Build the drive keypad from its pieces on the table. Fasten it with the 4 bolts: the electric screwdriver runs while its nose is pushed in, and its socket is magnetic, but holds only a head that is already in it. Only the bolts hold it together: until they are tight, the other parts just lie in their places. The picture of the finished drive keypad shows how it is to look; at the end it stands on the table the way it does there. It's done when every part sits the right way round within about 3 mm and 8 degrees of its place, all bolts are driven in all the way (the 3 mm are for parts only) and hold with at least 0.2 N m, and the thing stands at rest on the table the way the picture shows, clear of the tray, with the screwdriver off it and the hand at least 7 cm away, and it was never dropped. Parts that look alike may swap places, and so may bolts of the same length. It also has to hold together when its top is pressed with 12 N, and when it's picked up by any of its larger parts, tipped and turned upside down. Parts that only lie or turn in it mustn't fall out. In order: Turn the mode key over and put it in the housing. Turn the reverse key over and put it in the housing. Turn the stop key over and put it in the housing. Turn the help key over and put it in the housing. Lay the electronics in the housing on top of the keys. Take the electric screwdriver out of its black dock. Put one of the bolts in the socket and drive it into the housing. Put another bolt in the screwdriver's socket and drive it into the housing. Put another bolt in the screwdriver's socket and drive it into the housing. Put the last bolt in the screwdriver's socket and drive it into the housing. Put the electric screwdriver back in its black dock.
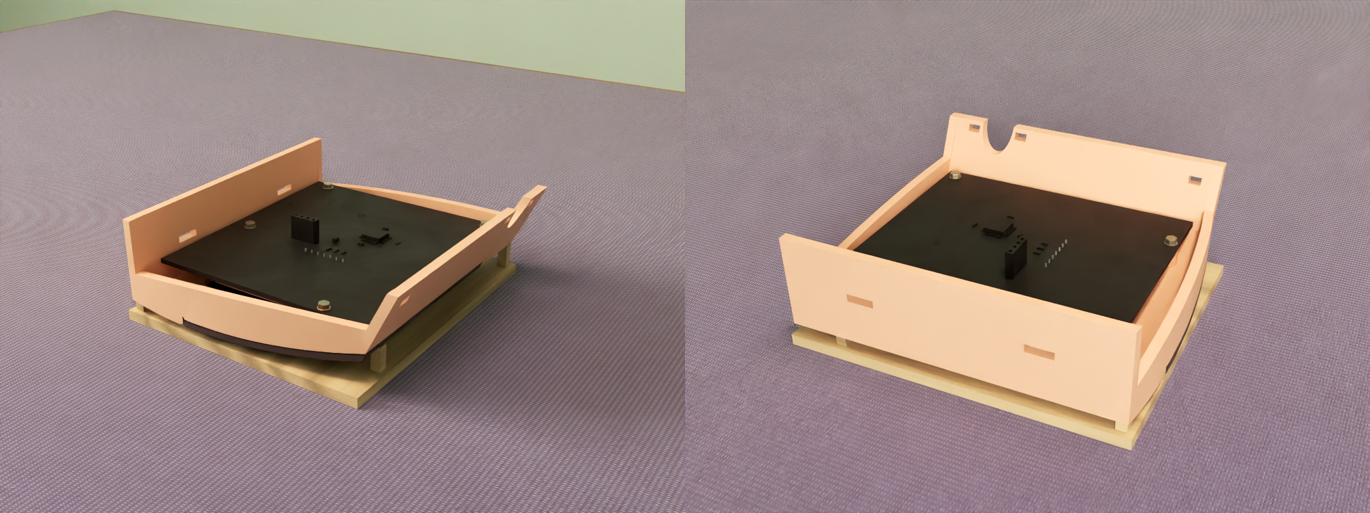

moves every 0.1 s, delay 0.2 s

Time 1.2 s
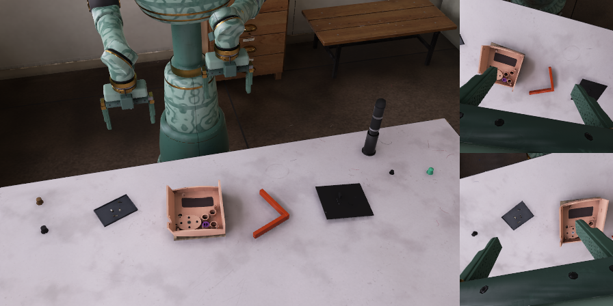C543 R437732524500600500598500522110e414674592 L504719541501600500598499522110e525672609

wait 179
L497498497499500500500
L492493491497502501500e506498493
L484488484494503502500e513497486
L478484480492504504500e520494480
L472482480491505505500e524491475
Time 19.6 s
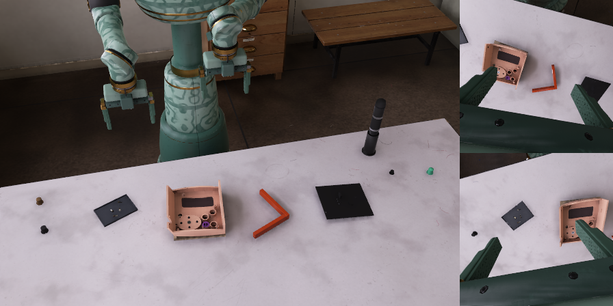C543 R437732524500600500598500522110e414674592 L500716537499600496598501520110e527672606

L471483483492507505500e528487470
L473487490494507504500e532483467
L480494498497506503500e535478466
L490501506501504502500e537474467
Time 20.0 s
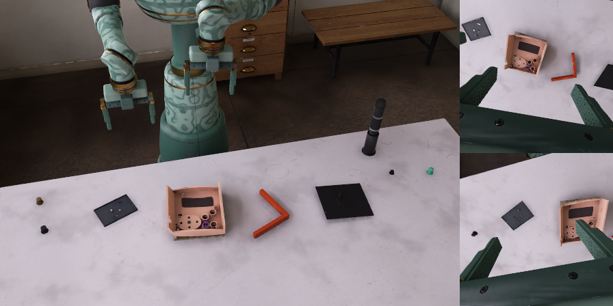C543 R437732523500600500598500522110e414674592 L488709530492598484599509510110e538666594

L503508512504501500500e537471469
L515513516507498499500e535470474
L525515517508495497500e533470478
L531515516508493496500e529471482
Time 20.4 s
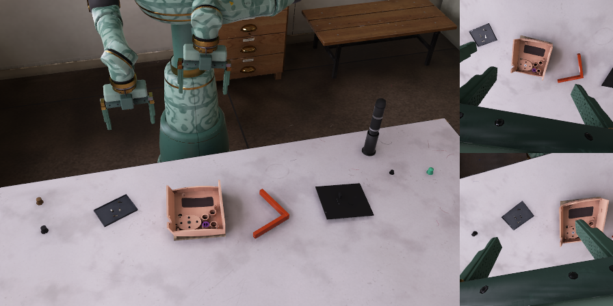C543 R437732523500600500598500522110e414674592 L489712534493599489599508509110e552655582

L531513514508492496500e524474487
L527509511506493497500e518479491
L520506507504495498500e512485495
L511503504503497499500
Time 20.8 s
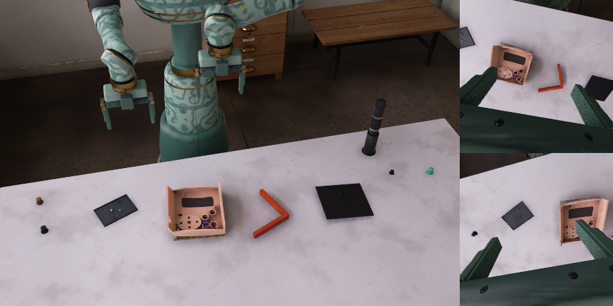C543 R437732523500600500598500522110e414674592 L502718540500600498598501521110e562645576

hold
hold
hold
hold
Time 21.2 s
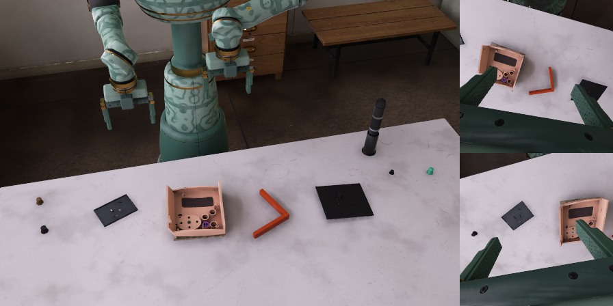C543 R437732523500600500598500522110e414674592 L504719541500600501597500522110e564643576

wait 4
R502498498499500500500
R507495493497499499500e497501495
R515490486495497498500e492500488
R522486480493496496500e487497481
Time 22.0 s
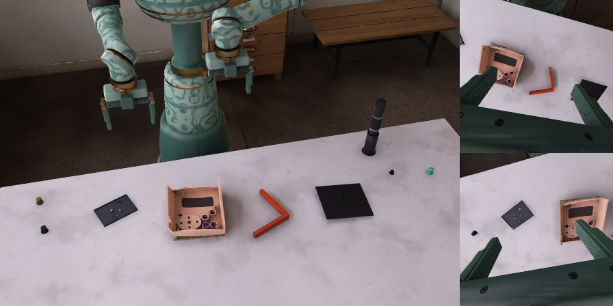C543 R438731522500600498597500523110e414674591 L504719541500600501597500522110e564643576

R529482477492495495500e483494474
R532482479492495495500e479491469
R532484485494494495500e475489467
R528488492496494495500e472485465
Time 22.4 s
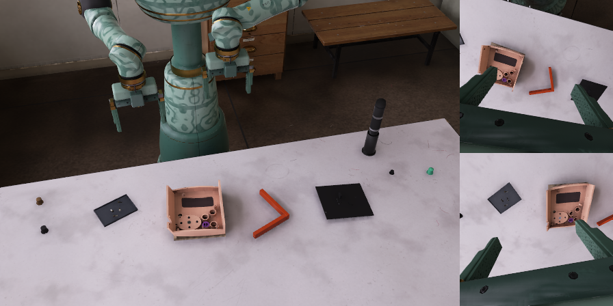C543 R449724514506599488596498529110e407672582 L504719541500600501597500522110e564643576

R518496500498495496500e469482465
R507503507501497498500e467478466
R494509513504500500500e467475469
R482513517507502502500e468473473
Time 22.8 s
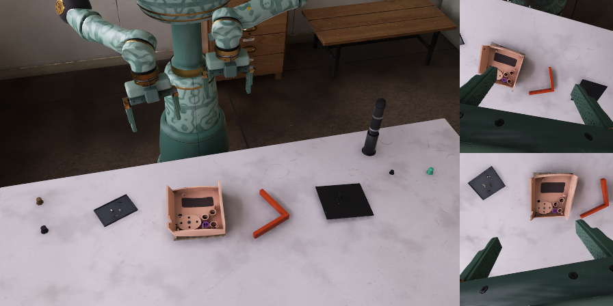C543 R457722513511598484593495536110e396665567 L504719541500600501597500522110e564643576

R471516518508504504500e470474477
R466516517508506505500e473476482
R465514515507507505500e477478486
R469510513506507504500e482481490
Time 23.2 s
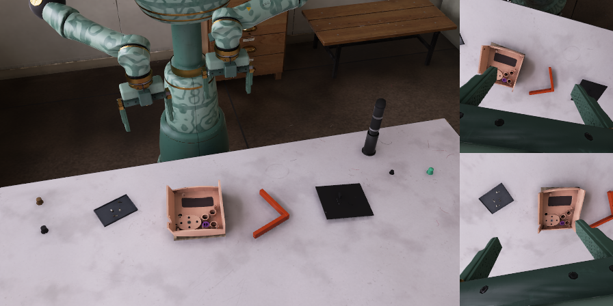C543 R447728519505600493595497530110e384655558 L504719541500600501597500522110e564643576

R476507510505506503500
R486504506503503502500e493493497
hold
R499499500
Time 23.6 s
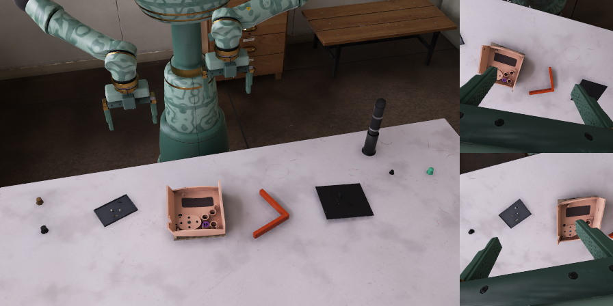C543 R437732523500600499597500523110e378649556 L504719541500600501597500522110e564643576

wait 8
L500499500
hold
Re498503499
hold
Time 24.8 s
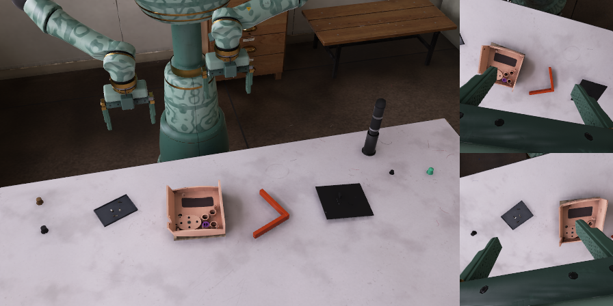C543 R437732523500600500597500523110e378649555 L504719541500600501597500522110e564643576

Re496506498 L500499501e504504497
R500498500
Re495508498 Le504507496
Re495509497
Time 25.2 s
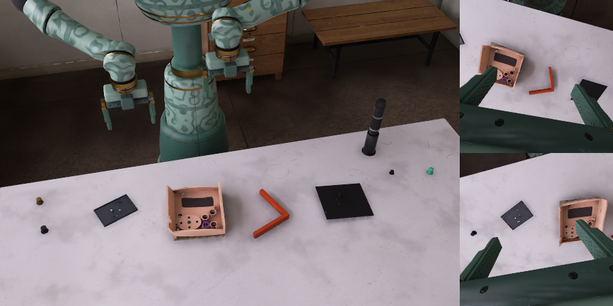C543 R437732523500600500597500523110e376651554 L504719541500600501597500522110e565645575

Re495511497
Re495509497 Le504507496
Re495510497 Le504508496
Re495511496 Le504509495
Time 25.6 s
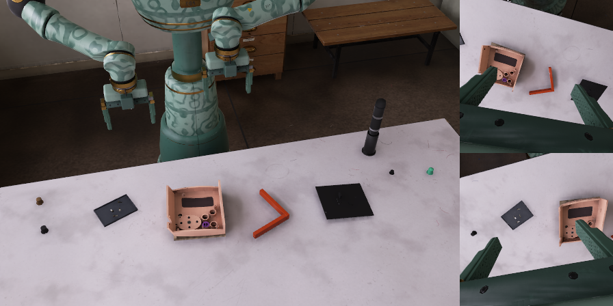C543 R437731523500600499597500523110e374655553 L504718541500600500597500522110e567648573

Re495511496 Le504509495
Re495512496 Le504509495
Re495512495 L500499500e504509494
Re495513495 Le504510494
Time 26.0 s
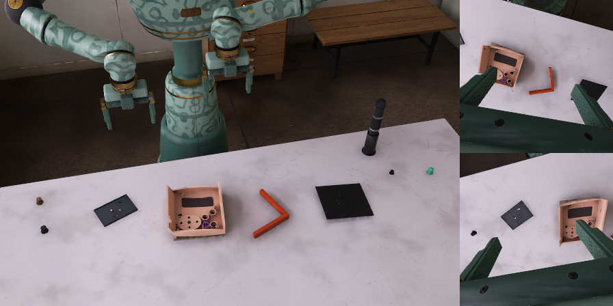C543 R437731523500600499597500523110e372659552 L504718541500600500597500522110e569652571

R500499500e496513495 Le504509493
Re496513495 Le503509493
Re496513494 Le503509493
Re496513494 Le503509493
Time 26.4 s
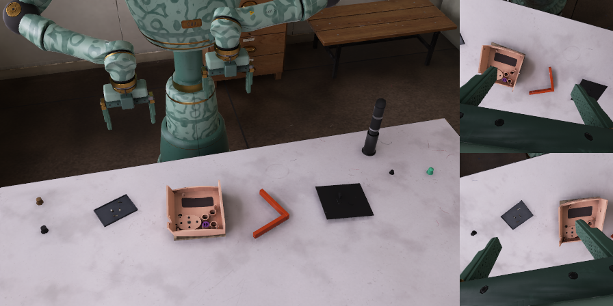C543 R437731523500600499597500523110e370665550 L504718541500600500597500522110e570656569

Re496513493 Le503508493
Re497513493 Le503508493
Re497513493 Le502508493
Re497513493 Le502507493
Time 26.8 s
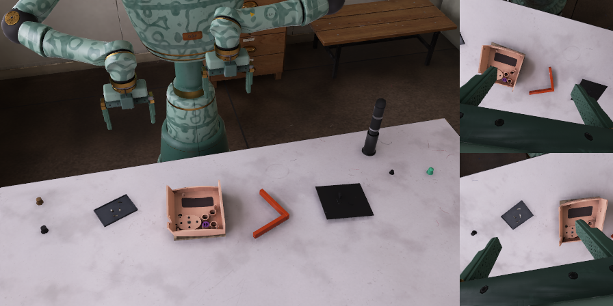C543 R437731523500600499597500523110e368670547 L504718541500600500597500523110e572659566

Re498513493 Le502507493
Re498512492 Le502507493
Re498511492
Re498511492
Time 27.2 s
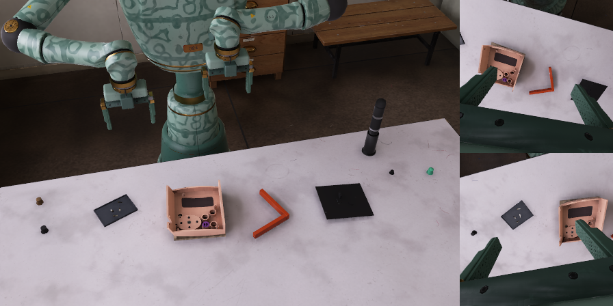C543 R437731523500600499597500523110e367675545 L504718541500600500597500523110e573662564

Re499510493
Re499510493
Re499509494
R500501501e499509494
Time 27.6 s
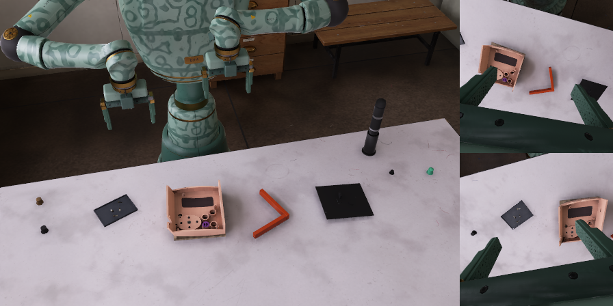C543 R437731523500600499597500523110e366680542 L504718541500600500597500523110e573664561

L500500500
Re500507494 Le500504496
Re500508494
hold
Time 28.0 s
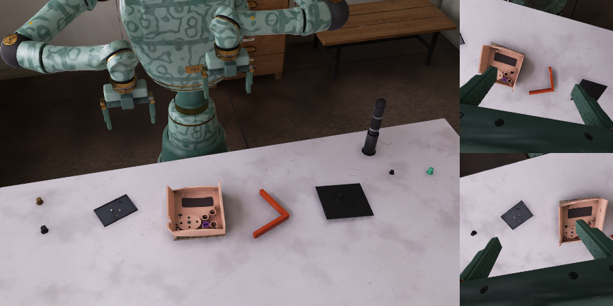C543 R437731523500600499597500523110e366682540 L504718541500600500597500523110e574666560

Re500505495
R500500500
hold
Re500503497
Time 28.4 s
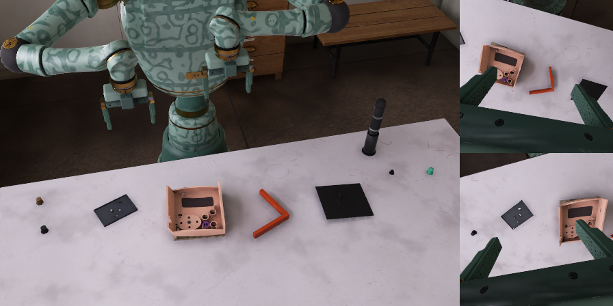C543 R437732523500600499597500523110e366685538 L504719541500600501597500523110e574668558

L500502501
hold
hold
hold
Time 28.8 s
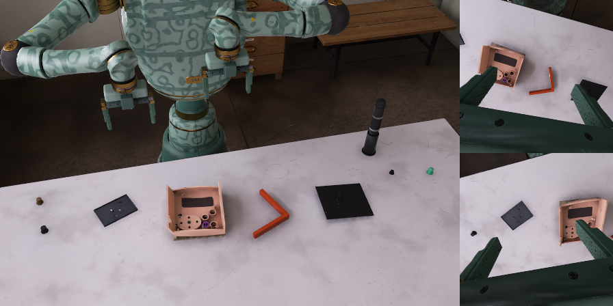C543 R437731523500600499597500523110e366686537 L504719541500600501597500522110e574668558

R500501501
hold
hold
hold
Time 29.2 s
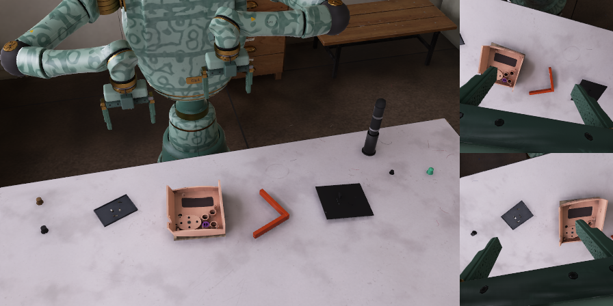C543 R437732523500600500597500523110e366686537 L504719541500600501597500523110e574668558

hold
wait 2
R500501500 L500501500e500496500
R500506500e499498498 L500506500e500490499
R500512501 L500512500e500490499
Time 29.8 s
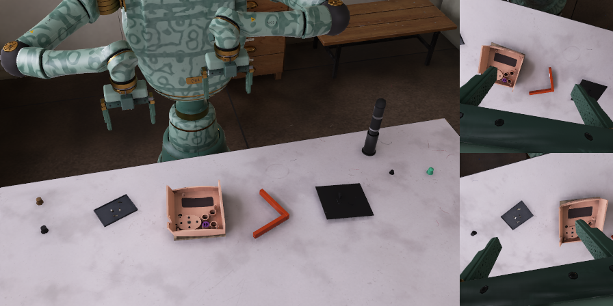C543 R437732523500600500597500523110e366686537 L504719541500600501597500523110e574667558

R500519500500501500500e498506495 L500519500e500496498
R500524500e498511494 L500523500e500503497
R500529500e498518492 L500529500
R500532500e498524492 L500532500e500514494
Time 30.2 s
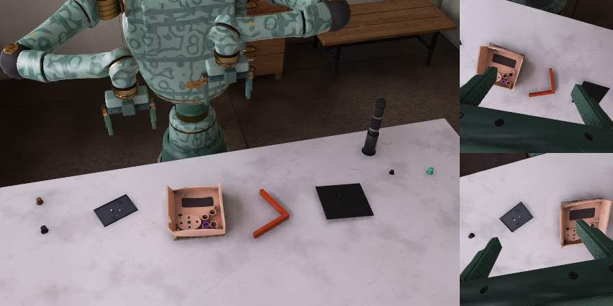C543 R437740523500600500598500522110e365688535 L504726541500600501597500523110e574666557

R500535500e498529490 L500535500
R500536501501500500500e498531489 L500536500e499517492
R499536501e498532487 L500536501
R500534500e497532485 L500534500e499517491
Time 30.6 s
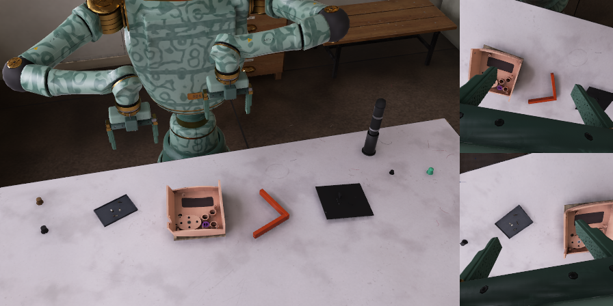C543 R437754523499600500598501522110e365699534 L504741540500600501597500523110e574674555

R500532500e496531483 L500532501
R499528501e496527482 L500527500e498513491
R499523501499500499500e495523482 L500523501e498509492
R499518501e496518482 L500518501e497503494
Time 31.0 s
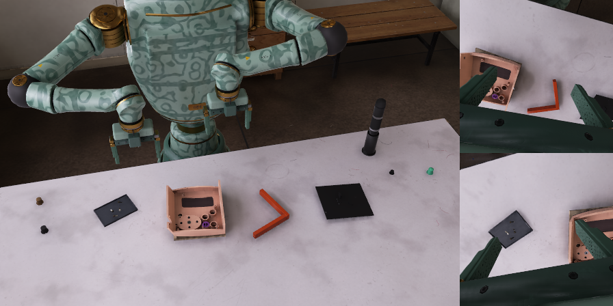C543 R437768523499600501598501522110e365711532 L504755540500600501597500523110e573681551

R499511501e496512483 L500512501
Re497505486 Le496494500
Re498501489 L500500501
Le498494502
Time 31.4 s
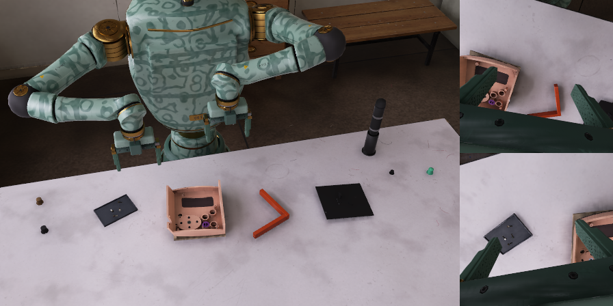C543 R437773523500600500598500522110e364715529 L504760540500600500597500523110e572682550

R500500501500500500500
hold
hold
hold
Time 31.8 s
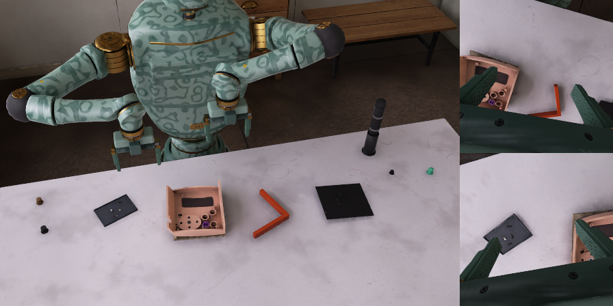C543 R437773523500600499598500522110e364716527 L504759540500600500597500522110e572680550

hold
hold
hold
hold
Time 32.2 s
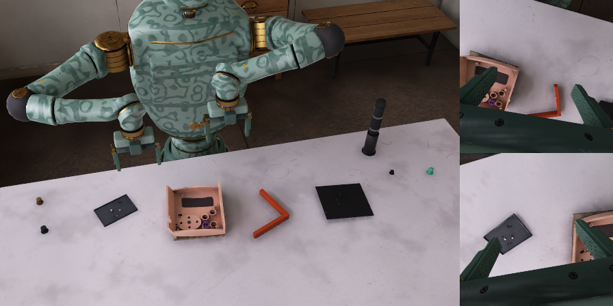C543 R437773523500600500598500522110e364716527 L504760541500600501597500523110e572680550

R500500500
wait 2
R498500500500500500494
R489502495
R477504488500500500487
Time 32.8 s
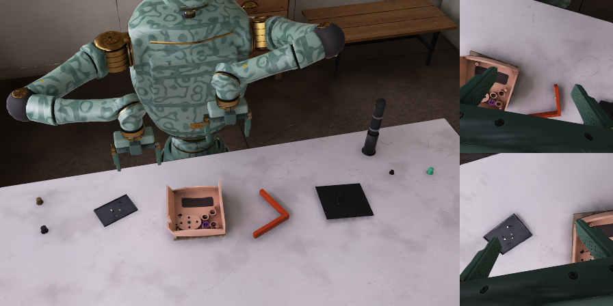C543 R437773523500600500598500522106e364716527 L504760541500600501597500523110e572680550

R466505481
R459507477500500500489
R456507474
R455508473499500501489
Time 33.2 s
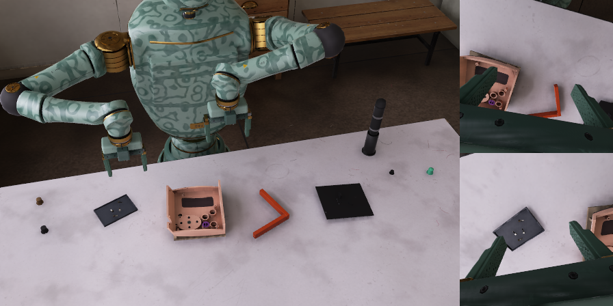C543 R424775516500600500597500522082e355716537 L504760541500600501597500523110e572680550

R456508472499500501500
R457507473499500500490
R456507474
R455507475500500501489
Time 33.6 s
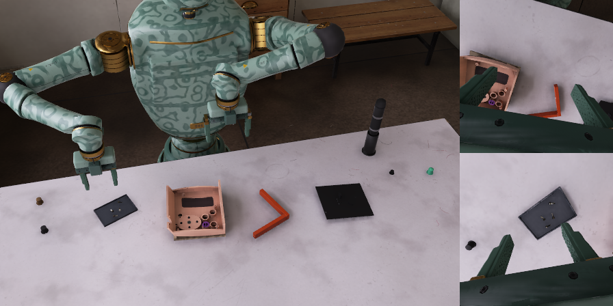C543 R406778505500600500597500522061e348716547 L504760541500600501597500523110e572680550

R454508475e495495510
R455509476499500500494
R460511478
R466514482
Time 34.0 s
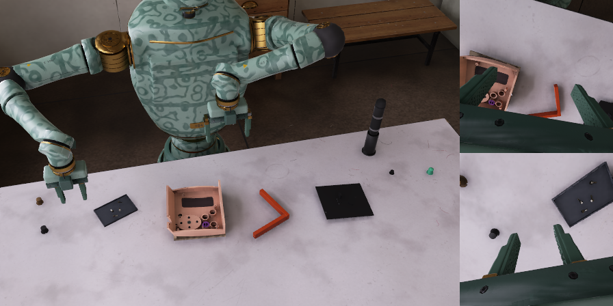C543 R385782493500600500597500523044e345714552 L504760541500600501597500523110e571680550

R472518484
R475521487
R479520490
R484517492
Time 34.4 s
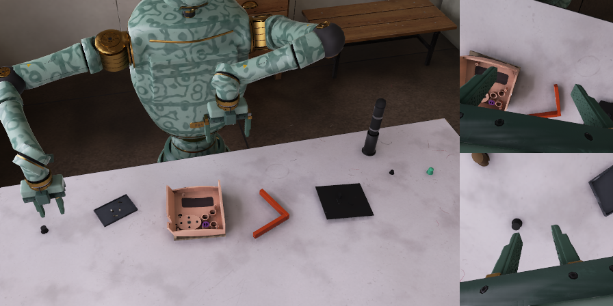C543 R374789487500600500597500523044e346716551 L504760541500600501597500523110e571680550

R492509495
R497503498500500501500
hold
hold
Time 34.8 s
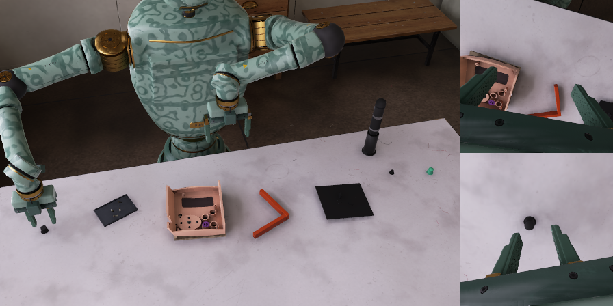C543 R370794485500600500597500523044e346717550 L504760541500600501597500523110e571680550

hold
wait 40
R498503501
R494509503
R492513503
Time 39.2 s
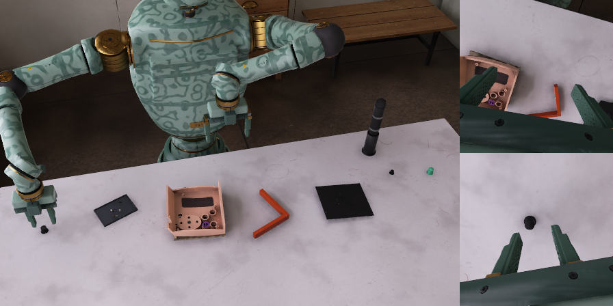C543 R369794485500600500597501523044e346717550 L504760541500600501597500523110e571680550

R493513502
R497512501
R499511500
R499509500
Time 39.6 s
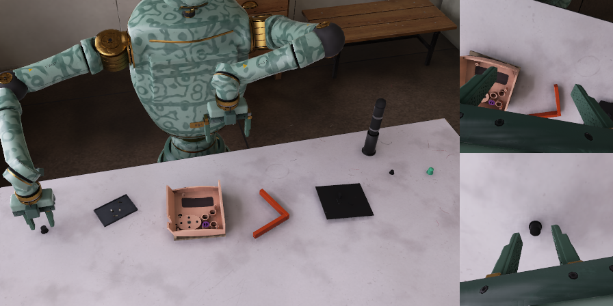C543 R367799486500600500597500522044e347719550 L504760541500600501597500523110e571680550

hold
hold
hold
R501499500499500500460
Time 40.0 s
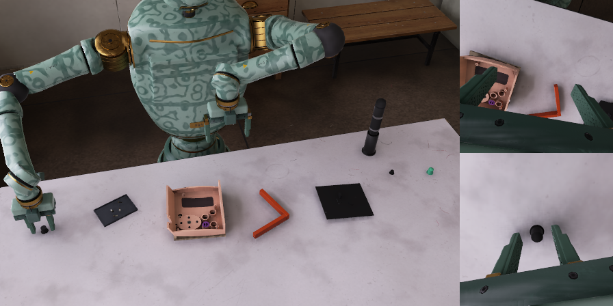C543 R367802486500600500597501523044e347719549 L504760541500600501597500523110e571680550

R500499500500500500460
R500499501500500500467
hold
hold
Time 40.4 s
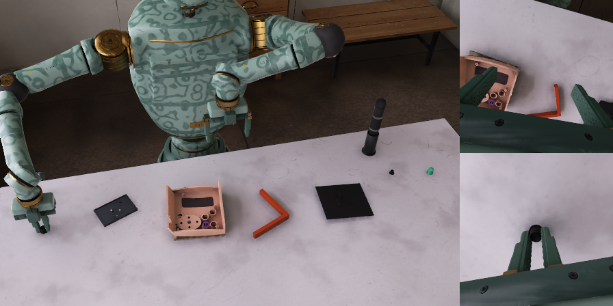C543 R367802485500600499597501523016e347719549 L504760541500600501597500523110e571680550

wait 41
R500497500 L500500500499500501494
R500485501 L499501496498498507500
R501471502500501499500 L498501492497495513490
R508462502501503497500 L498501489497494518500
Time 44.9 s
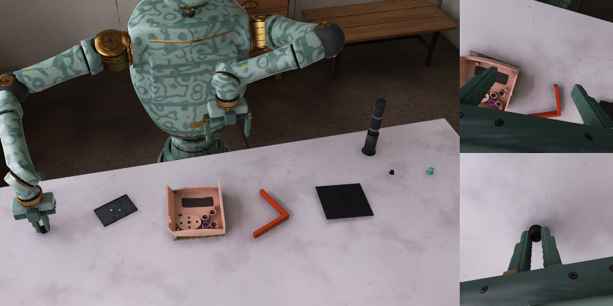C543 R367800486500600499597501523016e346719550 L503760540496600499597504523104e574682551

R517461504502507494500 L497502488497493521492
R534469508505514488500 L496502487497493522500
R549478511507520483500 L497501486497493522493
R558484512510523480500 L496500486497493523500
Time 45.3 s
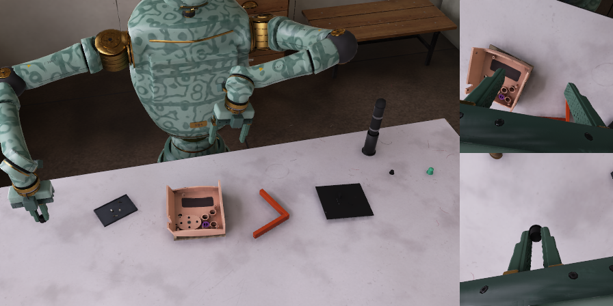C543 R372786487505600500599495515016e345715553 L502761535473596495591527531088e587693558

R560487512512524479500 L495500487498493523492
R560489512513524479500 L495499488499494523500
R559489513515523479500 L496498487500494523492
R558488514517522479500e503501494 L497499487500494524500
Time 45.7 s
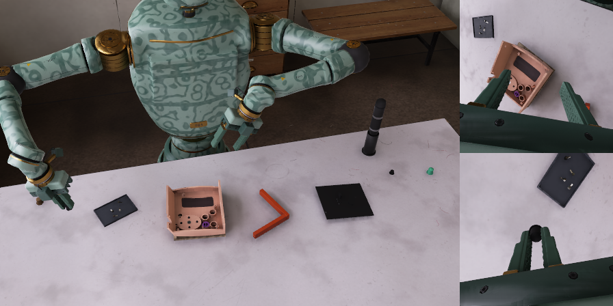C543 R395780491533594507593468481016e346716551 L500761530445583488574555538073e597707567

R558486514519521480500 L498499487500495524492
R558484513520520481500 L498499487500495523500
R557485512522519481500 L498499487501496523492
R556485511523517481500 L498499487501496523500
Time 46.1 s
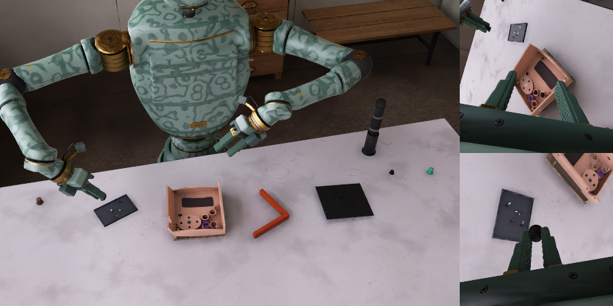C543 R419774497561578514570455445016e347717548 L499760524422560483549576543057e602720575

R556485511524516482500 L499498487501497524493
R556484511525514482500 L499497487502497524500
R555483511526512482500 L498496487502498524492e486548513
R555484511528511482500e516529487 L495495487502498523500e479552511
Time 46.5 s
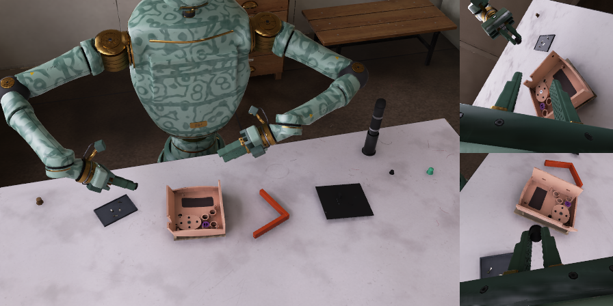C543 R442768501582554519544463418016e351721543 L498760518408532480520586546042e601736581

R553484510528509483500e519543492 L490496488501499520500e473550507
R553485509529507483500 L481497490501500514500e473539499
R551485507528506484500 L476497493e477524493
R542488507523504487500 L478498496500500502500
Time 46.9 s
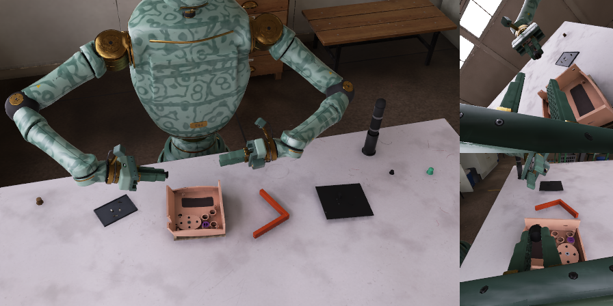C543 R467761505595521523524495403016e359736538 L495758512402503478491587549034e591755583

R531491508517502490500 L484498498
R517496505510501494500 L491499500
hold
hold
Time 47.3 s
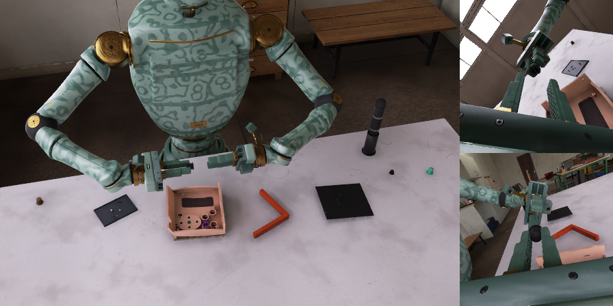C543 R479757508597502523522516404016e367749538 L488758511402501478490587549034e586759580

hold
hold
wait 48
L497499499505500501500
L492498496516500504500e497499493
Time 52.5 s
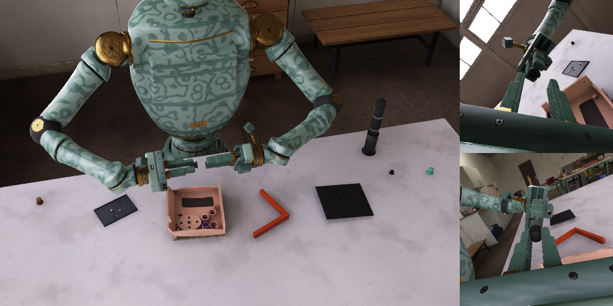C543 R480757508597500522522517404016e368749538 L488758511402501478490587549034e586759580

L488497494523500505500e493501491
L487498495523500505500
L488499496517499504500
R500499501 L489500498509499502500
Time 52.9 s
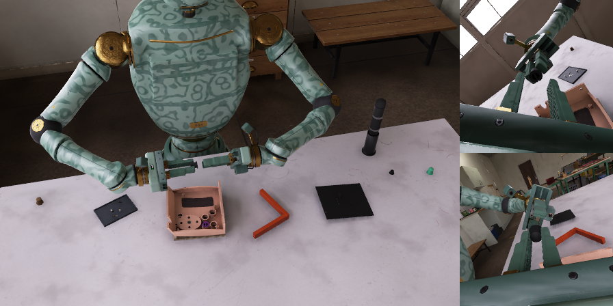C543 R480757508597500522522517404016e368749538 L483757509402501479485570570034e584758577

L492500499
L496500500500500500500
hold
hold
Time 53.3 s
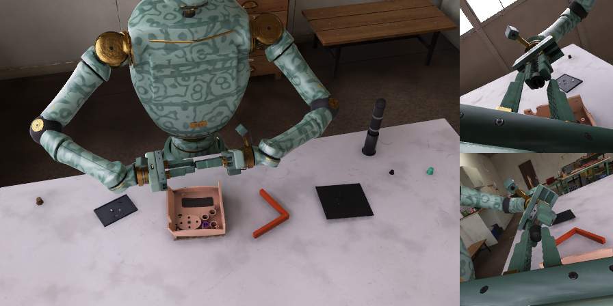C543 R480757508597500522522517404016e368749538 L480757508402501478483563576034e582758574

hold
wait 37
L500499501500500500466
hold
hold
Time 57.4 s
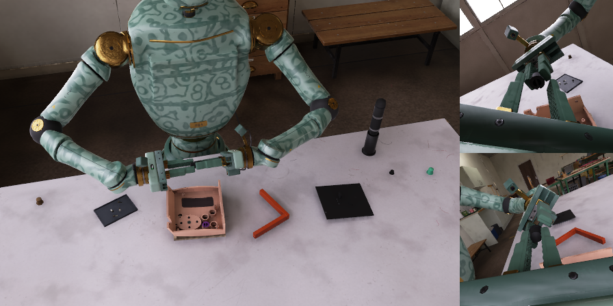C543 R480757508597500522522517404016e368749538 L480757508402501478483563576021e582758575

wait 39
R500500500500500500514
hold
hold
hold
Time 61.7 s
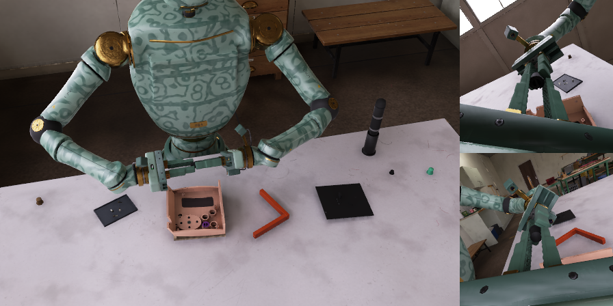C543 R480757508597500522522517404028e368749538 L480757508402501478483563576020e582758574

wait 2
R495500500499500501500 L504499501
R484501498499500502500e491499508 L513496503500500499500
R471501496498500508500e483491511 L516496503496501493500
R461502494496500519500e476477509 L511502498488502481500
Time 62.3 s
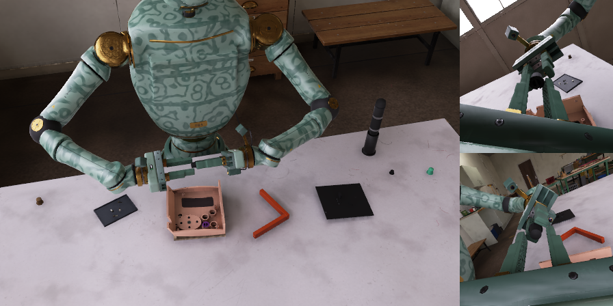C543 R477758507597502522522517404030e366749539 L482756509403501478484563576020e584757576

R455504494493499526505e473466508 L505508493482504472500
R450508497490499527500 L503512489481506468500
R447511501489498524500 L502513489481508467500
R446513504489497522500 L501514489481510466500
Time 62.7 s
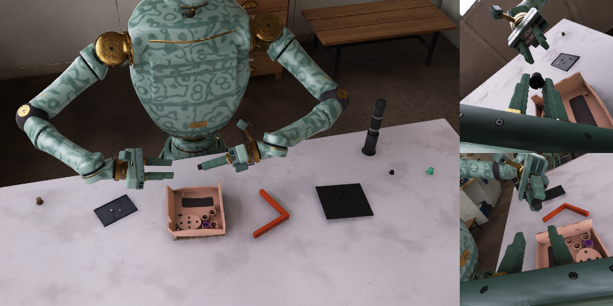C543 R457760505590538520517512402035e355737544 L485760506408534480517580557020e589743568

R446515504489496521500 L501515489482513466500
R448516504489495521500 L502514489485516467500
R448517504490494521505 L502512490486518467500
R447517503490494520500 L501511490488520468500
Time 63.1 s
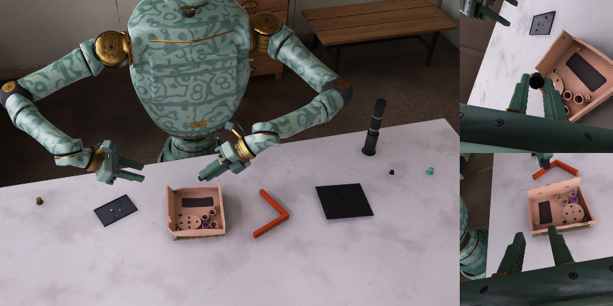C543 R435767507574566516520502402035e347724551 L486767501429569484563572529020e585728555

R446516503490494520500 L502511490490521469500
R445515505491493521500 L503510490492523469500
R446513506492493521500 L503509491495525469500
R447513505492493521500 L502509491497526470500
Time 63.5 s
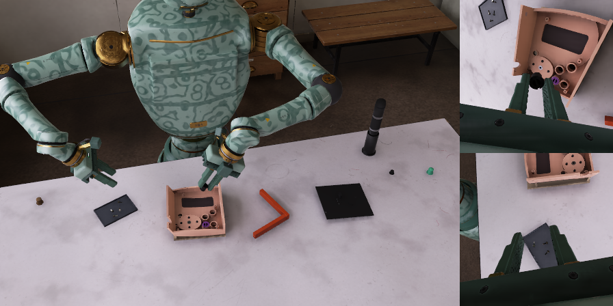C543 R412773508551586511528496404040e342714559 L488771497462592490592538495020e571716544

R447514505492493521500 L502511492499525472500
R447516507493493521505 L503515494502523476500
R447515508494493521504 L502519496502517482500
R446514507495493520500 L500522498501509491500
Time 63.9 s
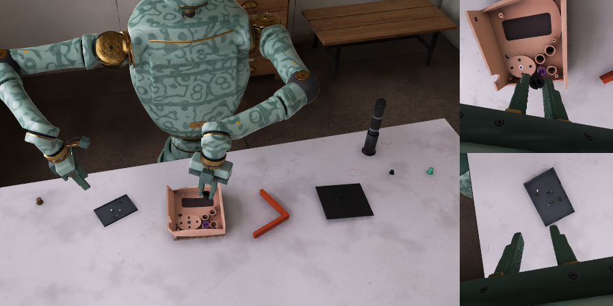C543 R390779510522597505539496408044e340706566 L489777493496600498593503462020e552710536

R449513506495494517500 L499520500
R456515505497496512500 L500511501500500500500
R463517503498497507500
R468519503
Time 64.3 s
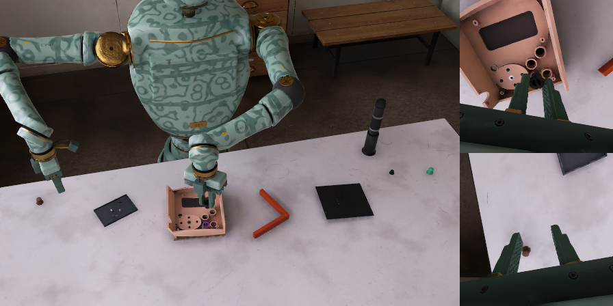C543 R371786513502600501546500411044e339700571 L489783493501600498591498458020e546714535

R472519503
R477516502500500501500
R484512501
R492506500
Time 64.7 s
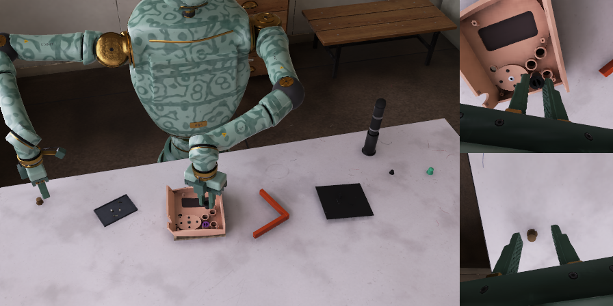C543 R359793513500600500547500412044e339699572 L489783493501600499591498458020e546714535

R498501501
hold
hold
hold
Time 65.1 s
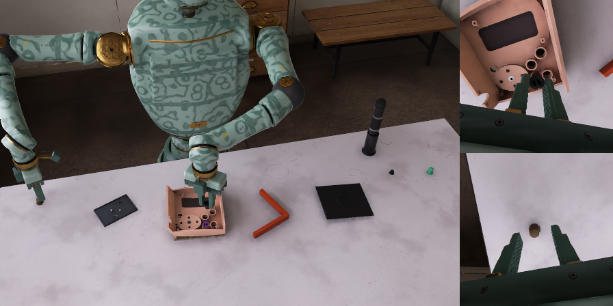C543 R358794513499600500547500412044e339700572 L489783493501600499591498458020e546714535

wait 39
L498504501
L496510501
L495516502500500501500
L495518503
L497519503
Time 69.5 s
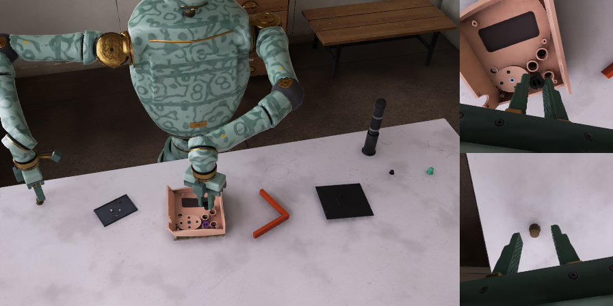C543 R358794513499600500547500412044e339700572 L488786493501600499591499458020e545716535

L499517501
L500512501
hold
hold
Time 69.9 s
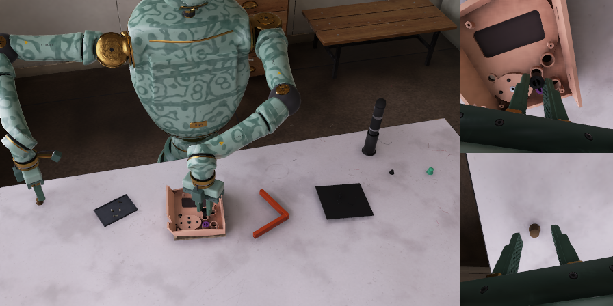C543 R358794513499600500547500412044e339700572 L487794494500600499591499458020e544721535

hold
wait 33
L500501500
L500502500500499500500
L500502500
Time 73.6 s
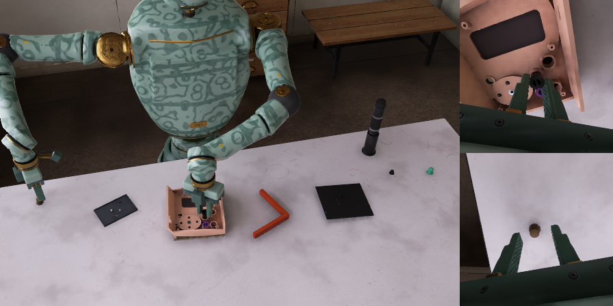C543 R358794513499600500547500412044e339700572 L487795494500600499591499458020e544721535

L500502500
L500502500
hold
L500501500
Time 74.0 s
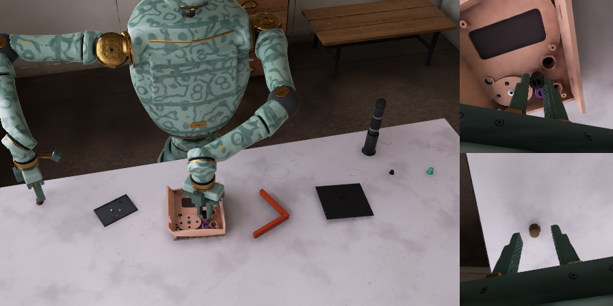C543 R358794513499600500547500412044e339700572 L487795494500600499591499459020e543722535

hold
hold
L500500501
hold
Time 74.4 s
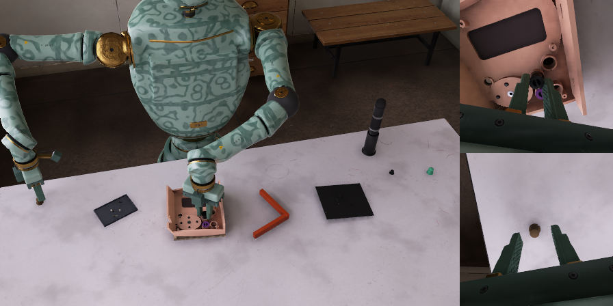C543 R358794513499600500547500412044e339700572 L487796494500600499591499459020e543722535

hold
L500500500
L500501500
hold
L501500500
L501500500
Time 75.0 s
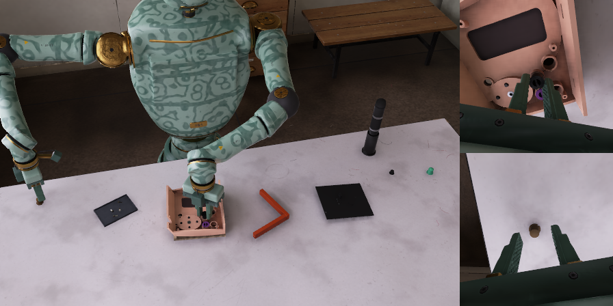C543 R358794513499600500547500412044e339700572 L487796494500600499591499459020e543722535

hold
L500500501
hold
hold
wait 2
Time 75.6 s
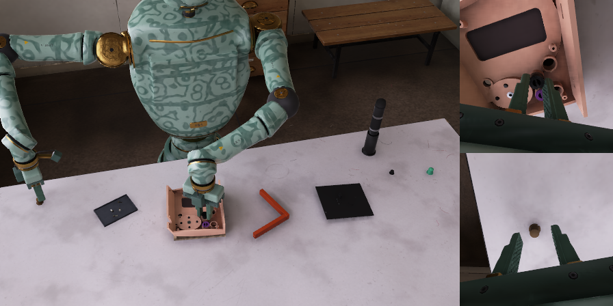C543 R358794513499600500547500412044e339700572 L487797494500600499591499459020e543722535

Le502515503
hold
hold
hold
hold
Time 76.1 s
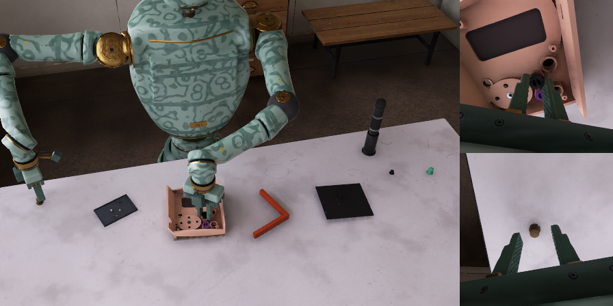C543 R358794513499600500547500412044e339700572 L487797494500600499591499459020e544726536

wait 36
L500500500
L500502500
L500502501
L500502501
L500502501
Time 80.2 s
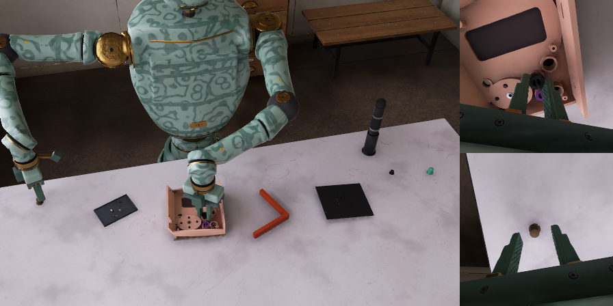C543 R358794513499600500547500412044e339700572 L487797494500600499591499459020e544727536

L500503501499501500514
L500502501500501500504
L500501501500500500500
L500499500
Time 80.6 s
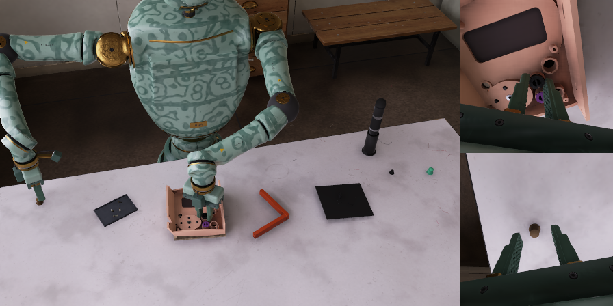C543 R358794513499600500547500412044e339700572 L487798494500600498591499458024e544727536

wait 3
L500500501
hold
L500499501
L500497501
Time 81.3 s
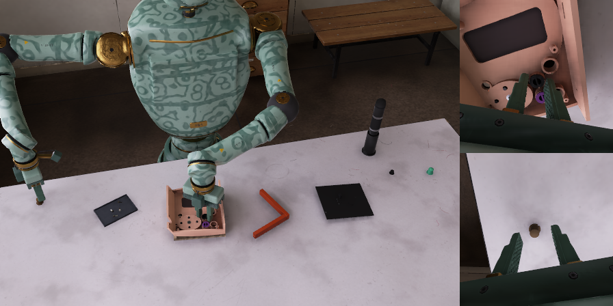C543 R358794513499600500547500412044e339700572 L487798494500600498591499458024e544727536

L500494500
L500489500
L500484500
L500480500
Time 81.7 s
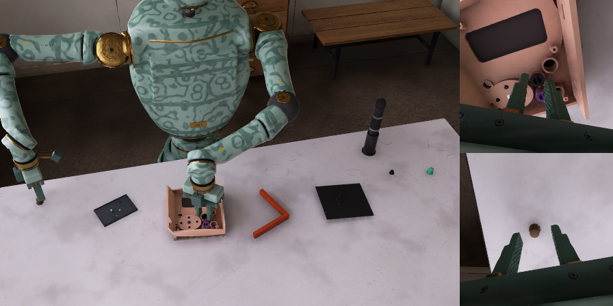C543 R358794513499600500547500412044e339700572 L487795494500600498591499458024e544726536

L500482501
L500489501
hold
hold
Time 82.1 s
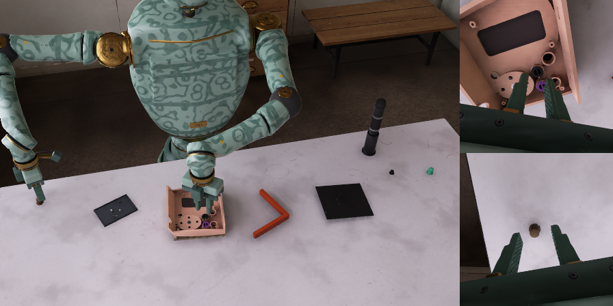C543 R358794513499600500547500412044e339700572 L486790494500600498591499458024e545722536

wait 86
R499501501
R496506501
R493512501
R493513501
R495512500
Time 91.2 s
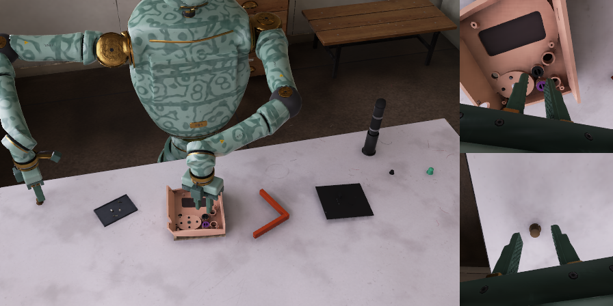C543 R357796514499600500547500412044e339701571 L486790494500600498591499458024e545722536

R498511500
R500509500
R500505500
hold
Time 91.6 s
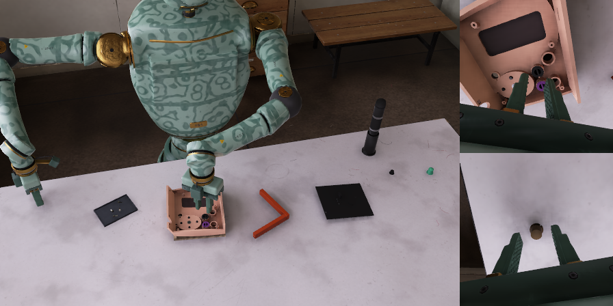C543 R356801513500600500547500412044e339703570 L486790494500600498591499458024e545722536

hold
R500499500500500500460
R500499500500500500460
R500499500500500500461
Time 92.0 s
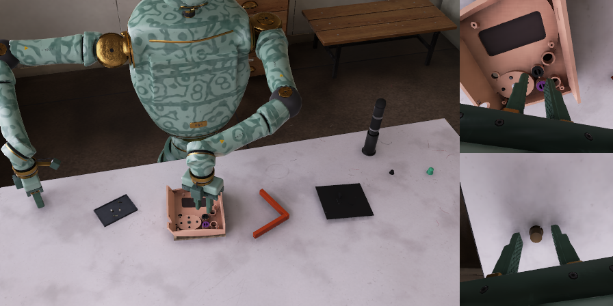C543 R356802513499600500547500412039e339703569 L486790494500600498591499458024e545722536

hold
hold
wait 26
R500493501 L500495500
R500481501 L500488500
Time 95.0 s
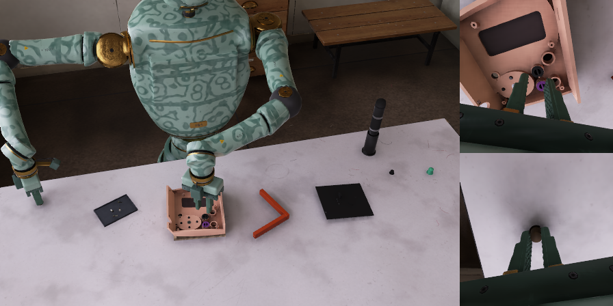C543 R356802513499600500547500412016e339703569 L486790494500600498591499458024e545722536

R503468501500500499500 L501483502499498504504
R510461501500500497500 L502482506498494510500
R523463500502500493500 L504484508497490516500
R539473499503499487500 L506486508498488520500
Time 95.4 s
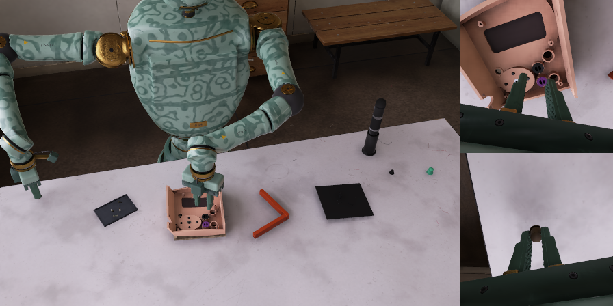C543 R357791513501600500547499412016e340697573 L487784495494600497592504462028e550719536

R550482499504499482500 L506489509499487522500
R555487500505499480500 L505489510500487523500
R557488500505499479500 L505489511501487523500
R558489500504499479500 L504489511501488523500
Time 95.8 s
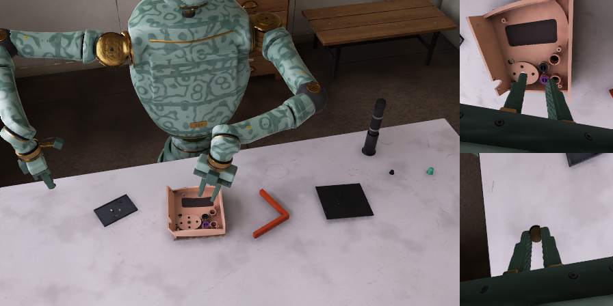C543 R375782513522597505547494412016e340698572 L489779499466594491592531478028e568724543

R558488500504499478500 L504489511502488523500
R557488501504499479500 L504488511503489524500
R558488500504499479500 L505487511505490524505
R559488499504499479500 L506487510505490524500
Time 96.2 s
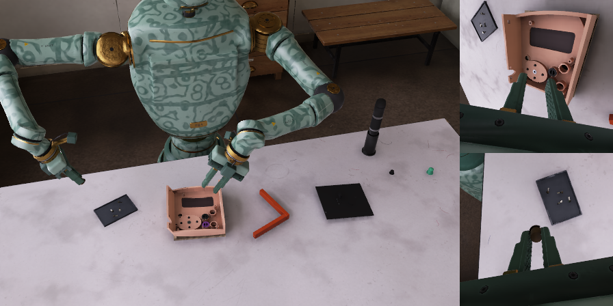C543 R399777513549586511546485412016e340704568 L490774503440578484580560495028e582732555

R558488498504499479500 L506487510506491524500
R557487498504499479500 L506487511507492525500
R557486498503500479500 L506487512507493525500
R557487498503500479500e511527480 L506487512507494524500
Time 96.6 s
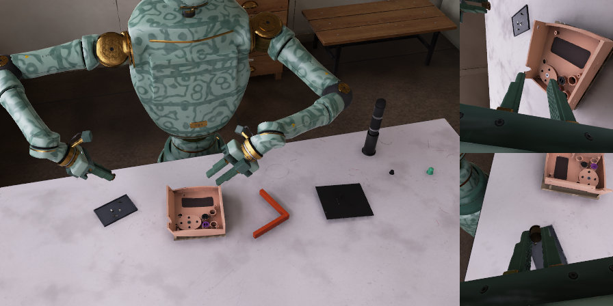C543 R423772513572568517542478412016e342715560 L493768507419555481554583510033e590741568

R557486498503500479500 L506487512508495525500
R556484497504500479500 L506486510508496525500
R555484497504500479500 L505487509509497525500
R555486497503500480500 L502486510509499525500
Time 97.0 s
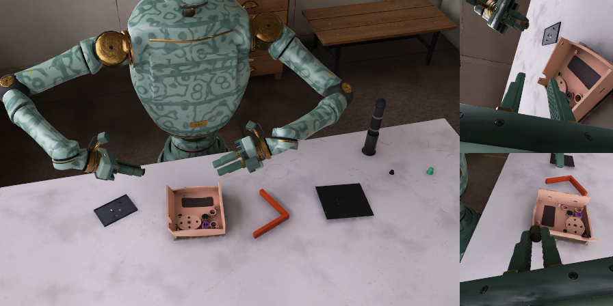C543 R449765511589540521534470411016e348727551 L496762512405523478518595525033e593749580

R556487498503500480500e529546483 L494489507507500521500
R556487499503501480500e536555490 L484493501504500513500
R549490499503501482500e538555497 L478497497502500507500
R537492499503501485500e535545501 L479498497
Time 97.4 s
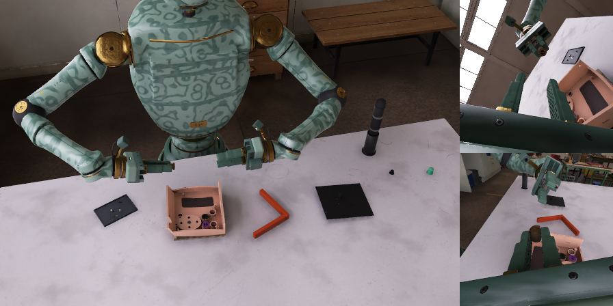C543 R469760511596516523527466410016e360745544 L493758514402503478495594533033e589759585

R524495499502501490500 L486499499
R511497500 L494499499
hold
R500500501
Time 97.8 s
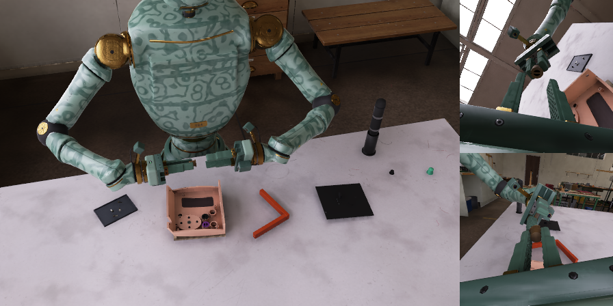C543 R480757510598501522521465409016e370758544 L487758513402500478493594534033e585761582

hold
hold
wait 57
R500500501499500499500
R500499501488500497500e507513508 L500499501507500501500
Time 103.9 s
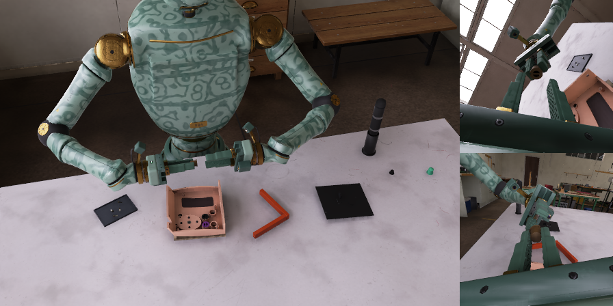C543 R480757510598501522521465409016e370758544 L487758513402500478493594534033e585761582

R500499500473500494500 L500499500516500503500
R500499500461500491500 L500499500523500505500
R500500501456500490500 L500500500527500506500e502497499
R500499501455500490500 L500500501529500507500
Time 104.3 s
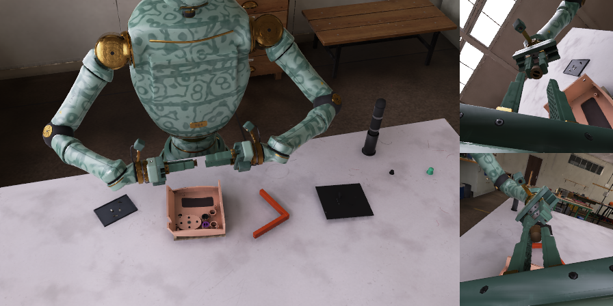C543 R480757510598501522517435426016e373764548 L487757513402501478489585551033e587759581

R500499501454500490500 L500500501530500507500e500500501
R499499500453500489500 L500500500530500507500e498502501
R499500500454500490500 L499500500529500506500
R500500500453500490500e519516510 L500499500529500506500e500500500
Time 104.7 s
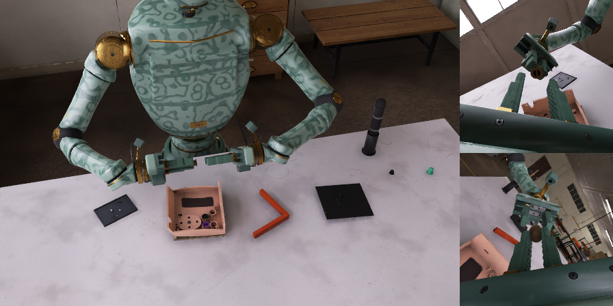C543 R479757511598500521504402482016e378770553 L488758513402500478482554582033e587759581

R501499501454500490500 L500499500529500507500
R500500501454500490500 L500500501530500507500e500502501
R500499500454500490500 L500500501529500506500e500501501
R500499500457500490500 L500501501526500506500e499502502
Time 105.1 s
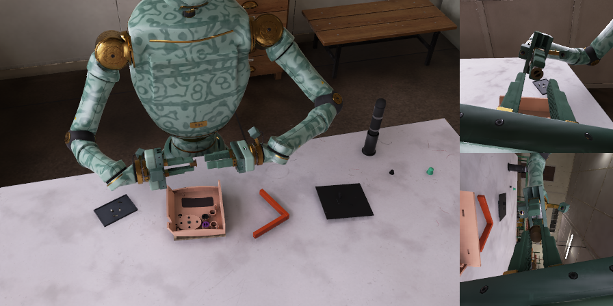C543 R479757511598500521490412547016e386776557 L488757512402500479479514597033e587758581

R500499501462500491500 L500499500520500505500
R500499501476500495500 L500499500512500503500
R500500500490500498500 L500500500505500501500
hold
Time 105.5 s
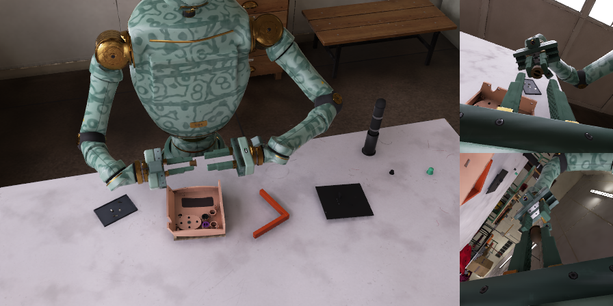C543 R479758511598500521482449584016e392780559 L488757512402500479479484596033e587758581

hold
R500499501
L499499501
hold
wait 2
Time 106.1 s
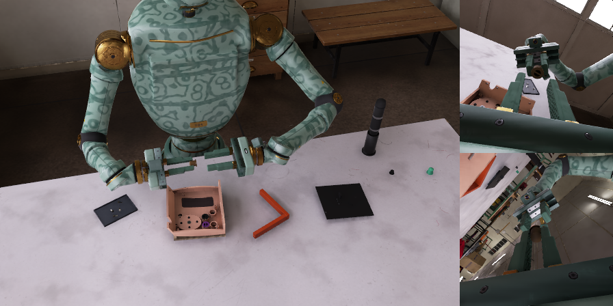C543 R479758511598500521482450585016e392780559 L487758512402500479479483596033e587758581

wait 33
L498499500501500500500
L491498499502500500500
L486497498503500500500
L486498498
L489499498
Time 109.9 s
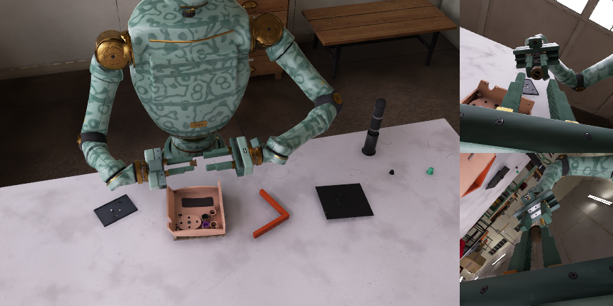C543 R479758511598500521482450585016e392780559 L485757512402500479479481596033e586758579

L491499498501500500500
L493499499
L496499500
hold
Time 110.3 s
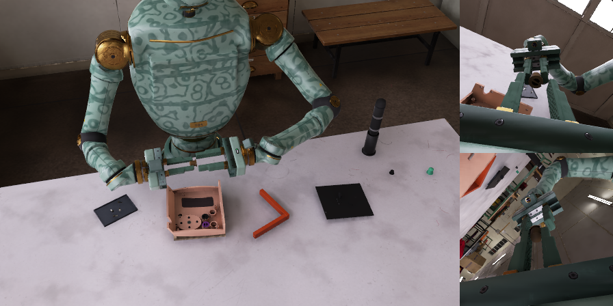C543 R479758511598500521481450585016e392780559 L481757511402501479479479595033e584758576

hold
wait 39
L500500500500500500467
hold
hold
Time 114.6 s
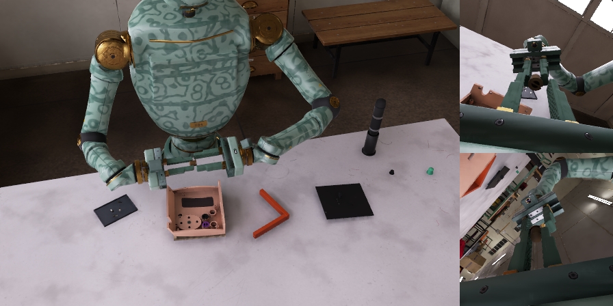C543 R479758511598500521481450585016e392780559 L480757511402501479479479595033e584758576

hold
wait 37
R500500500500500500514
hold
hold
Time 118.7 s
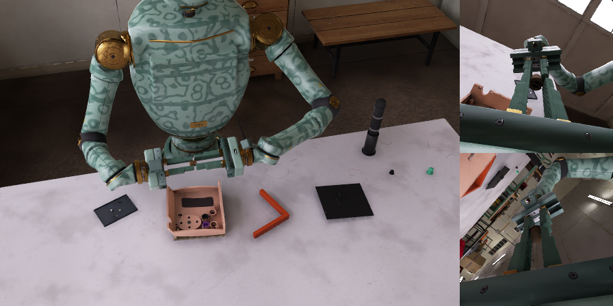C543 R479758511598500521482450585030e392780559 L480757511402501479479479595020e584758576

R500499501
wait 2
R497500500 L502498501
R487499497499500502500 L510494502499500499500
R474499495498500507500 L517492503495500496500
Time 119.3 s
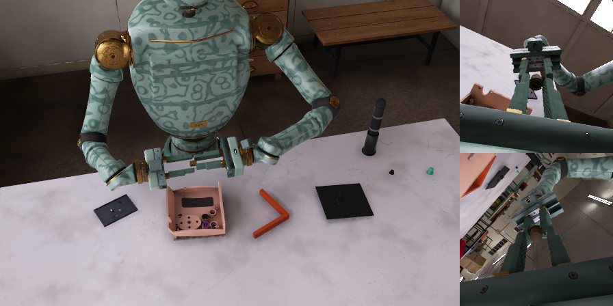C543 R479758511598500521481450585030e392780559 L480757511402501479479479595020e584758576

R463499493496500518500e462477486 L515497501483501487500
R457500492494500525500 L508504498472503478500
R460499491495500520500 L503509494467506473500
R470499493498499509500 L502511493466508472500
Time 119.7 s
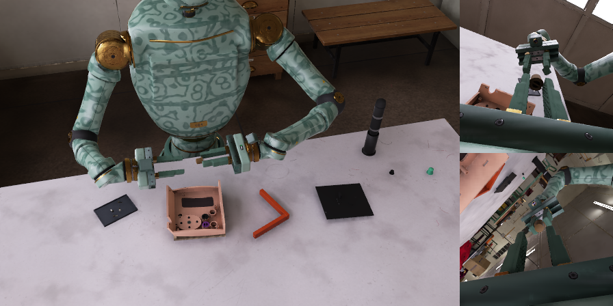C543 R467757509596517520490451587030e378771555 L485755511403509479478497598020e589751575

R485499497500499503500 L502511493466511472500
R495499499 L502511493467514471500
L502510494469516472500
L503510494469519472500
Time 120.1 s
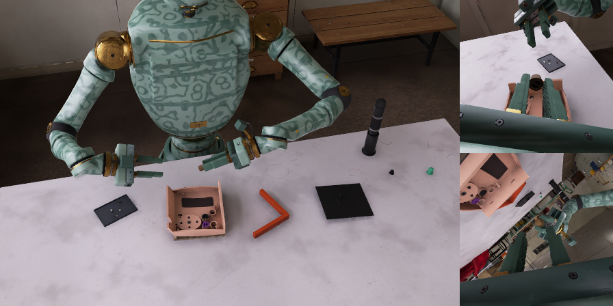C543 R457757506593531520496453588030e371765553 L486760508409537480500549587020e589742568

L503510495471522472500
L503509495473525472500
L504509495475527473500
L504508495477528474500
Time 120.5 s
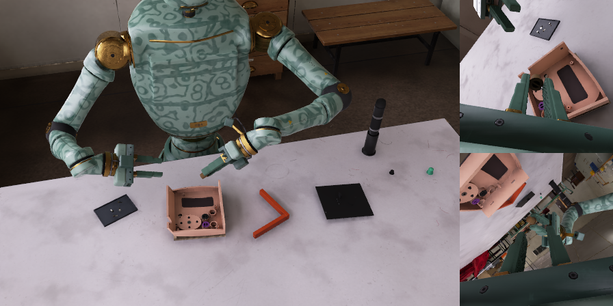C543 R457757506593531521496453588030e371765553 L487765506424563482546571553020e586735559

L503507494479531474500
L503507494481533474500
L503508494484534475500
L504508494486536476500
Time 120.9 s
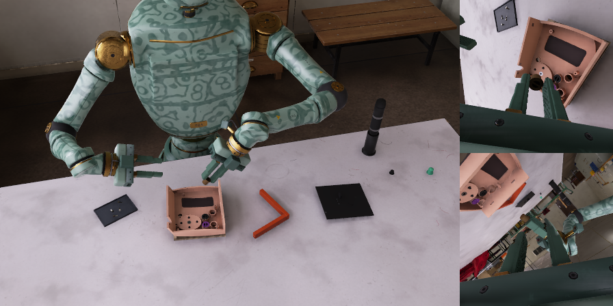C543 R457757506593531521496453588030e371765553 L489769504445582487583556502020e578728550

L504507495489537476500
L504507495491538477500
L504509495494539478500
L504512495497538479500
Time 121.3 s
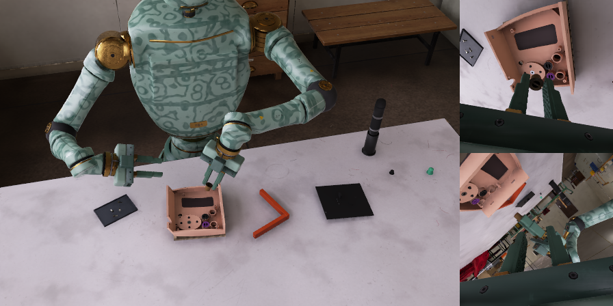C543 R457757506593531521496453588030e371765553 L491772501471595492583521448020e567721542

L503519496499532483500
L502525497500523487500
L502529499500513493500
L501528500
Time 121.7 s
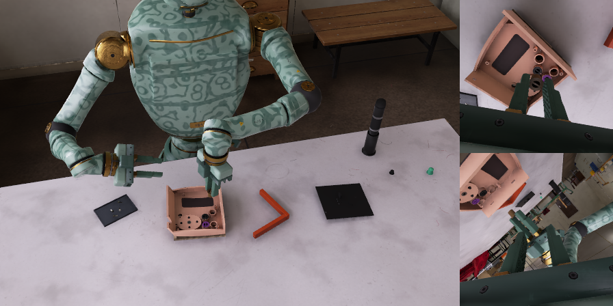C543 R457757506593531521496453588030e371765553 L493779499495600498550501414020e556722538

L501526500
L500522500499500500500
L500512500
L500504500
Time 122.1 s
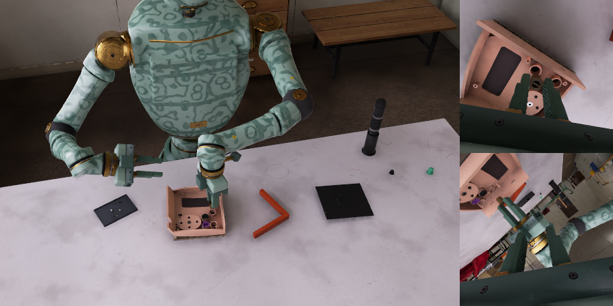C543 R457757506593531521496453588030e371765553 L493790498499600498543499410020e554728539

hold
hold
L500499501
hold
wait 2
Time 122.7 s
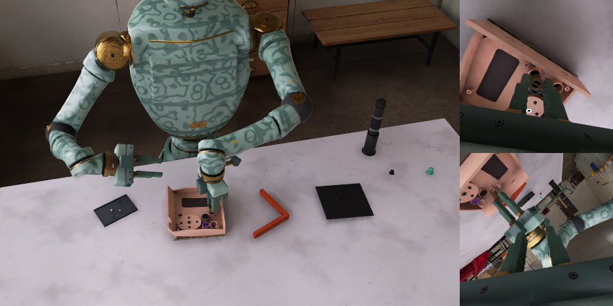C543 R457757506593531521496453588030e371765553 L493793498499600497543498410020e554729539

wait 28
L500500501
L499502502501500500500
L499503502501500499500
L500503502501500499500
L500502501
L500502501
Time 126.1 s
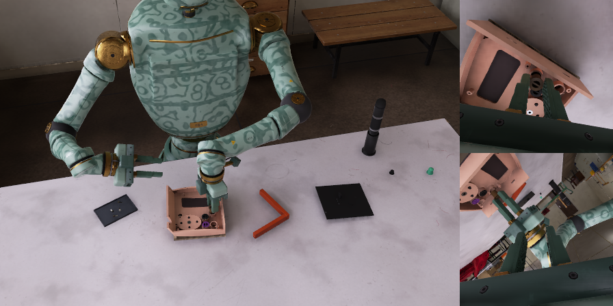C543 R457757506593531521496453588030e371765553 L493794499500600499543499410020e553729539

L500502501
hold
L500500500
L500500500
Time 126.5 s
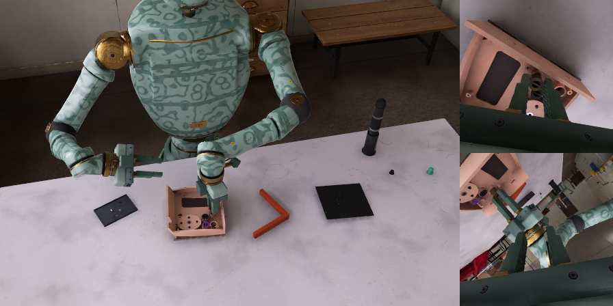C543 R457757506593531521496453588030e371765553 L493795499500600499543499410020e553730539

hold
L500500501
L500500501
hold
L499500500
L499501500
hold
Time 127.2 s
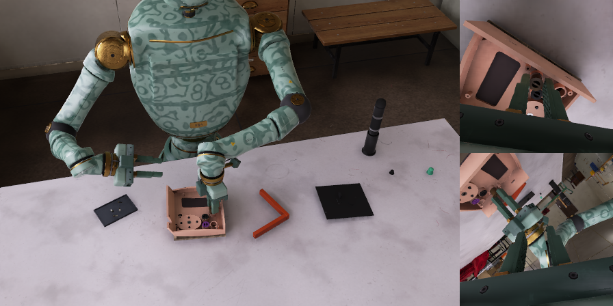C543 R457757506593531521496453588030e371765553 L493795499500600499543499410020e553730539

L500500500
hold
hold
hold
L500500501
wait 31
L500500500
L500501500
L500503501500501500500
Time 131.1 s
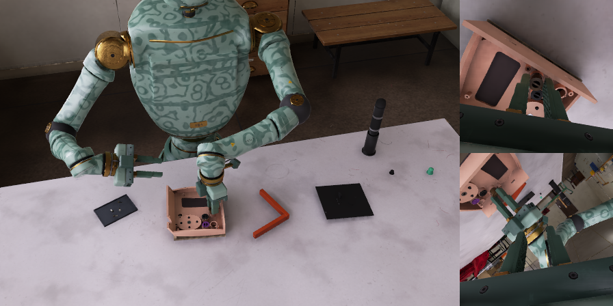C543 R457757506593531521496453588030e371765553 L493796499500600499543499410020e553731539

L500503501
L500503501
L500503500
L500503500
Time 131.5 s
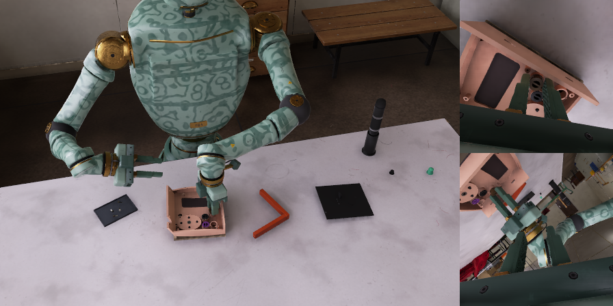C543 R457757506593531521496453588030e371765553 L493797499500600499543499410020e553731539

L500499500
hold
hold
hold
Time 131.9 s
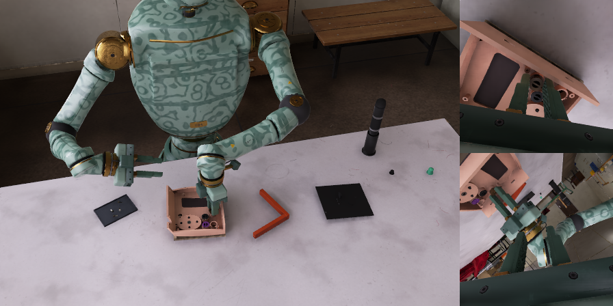C543 R457757506593531521496453588030e371765553 L493797499500600499543499410020e553731539

hold
hold
L500500500500500500514
L500500500500500500504
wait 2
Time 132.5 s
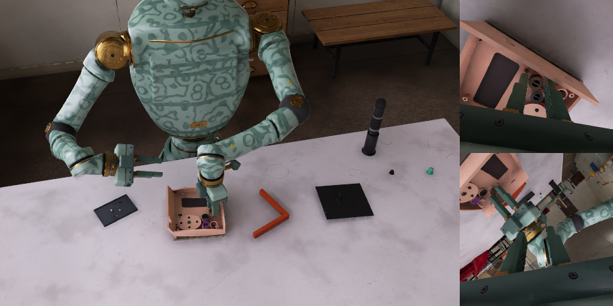C543 R457757506593531521496453588030e371765553 L493797499500600499543499410024e552731539

L500498501
L501496501
L501493501
L500488501
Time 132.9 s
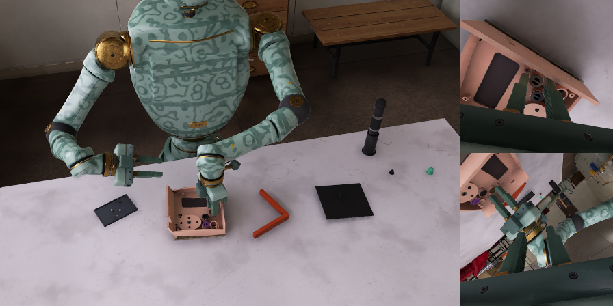C543 R457757506593531521496453588030e371765553 L493796499500600499543499410024e553731539

L499484501
L499480500
L500483500
L500490500
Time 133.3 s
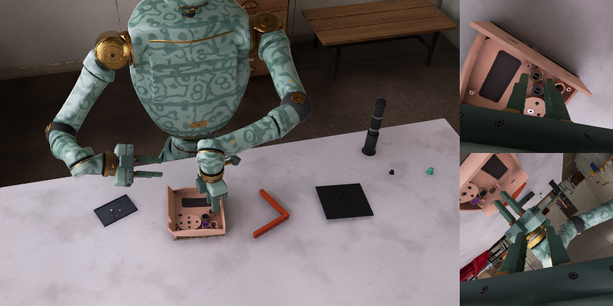C543 R457757506593531521496453588030e371765553 L493790499500600499543499410024e553727538

L500497501
hold
hold
hold
hold
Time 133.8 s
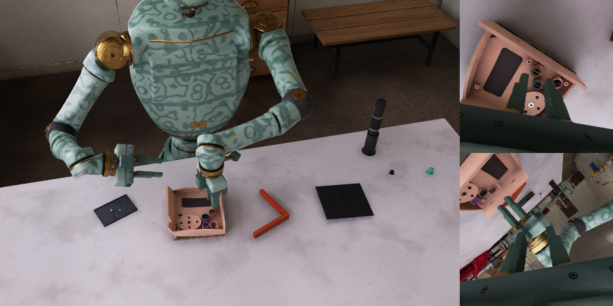C543 R457757506593531521496453588030e371765553 L493788499500600499543499410024e554726538

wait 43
L500498500
L500491500
L500484500
L500482501
L500484501
hold
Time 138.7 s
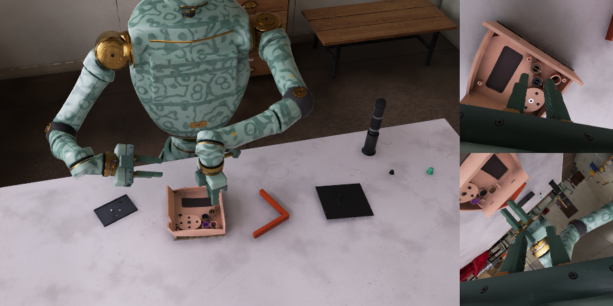C543 R457757506593531521496453588030e371765553 L493782499500600499543499410024e554723538

L500497500
hold
hold
L500499501
hold
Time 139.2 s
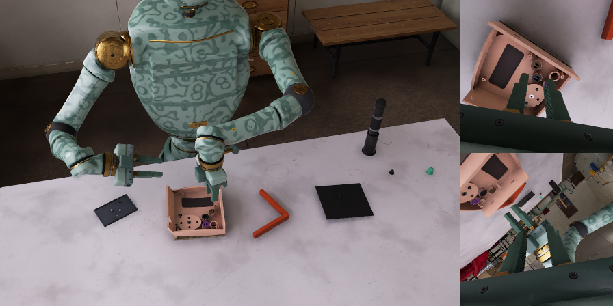C543 R457757506593531521496453588030e371765553 L493780499500600499543499410024e554721537

hold
B500501500
B500506500
B500515500
B500524500
B501533500
B501541499
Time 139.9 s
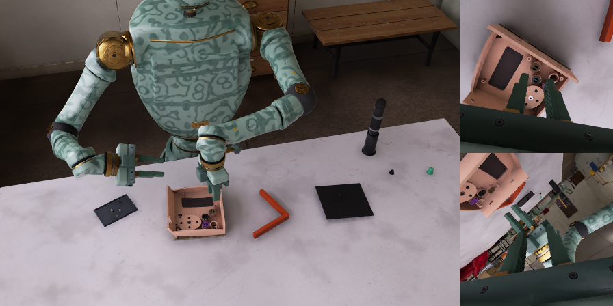C543 R461757507593530521496453588030e377765554 L496780500500600499543499410024e560721539

B501548499
B501555499
B501560500
B501566500
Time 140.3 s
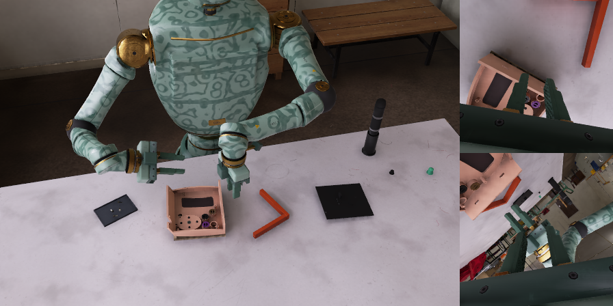C543 R481757511593531520496453588030e396765558 L517780504500600499542499409024e579721542

B501569499
B501571499
B501573499
B501573500
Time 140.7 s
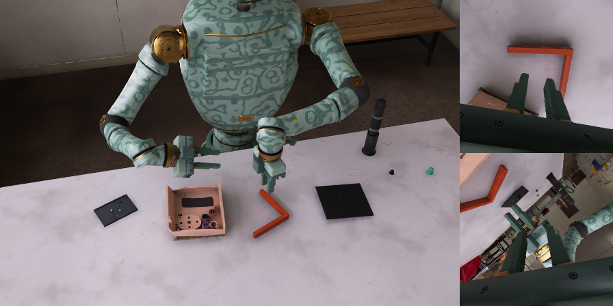C543 R505757516593531520496453588030e423765564 L541780509500600499542499409024e606721548

B501572500
B501569499
B501565499
B500561499
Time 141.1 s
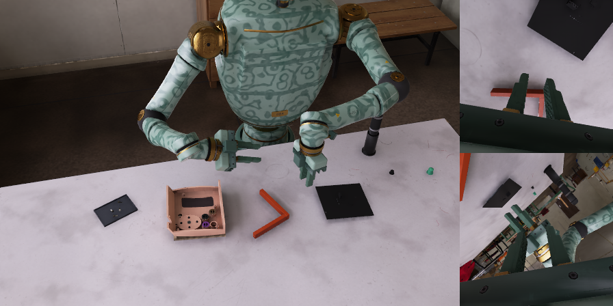C543 R534757522593531520497453588030e452765570 L570780515500600499542499409024e635721554

B500555500
B501549500
B501541500
B500532499
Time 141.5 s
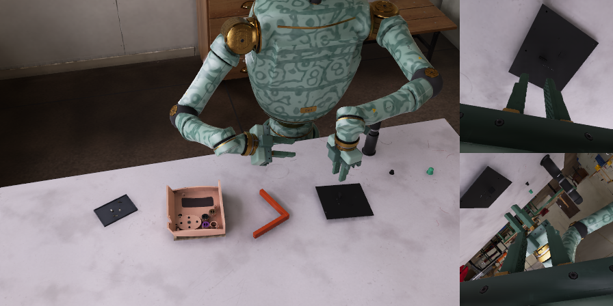C543 R560757528593531520497453588030e475765575 L596780521500600499542499409024e658721558

B500524499
B500515500
hold
hold
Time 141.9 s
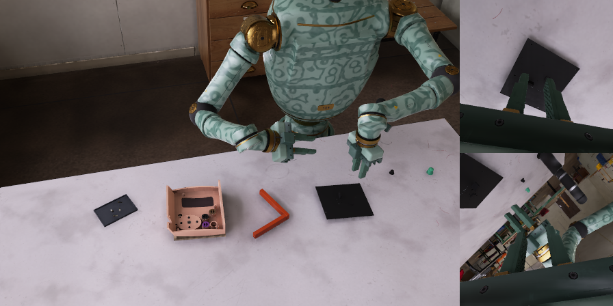C543 R570757530593531520497453588030e485765577 L606780523500600499542499409024e668721560

hold
hold
hold
hold
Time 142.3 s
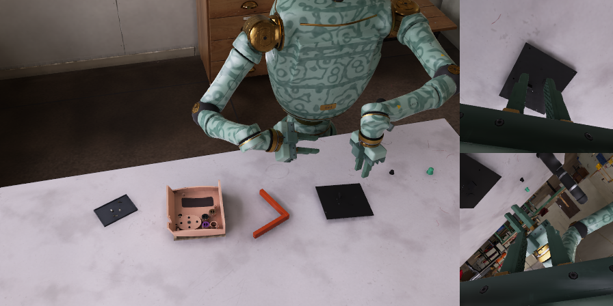C543 R571757530593531520497453588030e486765577 L607780523500600499542499409024e668721561

hold
hold
hold
hold
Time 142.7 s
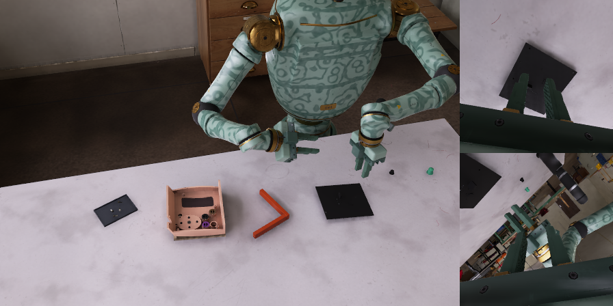C543 R571757530593531520497453588030e486765577 L607780523500600499542499409024e668721561

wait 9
L504499502500500500506
L514499506
L527500512500499500500
L539502517
L547503519500498500504
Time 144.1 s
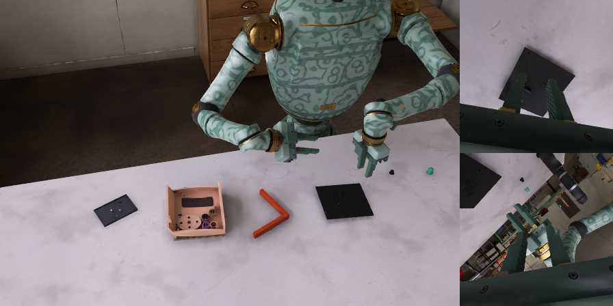C543 R571757530593531520497453588030e486765577 L612780525500600499542499409030e674721562

L549501517
L549500516501498500503
L550500517
L551501518501499499504
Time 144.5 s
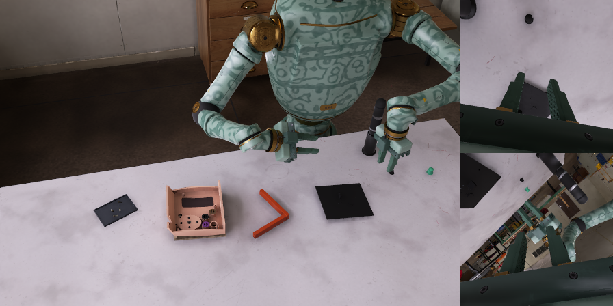C543 R571757530593531520497453588030e486765577 L634781533499600499545499411037e693721572

L552502518501498499500
L551505517501498499503
L546510517
L540514515
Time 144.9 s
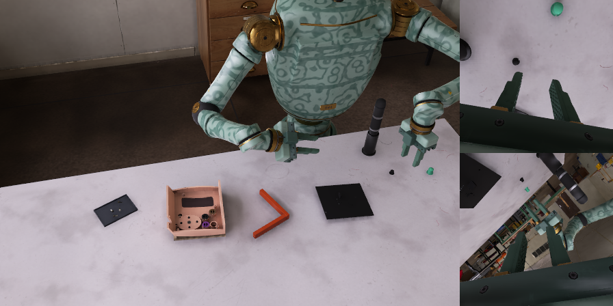C543 R571757530593531520497453588030e486765577 L655783540500600499547499412044e708721586

L534520512
L526522509500499500500
L521522508
L516516507
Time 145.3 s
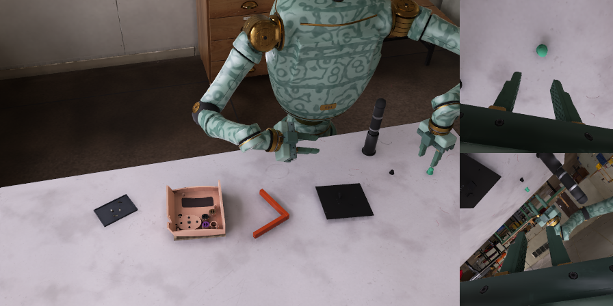C543 R571757530593531520497453588030e486765577 L667790544500600499547499412044e715724597

L509509504
hold
hold
hold
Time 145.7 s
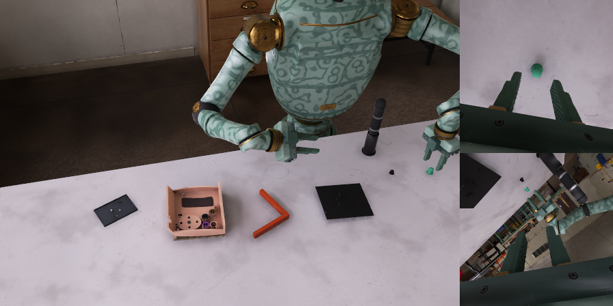C543 R571757530593531520497453588030e486765577 L672795546500600499547499412044e717726601

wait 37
L500502501
L501508502
L502513503
L502513502
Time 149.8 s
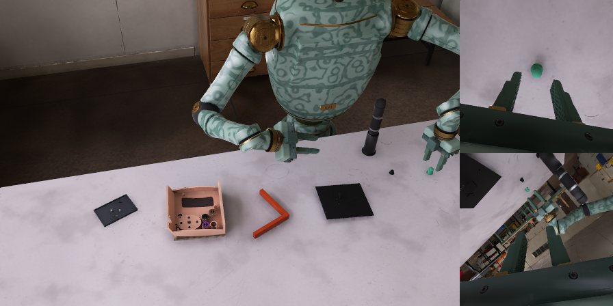C543 R571757530593531520497453588030e486765577 L672797546500600499547499412044e717726601

L501510501
L500508500
L500507500
L500505500
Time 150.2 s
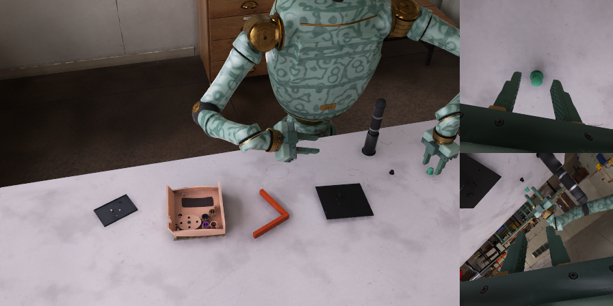C543 R571757530593531520497453588030e486765577 L672801546500600499547499412044e716729601

hold
hold
L500499501500500500460
L500499501500500500460
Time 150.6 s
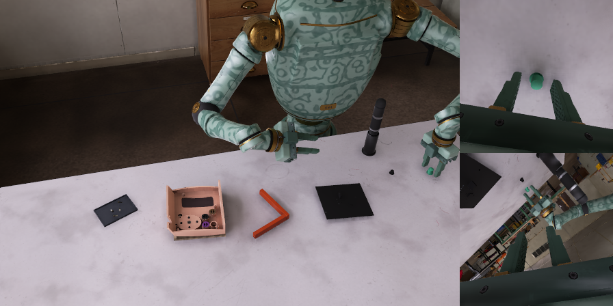C543 R571757530593531520497453588030e486765577 L672802546500600499547499412044e716729601

L500499500500500500464
hold
hold
hold
hold
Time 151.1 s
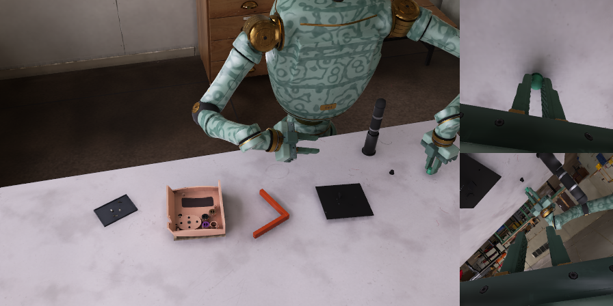C543 R571757530593531520497453588030e486765577 L672802546500600499547499412015e716729601

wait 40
R501500500501500500500 L499492501
R504500499503501499500 L499481501
R506499498506502498500 L497469500500499501500
R508499496508502498500 L493460498500496504500
R509500495509502498500 L482462494499490511500
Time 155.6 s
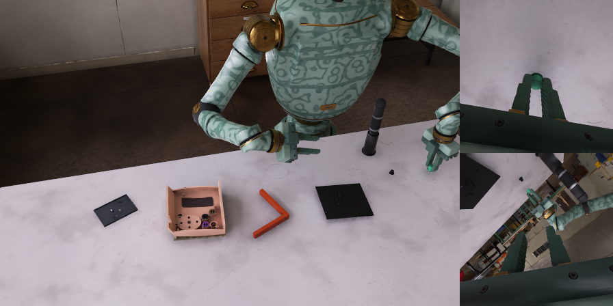C543 R572757530594529520497449586030e487766577 L672795546500600499548499412015e717726601

R511500495510503498505 L468469488499482520500
R512500495511503498500 L458479485500477526500
R513499494512503498500 L453483484501475529500
R513499493513503497497 L452486484503475530500
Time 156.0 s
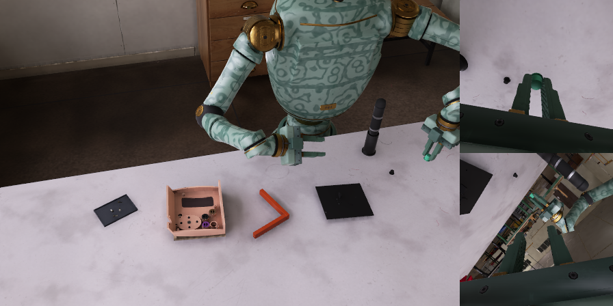C543 R577757527595522521499435576035e490767575 L658781541472596495568516428015e717723601

R514499493514503497500 L454485484505476531500
R514500493514502497500 L454484483507477531500
R514500493514502497500 L454484482510479532500
R513500493514502497500 L456484482512481532500
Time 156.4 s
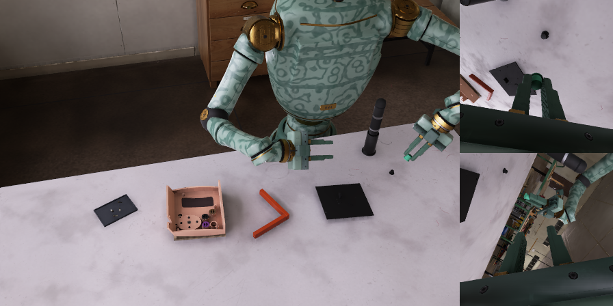C543 R583757524597515521498423564032e494768572 L640776535441580488574547452015e716728600

R513499493513502497500 L457482483513482532500
R512500494512501497504 L458480484515484533500
R510500495511501497500 L457480485516487533500
R509500496509501498500 L458480485517490533500
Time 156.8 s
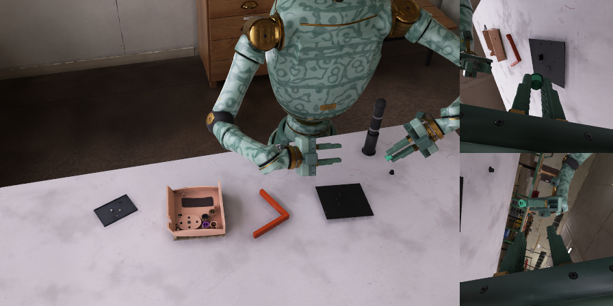C543 R588757521598507521496412548036e499769570 L622768528415550482553583482015e711738597

R509499497508501499500 L459480483518492533500
R508499498507500499500 L464482484517494530500e465540494
R506500498505500499500 L471486488514496525500e464540498
R503500498503500499503 L481491493510498517500
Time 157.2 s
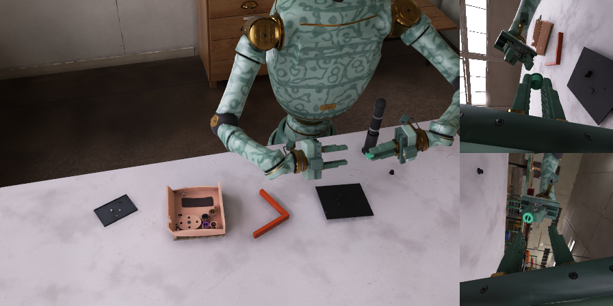C543 R592757519598502521494407537036e502770569 L606760522403514480512599508015e699752593

R501499499
R500499500500500500495 L498499500501499502500e496505502
hold
hold
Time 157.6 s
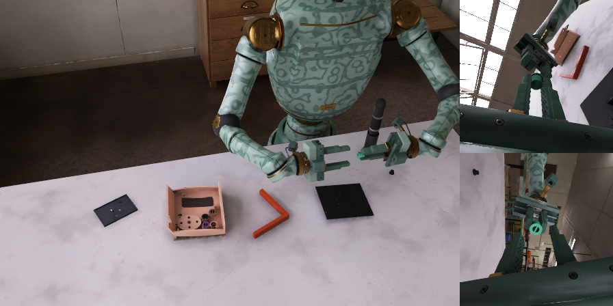C543 R593757519598500521493406534034e503770568 L601758520402500479497598517015e692759593

hold
hold
R500499501
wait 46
R502500501498500499500
R508501503493501498500
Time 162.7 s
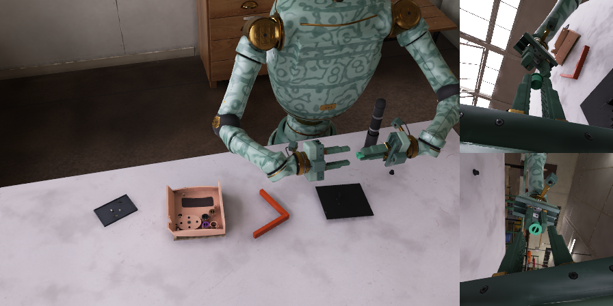C543 R593757519598500521493406534034e503770568 L601758520402501479497598517015e692760594

R512502504489501498500
R512501503490500498500
R511500502493500498500
R510500503
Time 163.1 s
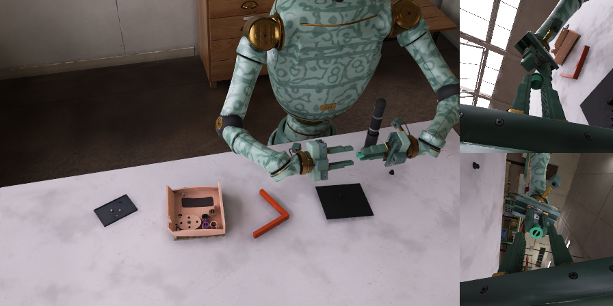C543 R597758520598500521490412546034e506772569 L601758520402501479497598517015e692760594

R508500503499500500500
hold
hold
hold
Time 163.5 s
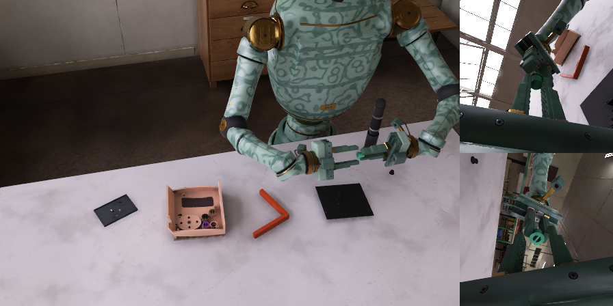C543 R600758521598500520490413548034e508773569 L601758520402501479497598517015e692760594

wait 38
R500499501500500500466
hold
hold
hold
hold
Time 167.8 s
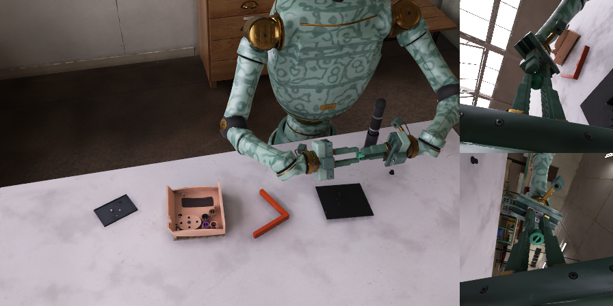C543 R600758521598500520490413548021e508773569 L601758520402500479497598517015e692760594

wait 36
L500500500500500500514
hold
R500500500
hold
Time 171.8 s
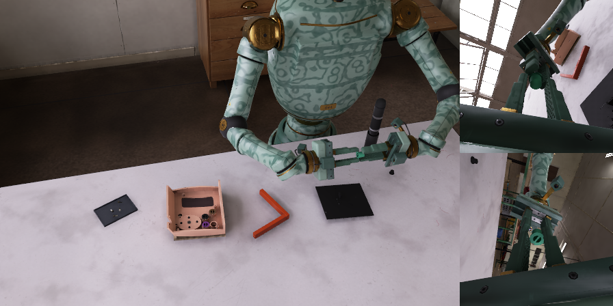C543 R600758521598500520490413548021e508773569 L601758520402500479497598517029e692760594

hold
R494498499 L507499502500500498500e503501504
R485495497 L518499505501500496500
R475496495498500504500 L530500508502500488500
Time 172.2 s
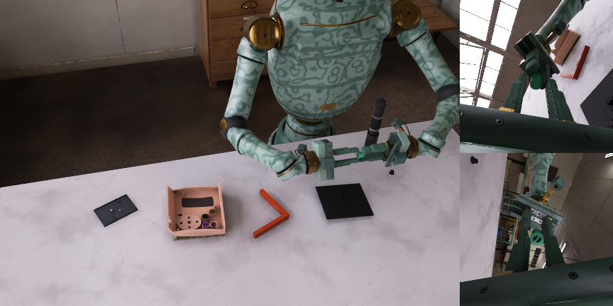C543 R598758520598500520490413548021e508773569 L603758520402502479498598518029e692760594

R468500493496500508500 L539502511503501476504
R460504488495500514500e472480493 L539506513500503467500
R454508483493500518500 L531513514495505464500e526457499
R449511481492499522500 L523519515490508463500
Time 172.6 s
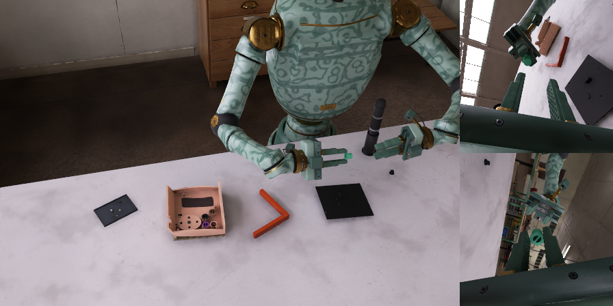C543 R586758517597511520499414551021e499768567 L616759524407530480526595519033e706746596

R448512483492498523500 L519524516488512464500
R449511484492499523500 L517524516489516464500
R451511484491499523500 L516523515491517465505
R449511482491498523500 L515522515492520465500
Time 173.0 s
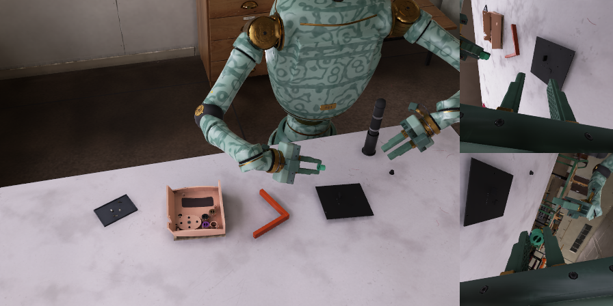C543 R565763510589543518524424561021e486755563 L625769530430570485571571498033e710734594

R449511483492498523500 L515521516495521465500
R447510483493498523500 L515520516497523466500
R445508483493497523500 L516519517500524466500
R444507483493497523500e494482494 L516522517502521471500
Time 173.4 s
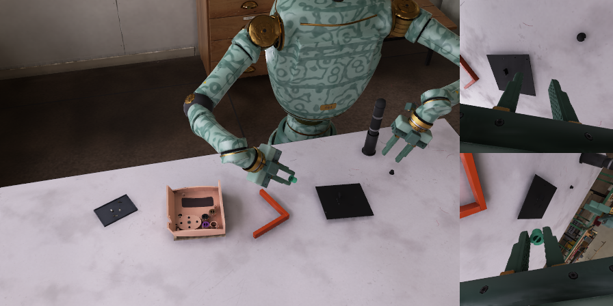C543 R544767502569571513544444570021e480743560 L632778537468594493591528469038e706726585

R444507483493497523500 L515528516503516478500
R445507484493497524500 L511531515502510486500
R446507486493497524500 L506528513501505494500
R445508486493497524500 L503520510
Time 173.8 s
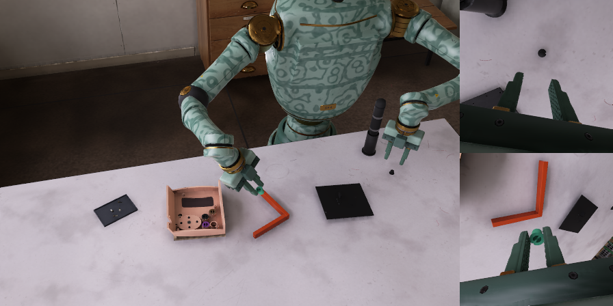C543 R520771495542590508556467576021e477736558 L638789543499600499586500448038e701725579

R445508485494497524500
R453510485495497521500
R464513489496497516500
R477518493497498511500
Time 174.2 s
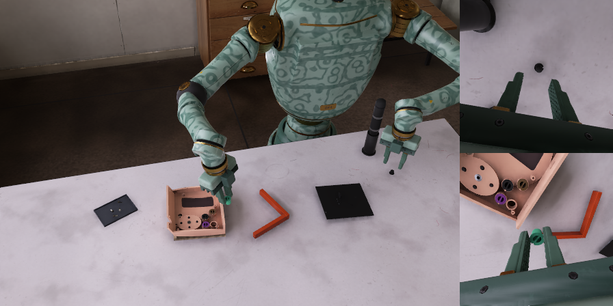C543 R498774489511599501559492580021e477733557 L639794545501600499585499447038e701728580

R489522497e505513502
R498519499
R501510500
R500502500
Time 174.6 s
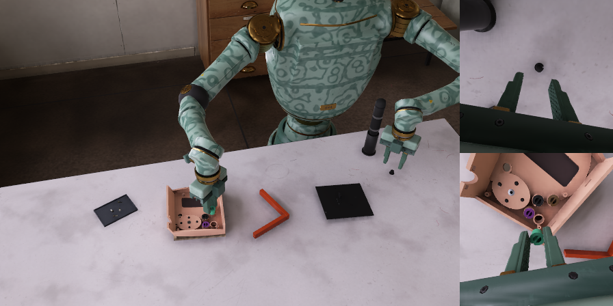C543 R492782487502600499558499581021e479737558 L639794545501600500585499447038e701728580

hold
hold
hold
hold
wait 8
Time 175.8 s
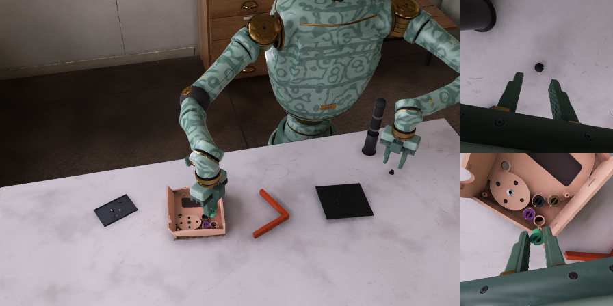C543 R492783487502600499558500581021e479737558 L639794545501600500585499447038e701728580

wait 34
R501503501
R502510503499500500500
R502516504
R501517503
R501516502
R501515501
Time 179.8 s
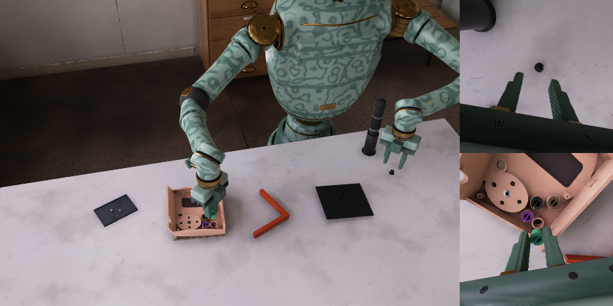C543 R492788488502600498558500581021e479740559 L639794545501600500585499447038e701728580

R500511500
hold
hold
R500499501
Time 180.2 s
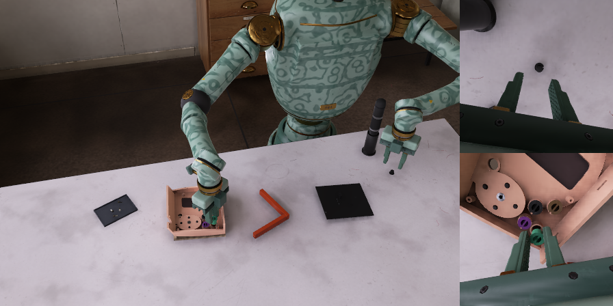C543 R493793488502600498558500581021e479742560 L639794545501600500585499447038e701728580

hold
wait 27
R500501500
R500503500499501499500
R500503501
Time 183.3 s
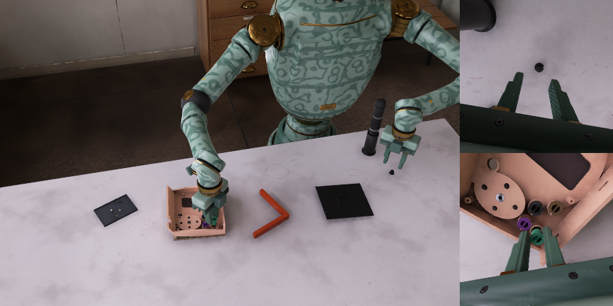C543 R493793488502600498558500581021e479742560 L639794545501600500585499447038e701728580

R499502501500500500500
R500501500
R501501500
R501501500
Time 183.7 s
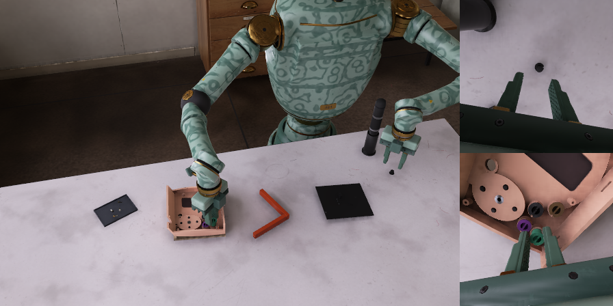C543 R492795488502600498559500581021e479742560 L639794545501600500585499447038e701728580

hold
R500501501
hold
hold
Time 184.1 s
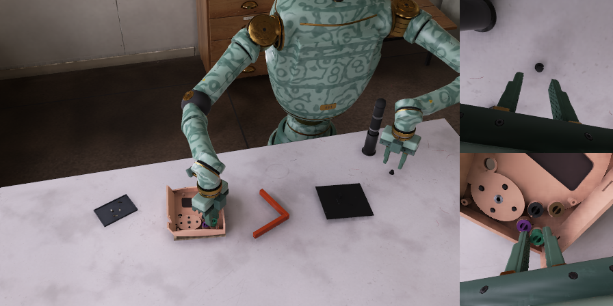C543 R492795488502600498559500581021e480743560 L639794545501600500585499447038e701728580

R499500500
hold
R500501500
hold
R501501500
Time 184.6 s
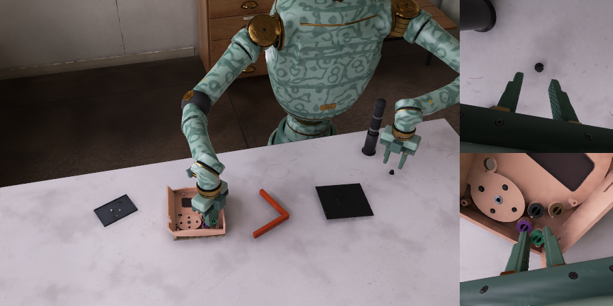C543 R492796488502600498558500581021e480743560 L639794545501600500585499447038e701728580

hold
R500500500
hold
hold
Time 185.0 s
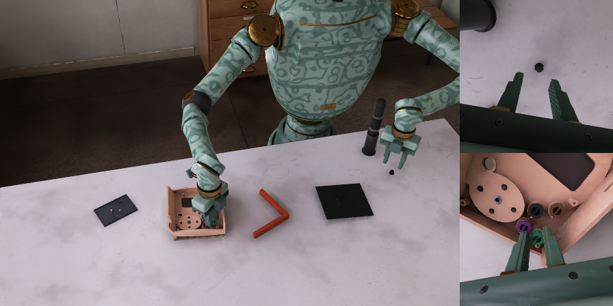C543 R492796488502600498558500581021e480743560 L639794545501600500585499447038e701728580

hold
hold
Re495494500
hold
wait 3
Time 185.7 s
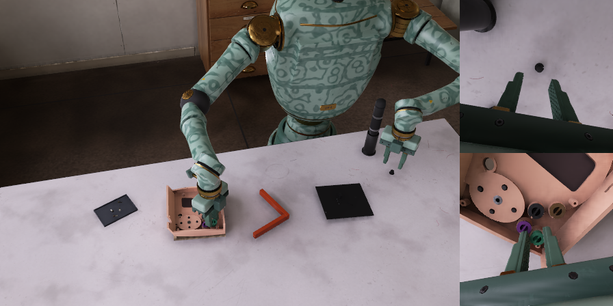C543 R492796488502600498558500581021e479742560 L639794545501600500585499447038e701728580

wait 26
R500500501
R500501501
R500503501
R501504501
R501504501500500500514
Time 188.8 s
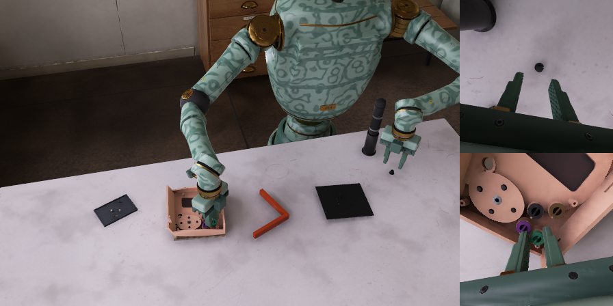C543 R492796488502600498558500581021e479742560 L639794545501600500585499447038e701728580

R501502501500500500504
hold
R500500500
hold
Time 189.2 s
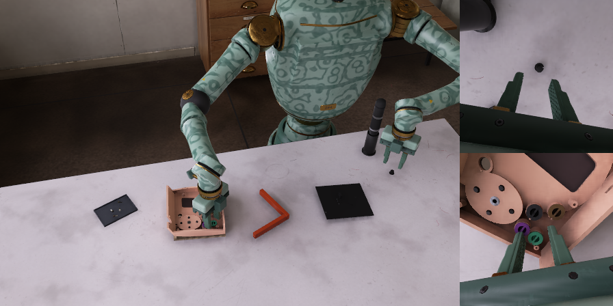C543 R493797488502600498559501581025e479742560 L639794545501600500585499447038e701728580

hold
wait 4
R500496500
R500490500
R500483500
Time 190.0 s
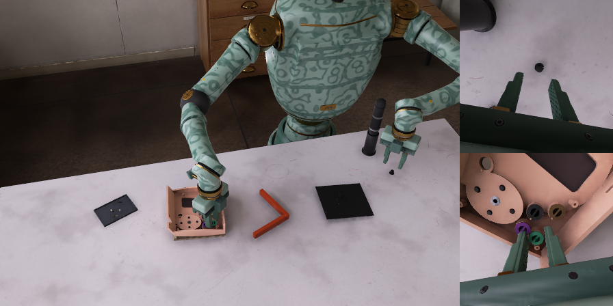C543 R493797488502600498559500581025e479742560 L639794545501600500585499447038e701728580

R500479501
R501483501
R501491501
hold
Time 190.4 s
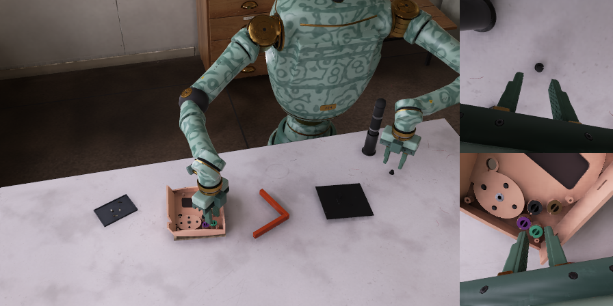C543 R493790488502600498559501581025e477739560 L639794545501600500585499447038e701728580

hold
hold
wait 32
R500500501500500500476
hold
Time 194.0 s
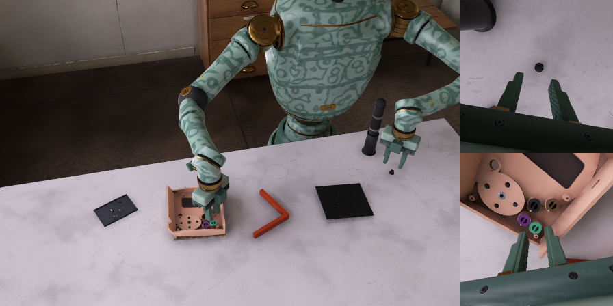C543 R493789488502600498559500581025e477739560 L639794545501600500585499447038e701728580

hold
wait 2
R499503499
R498507498
R498510498
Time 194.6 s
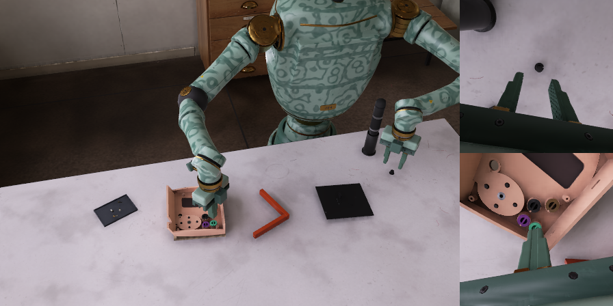C543 R493790488502600498559500581000e477739560 L639794545501600500585499447038e701728580

R499511499
R498510499
R498509499
R498506499
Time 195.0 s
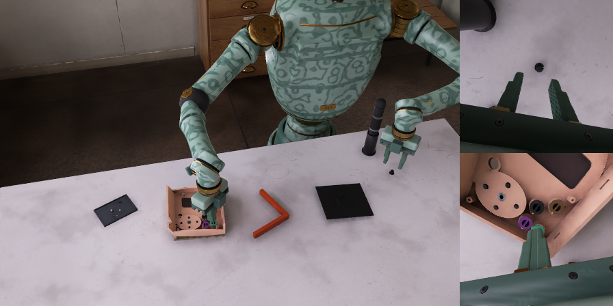C543 R492794487502600498558500581000e479741559 L639794545501600500585499447038e701728580

R499503500
hold
hold
hold
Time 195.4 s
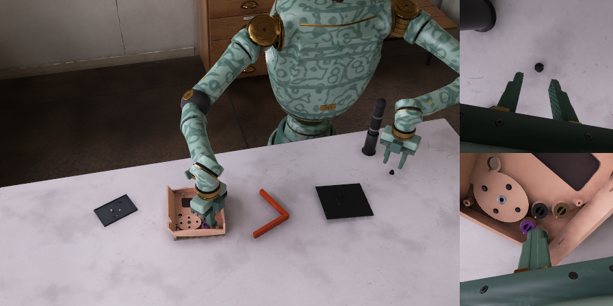C543 R492796487502600498559500581000e479741559 L639794545501600500585499447038e701728580

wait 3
R500500500
R500501500
R501502500
R501503500
hold
R501499501
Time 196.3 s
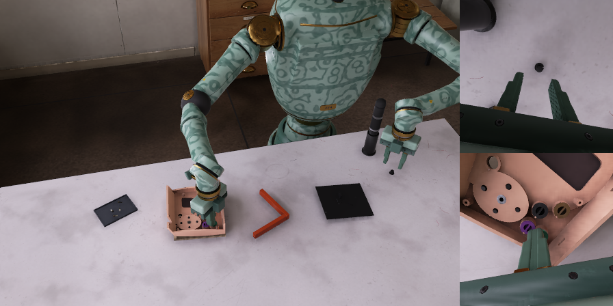C543 R492797487502600498559501581000e480742559 L639794545501600500585499447038e701728580

hold
R500500500
hold
hold
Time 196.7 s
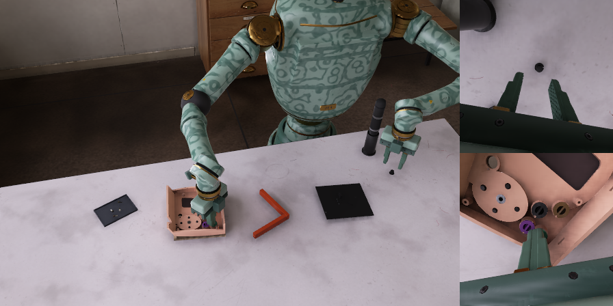C543 R492796487502600498559500581000e479742559 L639794545501600500585499447038e701728580

hold
R500498501
R501494501
R500488501500500500514
R498483501
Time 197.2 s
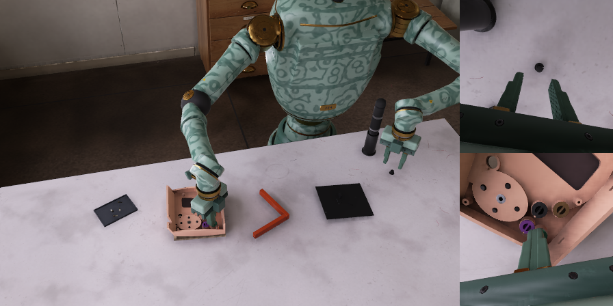C543 R492796487502600498559500581000e479741559 L639794545501600500585499447038e701728580

R498482500500500500518
R499482500
R500486500
R500493500
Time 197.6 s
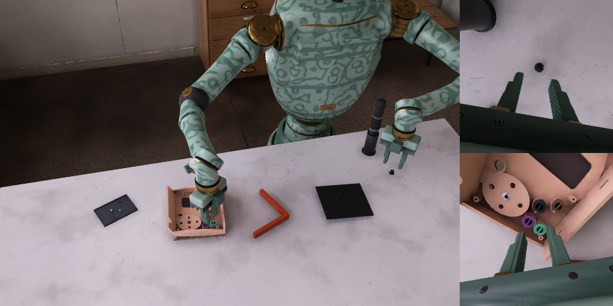C543 R491789487502600498558500581030e478738559 L639794545501600500585499447038e701728580

hold
hold
hold
hold
hold
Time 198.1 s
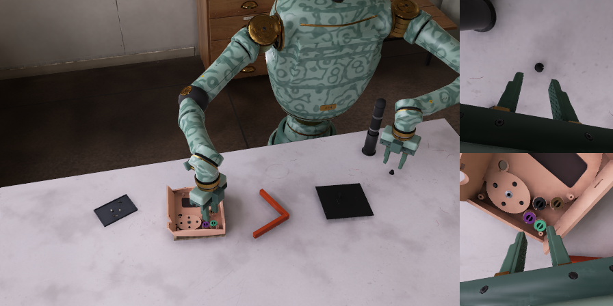C543 R491787487502600498558500581030e478738558 L639794545501600500585499447038e701728580

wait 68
R500502501
R501508502499500498500
R502514502499500497503
R502517503
R502516502499500498496
R501513502
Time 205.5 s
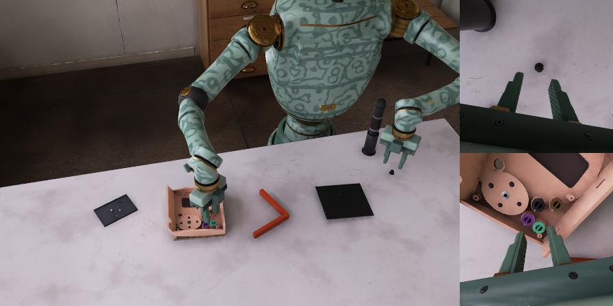C543 R492792488505600497559499581033e478740560 L639794545501600500585499447038e701728580

R500510501
R501508501
R501506501
hold
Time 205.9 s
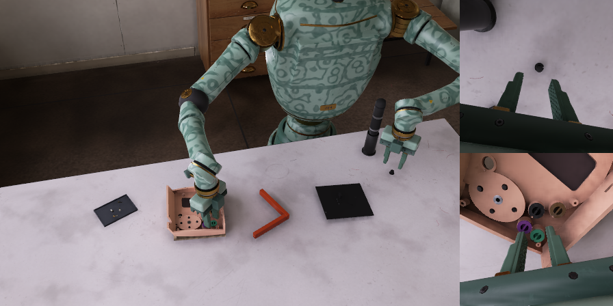C543 R493797488506600497558499581029e478742561 L639794545501600500585499447038e701728580

hold
hold
R500502501501500500471
hold
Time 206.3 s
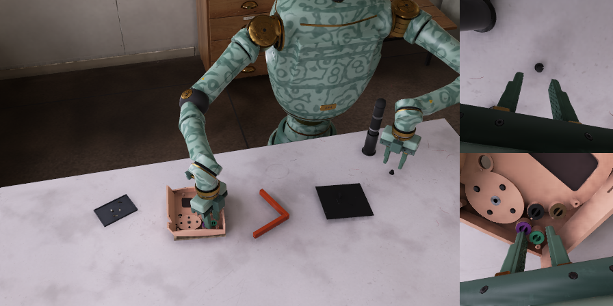C543 R493797488506600496558500581029e478742561 L639794545501600500585499447038e701728580

hold
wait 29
R500502501500500501500
R500502501501500505500
R500501501501500507500
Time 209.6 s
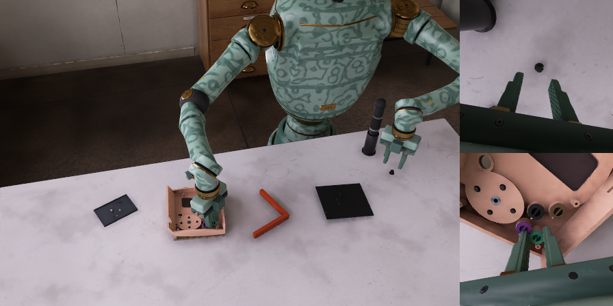C543 R493797488506600497558499581021e478742561 L639794545501600500585499447038e701728580

hold
hold
R500502501
hold
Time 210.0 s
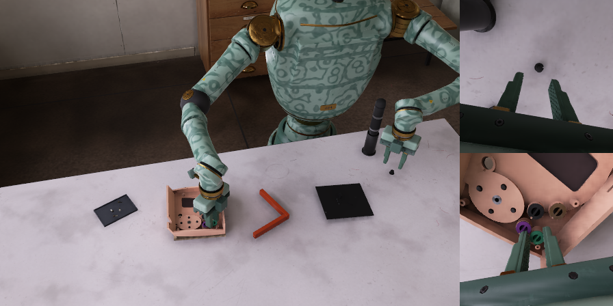C543 R493797488499600497558503581021e479742560 L639794545501600500585499447038e701728580

hold
hold
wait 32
R500502501500499500514
R500502500500499500504
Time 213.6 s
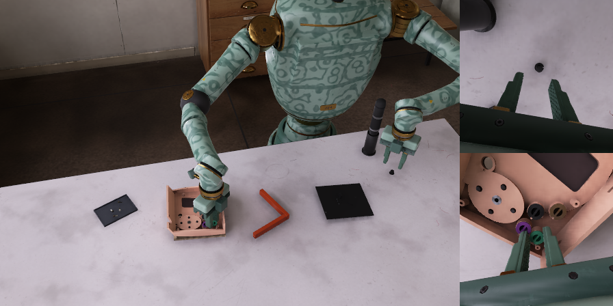C543 R493797488499600497558503581021e479742560 L639794545501600500585499447038e701728580

R500500500500500500500
hold
hold
hold
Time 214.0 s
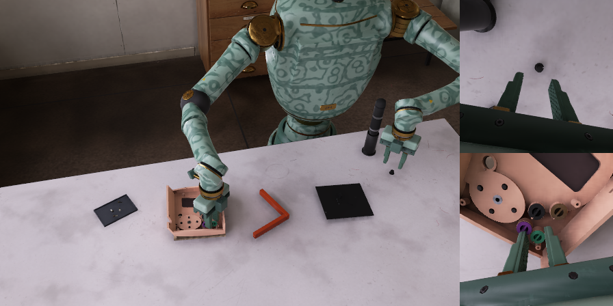C543 R493797488499600497558503581025e479742560 L639794545501600500585499447038e701728580

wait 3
R500499501
R500497501
R500492501
R500486500
R500482500
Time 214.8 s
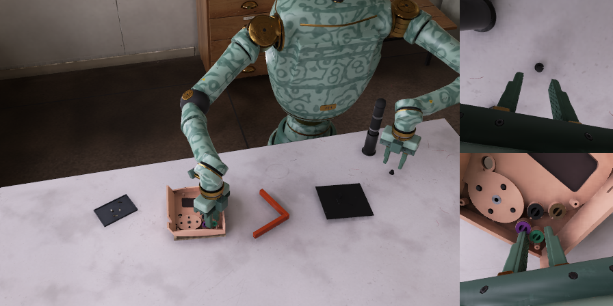C543 R493796488499600497558503581025e478742560 L639794545501600500585499447038e701728580

R500480501
R500483502
hold
hold
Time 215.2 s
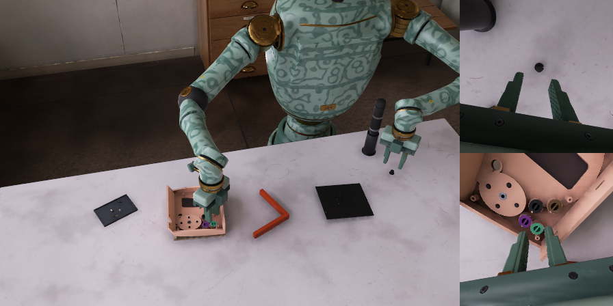C543 R493789488499600497558503581025e477739560 L639794545501600500585499447038e701728580

hold
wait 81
L500501501
L502507502
L504514503
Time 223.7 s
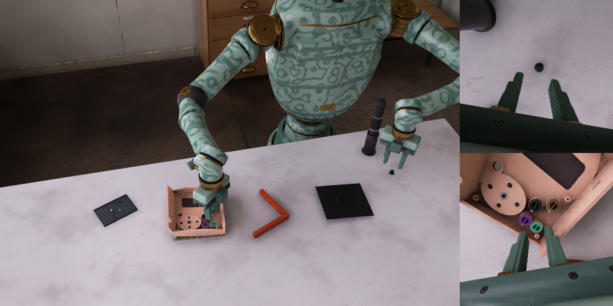C543 R493789488499600497558503581025e477738560 L639794545501600500585499447038e701728580

L504516503
L502515502
L500513501
L499511501
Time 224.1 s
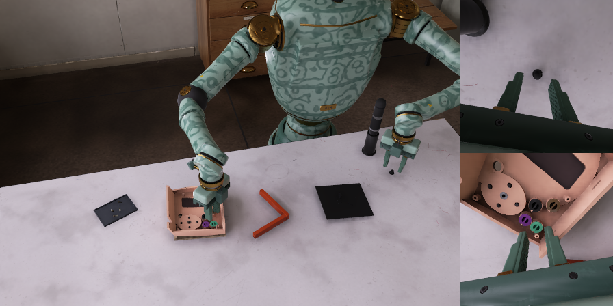C543 R493789488499600497558503581025e477738560 L640800546501600500585499447038e701732582

L500506500
hold
hold
L500499501500500500461
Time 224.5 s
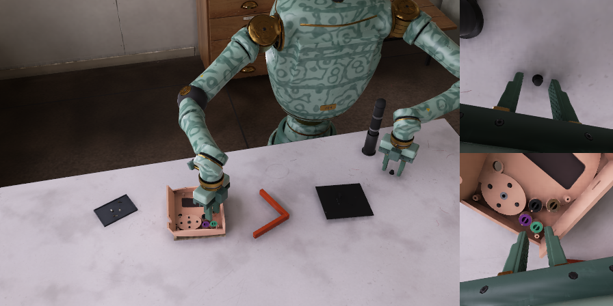C543 R493789488499600497558503581025e477738560 L640803546501600500585499447038e701734582

hold
hold
hold
hold
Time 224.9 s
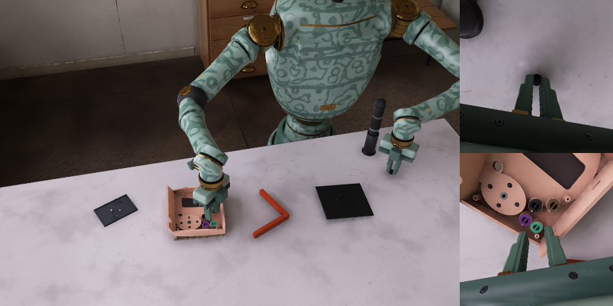C543 R493789488499600497558503581025e477738560 L640803546501600500585499447010e701734582

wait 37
R502494501 L500497500
R505482503500500499500 L500492500
R513473508501501495504 L500485500
R527472516502502490500 L500479500
R540473522503503487500 L500475500
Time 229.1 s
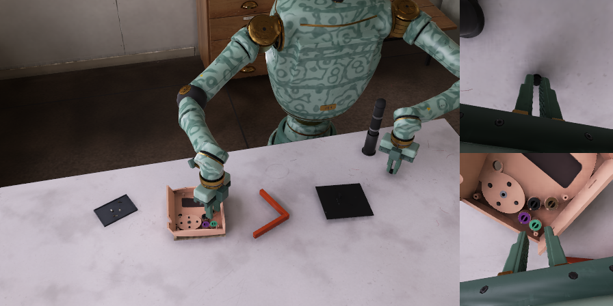C543 R494784489500600497558502581025e475736560 L640801546500600500585499447010e701732582

R547475525504503486500 L500474501500500501500
R548475526505503485500 L501473502500500503500
R548474527505503484500 L500472503499500506500
R547473528505504484503 L500472504498500508500
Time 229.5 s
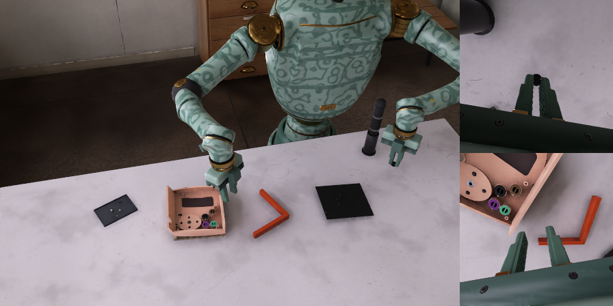C543 R511773498518598500561489579029e472732562 L640791546499600499585500447010e703726582

R548472528505504485500 L501470507498499511500
R548472527506503485497 L502468509497499514500
R548472525506502485500 L503468510497499516500
R547472525506503484500e503504498 L504470510497499517500
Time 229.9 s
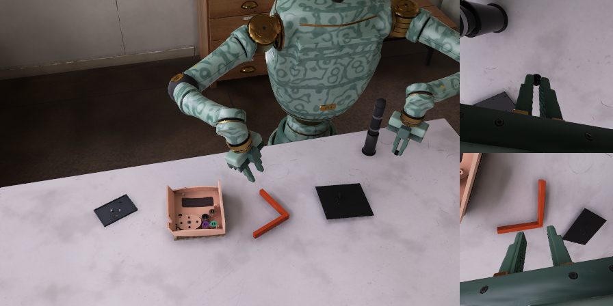C543 R532761510540591506560469573028e470730564 L640777548484599496584512448010e711721589

R546473525505503484500 L504470510497499517500
R546474525506503485500 L503469510497500518500
R545473525506502485500 L502470510497500518500
R545471525506502485504 L502470509497499517500
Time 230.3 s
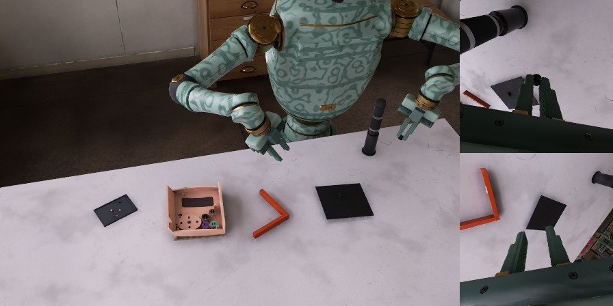C543 R549751519556582509556454569029e471731562 L641766552463593491581527448010e719720603

R545470527506502485500 L502469510497499517500
R545471528506502485500 L502468510497500517500
R546474527506502485500e516516490 L502468510497500517500
R548474526507502484500 L503467510497499518500
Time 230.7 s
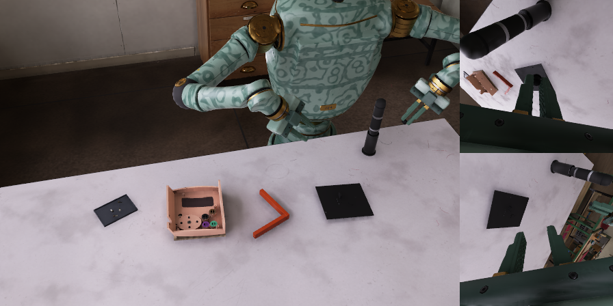C543 R570738531573566514546436562033e475734559 L642751556440579486571545446010e724718617

R547473526507502485500 L503467510497499518500
R545472527506502485500 L503466509497500517500
R543472527506502485500 L504465509497500517500
R537475523506501486500e527517489 L504469507497500515500
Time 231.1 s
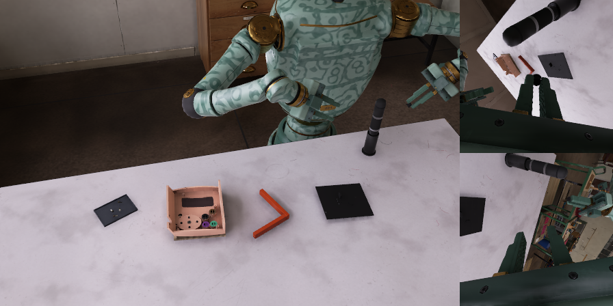C543 R586729540584551517535424555033e484740554 L643739560424563482561557445010e726715629

R526482516505500490500 L503479505498500511500
R517488510503500493500 L501487504499500508500
R512491507502501495500 L500490503500500506500
R512492508502501495500 L500490504500500505500
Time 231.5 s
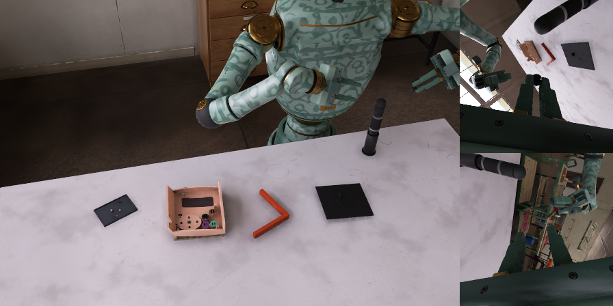C543 R600720549592535519522415548033e493744550 L645728562414546480549566443010e727713636

R513492509502500495500 L501490504499500505500e500504505
R513492508502500495500e513506497 L501490504499501506500
R514491508502500496500 L499490503499501506500e498522500
R515489510502500495500 L501488504499500506500e496530500
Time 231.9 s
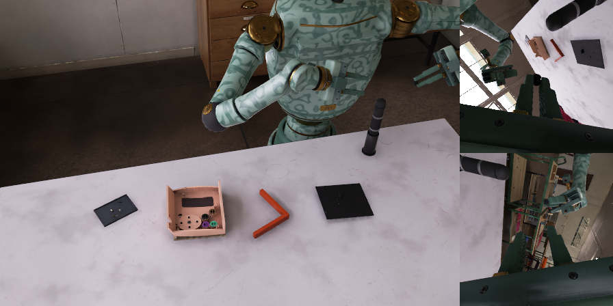C543 R606717552594528520517413546033e498747547 L645724564410540480543569442010e727714638

R516492511503500495500 L503489504499499507500e496534502
R517491510503501495500 L505488503499499507500e496526503
R516491510502501495500 L503488503499500506500e496523500
R519487513502500493504 L502484505498500508500e493529498
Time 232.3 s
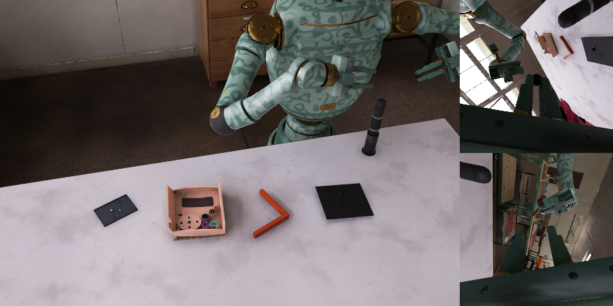C543 R611714555595522520512410543033e505749546 L646720565408532479538572442010e725725639

R530480519504500490500 L503475507498500512500e487545492
R542476523506500489500 L505470509498500515500e481554486
R546478523506500490497 L505471509498500515500e479548484
R544484520504500492500 L502476508498500513500e480537485
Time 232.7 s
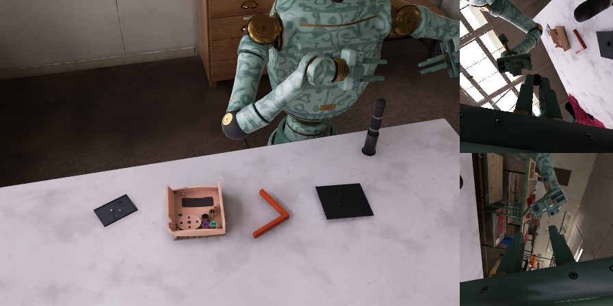C543 R625706563597508521500407537037e520752544 L647710568404516478526575440010e720741636

R537491514502501495500 L500482507498500510500e484526487
R527496508 L500488505498500506500e489517491
R515499503 L501493502499500503500
hold
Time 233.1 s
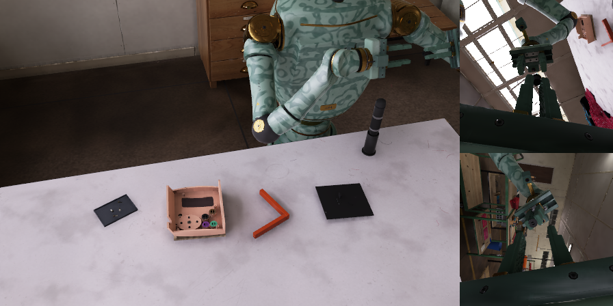C543 R641701569598500521493406534034e538755546 L648702570402501478515577438010e714753631

hold
hold
hold
hold
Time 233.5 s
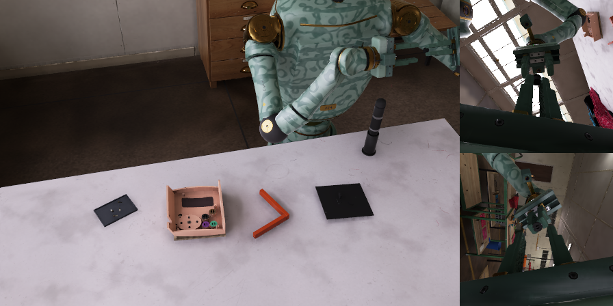C543 R642701569598500520493406534034e540755546 L649701570402501478515577438010e713753631

L499500501
B500499500
B500494500
B500488500
B500480500
B499473500
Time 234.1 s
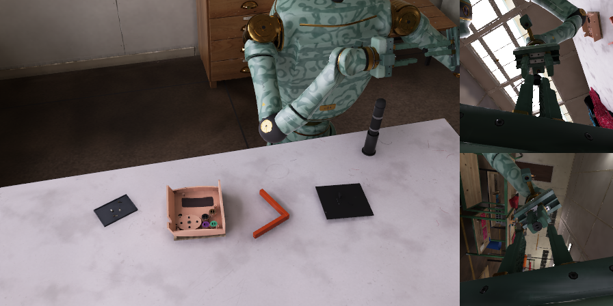C543 R640701568598500520493406534034e537755545 L646701570402500478515577438010e711754630

B499466501
B499461501
B499455500
B499448500
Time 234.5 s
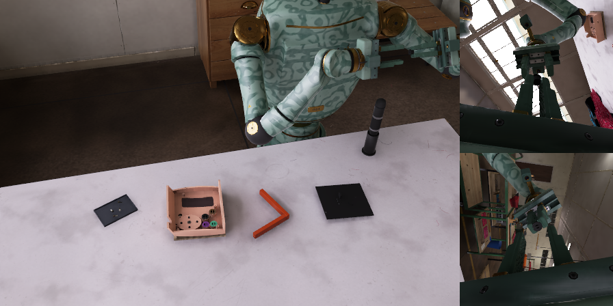C543 R627701566598500521493406534034e524755543 L633701568403501478515577438010e698754628

B499443501
B499439501
B499435500
B498433500
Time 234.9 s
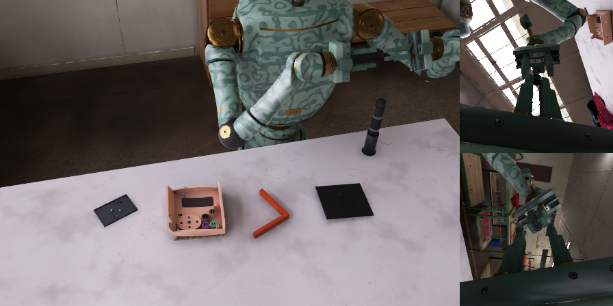C543 R604701562598500521493406534034e502755538 L611701563403501478515577438010e675754624

B498430501
B499429501
B499428501
B499428501
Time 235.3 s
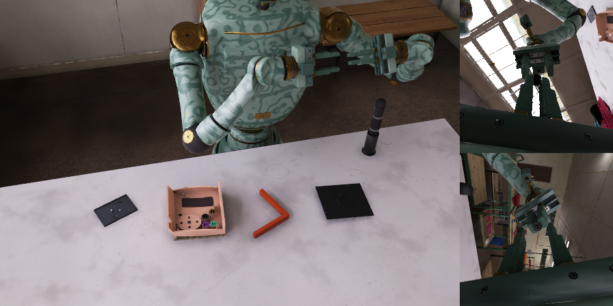C543 R576701556598500521493406534034e474755533 L582701558403501477515577438010e647754618

B498429501
B498429500
B499433500
B499435501
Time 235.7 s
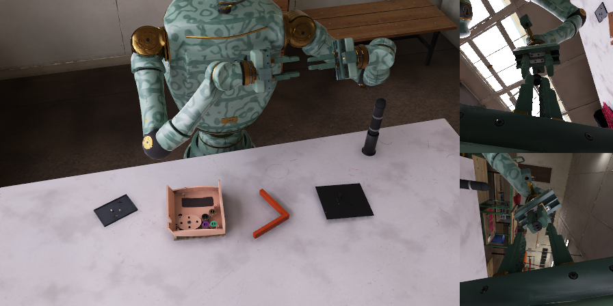C543 R547701550598500521493406534034e445755527 L553701552403501477515577438010e618754613

B499439501
B499443500
B499449500
B499453501
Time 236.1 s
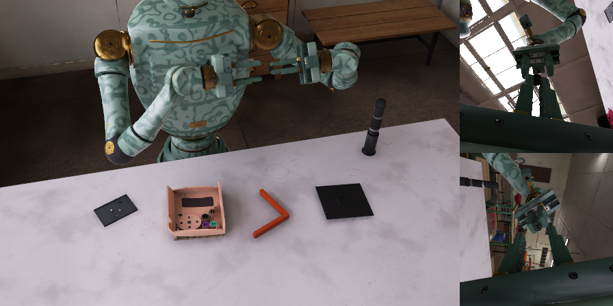C543 R521701545598500521492406534034e420755521 L528701547403501477515577438010e593754608

B499459501
B499466500
B499473500
B499480500
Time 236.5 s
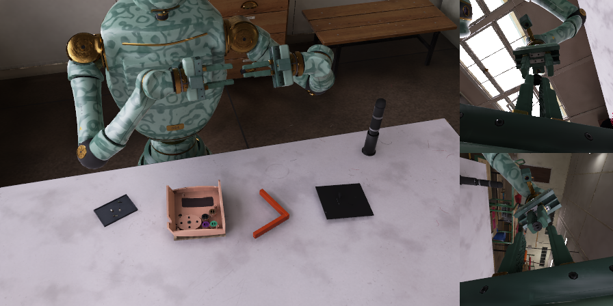C543 R503701542598500521492406534034e403755518 L510701543403501477515577438010e576754605

B500487500
B500494500
hold
hold
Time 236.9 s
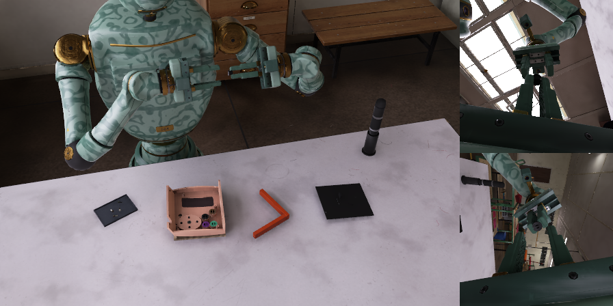C543 R498701541598500521492406534034e397755517 L505701542403501477515577438010e570754603

hold
hold
hold
hold
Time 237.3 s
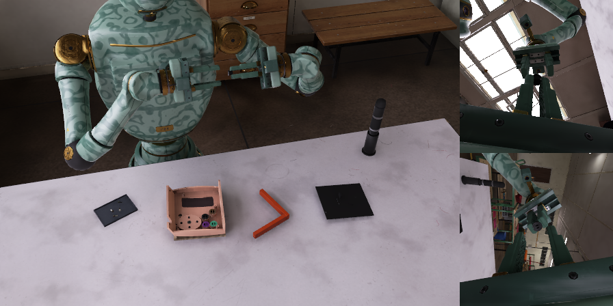C543 R499701541598500521493406534034e397755517 L506701542403501477515577438010e570754604

hold
hold
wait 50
R506499502494500499500
R513498504486499497500
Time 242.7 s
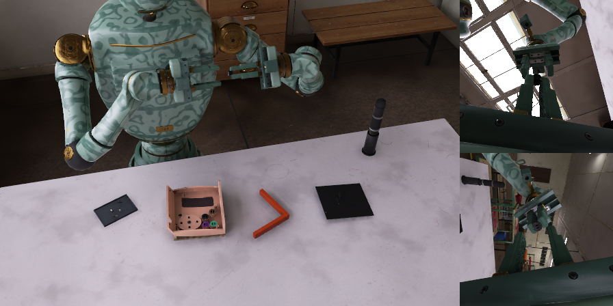C543 R499701541598500521493406534034e397755517 L506701542403501477515577438010e570754604

R516498506486499497500
R514500505492500498500
R509500504
hold
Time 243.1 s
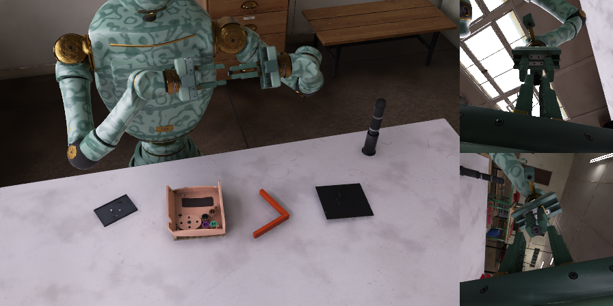C543 R505701543598500522489413548034e402753516 L506701542403501477515577438010e570754604

hold
hold
hold
hold
hold
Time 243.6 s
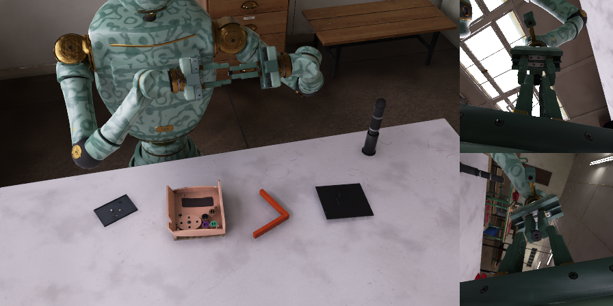C543 R506701543598500522489413548034e403753517 L506701542403501477515577438010e570754604

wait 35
R499499500500500500467
hold
hold
hold
R500500501
hold
hold
hold
hold
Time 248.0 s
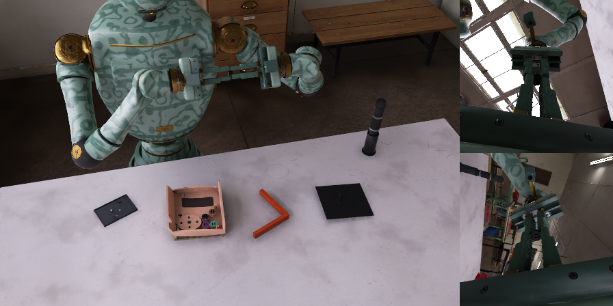C543 R506701543598500522489413548015e403753517 L506701542403501477515577438010e570754604

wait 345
L500499500500500500514
hold
hold
L499500501
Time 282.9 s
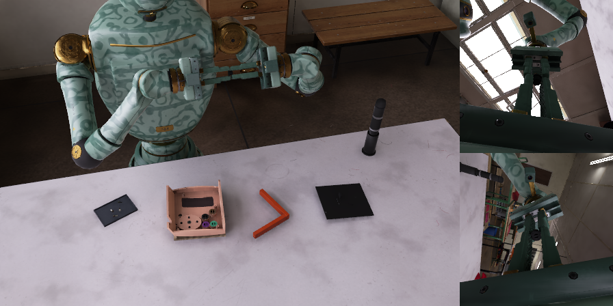C543 R506701543598500522489413548015e403753517 L506701542403501477515577438024e570753603

hold
hold
R499499500
R491499498
R481499496
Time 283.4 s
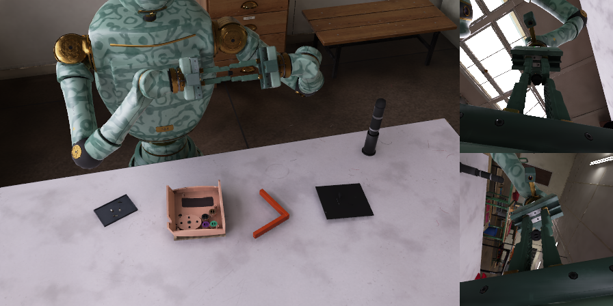C543 R506701543598500522489413548015e403753517 L506701542403501477515577438024e570754603

R475503493498500502500
R474508490496499504500 L500500500
R478521485490498510500e467486489 L503510497501500495500
R482536480484497517500 L507523493503500489500
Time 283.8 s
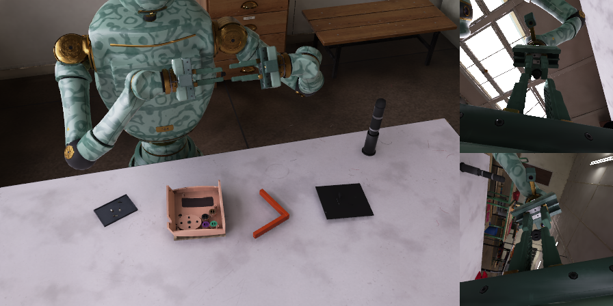C543 R497703540598503522491414550015e393752514 L506701542403501477515577438024e570754604

R485545476480495522500 L513537490504500482500
R486548475479493525500e481469486 L518546489505500477500
R486551473479492526500 L524550487506499474500
R486552471479490526500 L529549484508499474509
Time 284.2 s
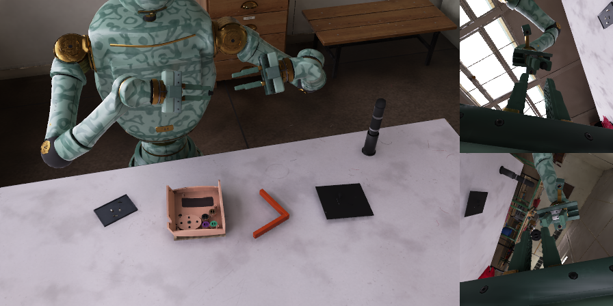C543 R490720531591535523509430571015e381742509 L511715539405523478532575442024e574747606

R484551470480489526500 L534546484510498475500
R481549471481488526500 L539543486511496477509e509475497
R481548472482486526500 L542540489512494478500
R483548472483485526500 L543536490512493480510
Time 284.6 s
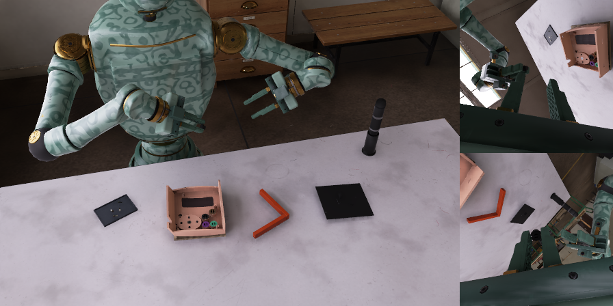C543 R483741519568571520517458589015e380732506 L525735532420557481558566452042e579736606

R484547471484484526500 L545535489512492480500
R485544470486484526500 L546533488512491480510
R484543471488483527500e531492499 L546532489511491480500
R482542472490483526500 L546531490510490480509
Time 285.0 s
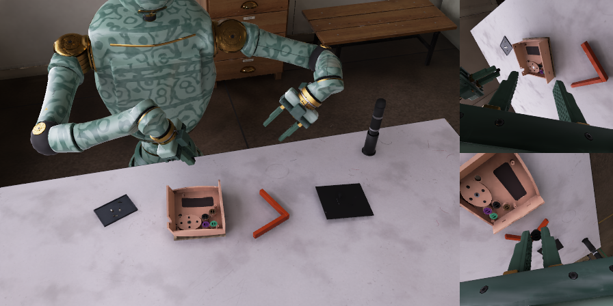C543 R476761506533594514505484599015e388725504 L543750528441580486579553470062e581730603

R485539478492486521500 L547530489510490480500
R489534485494490515500 L548530488509489480510
R494530494497495508500 L546529489508489480500e495510483
R497526500 L545530490507489479509
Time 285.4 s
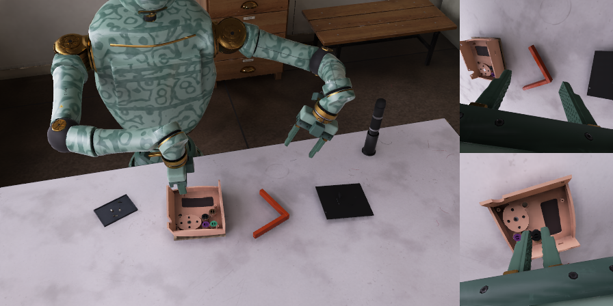C543 R470776497502600507489493599015e399725505 L561762524464593492593535487081e580730597

R500517502 L542528490505490481500
L541526489504491483500
L537523490503493487500
L532522490501496492500
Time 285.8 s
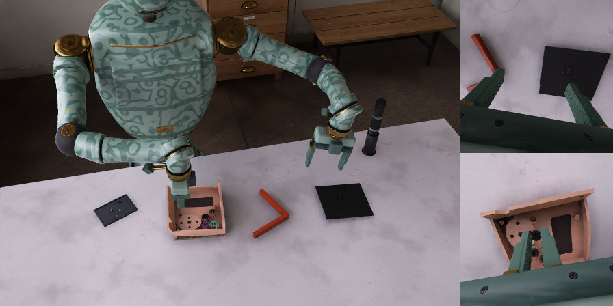C543 R469785496498600506487494599015e400730506 L582775519493600499600507505090e577735590

L527519491
L522516492
L513509495499500499500
hold
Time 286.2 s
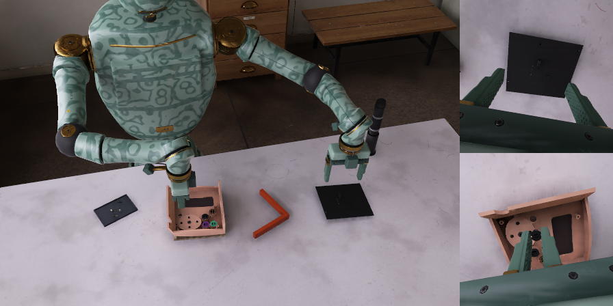C543 R469785496498600506487494599015e400730506 L594783517500600501600500508090e574739584

hold
hold
hold
hold
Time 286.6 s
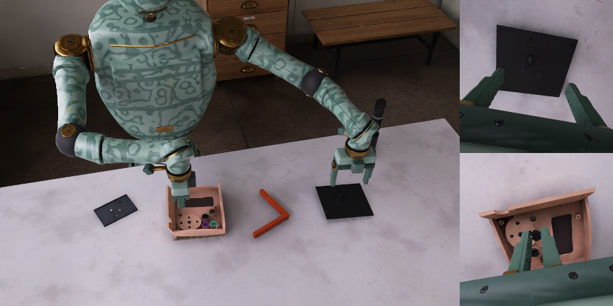C543 R469785496498600506487494599015e400730506 L596785516501600501600499509090e574739583

hold
L500500500
hold
hold
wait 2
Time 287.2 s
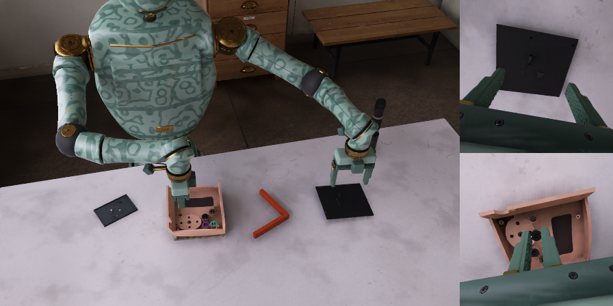C543 R469785496498600506487494599015e400730506 L596785515500600500600499509090e574739583

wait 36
R498502501
R496508500499501500500
R495514499
R495517499499501500500
R497516499
R499515500
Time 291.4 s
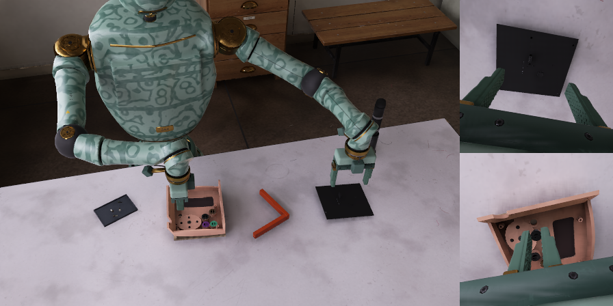C543 R468790496498600505488495599015e398733506 L596785515500600500600499509090e574739583

R500511500
R500506501
R500501501500500500500
hold
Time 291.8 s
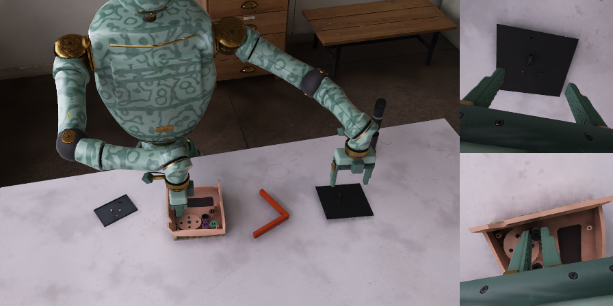C543 R468795496498600505488495599015e398736507 L596785515500600500600500509090e574739583

hold
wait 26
R500501500
R500503500
R500503500
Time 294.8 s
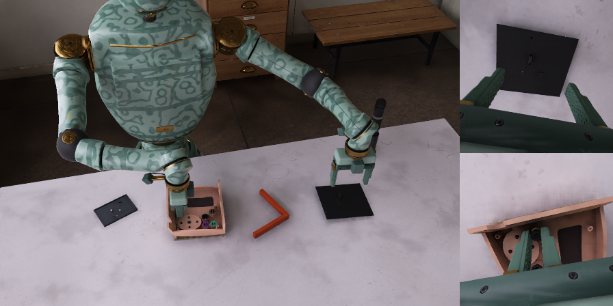C543 R468795496498600505488495599015e398736507 L596785515500600500600499509090e574739583

R499502500
hold
R500501500
R500501501
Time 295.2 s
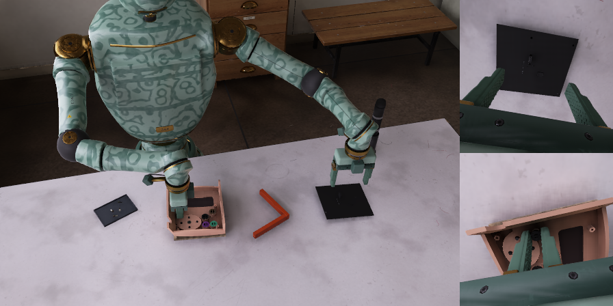C543 R468796496498600505488495599015e398737507 L596785515501600500600499509090e574739583

hold
hold
R499500501
R499501500
hold
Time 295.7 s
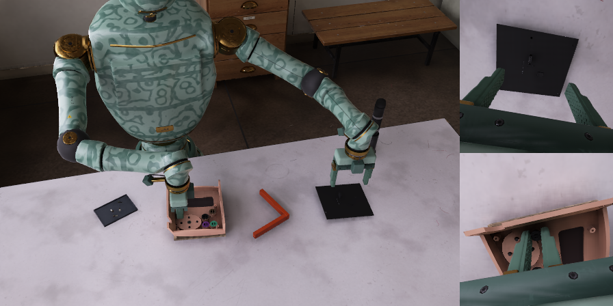C543 R468797496498600505488495599015e398737508 L596785515500600500600500509090e574739583

hold
R500500500
R500501500
hold
hold
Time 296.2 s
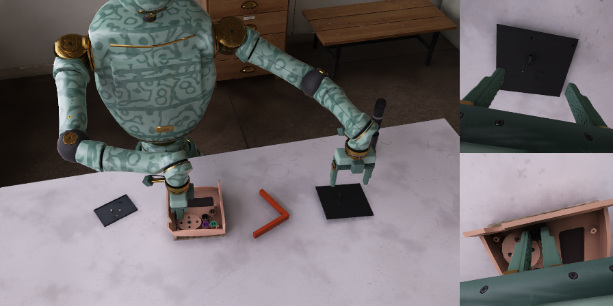C543 R468797496498600505488495599015e399737508 L596785515500600500600499509090e574739583

hold
hold
hold
hold
Re501493498
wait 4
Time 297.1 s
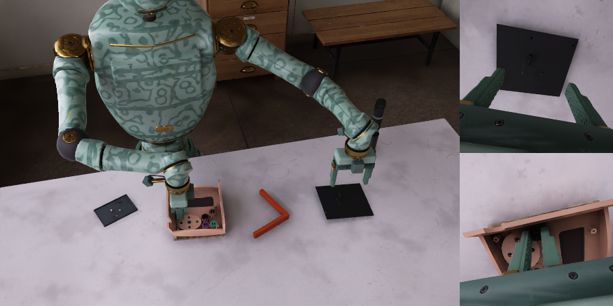C543 R468797496498600505488495599015e399735507 L596785515500600500600500509090e574739583

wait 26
R500501501
R500501501500501500514
R499501501500501500504
R499501501500500500500
R500500500
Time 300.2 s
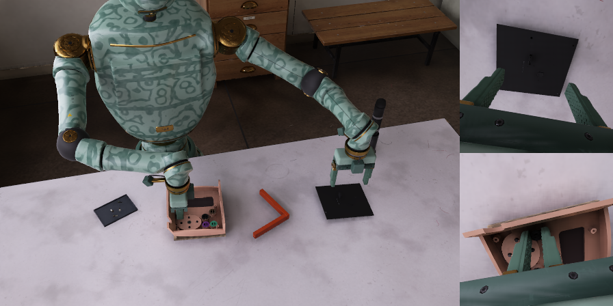C543 R468798496498600505489495599019e399735507 L596785515500600500600500509090e574739583

R500499500
R500498500
R500496500
R499494500
R499493500
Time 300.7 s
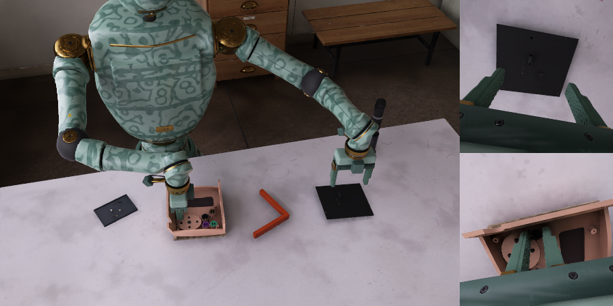C543 R468797496498600505489495599019e399735507 L596785515500600500600500509090e574739583

R499493500
R500493500
R500493500
R500493500
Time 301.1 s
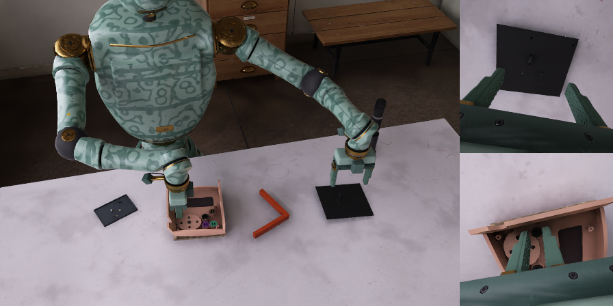C543 R467794496498600505489495599019e398733507 L596785515500600500600499509090e574739583

R499494501
R499494501
R500494501
R500493501
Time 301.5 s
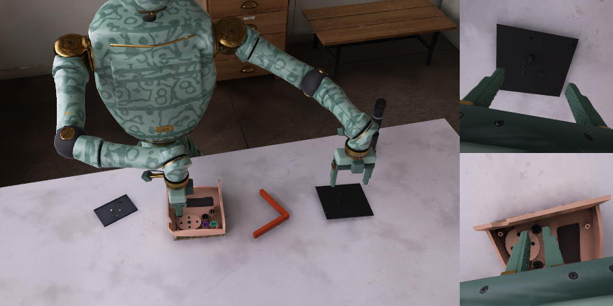C543 R467792496498600505489495599019e398732506 L596785515500600500600499509090e574739583

R500494502
R500494501
R500495501
hold
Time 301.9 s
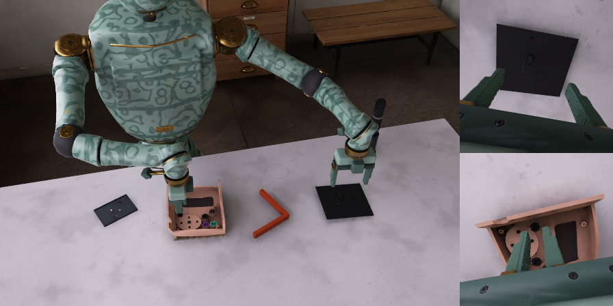C543 R467789496498600505489495599019e398730506 L596785515500600500600499509090e574739583

hold
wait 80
L499500501500500500470
L497506503500499501500
L495513505500498502460
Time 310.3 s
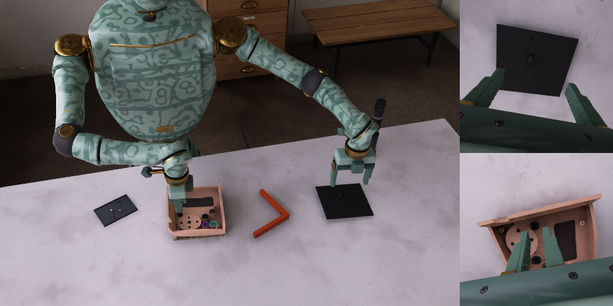C543 R467789496498600505489495599019e398730505 L596785515500600500600499509090e574739583

L494518506500497502470
L494518505500497502475e497511505
L495517503500497502500
L496516502
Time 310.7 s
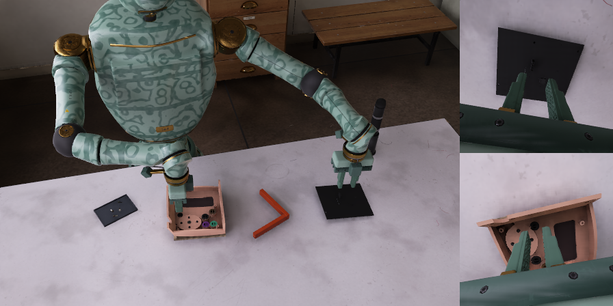C543 R467789496498600505489495599019e398730505 L594791517498600500599502512014e573742586

L498515501
L498514501
L499513500
L499512500
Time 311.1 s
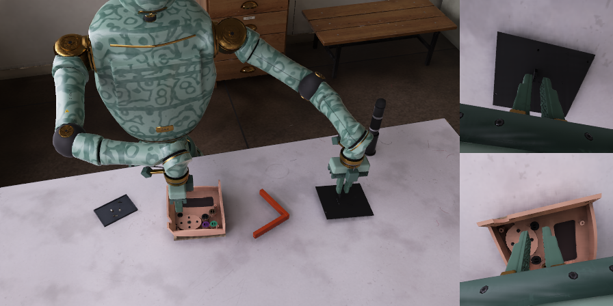C543 R467789496498600505489495599019e398730505 L593797518497600500599503514014e572745586

hold
hold
L500499501
L500500501500500500486
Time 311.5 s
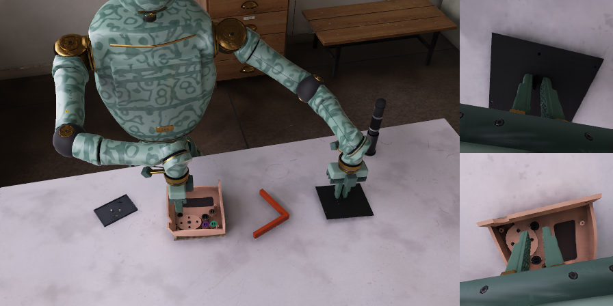C543 R467789496498600505489495599019e398730505 L592801518497600500599503514014e571747586

hold
hold
hold
hold
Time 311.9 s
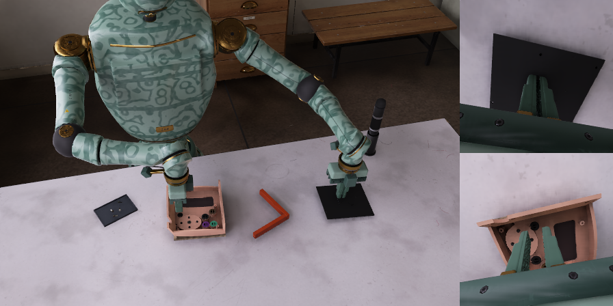C543 R467789496498600505489495599019e398730505 L593801518497600500599503514003e571747586

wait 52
R499496501500500500503 L500497500
R496487502 L499487500
R489480502500499500521 L497476500
R473483503499498500500 L495469502499501500500
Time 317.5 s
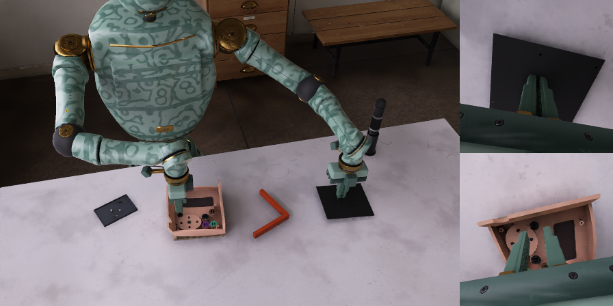C543 R467787497498600505489495599022e397729505 L592800518496600500599503514003e572746586

R457491504499497499521 L490469503499504500500
R447495506499496499500 L477472504500510500500
R444497508499496499521 L463478505500516500500
R444497508499496500500 L456484507500520500500
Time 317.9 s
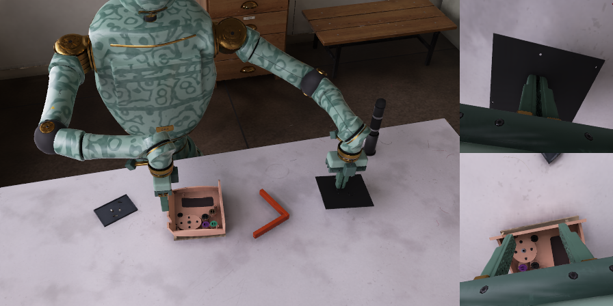C543 R449782498499600502484497599079e381726504 L586787519497600500600503504003e575741589

R446498507499496500521 L453488509500522500500
R447499507499496500500 L451491510500524500500e500501507
R449502507499497500503e451504522 L449492511500524500500
R457510507499498500500 L449492510500523501500
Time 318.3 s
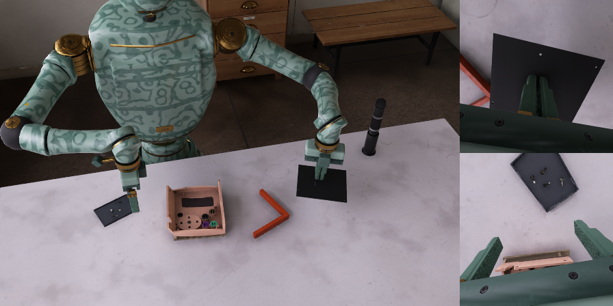C543 R427781501500600500479500598110e358725509 L566782522498600500596502472003e576740592

R465518507500499500500 L449493509500524501500
R474518505 L450493508499524500500
R481515504 L449495508499524500500
R490509503 L449498507500524500500e490510482
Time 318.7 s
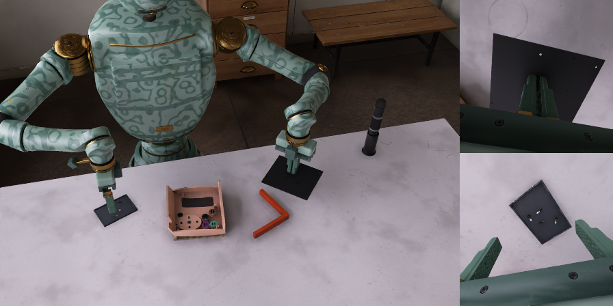C543 R414787503501600500477501597110e344728518 L548780525499600500584501446003e575741591

L449500506500524500500
L449501507500524500500
R499500501 L448501508500524500500
L447502510500524500500
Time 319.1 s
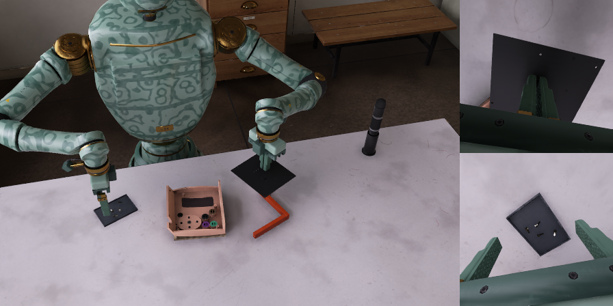C543 R412789504500600500477500597110e342729520 L525780528499600500557500418003e571744582

L448503511500523500500
L449503511500523500500
L452503510500522500500e479503470
L461503508500518501500e482500474
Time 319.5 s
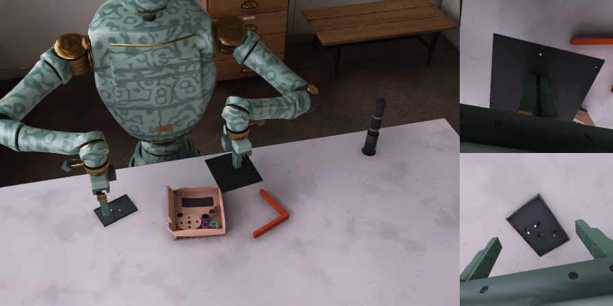C543 R412789504500600500477500597110e341729520 L506781532500600500530500405003e563747570

L472503506500513501500
L486501503
L495499501
L499499501500500500500
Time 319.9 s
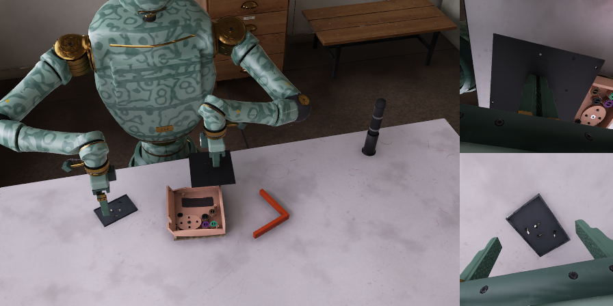C543 R412789504500600500477500597110e341729520 L494783534500600500511500401003e557748562

hold
hold
hold
hold
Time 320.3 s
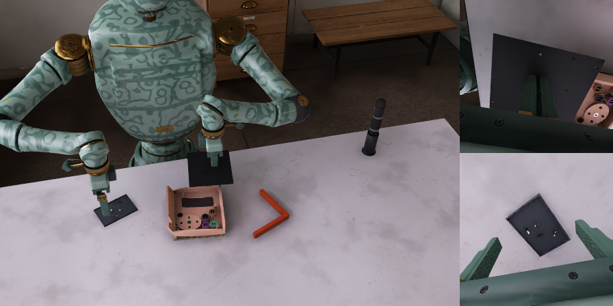C543 R412789504500600500477500597110e341729520 L494783534500600500511500401003e557748562

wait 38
L500499499
L498499490
L495500477
L493500466
L491501461499500500500
L489500459e479498481
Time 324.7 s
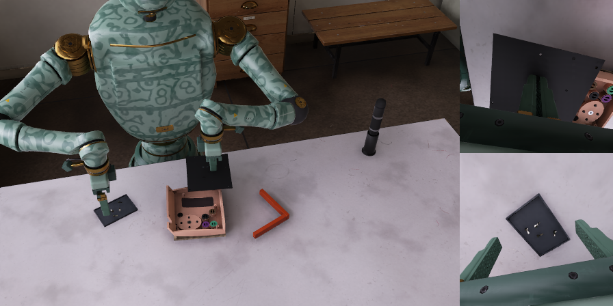C543 R412789504500600500477500597110e341729520 L492783526500600501511501401003e553748558

L488501459
L488502460
L489504464498500500500
L492508475
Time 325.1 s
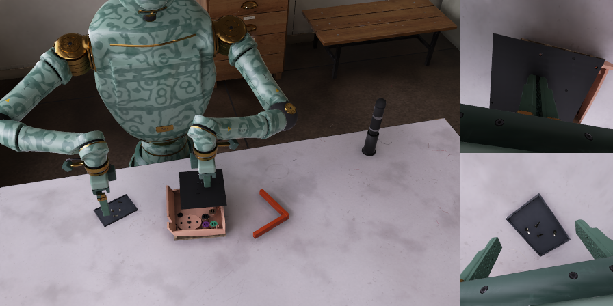C543 R412789504500600500477500597110e341729520 L487784509501600501511501401003e543747550

L496515487
L499519496
L501519500
L501512501
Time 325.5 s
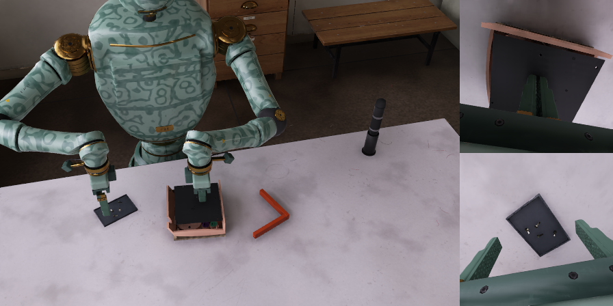C543 R412789504500600500477500597110e341729520 L485790502501600499511499401003e537752549

L500505501
hold
hold
hold
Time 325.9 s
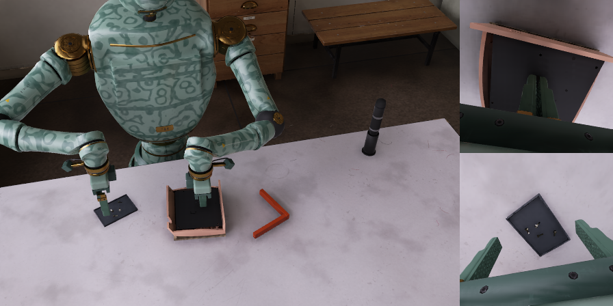C543 R412789504500600500477500597110e341729520 L486793502501600499511499401003e536754551

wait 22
L499499500500501500500
L498499500501501500500
L499500500
L500502500
L500503500
L500503501e497505502
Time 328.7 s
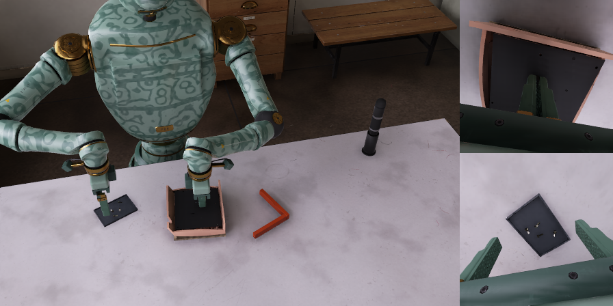C543 R412789504500600500477500597110e341729520 L485794502501600500510500401003e536754550

L500502501
L500501501
L500501501
L500501501
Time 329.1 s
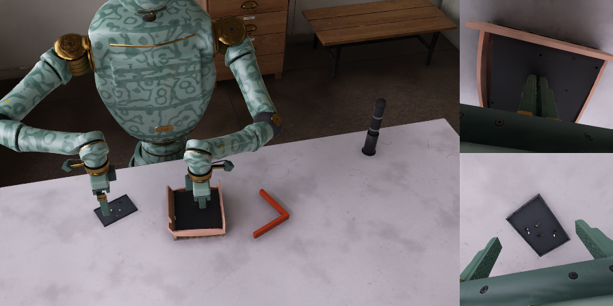C543 R412789504500600500477500597110e341729520 L485795502501600500510500401003e535756551

L500501501
L500502500
L500499500
hold
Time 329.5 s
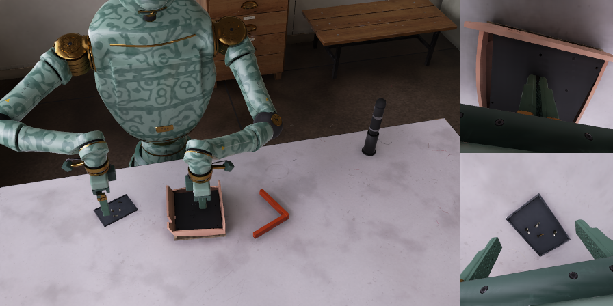C543 R412789504500600500477500597110e341729520 L485795502500600500510500401003e535756551

hold
L500499501
hold
hold
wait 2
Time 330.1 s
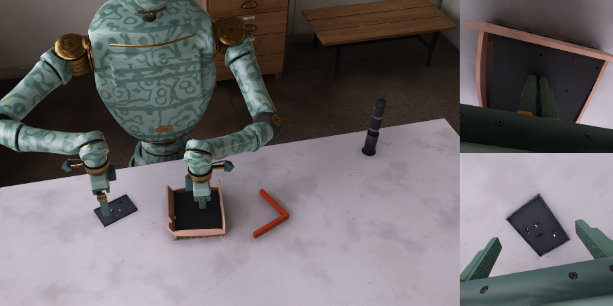C543 R412789504500600500477500597110e341729520 L485795502501600500510500401003e535756551

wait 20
L500500501500500500515
L500500501500500500509
hold
L500499500
L500497500
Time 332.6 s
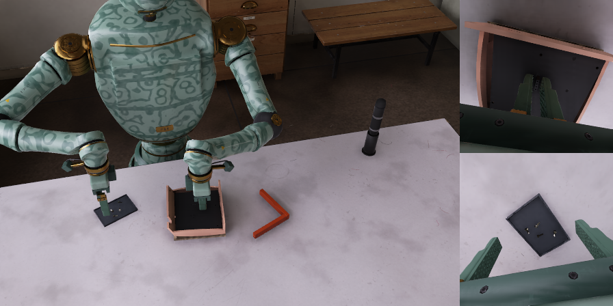C543 R412789504500600500477500597110e341729520 L485795502501600500510500401012e535756551

L499489500
L497484498500500500497
L491487490500500500506
L484495482500500500490
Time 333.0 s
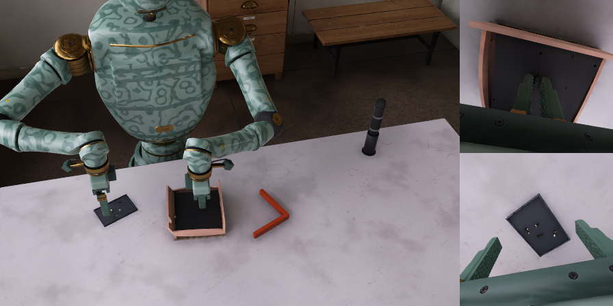C543 R412789504500600500477500597110e341729520 L485792502501600500510500401009e536753549

L478499476
L478501475
L483504481
L490508488e481506499
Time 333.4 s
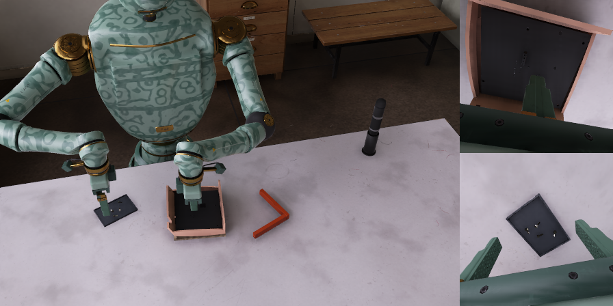C543 R412789504500600500477500597110e341729520 L477791493501600501510500401000e525751543

L495512494
L498513498
L500508500
hold
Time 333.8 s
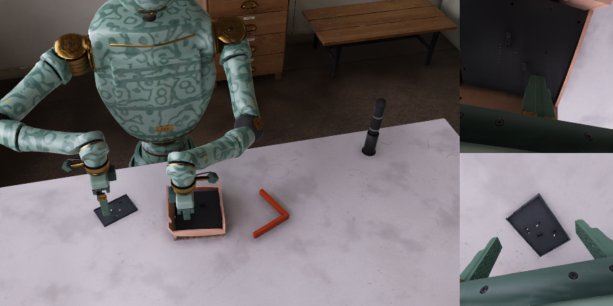C543 R412789504500600500477500597110e341729520 L474796489501600500510500400000e519753543

hold
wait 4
L500500500
L500502500
L500503501
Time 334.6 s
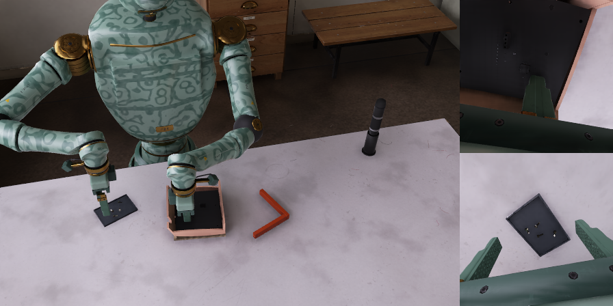C543 R412789504500600500477500597110e341729520 L474796489501600500510500401000e519754544

L500503501
L500504501
hold
L500503501
hold
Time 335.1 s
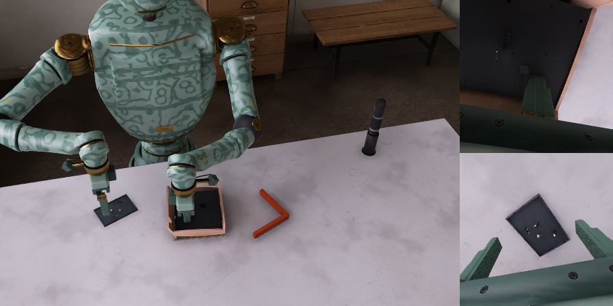C543 R412789504500600500477500597110e341729520 L474796489500600499510499401000e519754544

hold
hold
hold
hold
Le509490496
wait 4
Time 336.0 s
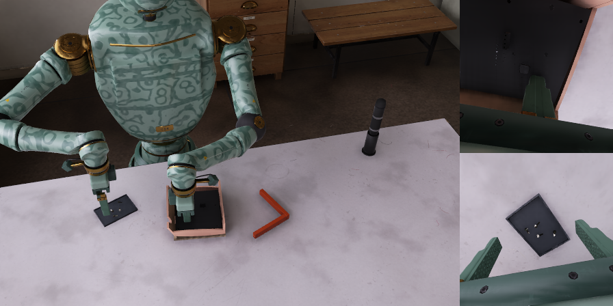C543 R412789504500600500477500597110e341729520 L474796489500600499510499401000e522751543

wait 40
L500503501500499500500
L500503501500498500500
L501503502
L502503502
L503503503
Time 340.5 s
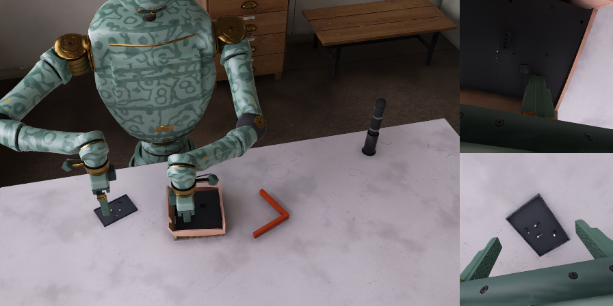C543 R412789504500600500477500597110e341729520 L474796489500600499512499401000e522751543

L503503503500501500500
L502504502500502500500
L501504502
L500504501501500499500
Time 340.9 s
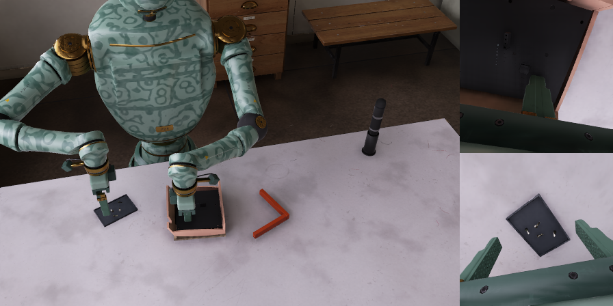C543 R412789504500600500477500597110e341729520 L475796490500600499510499401000e523751543

L500503500501499499500
L500503499501498500500
L500503498500498500500
hold
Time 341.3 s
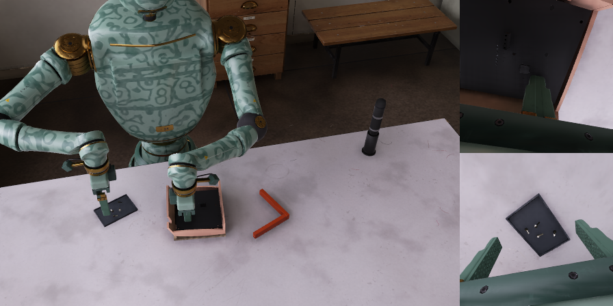C543 R412789504500600500477500597110e341729520 L475796490500600499511499401000e522751543

L500503499500501500500
L500504500
L500503501500502500500
L500503502
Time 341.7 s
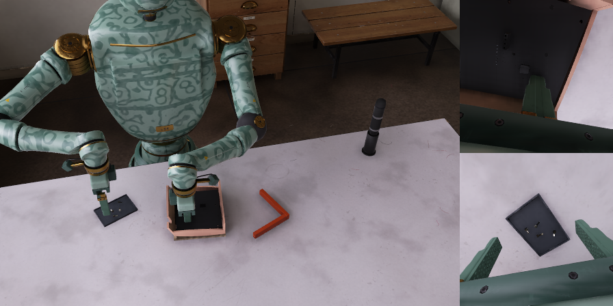C543 R412789504500600500477500597110e341729520 L475796489500600499511499401000e522751543

L500503503
L499503504500499500500
hold
L499503502501498500500
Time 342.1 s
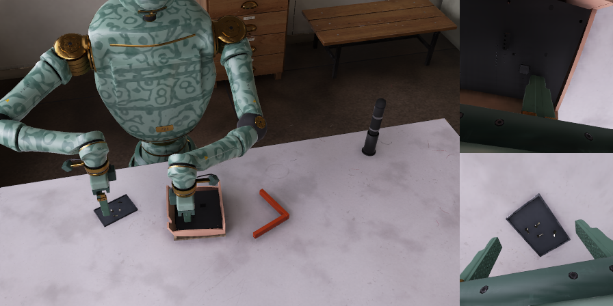C543 R412789504500600500477500597110e341729520 L474796490500600499511499401000e522751543

L500503501
L500504500
L501503500500501500500
L503503499500502500500
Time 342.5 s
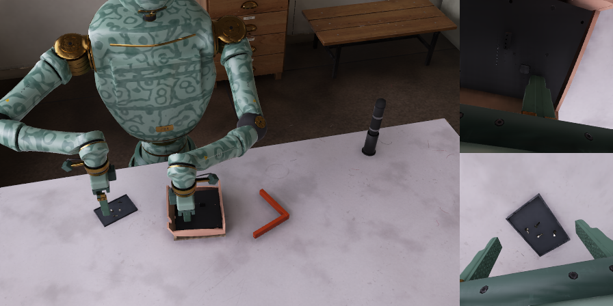C543 R412789504500600500477500597110e341729520 L474796490500600500512500401000e522751543

L503503499500502500500
L503504500
L502503501
L501503501500499499500
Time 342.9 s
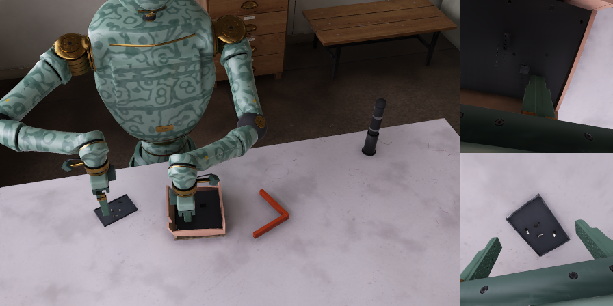C543 R412789504500600500477500597110e341729520 L475796489500600499510499401000e522751543

L500503501500498499500
hold
L501504500
L502503500
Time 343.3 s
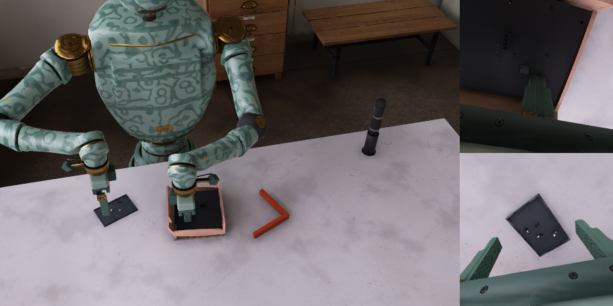C543 R412789504500600500477500597110e341729520 L475796490500600499512499401000e522751543

hold
hold
L502503500500501500500
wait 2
Le517466486
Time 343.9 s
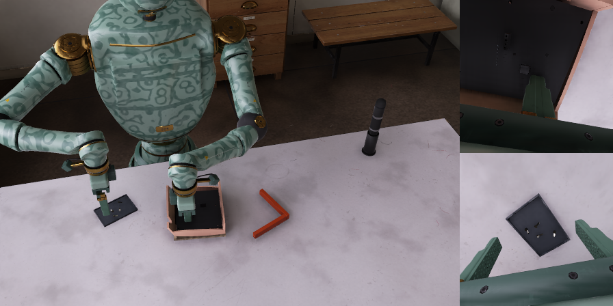C543 R412789504500600500477500597110e341729520 L475796490500600499511499401000e523751543

hold
hold
hold
hold
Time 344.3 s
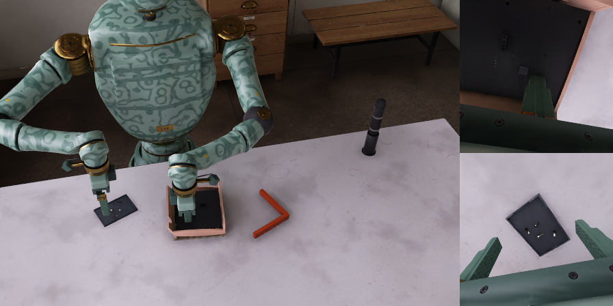C543 R412789504500600500477500597110e341729520 L475796489500600499511499401000e527742539

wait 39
L500503502
L499503503
L498503504
L499503502
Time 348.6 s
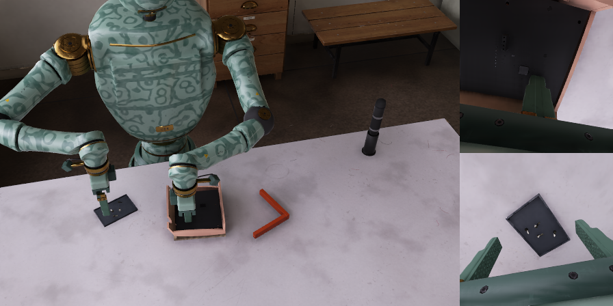C543 R412789504500600500477500597110e341729520 L475796489500600499511499401000e527742539

L500503500501501500500
L501503499501502500500
L501503498500502500500
L500503499
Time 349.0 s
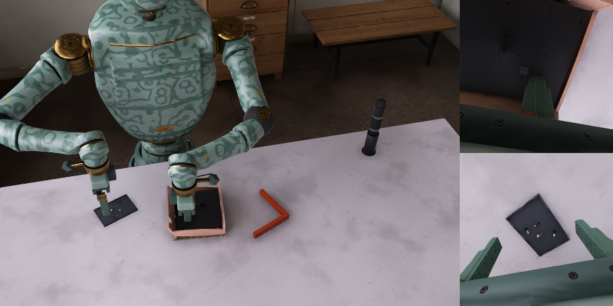C543 R412789504500600500477500597110e341729520 L475796490500600500510500400000e527742539

hold
L500503501500499500500
L500503502500498500500
L500503504500498500500
L501503504
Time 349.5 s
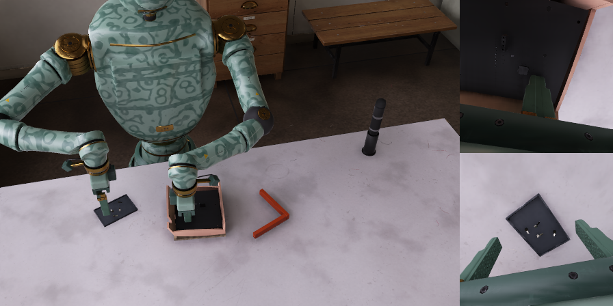C543 R412789504500600500477500597110e341729520 L475796489500600499510499400000e527742539

hold
L501503503501501499500
L501503502501502499500
L500503501501502500500
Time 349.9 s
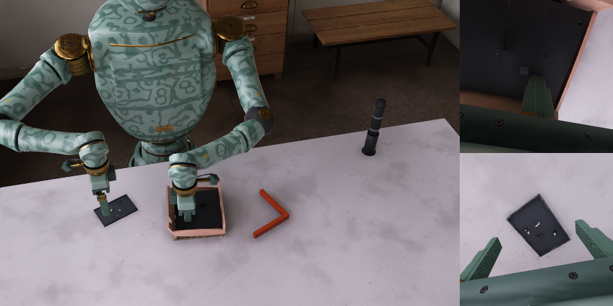C543 R412789504500600500477500597110e341729520 L475796490500600499510499401000e527742539

L499503500
L498503500
L497503500500499500500
L497503500500498500500
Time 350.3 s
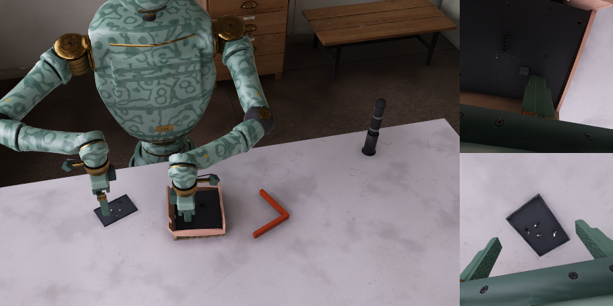C543 R412789504500600500477500597110e342729520 L475796490500600499509499400000e527742539

L498503501500498500500
L499503501
L500503501
L501502501500502500500
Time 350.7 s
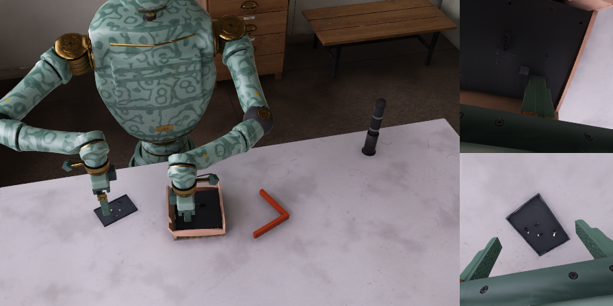C543 R412789504500600500477500597110e341729520 L475796490501600499511499401000e527742539

L502502500
L502503500500502500500
hold
L502503500500499500500
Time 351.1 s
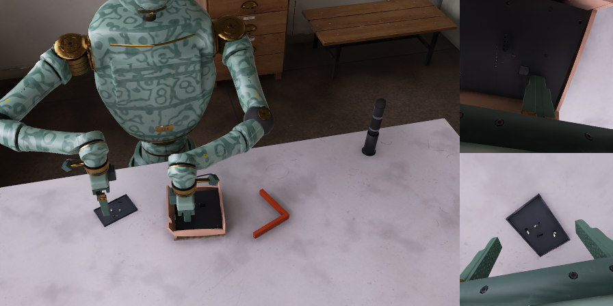C543 R411789504500600500477500597110e341729520 L475796490500600499509499400000e527742539

L501503500
L500503501500498500500
L501503502
L502503503501500500500
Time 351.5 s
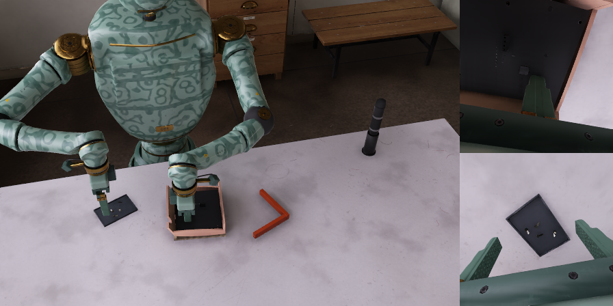C543 R412789504500600500477500597110e341729520 L475796490500600499510499400000e527742539

hold
hold
hold
hold
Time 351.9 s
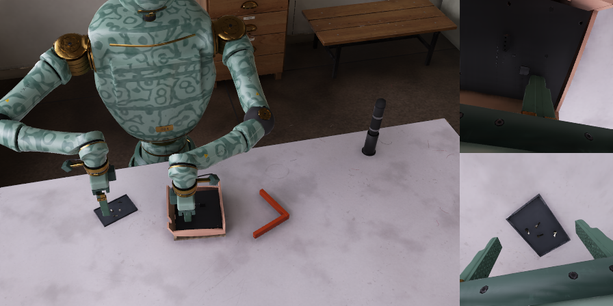C543 R412789504500600500477500597110e341729520 L475796490500600499510499401000e527742539

hold
hold
Le505485495
hold
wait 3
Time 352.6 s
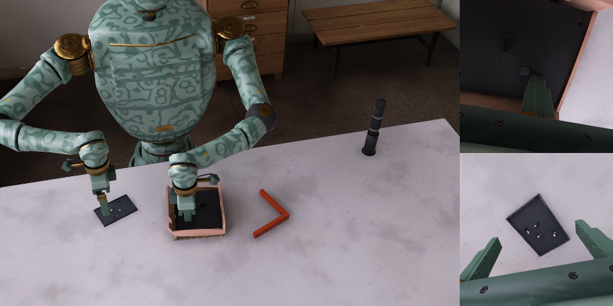C543 R412789504500600500477500597110e341729520 L475796490500600499510499401000e529738538

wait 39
L501504501
L502506501500501499500
L502509500
L502512499
L502514499
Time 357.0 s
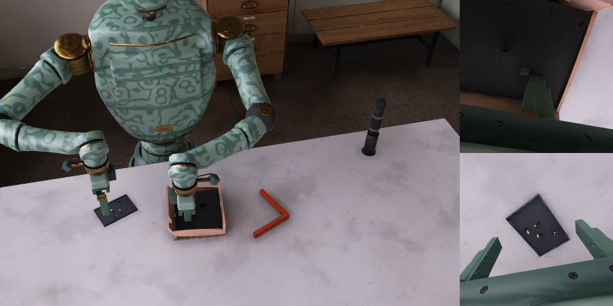C543 R412789504500600500477500597110e341729520 L475796490500600499509499400000e529738538

hold
L503515499
L502515501
L502515502
hold
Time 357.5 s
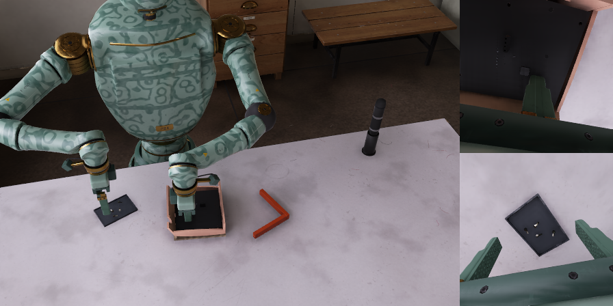C543 R411789505500600500477501597110e341729520 L475796490500600499509499400000e528738538

L502515502501500500500
L502515501
L502515500
hold
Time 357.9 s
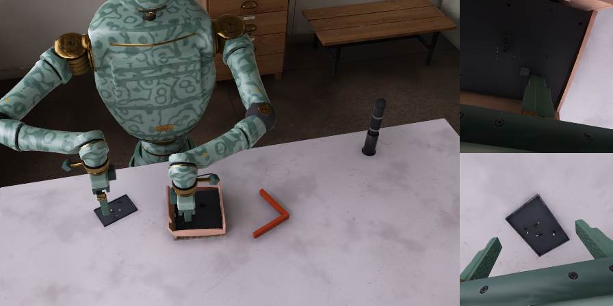C543 R411789504500600500477500597110e341729520 L475796490500600499509499400000e529738538

hold
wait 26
L502512501
L502508501
L502504501
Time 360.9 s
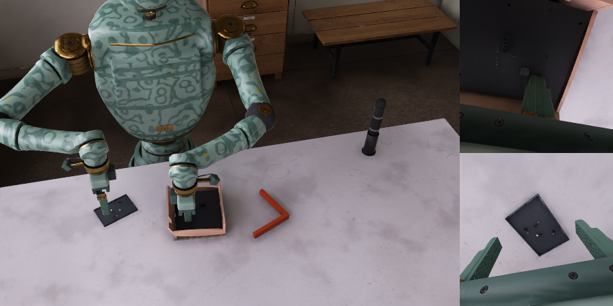C543 R411789504500600500477501597110e341729520 L475796490500600499509499400000e528738538

L502499501
L502492501
L502485501
L500482500
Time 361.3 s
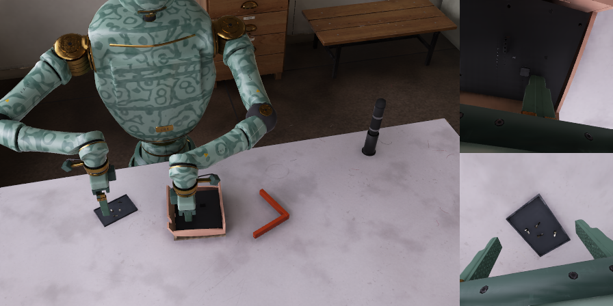C543 R412789504500600500477500597110e341729520 L476794490500600500509500400000e529737538

L500484499
L500491500
hold
L500500501
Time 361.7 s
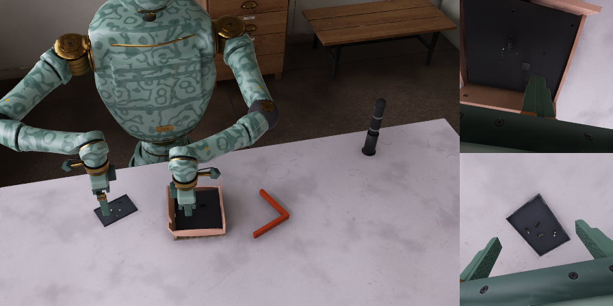C543 R412789504500600500477500597110e341729520 L476789490500600499509499400000e530734537

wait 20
L500499500
hold
hold
hold
hold
hold
hold
hold
hold
hold
hold
hold
hold
hold
hold
L501497501
L503487503
L509478506500500500514
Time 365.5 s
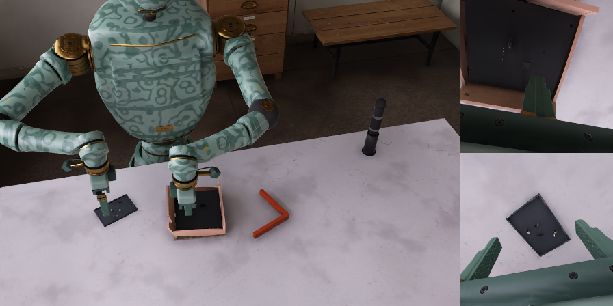C543 R412789504500600500477500597110e341729520 L476789490500600500509500400000e530733537

L523476514500501500508
L537479521500501500510
L546481525500501500500
L548481526501501500505
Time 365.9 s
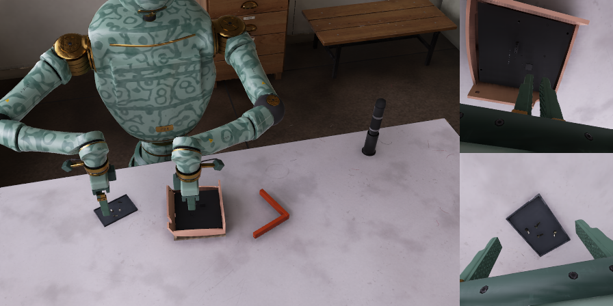C543 R412789504500600500477500597110e341729520 L484780495500600499508499400010e541728540

L548482526501502500500
L547483526501502500504
L546484526
L546484526501501499505
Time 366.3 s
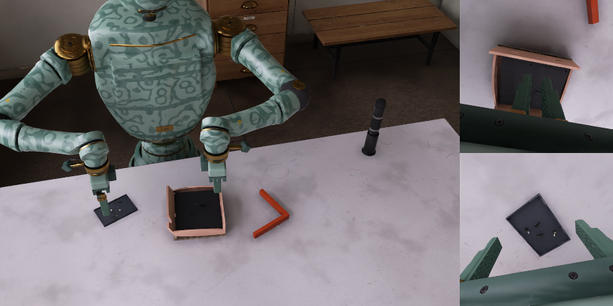C543 R412789504500600500477500597110e341729520 L504773505500600499506499400019e559723552

L546484525
L546483524501501500505
L545481523501501500500
L544480523500502500505
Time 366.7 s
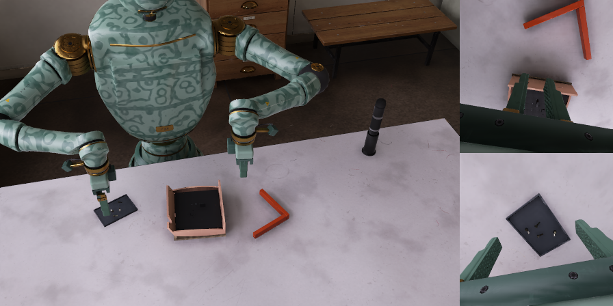C543 R412789504500600500477500597110e341729520 L520767514500600499505499400029e572718568

L545480524
L546482526501501500504
L546483527501501500500
L546484526501501499505
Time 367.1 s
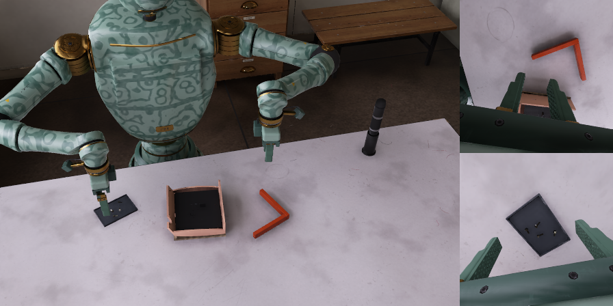C543 R412789504500600500477500597110e341729520 L539759524500600498503498400038e580714586

L545484525500501499500
L544484524500502500505
L545485525
L546485526501501499504
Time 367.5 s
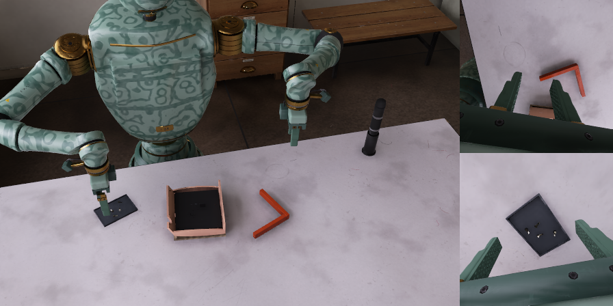C543 R412789504500600500477500597110e341729520 L560752536500600499501499400048e583710603

L547484527501501499500
L546482527500501500505
L543482526500501500500
L543482526500501499505
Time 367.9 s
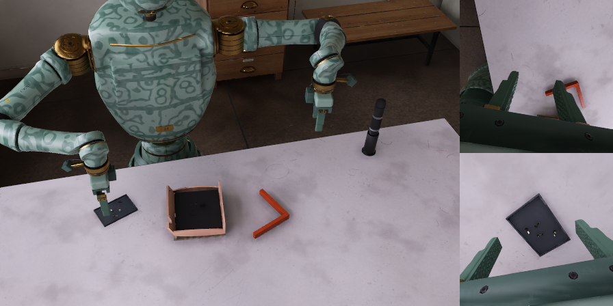C543 R412789504500600500477500597110e341729520 L576746545500600499499499400057e583708617

L544482524
L545484523500501499500
L542489521
L538493521501501500500
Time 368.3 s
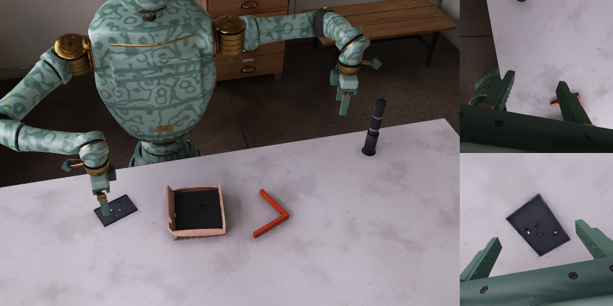C543 R412789504500600500477500597110e341729520 L597738557500600499498499400062e582707623

L535496520
L534499520500500499505
L533501520
L532502520500500499497
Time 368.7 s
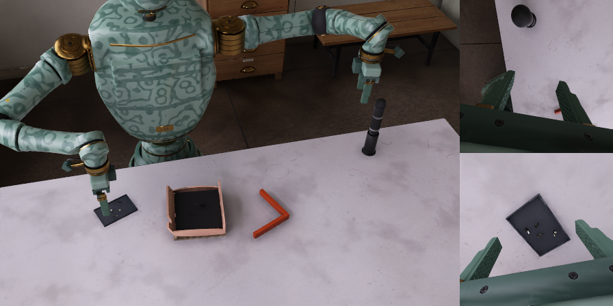C543 R412789504500600500477500597110e341729520 L610736564499600499497499400062e581707625

L530503518
L524503513
L514502507
hold
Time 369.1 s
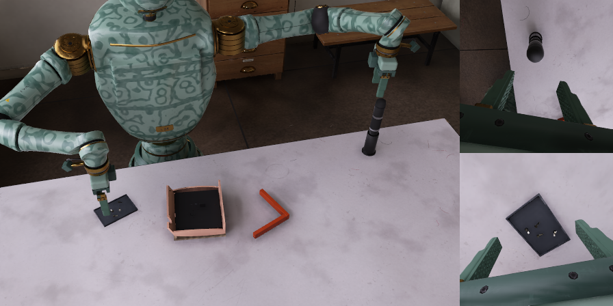C543 R412789504500600500477500597110e341729520 L623737572499600499497499400064e581707626

hold
hold
hold
hold
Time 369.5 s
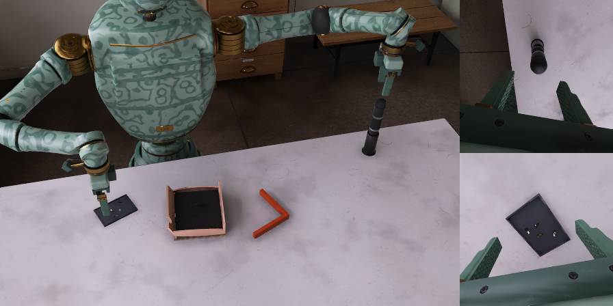C543 R412789504500600500477500597110e341729520 L626738573500600499497499400064e581707625

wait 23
L500500500
L501507499
L502518498
L503526498e499505503
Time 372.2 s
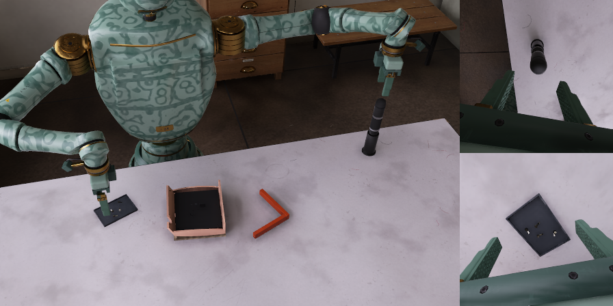C543 R412789504500600500477500597110e341729520 L626740573500600499497499400064e581707625

L503531499500500500500
L502534500
L501535501
L500533502
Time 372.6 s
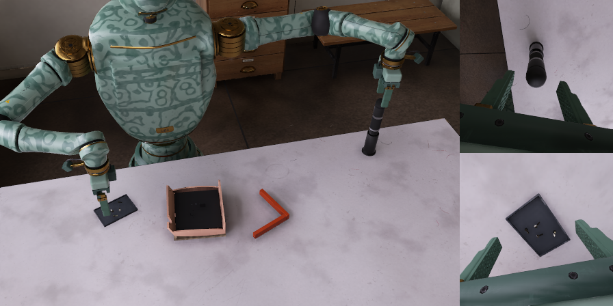C543 R412789504500600500477500597110e341730519 L627753572500600500497500400064e581708627

L499528501
L499523501
L500518501
L500511501
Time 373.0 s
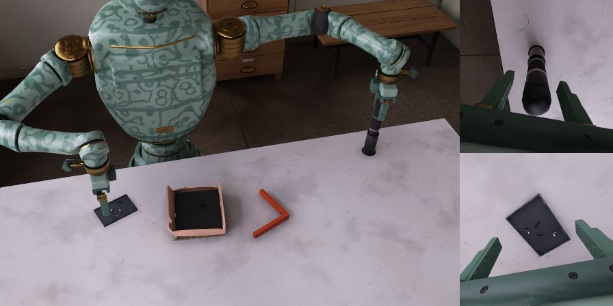C543 R412789504500600500477500597110e341730520 L627764572500600500497500400064e580709628

hold
hold
L499499500500500500460
L500499500500500500460
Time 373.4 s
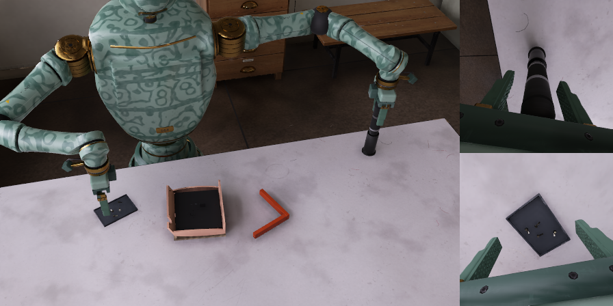C543 R412789504500600500477500597110e341730520 L627767572500600499497499400064e580709628

L500499500500500500460
L500500500500500500465
hold
hold
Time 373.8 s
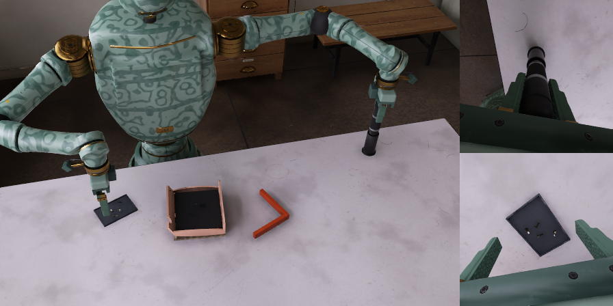C543 R412789504500600500477500597110e341730520 L627767572500600499497499400032e580709628

L500500501
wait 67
R501501502500501500475
R505504506500503500500
R508507510500504500460
R510508512500505500474
R511508512500505500464
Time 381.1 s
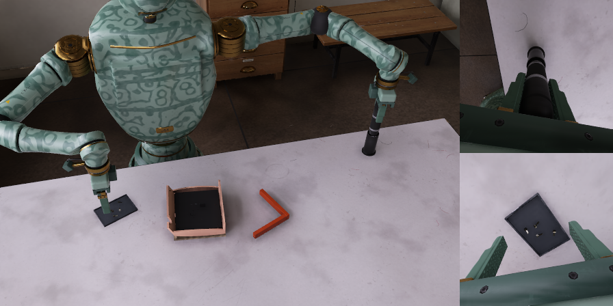C543 R413790505500600500480500598071e343731519 L627767572500600499497499400032e580709628

R511508511500506500500
R511508512500506500477
R510508511500505500500
R508508510500504500500
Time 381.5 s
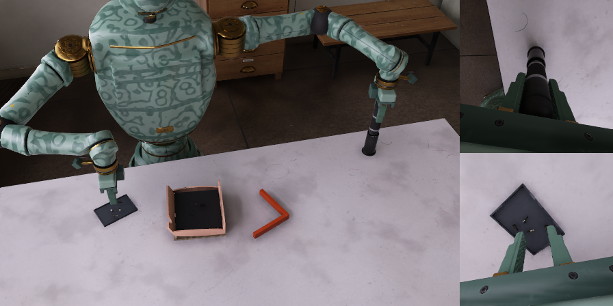C543 R417794510500600500488500599018e346734517 L627767572500600499497499400032e580709628

hold
hold
R500499501
hold
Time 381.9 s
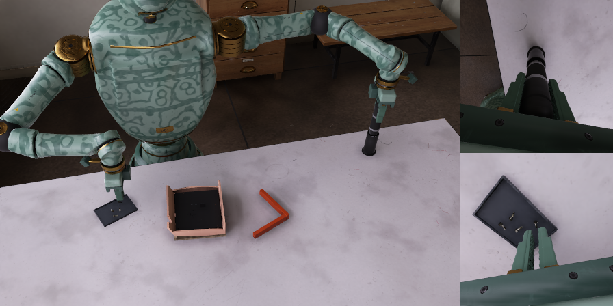C543 R420797513500600500493500600009e348735517 L627767572500600499497499400032e580709628

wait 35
R500501500
R500503500500501500500
R501505500500502499500
R500505500500502499500
R500505500499502500500
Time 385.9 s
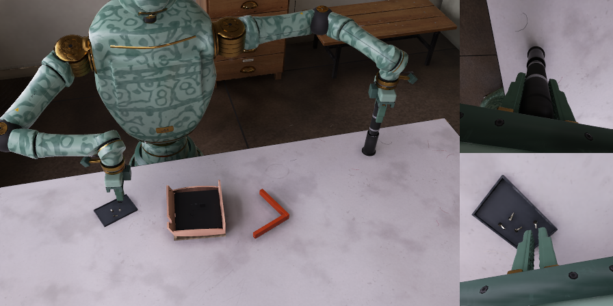C543 R420798513500600500493500600009e348736517 L627767572500600499497499400032e580709628

R500505500499502500500
R501505500500502500500
R500505500500502500500
R501505501
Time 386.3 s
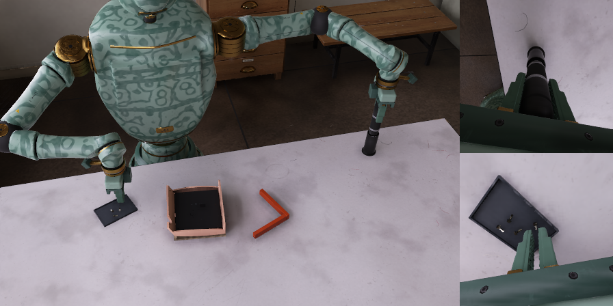C543 R420800513501600499496501600009e349737517 L627767572500600499497499400032e580709628

R500505501
R500504501
hold
R501501501
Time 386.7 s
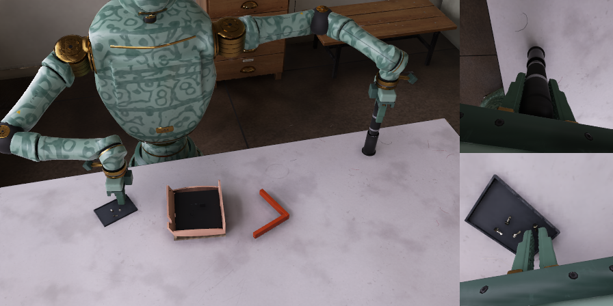C543 R421802513501600499498501600009e349739518 L627767572500600499497499400032e580709628

R500501500
R500502500
hold
R500501501
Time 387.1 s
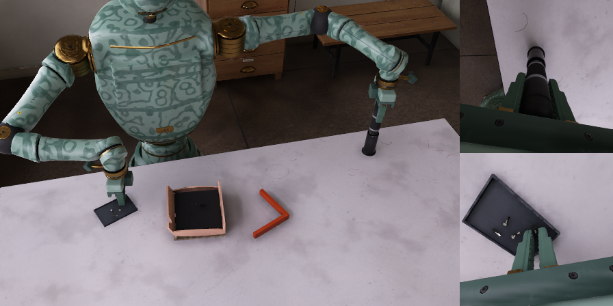C543 R421803513500600499498501600009e349739518 L627767572500600499497499400032e580709628

R500501501
R500502500
R500502500
R500500500 L500500500500500500500
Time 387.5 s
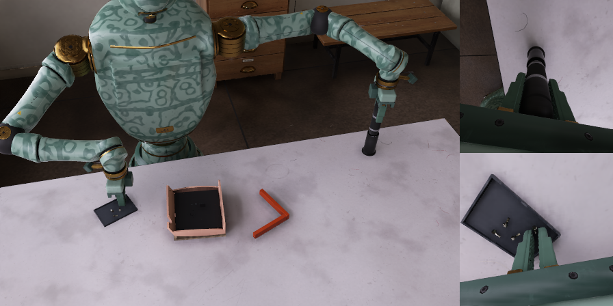C543 R421804513500600499498501600009e349739518 L627767572500600499497499400032e580709628

hold
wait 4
R500500500500500500491
hold
R499500500
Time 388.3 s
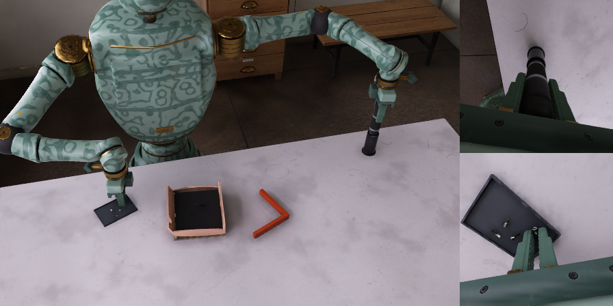C543 R421804513500600500498500600008e349739518 L627767572500600499497499400032e580709628

R499500501
hold
R500500501
hold
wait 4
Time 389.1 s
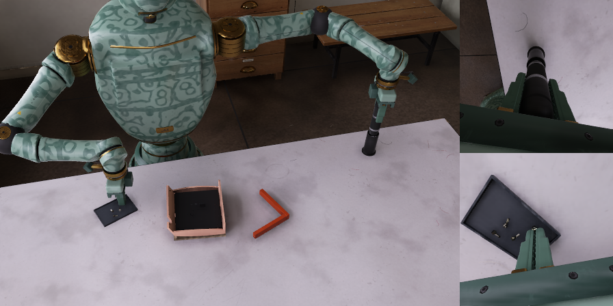C543 R421804513500600499498501600002e349739518 L627767572500600499497499400032e580709628

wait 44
R500498500 L500496501
R500494500 L500486500
R499488500 L499473500
R499483501 L498464500
R500480501500501500500 L498462500
R501478499501504499500 L499463500
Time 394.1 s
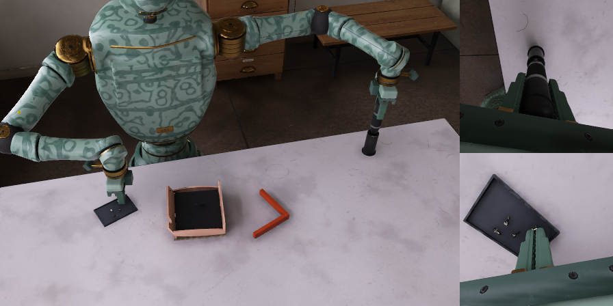C543 R421800513500600499498501600002e349737517 L627760572500600499497499400032e580708628

R501478497501509498500 L498463499
R501481496502516497500 L497463499
R501485495503521496500 L492468498500501501500
R502490495503524496500 L479479493499502503500
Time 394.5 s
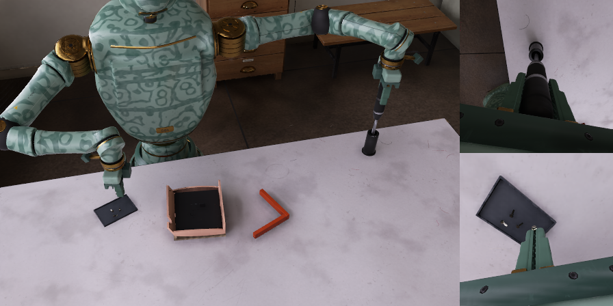C543 R421791513502600500507500600002e348732516 L626744572500600499497499400032e581707626

R503493495504525496500 L466489487498504505500
R504495495504525495500 L458496484497505506500
R504495495504525495500 L455499484497505506500
R503495495505525496500 L454501484497505506500
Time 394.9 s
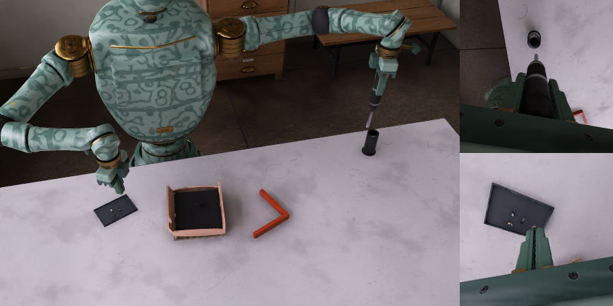C543 R423787510509600503540493591002e345729516 L617737568496600497493497400032e581706627

R502495495506524496500 L454502485497506507500e499502505
R502496495506524496500 L454502485497506507500
R503496495506524497500 L455501484496505507500
R503495495507524497500 L455501483496505506500
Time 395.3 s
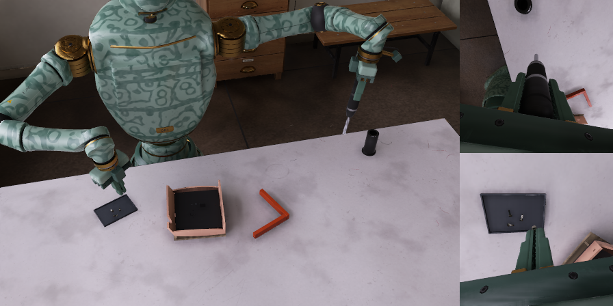C543 R424786508516598507569484571002e343728518 L598738561487599493486492401032e580707629

R503494495507524497500 L454502483497505506500
R502494496507524497500 L454502483497505506500
R502495495508524497500 L453502482496505507500
R502495495509524497500 L452503482496505507500
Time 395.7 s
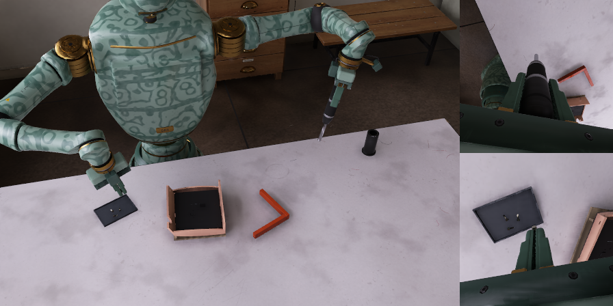C543 R426784506523597509588475541002e342727518 L580739554479597490480486403032e580707628

R503496495509524498500 L452504482496505506500
R503495495509523498500 L454502482496505506500
R503495495510523498500 L455500483496505506500
R503495494510523498500 L454500484495505506500
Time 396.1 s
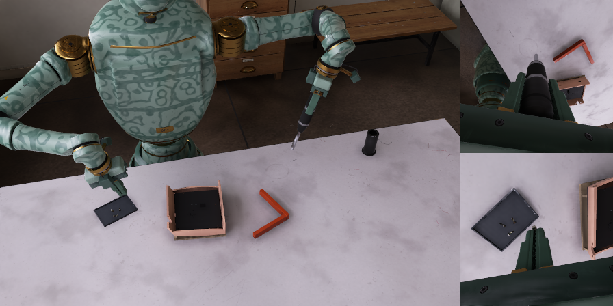C543 R427782504530595512595469505002e341726519 L561741547470595486475479406032e582708623

R502495494511523498500 L453501485495505506500
R502494495511523499500 L453502485495505506500
R503495495511522499500 L454500484495505506500
R503496495512522499500 L454499484495505506500
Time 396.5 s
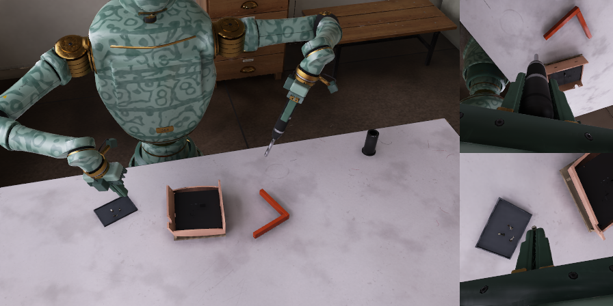C543 R428779501538591516588469464002e340725520 L539742539461590482470469410032e583710615

R502496495513522499500 L453499483495505506500e501504469
R502495495512522499500 L453500482495504506500
R503495495513521499500 L454500482495504506500
R504494496514521500500 L455500485495505506500
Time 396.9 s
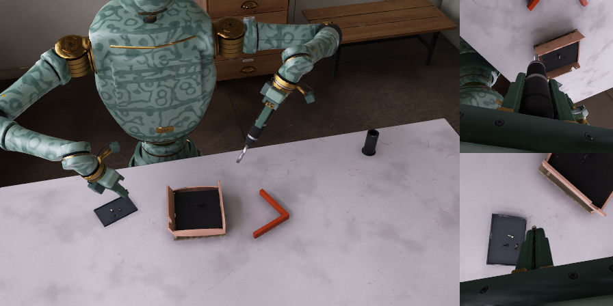C543 R429778499543588518574477437002e339725520 L523742533454587480467462414032e583712603

R506495497514521500500 L455501486494505506500
R510496498513519500500 L456499484494504506500
R514498500511516500500 L456499483495504505500
R517500503507511500500 L454499482494504505500
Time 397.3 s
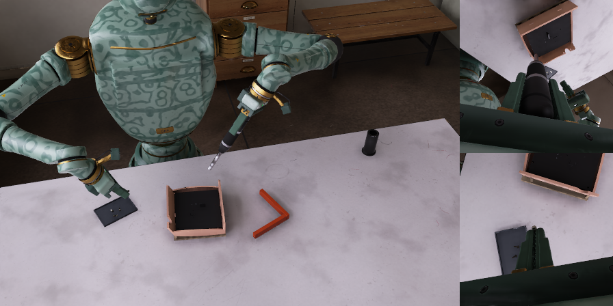C543 R432776496550584522549493413002e340724519 L502743525446581476464453420032e581716588

R517502505503506500500 L453501483494504506500
R516502507 L454500485494504506500
R515502507 L456500487494504505500
R512501506 L461501488495503505500
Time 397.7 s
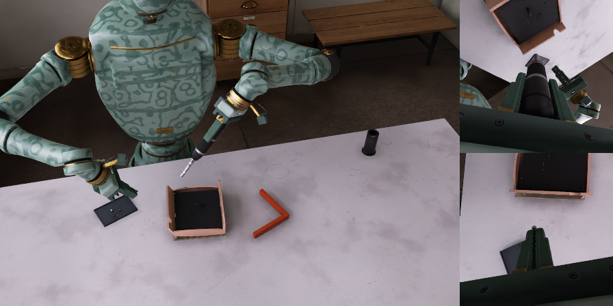C543 R438776498552582522539500408002e344725516 L486744518440576474463445425032e575720572

R508500504 L471500491496502504500
R505500503 L484499495
L495498499499501501500
hold
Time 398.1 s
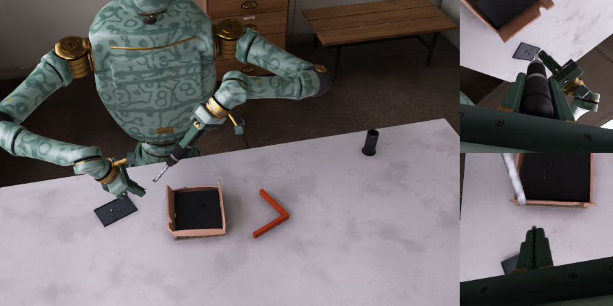C543 R443777499553582522539500408002e346726515 L471744513435571472464439430032e569724562

hold
hold
hold
hold
hold
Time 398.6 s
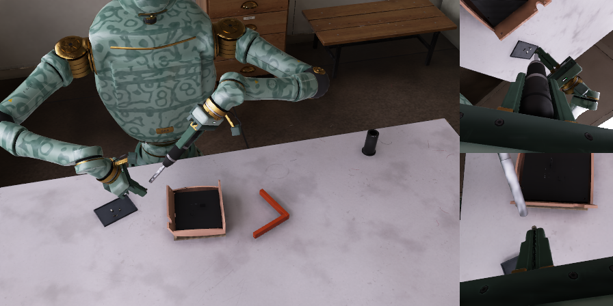C543 R443777500553582522539500408002e346726515 L471744513435570472463439430032e569724562

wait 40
L499501499
L497504496
L496506495
L497506496
L498504497
R499498501 L498502498
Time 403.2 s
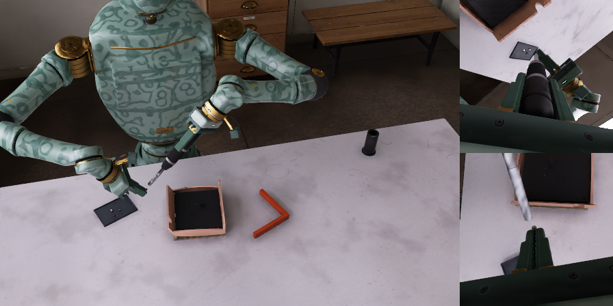C543 R443777499553582522539500408002e346726515 L470747511435571472463439430032e567726561

L497501499
hold
hold
hold
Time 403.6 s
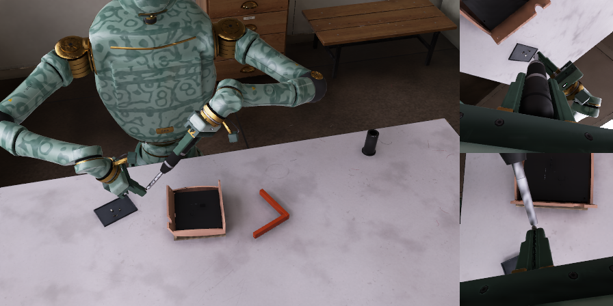C543 R443777500553582522539500408002e346725515 L469748510435571472463439430032e566727560

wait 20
L499499500
L497499500
L496500500
hold
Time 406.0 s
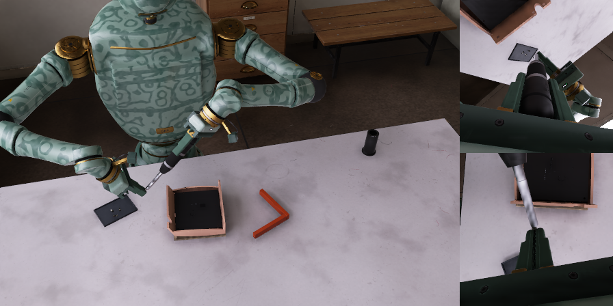C543 R443777500553582522539500408002e346725515 L469748510435570472463439430032e566727560

L498500500
L498500500
L497501500
R502498501501500499500 L497502499
L497502499
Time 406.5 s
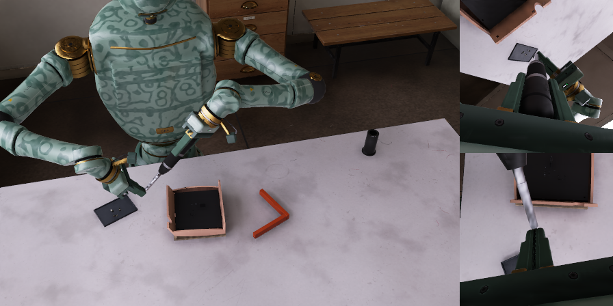C543 R442777499552583522539500408002e346725515 L468749510435571472463439430032e565727559

L497502499
L497502500
R502497502 L497502499
L497501499
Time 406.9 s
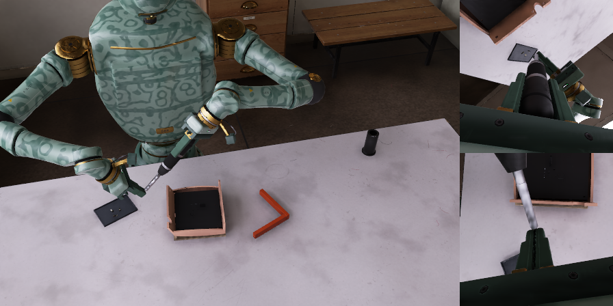C543 R442778499552583522539500408002e346726515 L468749510435571472463439430032e565727559

hold
L499500500
L501498501
L501497501
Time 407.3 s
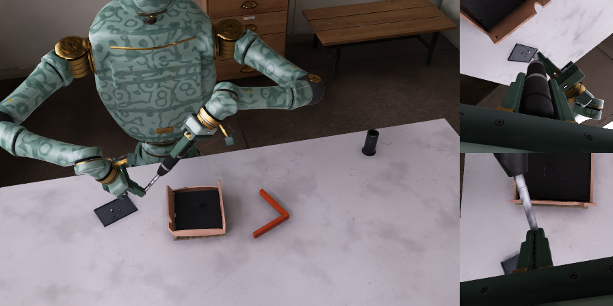C543 R442777499552582522539500408001e346726515 L467750509435571473463439430032e565727558

L500498501
hold
hold
hold
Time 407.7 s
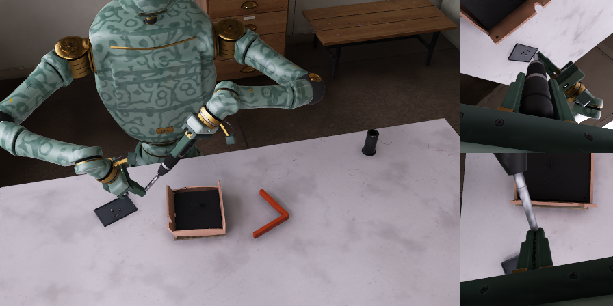C543 R442777499552582522539500408001e346726515 L468749510435571472463439430032e565727559

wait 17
R501499501500500500515
hold
R501499502
hold
hold
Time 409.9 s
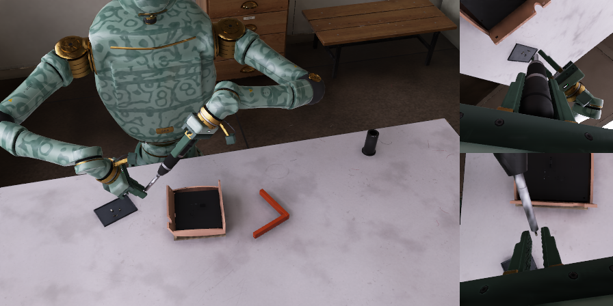C543 R443777499552582522539500408016e346725515 L468749510435571472463439430032e565727559

hold
hold
hold
hold
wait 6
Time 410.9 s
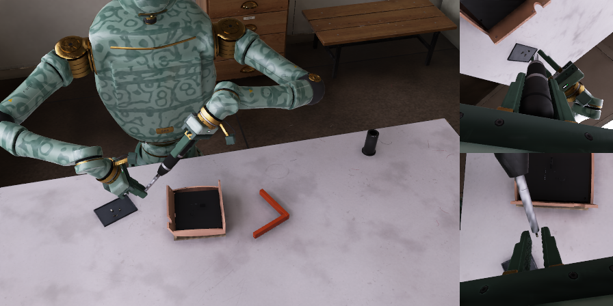C543 R443777500552582522539500408016e346726515 L468749510435570472463439430032e565727559

hold
hold
hold
hold
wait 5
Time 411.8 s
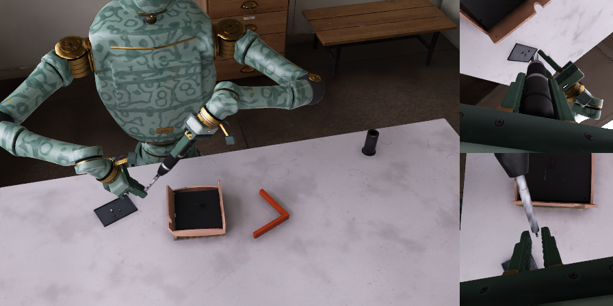C543 R443777500552582522539500408016e346726515 L468749510435570472463439430032e565727559

hold
hold
hold
hold
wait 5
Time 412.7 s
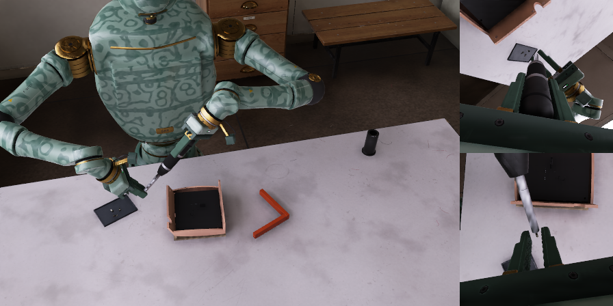C543 R443777500552582522539500408016e346726515 L468749510435570472463439430032e565727559

hold
hold
hold
hold
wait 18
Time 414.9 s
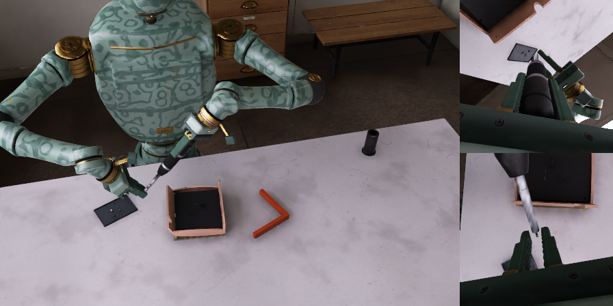C543 R443777500552582522539500408016e346726515 L468749510435570472463439430032e565727559

hold
hold
hold
hold
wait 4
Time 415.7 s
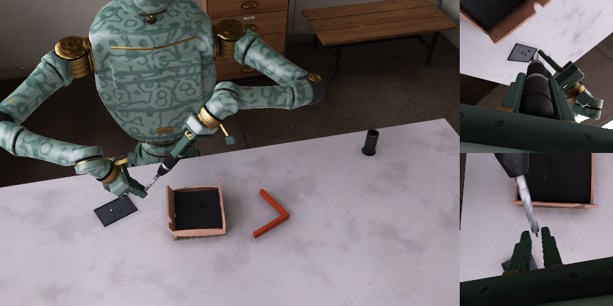C543 R443777500552582522539500408016e346726515 L468749510435570472463439430032e565727559

hold
R495495498 L503494503
R488489495500500500503 L508487507500500500500
R494487492 L509486508502500495500
R510491491500500500495 L505490506505500488500
R529498488 L500495504507500484500
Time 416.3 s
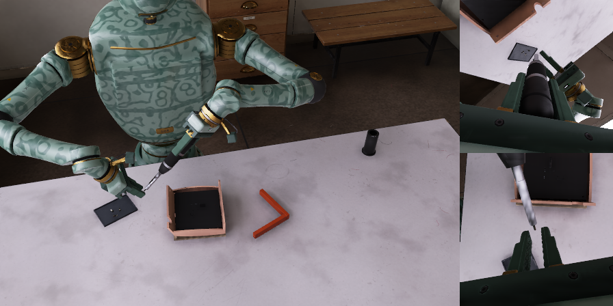C543 R440774498552582522539500408019e345724515 L470746511435571473463439430032e567724560

R544503487500500500497 L498499503507500483500
R552504488 L498500504507500482500
R553505488 L498497504507500482500
R551506489 L497495504507500483500
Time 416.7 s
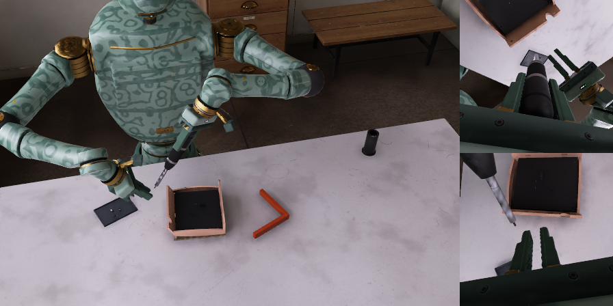C543 R453774493552582523539501408013e360725508 L470746513454586480451457425032e559711550

R548507491 L497496504507500483500
R540510495 L498498504507500483500
R530514500 L499499504506500483500
R522517503 L499505504506500485500
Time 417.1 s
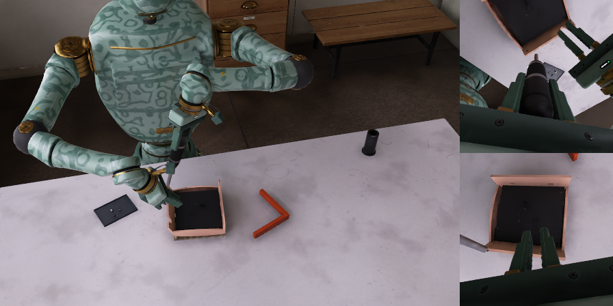C543 R474777489552582523539501408013e379727504 L469745514478597491442479421032e548698543

R517519505 L498514503504500488500
R516521506 L499521502503500493500
R515521508 L500522502501500497500
R514520508 L501516501
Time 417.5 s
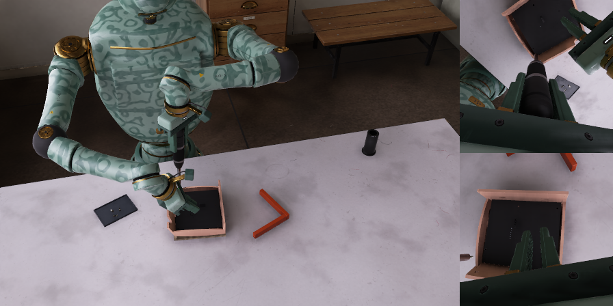C543 R483784490552582523539501408013e387732504 L469749515498600498440497420032e539694538

R512518506 L500506501
R508513504
R503506502
hold
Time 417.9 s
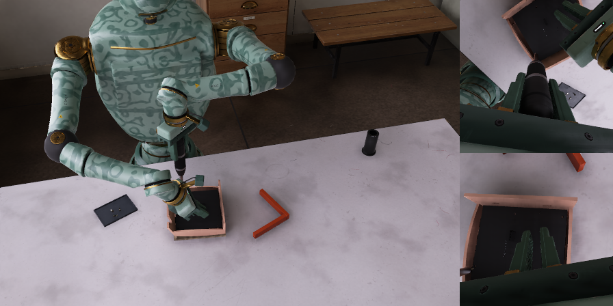C543 R488793492552582523539501408013e392736506 L469755516499600499440498420032e539697538

L500498501
hold
hold
hold
hold
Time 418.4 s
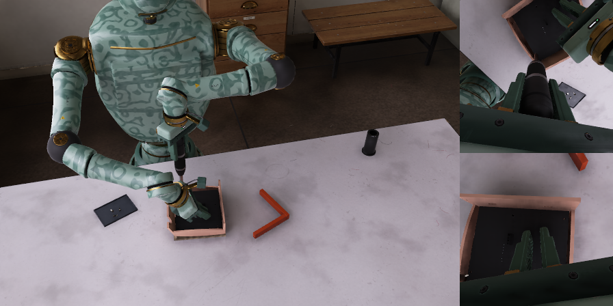C543 R489794493553582522539500408013e392737506 L469755516499600499440498420032e539697538

hold
hold
hold
hold
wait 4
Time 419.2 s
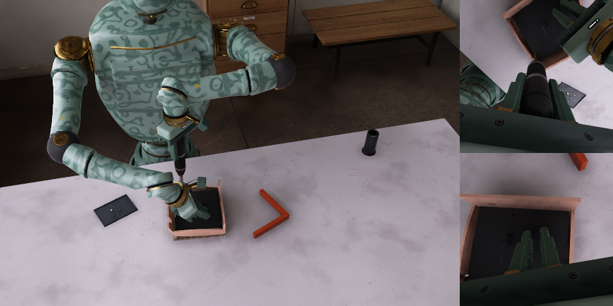C543 R489794493553582522539500408013e392737506 L469755516499600499440498420032e539697538

hold
hold
hold
hold
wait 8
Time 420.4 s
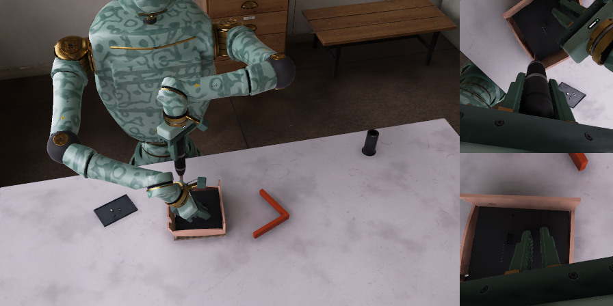C543 R489794493553582522539500408013e392737506 L469755516499600499440498420032e539697538

hold
hold
hold
hold
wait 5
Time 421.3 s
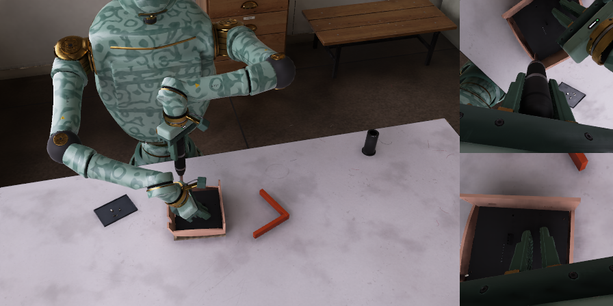C543 R489794493553582522539500408013e392737506 L469755516499600499440498420032e539697538

hold
hold
hold
hold
hold
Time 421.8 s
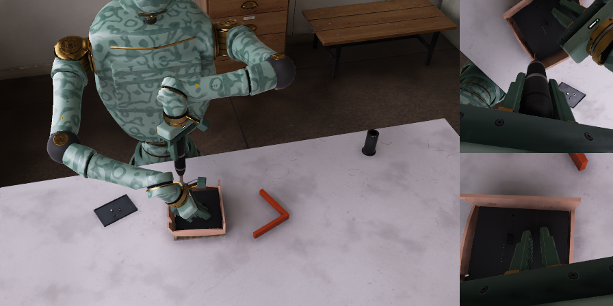C543 R489794493553582522539500408013e392737506 L469755516499600499440498420032e539697538

hold
hold
hold
hold
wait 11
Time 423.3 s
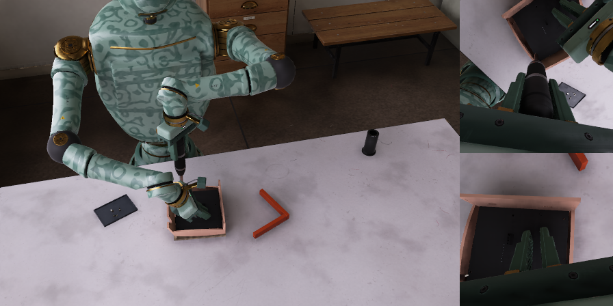C543 R489794493553582522539500408013e392737506 L469755516499600499440498420032e539697538

hold
hold
hold
hold
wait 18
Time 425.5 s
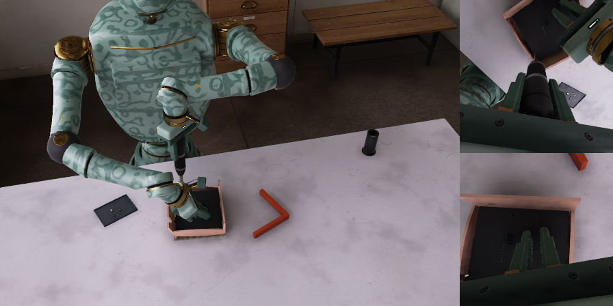C543 R489794493553582522539500408013e392737506 L469755516499600499440498420032e539697538

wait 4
R500501501 L500500501
L501501502
R500501501 L502502502
R500501500 L501502501
L500502501
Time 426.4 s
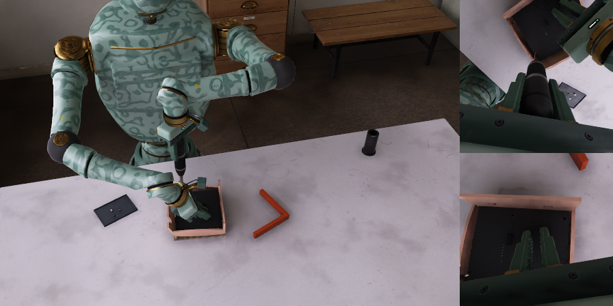C543 R489794493553582522539500408013e392737506 L470756516499600499440498420032e539697538

L500501501
L500501500
hold
L500499500
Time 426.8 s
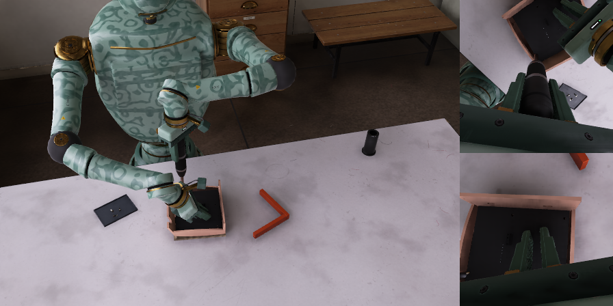C543 R489794493553582522539500408013e392737506 L470757516499600499440498420032e539698538

hold
L500499502
hold
R500500501 L500500501
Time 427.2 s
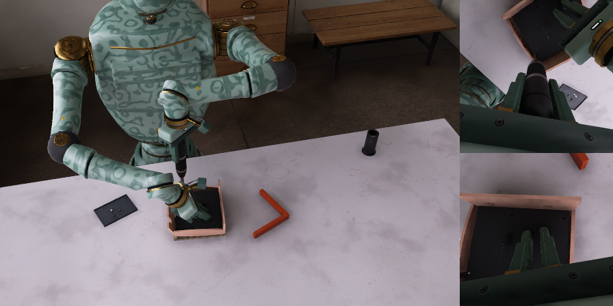C543 R489794493553582522539500408013e392737506 L470757516499600499440498420032e539698538

hold
L499500500
hold
L500499500
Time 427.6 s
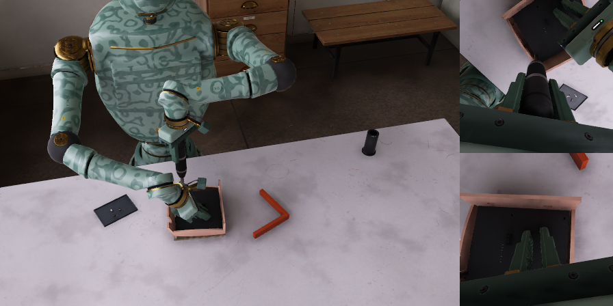C543 R489794493553582522539500408013e392737506 L470758516499600499440498420032e539699537

L501499500
L501500500
L501500501
hold
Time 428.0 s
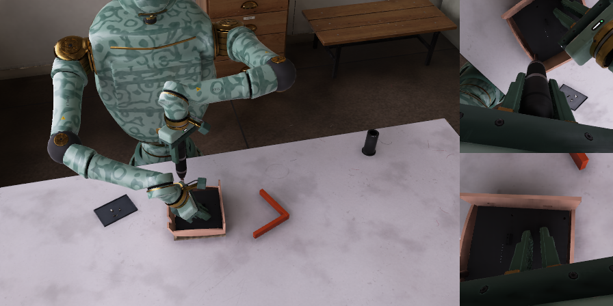C543 R489794493553582522539500408013e392737506 L470758516499600499440498420032e539699537

L500499502
L499499502
L498499501
R500499500
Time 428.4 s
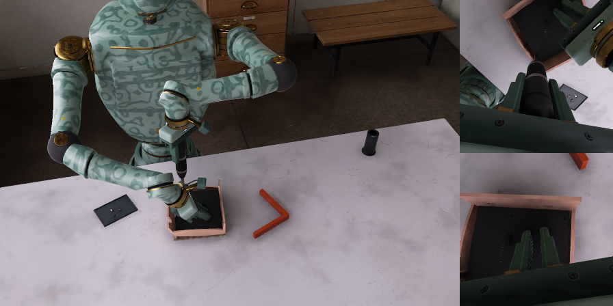C543 R489794493553582522539500408013e392737506 L470758516499600498440498420032e540699538

L500499500
hold
hold
R500499501
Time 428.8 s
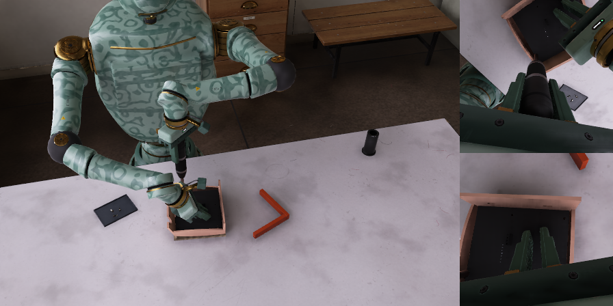C543 R489794493553582522539500408013e392737506 L470758516499600499440498420032e539699537

hold
Re500515507 Le498487502
hold
hold
hold
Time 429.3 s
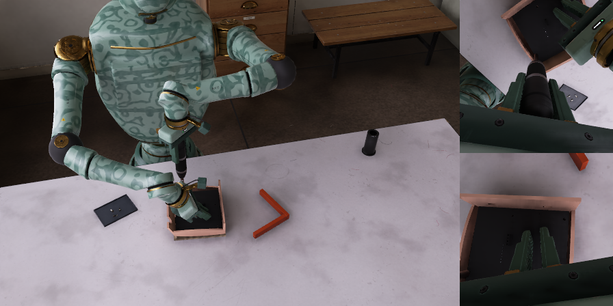C543 R489794493553582522539500408013e392741508 L470758516499600499440498420032e539696538

hold
hold
hold
hold
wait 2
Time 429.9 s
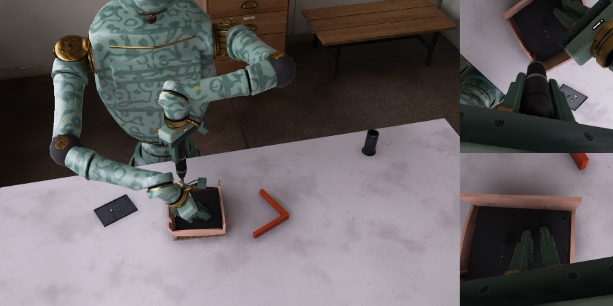C543 R489794493553582522539500408013e392741508 L470758516499600499440498420032e539696538

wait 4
L500500501
L500502501
L500504500
L500504500
hold
L500503501
hold
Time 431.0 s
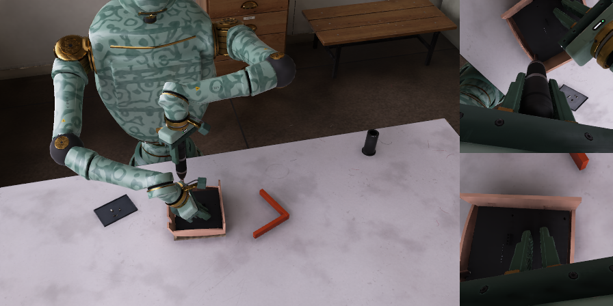C543 R489794493553582522539500408013e392741508 L470759516499600499440498420032e539696538

hold
L500503500
hold
hold
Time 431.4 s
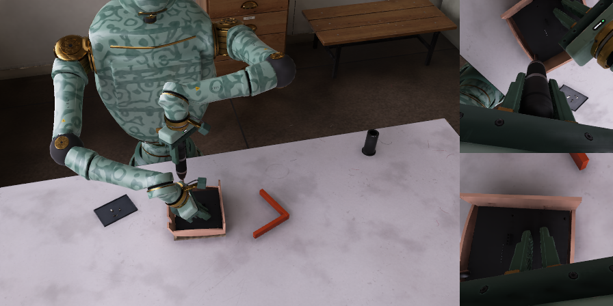C543 R489794493553582522539500408013e392741508 L470759516499600499440498420032e539696538

L500503501
hold
hold
L500503500
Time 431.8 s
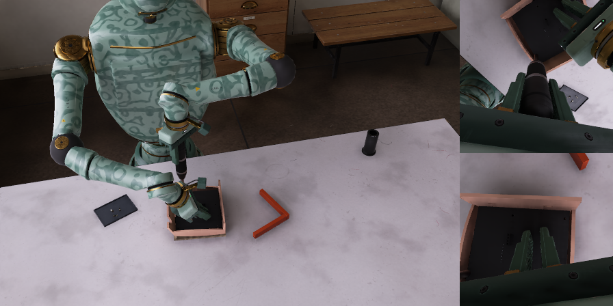C543 R489794493553582522539500408013e392741508 L470759516499600499440498420032e539696538

hold
hold
L500503501
hold
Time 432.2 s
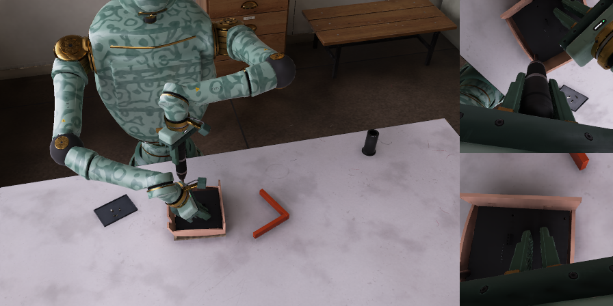C543 R489794493553582522539500408013e392741508 L470759516499600499440498420032e539697538

hold
L500503500
hold
L500503501
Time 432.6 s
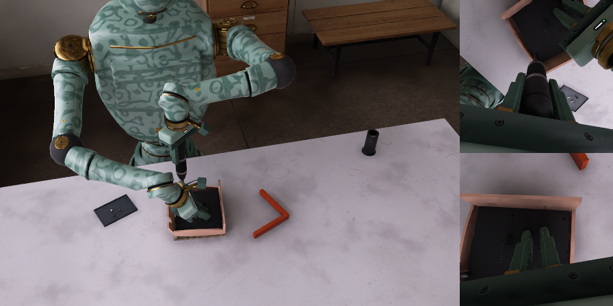C543 R489794493553582522539500408013e392741508 L470760516499600499440498420032e539697538

L500503501
hold
L500503500
hold
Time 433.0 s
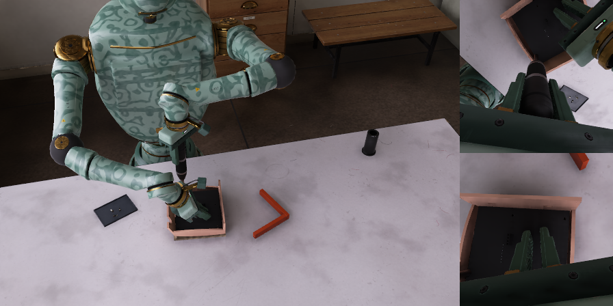C543 R489794493553582522539500408013e392741508 L470760516499600498440498420032e539697538

hold
L500503501
hold
hold
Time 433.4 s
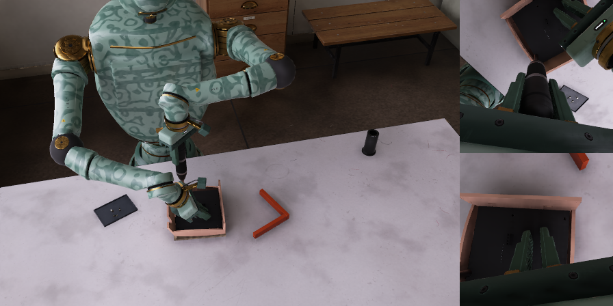C543 R489794493553582522539500408013e392741508 L470760516499600499440498420032e539697538

L500503500
hold
hold
R500500500 L500503501
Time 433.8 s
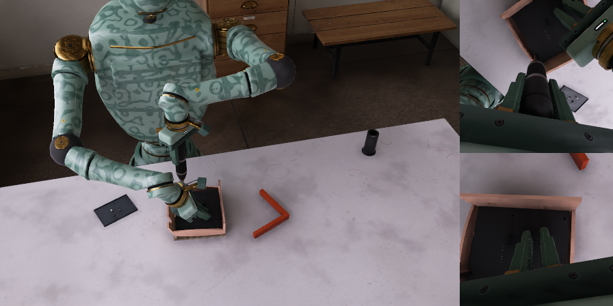C543 R489794493553582522539500408013e392741508 L470760516499600499440498420032e539697538

hold
hold
Le499495501
hold
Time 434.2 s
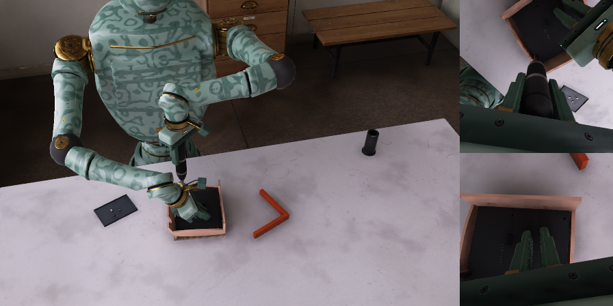C543 R489794493553582522539500408013e392741508 L470760516499600498440498420032e539697538

hold
hold
hold
hold
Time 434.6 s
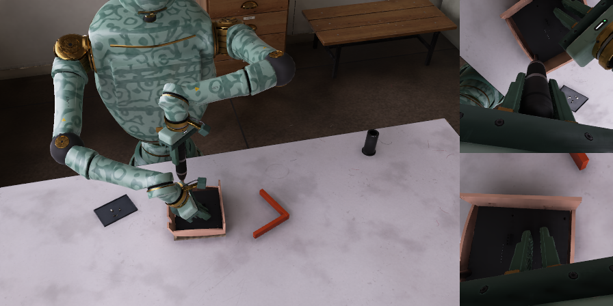C543 R489794493553582522539500408013e393741508 L470760516499600498440498420032e539695538

hold
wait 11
R500500500 L500502500
R500501500 L500499500
L499497500
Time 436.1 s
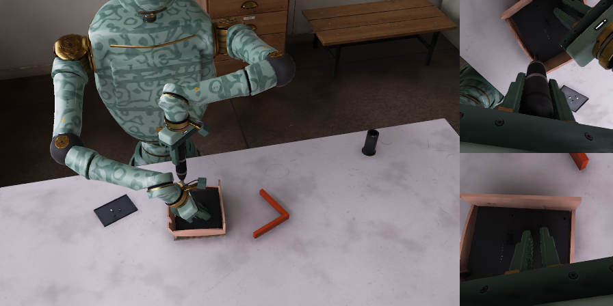C543 R489794493553582522539500408013e393741508 L470760516499600499440498420032e539695538

L499495501
L499494501
R499500500 L500492501
R494491498 L500487501
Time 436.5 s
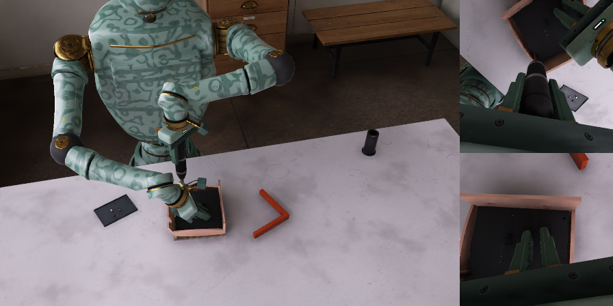C543 R489794493553582522539500408013e393741508 L470759516499600499440498420032e538694538

R488481496 L501484501
R484471492 L500481501
R482468491499499500500 L500480501
R478468492495492499500 L500481501
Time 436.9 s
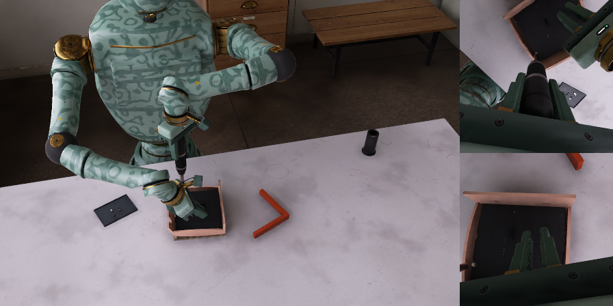C543 R485788491553582522538500408013e388737507 L470753516499600499440498420032e539690539

R475472496490483498503 L500484500
R475482501482472497500 L500489500
R478493505477463496496
R480502507475458496500
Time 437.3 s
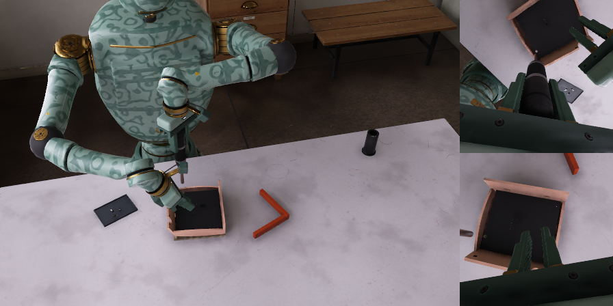C543 R474776489549585520563482424016e380732505 L470746516499600499440498420032e538686541

R481503507474456497500
R481504507475456497500
R481504507477456497500
R481504507478455498500
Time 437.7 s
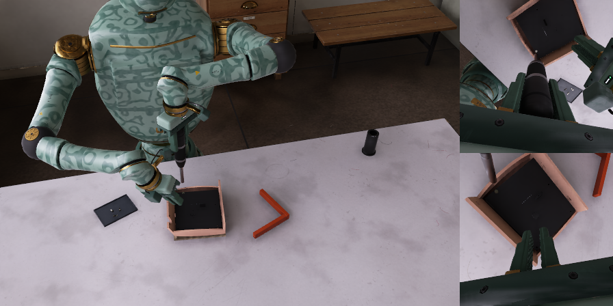C543 R466778492542589517591460485012e375733506 L470747516499600499440498420032e538686541

R482504508479454498500
R482504507479454499503
R482505507480454499500
R481504506482454500496
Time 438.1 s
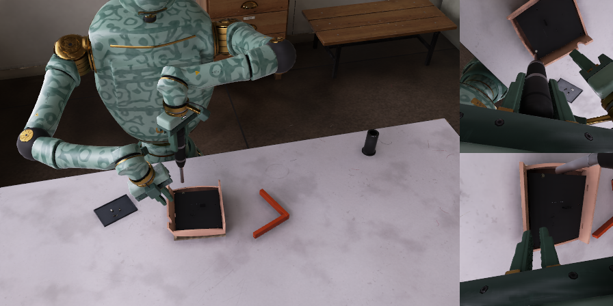C543 R459779494535593514580463547015e371736508 L470747516499600499440498420032e538686541

R481504506483453500495e492507503
R481503507484452500500
R481504508485452501500
R482502507486452501500
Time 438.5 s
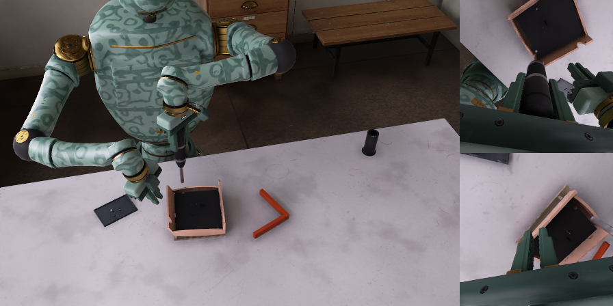C543 R450782497526596511521484596010e367738509 L470747516499600499440498420032e538687541

R484503508487452502500
R483504507487451502500e495507505
R482505507488451503500
R480504507490450503500
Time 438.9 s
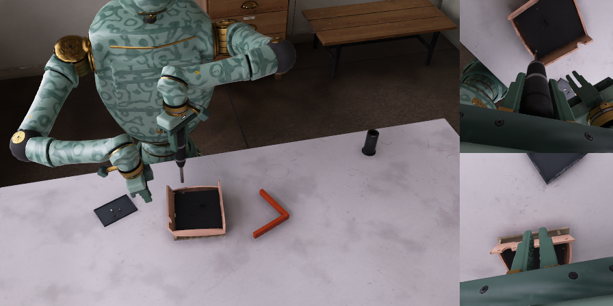C543 R443783500518598508462500593010e364740511 L470747516499600499440498420032e538686541

R480504507491450504500
R481504506492451504500e493507506
R481504507493451504500
R480505508495451505500
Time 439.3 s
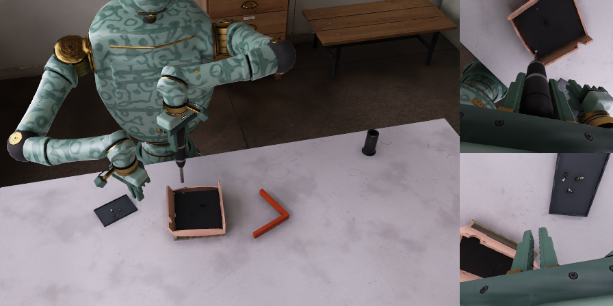C543 R435785502509599504411507544010e361742514 L470747516499600499440498420032e538686541

R477507508496452505500
R476515509497463504500e485514514
R475523510498477503500
R478525509499489502500
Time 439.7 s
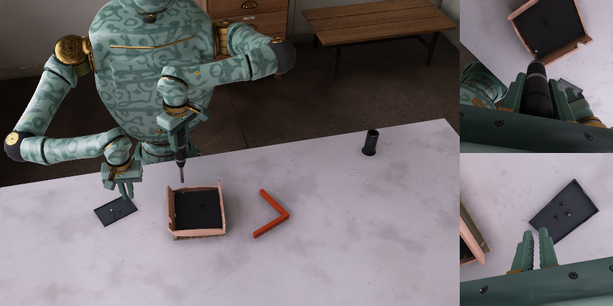C543 R426789505502600501402502481010e355746518 L470747516499600499440498420032e538686541

R482521507
R490513505
R496504502
hold
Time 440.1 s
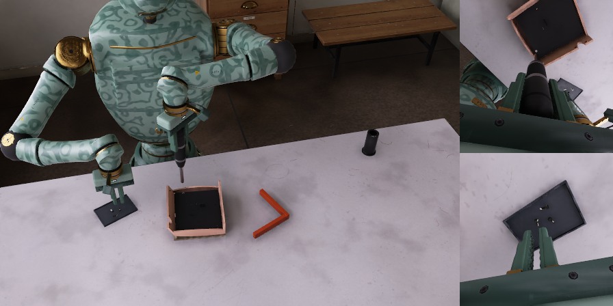C543 R419797508500600500404500472010e349751524 L470747516499600499440498420032e538686541

hold
hold
hold
hold
hold
hold
hold
hold
R500500501
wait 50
R500501500
R500503500
R500504500
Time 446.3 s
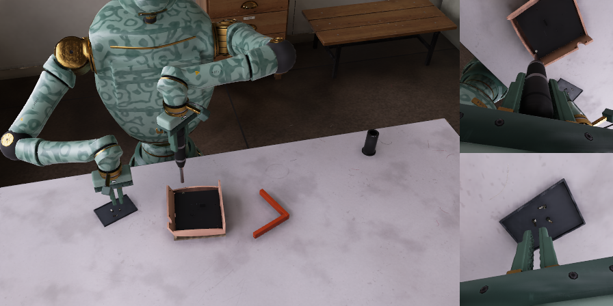C543 R419797508500600500404500472010e349751525 L470747516499600499440498420032e538686541

R500504500
R501505500
R501505501
R500505501
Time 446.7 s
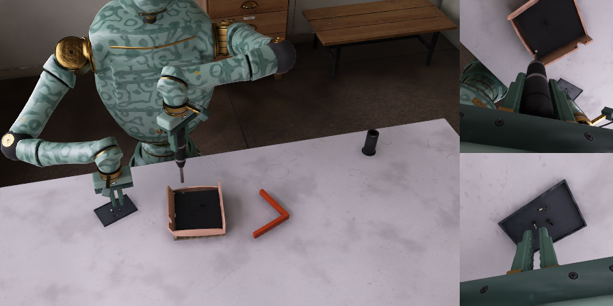C543 R419800507500600500404500472010e349753525 L470747516499600499440498420032e538686541

R499505501
R499505501
R500504501
R501503501
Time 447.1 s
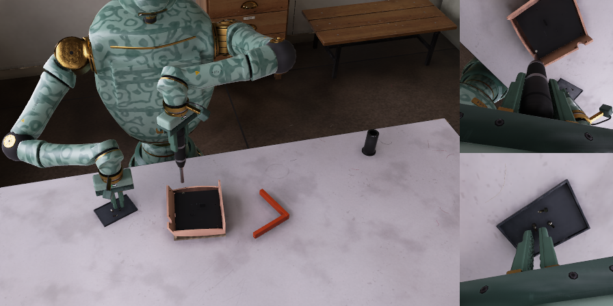C543 R419802508500600500404500472010e349754526 L470747516499600499440498420032e538686541

R501503501
hold
R500501500
R500501500
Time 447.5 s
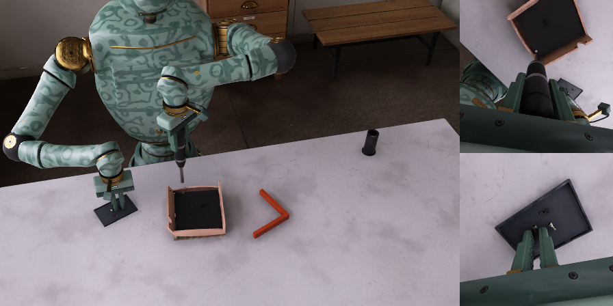C543 R419803508500600500404500472010e350755527 L470747516499600499440498420032e538686541

R500499501
R500499500
hold
hold
hold
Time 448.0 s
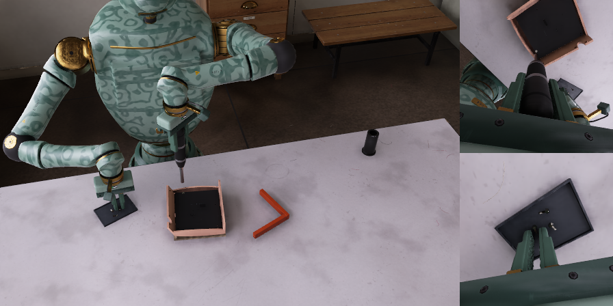C543 R419803507500600500404500472010e350755527 L470747516499600499440498420032e538686541

hold
R500500501500500500490
hold
hold
hold
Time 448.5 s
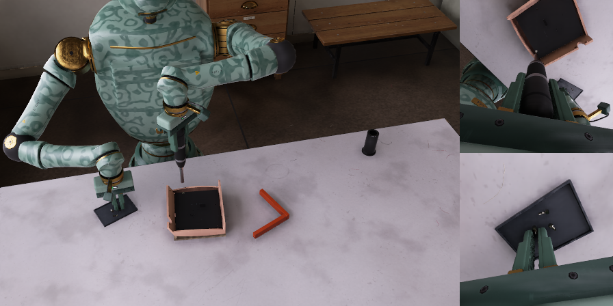C543 R419804508500600500404500472002e350755527 L470747516499600499440498420032e538686541

hold
hold
R500500500
hold
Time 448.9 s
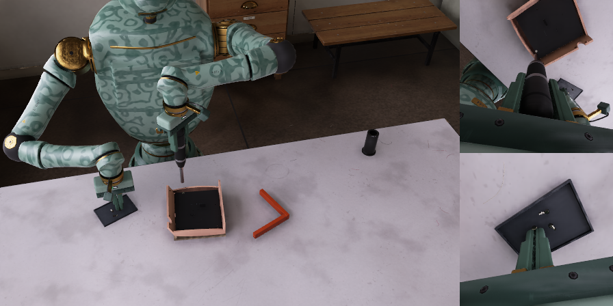C543 R419804508500600500404500472002e350755527 L470747516499600499440498420032e538686541

hold
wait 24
R499490501 L499497501499500501500
R497476501 L499495501498500502500
R499466499501509499500 L499495501497500504500
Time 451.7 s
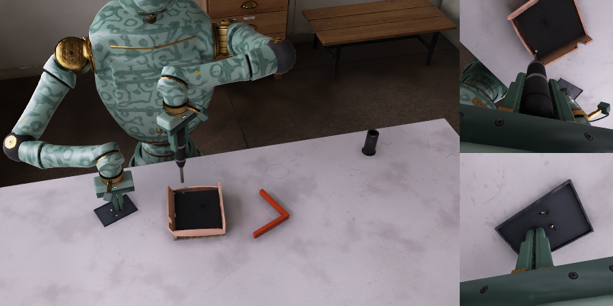C543 R419801508500600500404500472002e350754526 L470746516498600498440497420032e539686541

R502465498503522498500 L500496502497501505500
R505473496504535497500 L500497501496501506500
R505483494505544496500 L500498501496500506500
R505492494506548496500 L500498502496500506500
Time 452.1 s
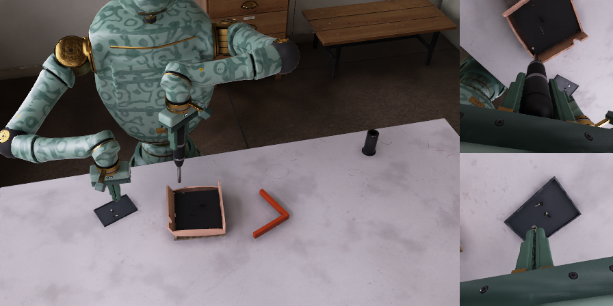C543 R419789507503600502400503500002e348745521 L470745516491599493440490421032e543688542

R505494494508550496500e497494499 L499498502496501506500
R506494495509550497500 L500498501496501506500
R506494495510549498500 L500498501496500506500
R505494495510548499500 L500499502496500506500
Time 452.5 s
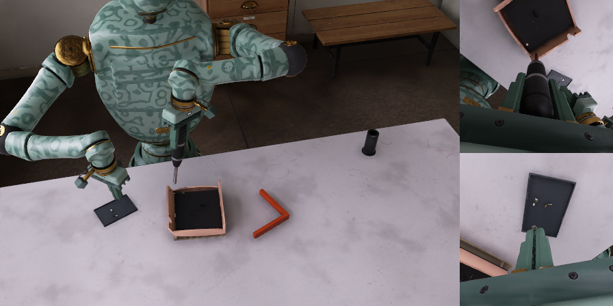C543 R422786504513599509431503572002e347741520 L469745516482597487441479422032e548692544

R505494494511549500500 L500499502495501506500
R504494495513549501500 L500498501495501506500
R505495495514549501500 L500498502496501506500
R505494494514548502500e499495499 L500498502496500506500
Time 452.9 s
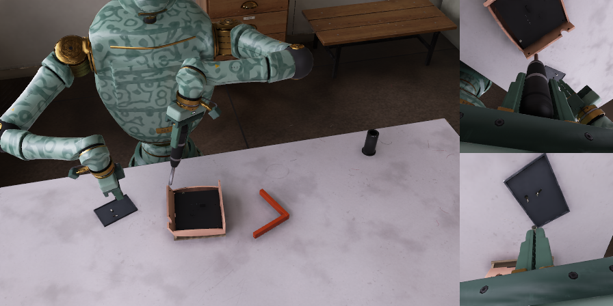C543 R424784502520597513485490598002e346737519 L469745517474595481442470424032e553696547

R504493494516547502500 L499498502496500506500
R504493494517547503500 L500498502496500506500
R505493495517547504500 L500498502496501506500
R505493495518546505500 L500498502495501506500
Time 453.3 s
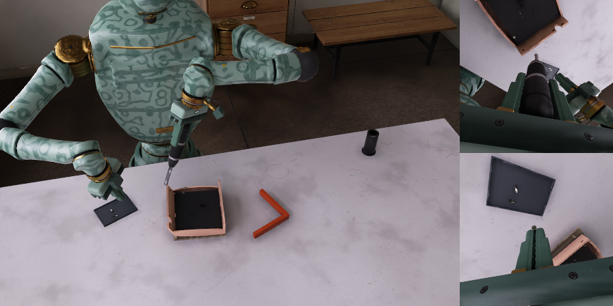C543 R426782500527594519551469580002e345735518 L469745517466591476445460427032e557700549

R505493495519546505500 L500499502495500506500
R505494495521545505500 L500498502496500506500
R505494494522545506500 L500497502496501506500
R504493494523545508500 L500497502495501506500
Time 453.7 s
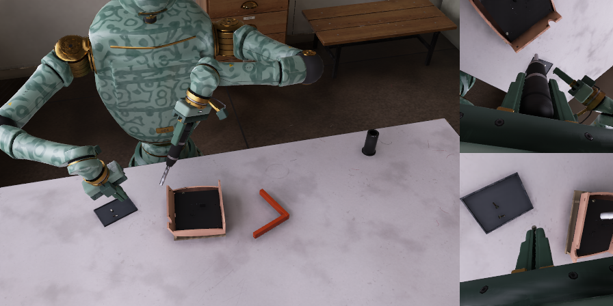C543 R429779497535591524589460522002e345731517 L469745518459586471448451430032e561704553

R504493494523544508500 L499498502495500506500
R505493495524543509500 L499498502496500506500
R506494495524542509500 L500498502496501506500
R513496501522536508500 L500498502495501507500
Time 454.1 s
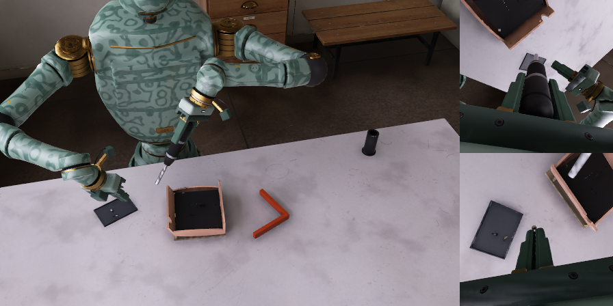C543 R431776494542585531581480445002e345727516 L469744518450580465453442434032e565709556

R521499509517527506500 L500498502495500507500
R525501515510516504500 L500498502496500506500
R524504515 L500497501496500505500
R516504511 L500497501497500504500
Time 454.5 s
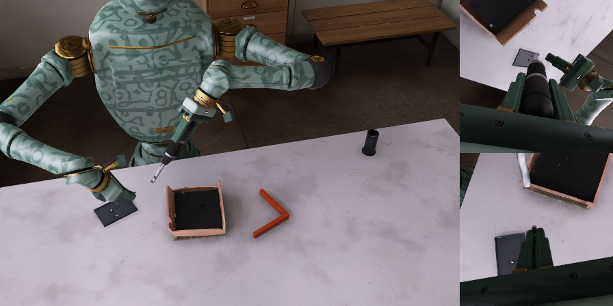C543 R438776496546582533559499419002e349726513 L469744518444573461457434438032e568714560

L500498501
hold
R499499501500501500500
R500499501
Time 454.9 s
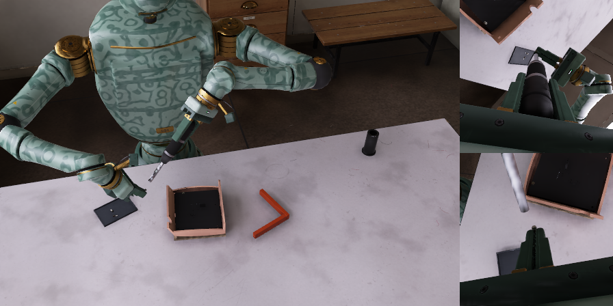C543 R442777499547582533558500419002e351727512 L469743518442570459460431439032e569715562

R500499501500500500500
hold
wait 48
L498501499
L496505497
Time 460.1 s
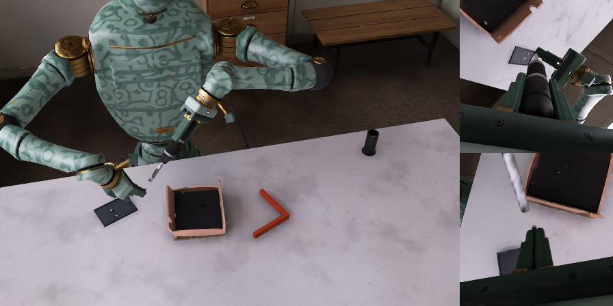C543 R442777499547582533558500418002e351727513 L469744518442570459459432439032e569715562

L496507496
L497506497
L498503498
L498502498
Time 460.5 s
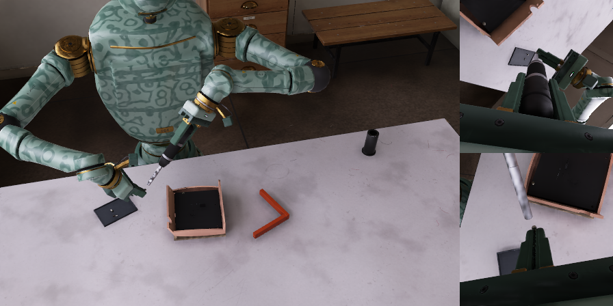C543 R442777499547582533558500418002e351727513 L467747517442570459459432439032e568717560

R500499500 L498502498
hold
hold
L500499501
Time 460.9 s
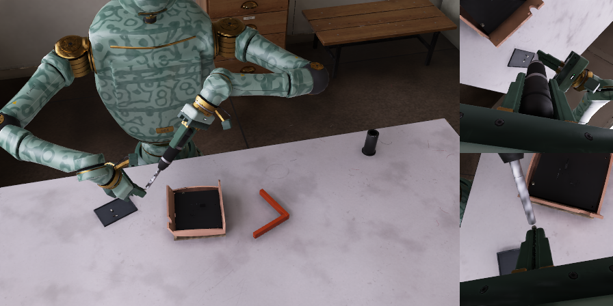C543 R442777499547582533558500418002e351727512 L467748516442570459459432439032e567718559

hold
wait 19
L498499499
L497499498
L497500498
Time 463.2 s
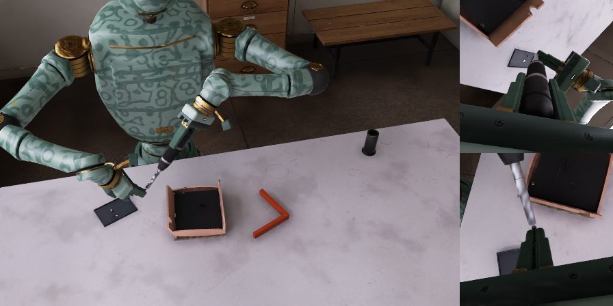C543 R442777499547582533558500418002e351727512 L466748515442570459459432439032e567718559

L498501499
R500499501 L499501499
L499501499
L498501499
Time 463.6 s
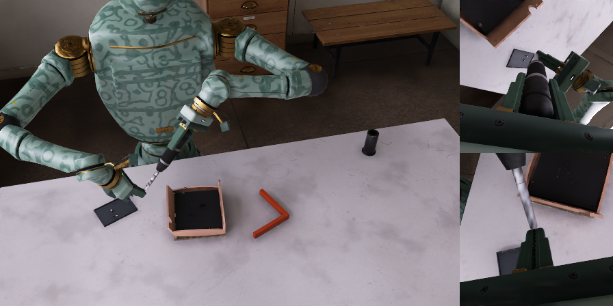C543 R442777499546582533558500418002e351727512 L465748515442570459459432439032e566719558

L497502499499500500500
L497502498
L497503498
L497502498
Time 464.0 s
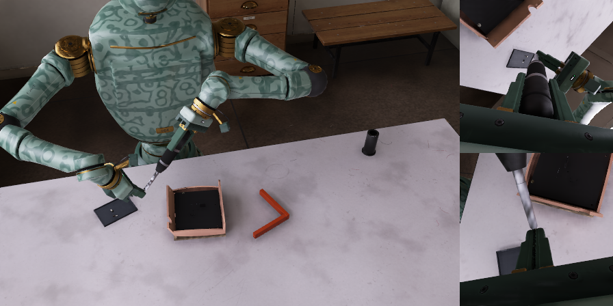C543 R442778499546583532558500418002e351727513 L465749514442571460459432440032e566719558

L497501499
hold
hold
L500498501
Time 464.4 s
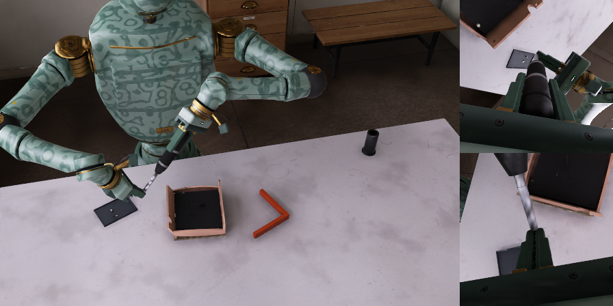C543 R442778499546583532558500418002e351727513 L464750514442571460459432440032e565720557

L501497502
hold
hold
hold
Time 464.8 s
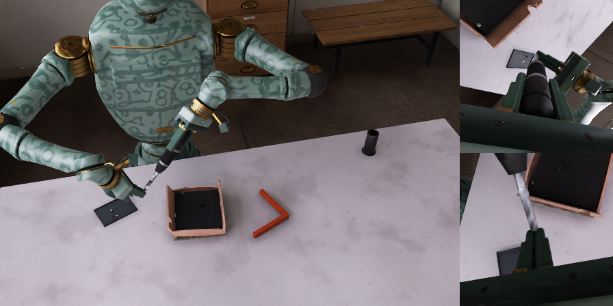C543 R442777499546582533558500418002e351727512 L465749514442571459459432440032e566719558

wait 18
R501499501500500500514
hold
hold
hold
hold
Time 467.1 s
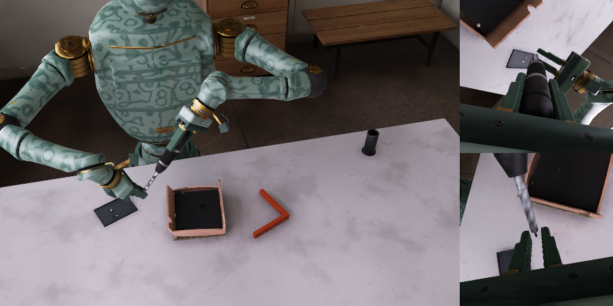C543 R442777499546582533558500418016e351727512 L465749514442570459459431440032e565719557

hold
hold
hold
hold
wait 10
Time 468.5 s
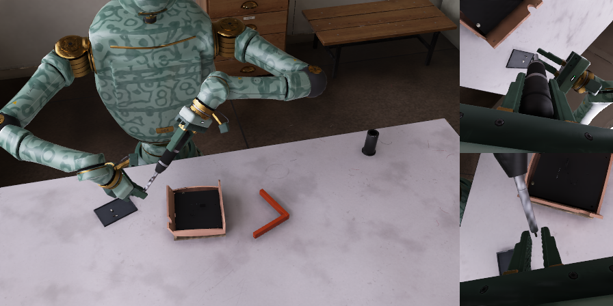C543 R442777499546582533558500418016e351727512 L465749514442570459459431440032e565719558

hold
hold
hold
hold
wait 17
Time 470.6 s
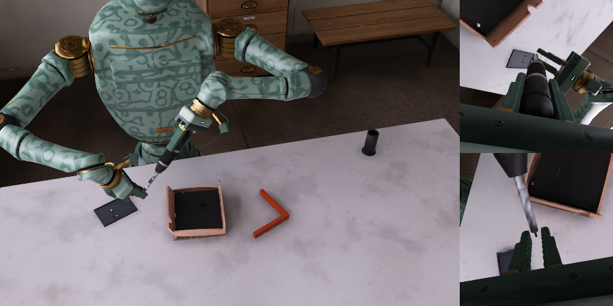C543 R442777499546582533558500418016e351727512 L465749514442570459459431440032e565719557

hold
hold
hold
hold
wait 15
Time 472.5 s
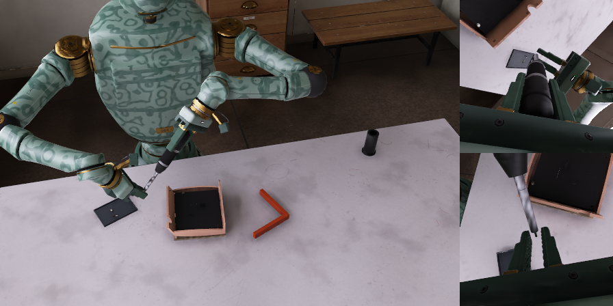C543 R442777499546582533558500418016e351727512 L465749514442570459459431440032e565719557

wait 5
R496497498 L504494502
R490492494 L510487505500500499500
R494490491 L516486504501502495500
R504492491500500500503 L520491498502505489500
R521498492 L521495492503508485500
R535504492500500500496 L519497490503509484500
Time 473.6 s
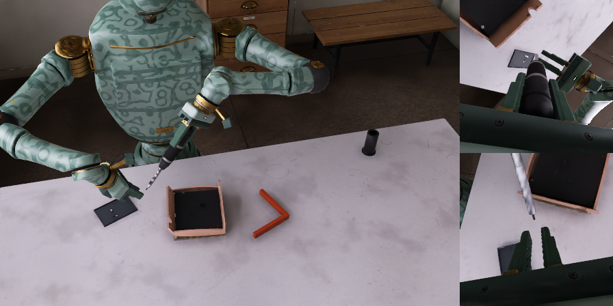C543 R441774496546582533558500418018e351725512 L471745515446576462452436440032e568713560

R544507494 L518497490503509484500
R546508496500500500494 L519497490504509484500
R546508497 L519497491505510484500
R547509495 L520498491505510484500
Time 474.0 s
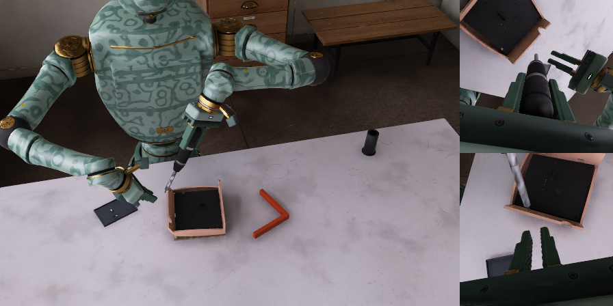C543 R457777493546582534558501419013e366727506 L479745511461588474431453445032e564705556

R548509493 L520498490506510484500
R550508493 L520497489506511485500
R544510494 L520497490507511486500
R535512496 L519498491507510486500
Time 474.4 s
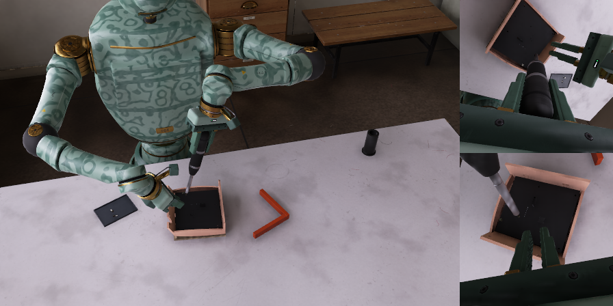C543 R477780490546582534558501419013e387729504 L487744506479597487415476453032e559699552

R522517498 L516507493507509487500
R511522499499501499500 L512516495506508489500
R504524500 L507523498503505493500
R501522500 L503523500501502497500
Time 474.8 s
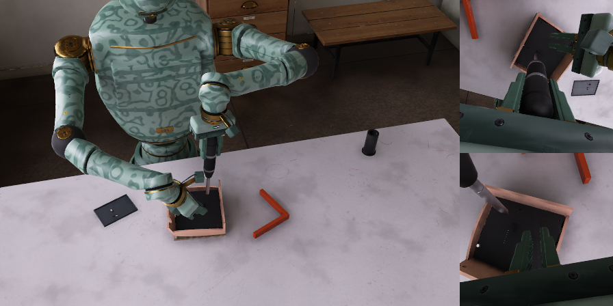C543 R488787489546582534558501419013e399733506 L494748503496600499407496464032e554697547

R500515500 L500516502
R499507500 L499506502
hold
hold
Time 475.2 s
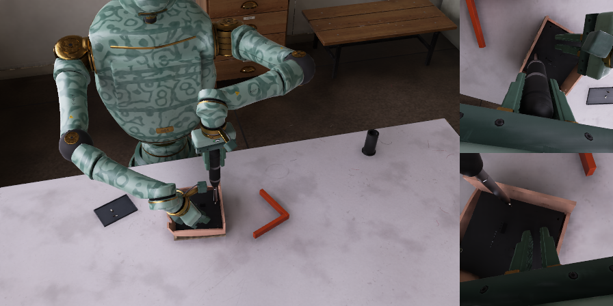C543 R488794489547582533558500418013e400737507 L495755503499600500406499466032e553701546

hold
hold
hold
hold
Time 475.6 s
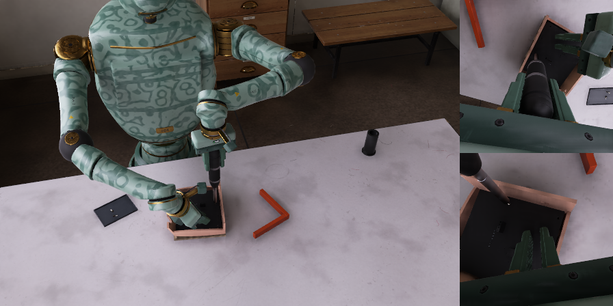C543 R488794489547582533558500418013e400737507 L495755503499600500406499466032e553701546

hold
hold
hold
hold
hold
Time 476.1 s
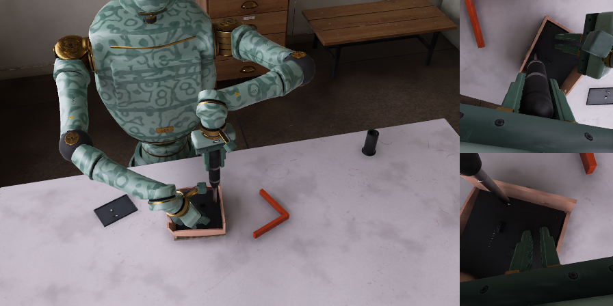C543 R488794489547582533558500418013e400737507 L495755503499600500406499466032e553701546

hold
hold
hold
hold
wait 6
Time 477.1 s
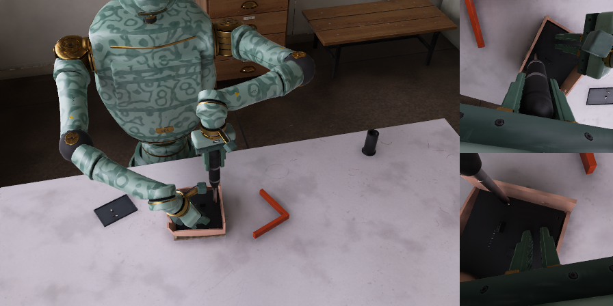C543 R488794489547582533558500418013e400737507 L495755503499600500406499466032e553701546

hold
hold
hold
hold
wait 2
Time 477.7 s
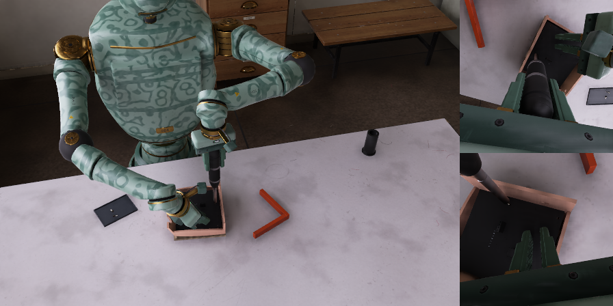C543 R488794489547582533558500418013e400737507 L495755503499600500406499466032e553701546

hold
hold
hold
hold
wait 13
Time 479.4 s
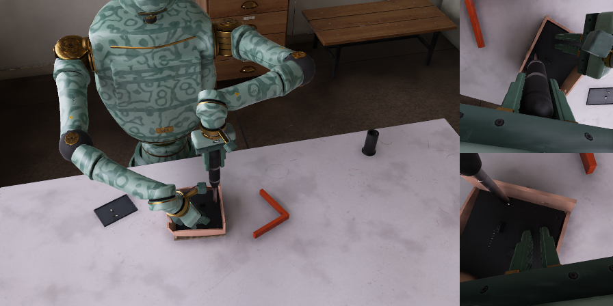C543 R488794489547582533558500418013e400737507 L495755503499600500406499466032e553701546

hold
hold
hold
hold
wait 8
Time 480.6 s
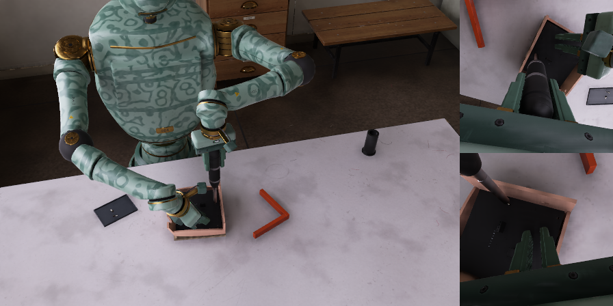C543 R488794489547582533558500418013e400737507 L495755503499600500406499466032e553701546

hold
hold
hold
hold
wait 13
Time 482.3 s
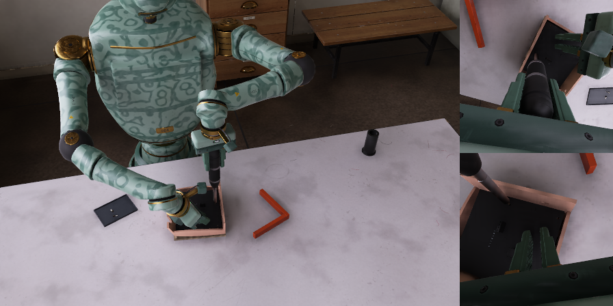C543 R488794489547582533558500418013e400737507 L495755503499600500406499466032e553701546

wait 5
L500499501
R500500501 L500501501
R500501501 L500502501
L500503501
L500502501
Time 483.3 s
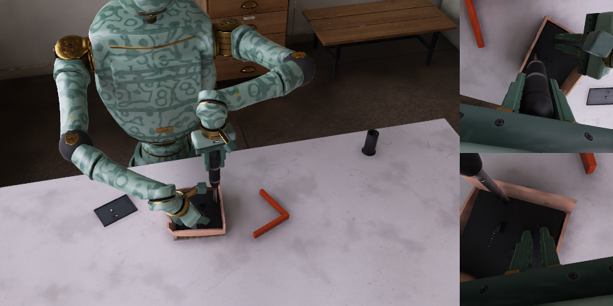C543 R488794489547582533558500418013e400737507 L495756503499600500406499466032e554701546

R499499501 L500501501
L500500500
R500500500
R500500500 L500499501
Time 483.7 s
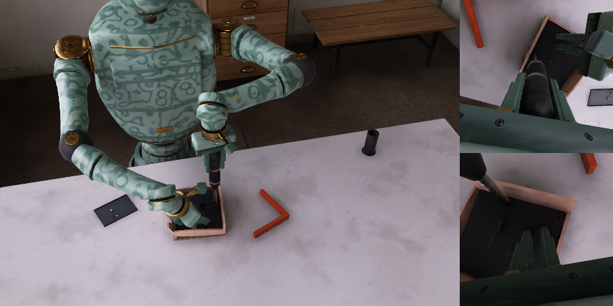C543 R488794489547582533558500418013e400737507 L495757503499600500406499466032e554702546

hold
L500500501
L499500501
hold
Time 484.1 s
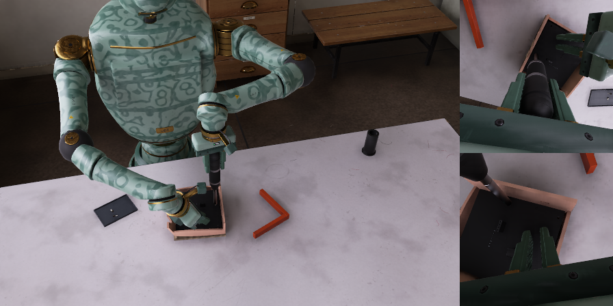C543 R488794489547582533558500418013e400737507 L495757503499600500406499466032e554702546

L499500500
R500499501
L500499500
R500500500 L501499500
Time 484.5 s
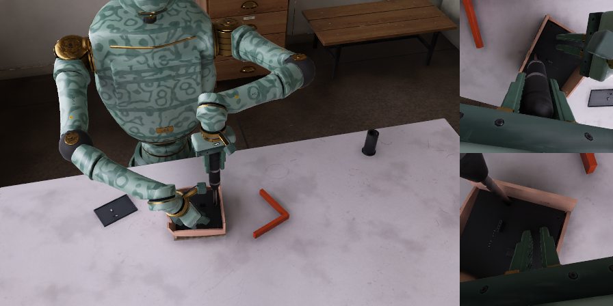C543 R488794489547582533558500418013e400737507 L495758503499600500406499465032e553702546

R500500500
L501499501
L500499502
hold
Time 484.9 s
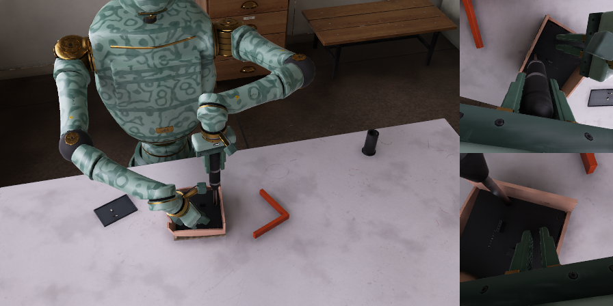C543 R488794489547582533558500418013e400737507 L495758503499600500406499466032e554703546

L499499501
R500499500
L499500500
L500500500
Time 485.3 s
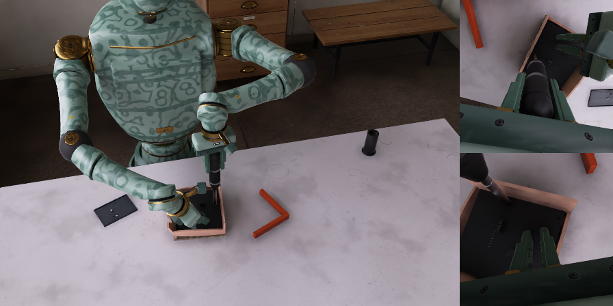C543 R488794489547582533558500418013e400737507 L495758504499600499406499465032e554702546

hold
hold
hold
hold
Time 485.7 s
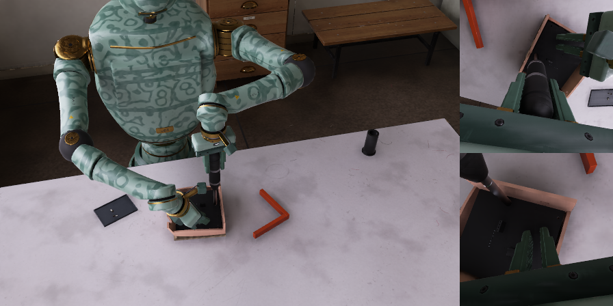C543 R488794489547582533558500418013e400737507 L495758503499600500406499466032e554702546

Re501519507 Le501507500
hold
hold
hold
hold
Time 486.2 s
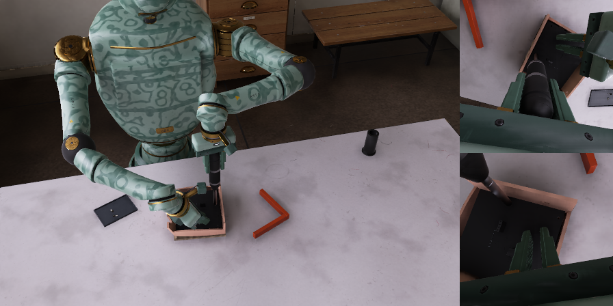C543 R488794488547582533558500418013e400742509 L495758503499600500406499466032e554704546

R500500501
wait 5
L500502500
L500503500
L500504501
L500504501
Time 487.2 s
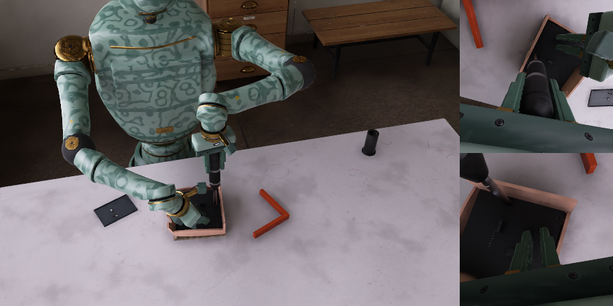C543 R488794489547582533558500418013e400742509 L495758503499600500406499466032e554704546

hold
hold
hold
L500503500
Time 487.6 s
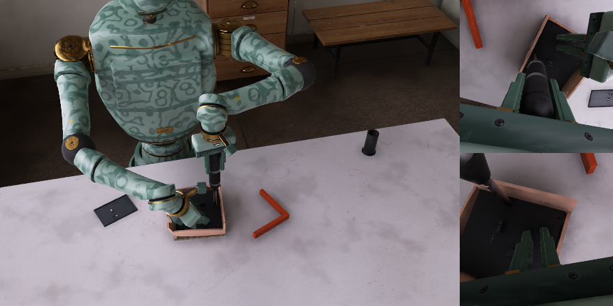C543 R488794489547582533558500418013e400742509 L495758504499600500406499465032e554705546

hold
hold
L500503500
hold
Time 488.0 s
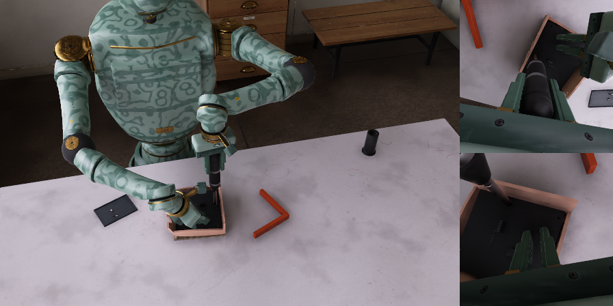C543 R488794489547582533558500418013e400742509 L495759503499600500406499466032e554705546

L500503501
hold
L500503500
L500503500
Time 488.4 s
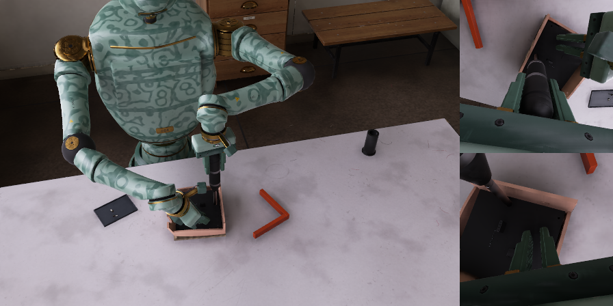C543 R488794489547582533558500418013e400742509 L495759504499600500406499466032e554705546

hold
L500504501
hold
L500503500
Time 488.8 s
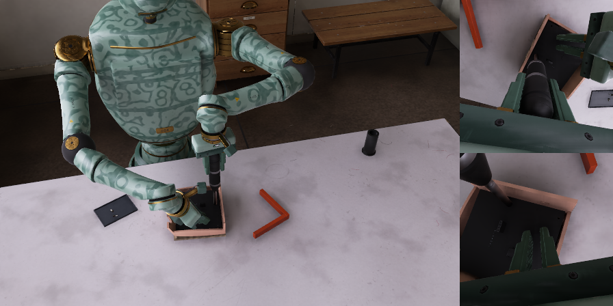C543 R488794489547582533558500418013e400742509 L495759504499600500406499466032e554705546

hold
hold
hold
L500504501
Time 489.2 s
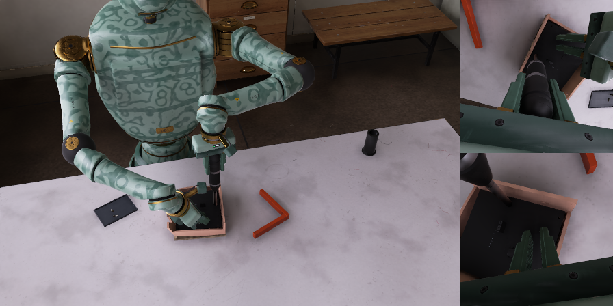C543 R488794489547582533558500418013e400742509 L495759503499600500406499465032e554705546

hold
L500503500
hold
L500503500
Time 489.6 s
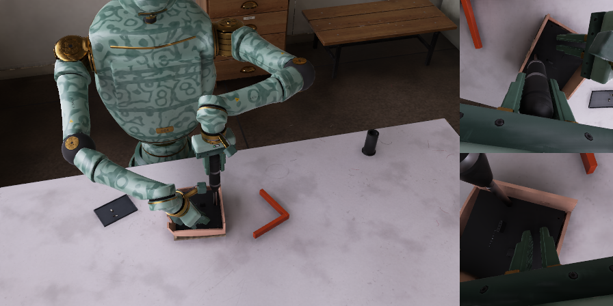C543 R488794489547582533558500418013e400742509 L495759504499600500406499465032e554705546

hold
hold
L500504501
hold
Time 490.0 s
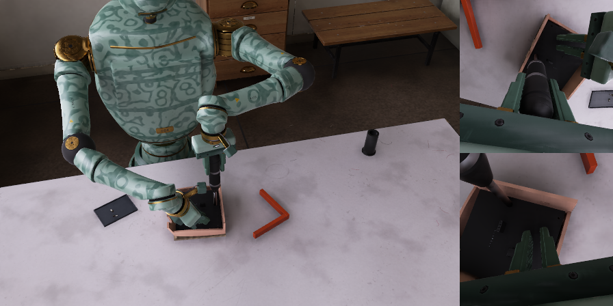C543 R488794489547582533558500418013e400742509 L495759503499600500406499465032e554705546

L500503500
hold
hold
hold
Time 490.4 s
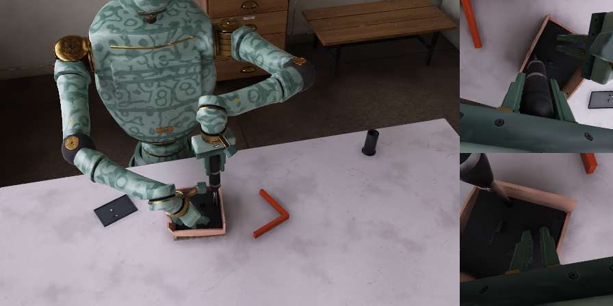C543 R488794489547582533558500418013e400742509 L495759503499600500406499465032e554705546

hold
hold
hold
hold
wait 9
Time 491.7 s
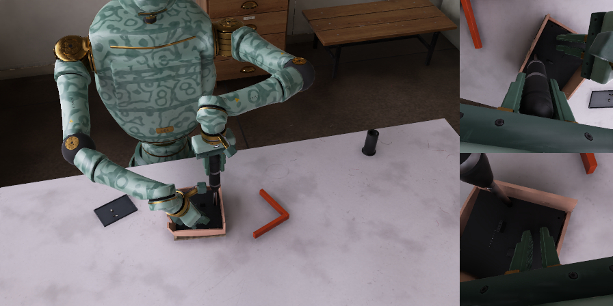C543 R488794489547582533558500418013e400742509 L495760503499600500406499465032e554705546

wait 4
R500500500 L500502501
R500501500 L500501501
L499499500
L499496500
L499495500
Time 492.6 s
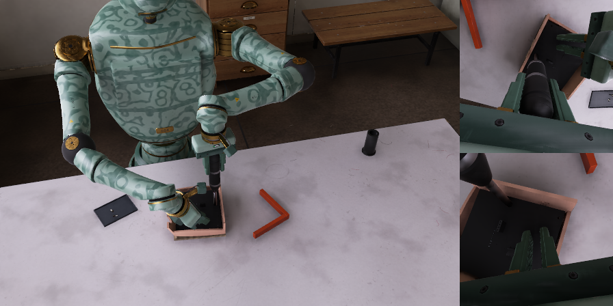C543 R488794489547582533558500418013e400742509 L494759504499600500406499465032e554705546

L500494500
R500495501 L500489500
R501484501 L500483500
R499473502497496499503 L501481500
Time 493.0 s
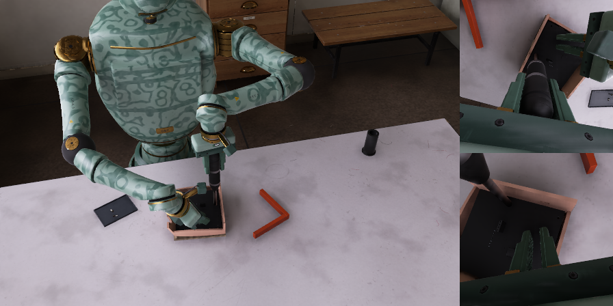C543 R488794489547582533558500418013e400742509 L495757503499600500406499466032e554704546

R493468502492488497500 L500479500
R485473503486477494496 L500479500
R480485504480466491500 L500482501
R477496505477460490500 L500487501
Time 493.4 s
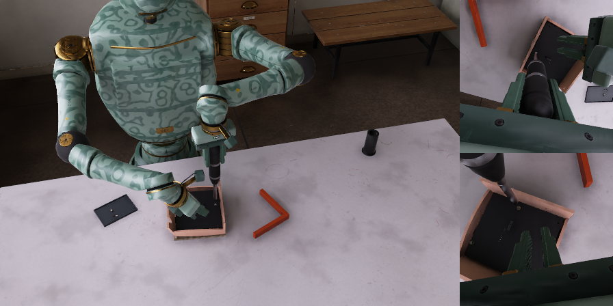C543 R485783489545584531570489430012e396737506 L495749503499600500406499466032e553698546

R477501505476457490500
R477502505476456491500 L500497501
R477502507477455492500
R478501507478455492500
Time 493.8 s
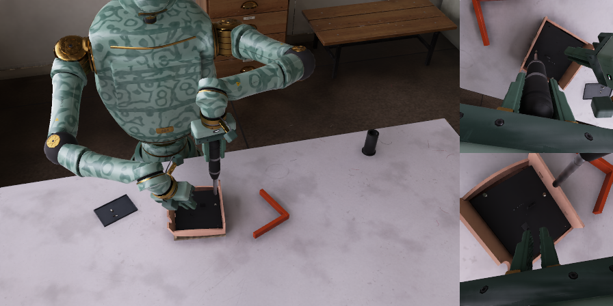C543 R474782492539588526592460498012e388739507 L495746503499600500406499466032e553696547

R477501507479454493500
R477501506480454493500
R478501506481454494500
R478503505481453495503
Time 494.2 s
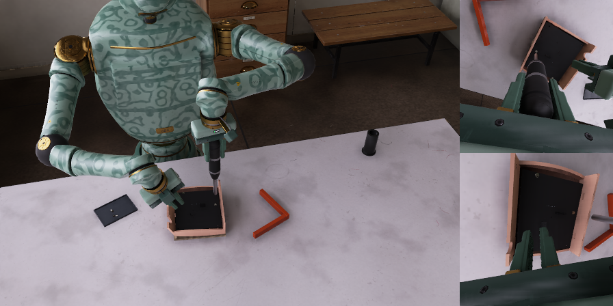C543 R465783494532592522565462565012e381742508 L495746503499600500406499466032e553696547

R478502505482453495500e489509506
R478503505483453496496
R477503505484453496500
R477503506485451497500
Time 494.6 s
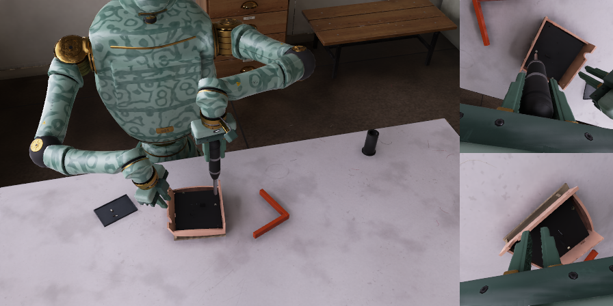C543 R455784496525595517506481598011e375745511 L495746503499600500406499466032e553696547

R478502507486451498500
R478501507487452498500e489508506
R478500506488452499500
R478500506488451499500
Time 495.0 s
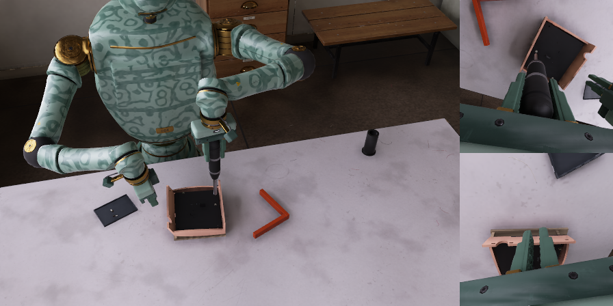C543 R447785498519597513447499585011e370748513 L495746503499600500406499466032e553696547

R478500505489451500500e489506508
R477502505490450501500
R477501505491450502500
R477501505492450502503e489506508
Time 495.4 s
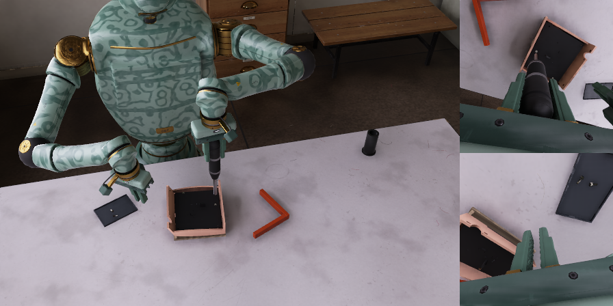C543 R437785500512599508405509528011e365751516 L495746503499600500406499466032e553696547

R477501505493450502500
R476503506494451503500
R473507507495452504496e482503510
R471513508496460504500
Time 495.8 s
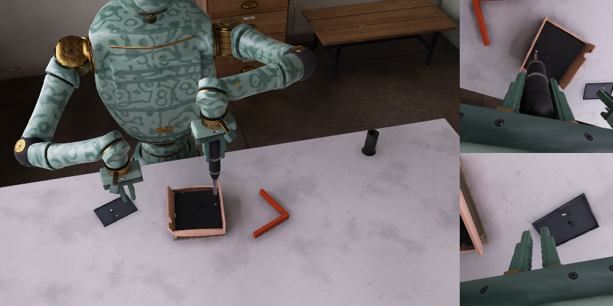C543 R426786502504600503414505450014e360753520 L495746503499600500406499466032e553696547

R472519508498474502500
R474521508499488501500
R477521507500496501500
R482516506
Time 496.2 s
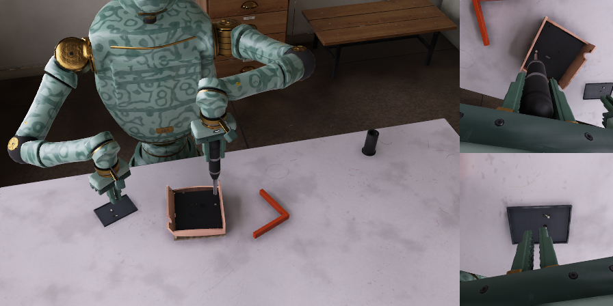C543 R416793504500600501434501425010e351758529 L495746503499600500406499466032e553696547

R490508503
hold
hold
hold
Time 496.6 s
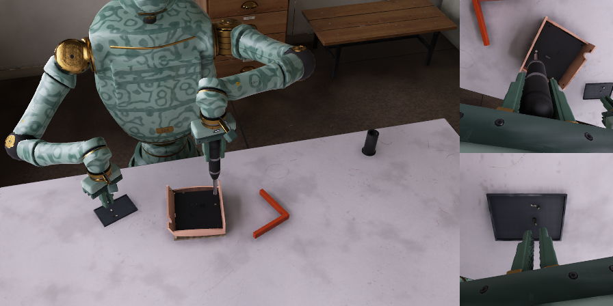C543 R412797506500600501435500424010e347760534 L495746503499600500406499465032e553696547

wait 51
R500500501
R501502501
R501504500
R501505500
R500505499
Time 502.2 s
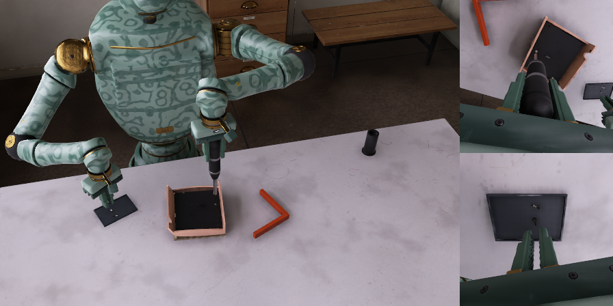C543 R412798506500600501435500424010e348761534 L495746503499600500406499466032e553696547

R500504500
R500504500
R500505500
R501505500
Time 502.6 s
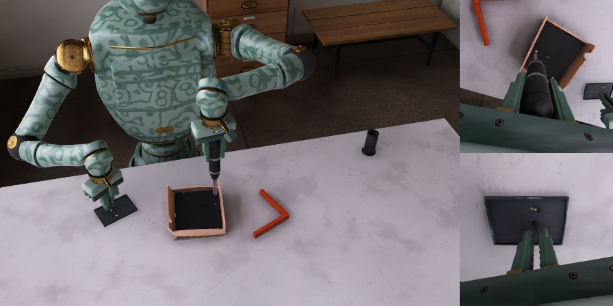C543 R412800505500600501435500424010e348762535 L495746503499600500406499466032e553696547

R501505501
R500505501
R500503500499500500500
R500502500
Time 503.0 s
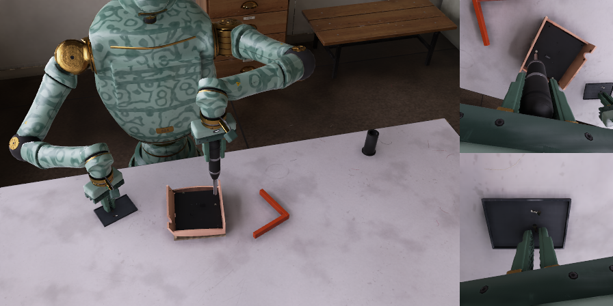C543 R412803505500600501435500424010e349764536 L495746503499600500406499466032e553696547

R499501500
R499502500
R499502500e501504504
R500500500
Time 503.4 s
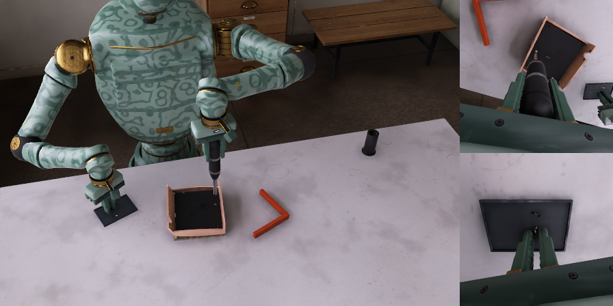C543 R412804505500600500435500424010e349765537 L495746503499600500406499466032e553696547

hold
hold
hold
hold
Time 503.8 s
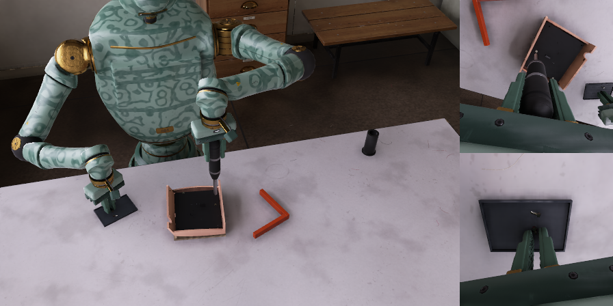C543 R412804505500600500435500424010e349765537 L495746503499600500406499466032e553696547

hold
R499500501500500500490
hold
R500500501
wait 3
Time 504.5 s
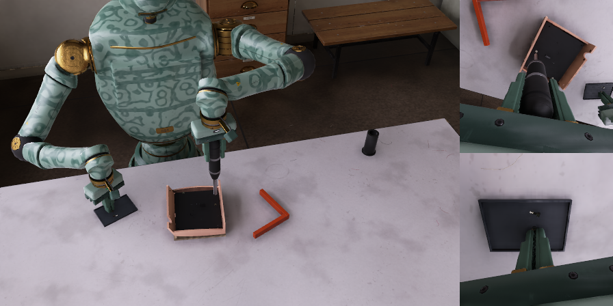C543 R412804505500600500435500424002e349765537 L495746503499600500406499466032e553696547

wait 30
R500498501
R501488501 L497499502499500502500
R501475500500502500500 L494498504497500504500
R502466499501512499500 L492498505496500505500
R503465499502524497500 L492497505496500505500
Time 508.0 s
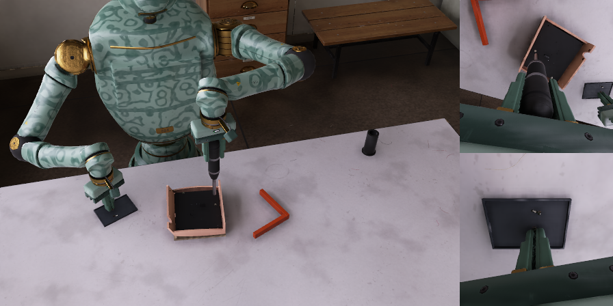C543 R412799505500600500434500425002e348762534 L494746504496600498406496466032e554697547

R504475498504536496500 L492498506497500505500
R506487497505544496500 L493499506497500505500
R507493496506548497500 L492498506496500506500
R506495496507548498500e499492495 L493497506496500506500
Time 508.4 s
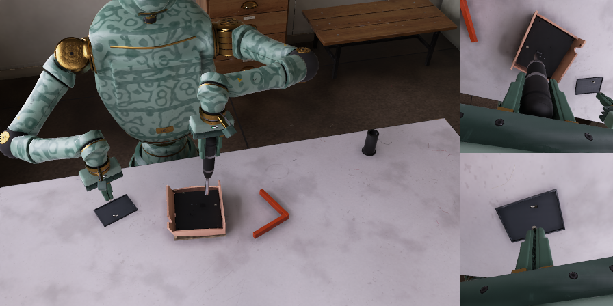C543 R414789504505600503407506464002e346752527 L490746506489599493407487466032e557700549

R506495496508549498500 L493498506497500505500
R507495496508549498500 L493499505497500505500
R507494496509548499500 L492499505496500505500
R508494496510548500500 L493499506496500506500
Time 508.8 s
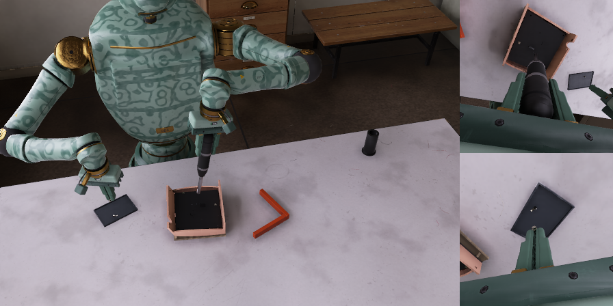C543 R417787503512599508406509533002e345748525 L487746508481597487408478467032e559702551

R507494496511548501500e500493495 L493498505496500506500
R505494496511547501500 L493498505496500505500
R505494496513547501500 L492499505496500505500
R506493496513547502500 L492498505496500506500
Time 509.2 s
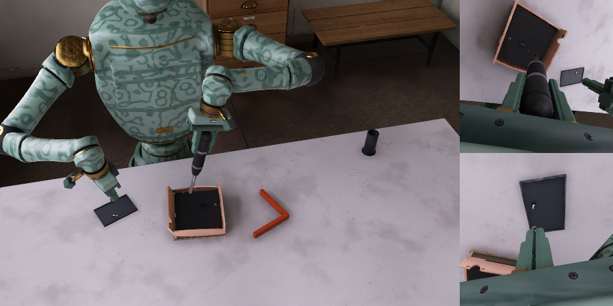C543 R420784501519597513449499586002e345744523 L484746510474595482410469468032e562706553

R507493496515547503500 L493498505497500506500
R507494496515546503500 L493498505497500505500
R506494496516547504500e500494497 L492498505496500505500
R506494496517546504500 L492498506496500506500
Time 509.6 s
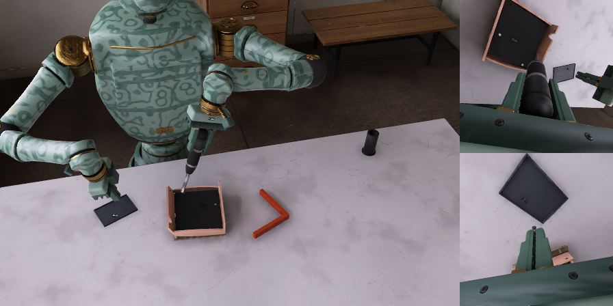C543 R423782499526595518522476595002e345740521 L481746511466591476413460470032e563709555

R507494496518546505500 L493497506496500506500
R507495496518545506500 L493497505496501506500
R507495496519545506500 L493498505496501505500
R506495496520544506500 L493498506496500505500
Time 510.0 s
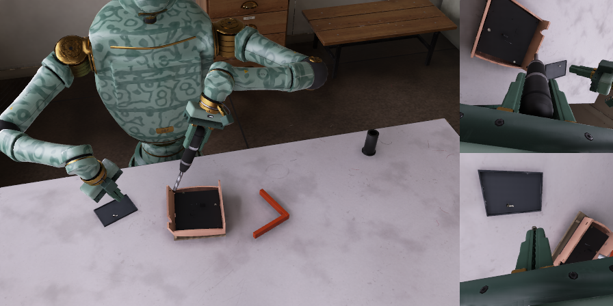C543 R426780497532592522570461560002e345737519 L478745513459587472416452473032e565712557

R506494496521543507500 L493497506496500505500
R506494497522544508500 L492497506496500506500
R507494497522543509500 L493497506497500506500
R507494496523543509500 L493497506496500506500
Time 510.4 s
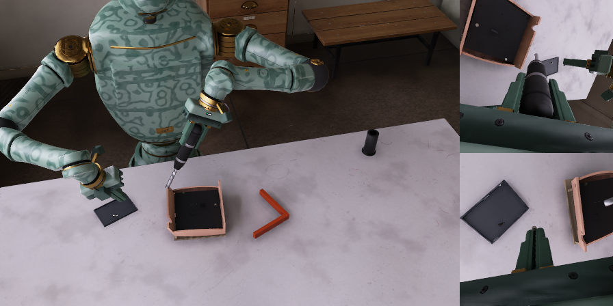C543 R429777495539588528592464485002e345733518 L475745515452581467421444476032e567715558

R508493496524542509500 L493498506496500506500
R510494498524540509500 L492499506496500506500
R516497504520532508500 L492498505496500505500
R522501511514522506500 L493498505496500505500
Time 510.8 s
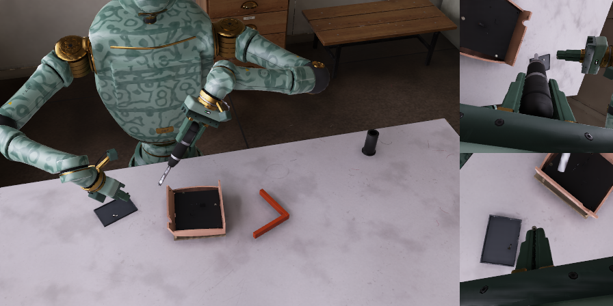C543 R432775493545584532573487433002e346729516 L472744517447576463425437479032e568719560

R524503515507511503500 L493498505497500505500
R520503515 L495498504498500504500
R512502510 L497498503
R504501504 L499498502499500501500
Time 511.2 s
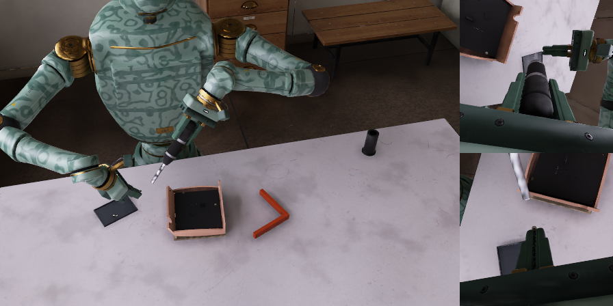C543 R441776498547582533558500418002e350730513 L469744519442571460429432481032e568722561

L500498501499500501500
hold
L500499501
hold
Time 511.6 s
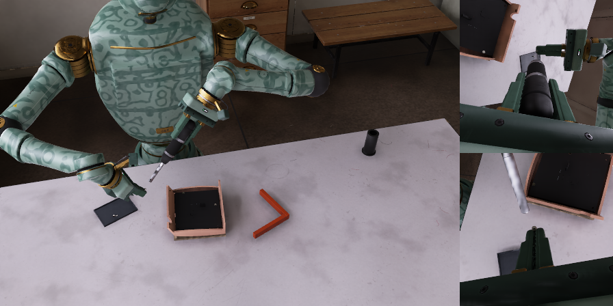C543 R442777499547582533558500419002e351730513 L469744519441570459430431482032e568722562

hold
hold
R500499501500501500500
hold
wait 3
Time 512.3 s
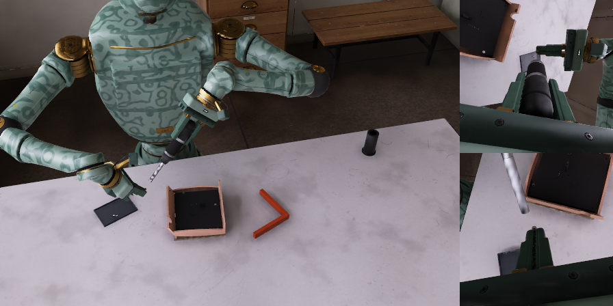C543 R442777499547582533557500418002e351730513 L469744519441570459430431482032e568722562

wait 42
L499500499
L497502495
L495503494
L495503494
L497502496
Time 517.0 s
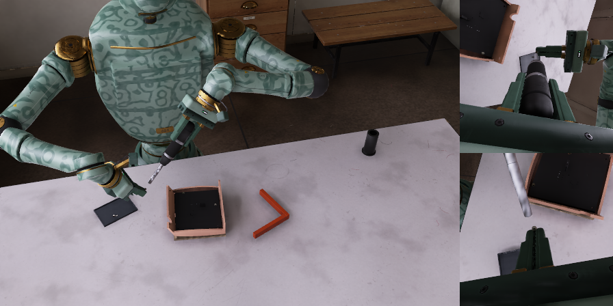C543 R442777499547582533557500418002e351730513 L468745517441570460430431482032e567723560

L498502497
R500498500 L498501498
L499501499
hold
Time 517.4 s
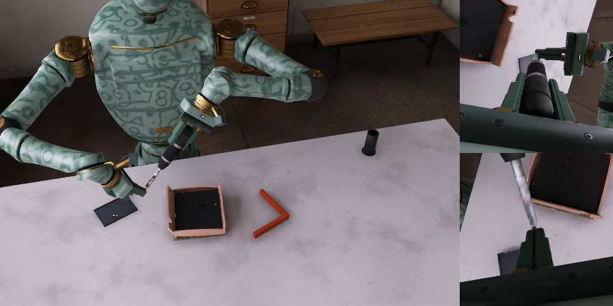C543 R442776499547582533557500418002e351730513 L467747515441570459430431482032e566724559

L500500501
hold
hold
L500498501
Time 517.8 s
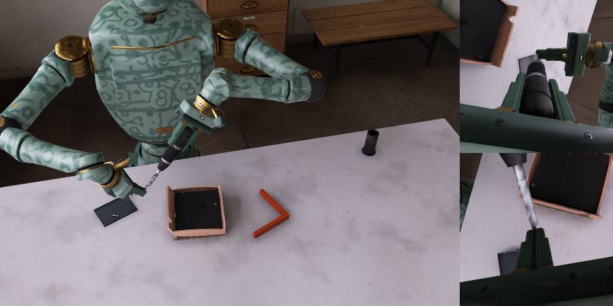C543 R442776499547582533557500418002e351730513 L467747515441570459430431482032e566725559

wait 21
L498499501
L497499500
L497499500
L498500500
L498501500
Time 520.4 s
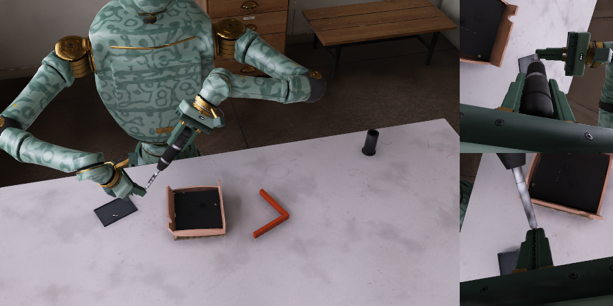C543 R442776499547582533557500418002e351730513 L466747515442570460430431482032e565725558

L498501499
L498501499
L499502499
L498502499
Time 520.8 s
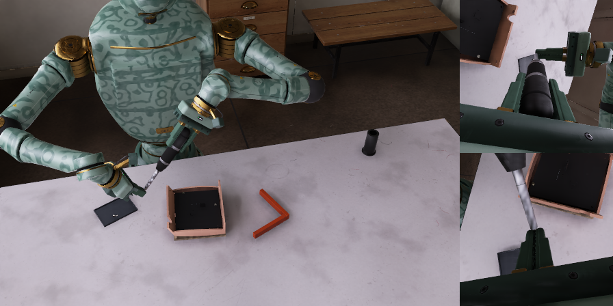C543 R442777499547582533557500418002e351730513 L465748515442570460430431482032e565725558

R501498502
L497501499
hold
hold
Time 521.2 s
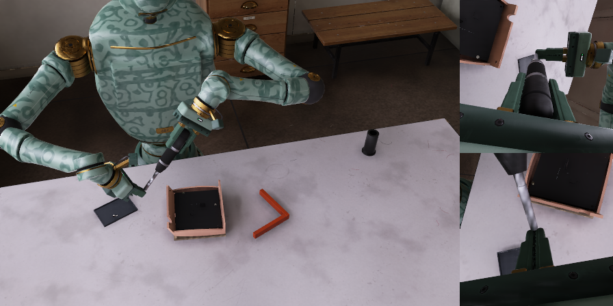C543 R442777499547582533557500418002e351730513 L465748514441570460430431482032e564726558

hold
L499499501
L500497502
hold
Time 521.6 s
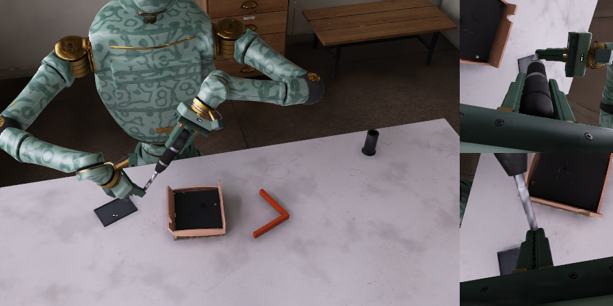C543 R442777499547582533557500418002e351730513 L465748514441570460430431482032e564726557

L500499501
hold
hold
hold
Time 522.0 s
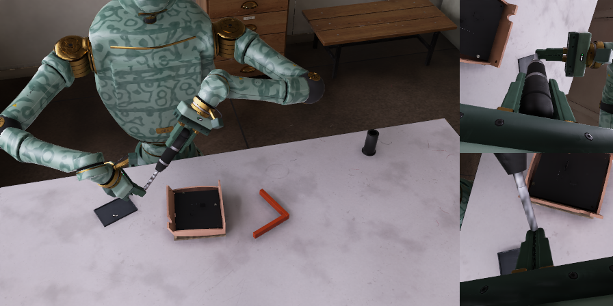C543 R442777499547582533557500418002e351730513 L465748515442570459430431482032e565725558

L499499500
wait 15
R501499501500500500514
R501500501
hold
hold
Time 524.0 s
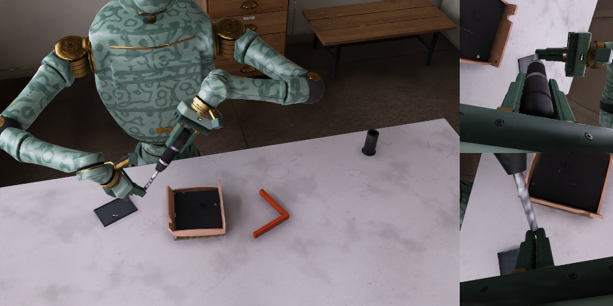C543 R442777499547582533557500418016e351730513 L465748515441570459430431482032e564726558

hold
hold
hold
hold
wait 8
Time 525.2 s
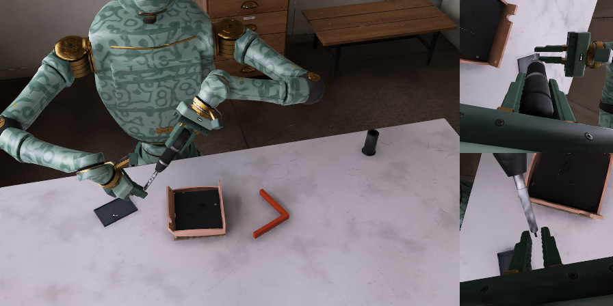C543 R442777499547582533557500418016e351730513 L465748515441570459430431482032e564726558

hold
hold
hold
hold
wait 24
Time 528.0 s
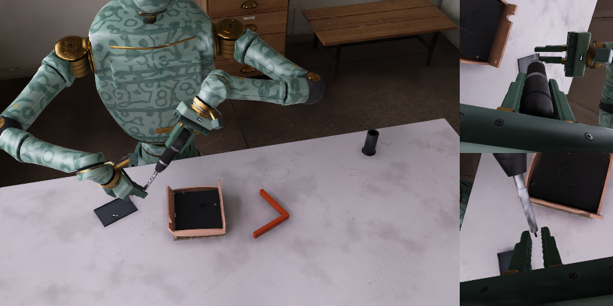C543 R442777499547582533557500418016e351730513 L465748515441570459430431482032e564726558

hold
hold
hold
hold
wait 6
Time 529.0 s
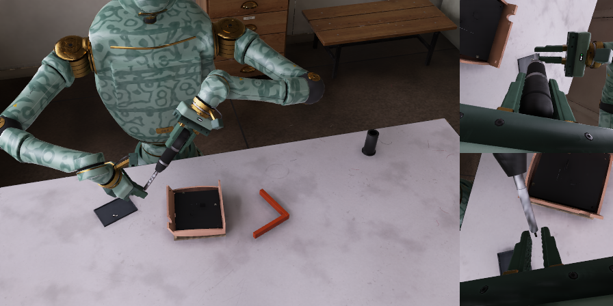C543 R442777499547582533557500418016e351730513 L465748515441570459430431482032e564726558

hold
hold
hold
hold
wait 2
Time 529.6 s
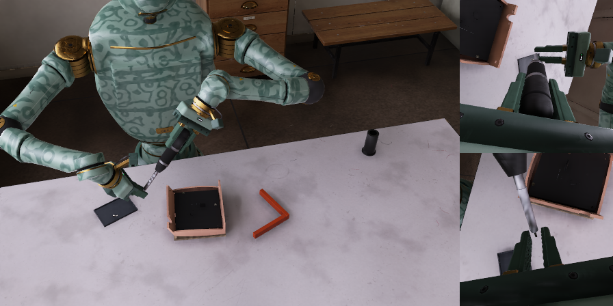C543 R442777499547582533557500418016e351730513 L465748515441570459430431482032e564726558

hold
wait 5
R499498500 L502497502
R494493496 L507491505
R491489493 L513486504501500498500
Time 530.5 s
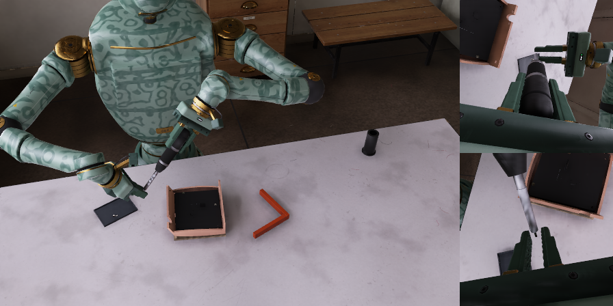C543 R442777499547582533557500418016e351730513 L465748515441570459430431482032e565726558

R499491497 L519487494504500493500
R512497503500500500503 L522493481508500488500
R528503509e520508492 L525497473510500485500
R539507513500500500495 L526498470511500484500
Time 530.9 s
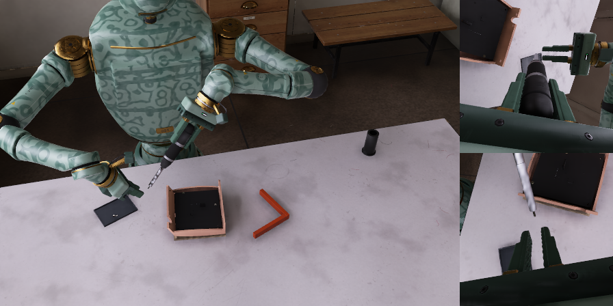C543 R441774498547582533557500418016e351728513 L471744514446576463425437479032e566718558

R545510517 L526498469511499484500
R546511518 L525499469511499483500
R545511518 L526497470511500483500
R543511517 L527496470511500483500
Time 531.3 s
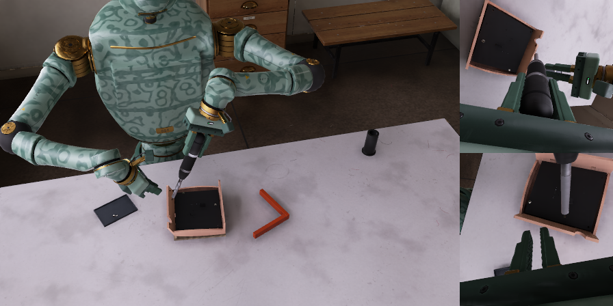C543 R458777503547582533558500418013e365733508 L482744501466591477413460470032e559708550

R534514514 L526496470510500483500
R524516511499500500503 L524500472509500484500
R513519506 L517509479507500488500
R506522504500500499497 L512519486505500492500
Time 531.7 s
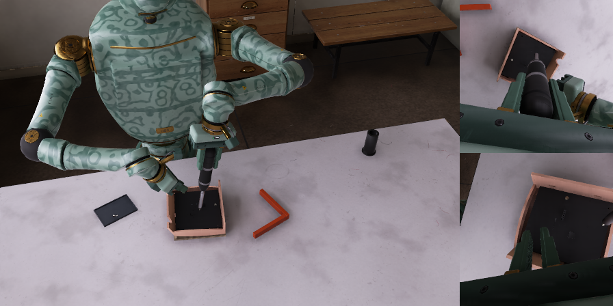C543 R474783509546582533558501418013e377737507 L493744489489599494407487466032e548699542

R502522501 L506525493502500496500
R500519500 L502523499
R499511500 L499513501
hold
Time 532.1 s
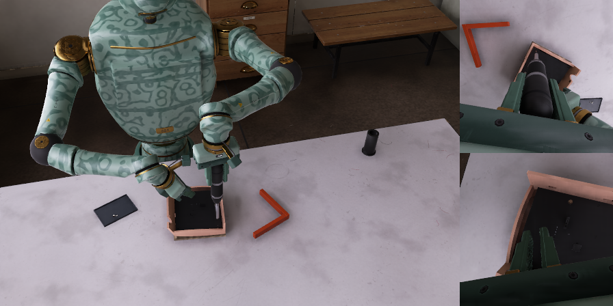C543 R476792510547582534558500418013e379742508 L497752483499600500406499466032e544703539

hold
hold
hold
hold
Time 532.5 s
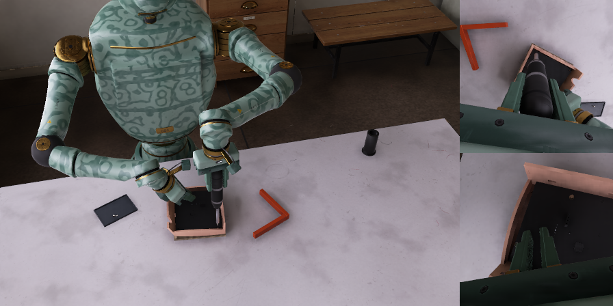C543 R476793510547582533558500418013e379742509 L497754483499600499406499466032e544704539

hold
L500498501
hold
hold
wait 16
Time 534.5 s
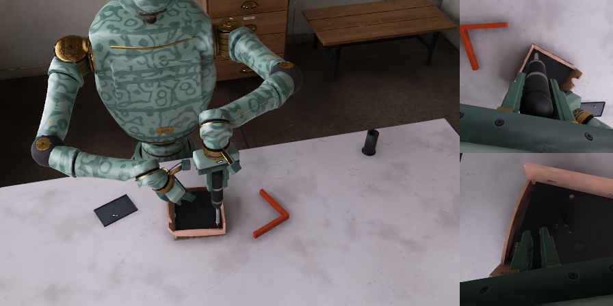C543 R476793510547582533558500418013e379742509 L497754483499600499406499466032e544704539

hold
hold
hold
hold
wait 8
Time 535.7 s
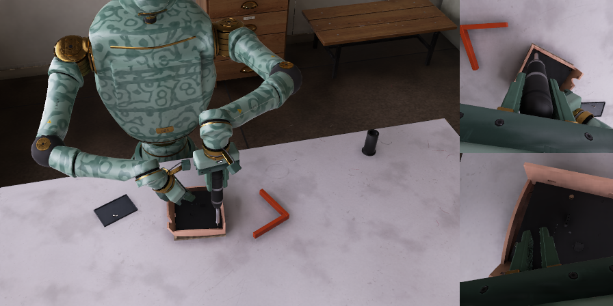C543 R476793510547582533558500418013e379742509 L497754483499600499406499466032e544704539

hold
hold
hold
hold
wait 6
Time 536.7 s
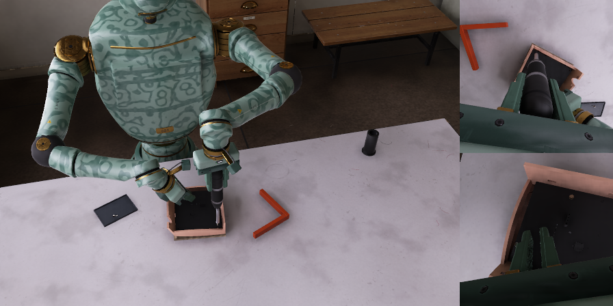C543 R476793510547582533558500418013e379742509 L497754483499600499406499466032e544704539

hold
hold
hold
hold
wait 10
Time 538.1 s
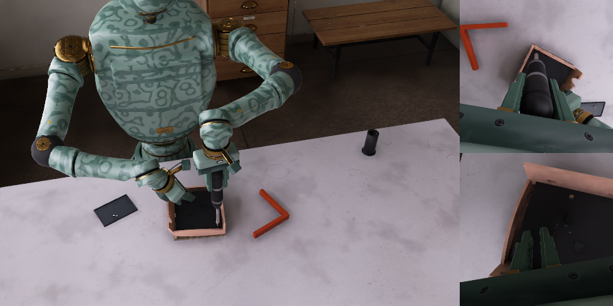C543 R476793510547582533558500418013e379742509 L497754483499600499406499466032e544704539

hold
hold
hold
hold
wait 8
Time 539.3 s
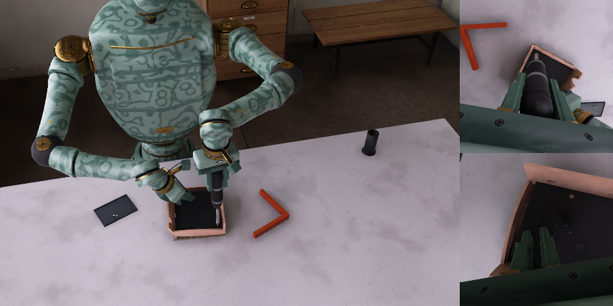C543 R476793510547582533558500418013e379742509 L497754483499600499406499466032e544704539

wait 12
R500500501 L500499501
R500501501 L501500501
R500502500 L501501501
L500502501
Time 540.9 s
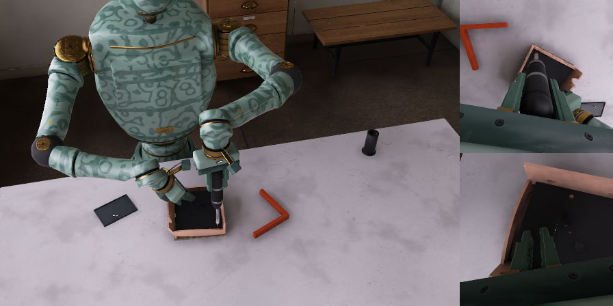C543 R476794510547582533558500418013e379743509 L497755484499600499406499466032e544704539

R500500501
L500501501
R500500501
hold
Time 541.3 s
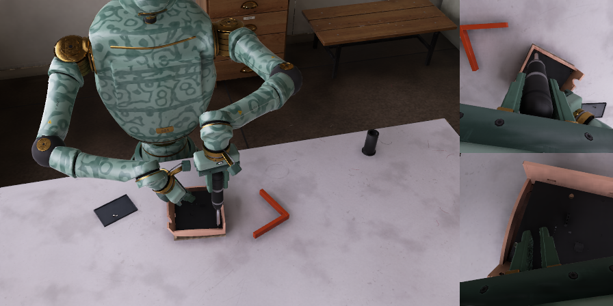C543 R476794510547582533558500418013e379743509 L497756484499600499406499466032e544705539

L500499501
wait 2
R499500501 L499499501
hold
L499499500
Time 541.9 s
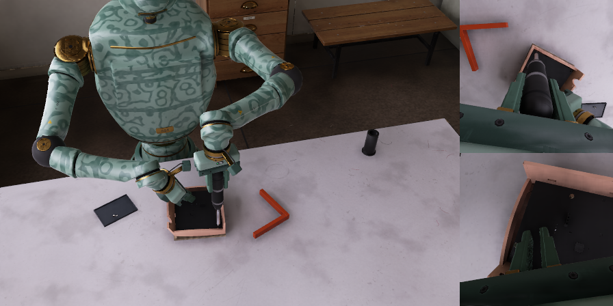C543 R476794510547582533558500418013e379743509 L497756484499600499406499466032e544705539

R500500500
L500499500
L501499500
hold
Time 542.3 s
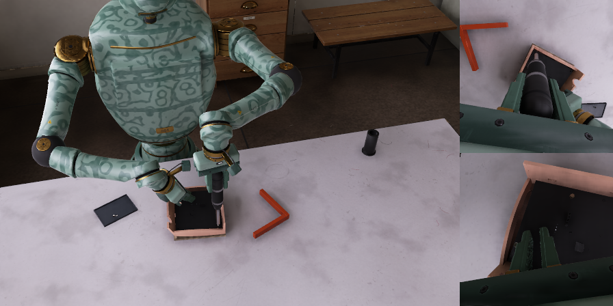C543 R476794510547582533558500418012e379743509 L497756484499600500406499466032e544705539

L501499501
L500499502
L499499502
hold
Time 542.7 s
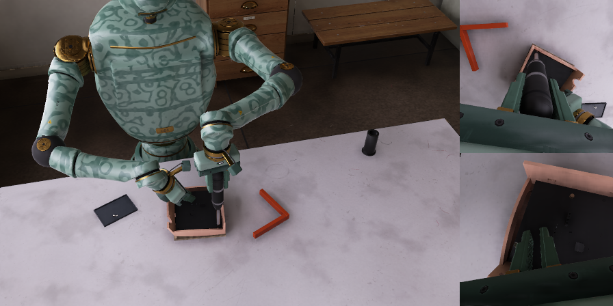C543 R476794510547582533558500418012e379743509 L497756484499600499406498466032e544705539

R500499500
L500499500
hold
R500500501
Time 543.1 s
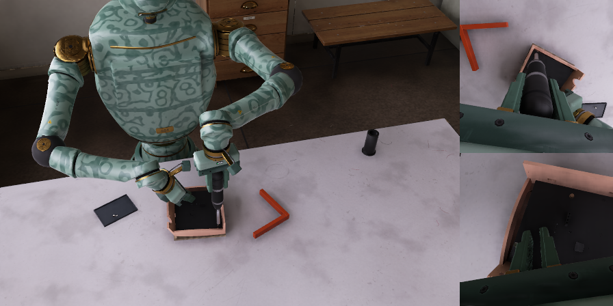C543 R476794510547582533558500418013e379743509 L497756484499600500406499466032e544705539

hold
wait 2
Re500492496 Le499513499
hold
hold
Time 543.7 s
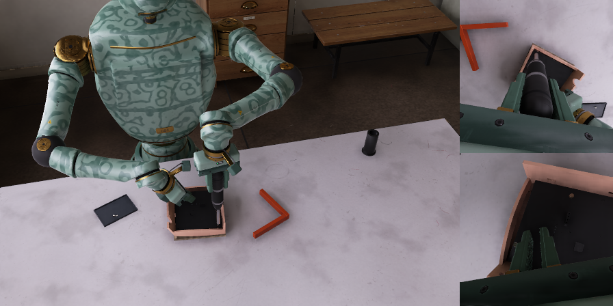C543 R476794510547582533558500418013e379742508 L497756484499600500406499466032e544707539

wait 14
L500500500
L500501500
L500502500
L500498501
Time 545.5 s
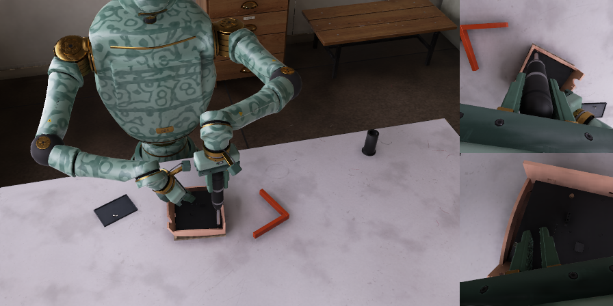C543 R476794510547582533558500418013e379741508 L497756484499600500406499466032e544708539

hold
hold
hold
hold
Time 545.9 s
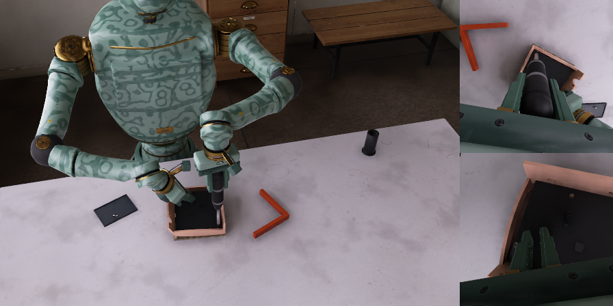C543 R476794510547582533558500418013e379741508 L497756484499600499406499466032e544708539

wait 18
L499499500
L499500500
hold
L500501500
hold
L501500501
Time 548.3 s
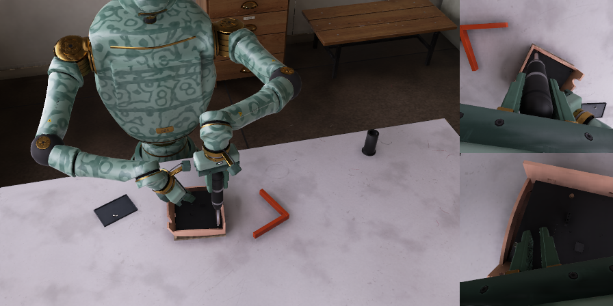C543 R476794510547582533558500418013e379741508 L497756484499600500406499466032e544708539

hold
L500500501
R500499500 L499499501
hold
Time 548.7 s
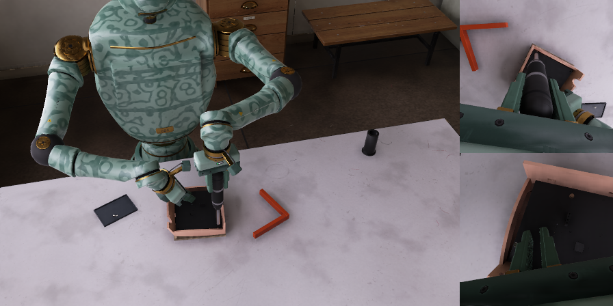C543 R476794510547582533558500418013e379741508 L497756484498600499406498466032e544709539

hold
R500500501 L499499500
L500499500
hold
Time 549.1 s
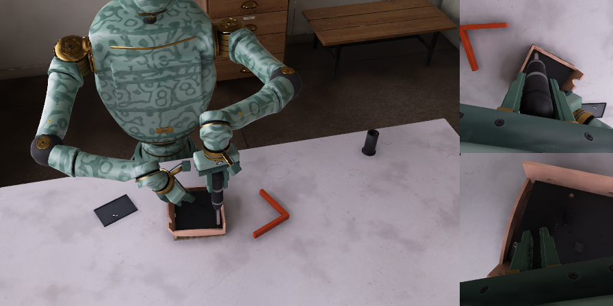C543 R476794510547582533558500418013e379741508 L497756484499600499406499466032e544708539

L501499500
L501500501
hold
L500499502
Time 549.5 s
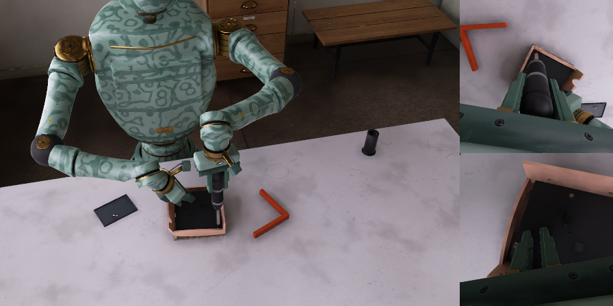C543 R476794510547582533558500418013e379741508 L497756483498600500406498466032e544708539

L499499502
L498499501
L498499500
L499499499
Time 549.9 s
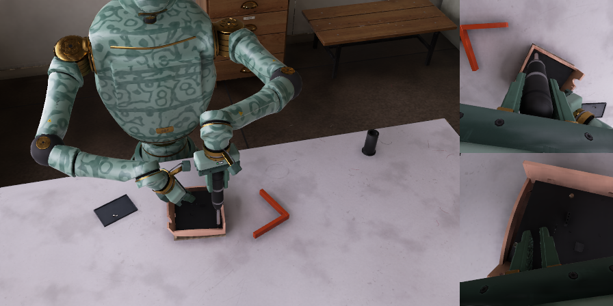C543 R476794510547582533558500418013e379741508 L497756484499600499406499466032e544708539

L500499498
R500499501 L501499499
L502499500
L502499502
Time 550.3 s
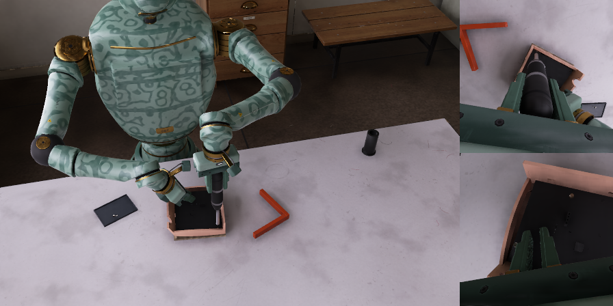C543 R476794510547582533558500418013e379741508 L497756483498600500406499466032e544709539

R500500500 L502499503
L500500503
L499500502
L498500501
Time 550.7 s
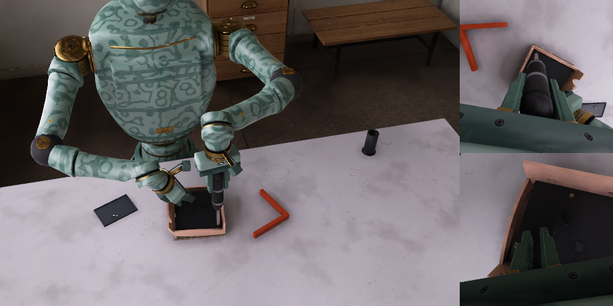C543 R476794510547582533558500418012e379741508 L497756484498600499406498466032e545709539

L499500500
L500499499
hold
hold
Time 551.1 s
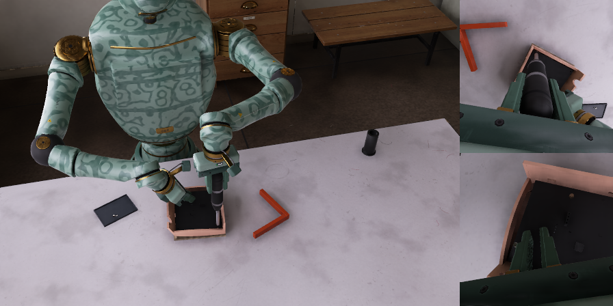C543 R476794510547582533558500418012e379741508 L497757484498600500406498466032e544709539

hold
hold
Re500493497 Le499505499
hold
hold
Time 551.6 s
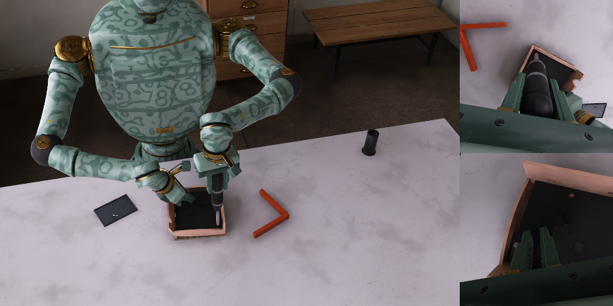C543 R476794510547582533558500418013e379740507 L497757484498600500406498466032e544710539

hold
hold
L500499501499500499500
hold
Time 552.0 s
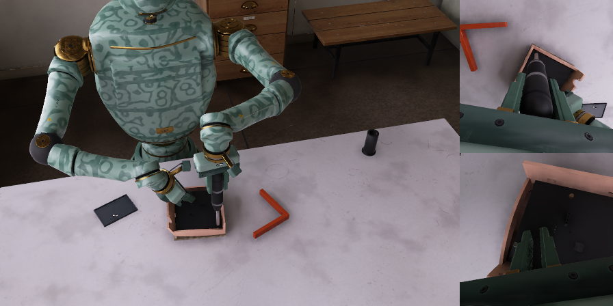C543 R476794510547582533558500418013e379739507 L497757484498600500406498466032e544711539

hold
L501498500
L501498500500500499500
hold
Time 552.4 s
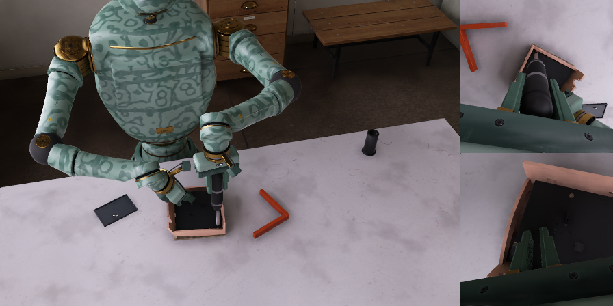C543 R476794510547582533558500418013e379739507 L497757484498600499406498466032e544711539

hold
hold
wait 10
L500499500
L500502500
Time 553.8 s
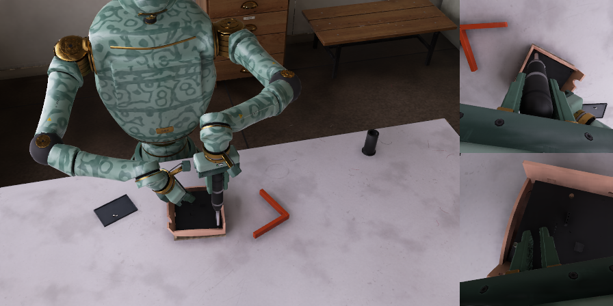C543 R476794510547582533558500418013e379739507 L497757484499600500406499466032e544711539

L500505501
L501507501
hold
L501504500
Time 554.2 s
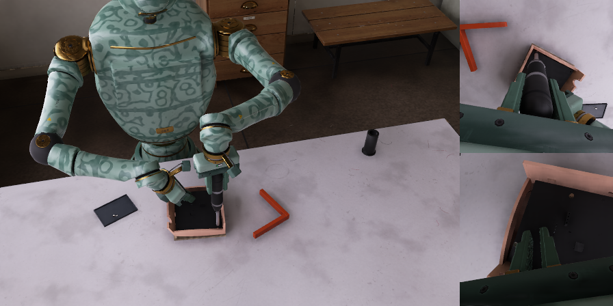C543 R476794510547582533558500418013e379739507 L497758484499600499406498466032e544712539

hold
hold
L501504500
hold
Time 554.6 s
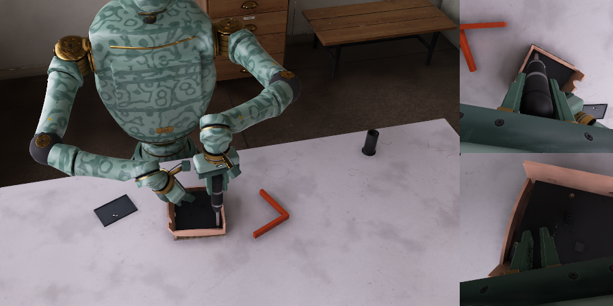C543 R476794510547582533558500418013e379739507 L497758484499600500406499466032e544712539

hold
L501504500
hold
hold
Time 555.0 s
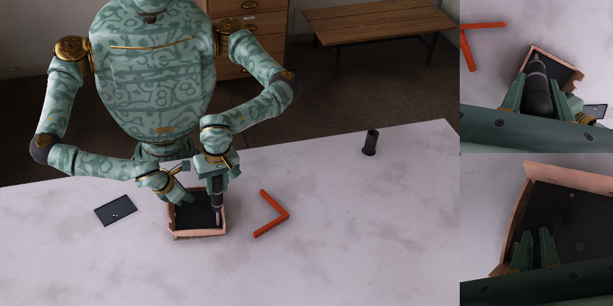C543 R476794510547582533558500418013e379739507 L497758484498600500406498466032e544712539

hold
L501504500
hold
hold
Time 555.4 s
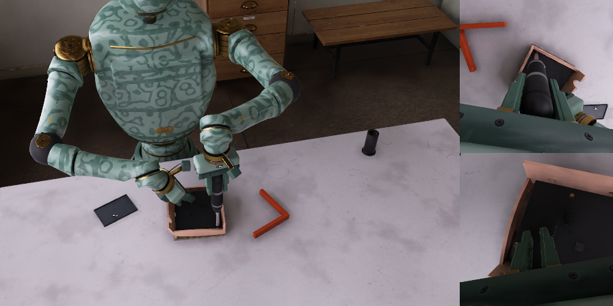C543 R476794510547582533558500418013e379739507 L497759484498600500406498466032e544712539

L501504500
hold
hold
L501504500
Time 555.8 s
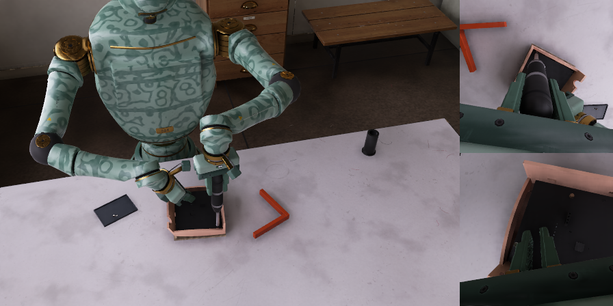C543 R476794510547582533558500418013e379739507 L497759484498600500406498466032e544712539

hold
hold
L501504500
hold
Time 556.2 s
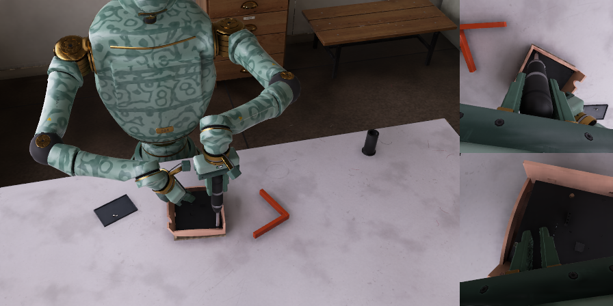C543 R476794510547582533558500418013e379739507 L497759484498600500406499466032e544712539

hold
L501504500
hold
hold
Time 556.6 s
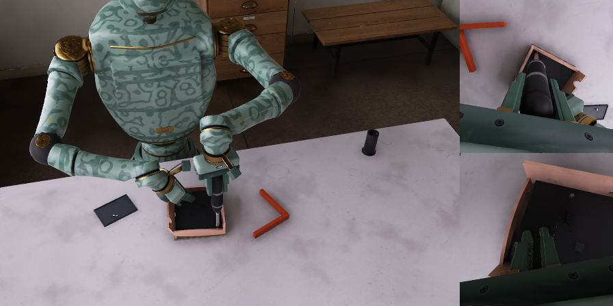C543 R476794510547582533558500418013e379739507 L497759484498600500406499466032e544712539

L501504500
hold
hold
hold
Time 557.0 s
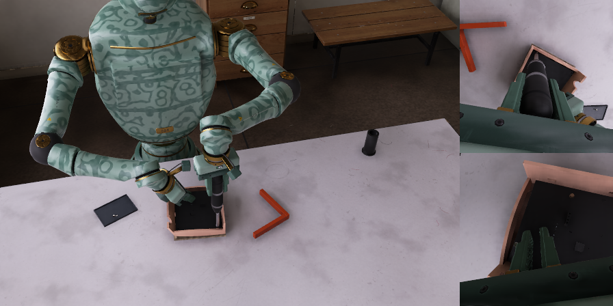C543 R476794510547582533558500418013e379739507 L497759484499600500406499465032e544712539

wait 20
R500501500 L501502500
L501500500
L501497500
R500502500 L501495500
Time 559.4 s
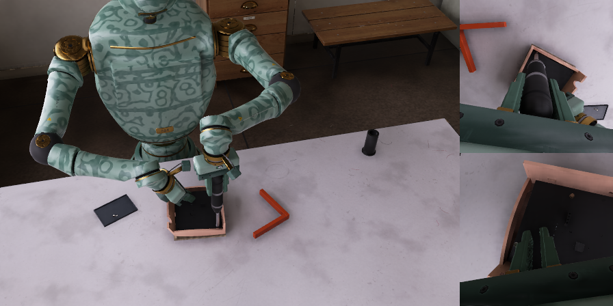C543 R476794510547582533558500418013e379739507 L497759484499600500406499466032e544712539

L501495501
R500499500 L500491501
R500489500 L500486500
R500477500499499500500 L499483500
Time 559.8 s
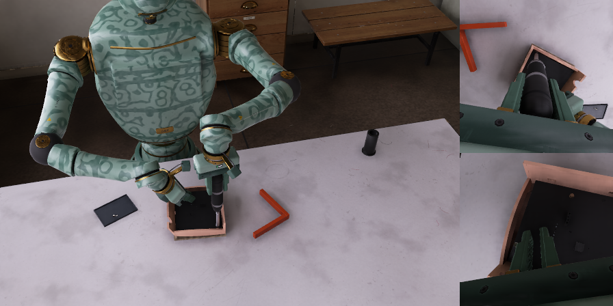C543 R476794510547582533558500418013e379739507 L497757484499600499406499466032e544711539

R495469500495493499500 L499481500
R487470501489485498500 L499481501
R477482498482474497500 L499482501
R470495496478465496500 L499485501
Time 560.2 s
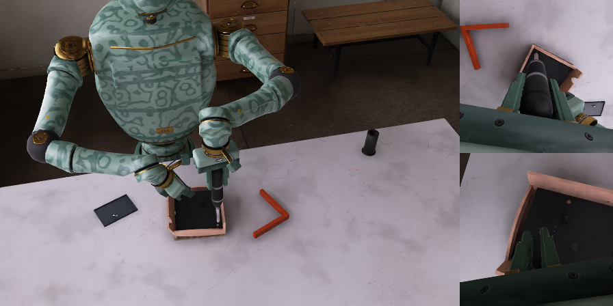C543 R474783510545584532566493425013e377732505 L497750483499600499406499466032e543706539

R467501494476460496500 L500490501
R467503495477459497500
R467503494478458499500
R466502493479457500500
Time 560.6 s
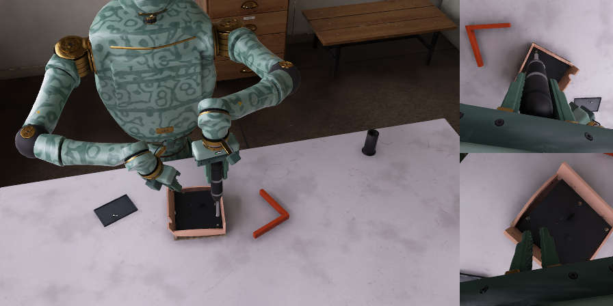C543 R463782508536590525590473466013e370731506 L497746483499600499406499466032e543703539

R466502492481457501500
R466504493482456502500
R467504494484455503500
R466504494485455504500
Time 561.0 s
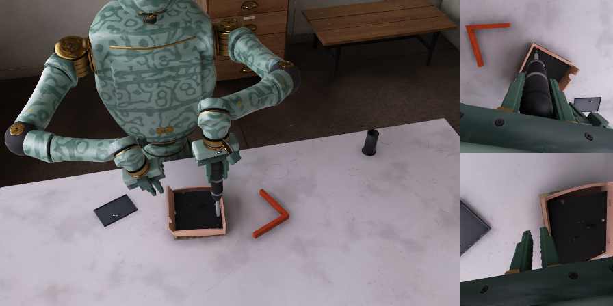C543 R449783505524596516590472532013e363730508 L497746483499600499406499466032e543703539

R466503495487455505500
R466504495489455506500e485503507
R465506495491456507500
R464511495492461507500
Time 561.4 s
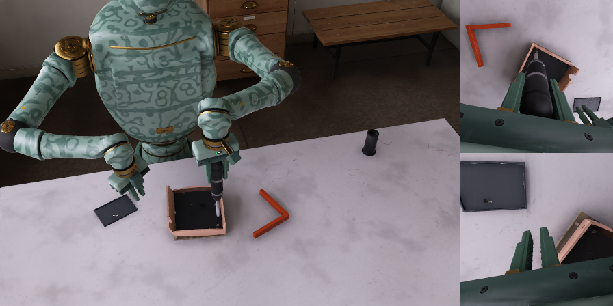C543 R433785502510599506545490589013e356730511 L497746484499600499406499466032e543703539

R466517496495473506500
R471522498497486503500
R478523497499494501500
R484519497
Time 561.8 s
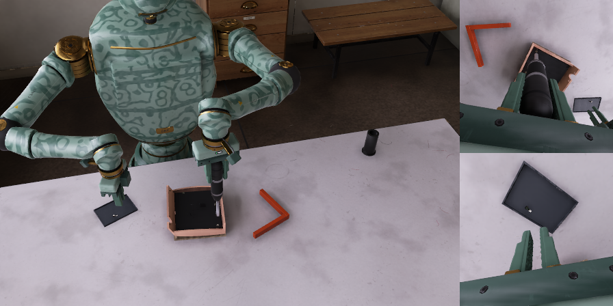C543 R419792501501600500506500600013e348733516 L497746484499600499406499466032e543703539

R491511498
hold
hold
hold
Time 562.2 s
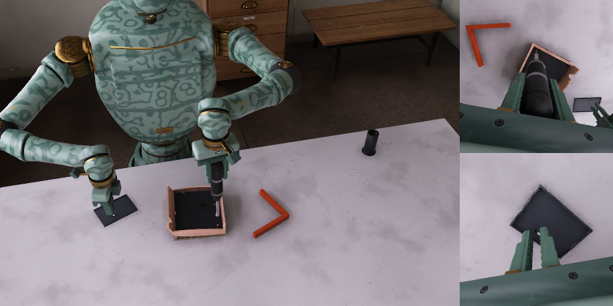C543 R415797499501600500504500600013e345735519 L497746483499600499406499466032e543703539

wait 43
R500501501
R500503501
R500505501
R501505500
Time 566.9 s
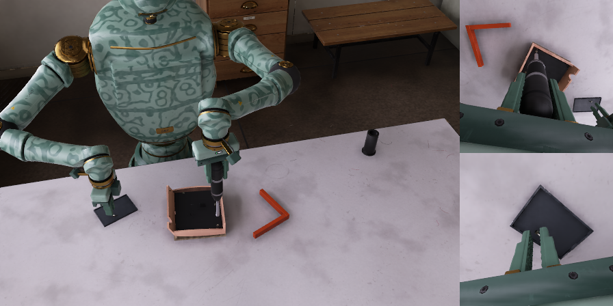C543 R415798500501600500504500600013e345736519 L497746483499600499406499466032e543703539

R501505500
R500505501
R500505501
R500505501499501501500
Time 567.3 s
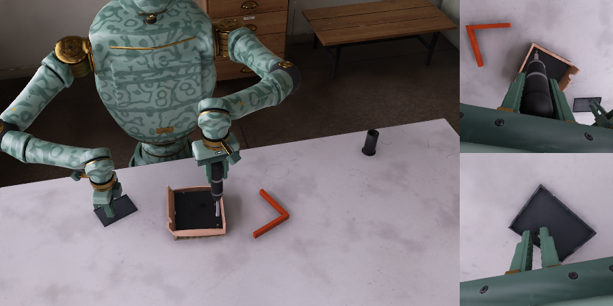C543 R415800500501600500504500600013e346737519 L497746483499600499406499466032e543703539

R501505501
R501505501500500500500
R501504501
R500502500
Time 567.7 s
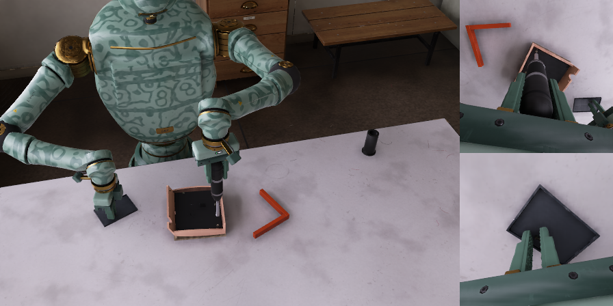C543 R415803500500600500505500600013e346738519 L497746483499600499406499466032e543703539

R500502501
hold
R500499501
hold
hold
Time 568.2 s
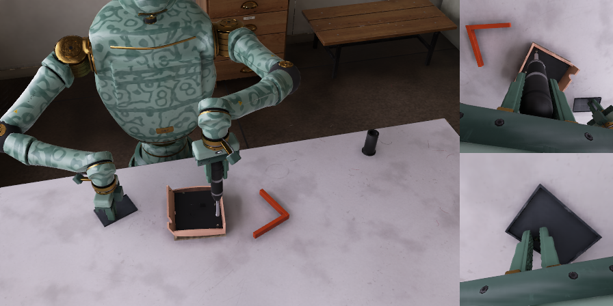C543 R415803500500600500505500600013e346739519 L497746483499600499406499466032e543703539

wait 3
R499500501500500500488
hold
R500500500
hold
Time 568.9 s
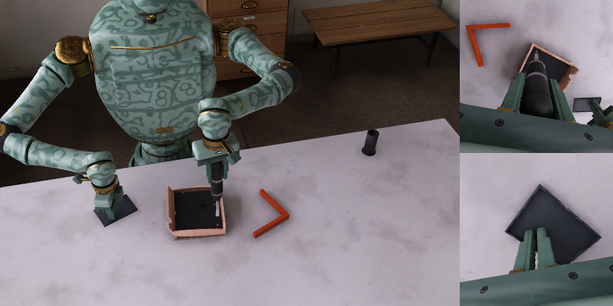C543 R415804500500600500505500600006e346739519 L497746484499600499406499466032e543703539

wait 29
R499498502
R498495503
R496493506
R494496509
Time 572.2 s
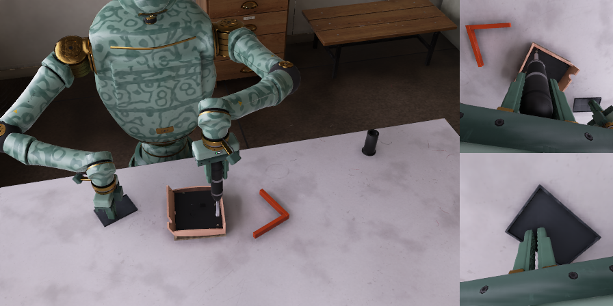C543 R415803500500600500505500600006e346738519 L497746483499600500406499466032e543703539

R494501509
R497504506
R499504502500500500514
R500502500500500500507
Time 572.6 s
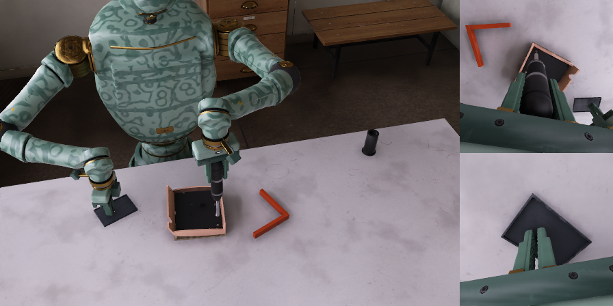C543 R413803503500600500505500600006e344738520 L497746484499600499406499466032e543703539

hold
hold
R501496501
R502489501
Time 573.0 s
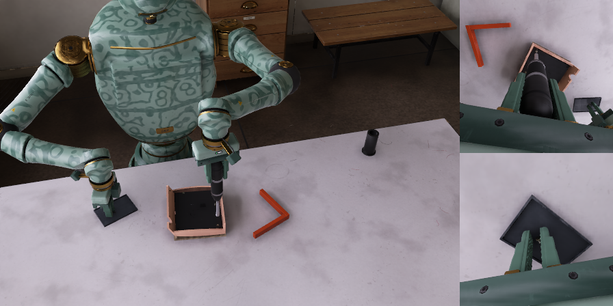C543 R413803503500600500505500600013e344738521 L497746483499600499406499466032e543703539

R505484500499500500496
R511484500
R513489500
R509495501
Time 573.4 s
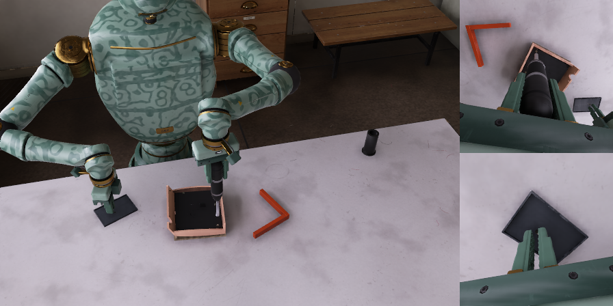C543 R415798503500600499505501600008e345736519 L497746484499600499406499466032e543703539

hold
hold
R499499500
hold
hold
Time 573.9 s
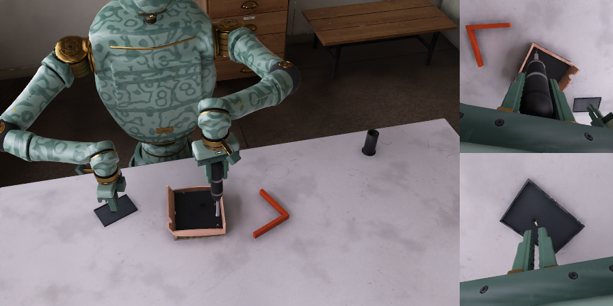C543 R417797503500600499505501600008e347736517 L497746483499600499406499466032e543703539

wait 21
R500501501500498500500
R500503502500496500500
R501504502500495500500
R500505501500495500500
R500505501500494500500
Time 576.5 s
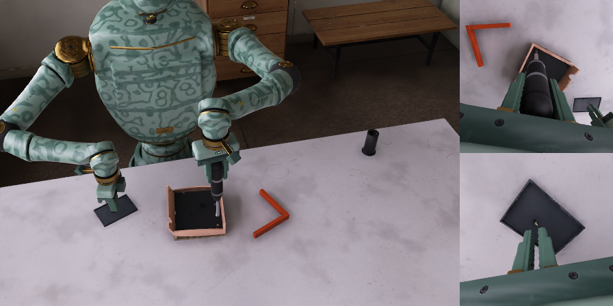C543 R417798503500600499501501600008e347736518 L497746483499600499406499466032e543703539

R500505501500494500500
R500505501500495500500
R499505501500495500500
R499505501500496500500
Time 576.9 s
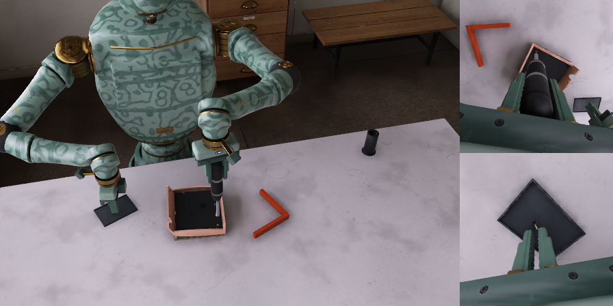C543 R418801503500600499492501600008e347738518 L497746483499600499406499466032e543703539

R499505501
R500504501
R500502500
R500501500
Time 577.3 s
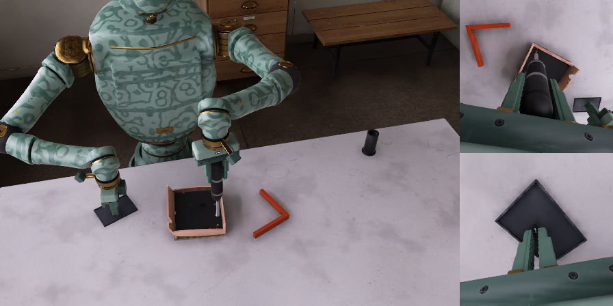C543 R417803503500600500489500599008e347739518 L497746483499600499406499466032e543703539

R500501501
R500502501
hold
R500499501
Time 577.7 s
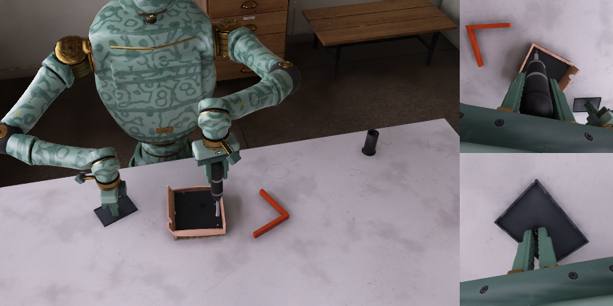C543 R417804503500600499489501599008e347740519 L497746484499600499406499466032e543703539

hold
hold
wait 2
R500500500
R500500500500500500492
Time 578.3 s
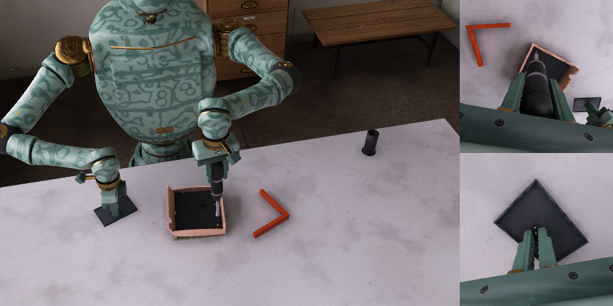C543 R417804503500600500489500599008e347739519 L497746483499600499406499466032e543703539

hold
hold
hold
hold
R500500501
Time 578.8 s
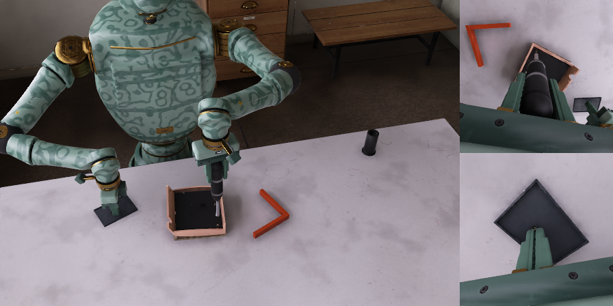C543 R417804503500600500489500599002e348740519 L497746483499600499406499466032e543703539

hold
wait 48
R501492501 L498497503499500501500
R502479501 L496494506499500503500
R503468499500507499500 L494494509498500506500
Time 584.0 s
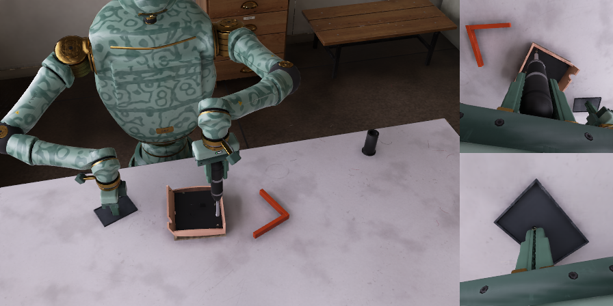C543 R418803503500600500489500599002e348739518 L497746484499600499406499466032e543704539

R504463498502519496500 L491496512497499508500
R505470498505532494500 L489498514496499509500
R505480498507542493500 L487497515496499510500
R506487497508547493500 L487497515496499510500
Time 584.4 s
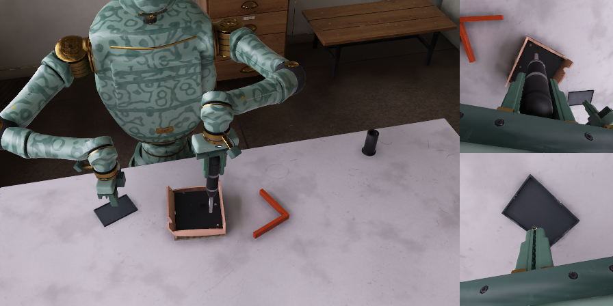C543 R419789502505600502514498599002e346732517 L493745488489599495407488465032e548706542

R507490496509548493500 L488498515497500510500
R507491496511548493500 L489498515497500510500
R507491496513547494500 L489498515496499510500
R507491496515548495500 L489498514496499510500
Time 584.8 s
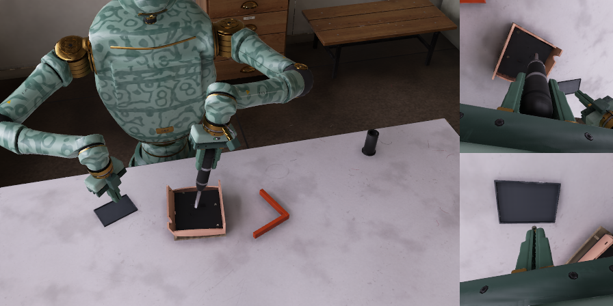C543 R423785501520598508577480560002e343729518 L487745495473596489411471466032e554711546

R508491496517548496500 L489497514496500511500
R508491497518546496500 L490497514497500511500
R508490497520546497500 L489497514496500510500
R507490497521545498500 L489497514496499510500
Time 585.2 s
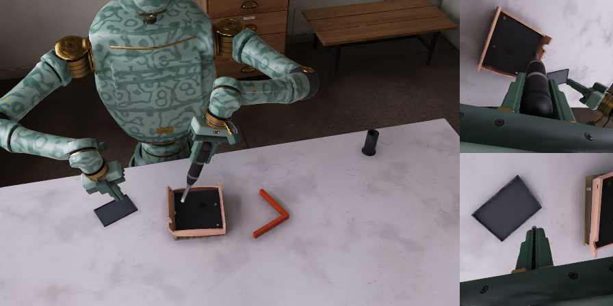C543 R426781499533594514594468492002e341727519 L483744500459590483417456467032e559717551

R507490496523545498500 L489498515496499510500
R507491497524543499500 L489498515497500510500
R508491496526542500500 L489498515497500510500
R514493500523535500500 L489498515497500510500
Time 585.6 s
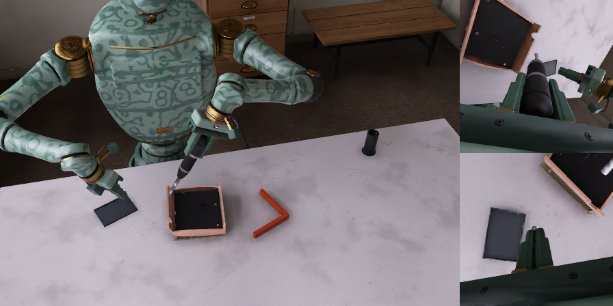C543 R429777497544588519572478435002e340725519 L479744505449583478423444469032e563722555

R524497505518527500500 L489498515496499510500
R529501510511516500500 L490498513497500510500
R528503512 L492497512497500508500
R519502509 L495497508498500505500
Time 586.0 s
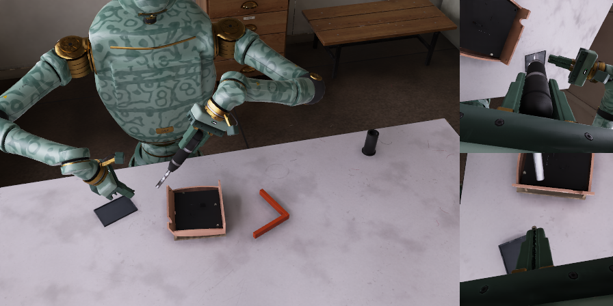C543 R439776499552582523540500408002e343725517 L474743511436573474433431472032e566729560

R508501505
L500499501500500501500
L500499501
hold
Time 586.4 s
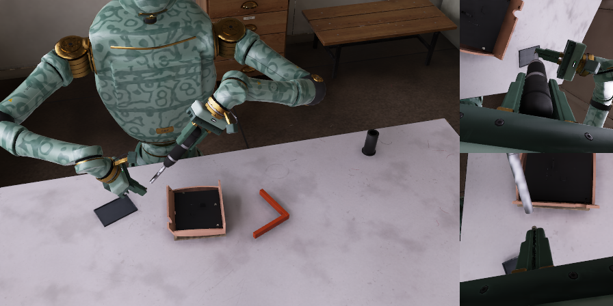C543 R443777500552582523540500408002e346726515 L473743513434570473435429473032e567730562

hold
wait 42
L499499500
L497502500
L495505499
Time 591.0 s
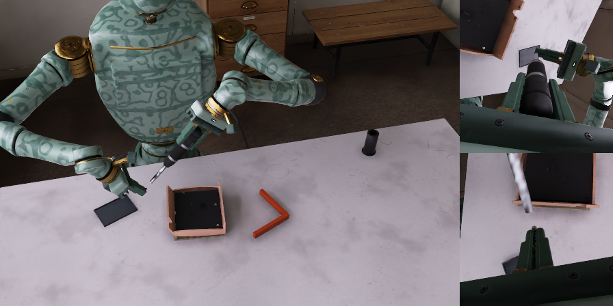C543 R442777500552582523540500408002e346726515 L473743512434570473435429473032e567730562

L495506499
L495505499
L496503500
L497502500
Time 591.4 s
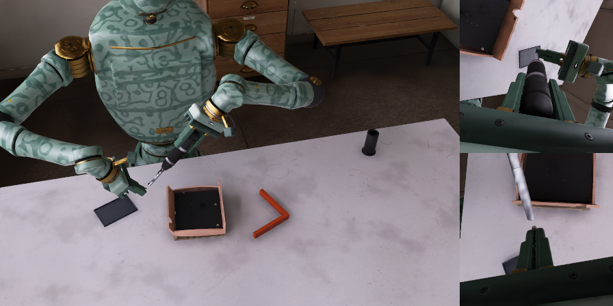C543 R442777500552582523540500408002e346726515 L470746512434570473435429473032e565732561

R500498500 L498501500
hold
L499500500
hold
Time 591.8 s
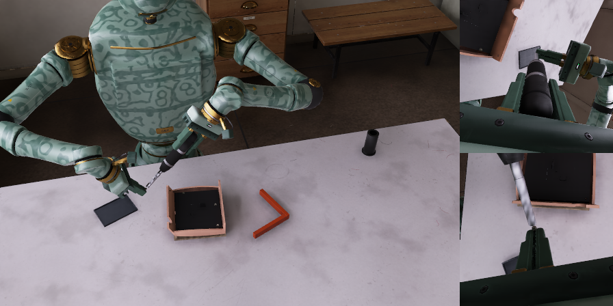C543 R442777500552582523540500408002e346726515 L470747512434570473435429473032e565733560

hold
L500498501
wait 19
L498499500
L497500500
L497501500
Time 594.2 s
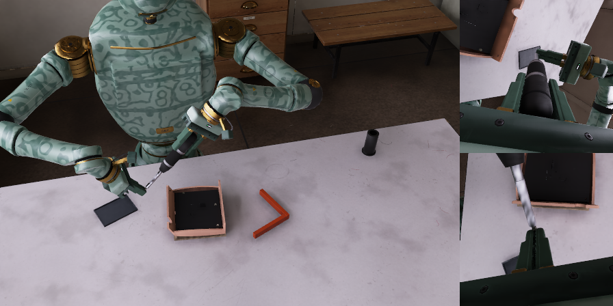C543 R443777500552582523540500408002e346726515 L469747511434570473435429473032e564733560

L498502500
L498502500
L498502499
L497502499
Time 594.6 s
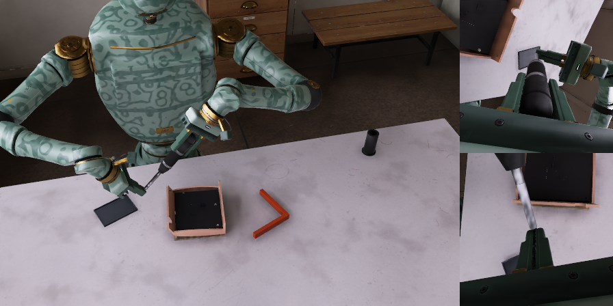C543 R442777500552582522540500408002e346726515 L469748511434570473435429473032e564734560

R501498502 L497502500
L496502500
L497502500
L497502500
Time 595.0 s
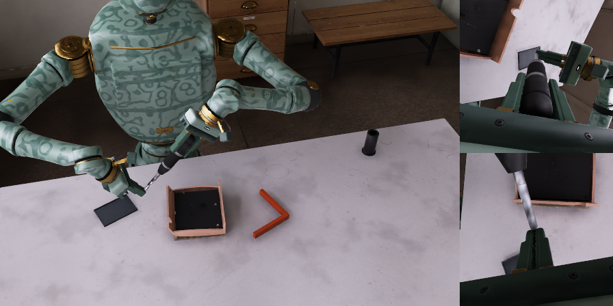C543 R442777500552583522540500408002e346726515 L468748511434570473435429472032e563734559

L498502500
L498501500
L499500500
L501498501
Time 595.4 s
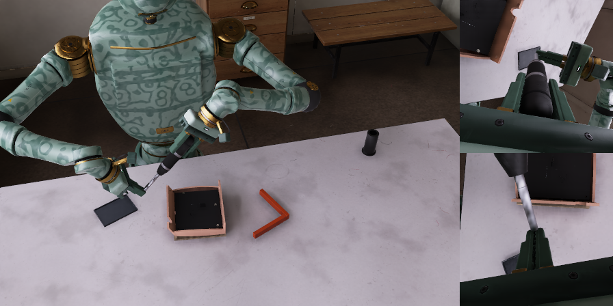C543 R442777500552583522540500408002e346726515 L468749511434570473435429472032e563735559

L502497502
hold
hold
hold
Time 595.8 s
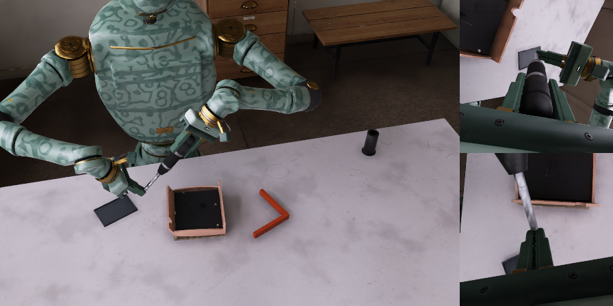C543 R442777500552582523540500408002e346726515 L468748511434570473435429472032e564734560

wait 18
R501499501500500500514
hold
hold
hold
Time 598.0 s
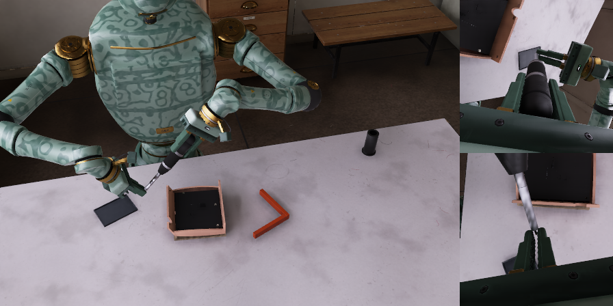C543 R443777500552582523540500408016e346726515 L468748511434570473435429472032e563734560

hold
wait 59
L504494502
L510487504500500500500
L510486497502500495500
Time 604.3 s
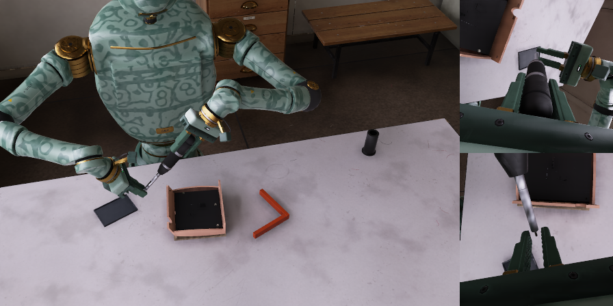C543 R443777500552582523540500408016e346726515 L469748511434570473435429472032e564734560

L505491485505500488500
R499500500 L498496475507500483500
L496495473507500482500
R494495499 L496494473507500482500
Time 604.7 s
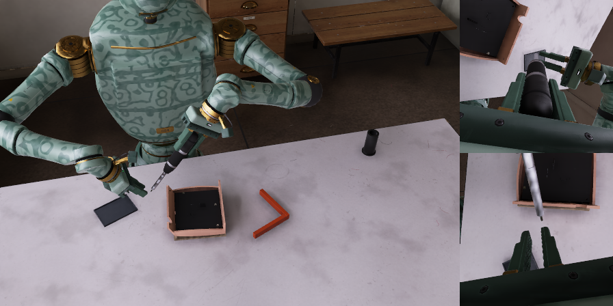C543 R442777500552582523540500408016e346726515 L471745504449583480423445467032e560724552

R487489497500501499496 L496494472506499483500
R493488497501504494500 L495496471506499482500
R509490501502508487496 L495496471507500482500
R528496508504512479500 L496496471507500482500
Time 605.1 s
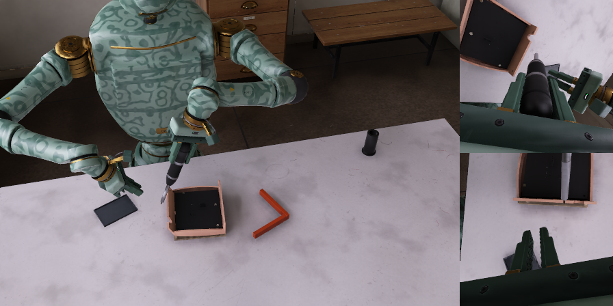C543 R440773499558579521536499407006e343725517 L469743493473596489412471463032e545710539

R542500512506516474494 L497495472506500483500
R543505513507515474500 L497503477505500486500
R537509513506512477500 L498515484503500489500
R524514510504509483500 L499523491502500494500
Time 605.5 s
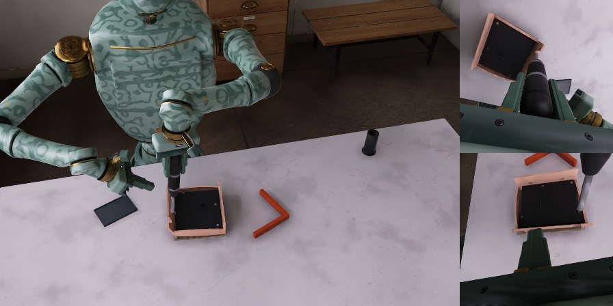C543 R455774503583554513517498401000e342735521 L468744482495600499408495461032e525700532

R513519506502505490500 L500524498
R505521503501502496500 L500517501500500500500
R502521503
R500514502
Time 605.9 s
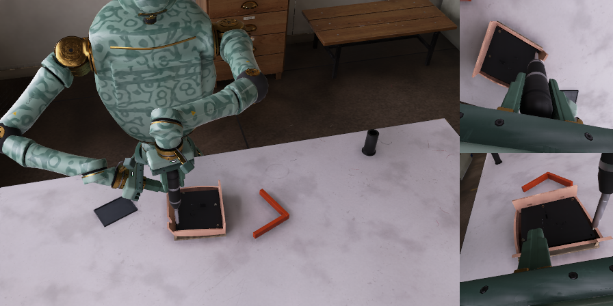C543 R460781505590543509510500401000e343746525 L468752480499600500408499461032e521705530

R499506501
hold
hold
hold
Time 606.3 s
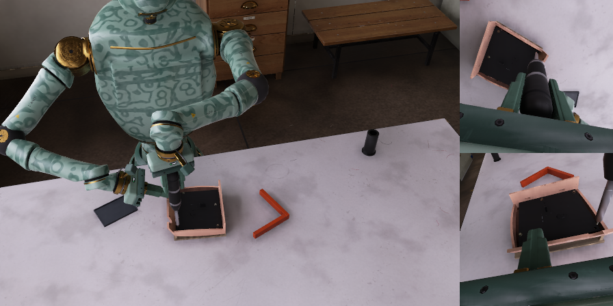C543 R460785505590543509510500401000e344748526 L468753480499600500408499461032e521705530

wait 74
R500500501 L500499501
R500501501 L500500501
R500502501 L500502501
L500502501
R500501500 L500502501
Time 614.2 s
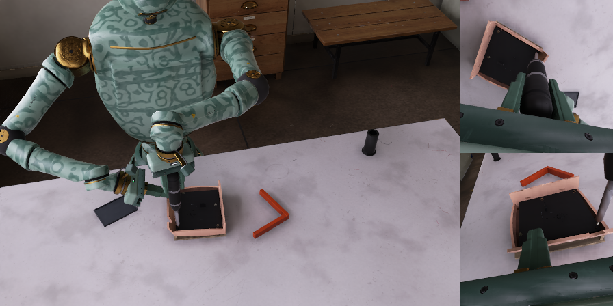C543 R460786505590543509510500401000e344748526 L468753480499600500408499461032e521706530

R500501500 L500502501
R500501501 L500502501
L500502501
R500500501 L499502501
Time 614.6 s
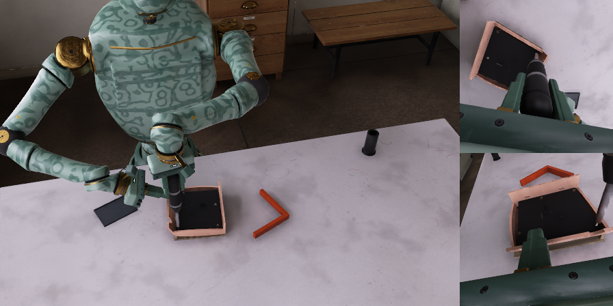C543 R460786505590543509510500401000e344748526 L468755481499600500408499461032e521707530

L500502501
L500502500
R500500501 L500501500
L500500501
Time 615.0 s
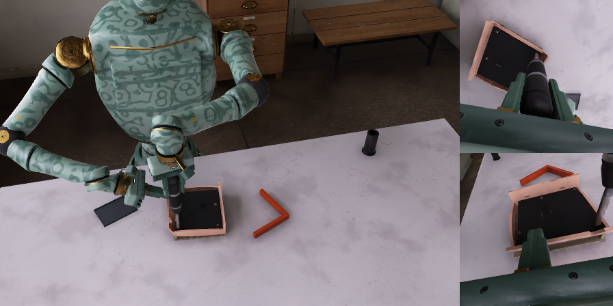C543 R460786505590543509510500401000e344749526 L468757480499600500408499461032e521708530

L500500501
hold
R500500500 L500500501
hold
L499499501
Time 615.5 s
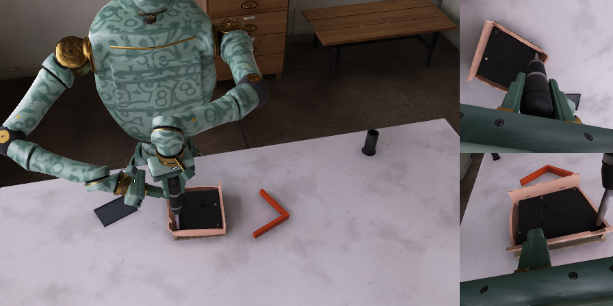C543 R460787505590543509510500401000e344749526 L468757481499600500408499461032e521708530

hold
R500500500
L500499500
hold
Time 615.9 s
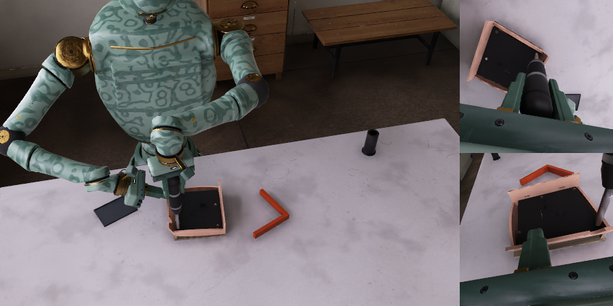C543 R460787505590543509510500401000e344749526 L468757481499600500408499461032e521708530

hold
R500500501 L501499501
hold
L501499502
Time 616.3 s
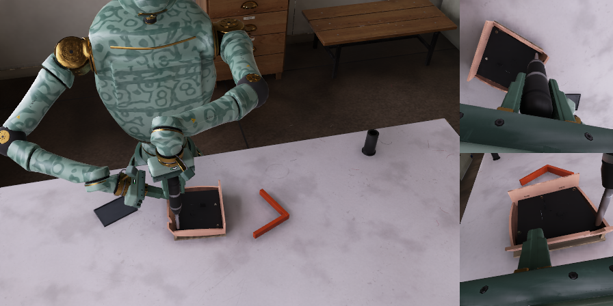C543 R460787505590543509510500401000e344749526 L468757480499600500408499461032e521708530

L500500502
L499499501
L498499501
L499500500
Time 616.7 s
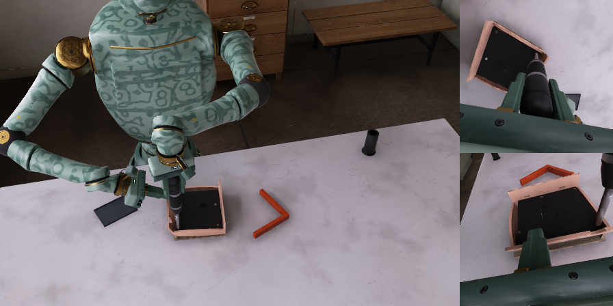C543 R460787505590543509510500401000e344749526 L468757481499600500408498461032e521708530

hold
hold
hold
L500500500500500500500
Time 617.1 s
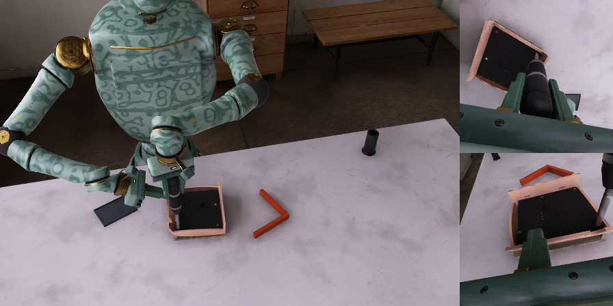C543 R460787505590543509510500401000e344749526 L468757481499600500408499461032e521708530

hold
Re500510507 Le499513499
hold
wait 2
L500500501
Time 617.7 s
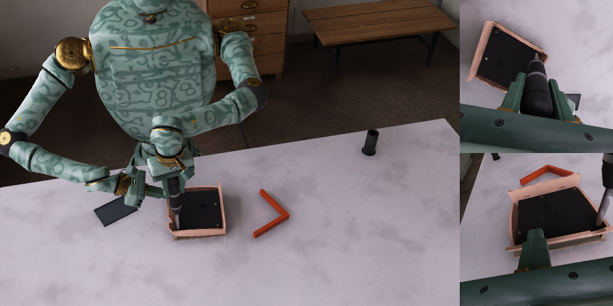C543 R460787505590543509510500401000e344752528 L468757480499600500408499461032e520711530

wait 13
L500502500
L500504500
L500504501
L500504501
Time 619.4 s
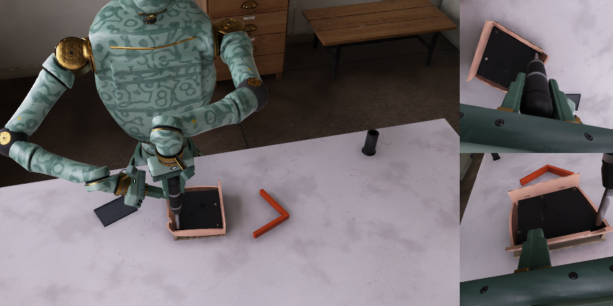C543 R460787505590543509510500401000e344752528 L468757481499600500408499461032e520711530

hold
hold
hold
L500503500
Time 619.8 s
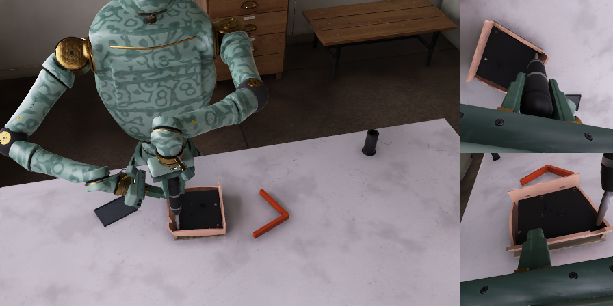C543 R460787505590543509510500401000e344752528 L468758481499600500408499461032e521712530

hold
hold
L500504500
hold
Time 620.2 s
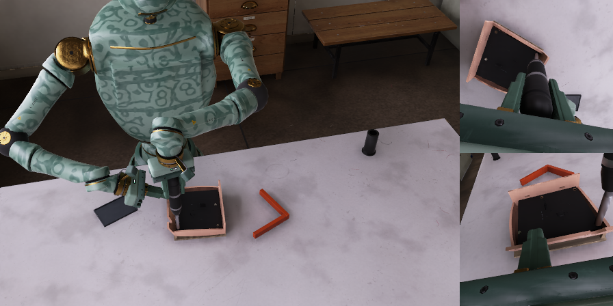C543 R460787505590543509510500401000e344752528 L468758481499600500408499461032e521712530

L500503501
hold
hold
L500503500
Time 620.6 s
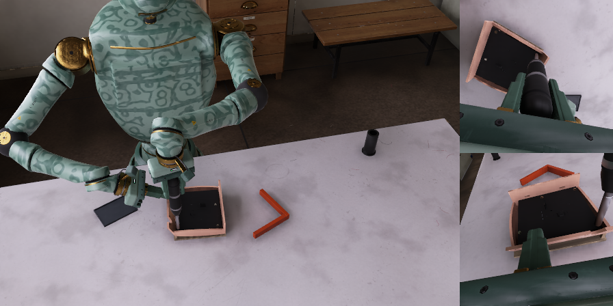C543 R460787505590543509510500401000e344752528 L468758481499600500408499461032e521712530

hold
L500504500
hold
hold
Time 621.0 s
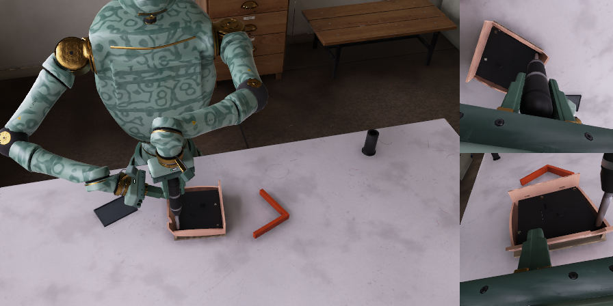C543 R460787505590543509510500401000e344752528 L468758481499600500408499461032e521712530

hold
hold
hold
hold
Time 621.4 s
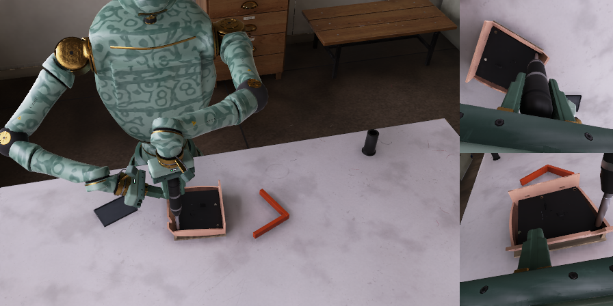C543 R460787505590543509510500401000e344752528 L468758481499600500408499461032e521712530

L500504500
hold
hold
hold
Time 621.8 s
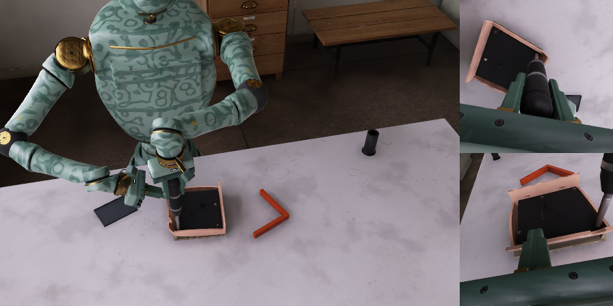C543 R460787505590543509510500401000e344752528 L468759481499600500408499461032e521712530

hold
hold
hold
L500504501
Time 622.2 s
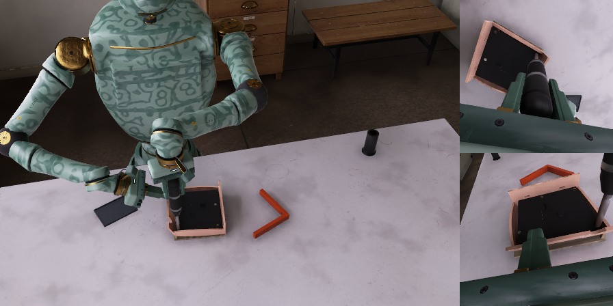C543 R460787505590543509510500401000e344752528 L468759481499600500408499461032e520712530

hold
hold
hold
hold
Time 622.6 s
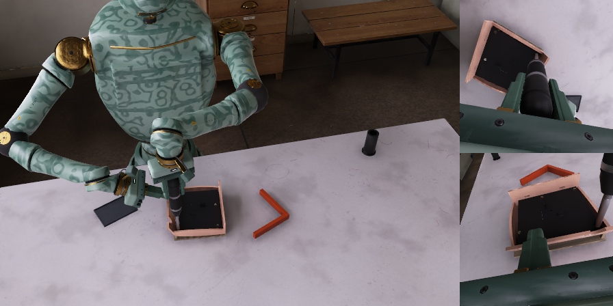C543 R460787505590543509510500401000e344752528 L468759481499600500408499461032e521712530

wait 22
L500503500
R500501500 L500501500
L500499500
L500497500
L500495500
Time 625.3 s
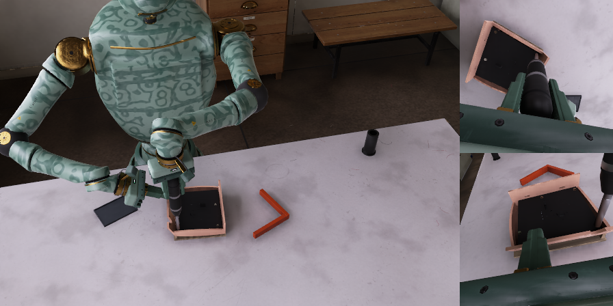C543 R461787505590543509510500401000e345752528 L468758481499600500408499461032e521712530

L500494500
R499498500 L500489501
R499489501 L499479501
R499477501 L500472501
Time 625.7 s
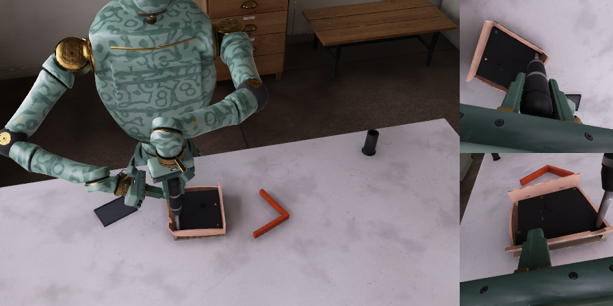C543 R460787505590543509510500401000e344752528 L468756480499600500408499461032e520711530

R500470501 L503468503
R501469501500500500523 L510470507500499500500
R502473502 L523478514500498500500
R501479501500500500532 L535487520500497500500
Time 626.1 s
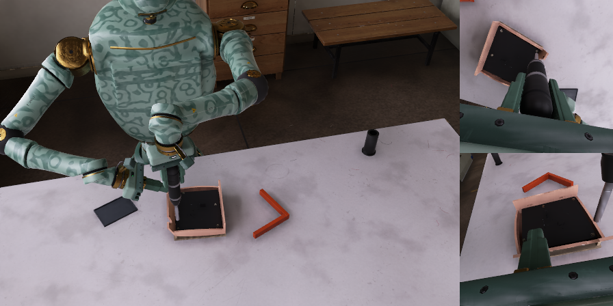C543 R460775505590543509510500401023e343746525 L470744482499600500408499460032e522703531

R499484501 L540494524500496500500
R493489500 L540497525501496500500
R482493497 L541497524501497500500
R472497494 L542495524501497500500
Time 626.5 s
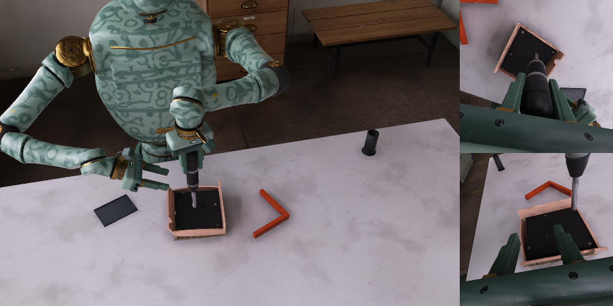C543 R459769505590543509510500400050e341742524 L485742490499600499410499456032e539700537

R462499493 L542496524500497500500
R455499492 L541497524500496500500
R454499492 L540498524501496500500
R459500492 L541497524501497499500e531504529
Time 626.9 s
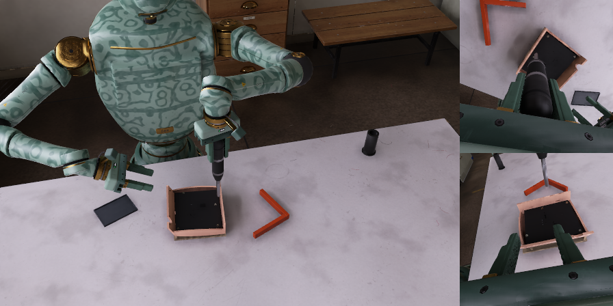C543 R442768502590543509510500400050e331738532 L504740501498600499413498452032e555700548

R467500492 L541497524501497499500
R475500492 L542497523500496500500
R486499495 L541497523500496500500
L540498523500497500500
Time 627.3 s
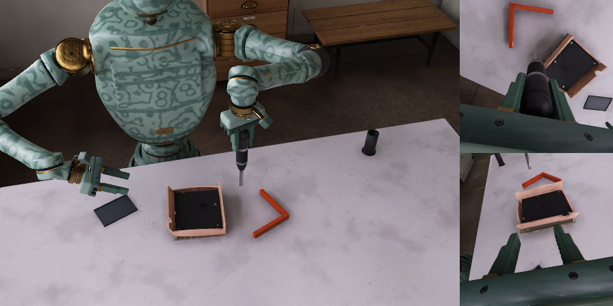C543 R430768499590543509510500400050e324734539 L519740510499600500415499448032e568702561

L540497523501497500500
L539496523501497500500
R500500501 L539495523500497499500
L540495524500496499500
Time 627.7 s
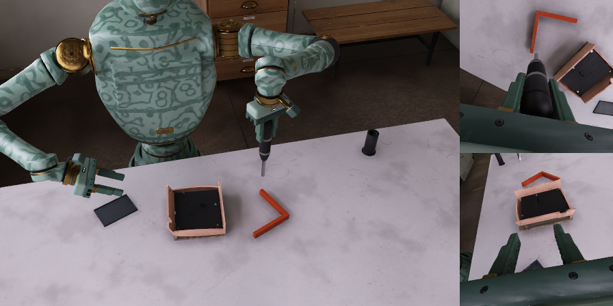C543 R429768498590543509510500401050e324734539 L535739519499600500417499444032e576703575

L540496524500496500500
L541498524501496500500
L541497524501497500500
L540496524500497500500
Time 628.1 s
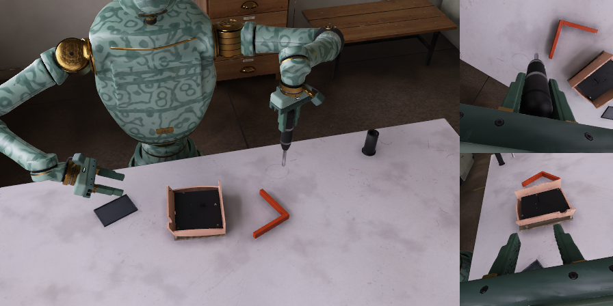C543 R429768498590543509510500401050e324734539 L554738530499600500421499439032e582705591

L540495524500497500500
L540496524500496499500
L540495523500496499500
L541495523500496500500
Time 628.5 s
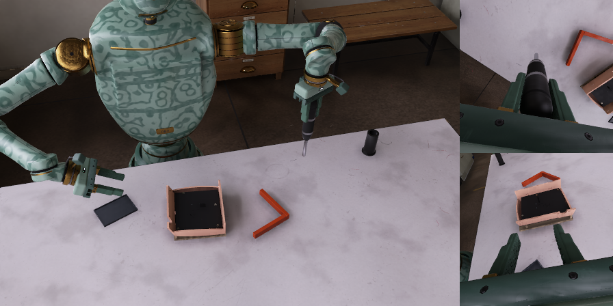C543 R429768498590543509510500401050e324734539 L570736539499600500424499436032e583707604

L541495523500497500500
L541496524500497500500
L540497524501497499500
L540497524501496499500
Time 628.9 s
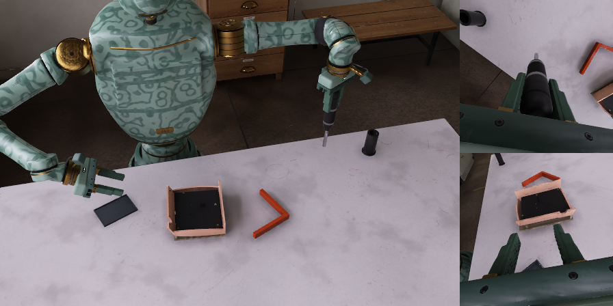C543 R429768498590543509510500401050e324734540 L585735547498600499426498433032e583709614

L539497524500496499500
L539496525500496500500
L540495525500497500500
L539496523500497499500
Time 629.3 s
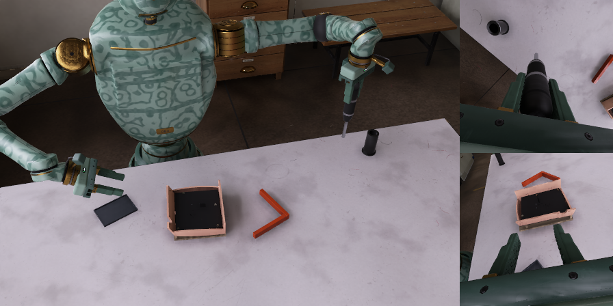C543 R429768498590543509510500401050e324734539 L601734557499600500430499429032e582710620

L535501521500497499500
L532505519
L527509517
L523512515500499499500
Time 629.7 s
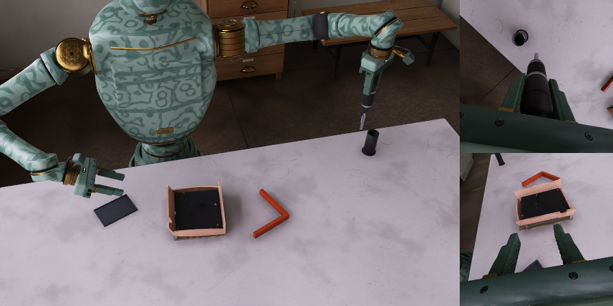C543 R429768498590543509510500401050e324734539 L616735566499600500432499426032e582710622

L522512513
L519510510
L511505505
hold
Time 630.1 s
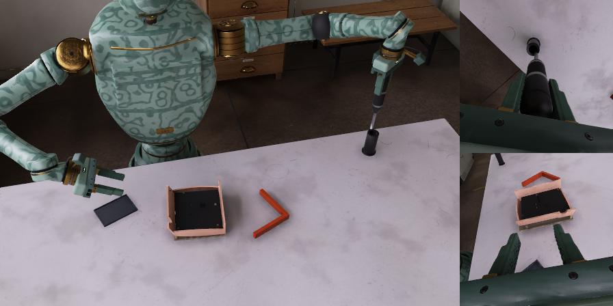C543 R429768499590543509510500401050e324734539 L626740572499600500433499426032e582711623

hold
hold
hold
hold
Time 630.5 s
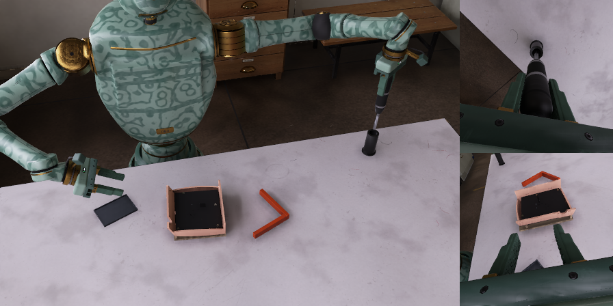C543 R429768498590543509510500401050e324734539 L627740572499600500433499426032e582711623

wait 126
L499499500
L500505500
L501514499
L501521500
L500523500
L499524501
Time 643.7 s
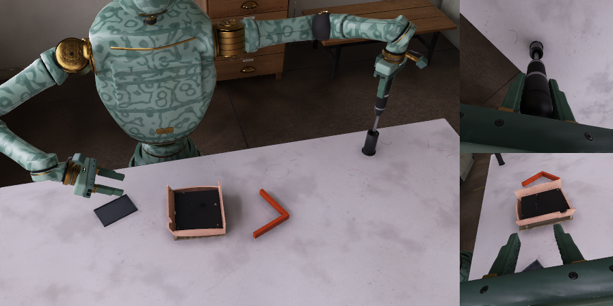C543 R429768498590543509510500401050e324734539 L627745571499600500433499426032e582711624

L500524502
L501521502
L500518501500500501500
L499515500
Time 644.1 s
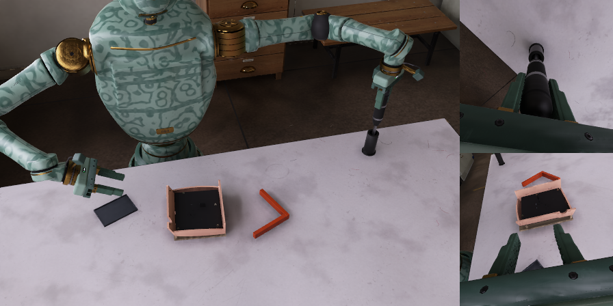C543 R429768498590543509510500401050e324734539 L627755572499600500433499426032e581712627

L500512500500500500500
L500507501
hold
hold
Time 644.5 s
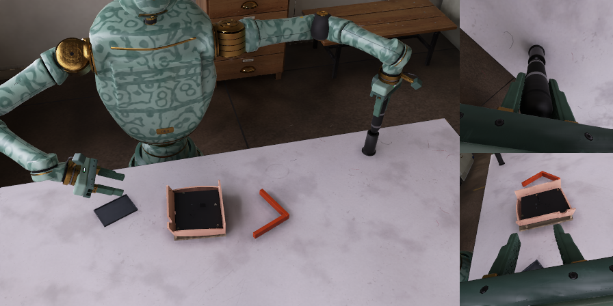C543 R429768498590543509510500401050e324734539 L627762572499600500433499426032e581713627

hold
L500498500
hold
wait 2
L499500500
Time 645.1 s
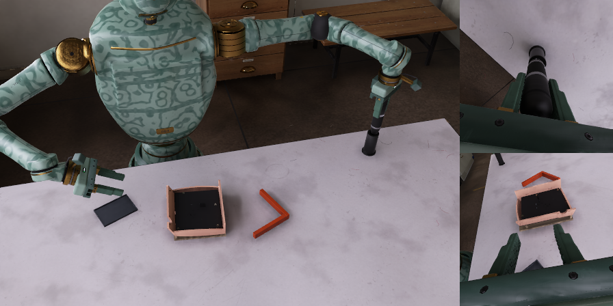C543 R429768498590543509510500401050e324734539 L627762572499600500433499426032e581713627

L499502500
L500502500
L500501500
L500501500
L500502501
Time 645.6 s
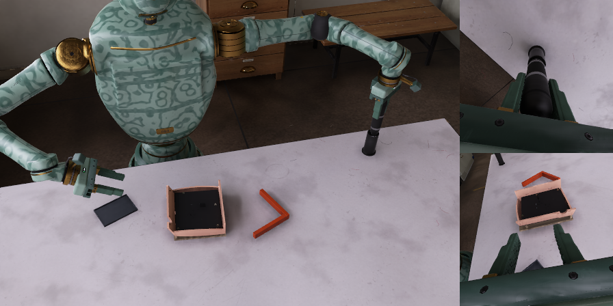C543 R429768499590543509510500401050e324734539 L627763572498600500433499426032e581713627

L501503501
L501504501500500499529
L500499500500500500500
hold
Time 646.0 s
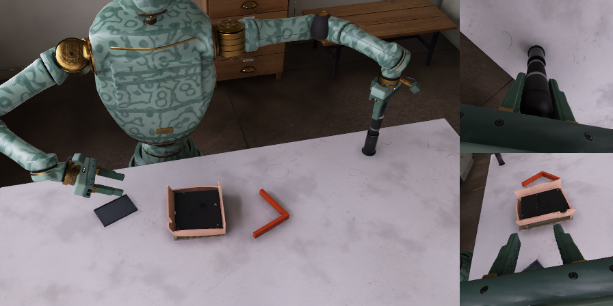C543 R429768499590543509510500401050e324734539 L627765572498600500433498426032e581713627

L500498500
hold
hold
hold
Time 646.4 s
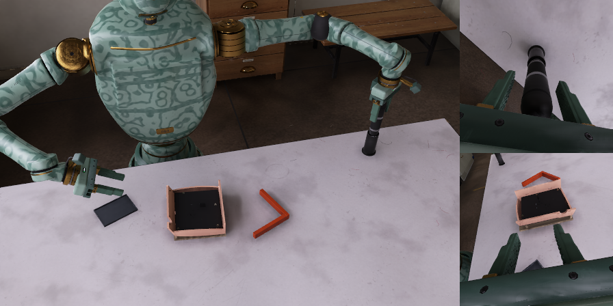C543 R429768499590543509510500401050e324734539 L627764572498600500433499426061e581713627

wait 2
L500496500
L499488500
L499477499
L501465500
L502458500
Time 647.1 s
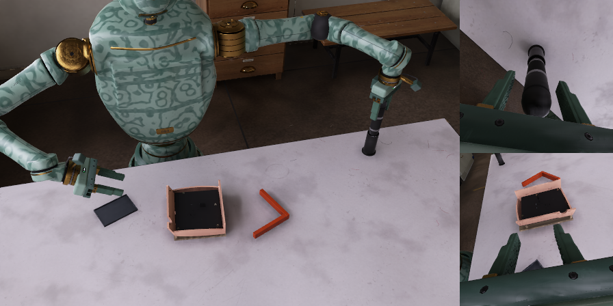C543 R429768499590543509510500401050e324734539 L627758571498600500433499426061e581712627

L502455501
L501457501
L500462501
L500472500
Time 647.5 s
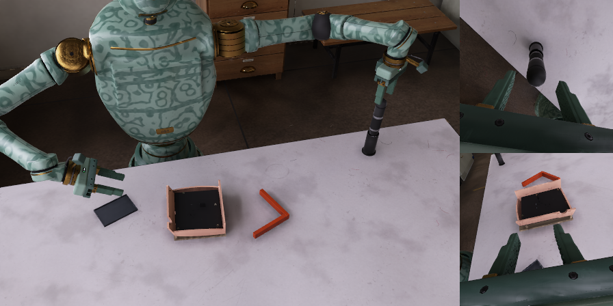C543 R429768499590543509510500401050e324734539 L628742572498600499433498426061e582710622

L500486500
hold
hold
hold
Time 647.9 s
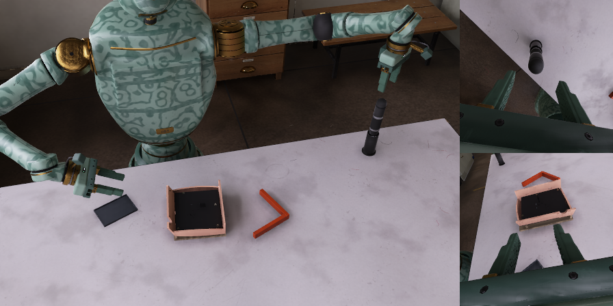C543 R429768498590543509510500401050e324734539 L628734571498600500433498426061e582709619

hold
hold
hold
hold
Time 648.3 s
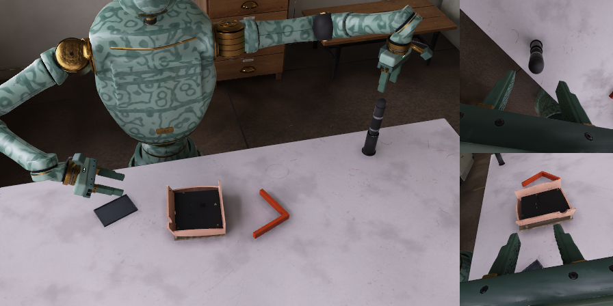C543 R429768499590543509510500401050e324734539 L628735571498600500433498426061e582709619

hold
hold
hold
hold
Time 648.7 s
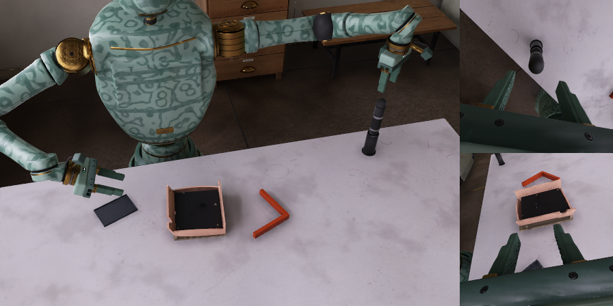C543 R429768499590543509510500401050e324734539 L628735571498600500433499426061e582709619

done
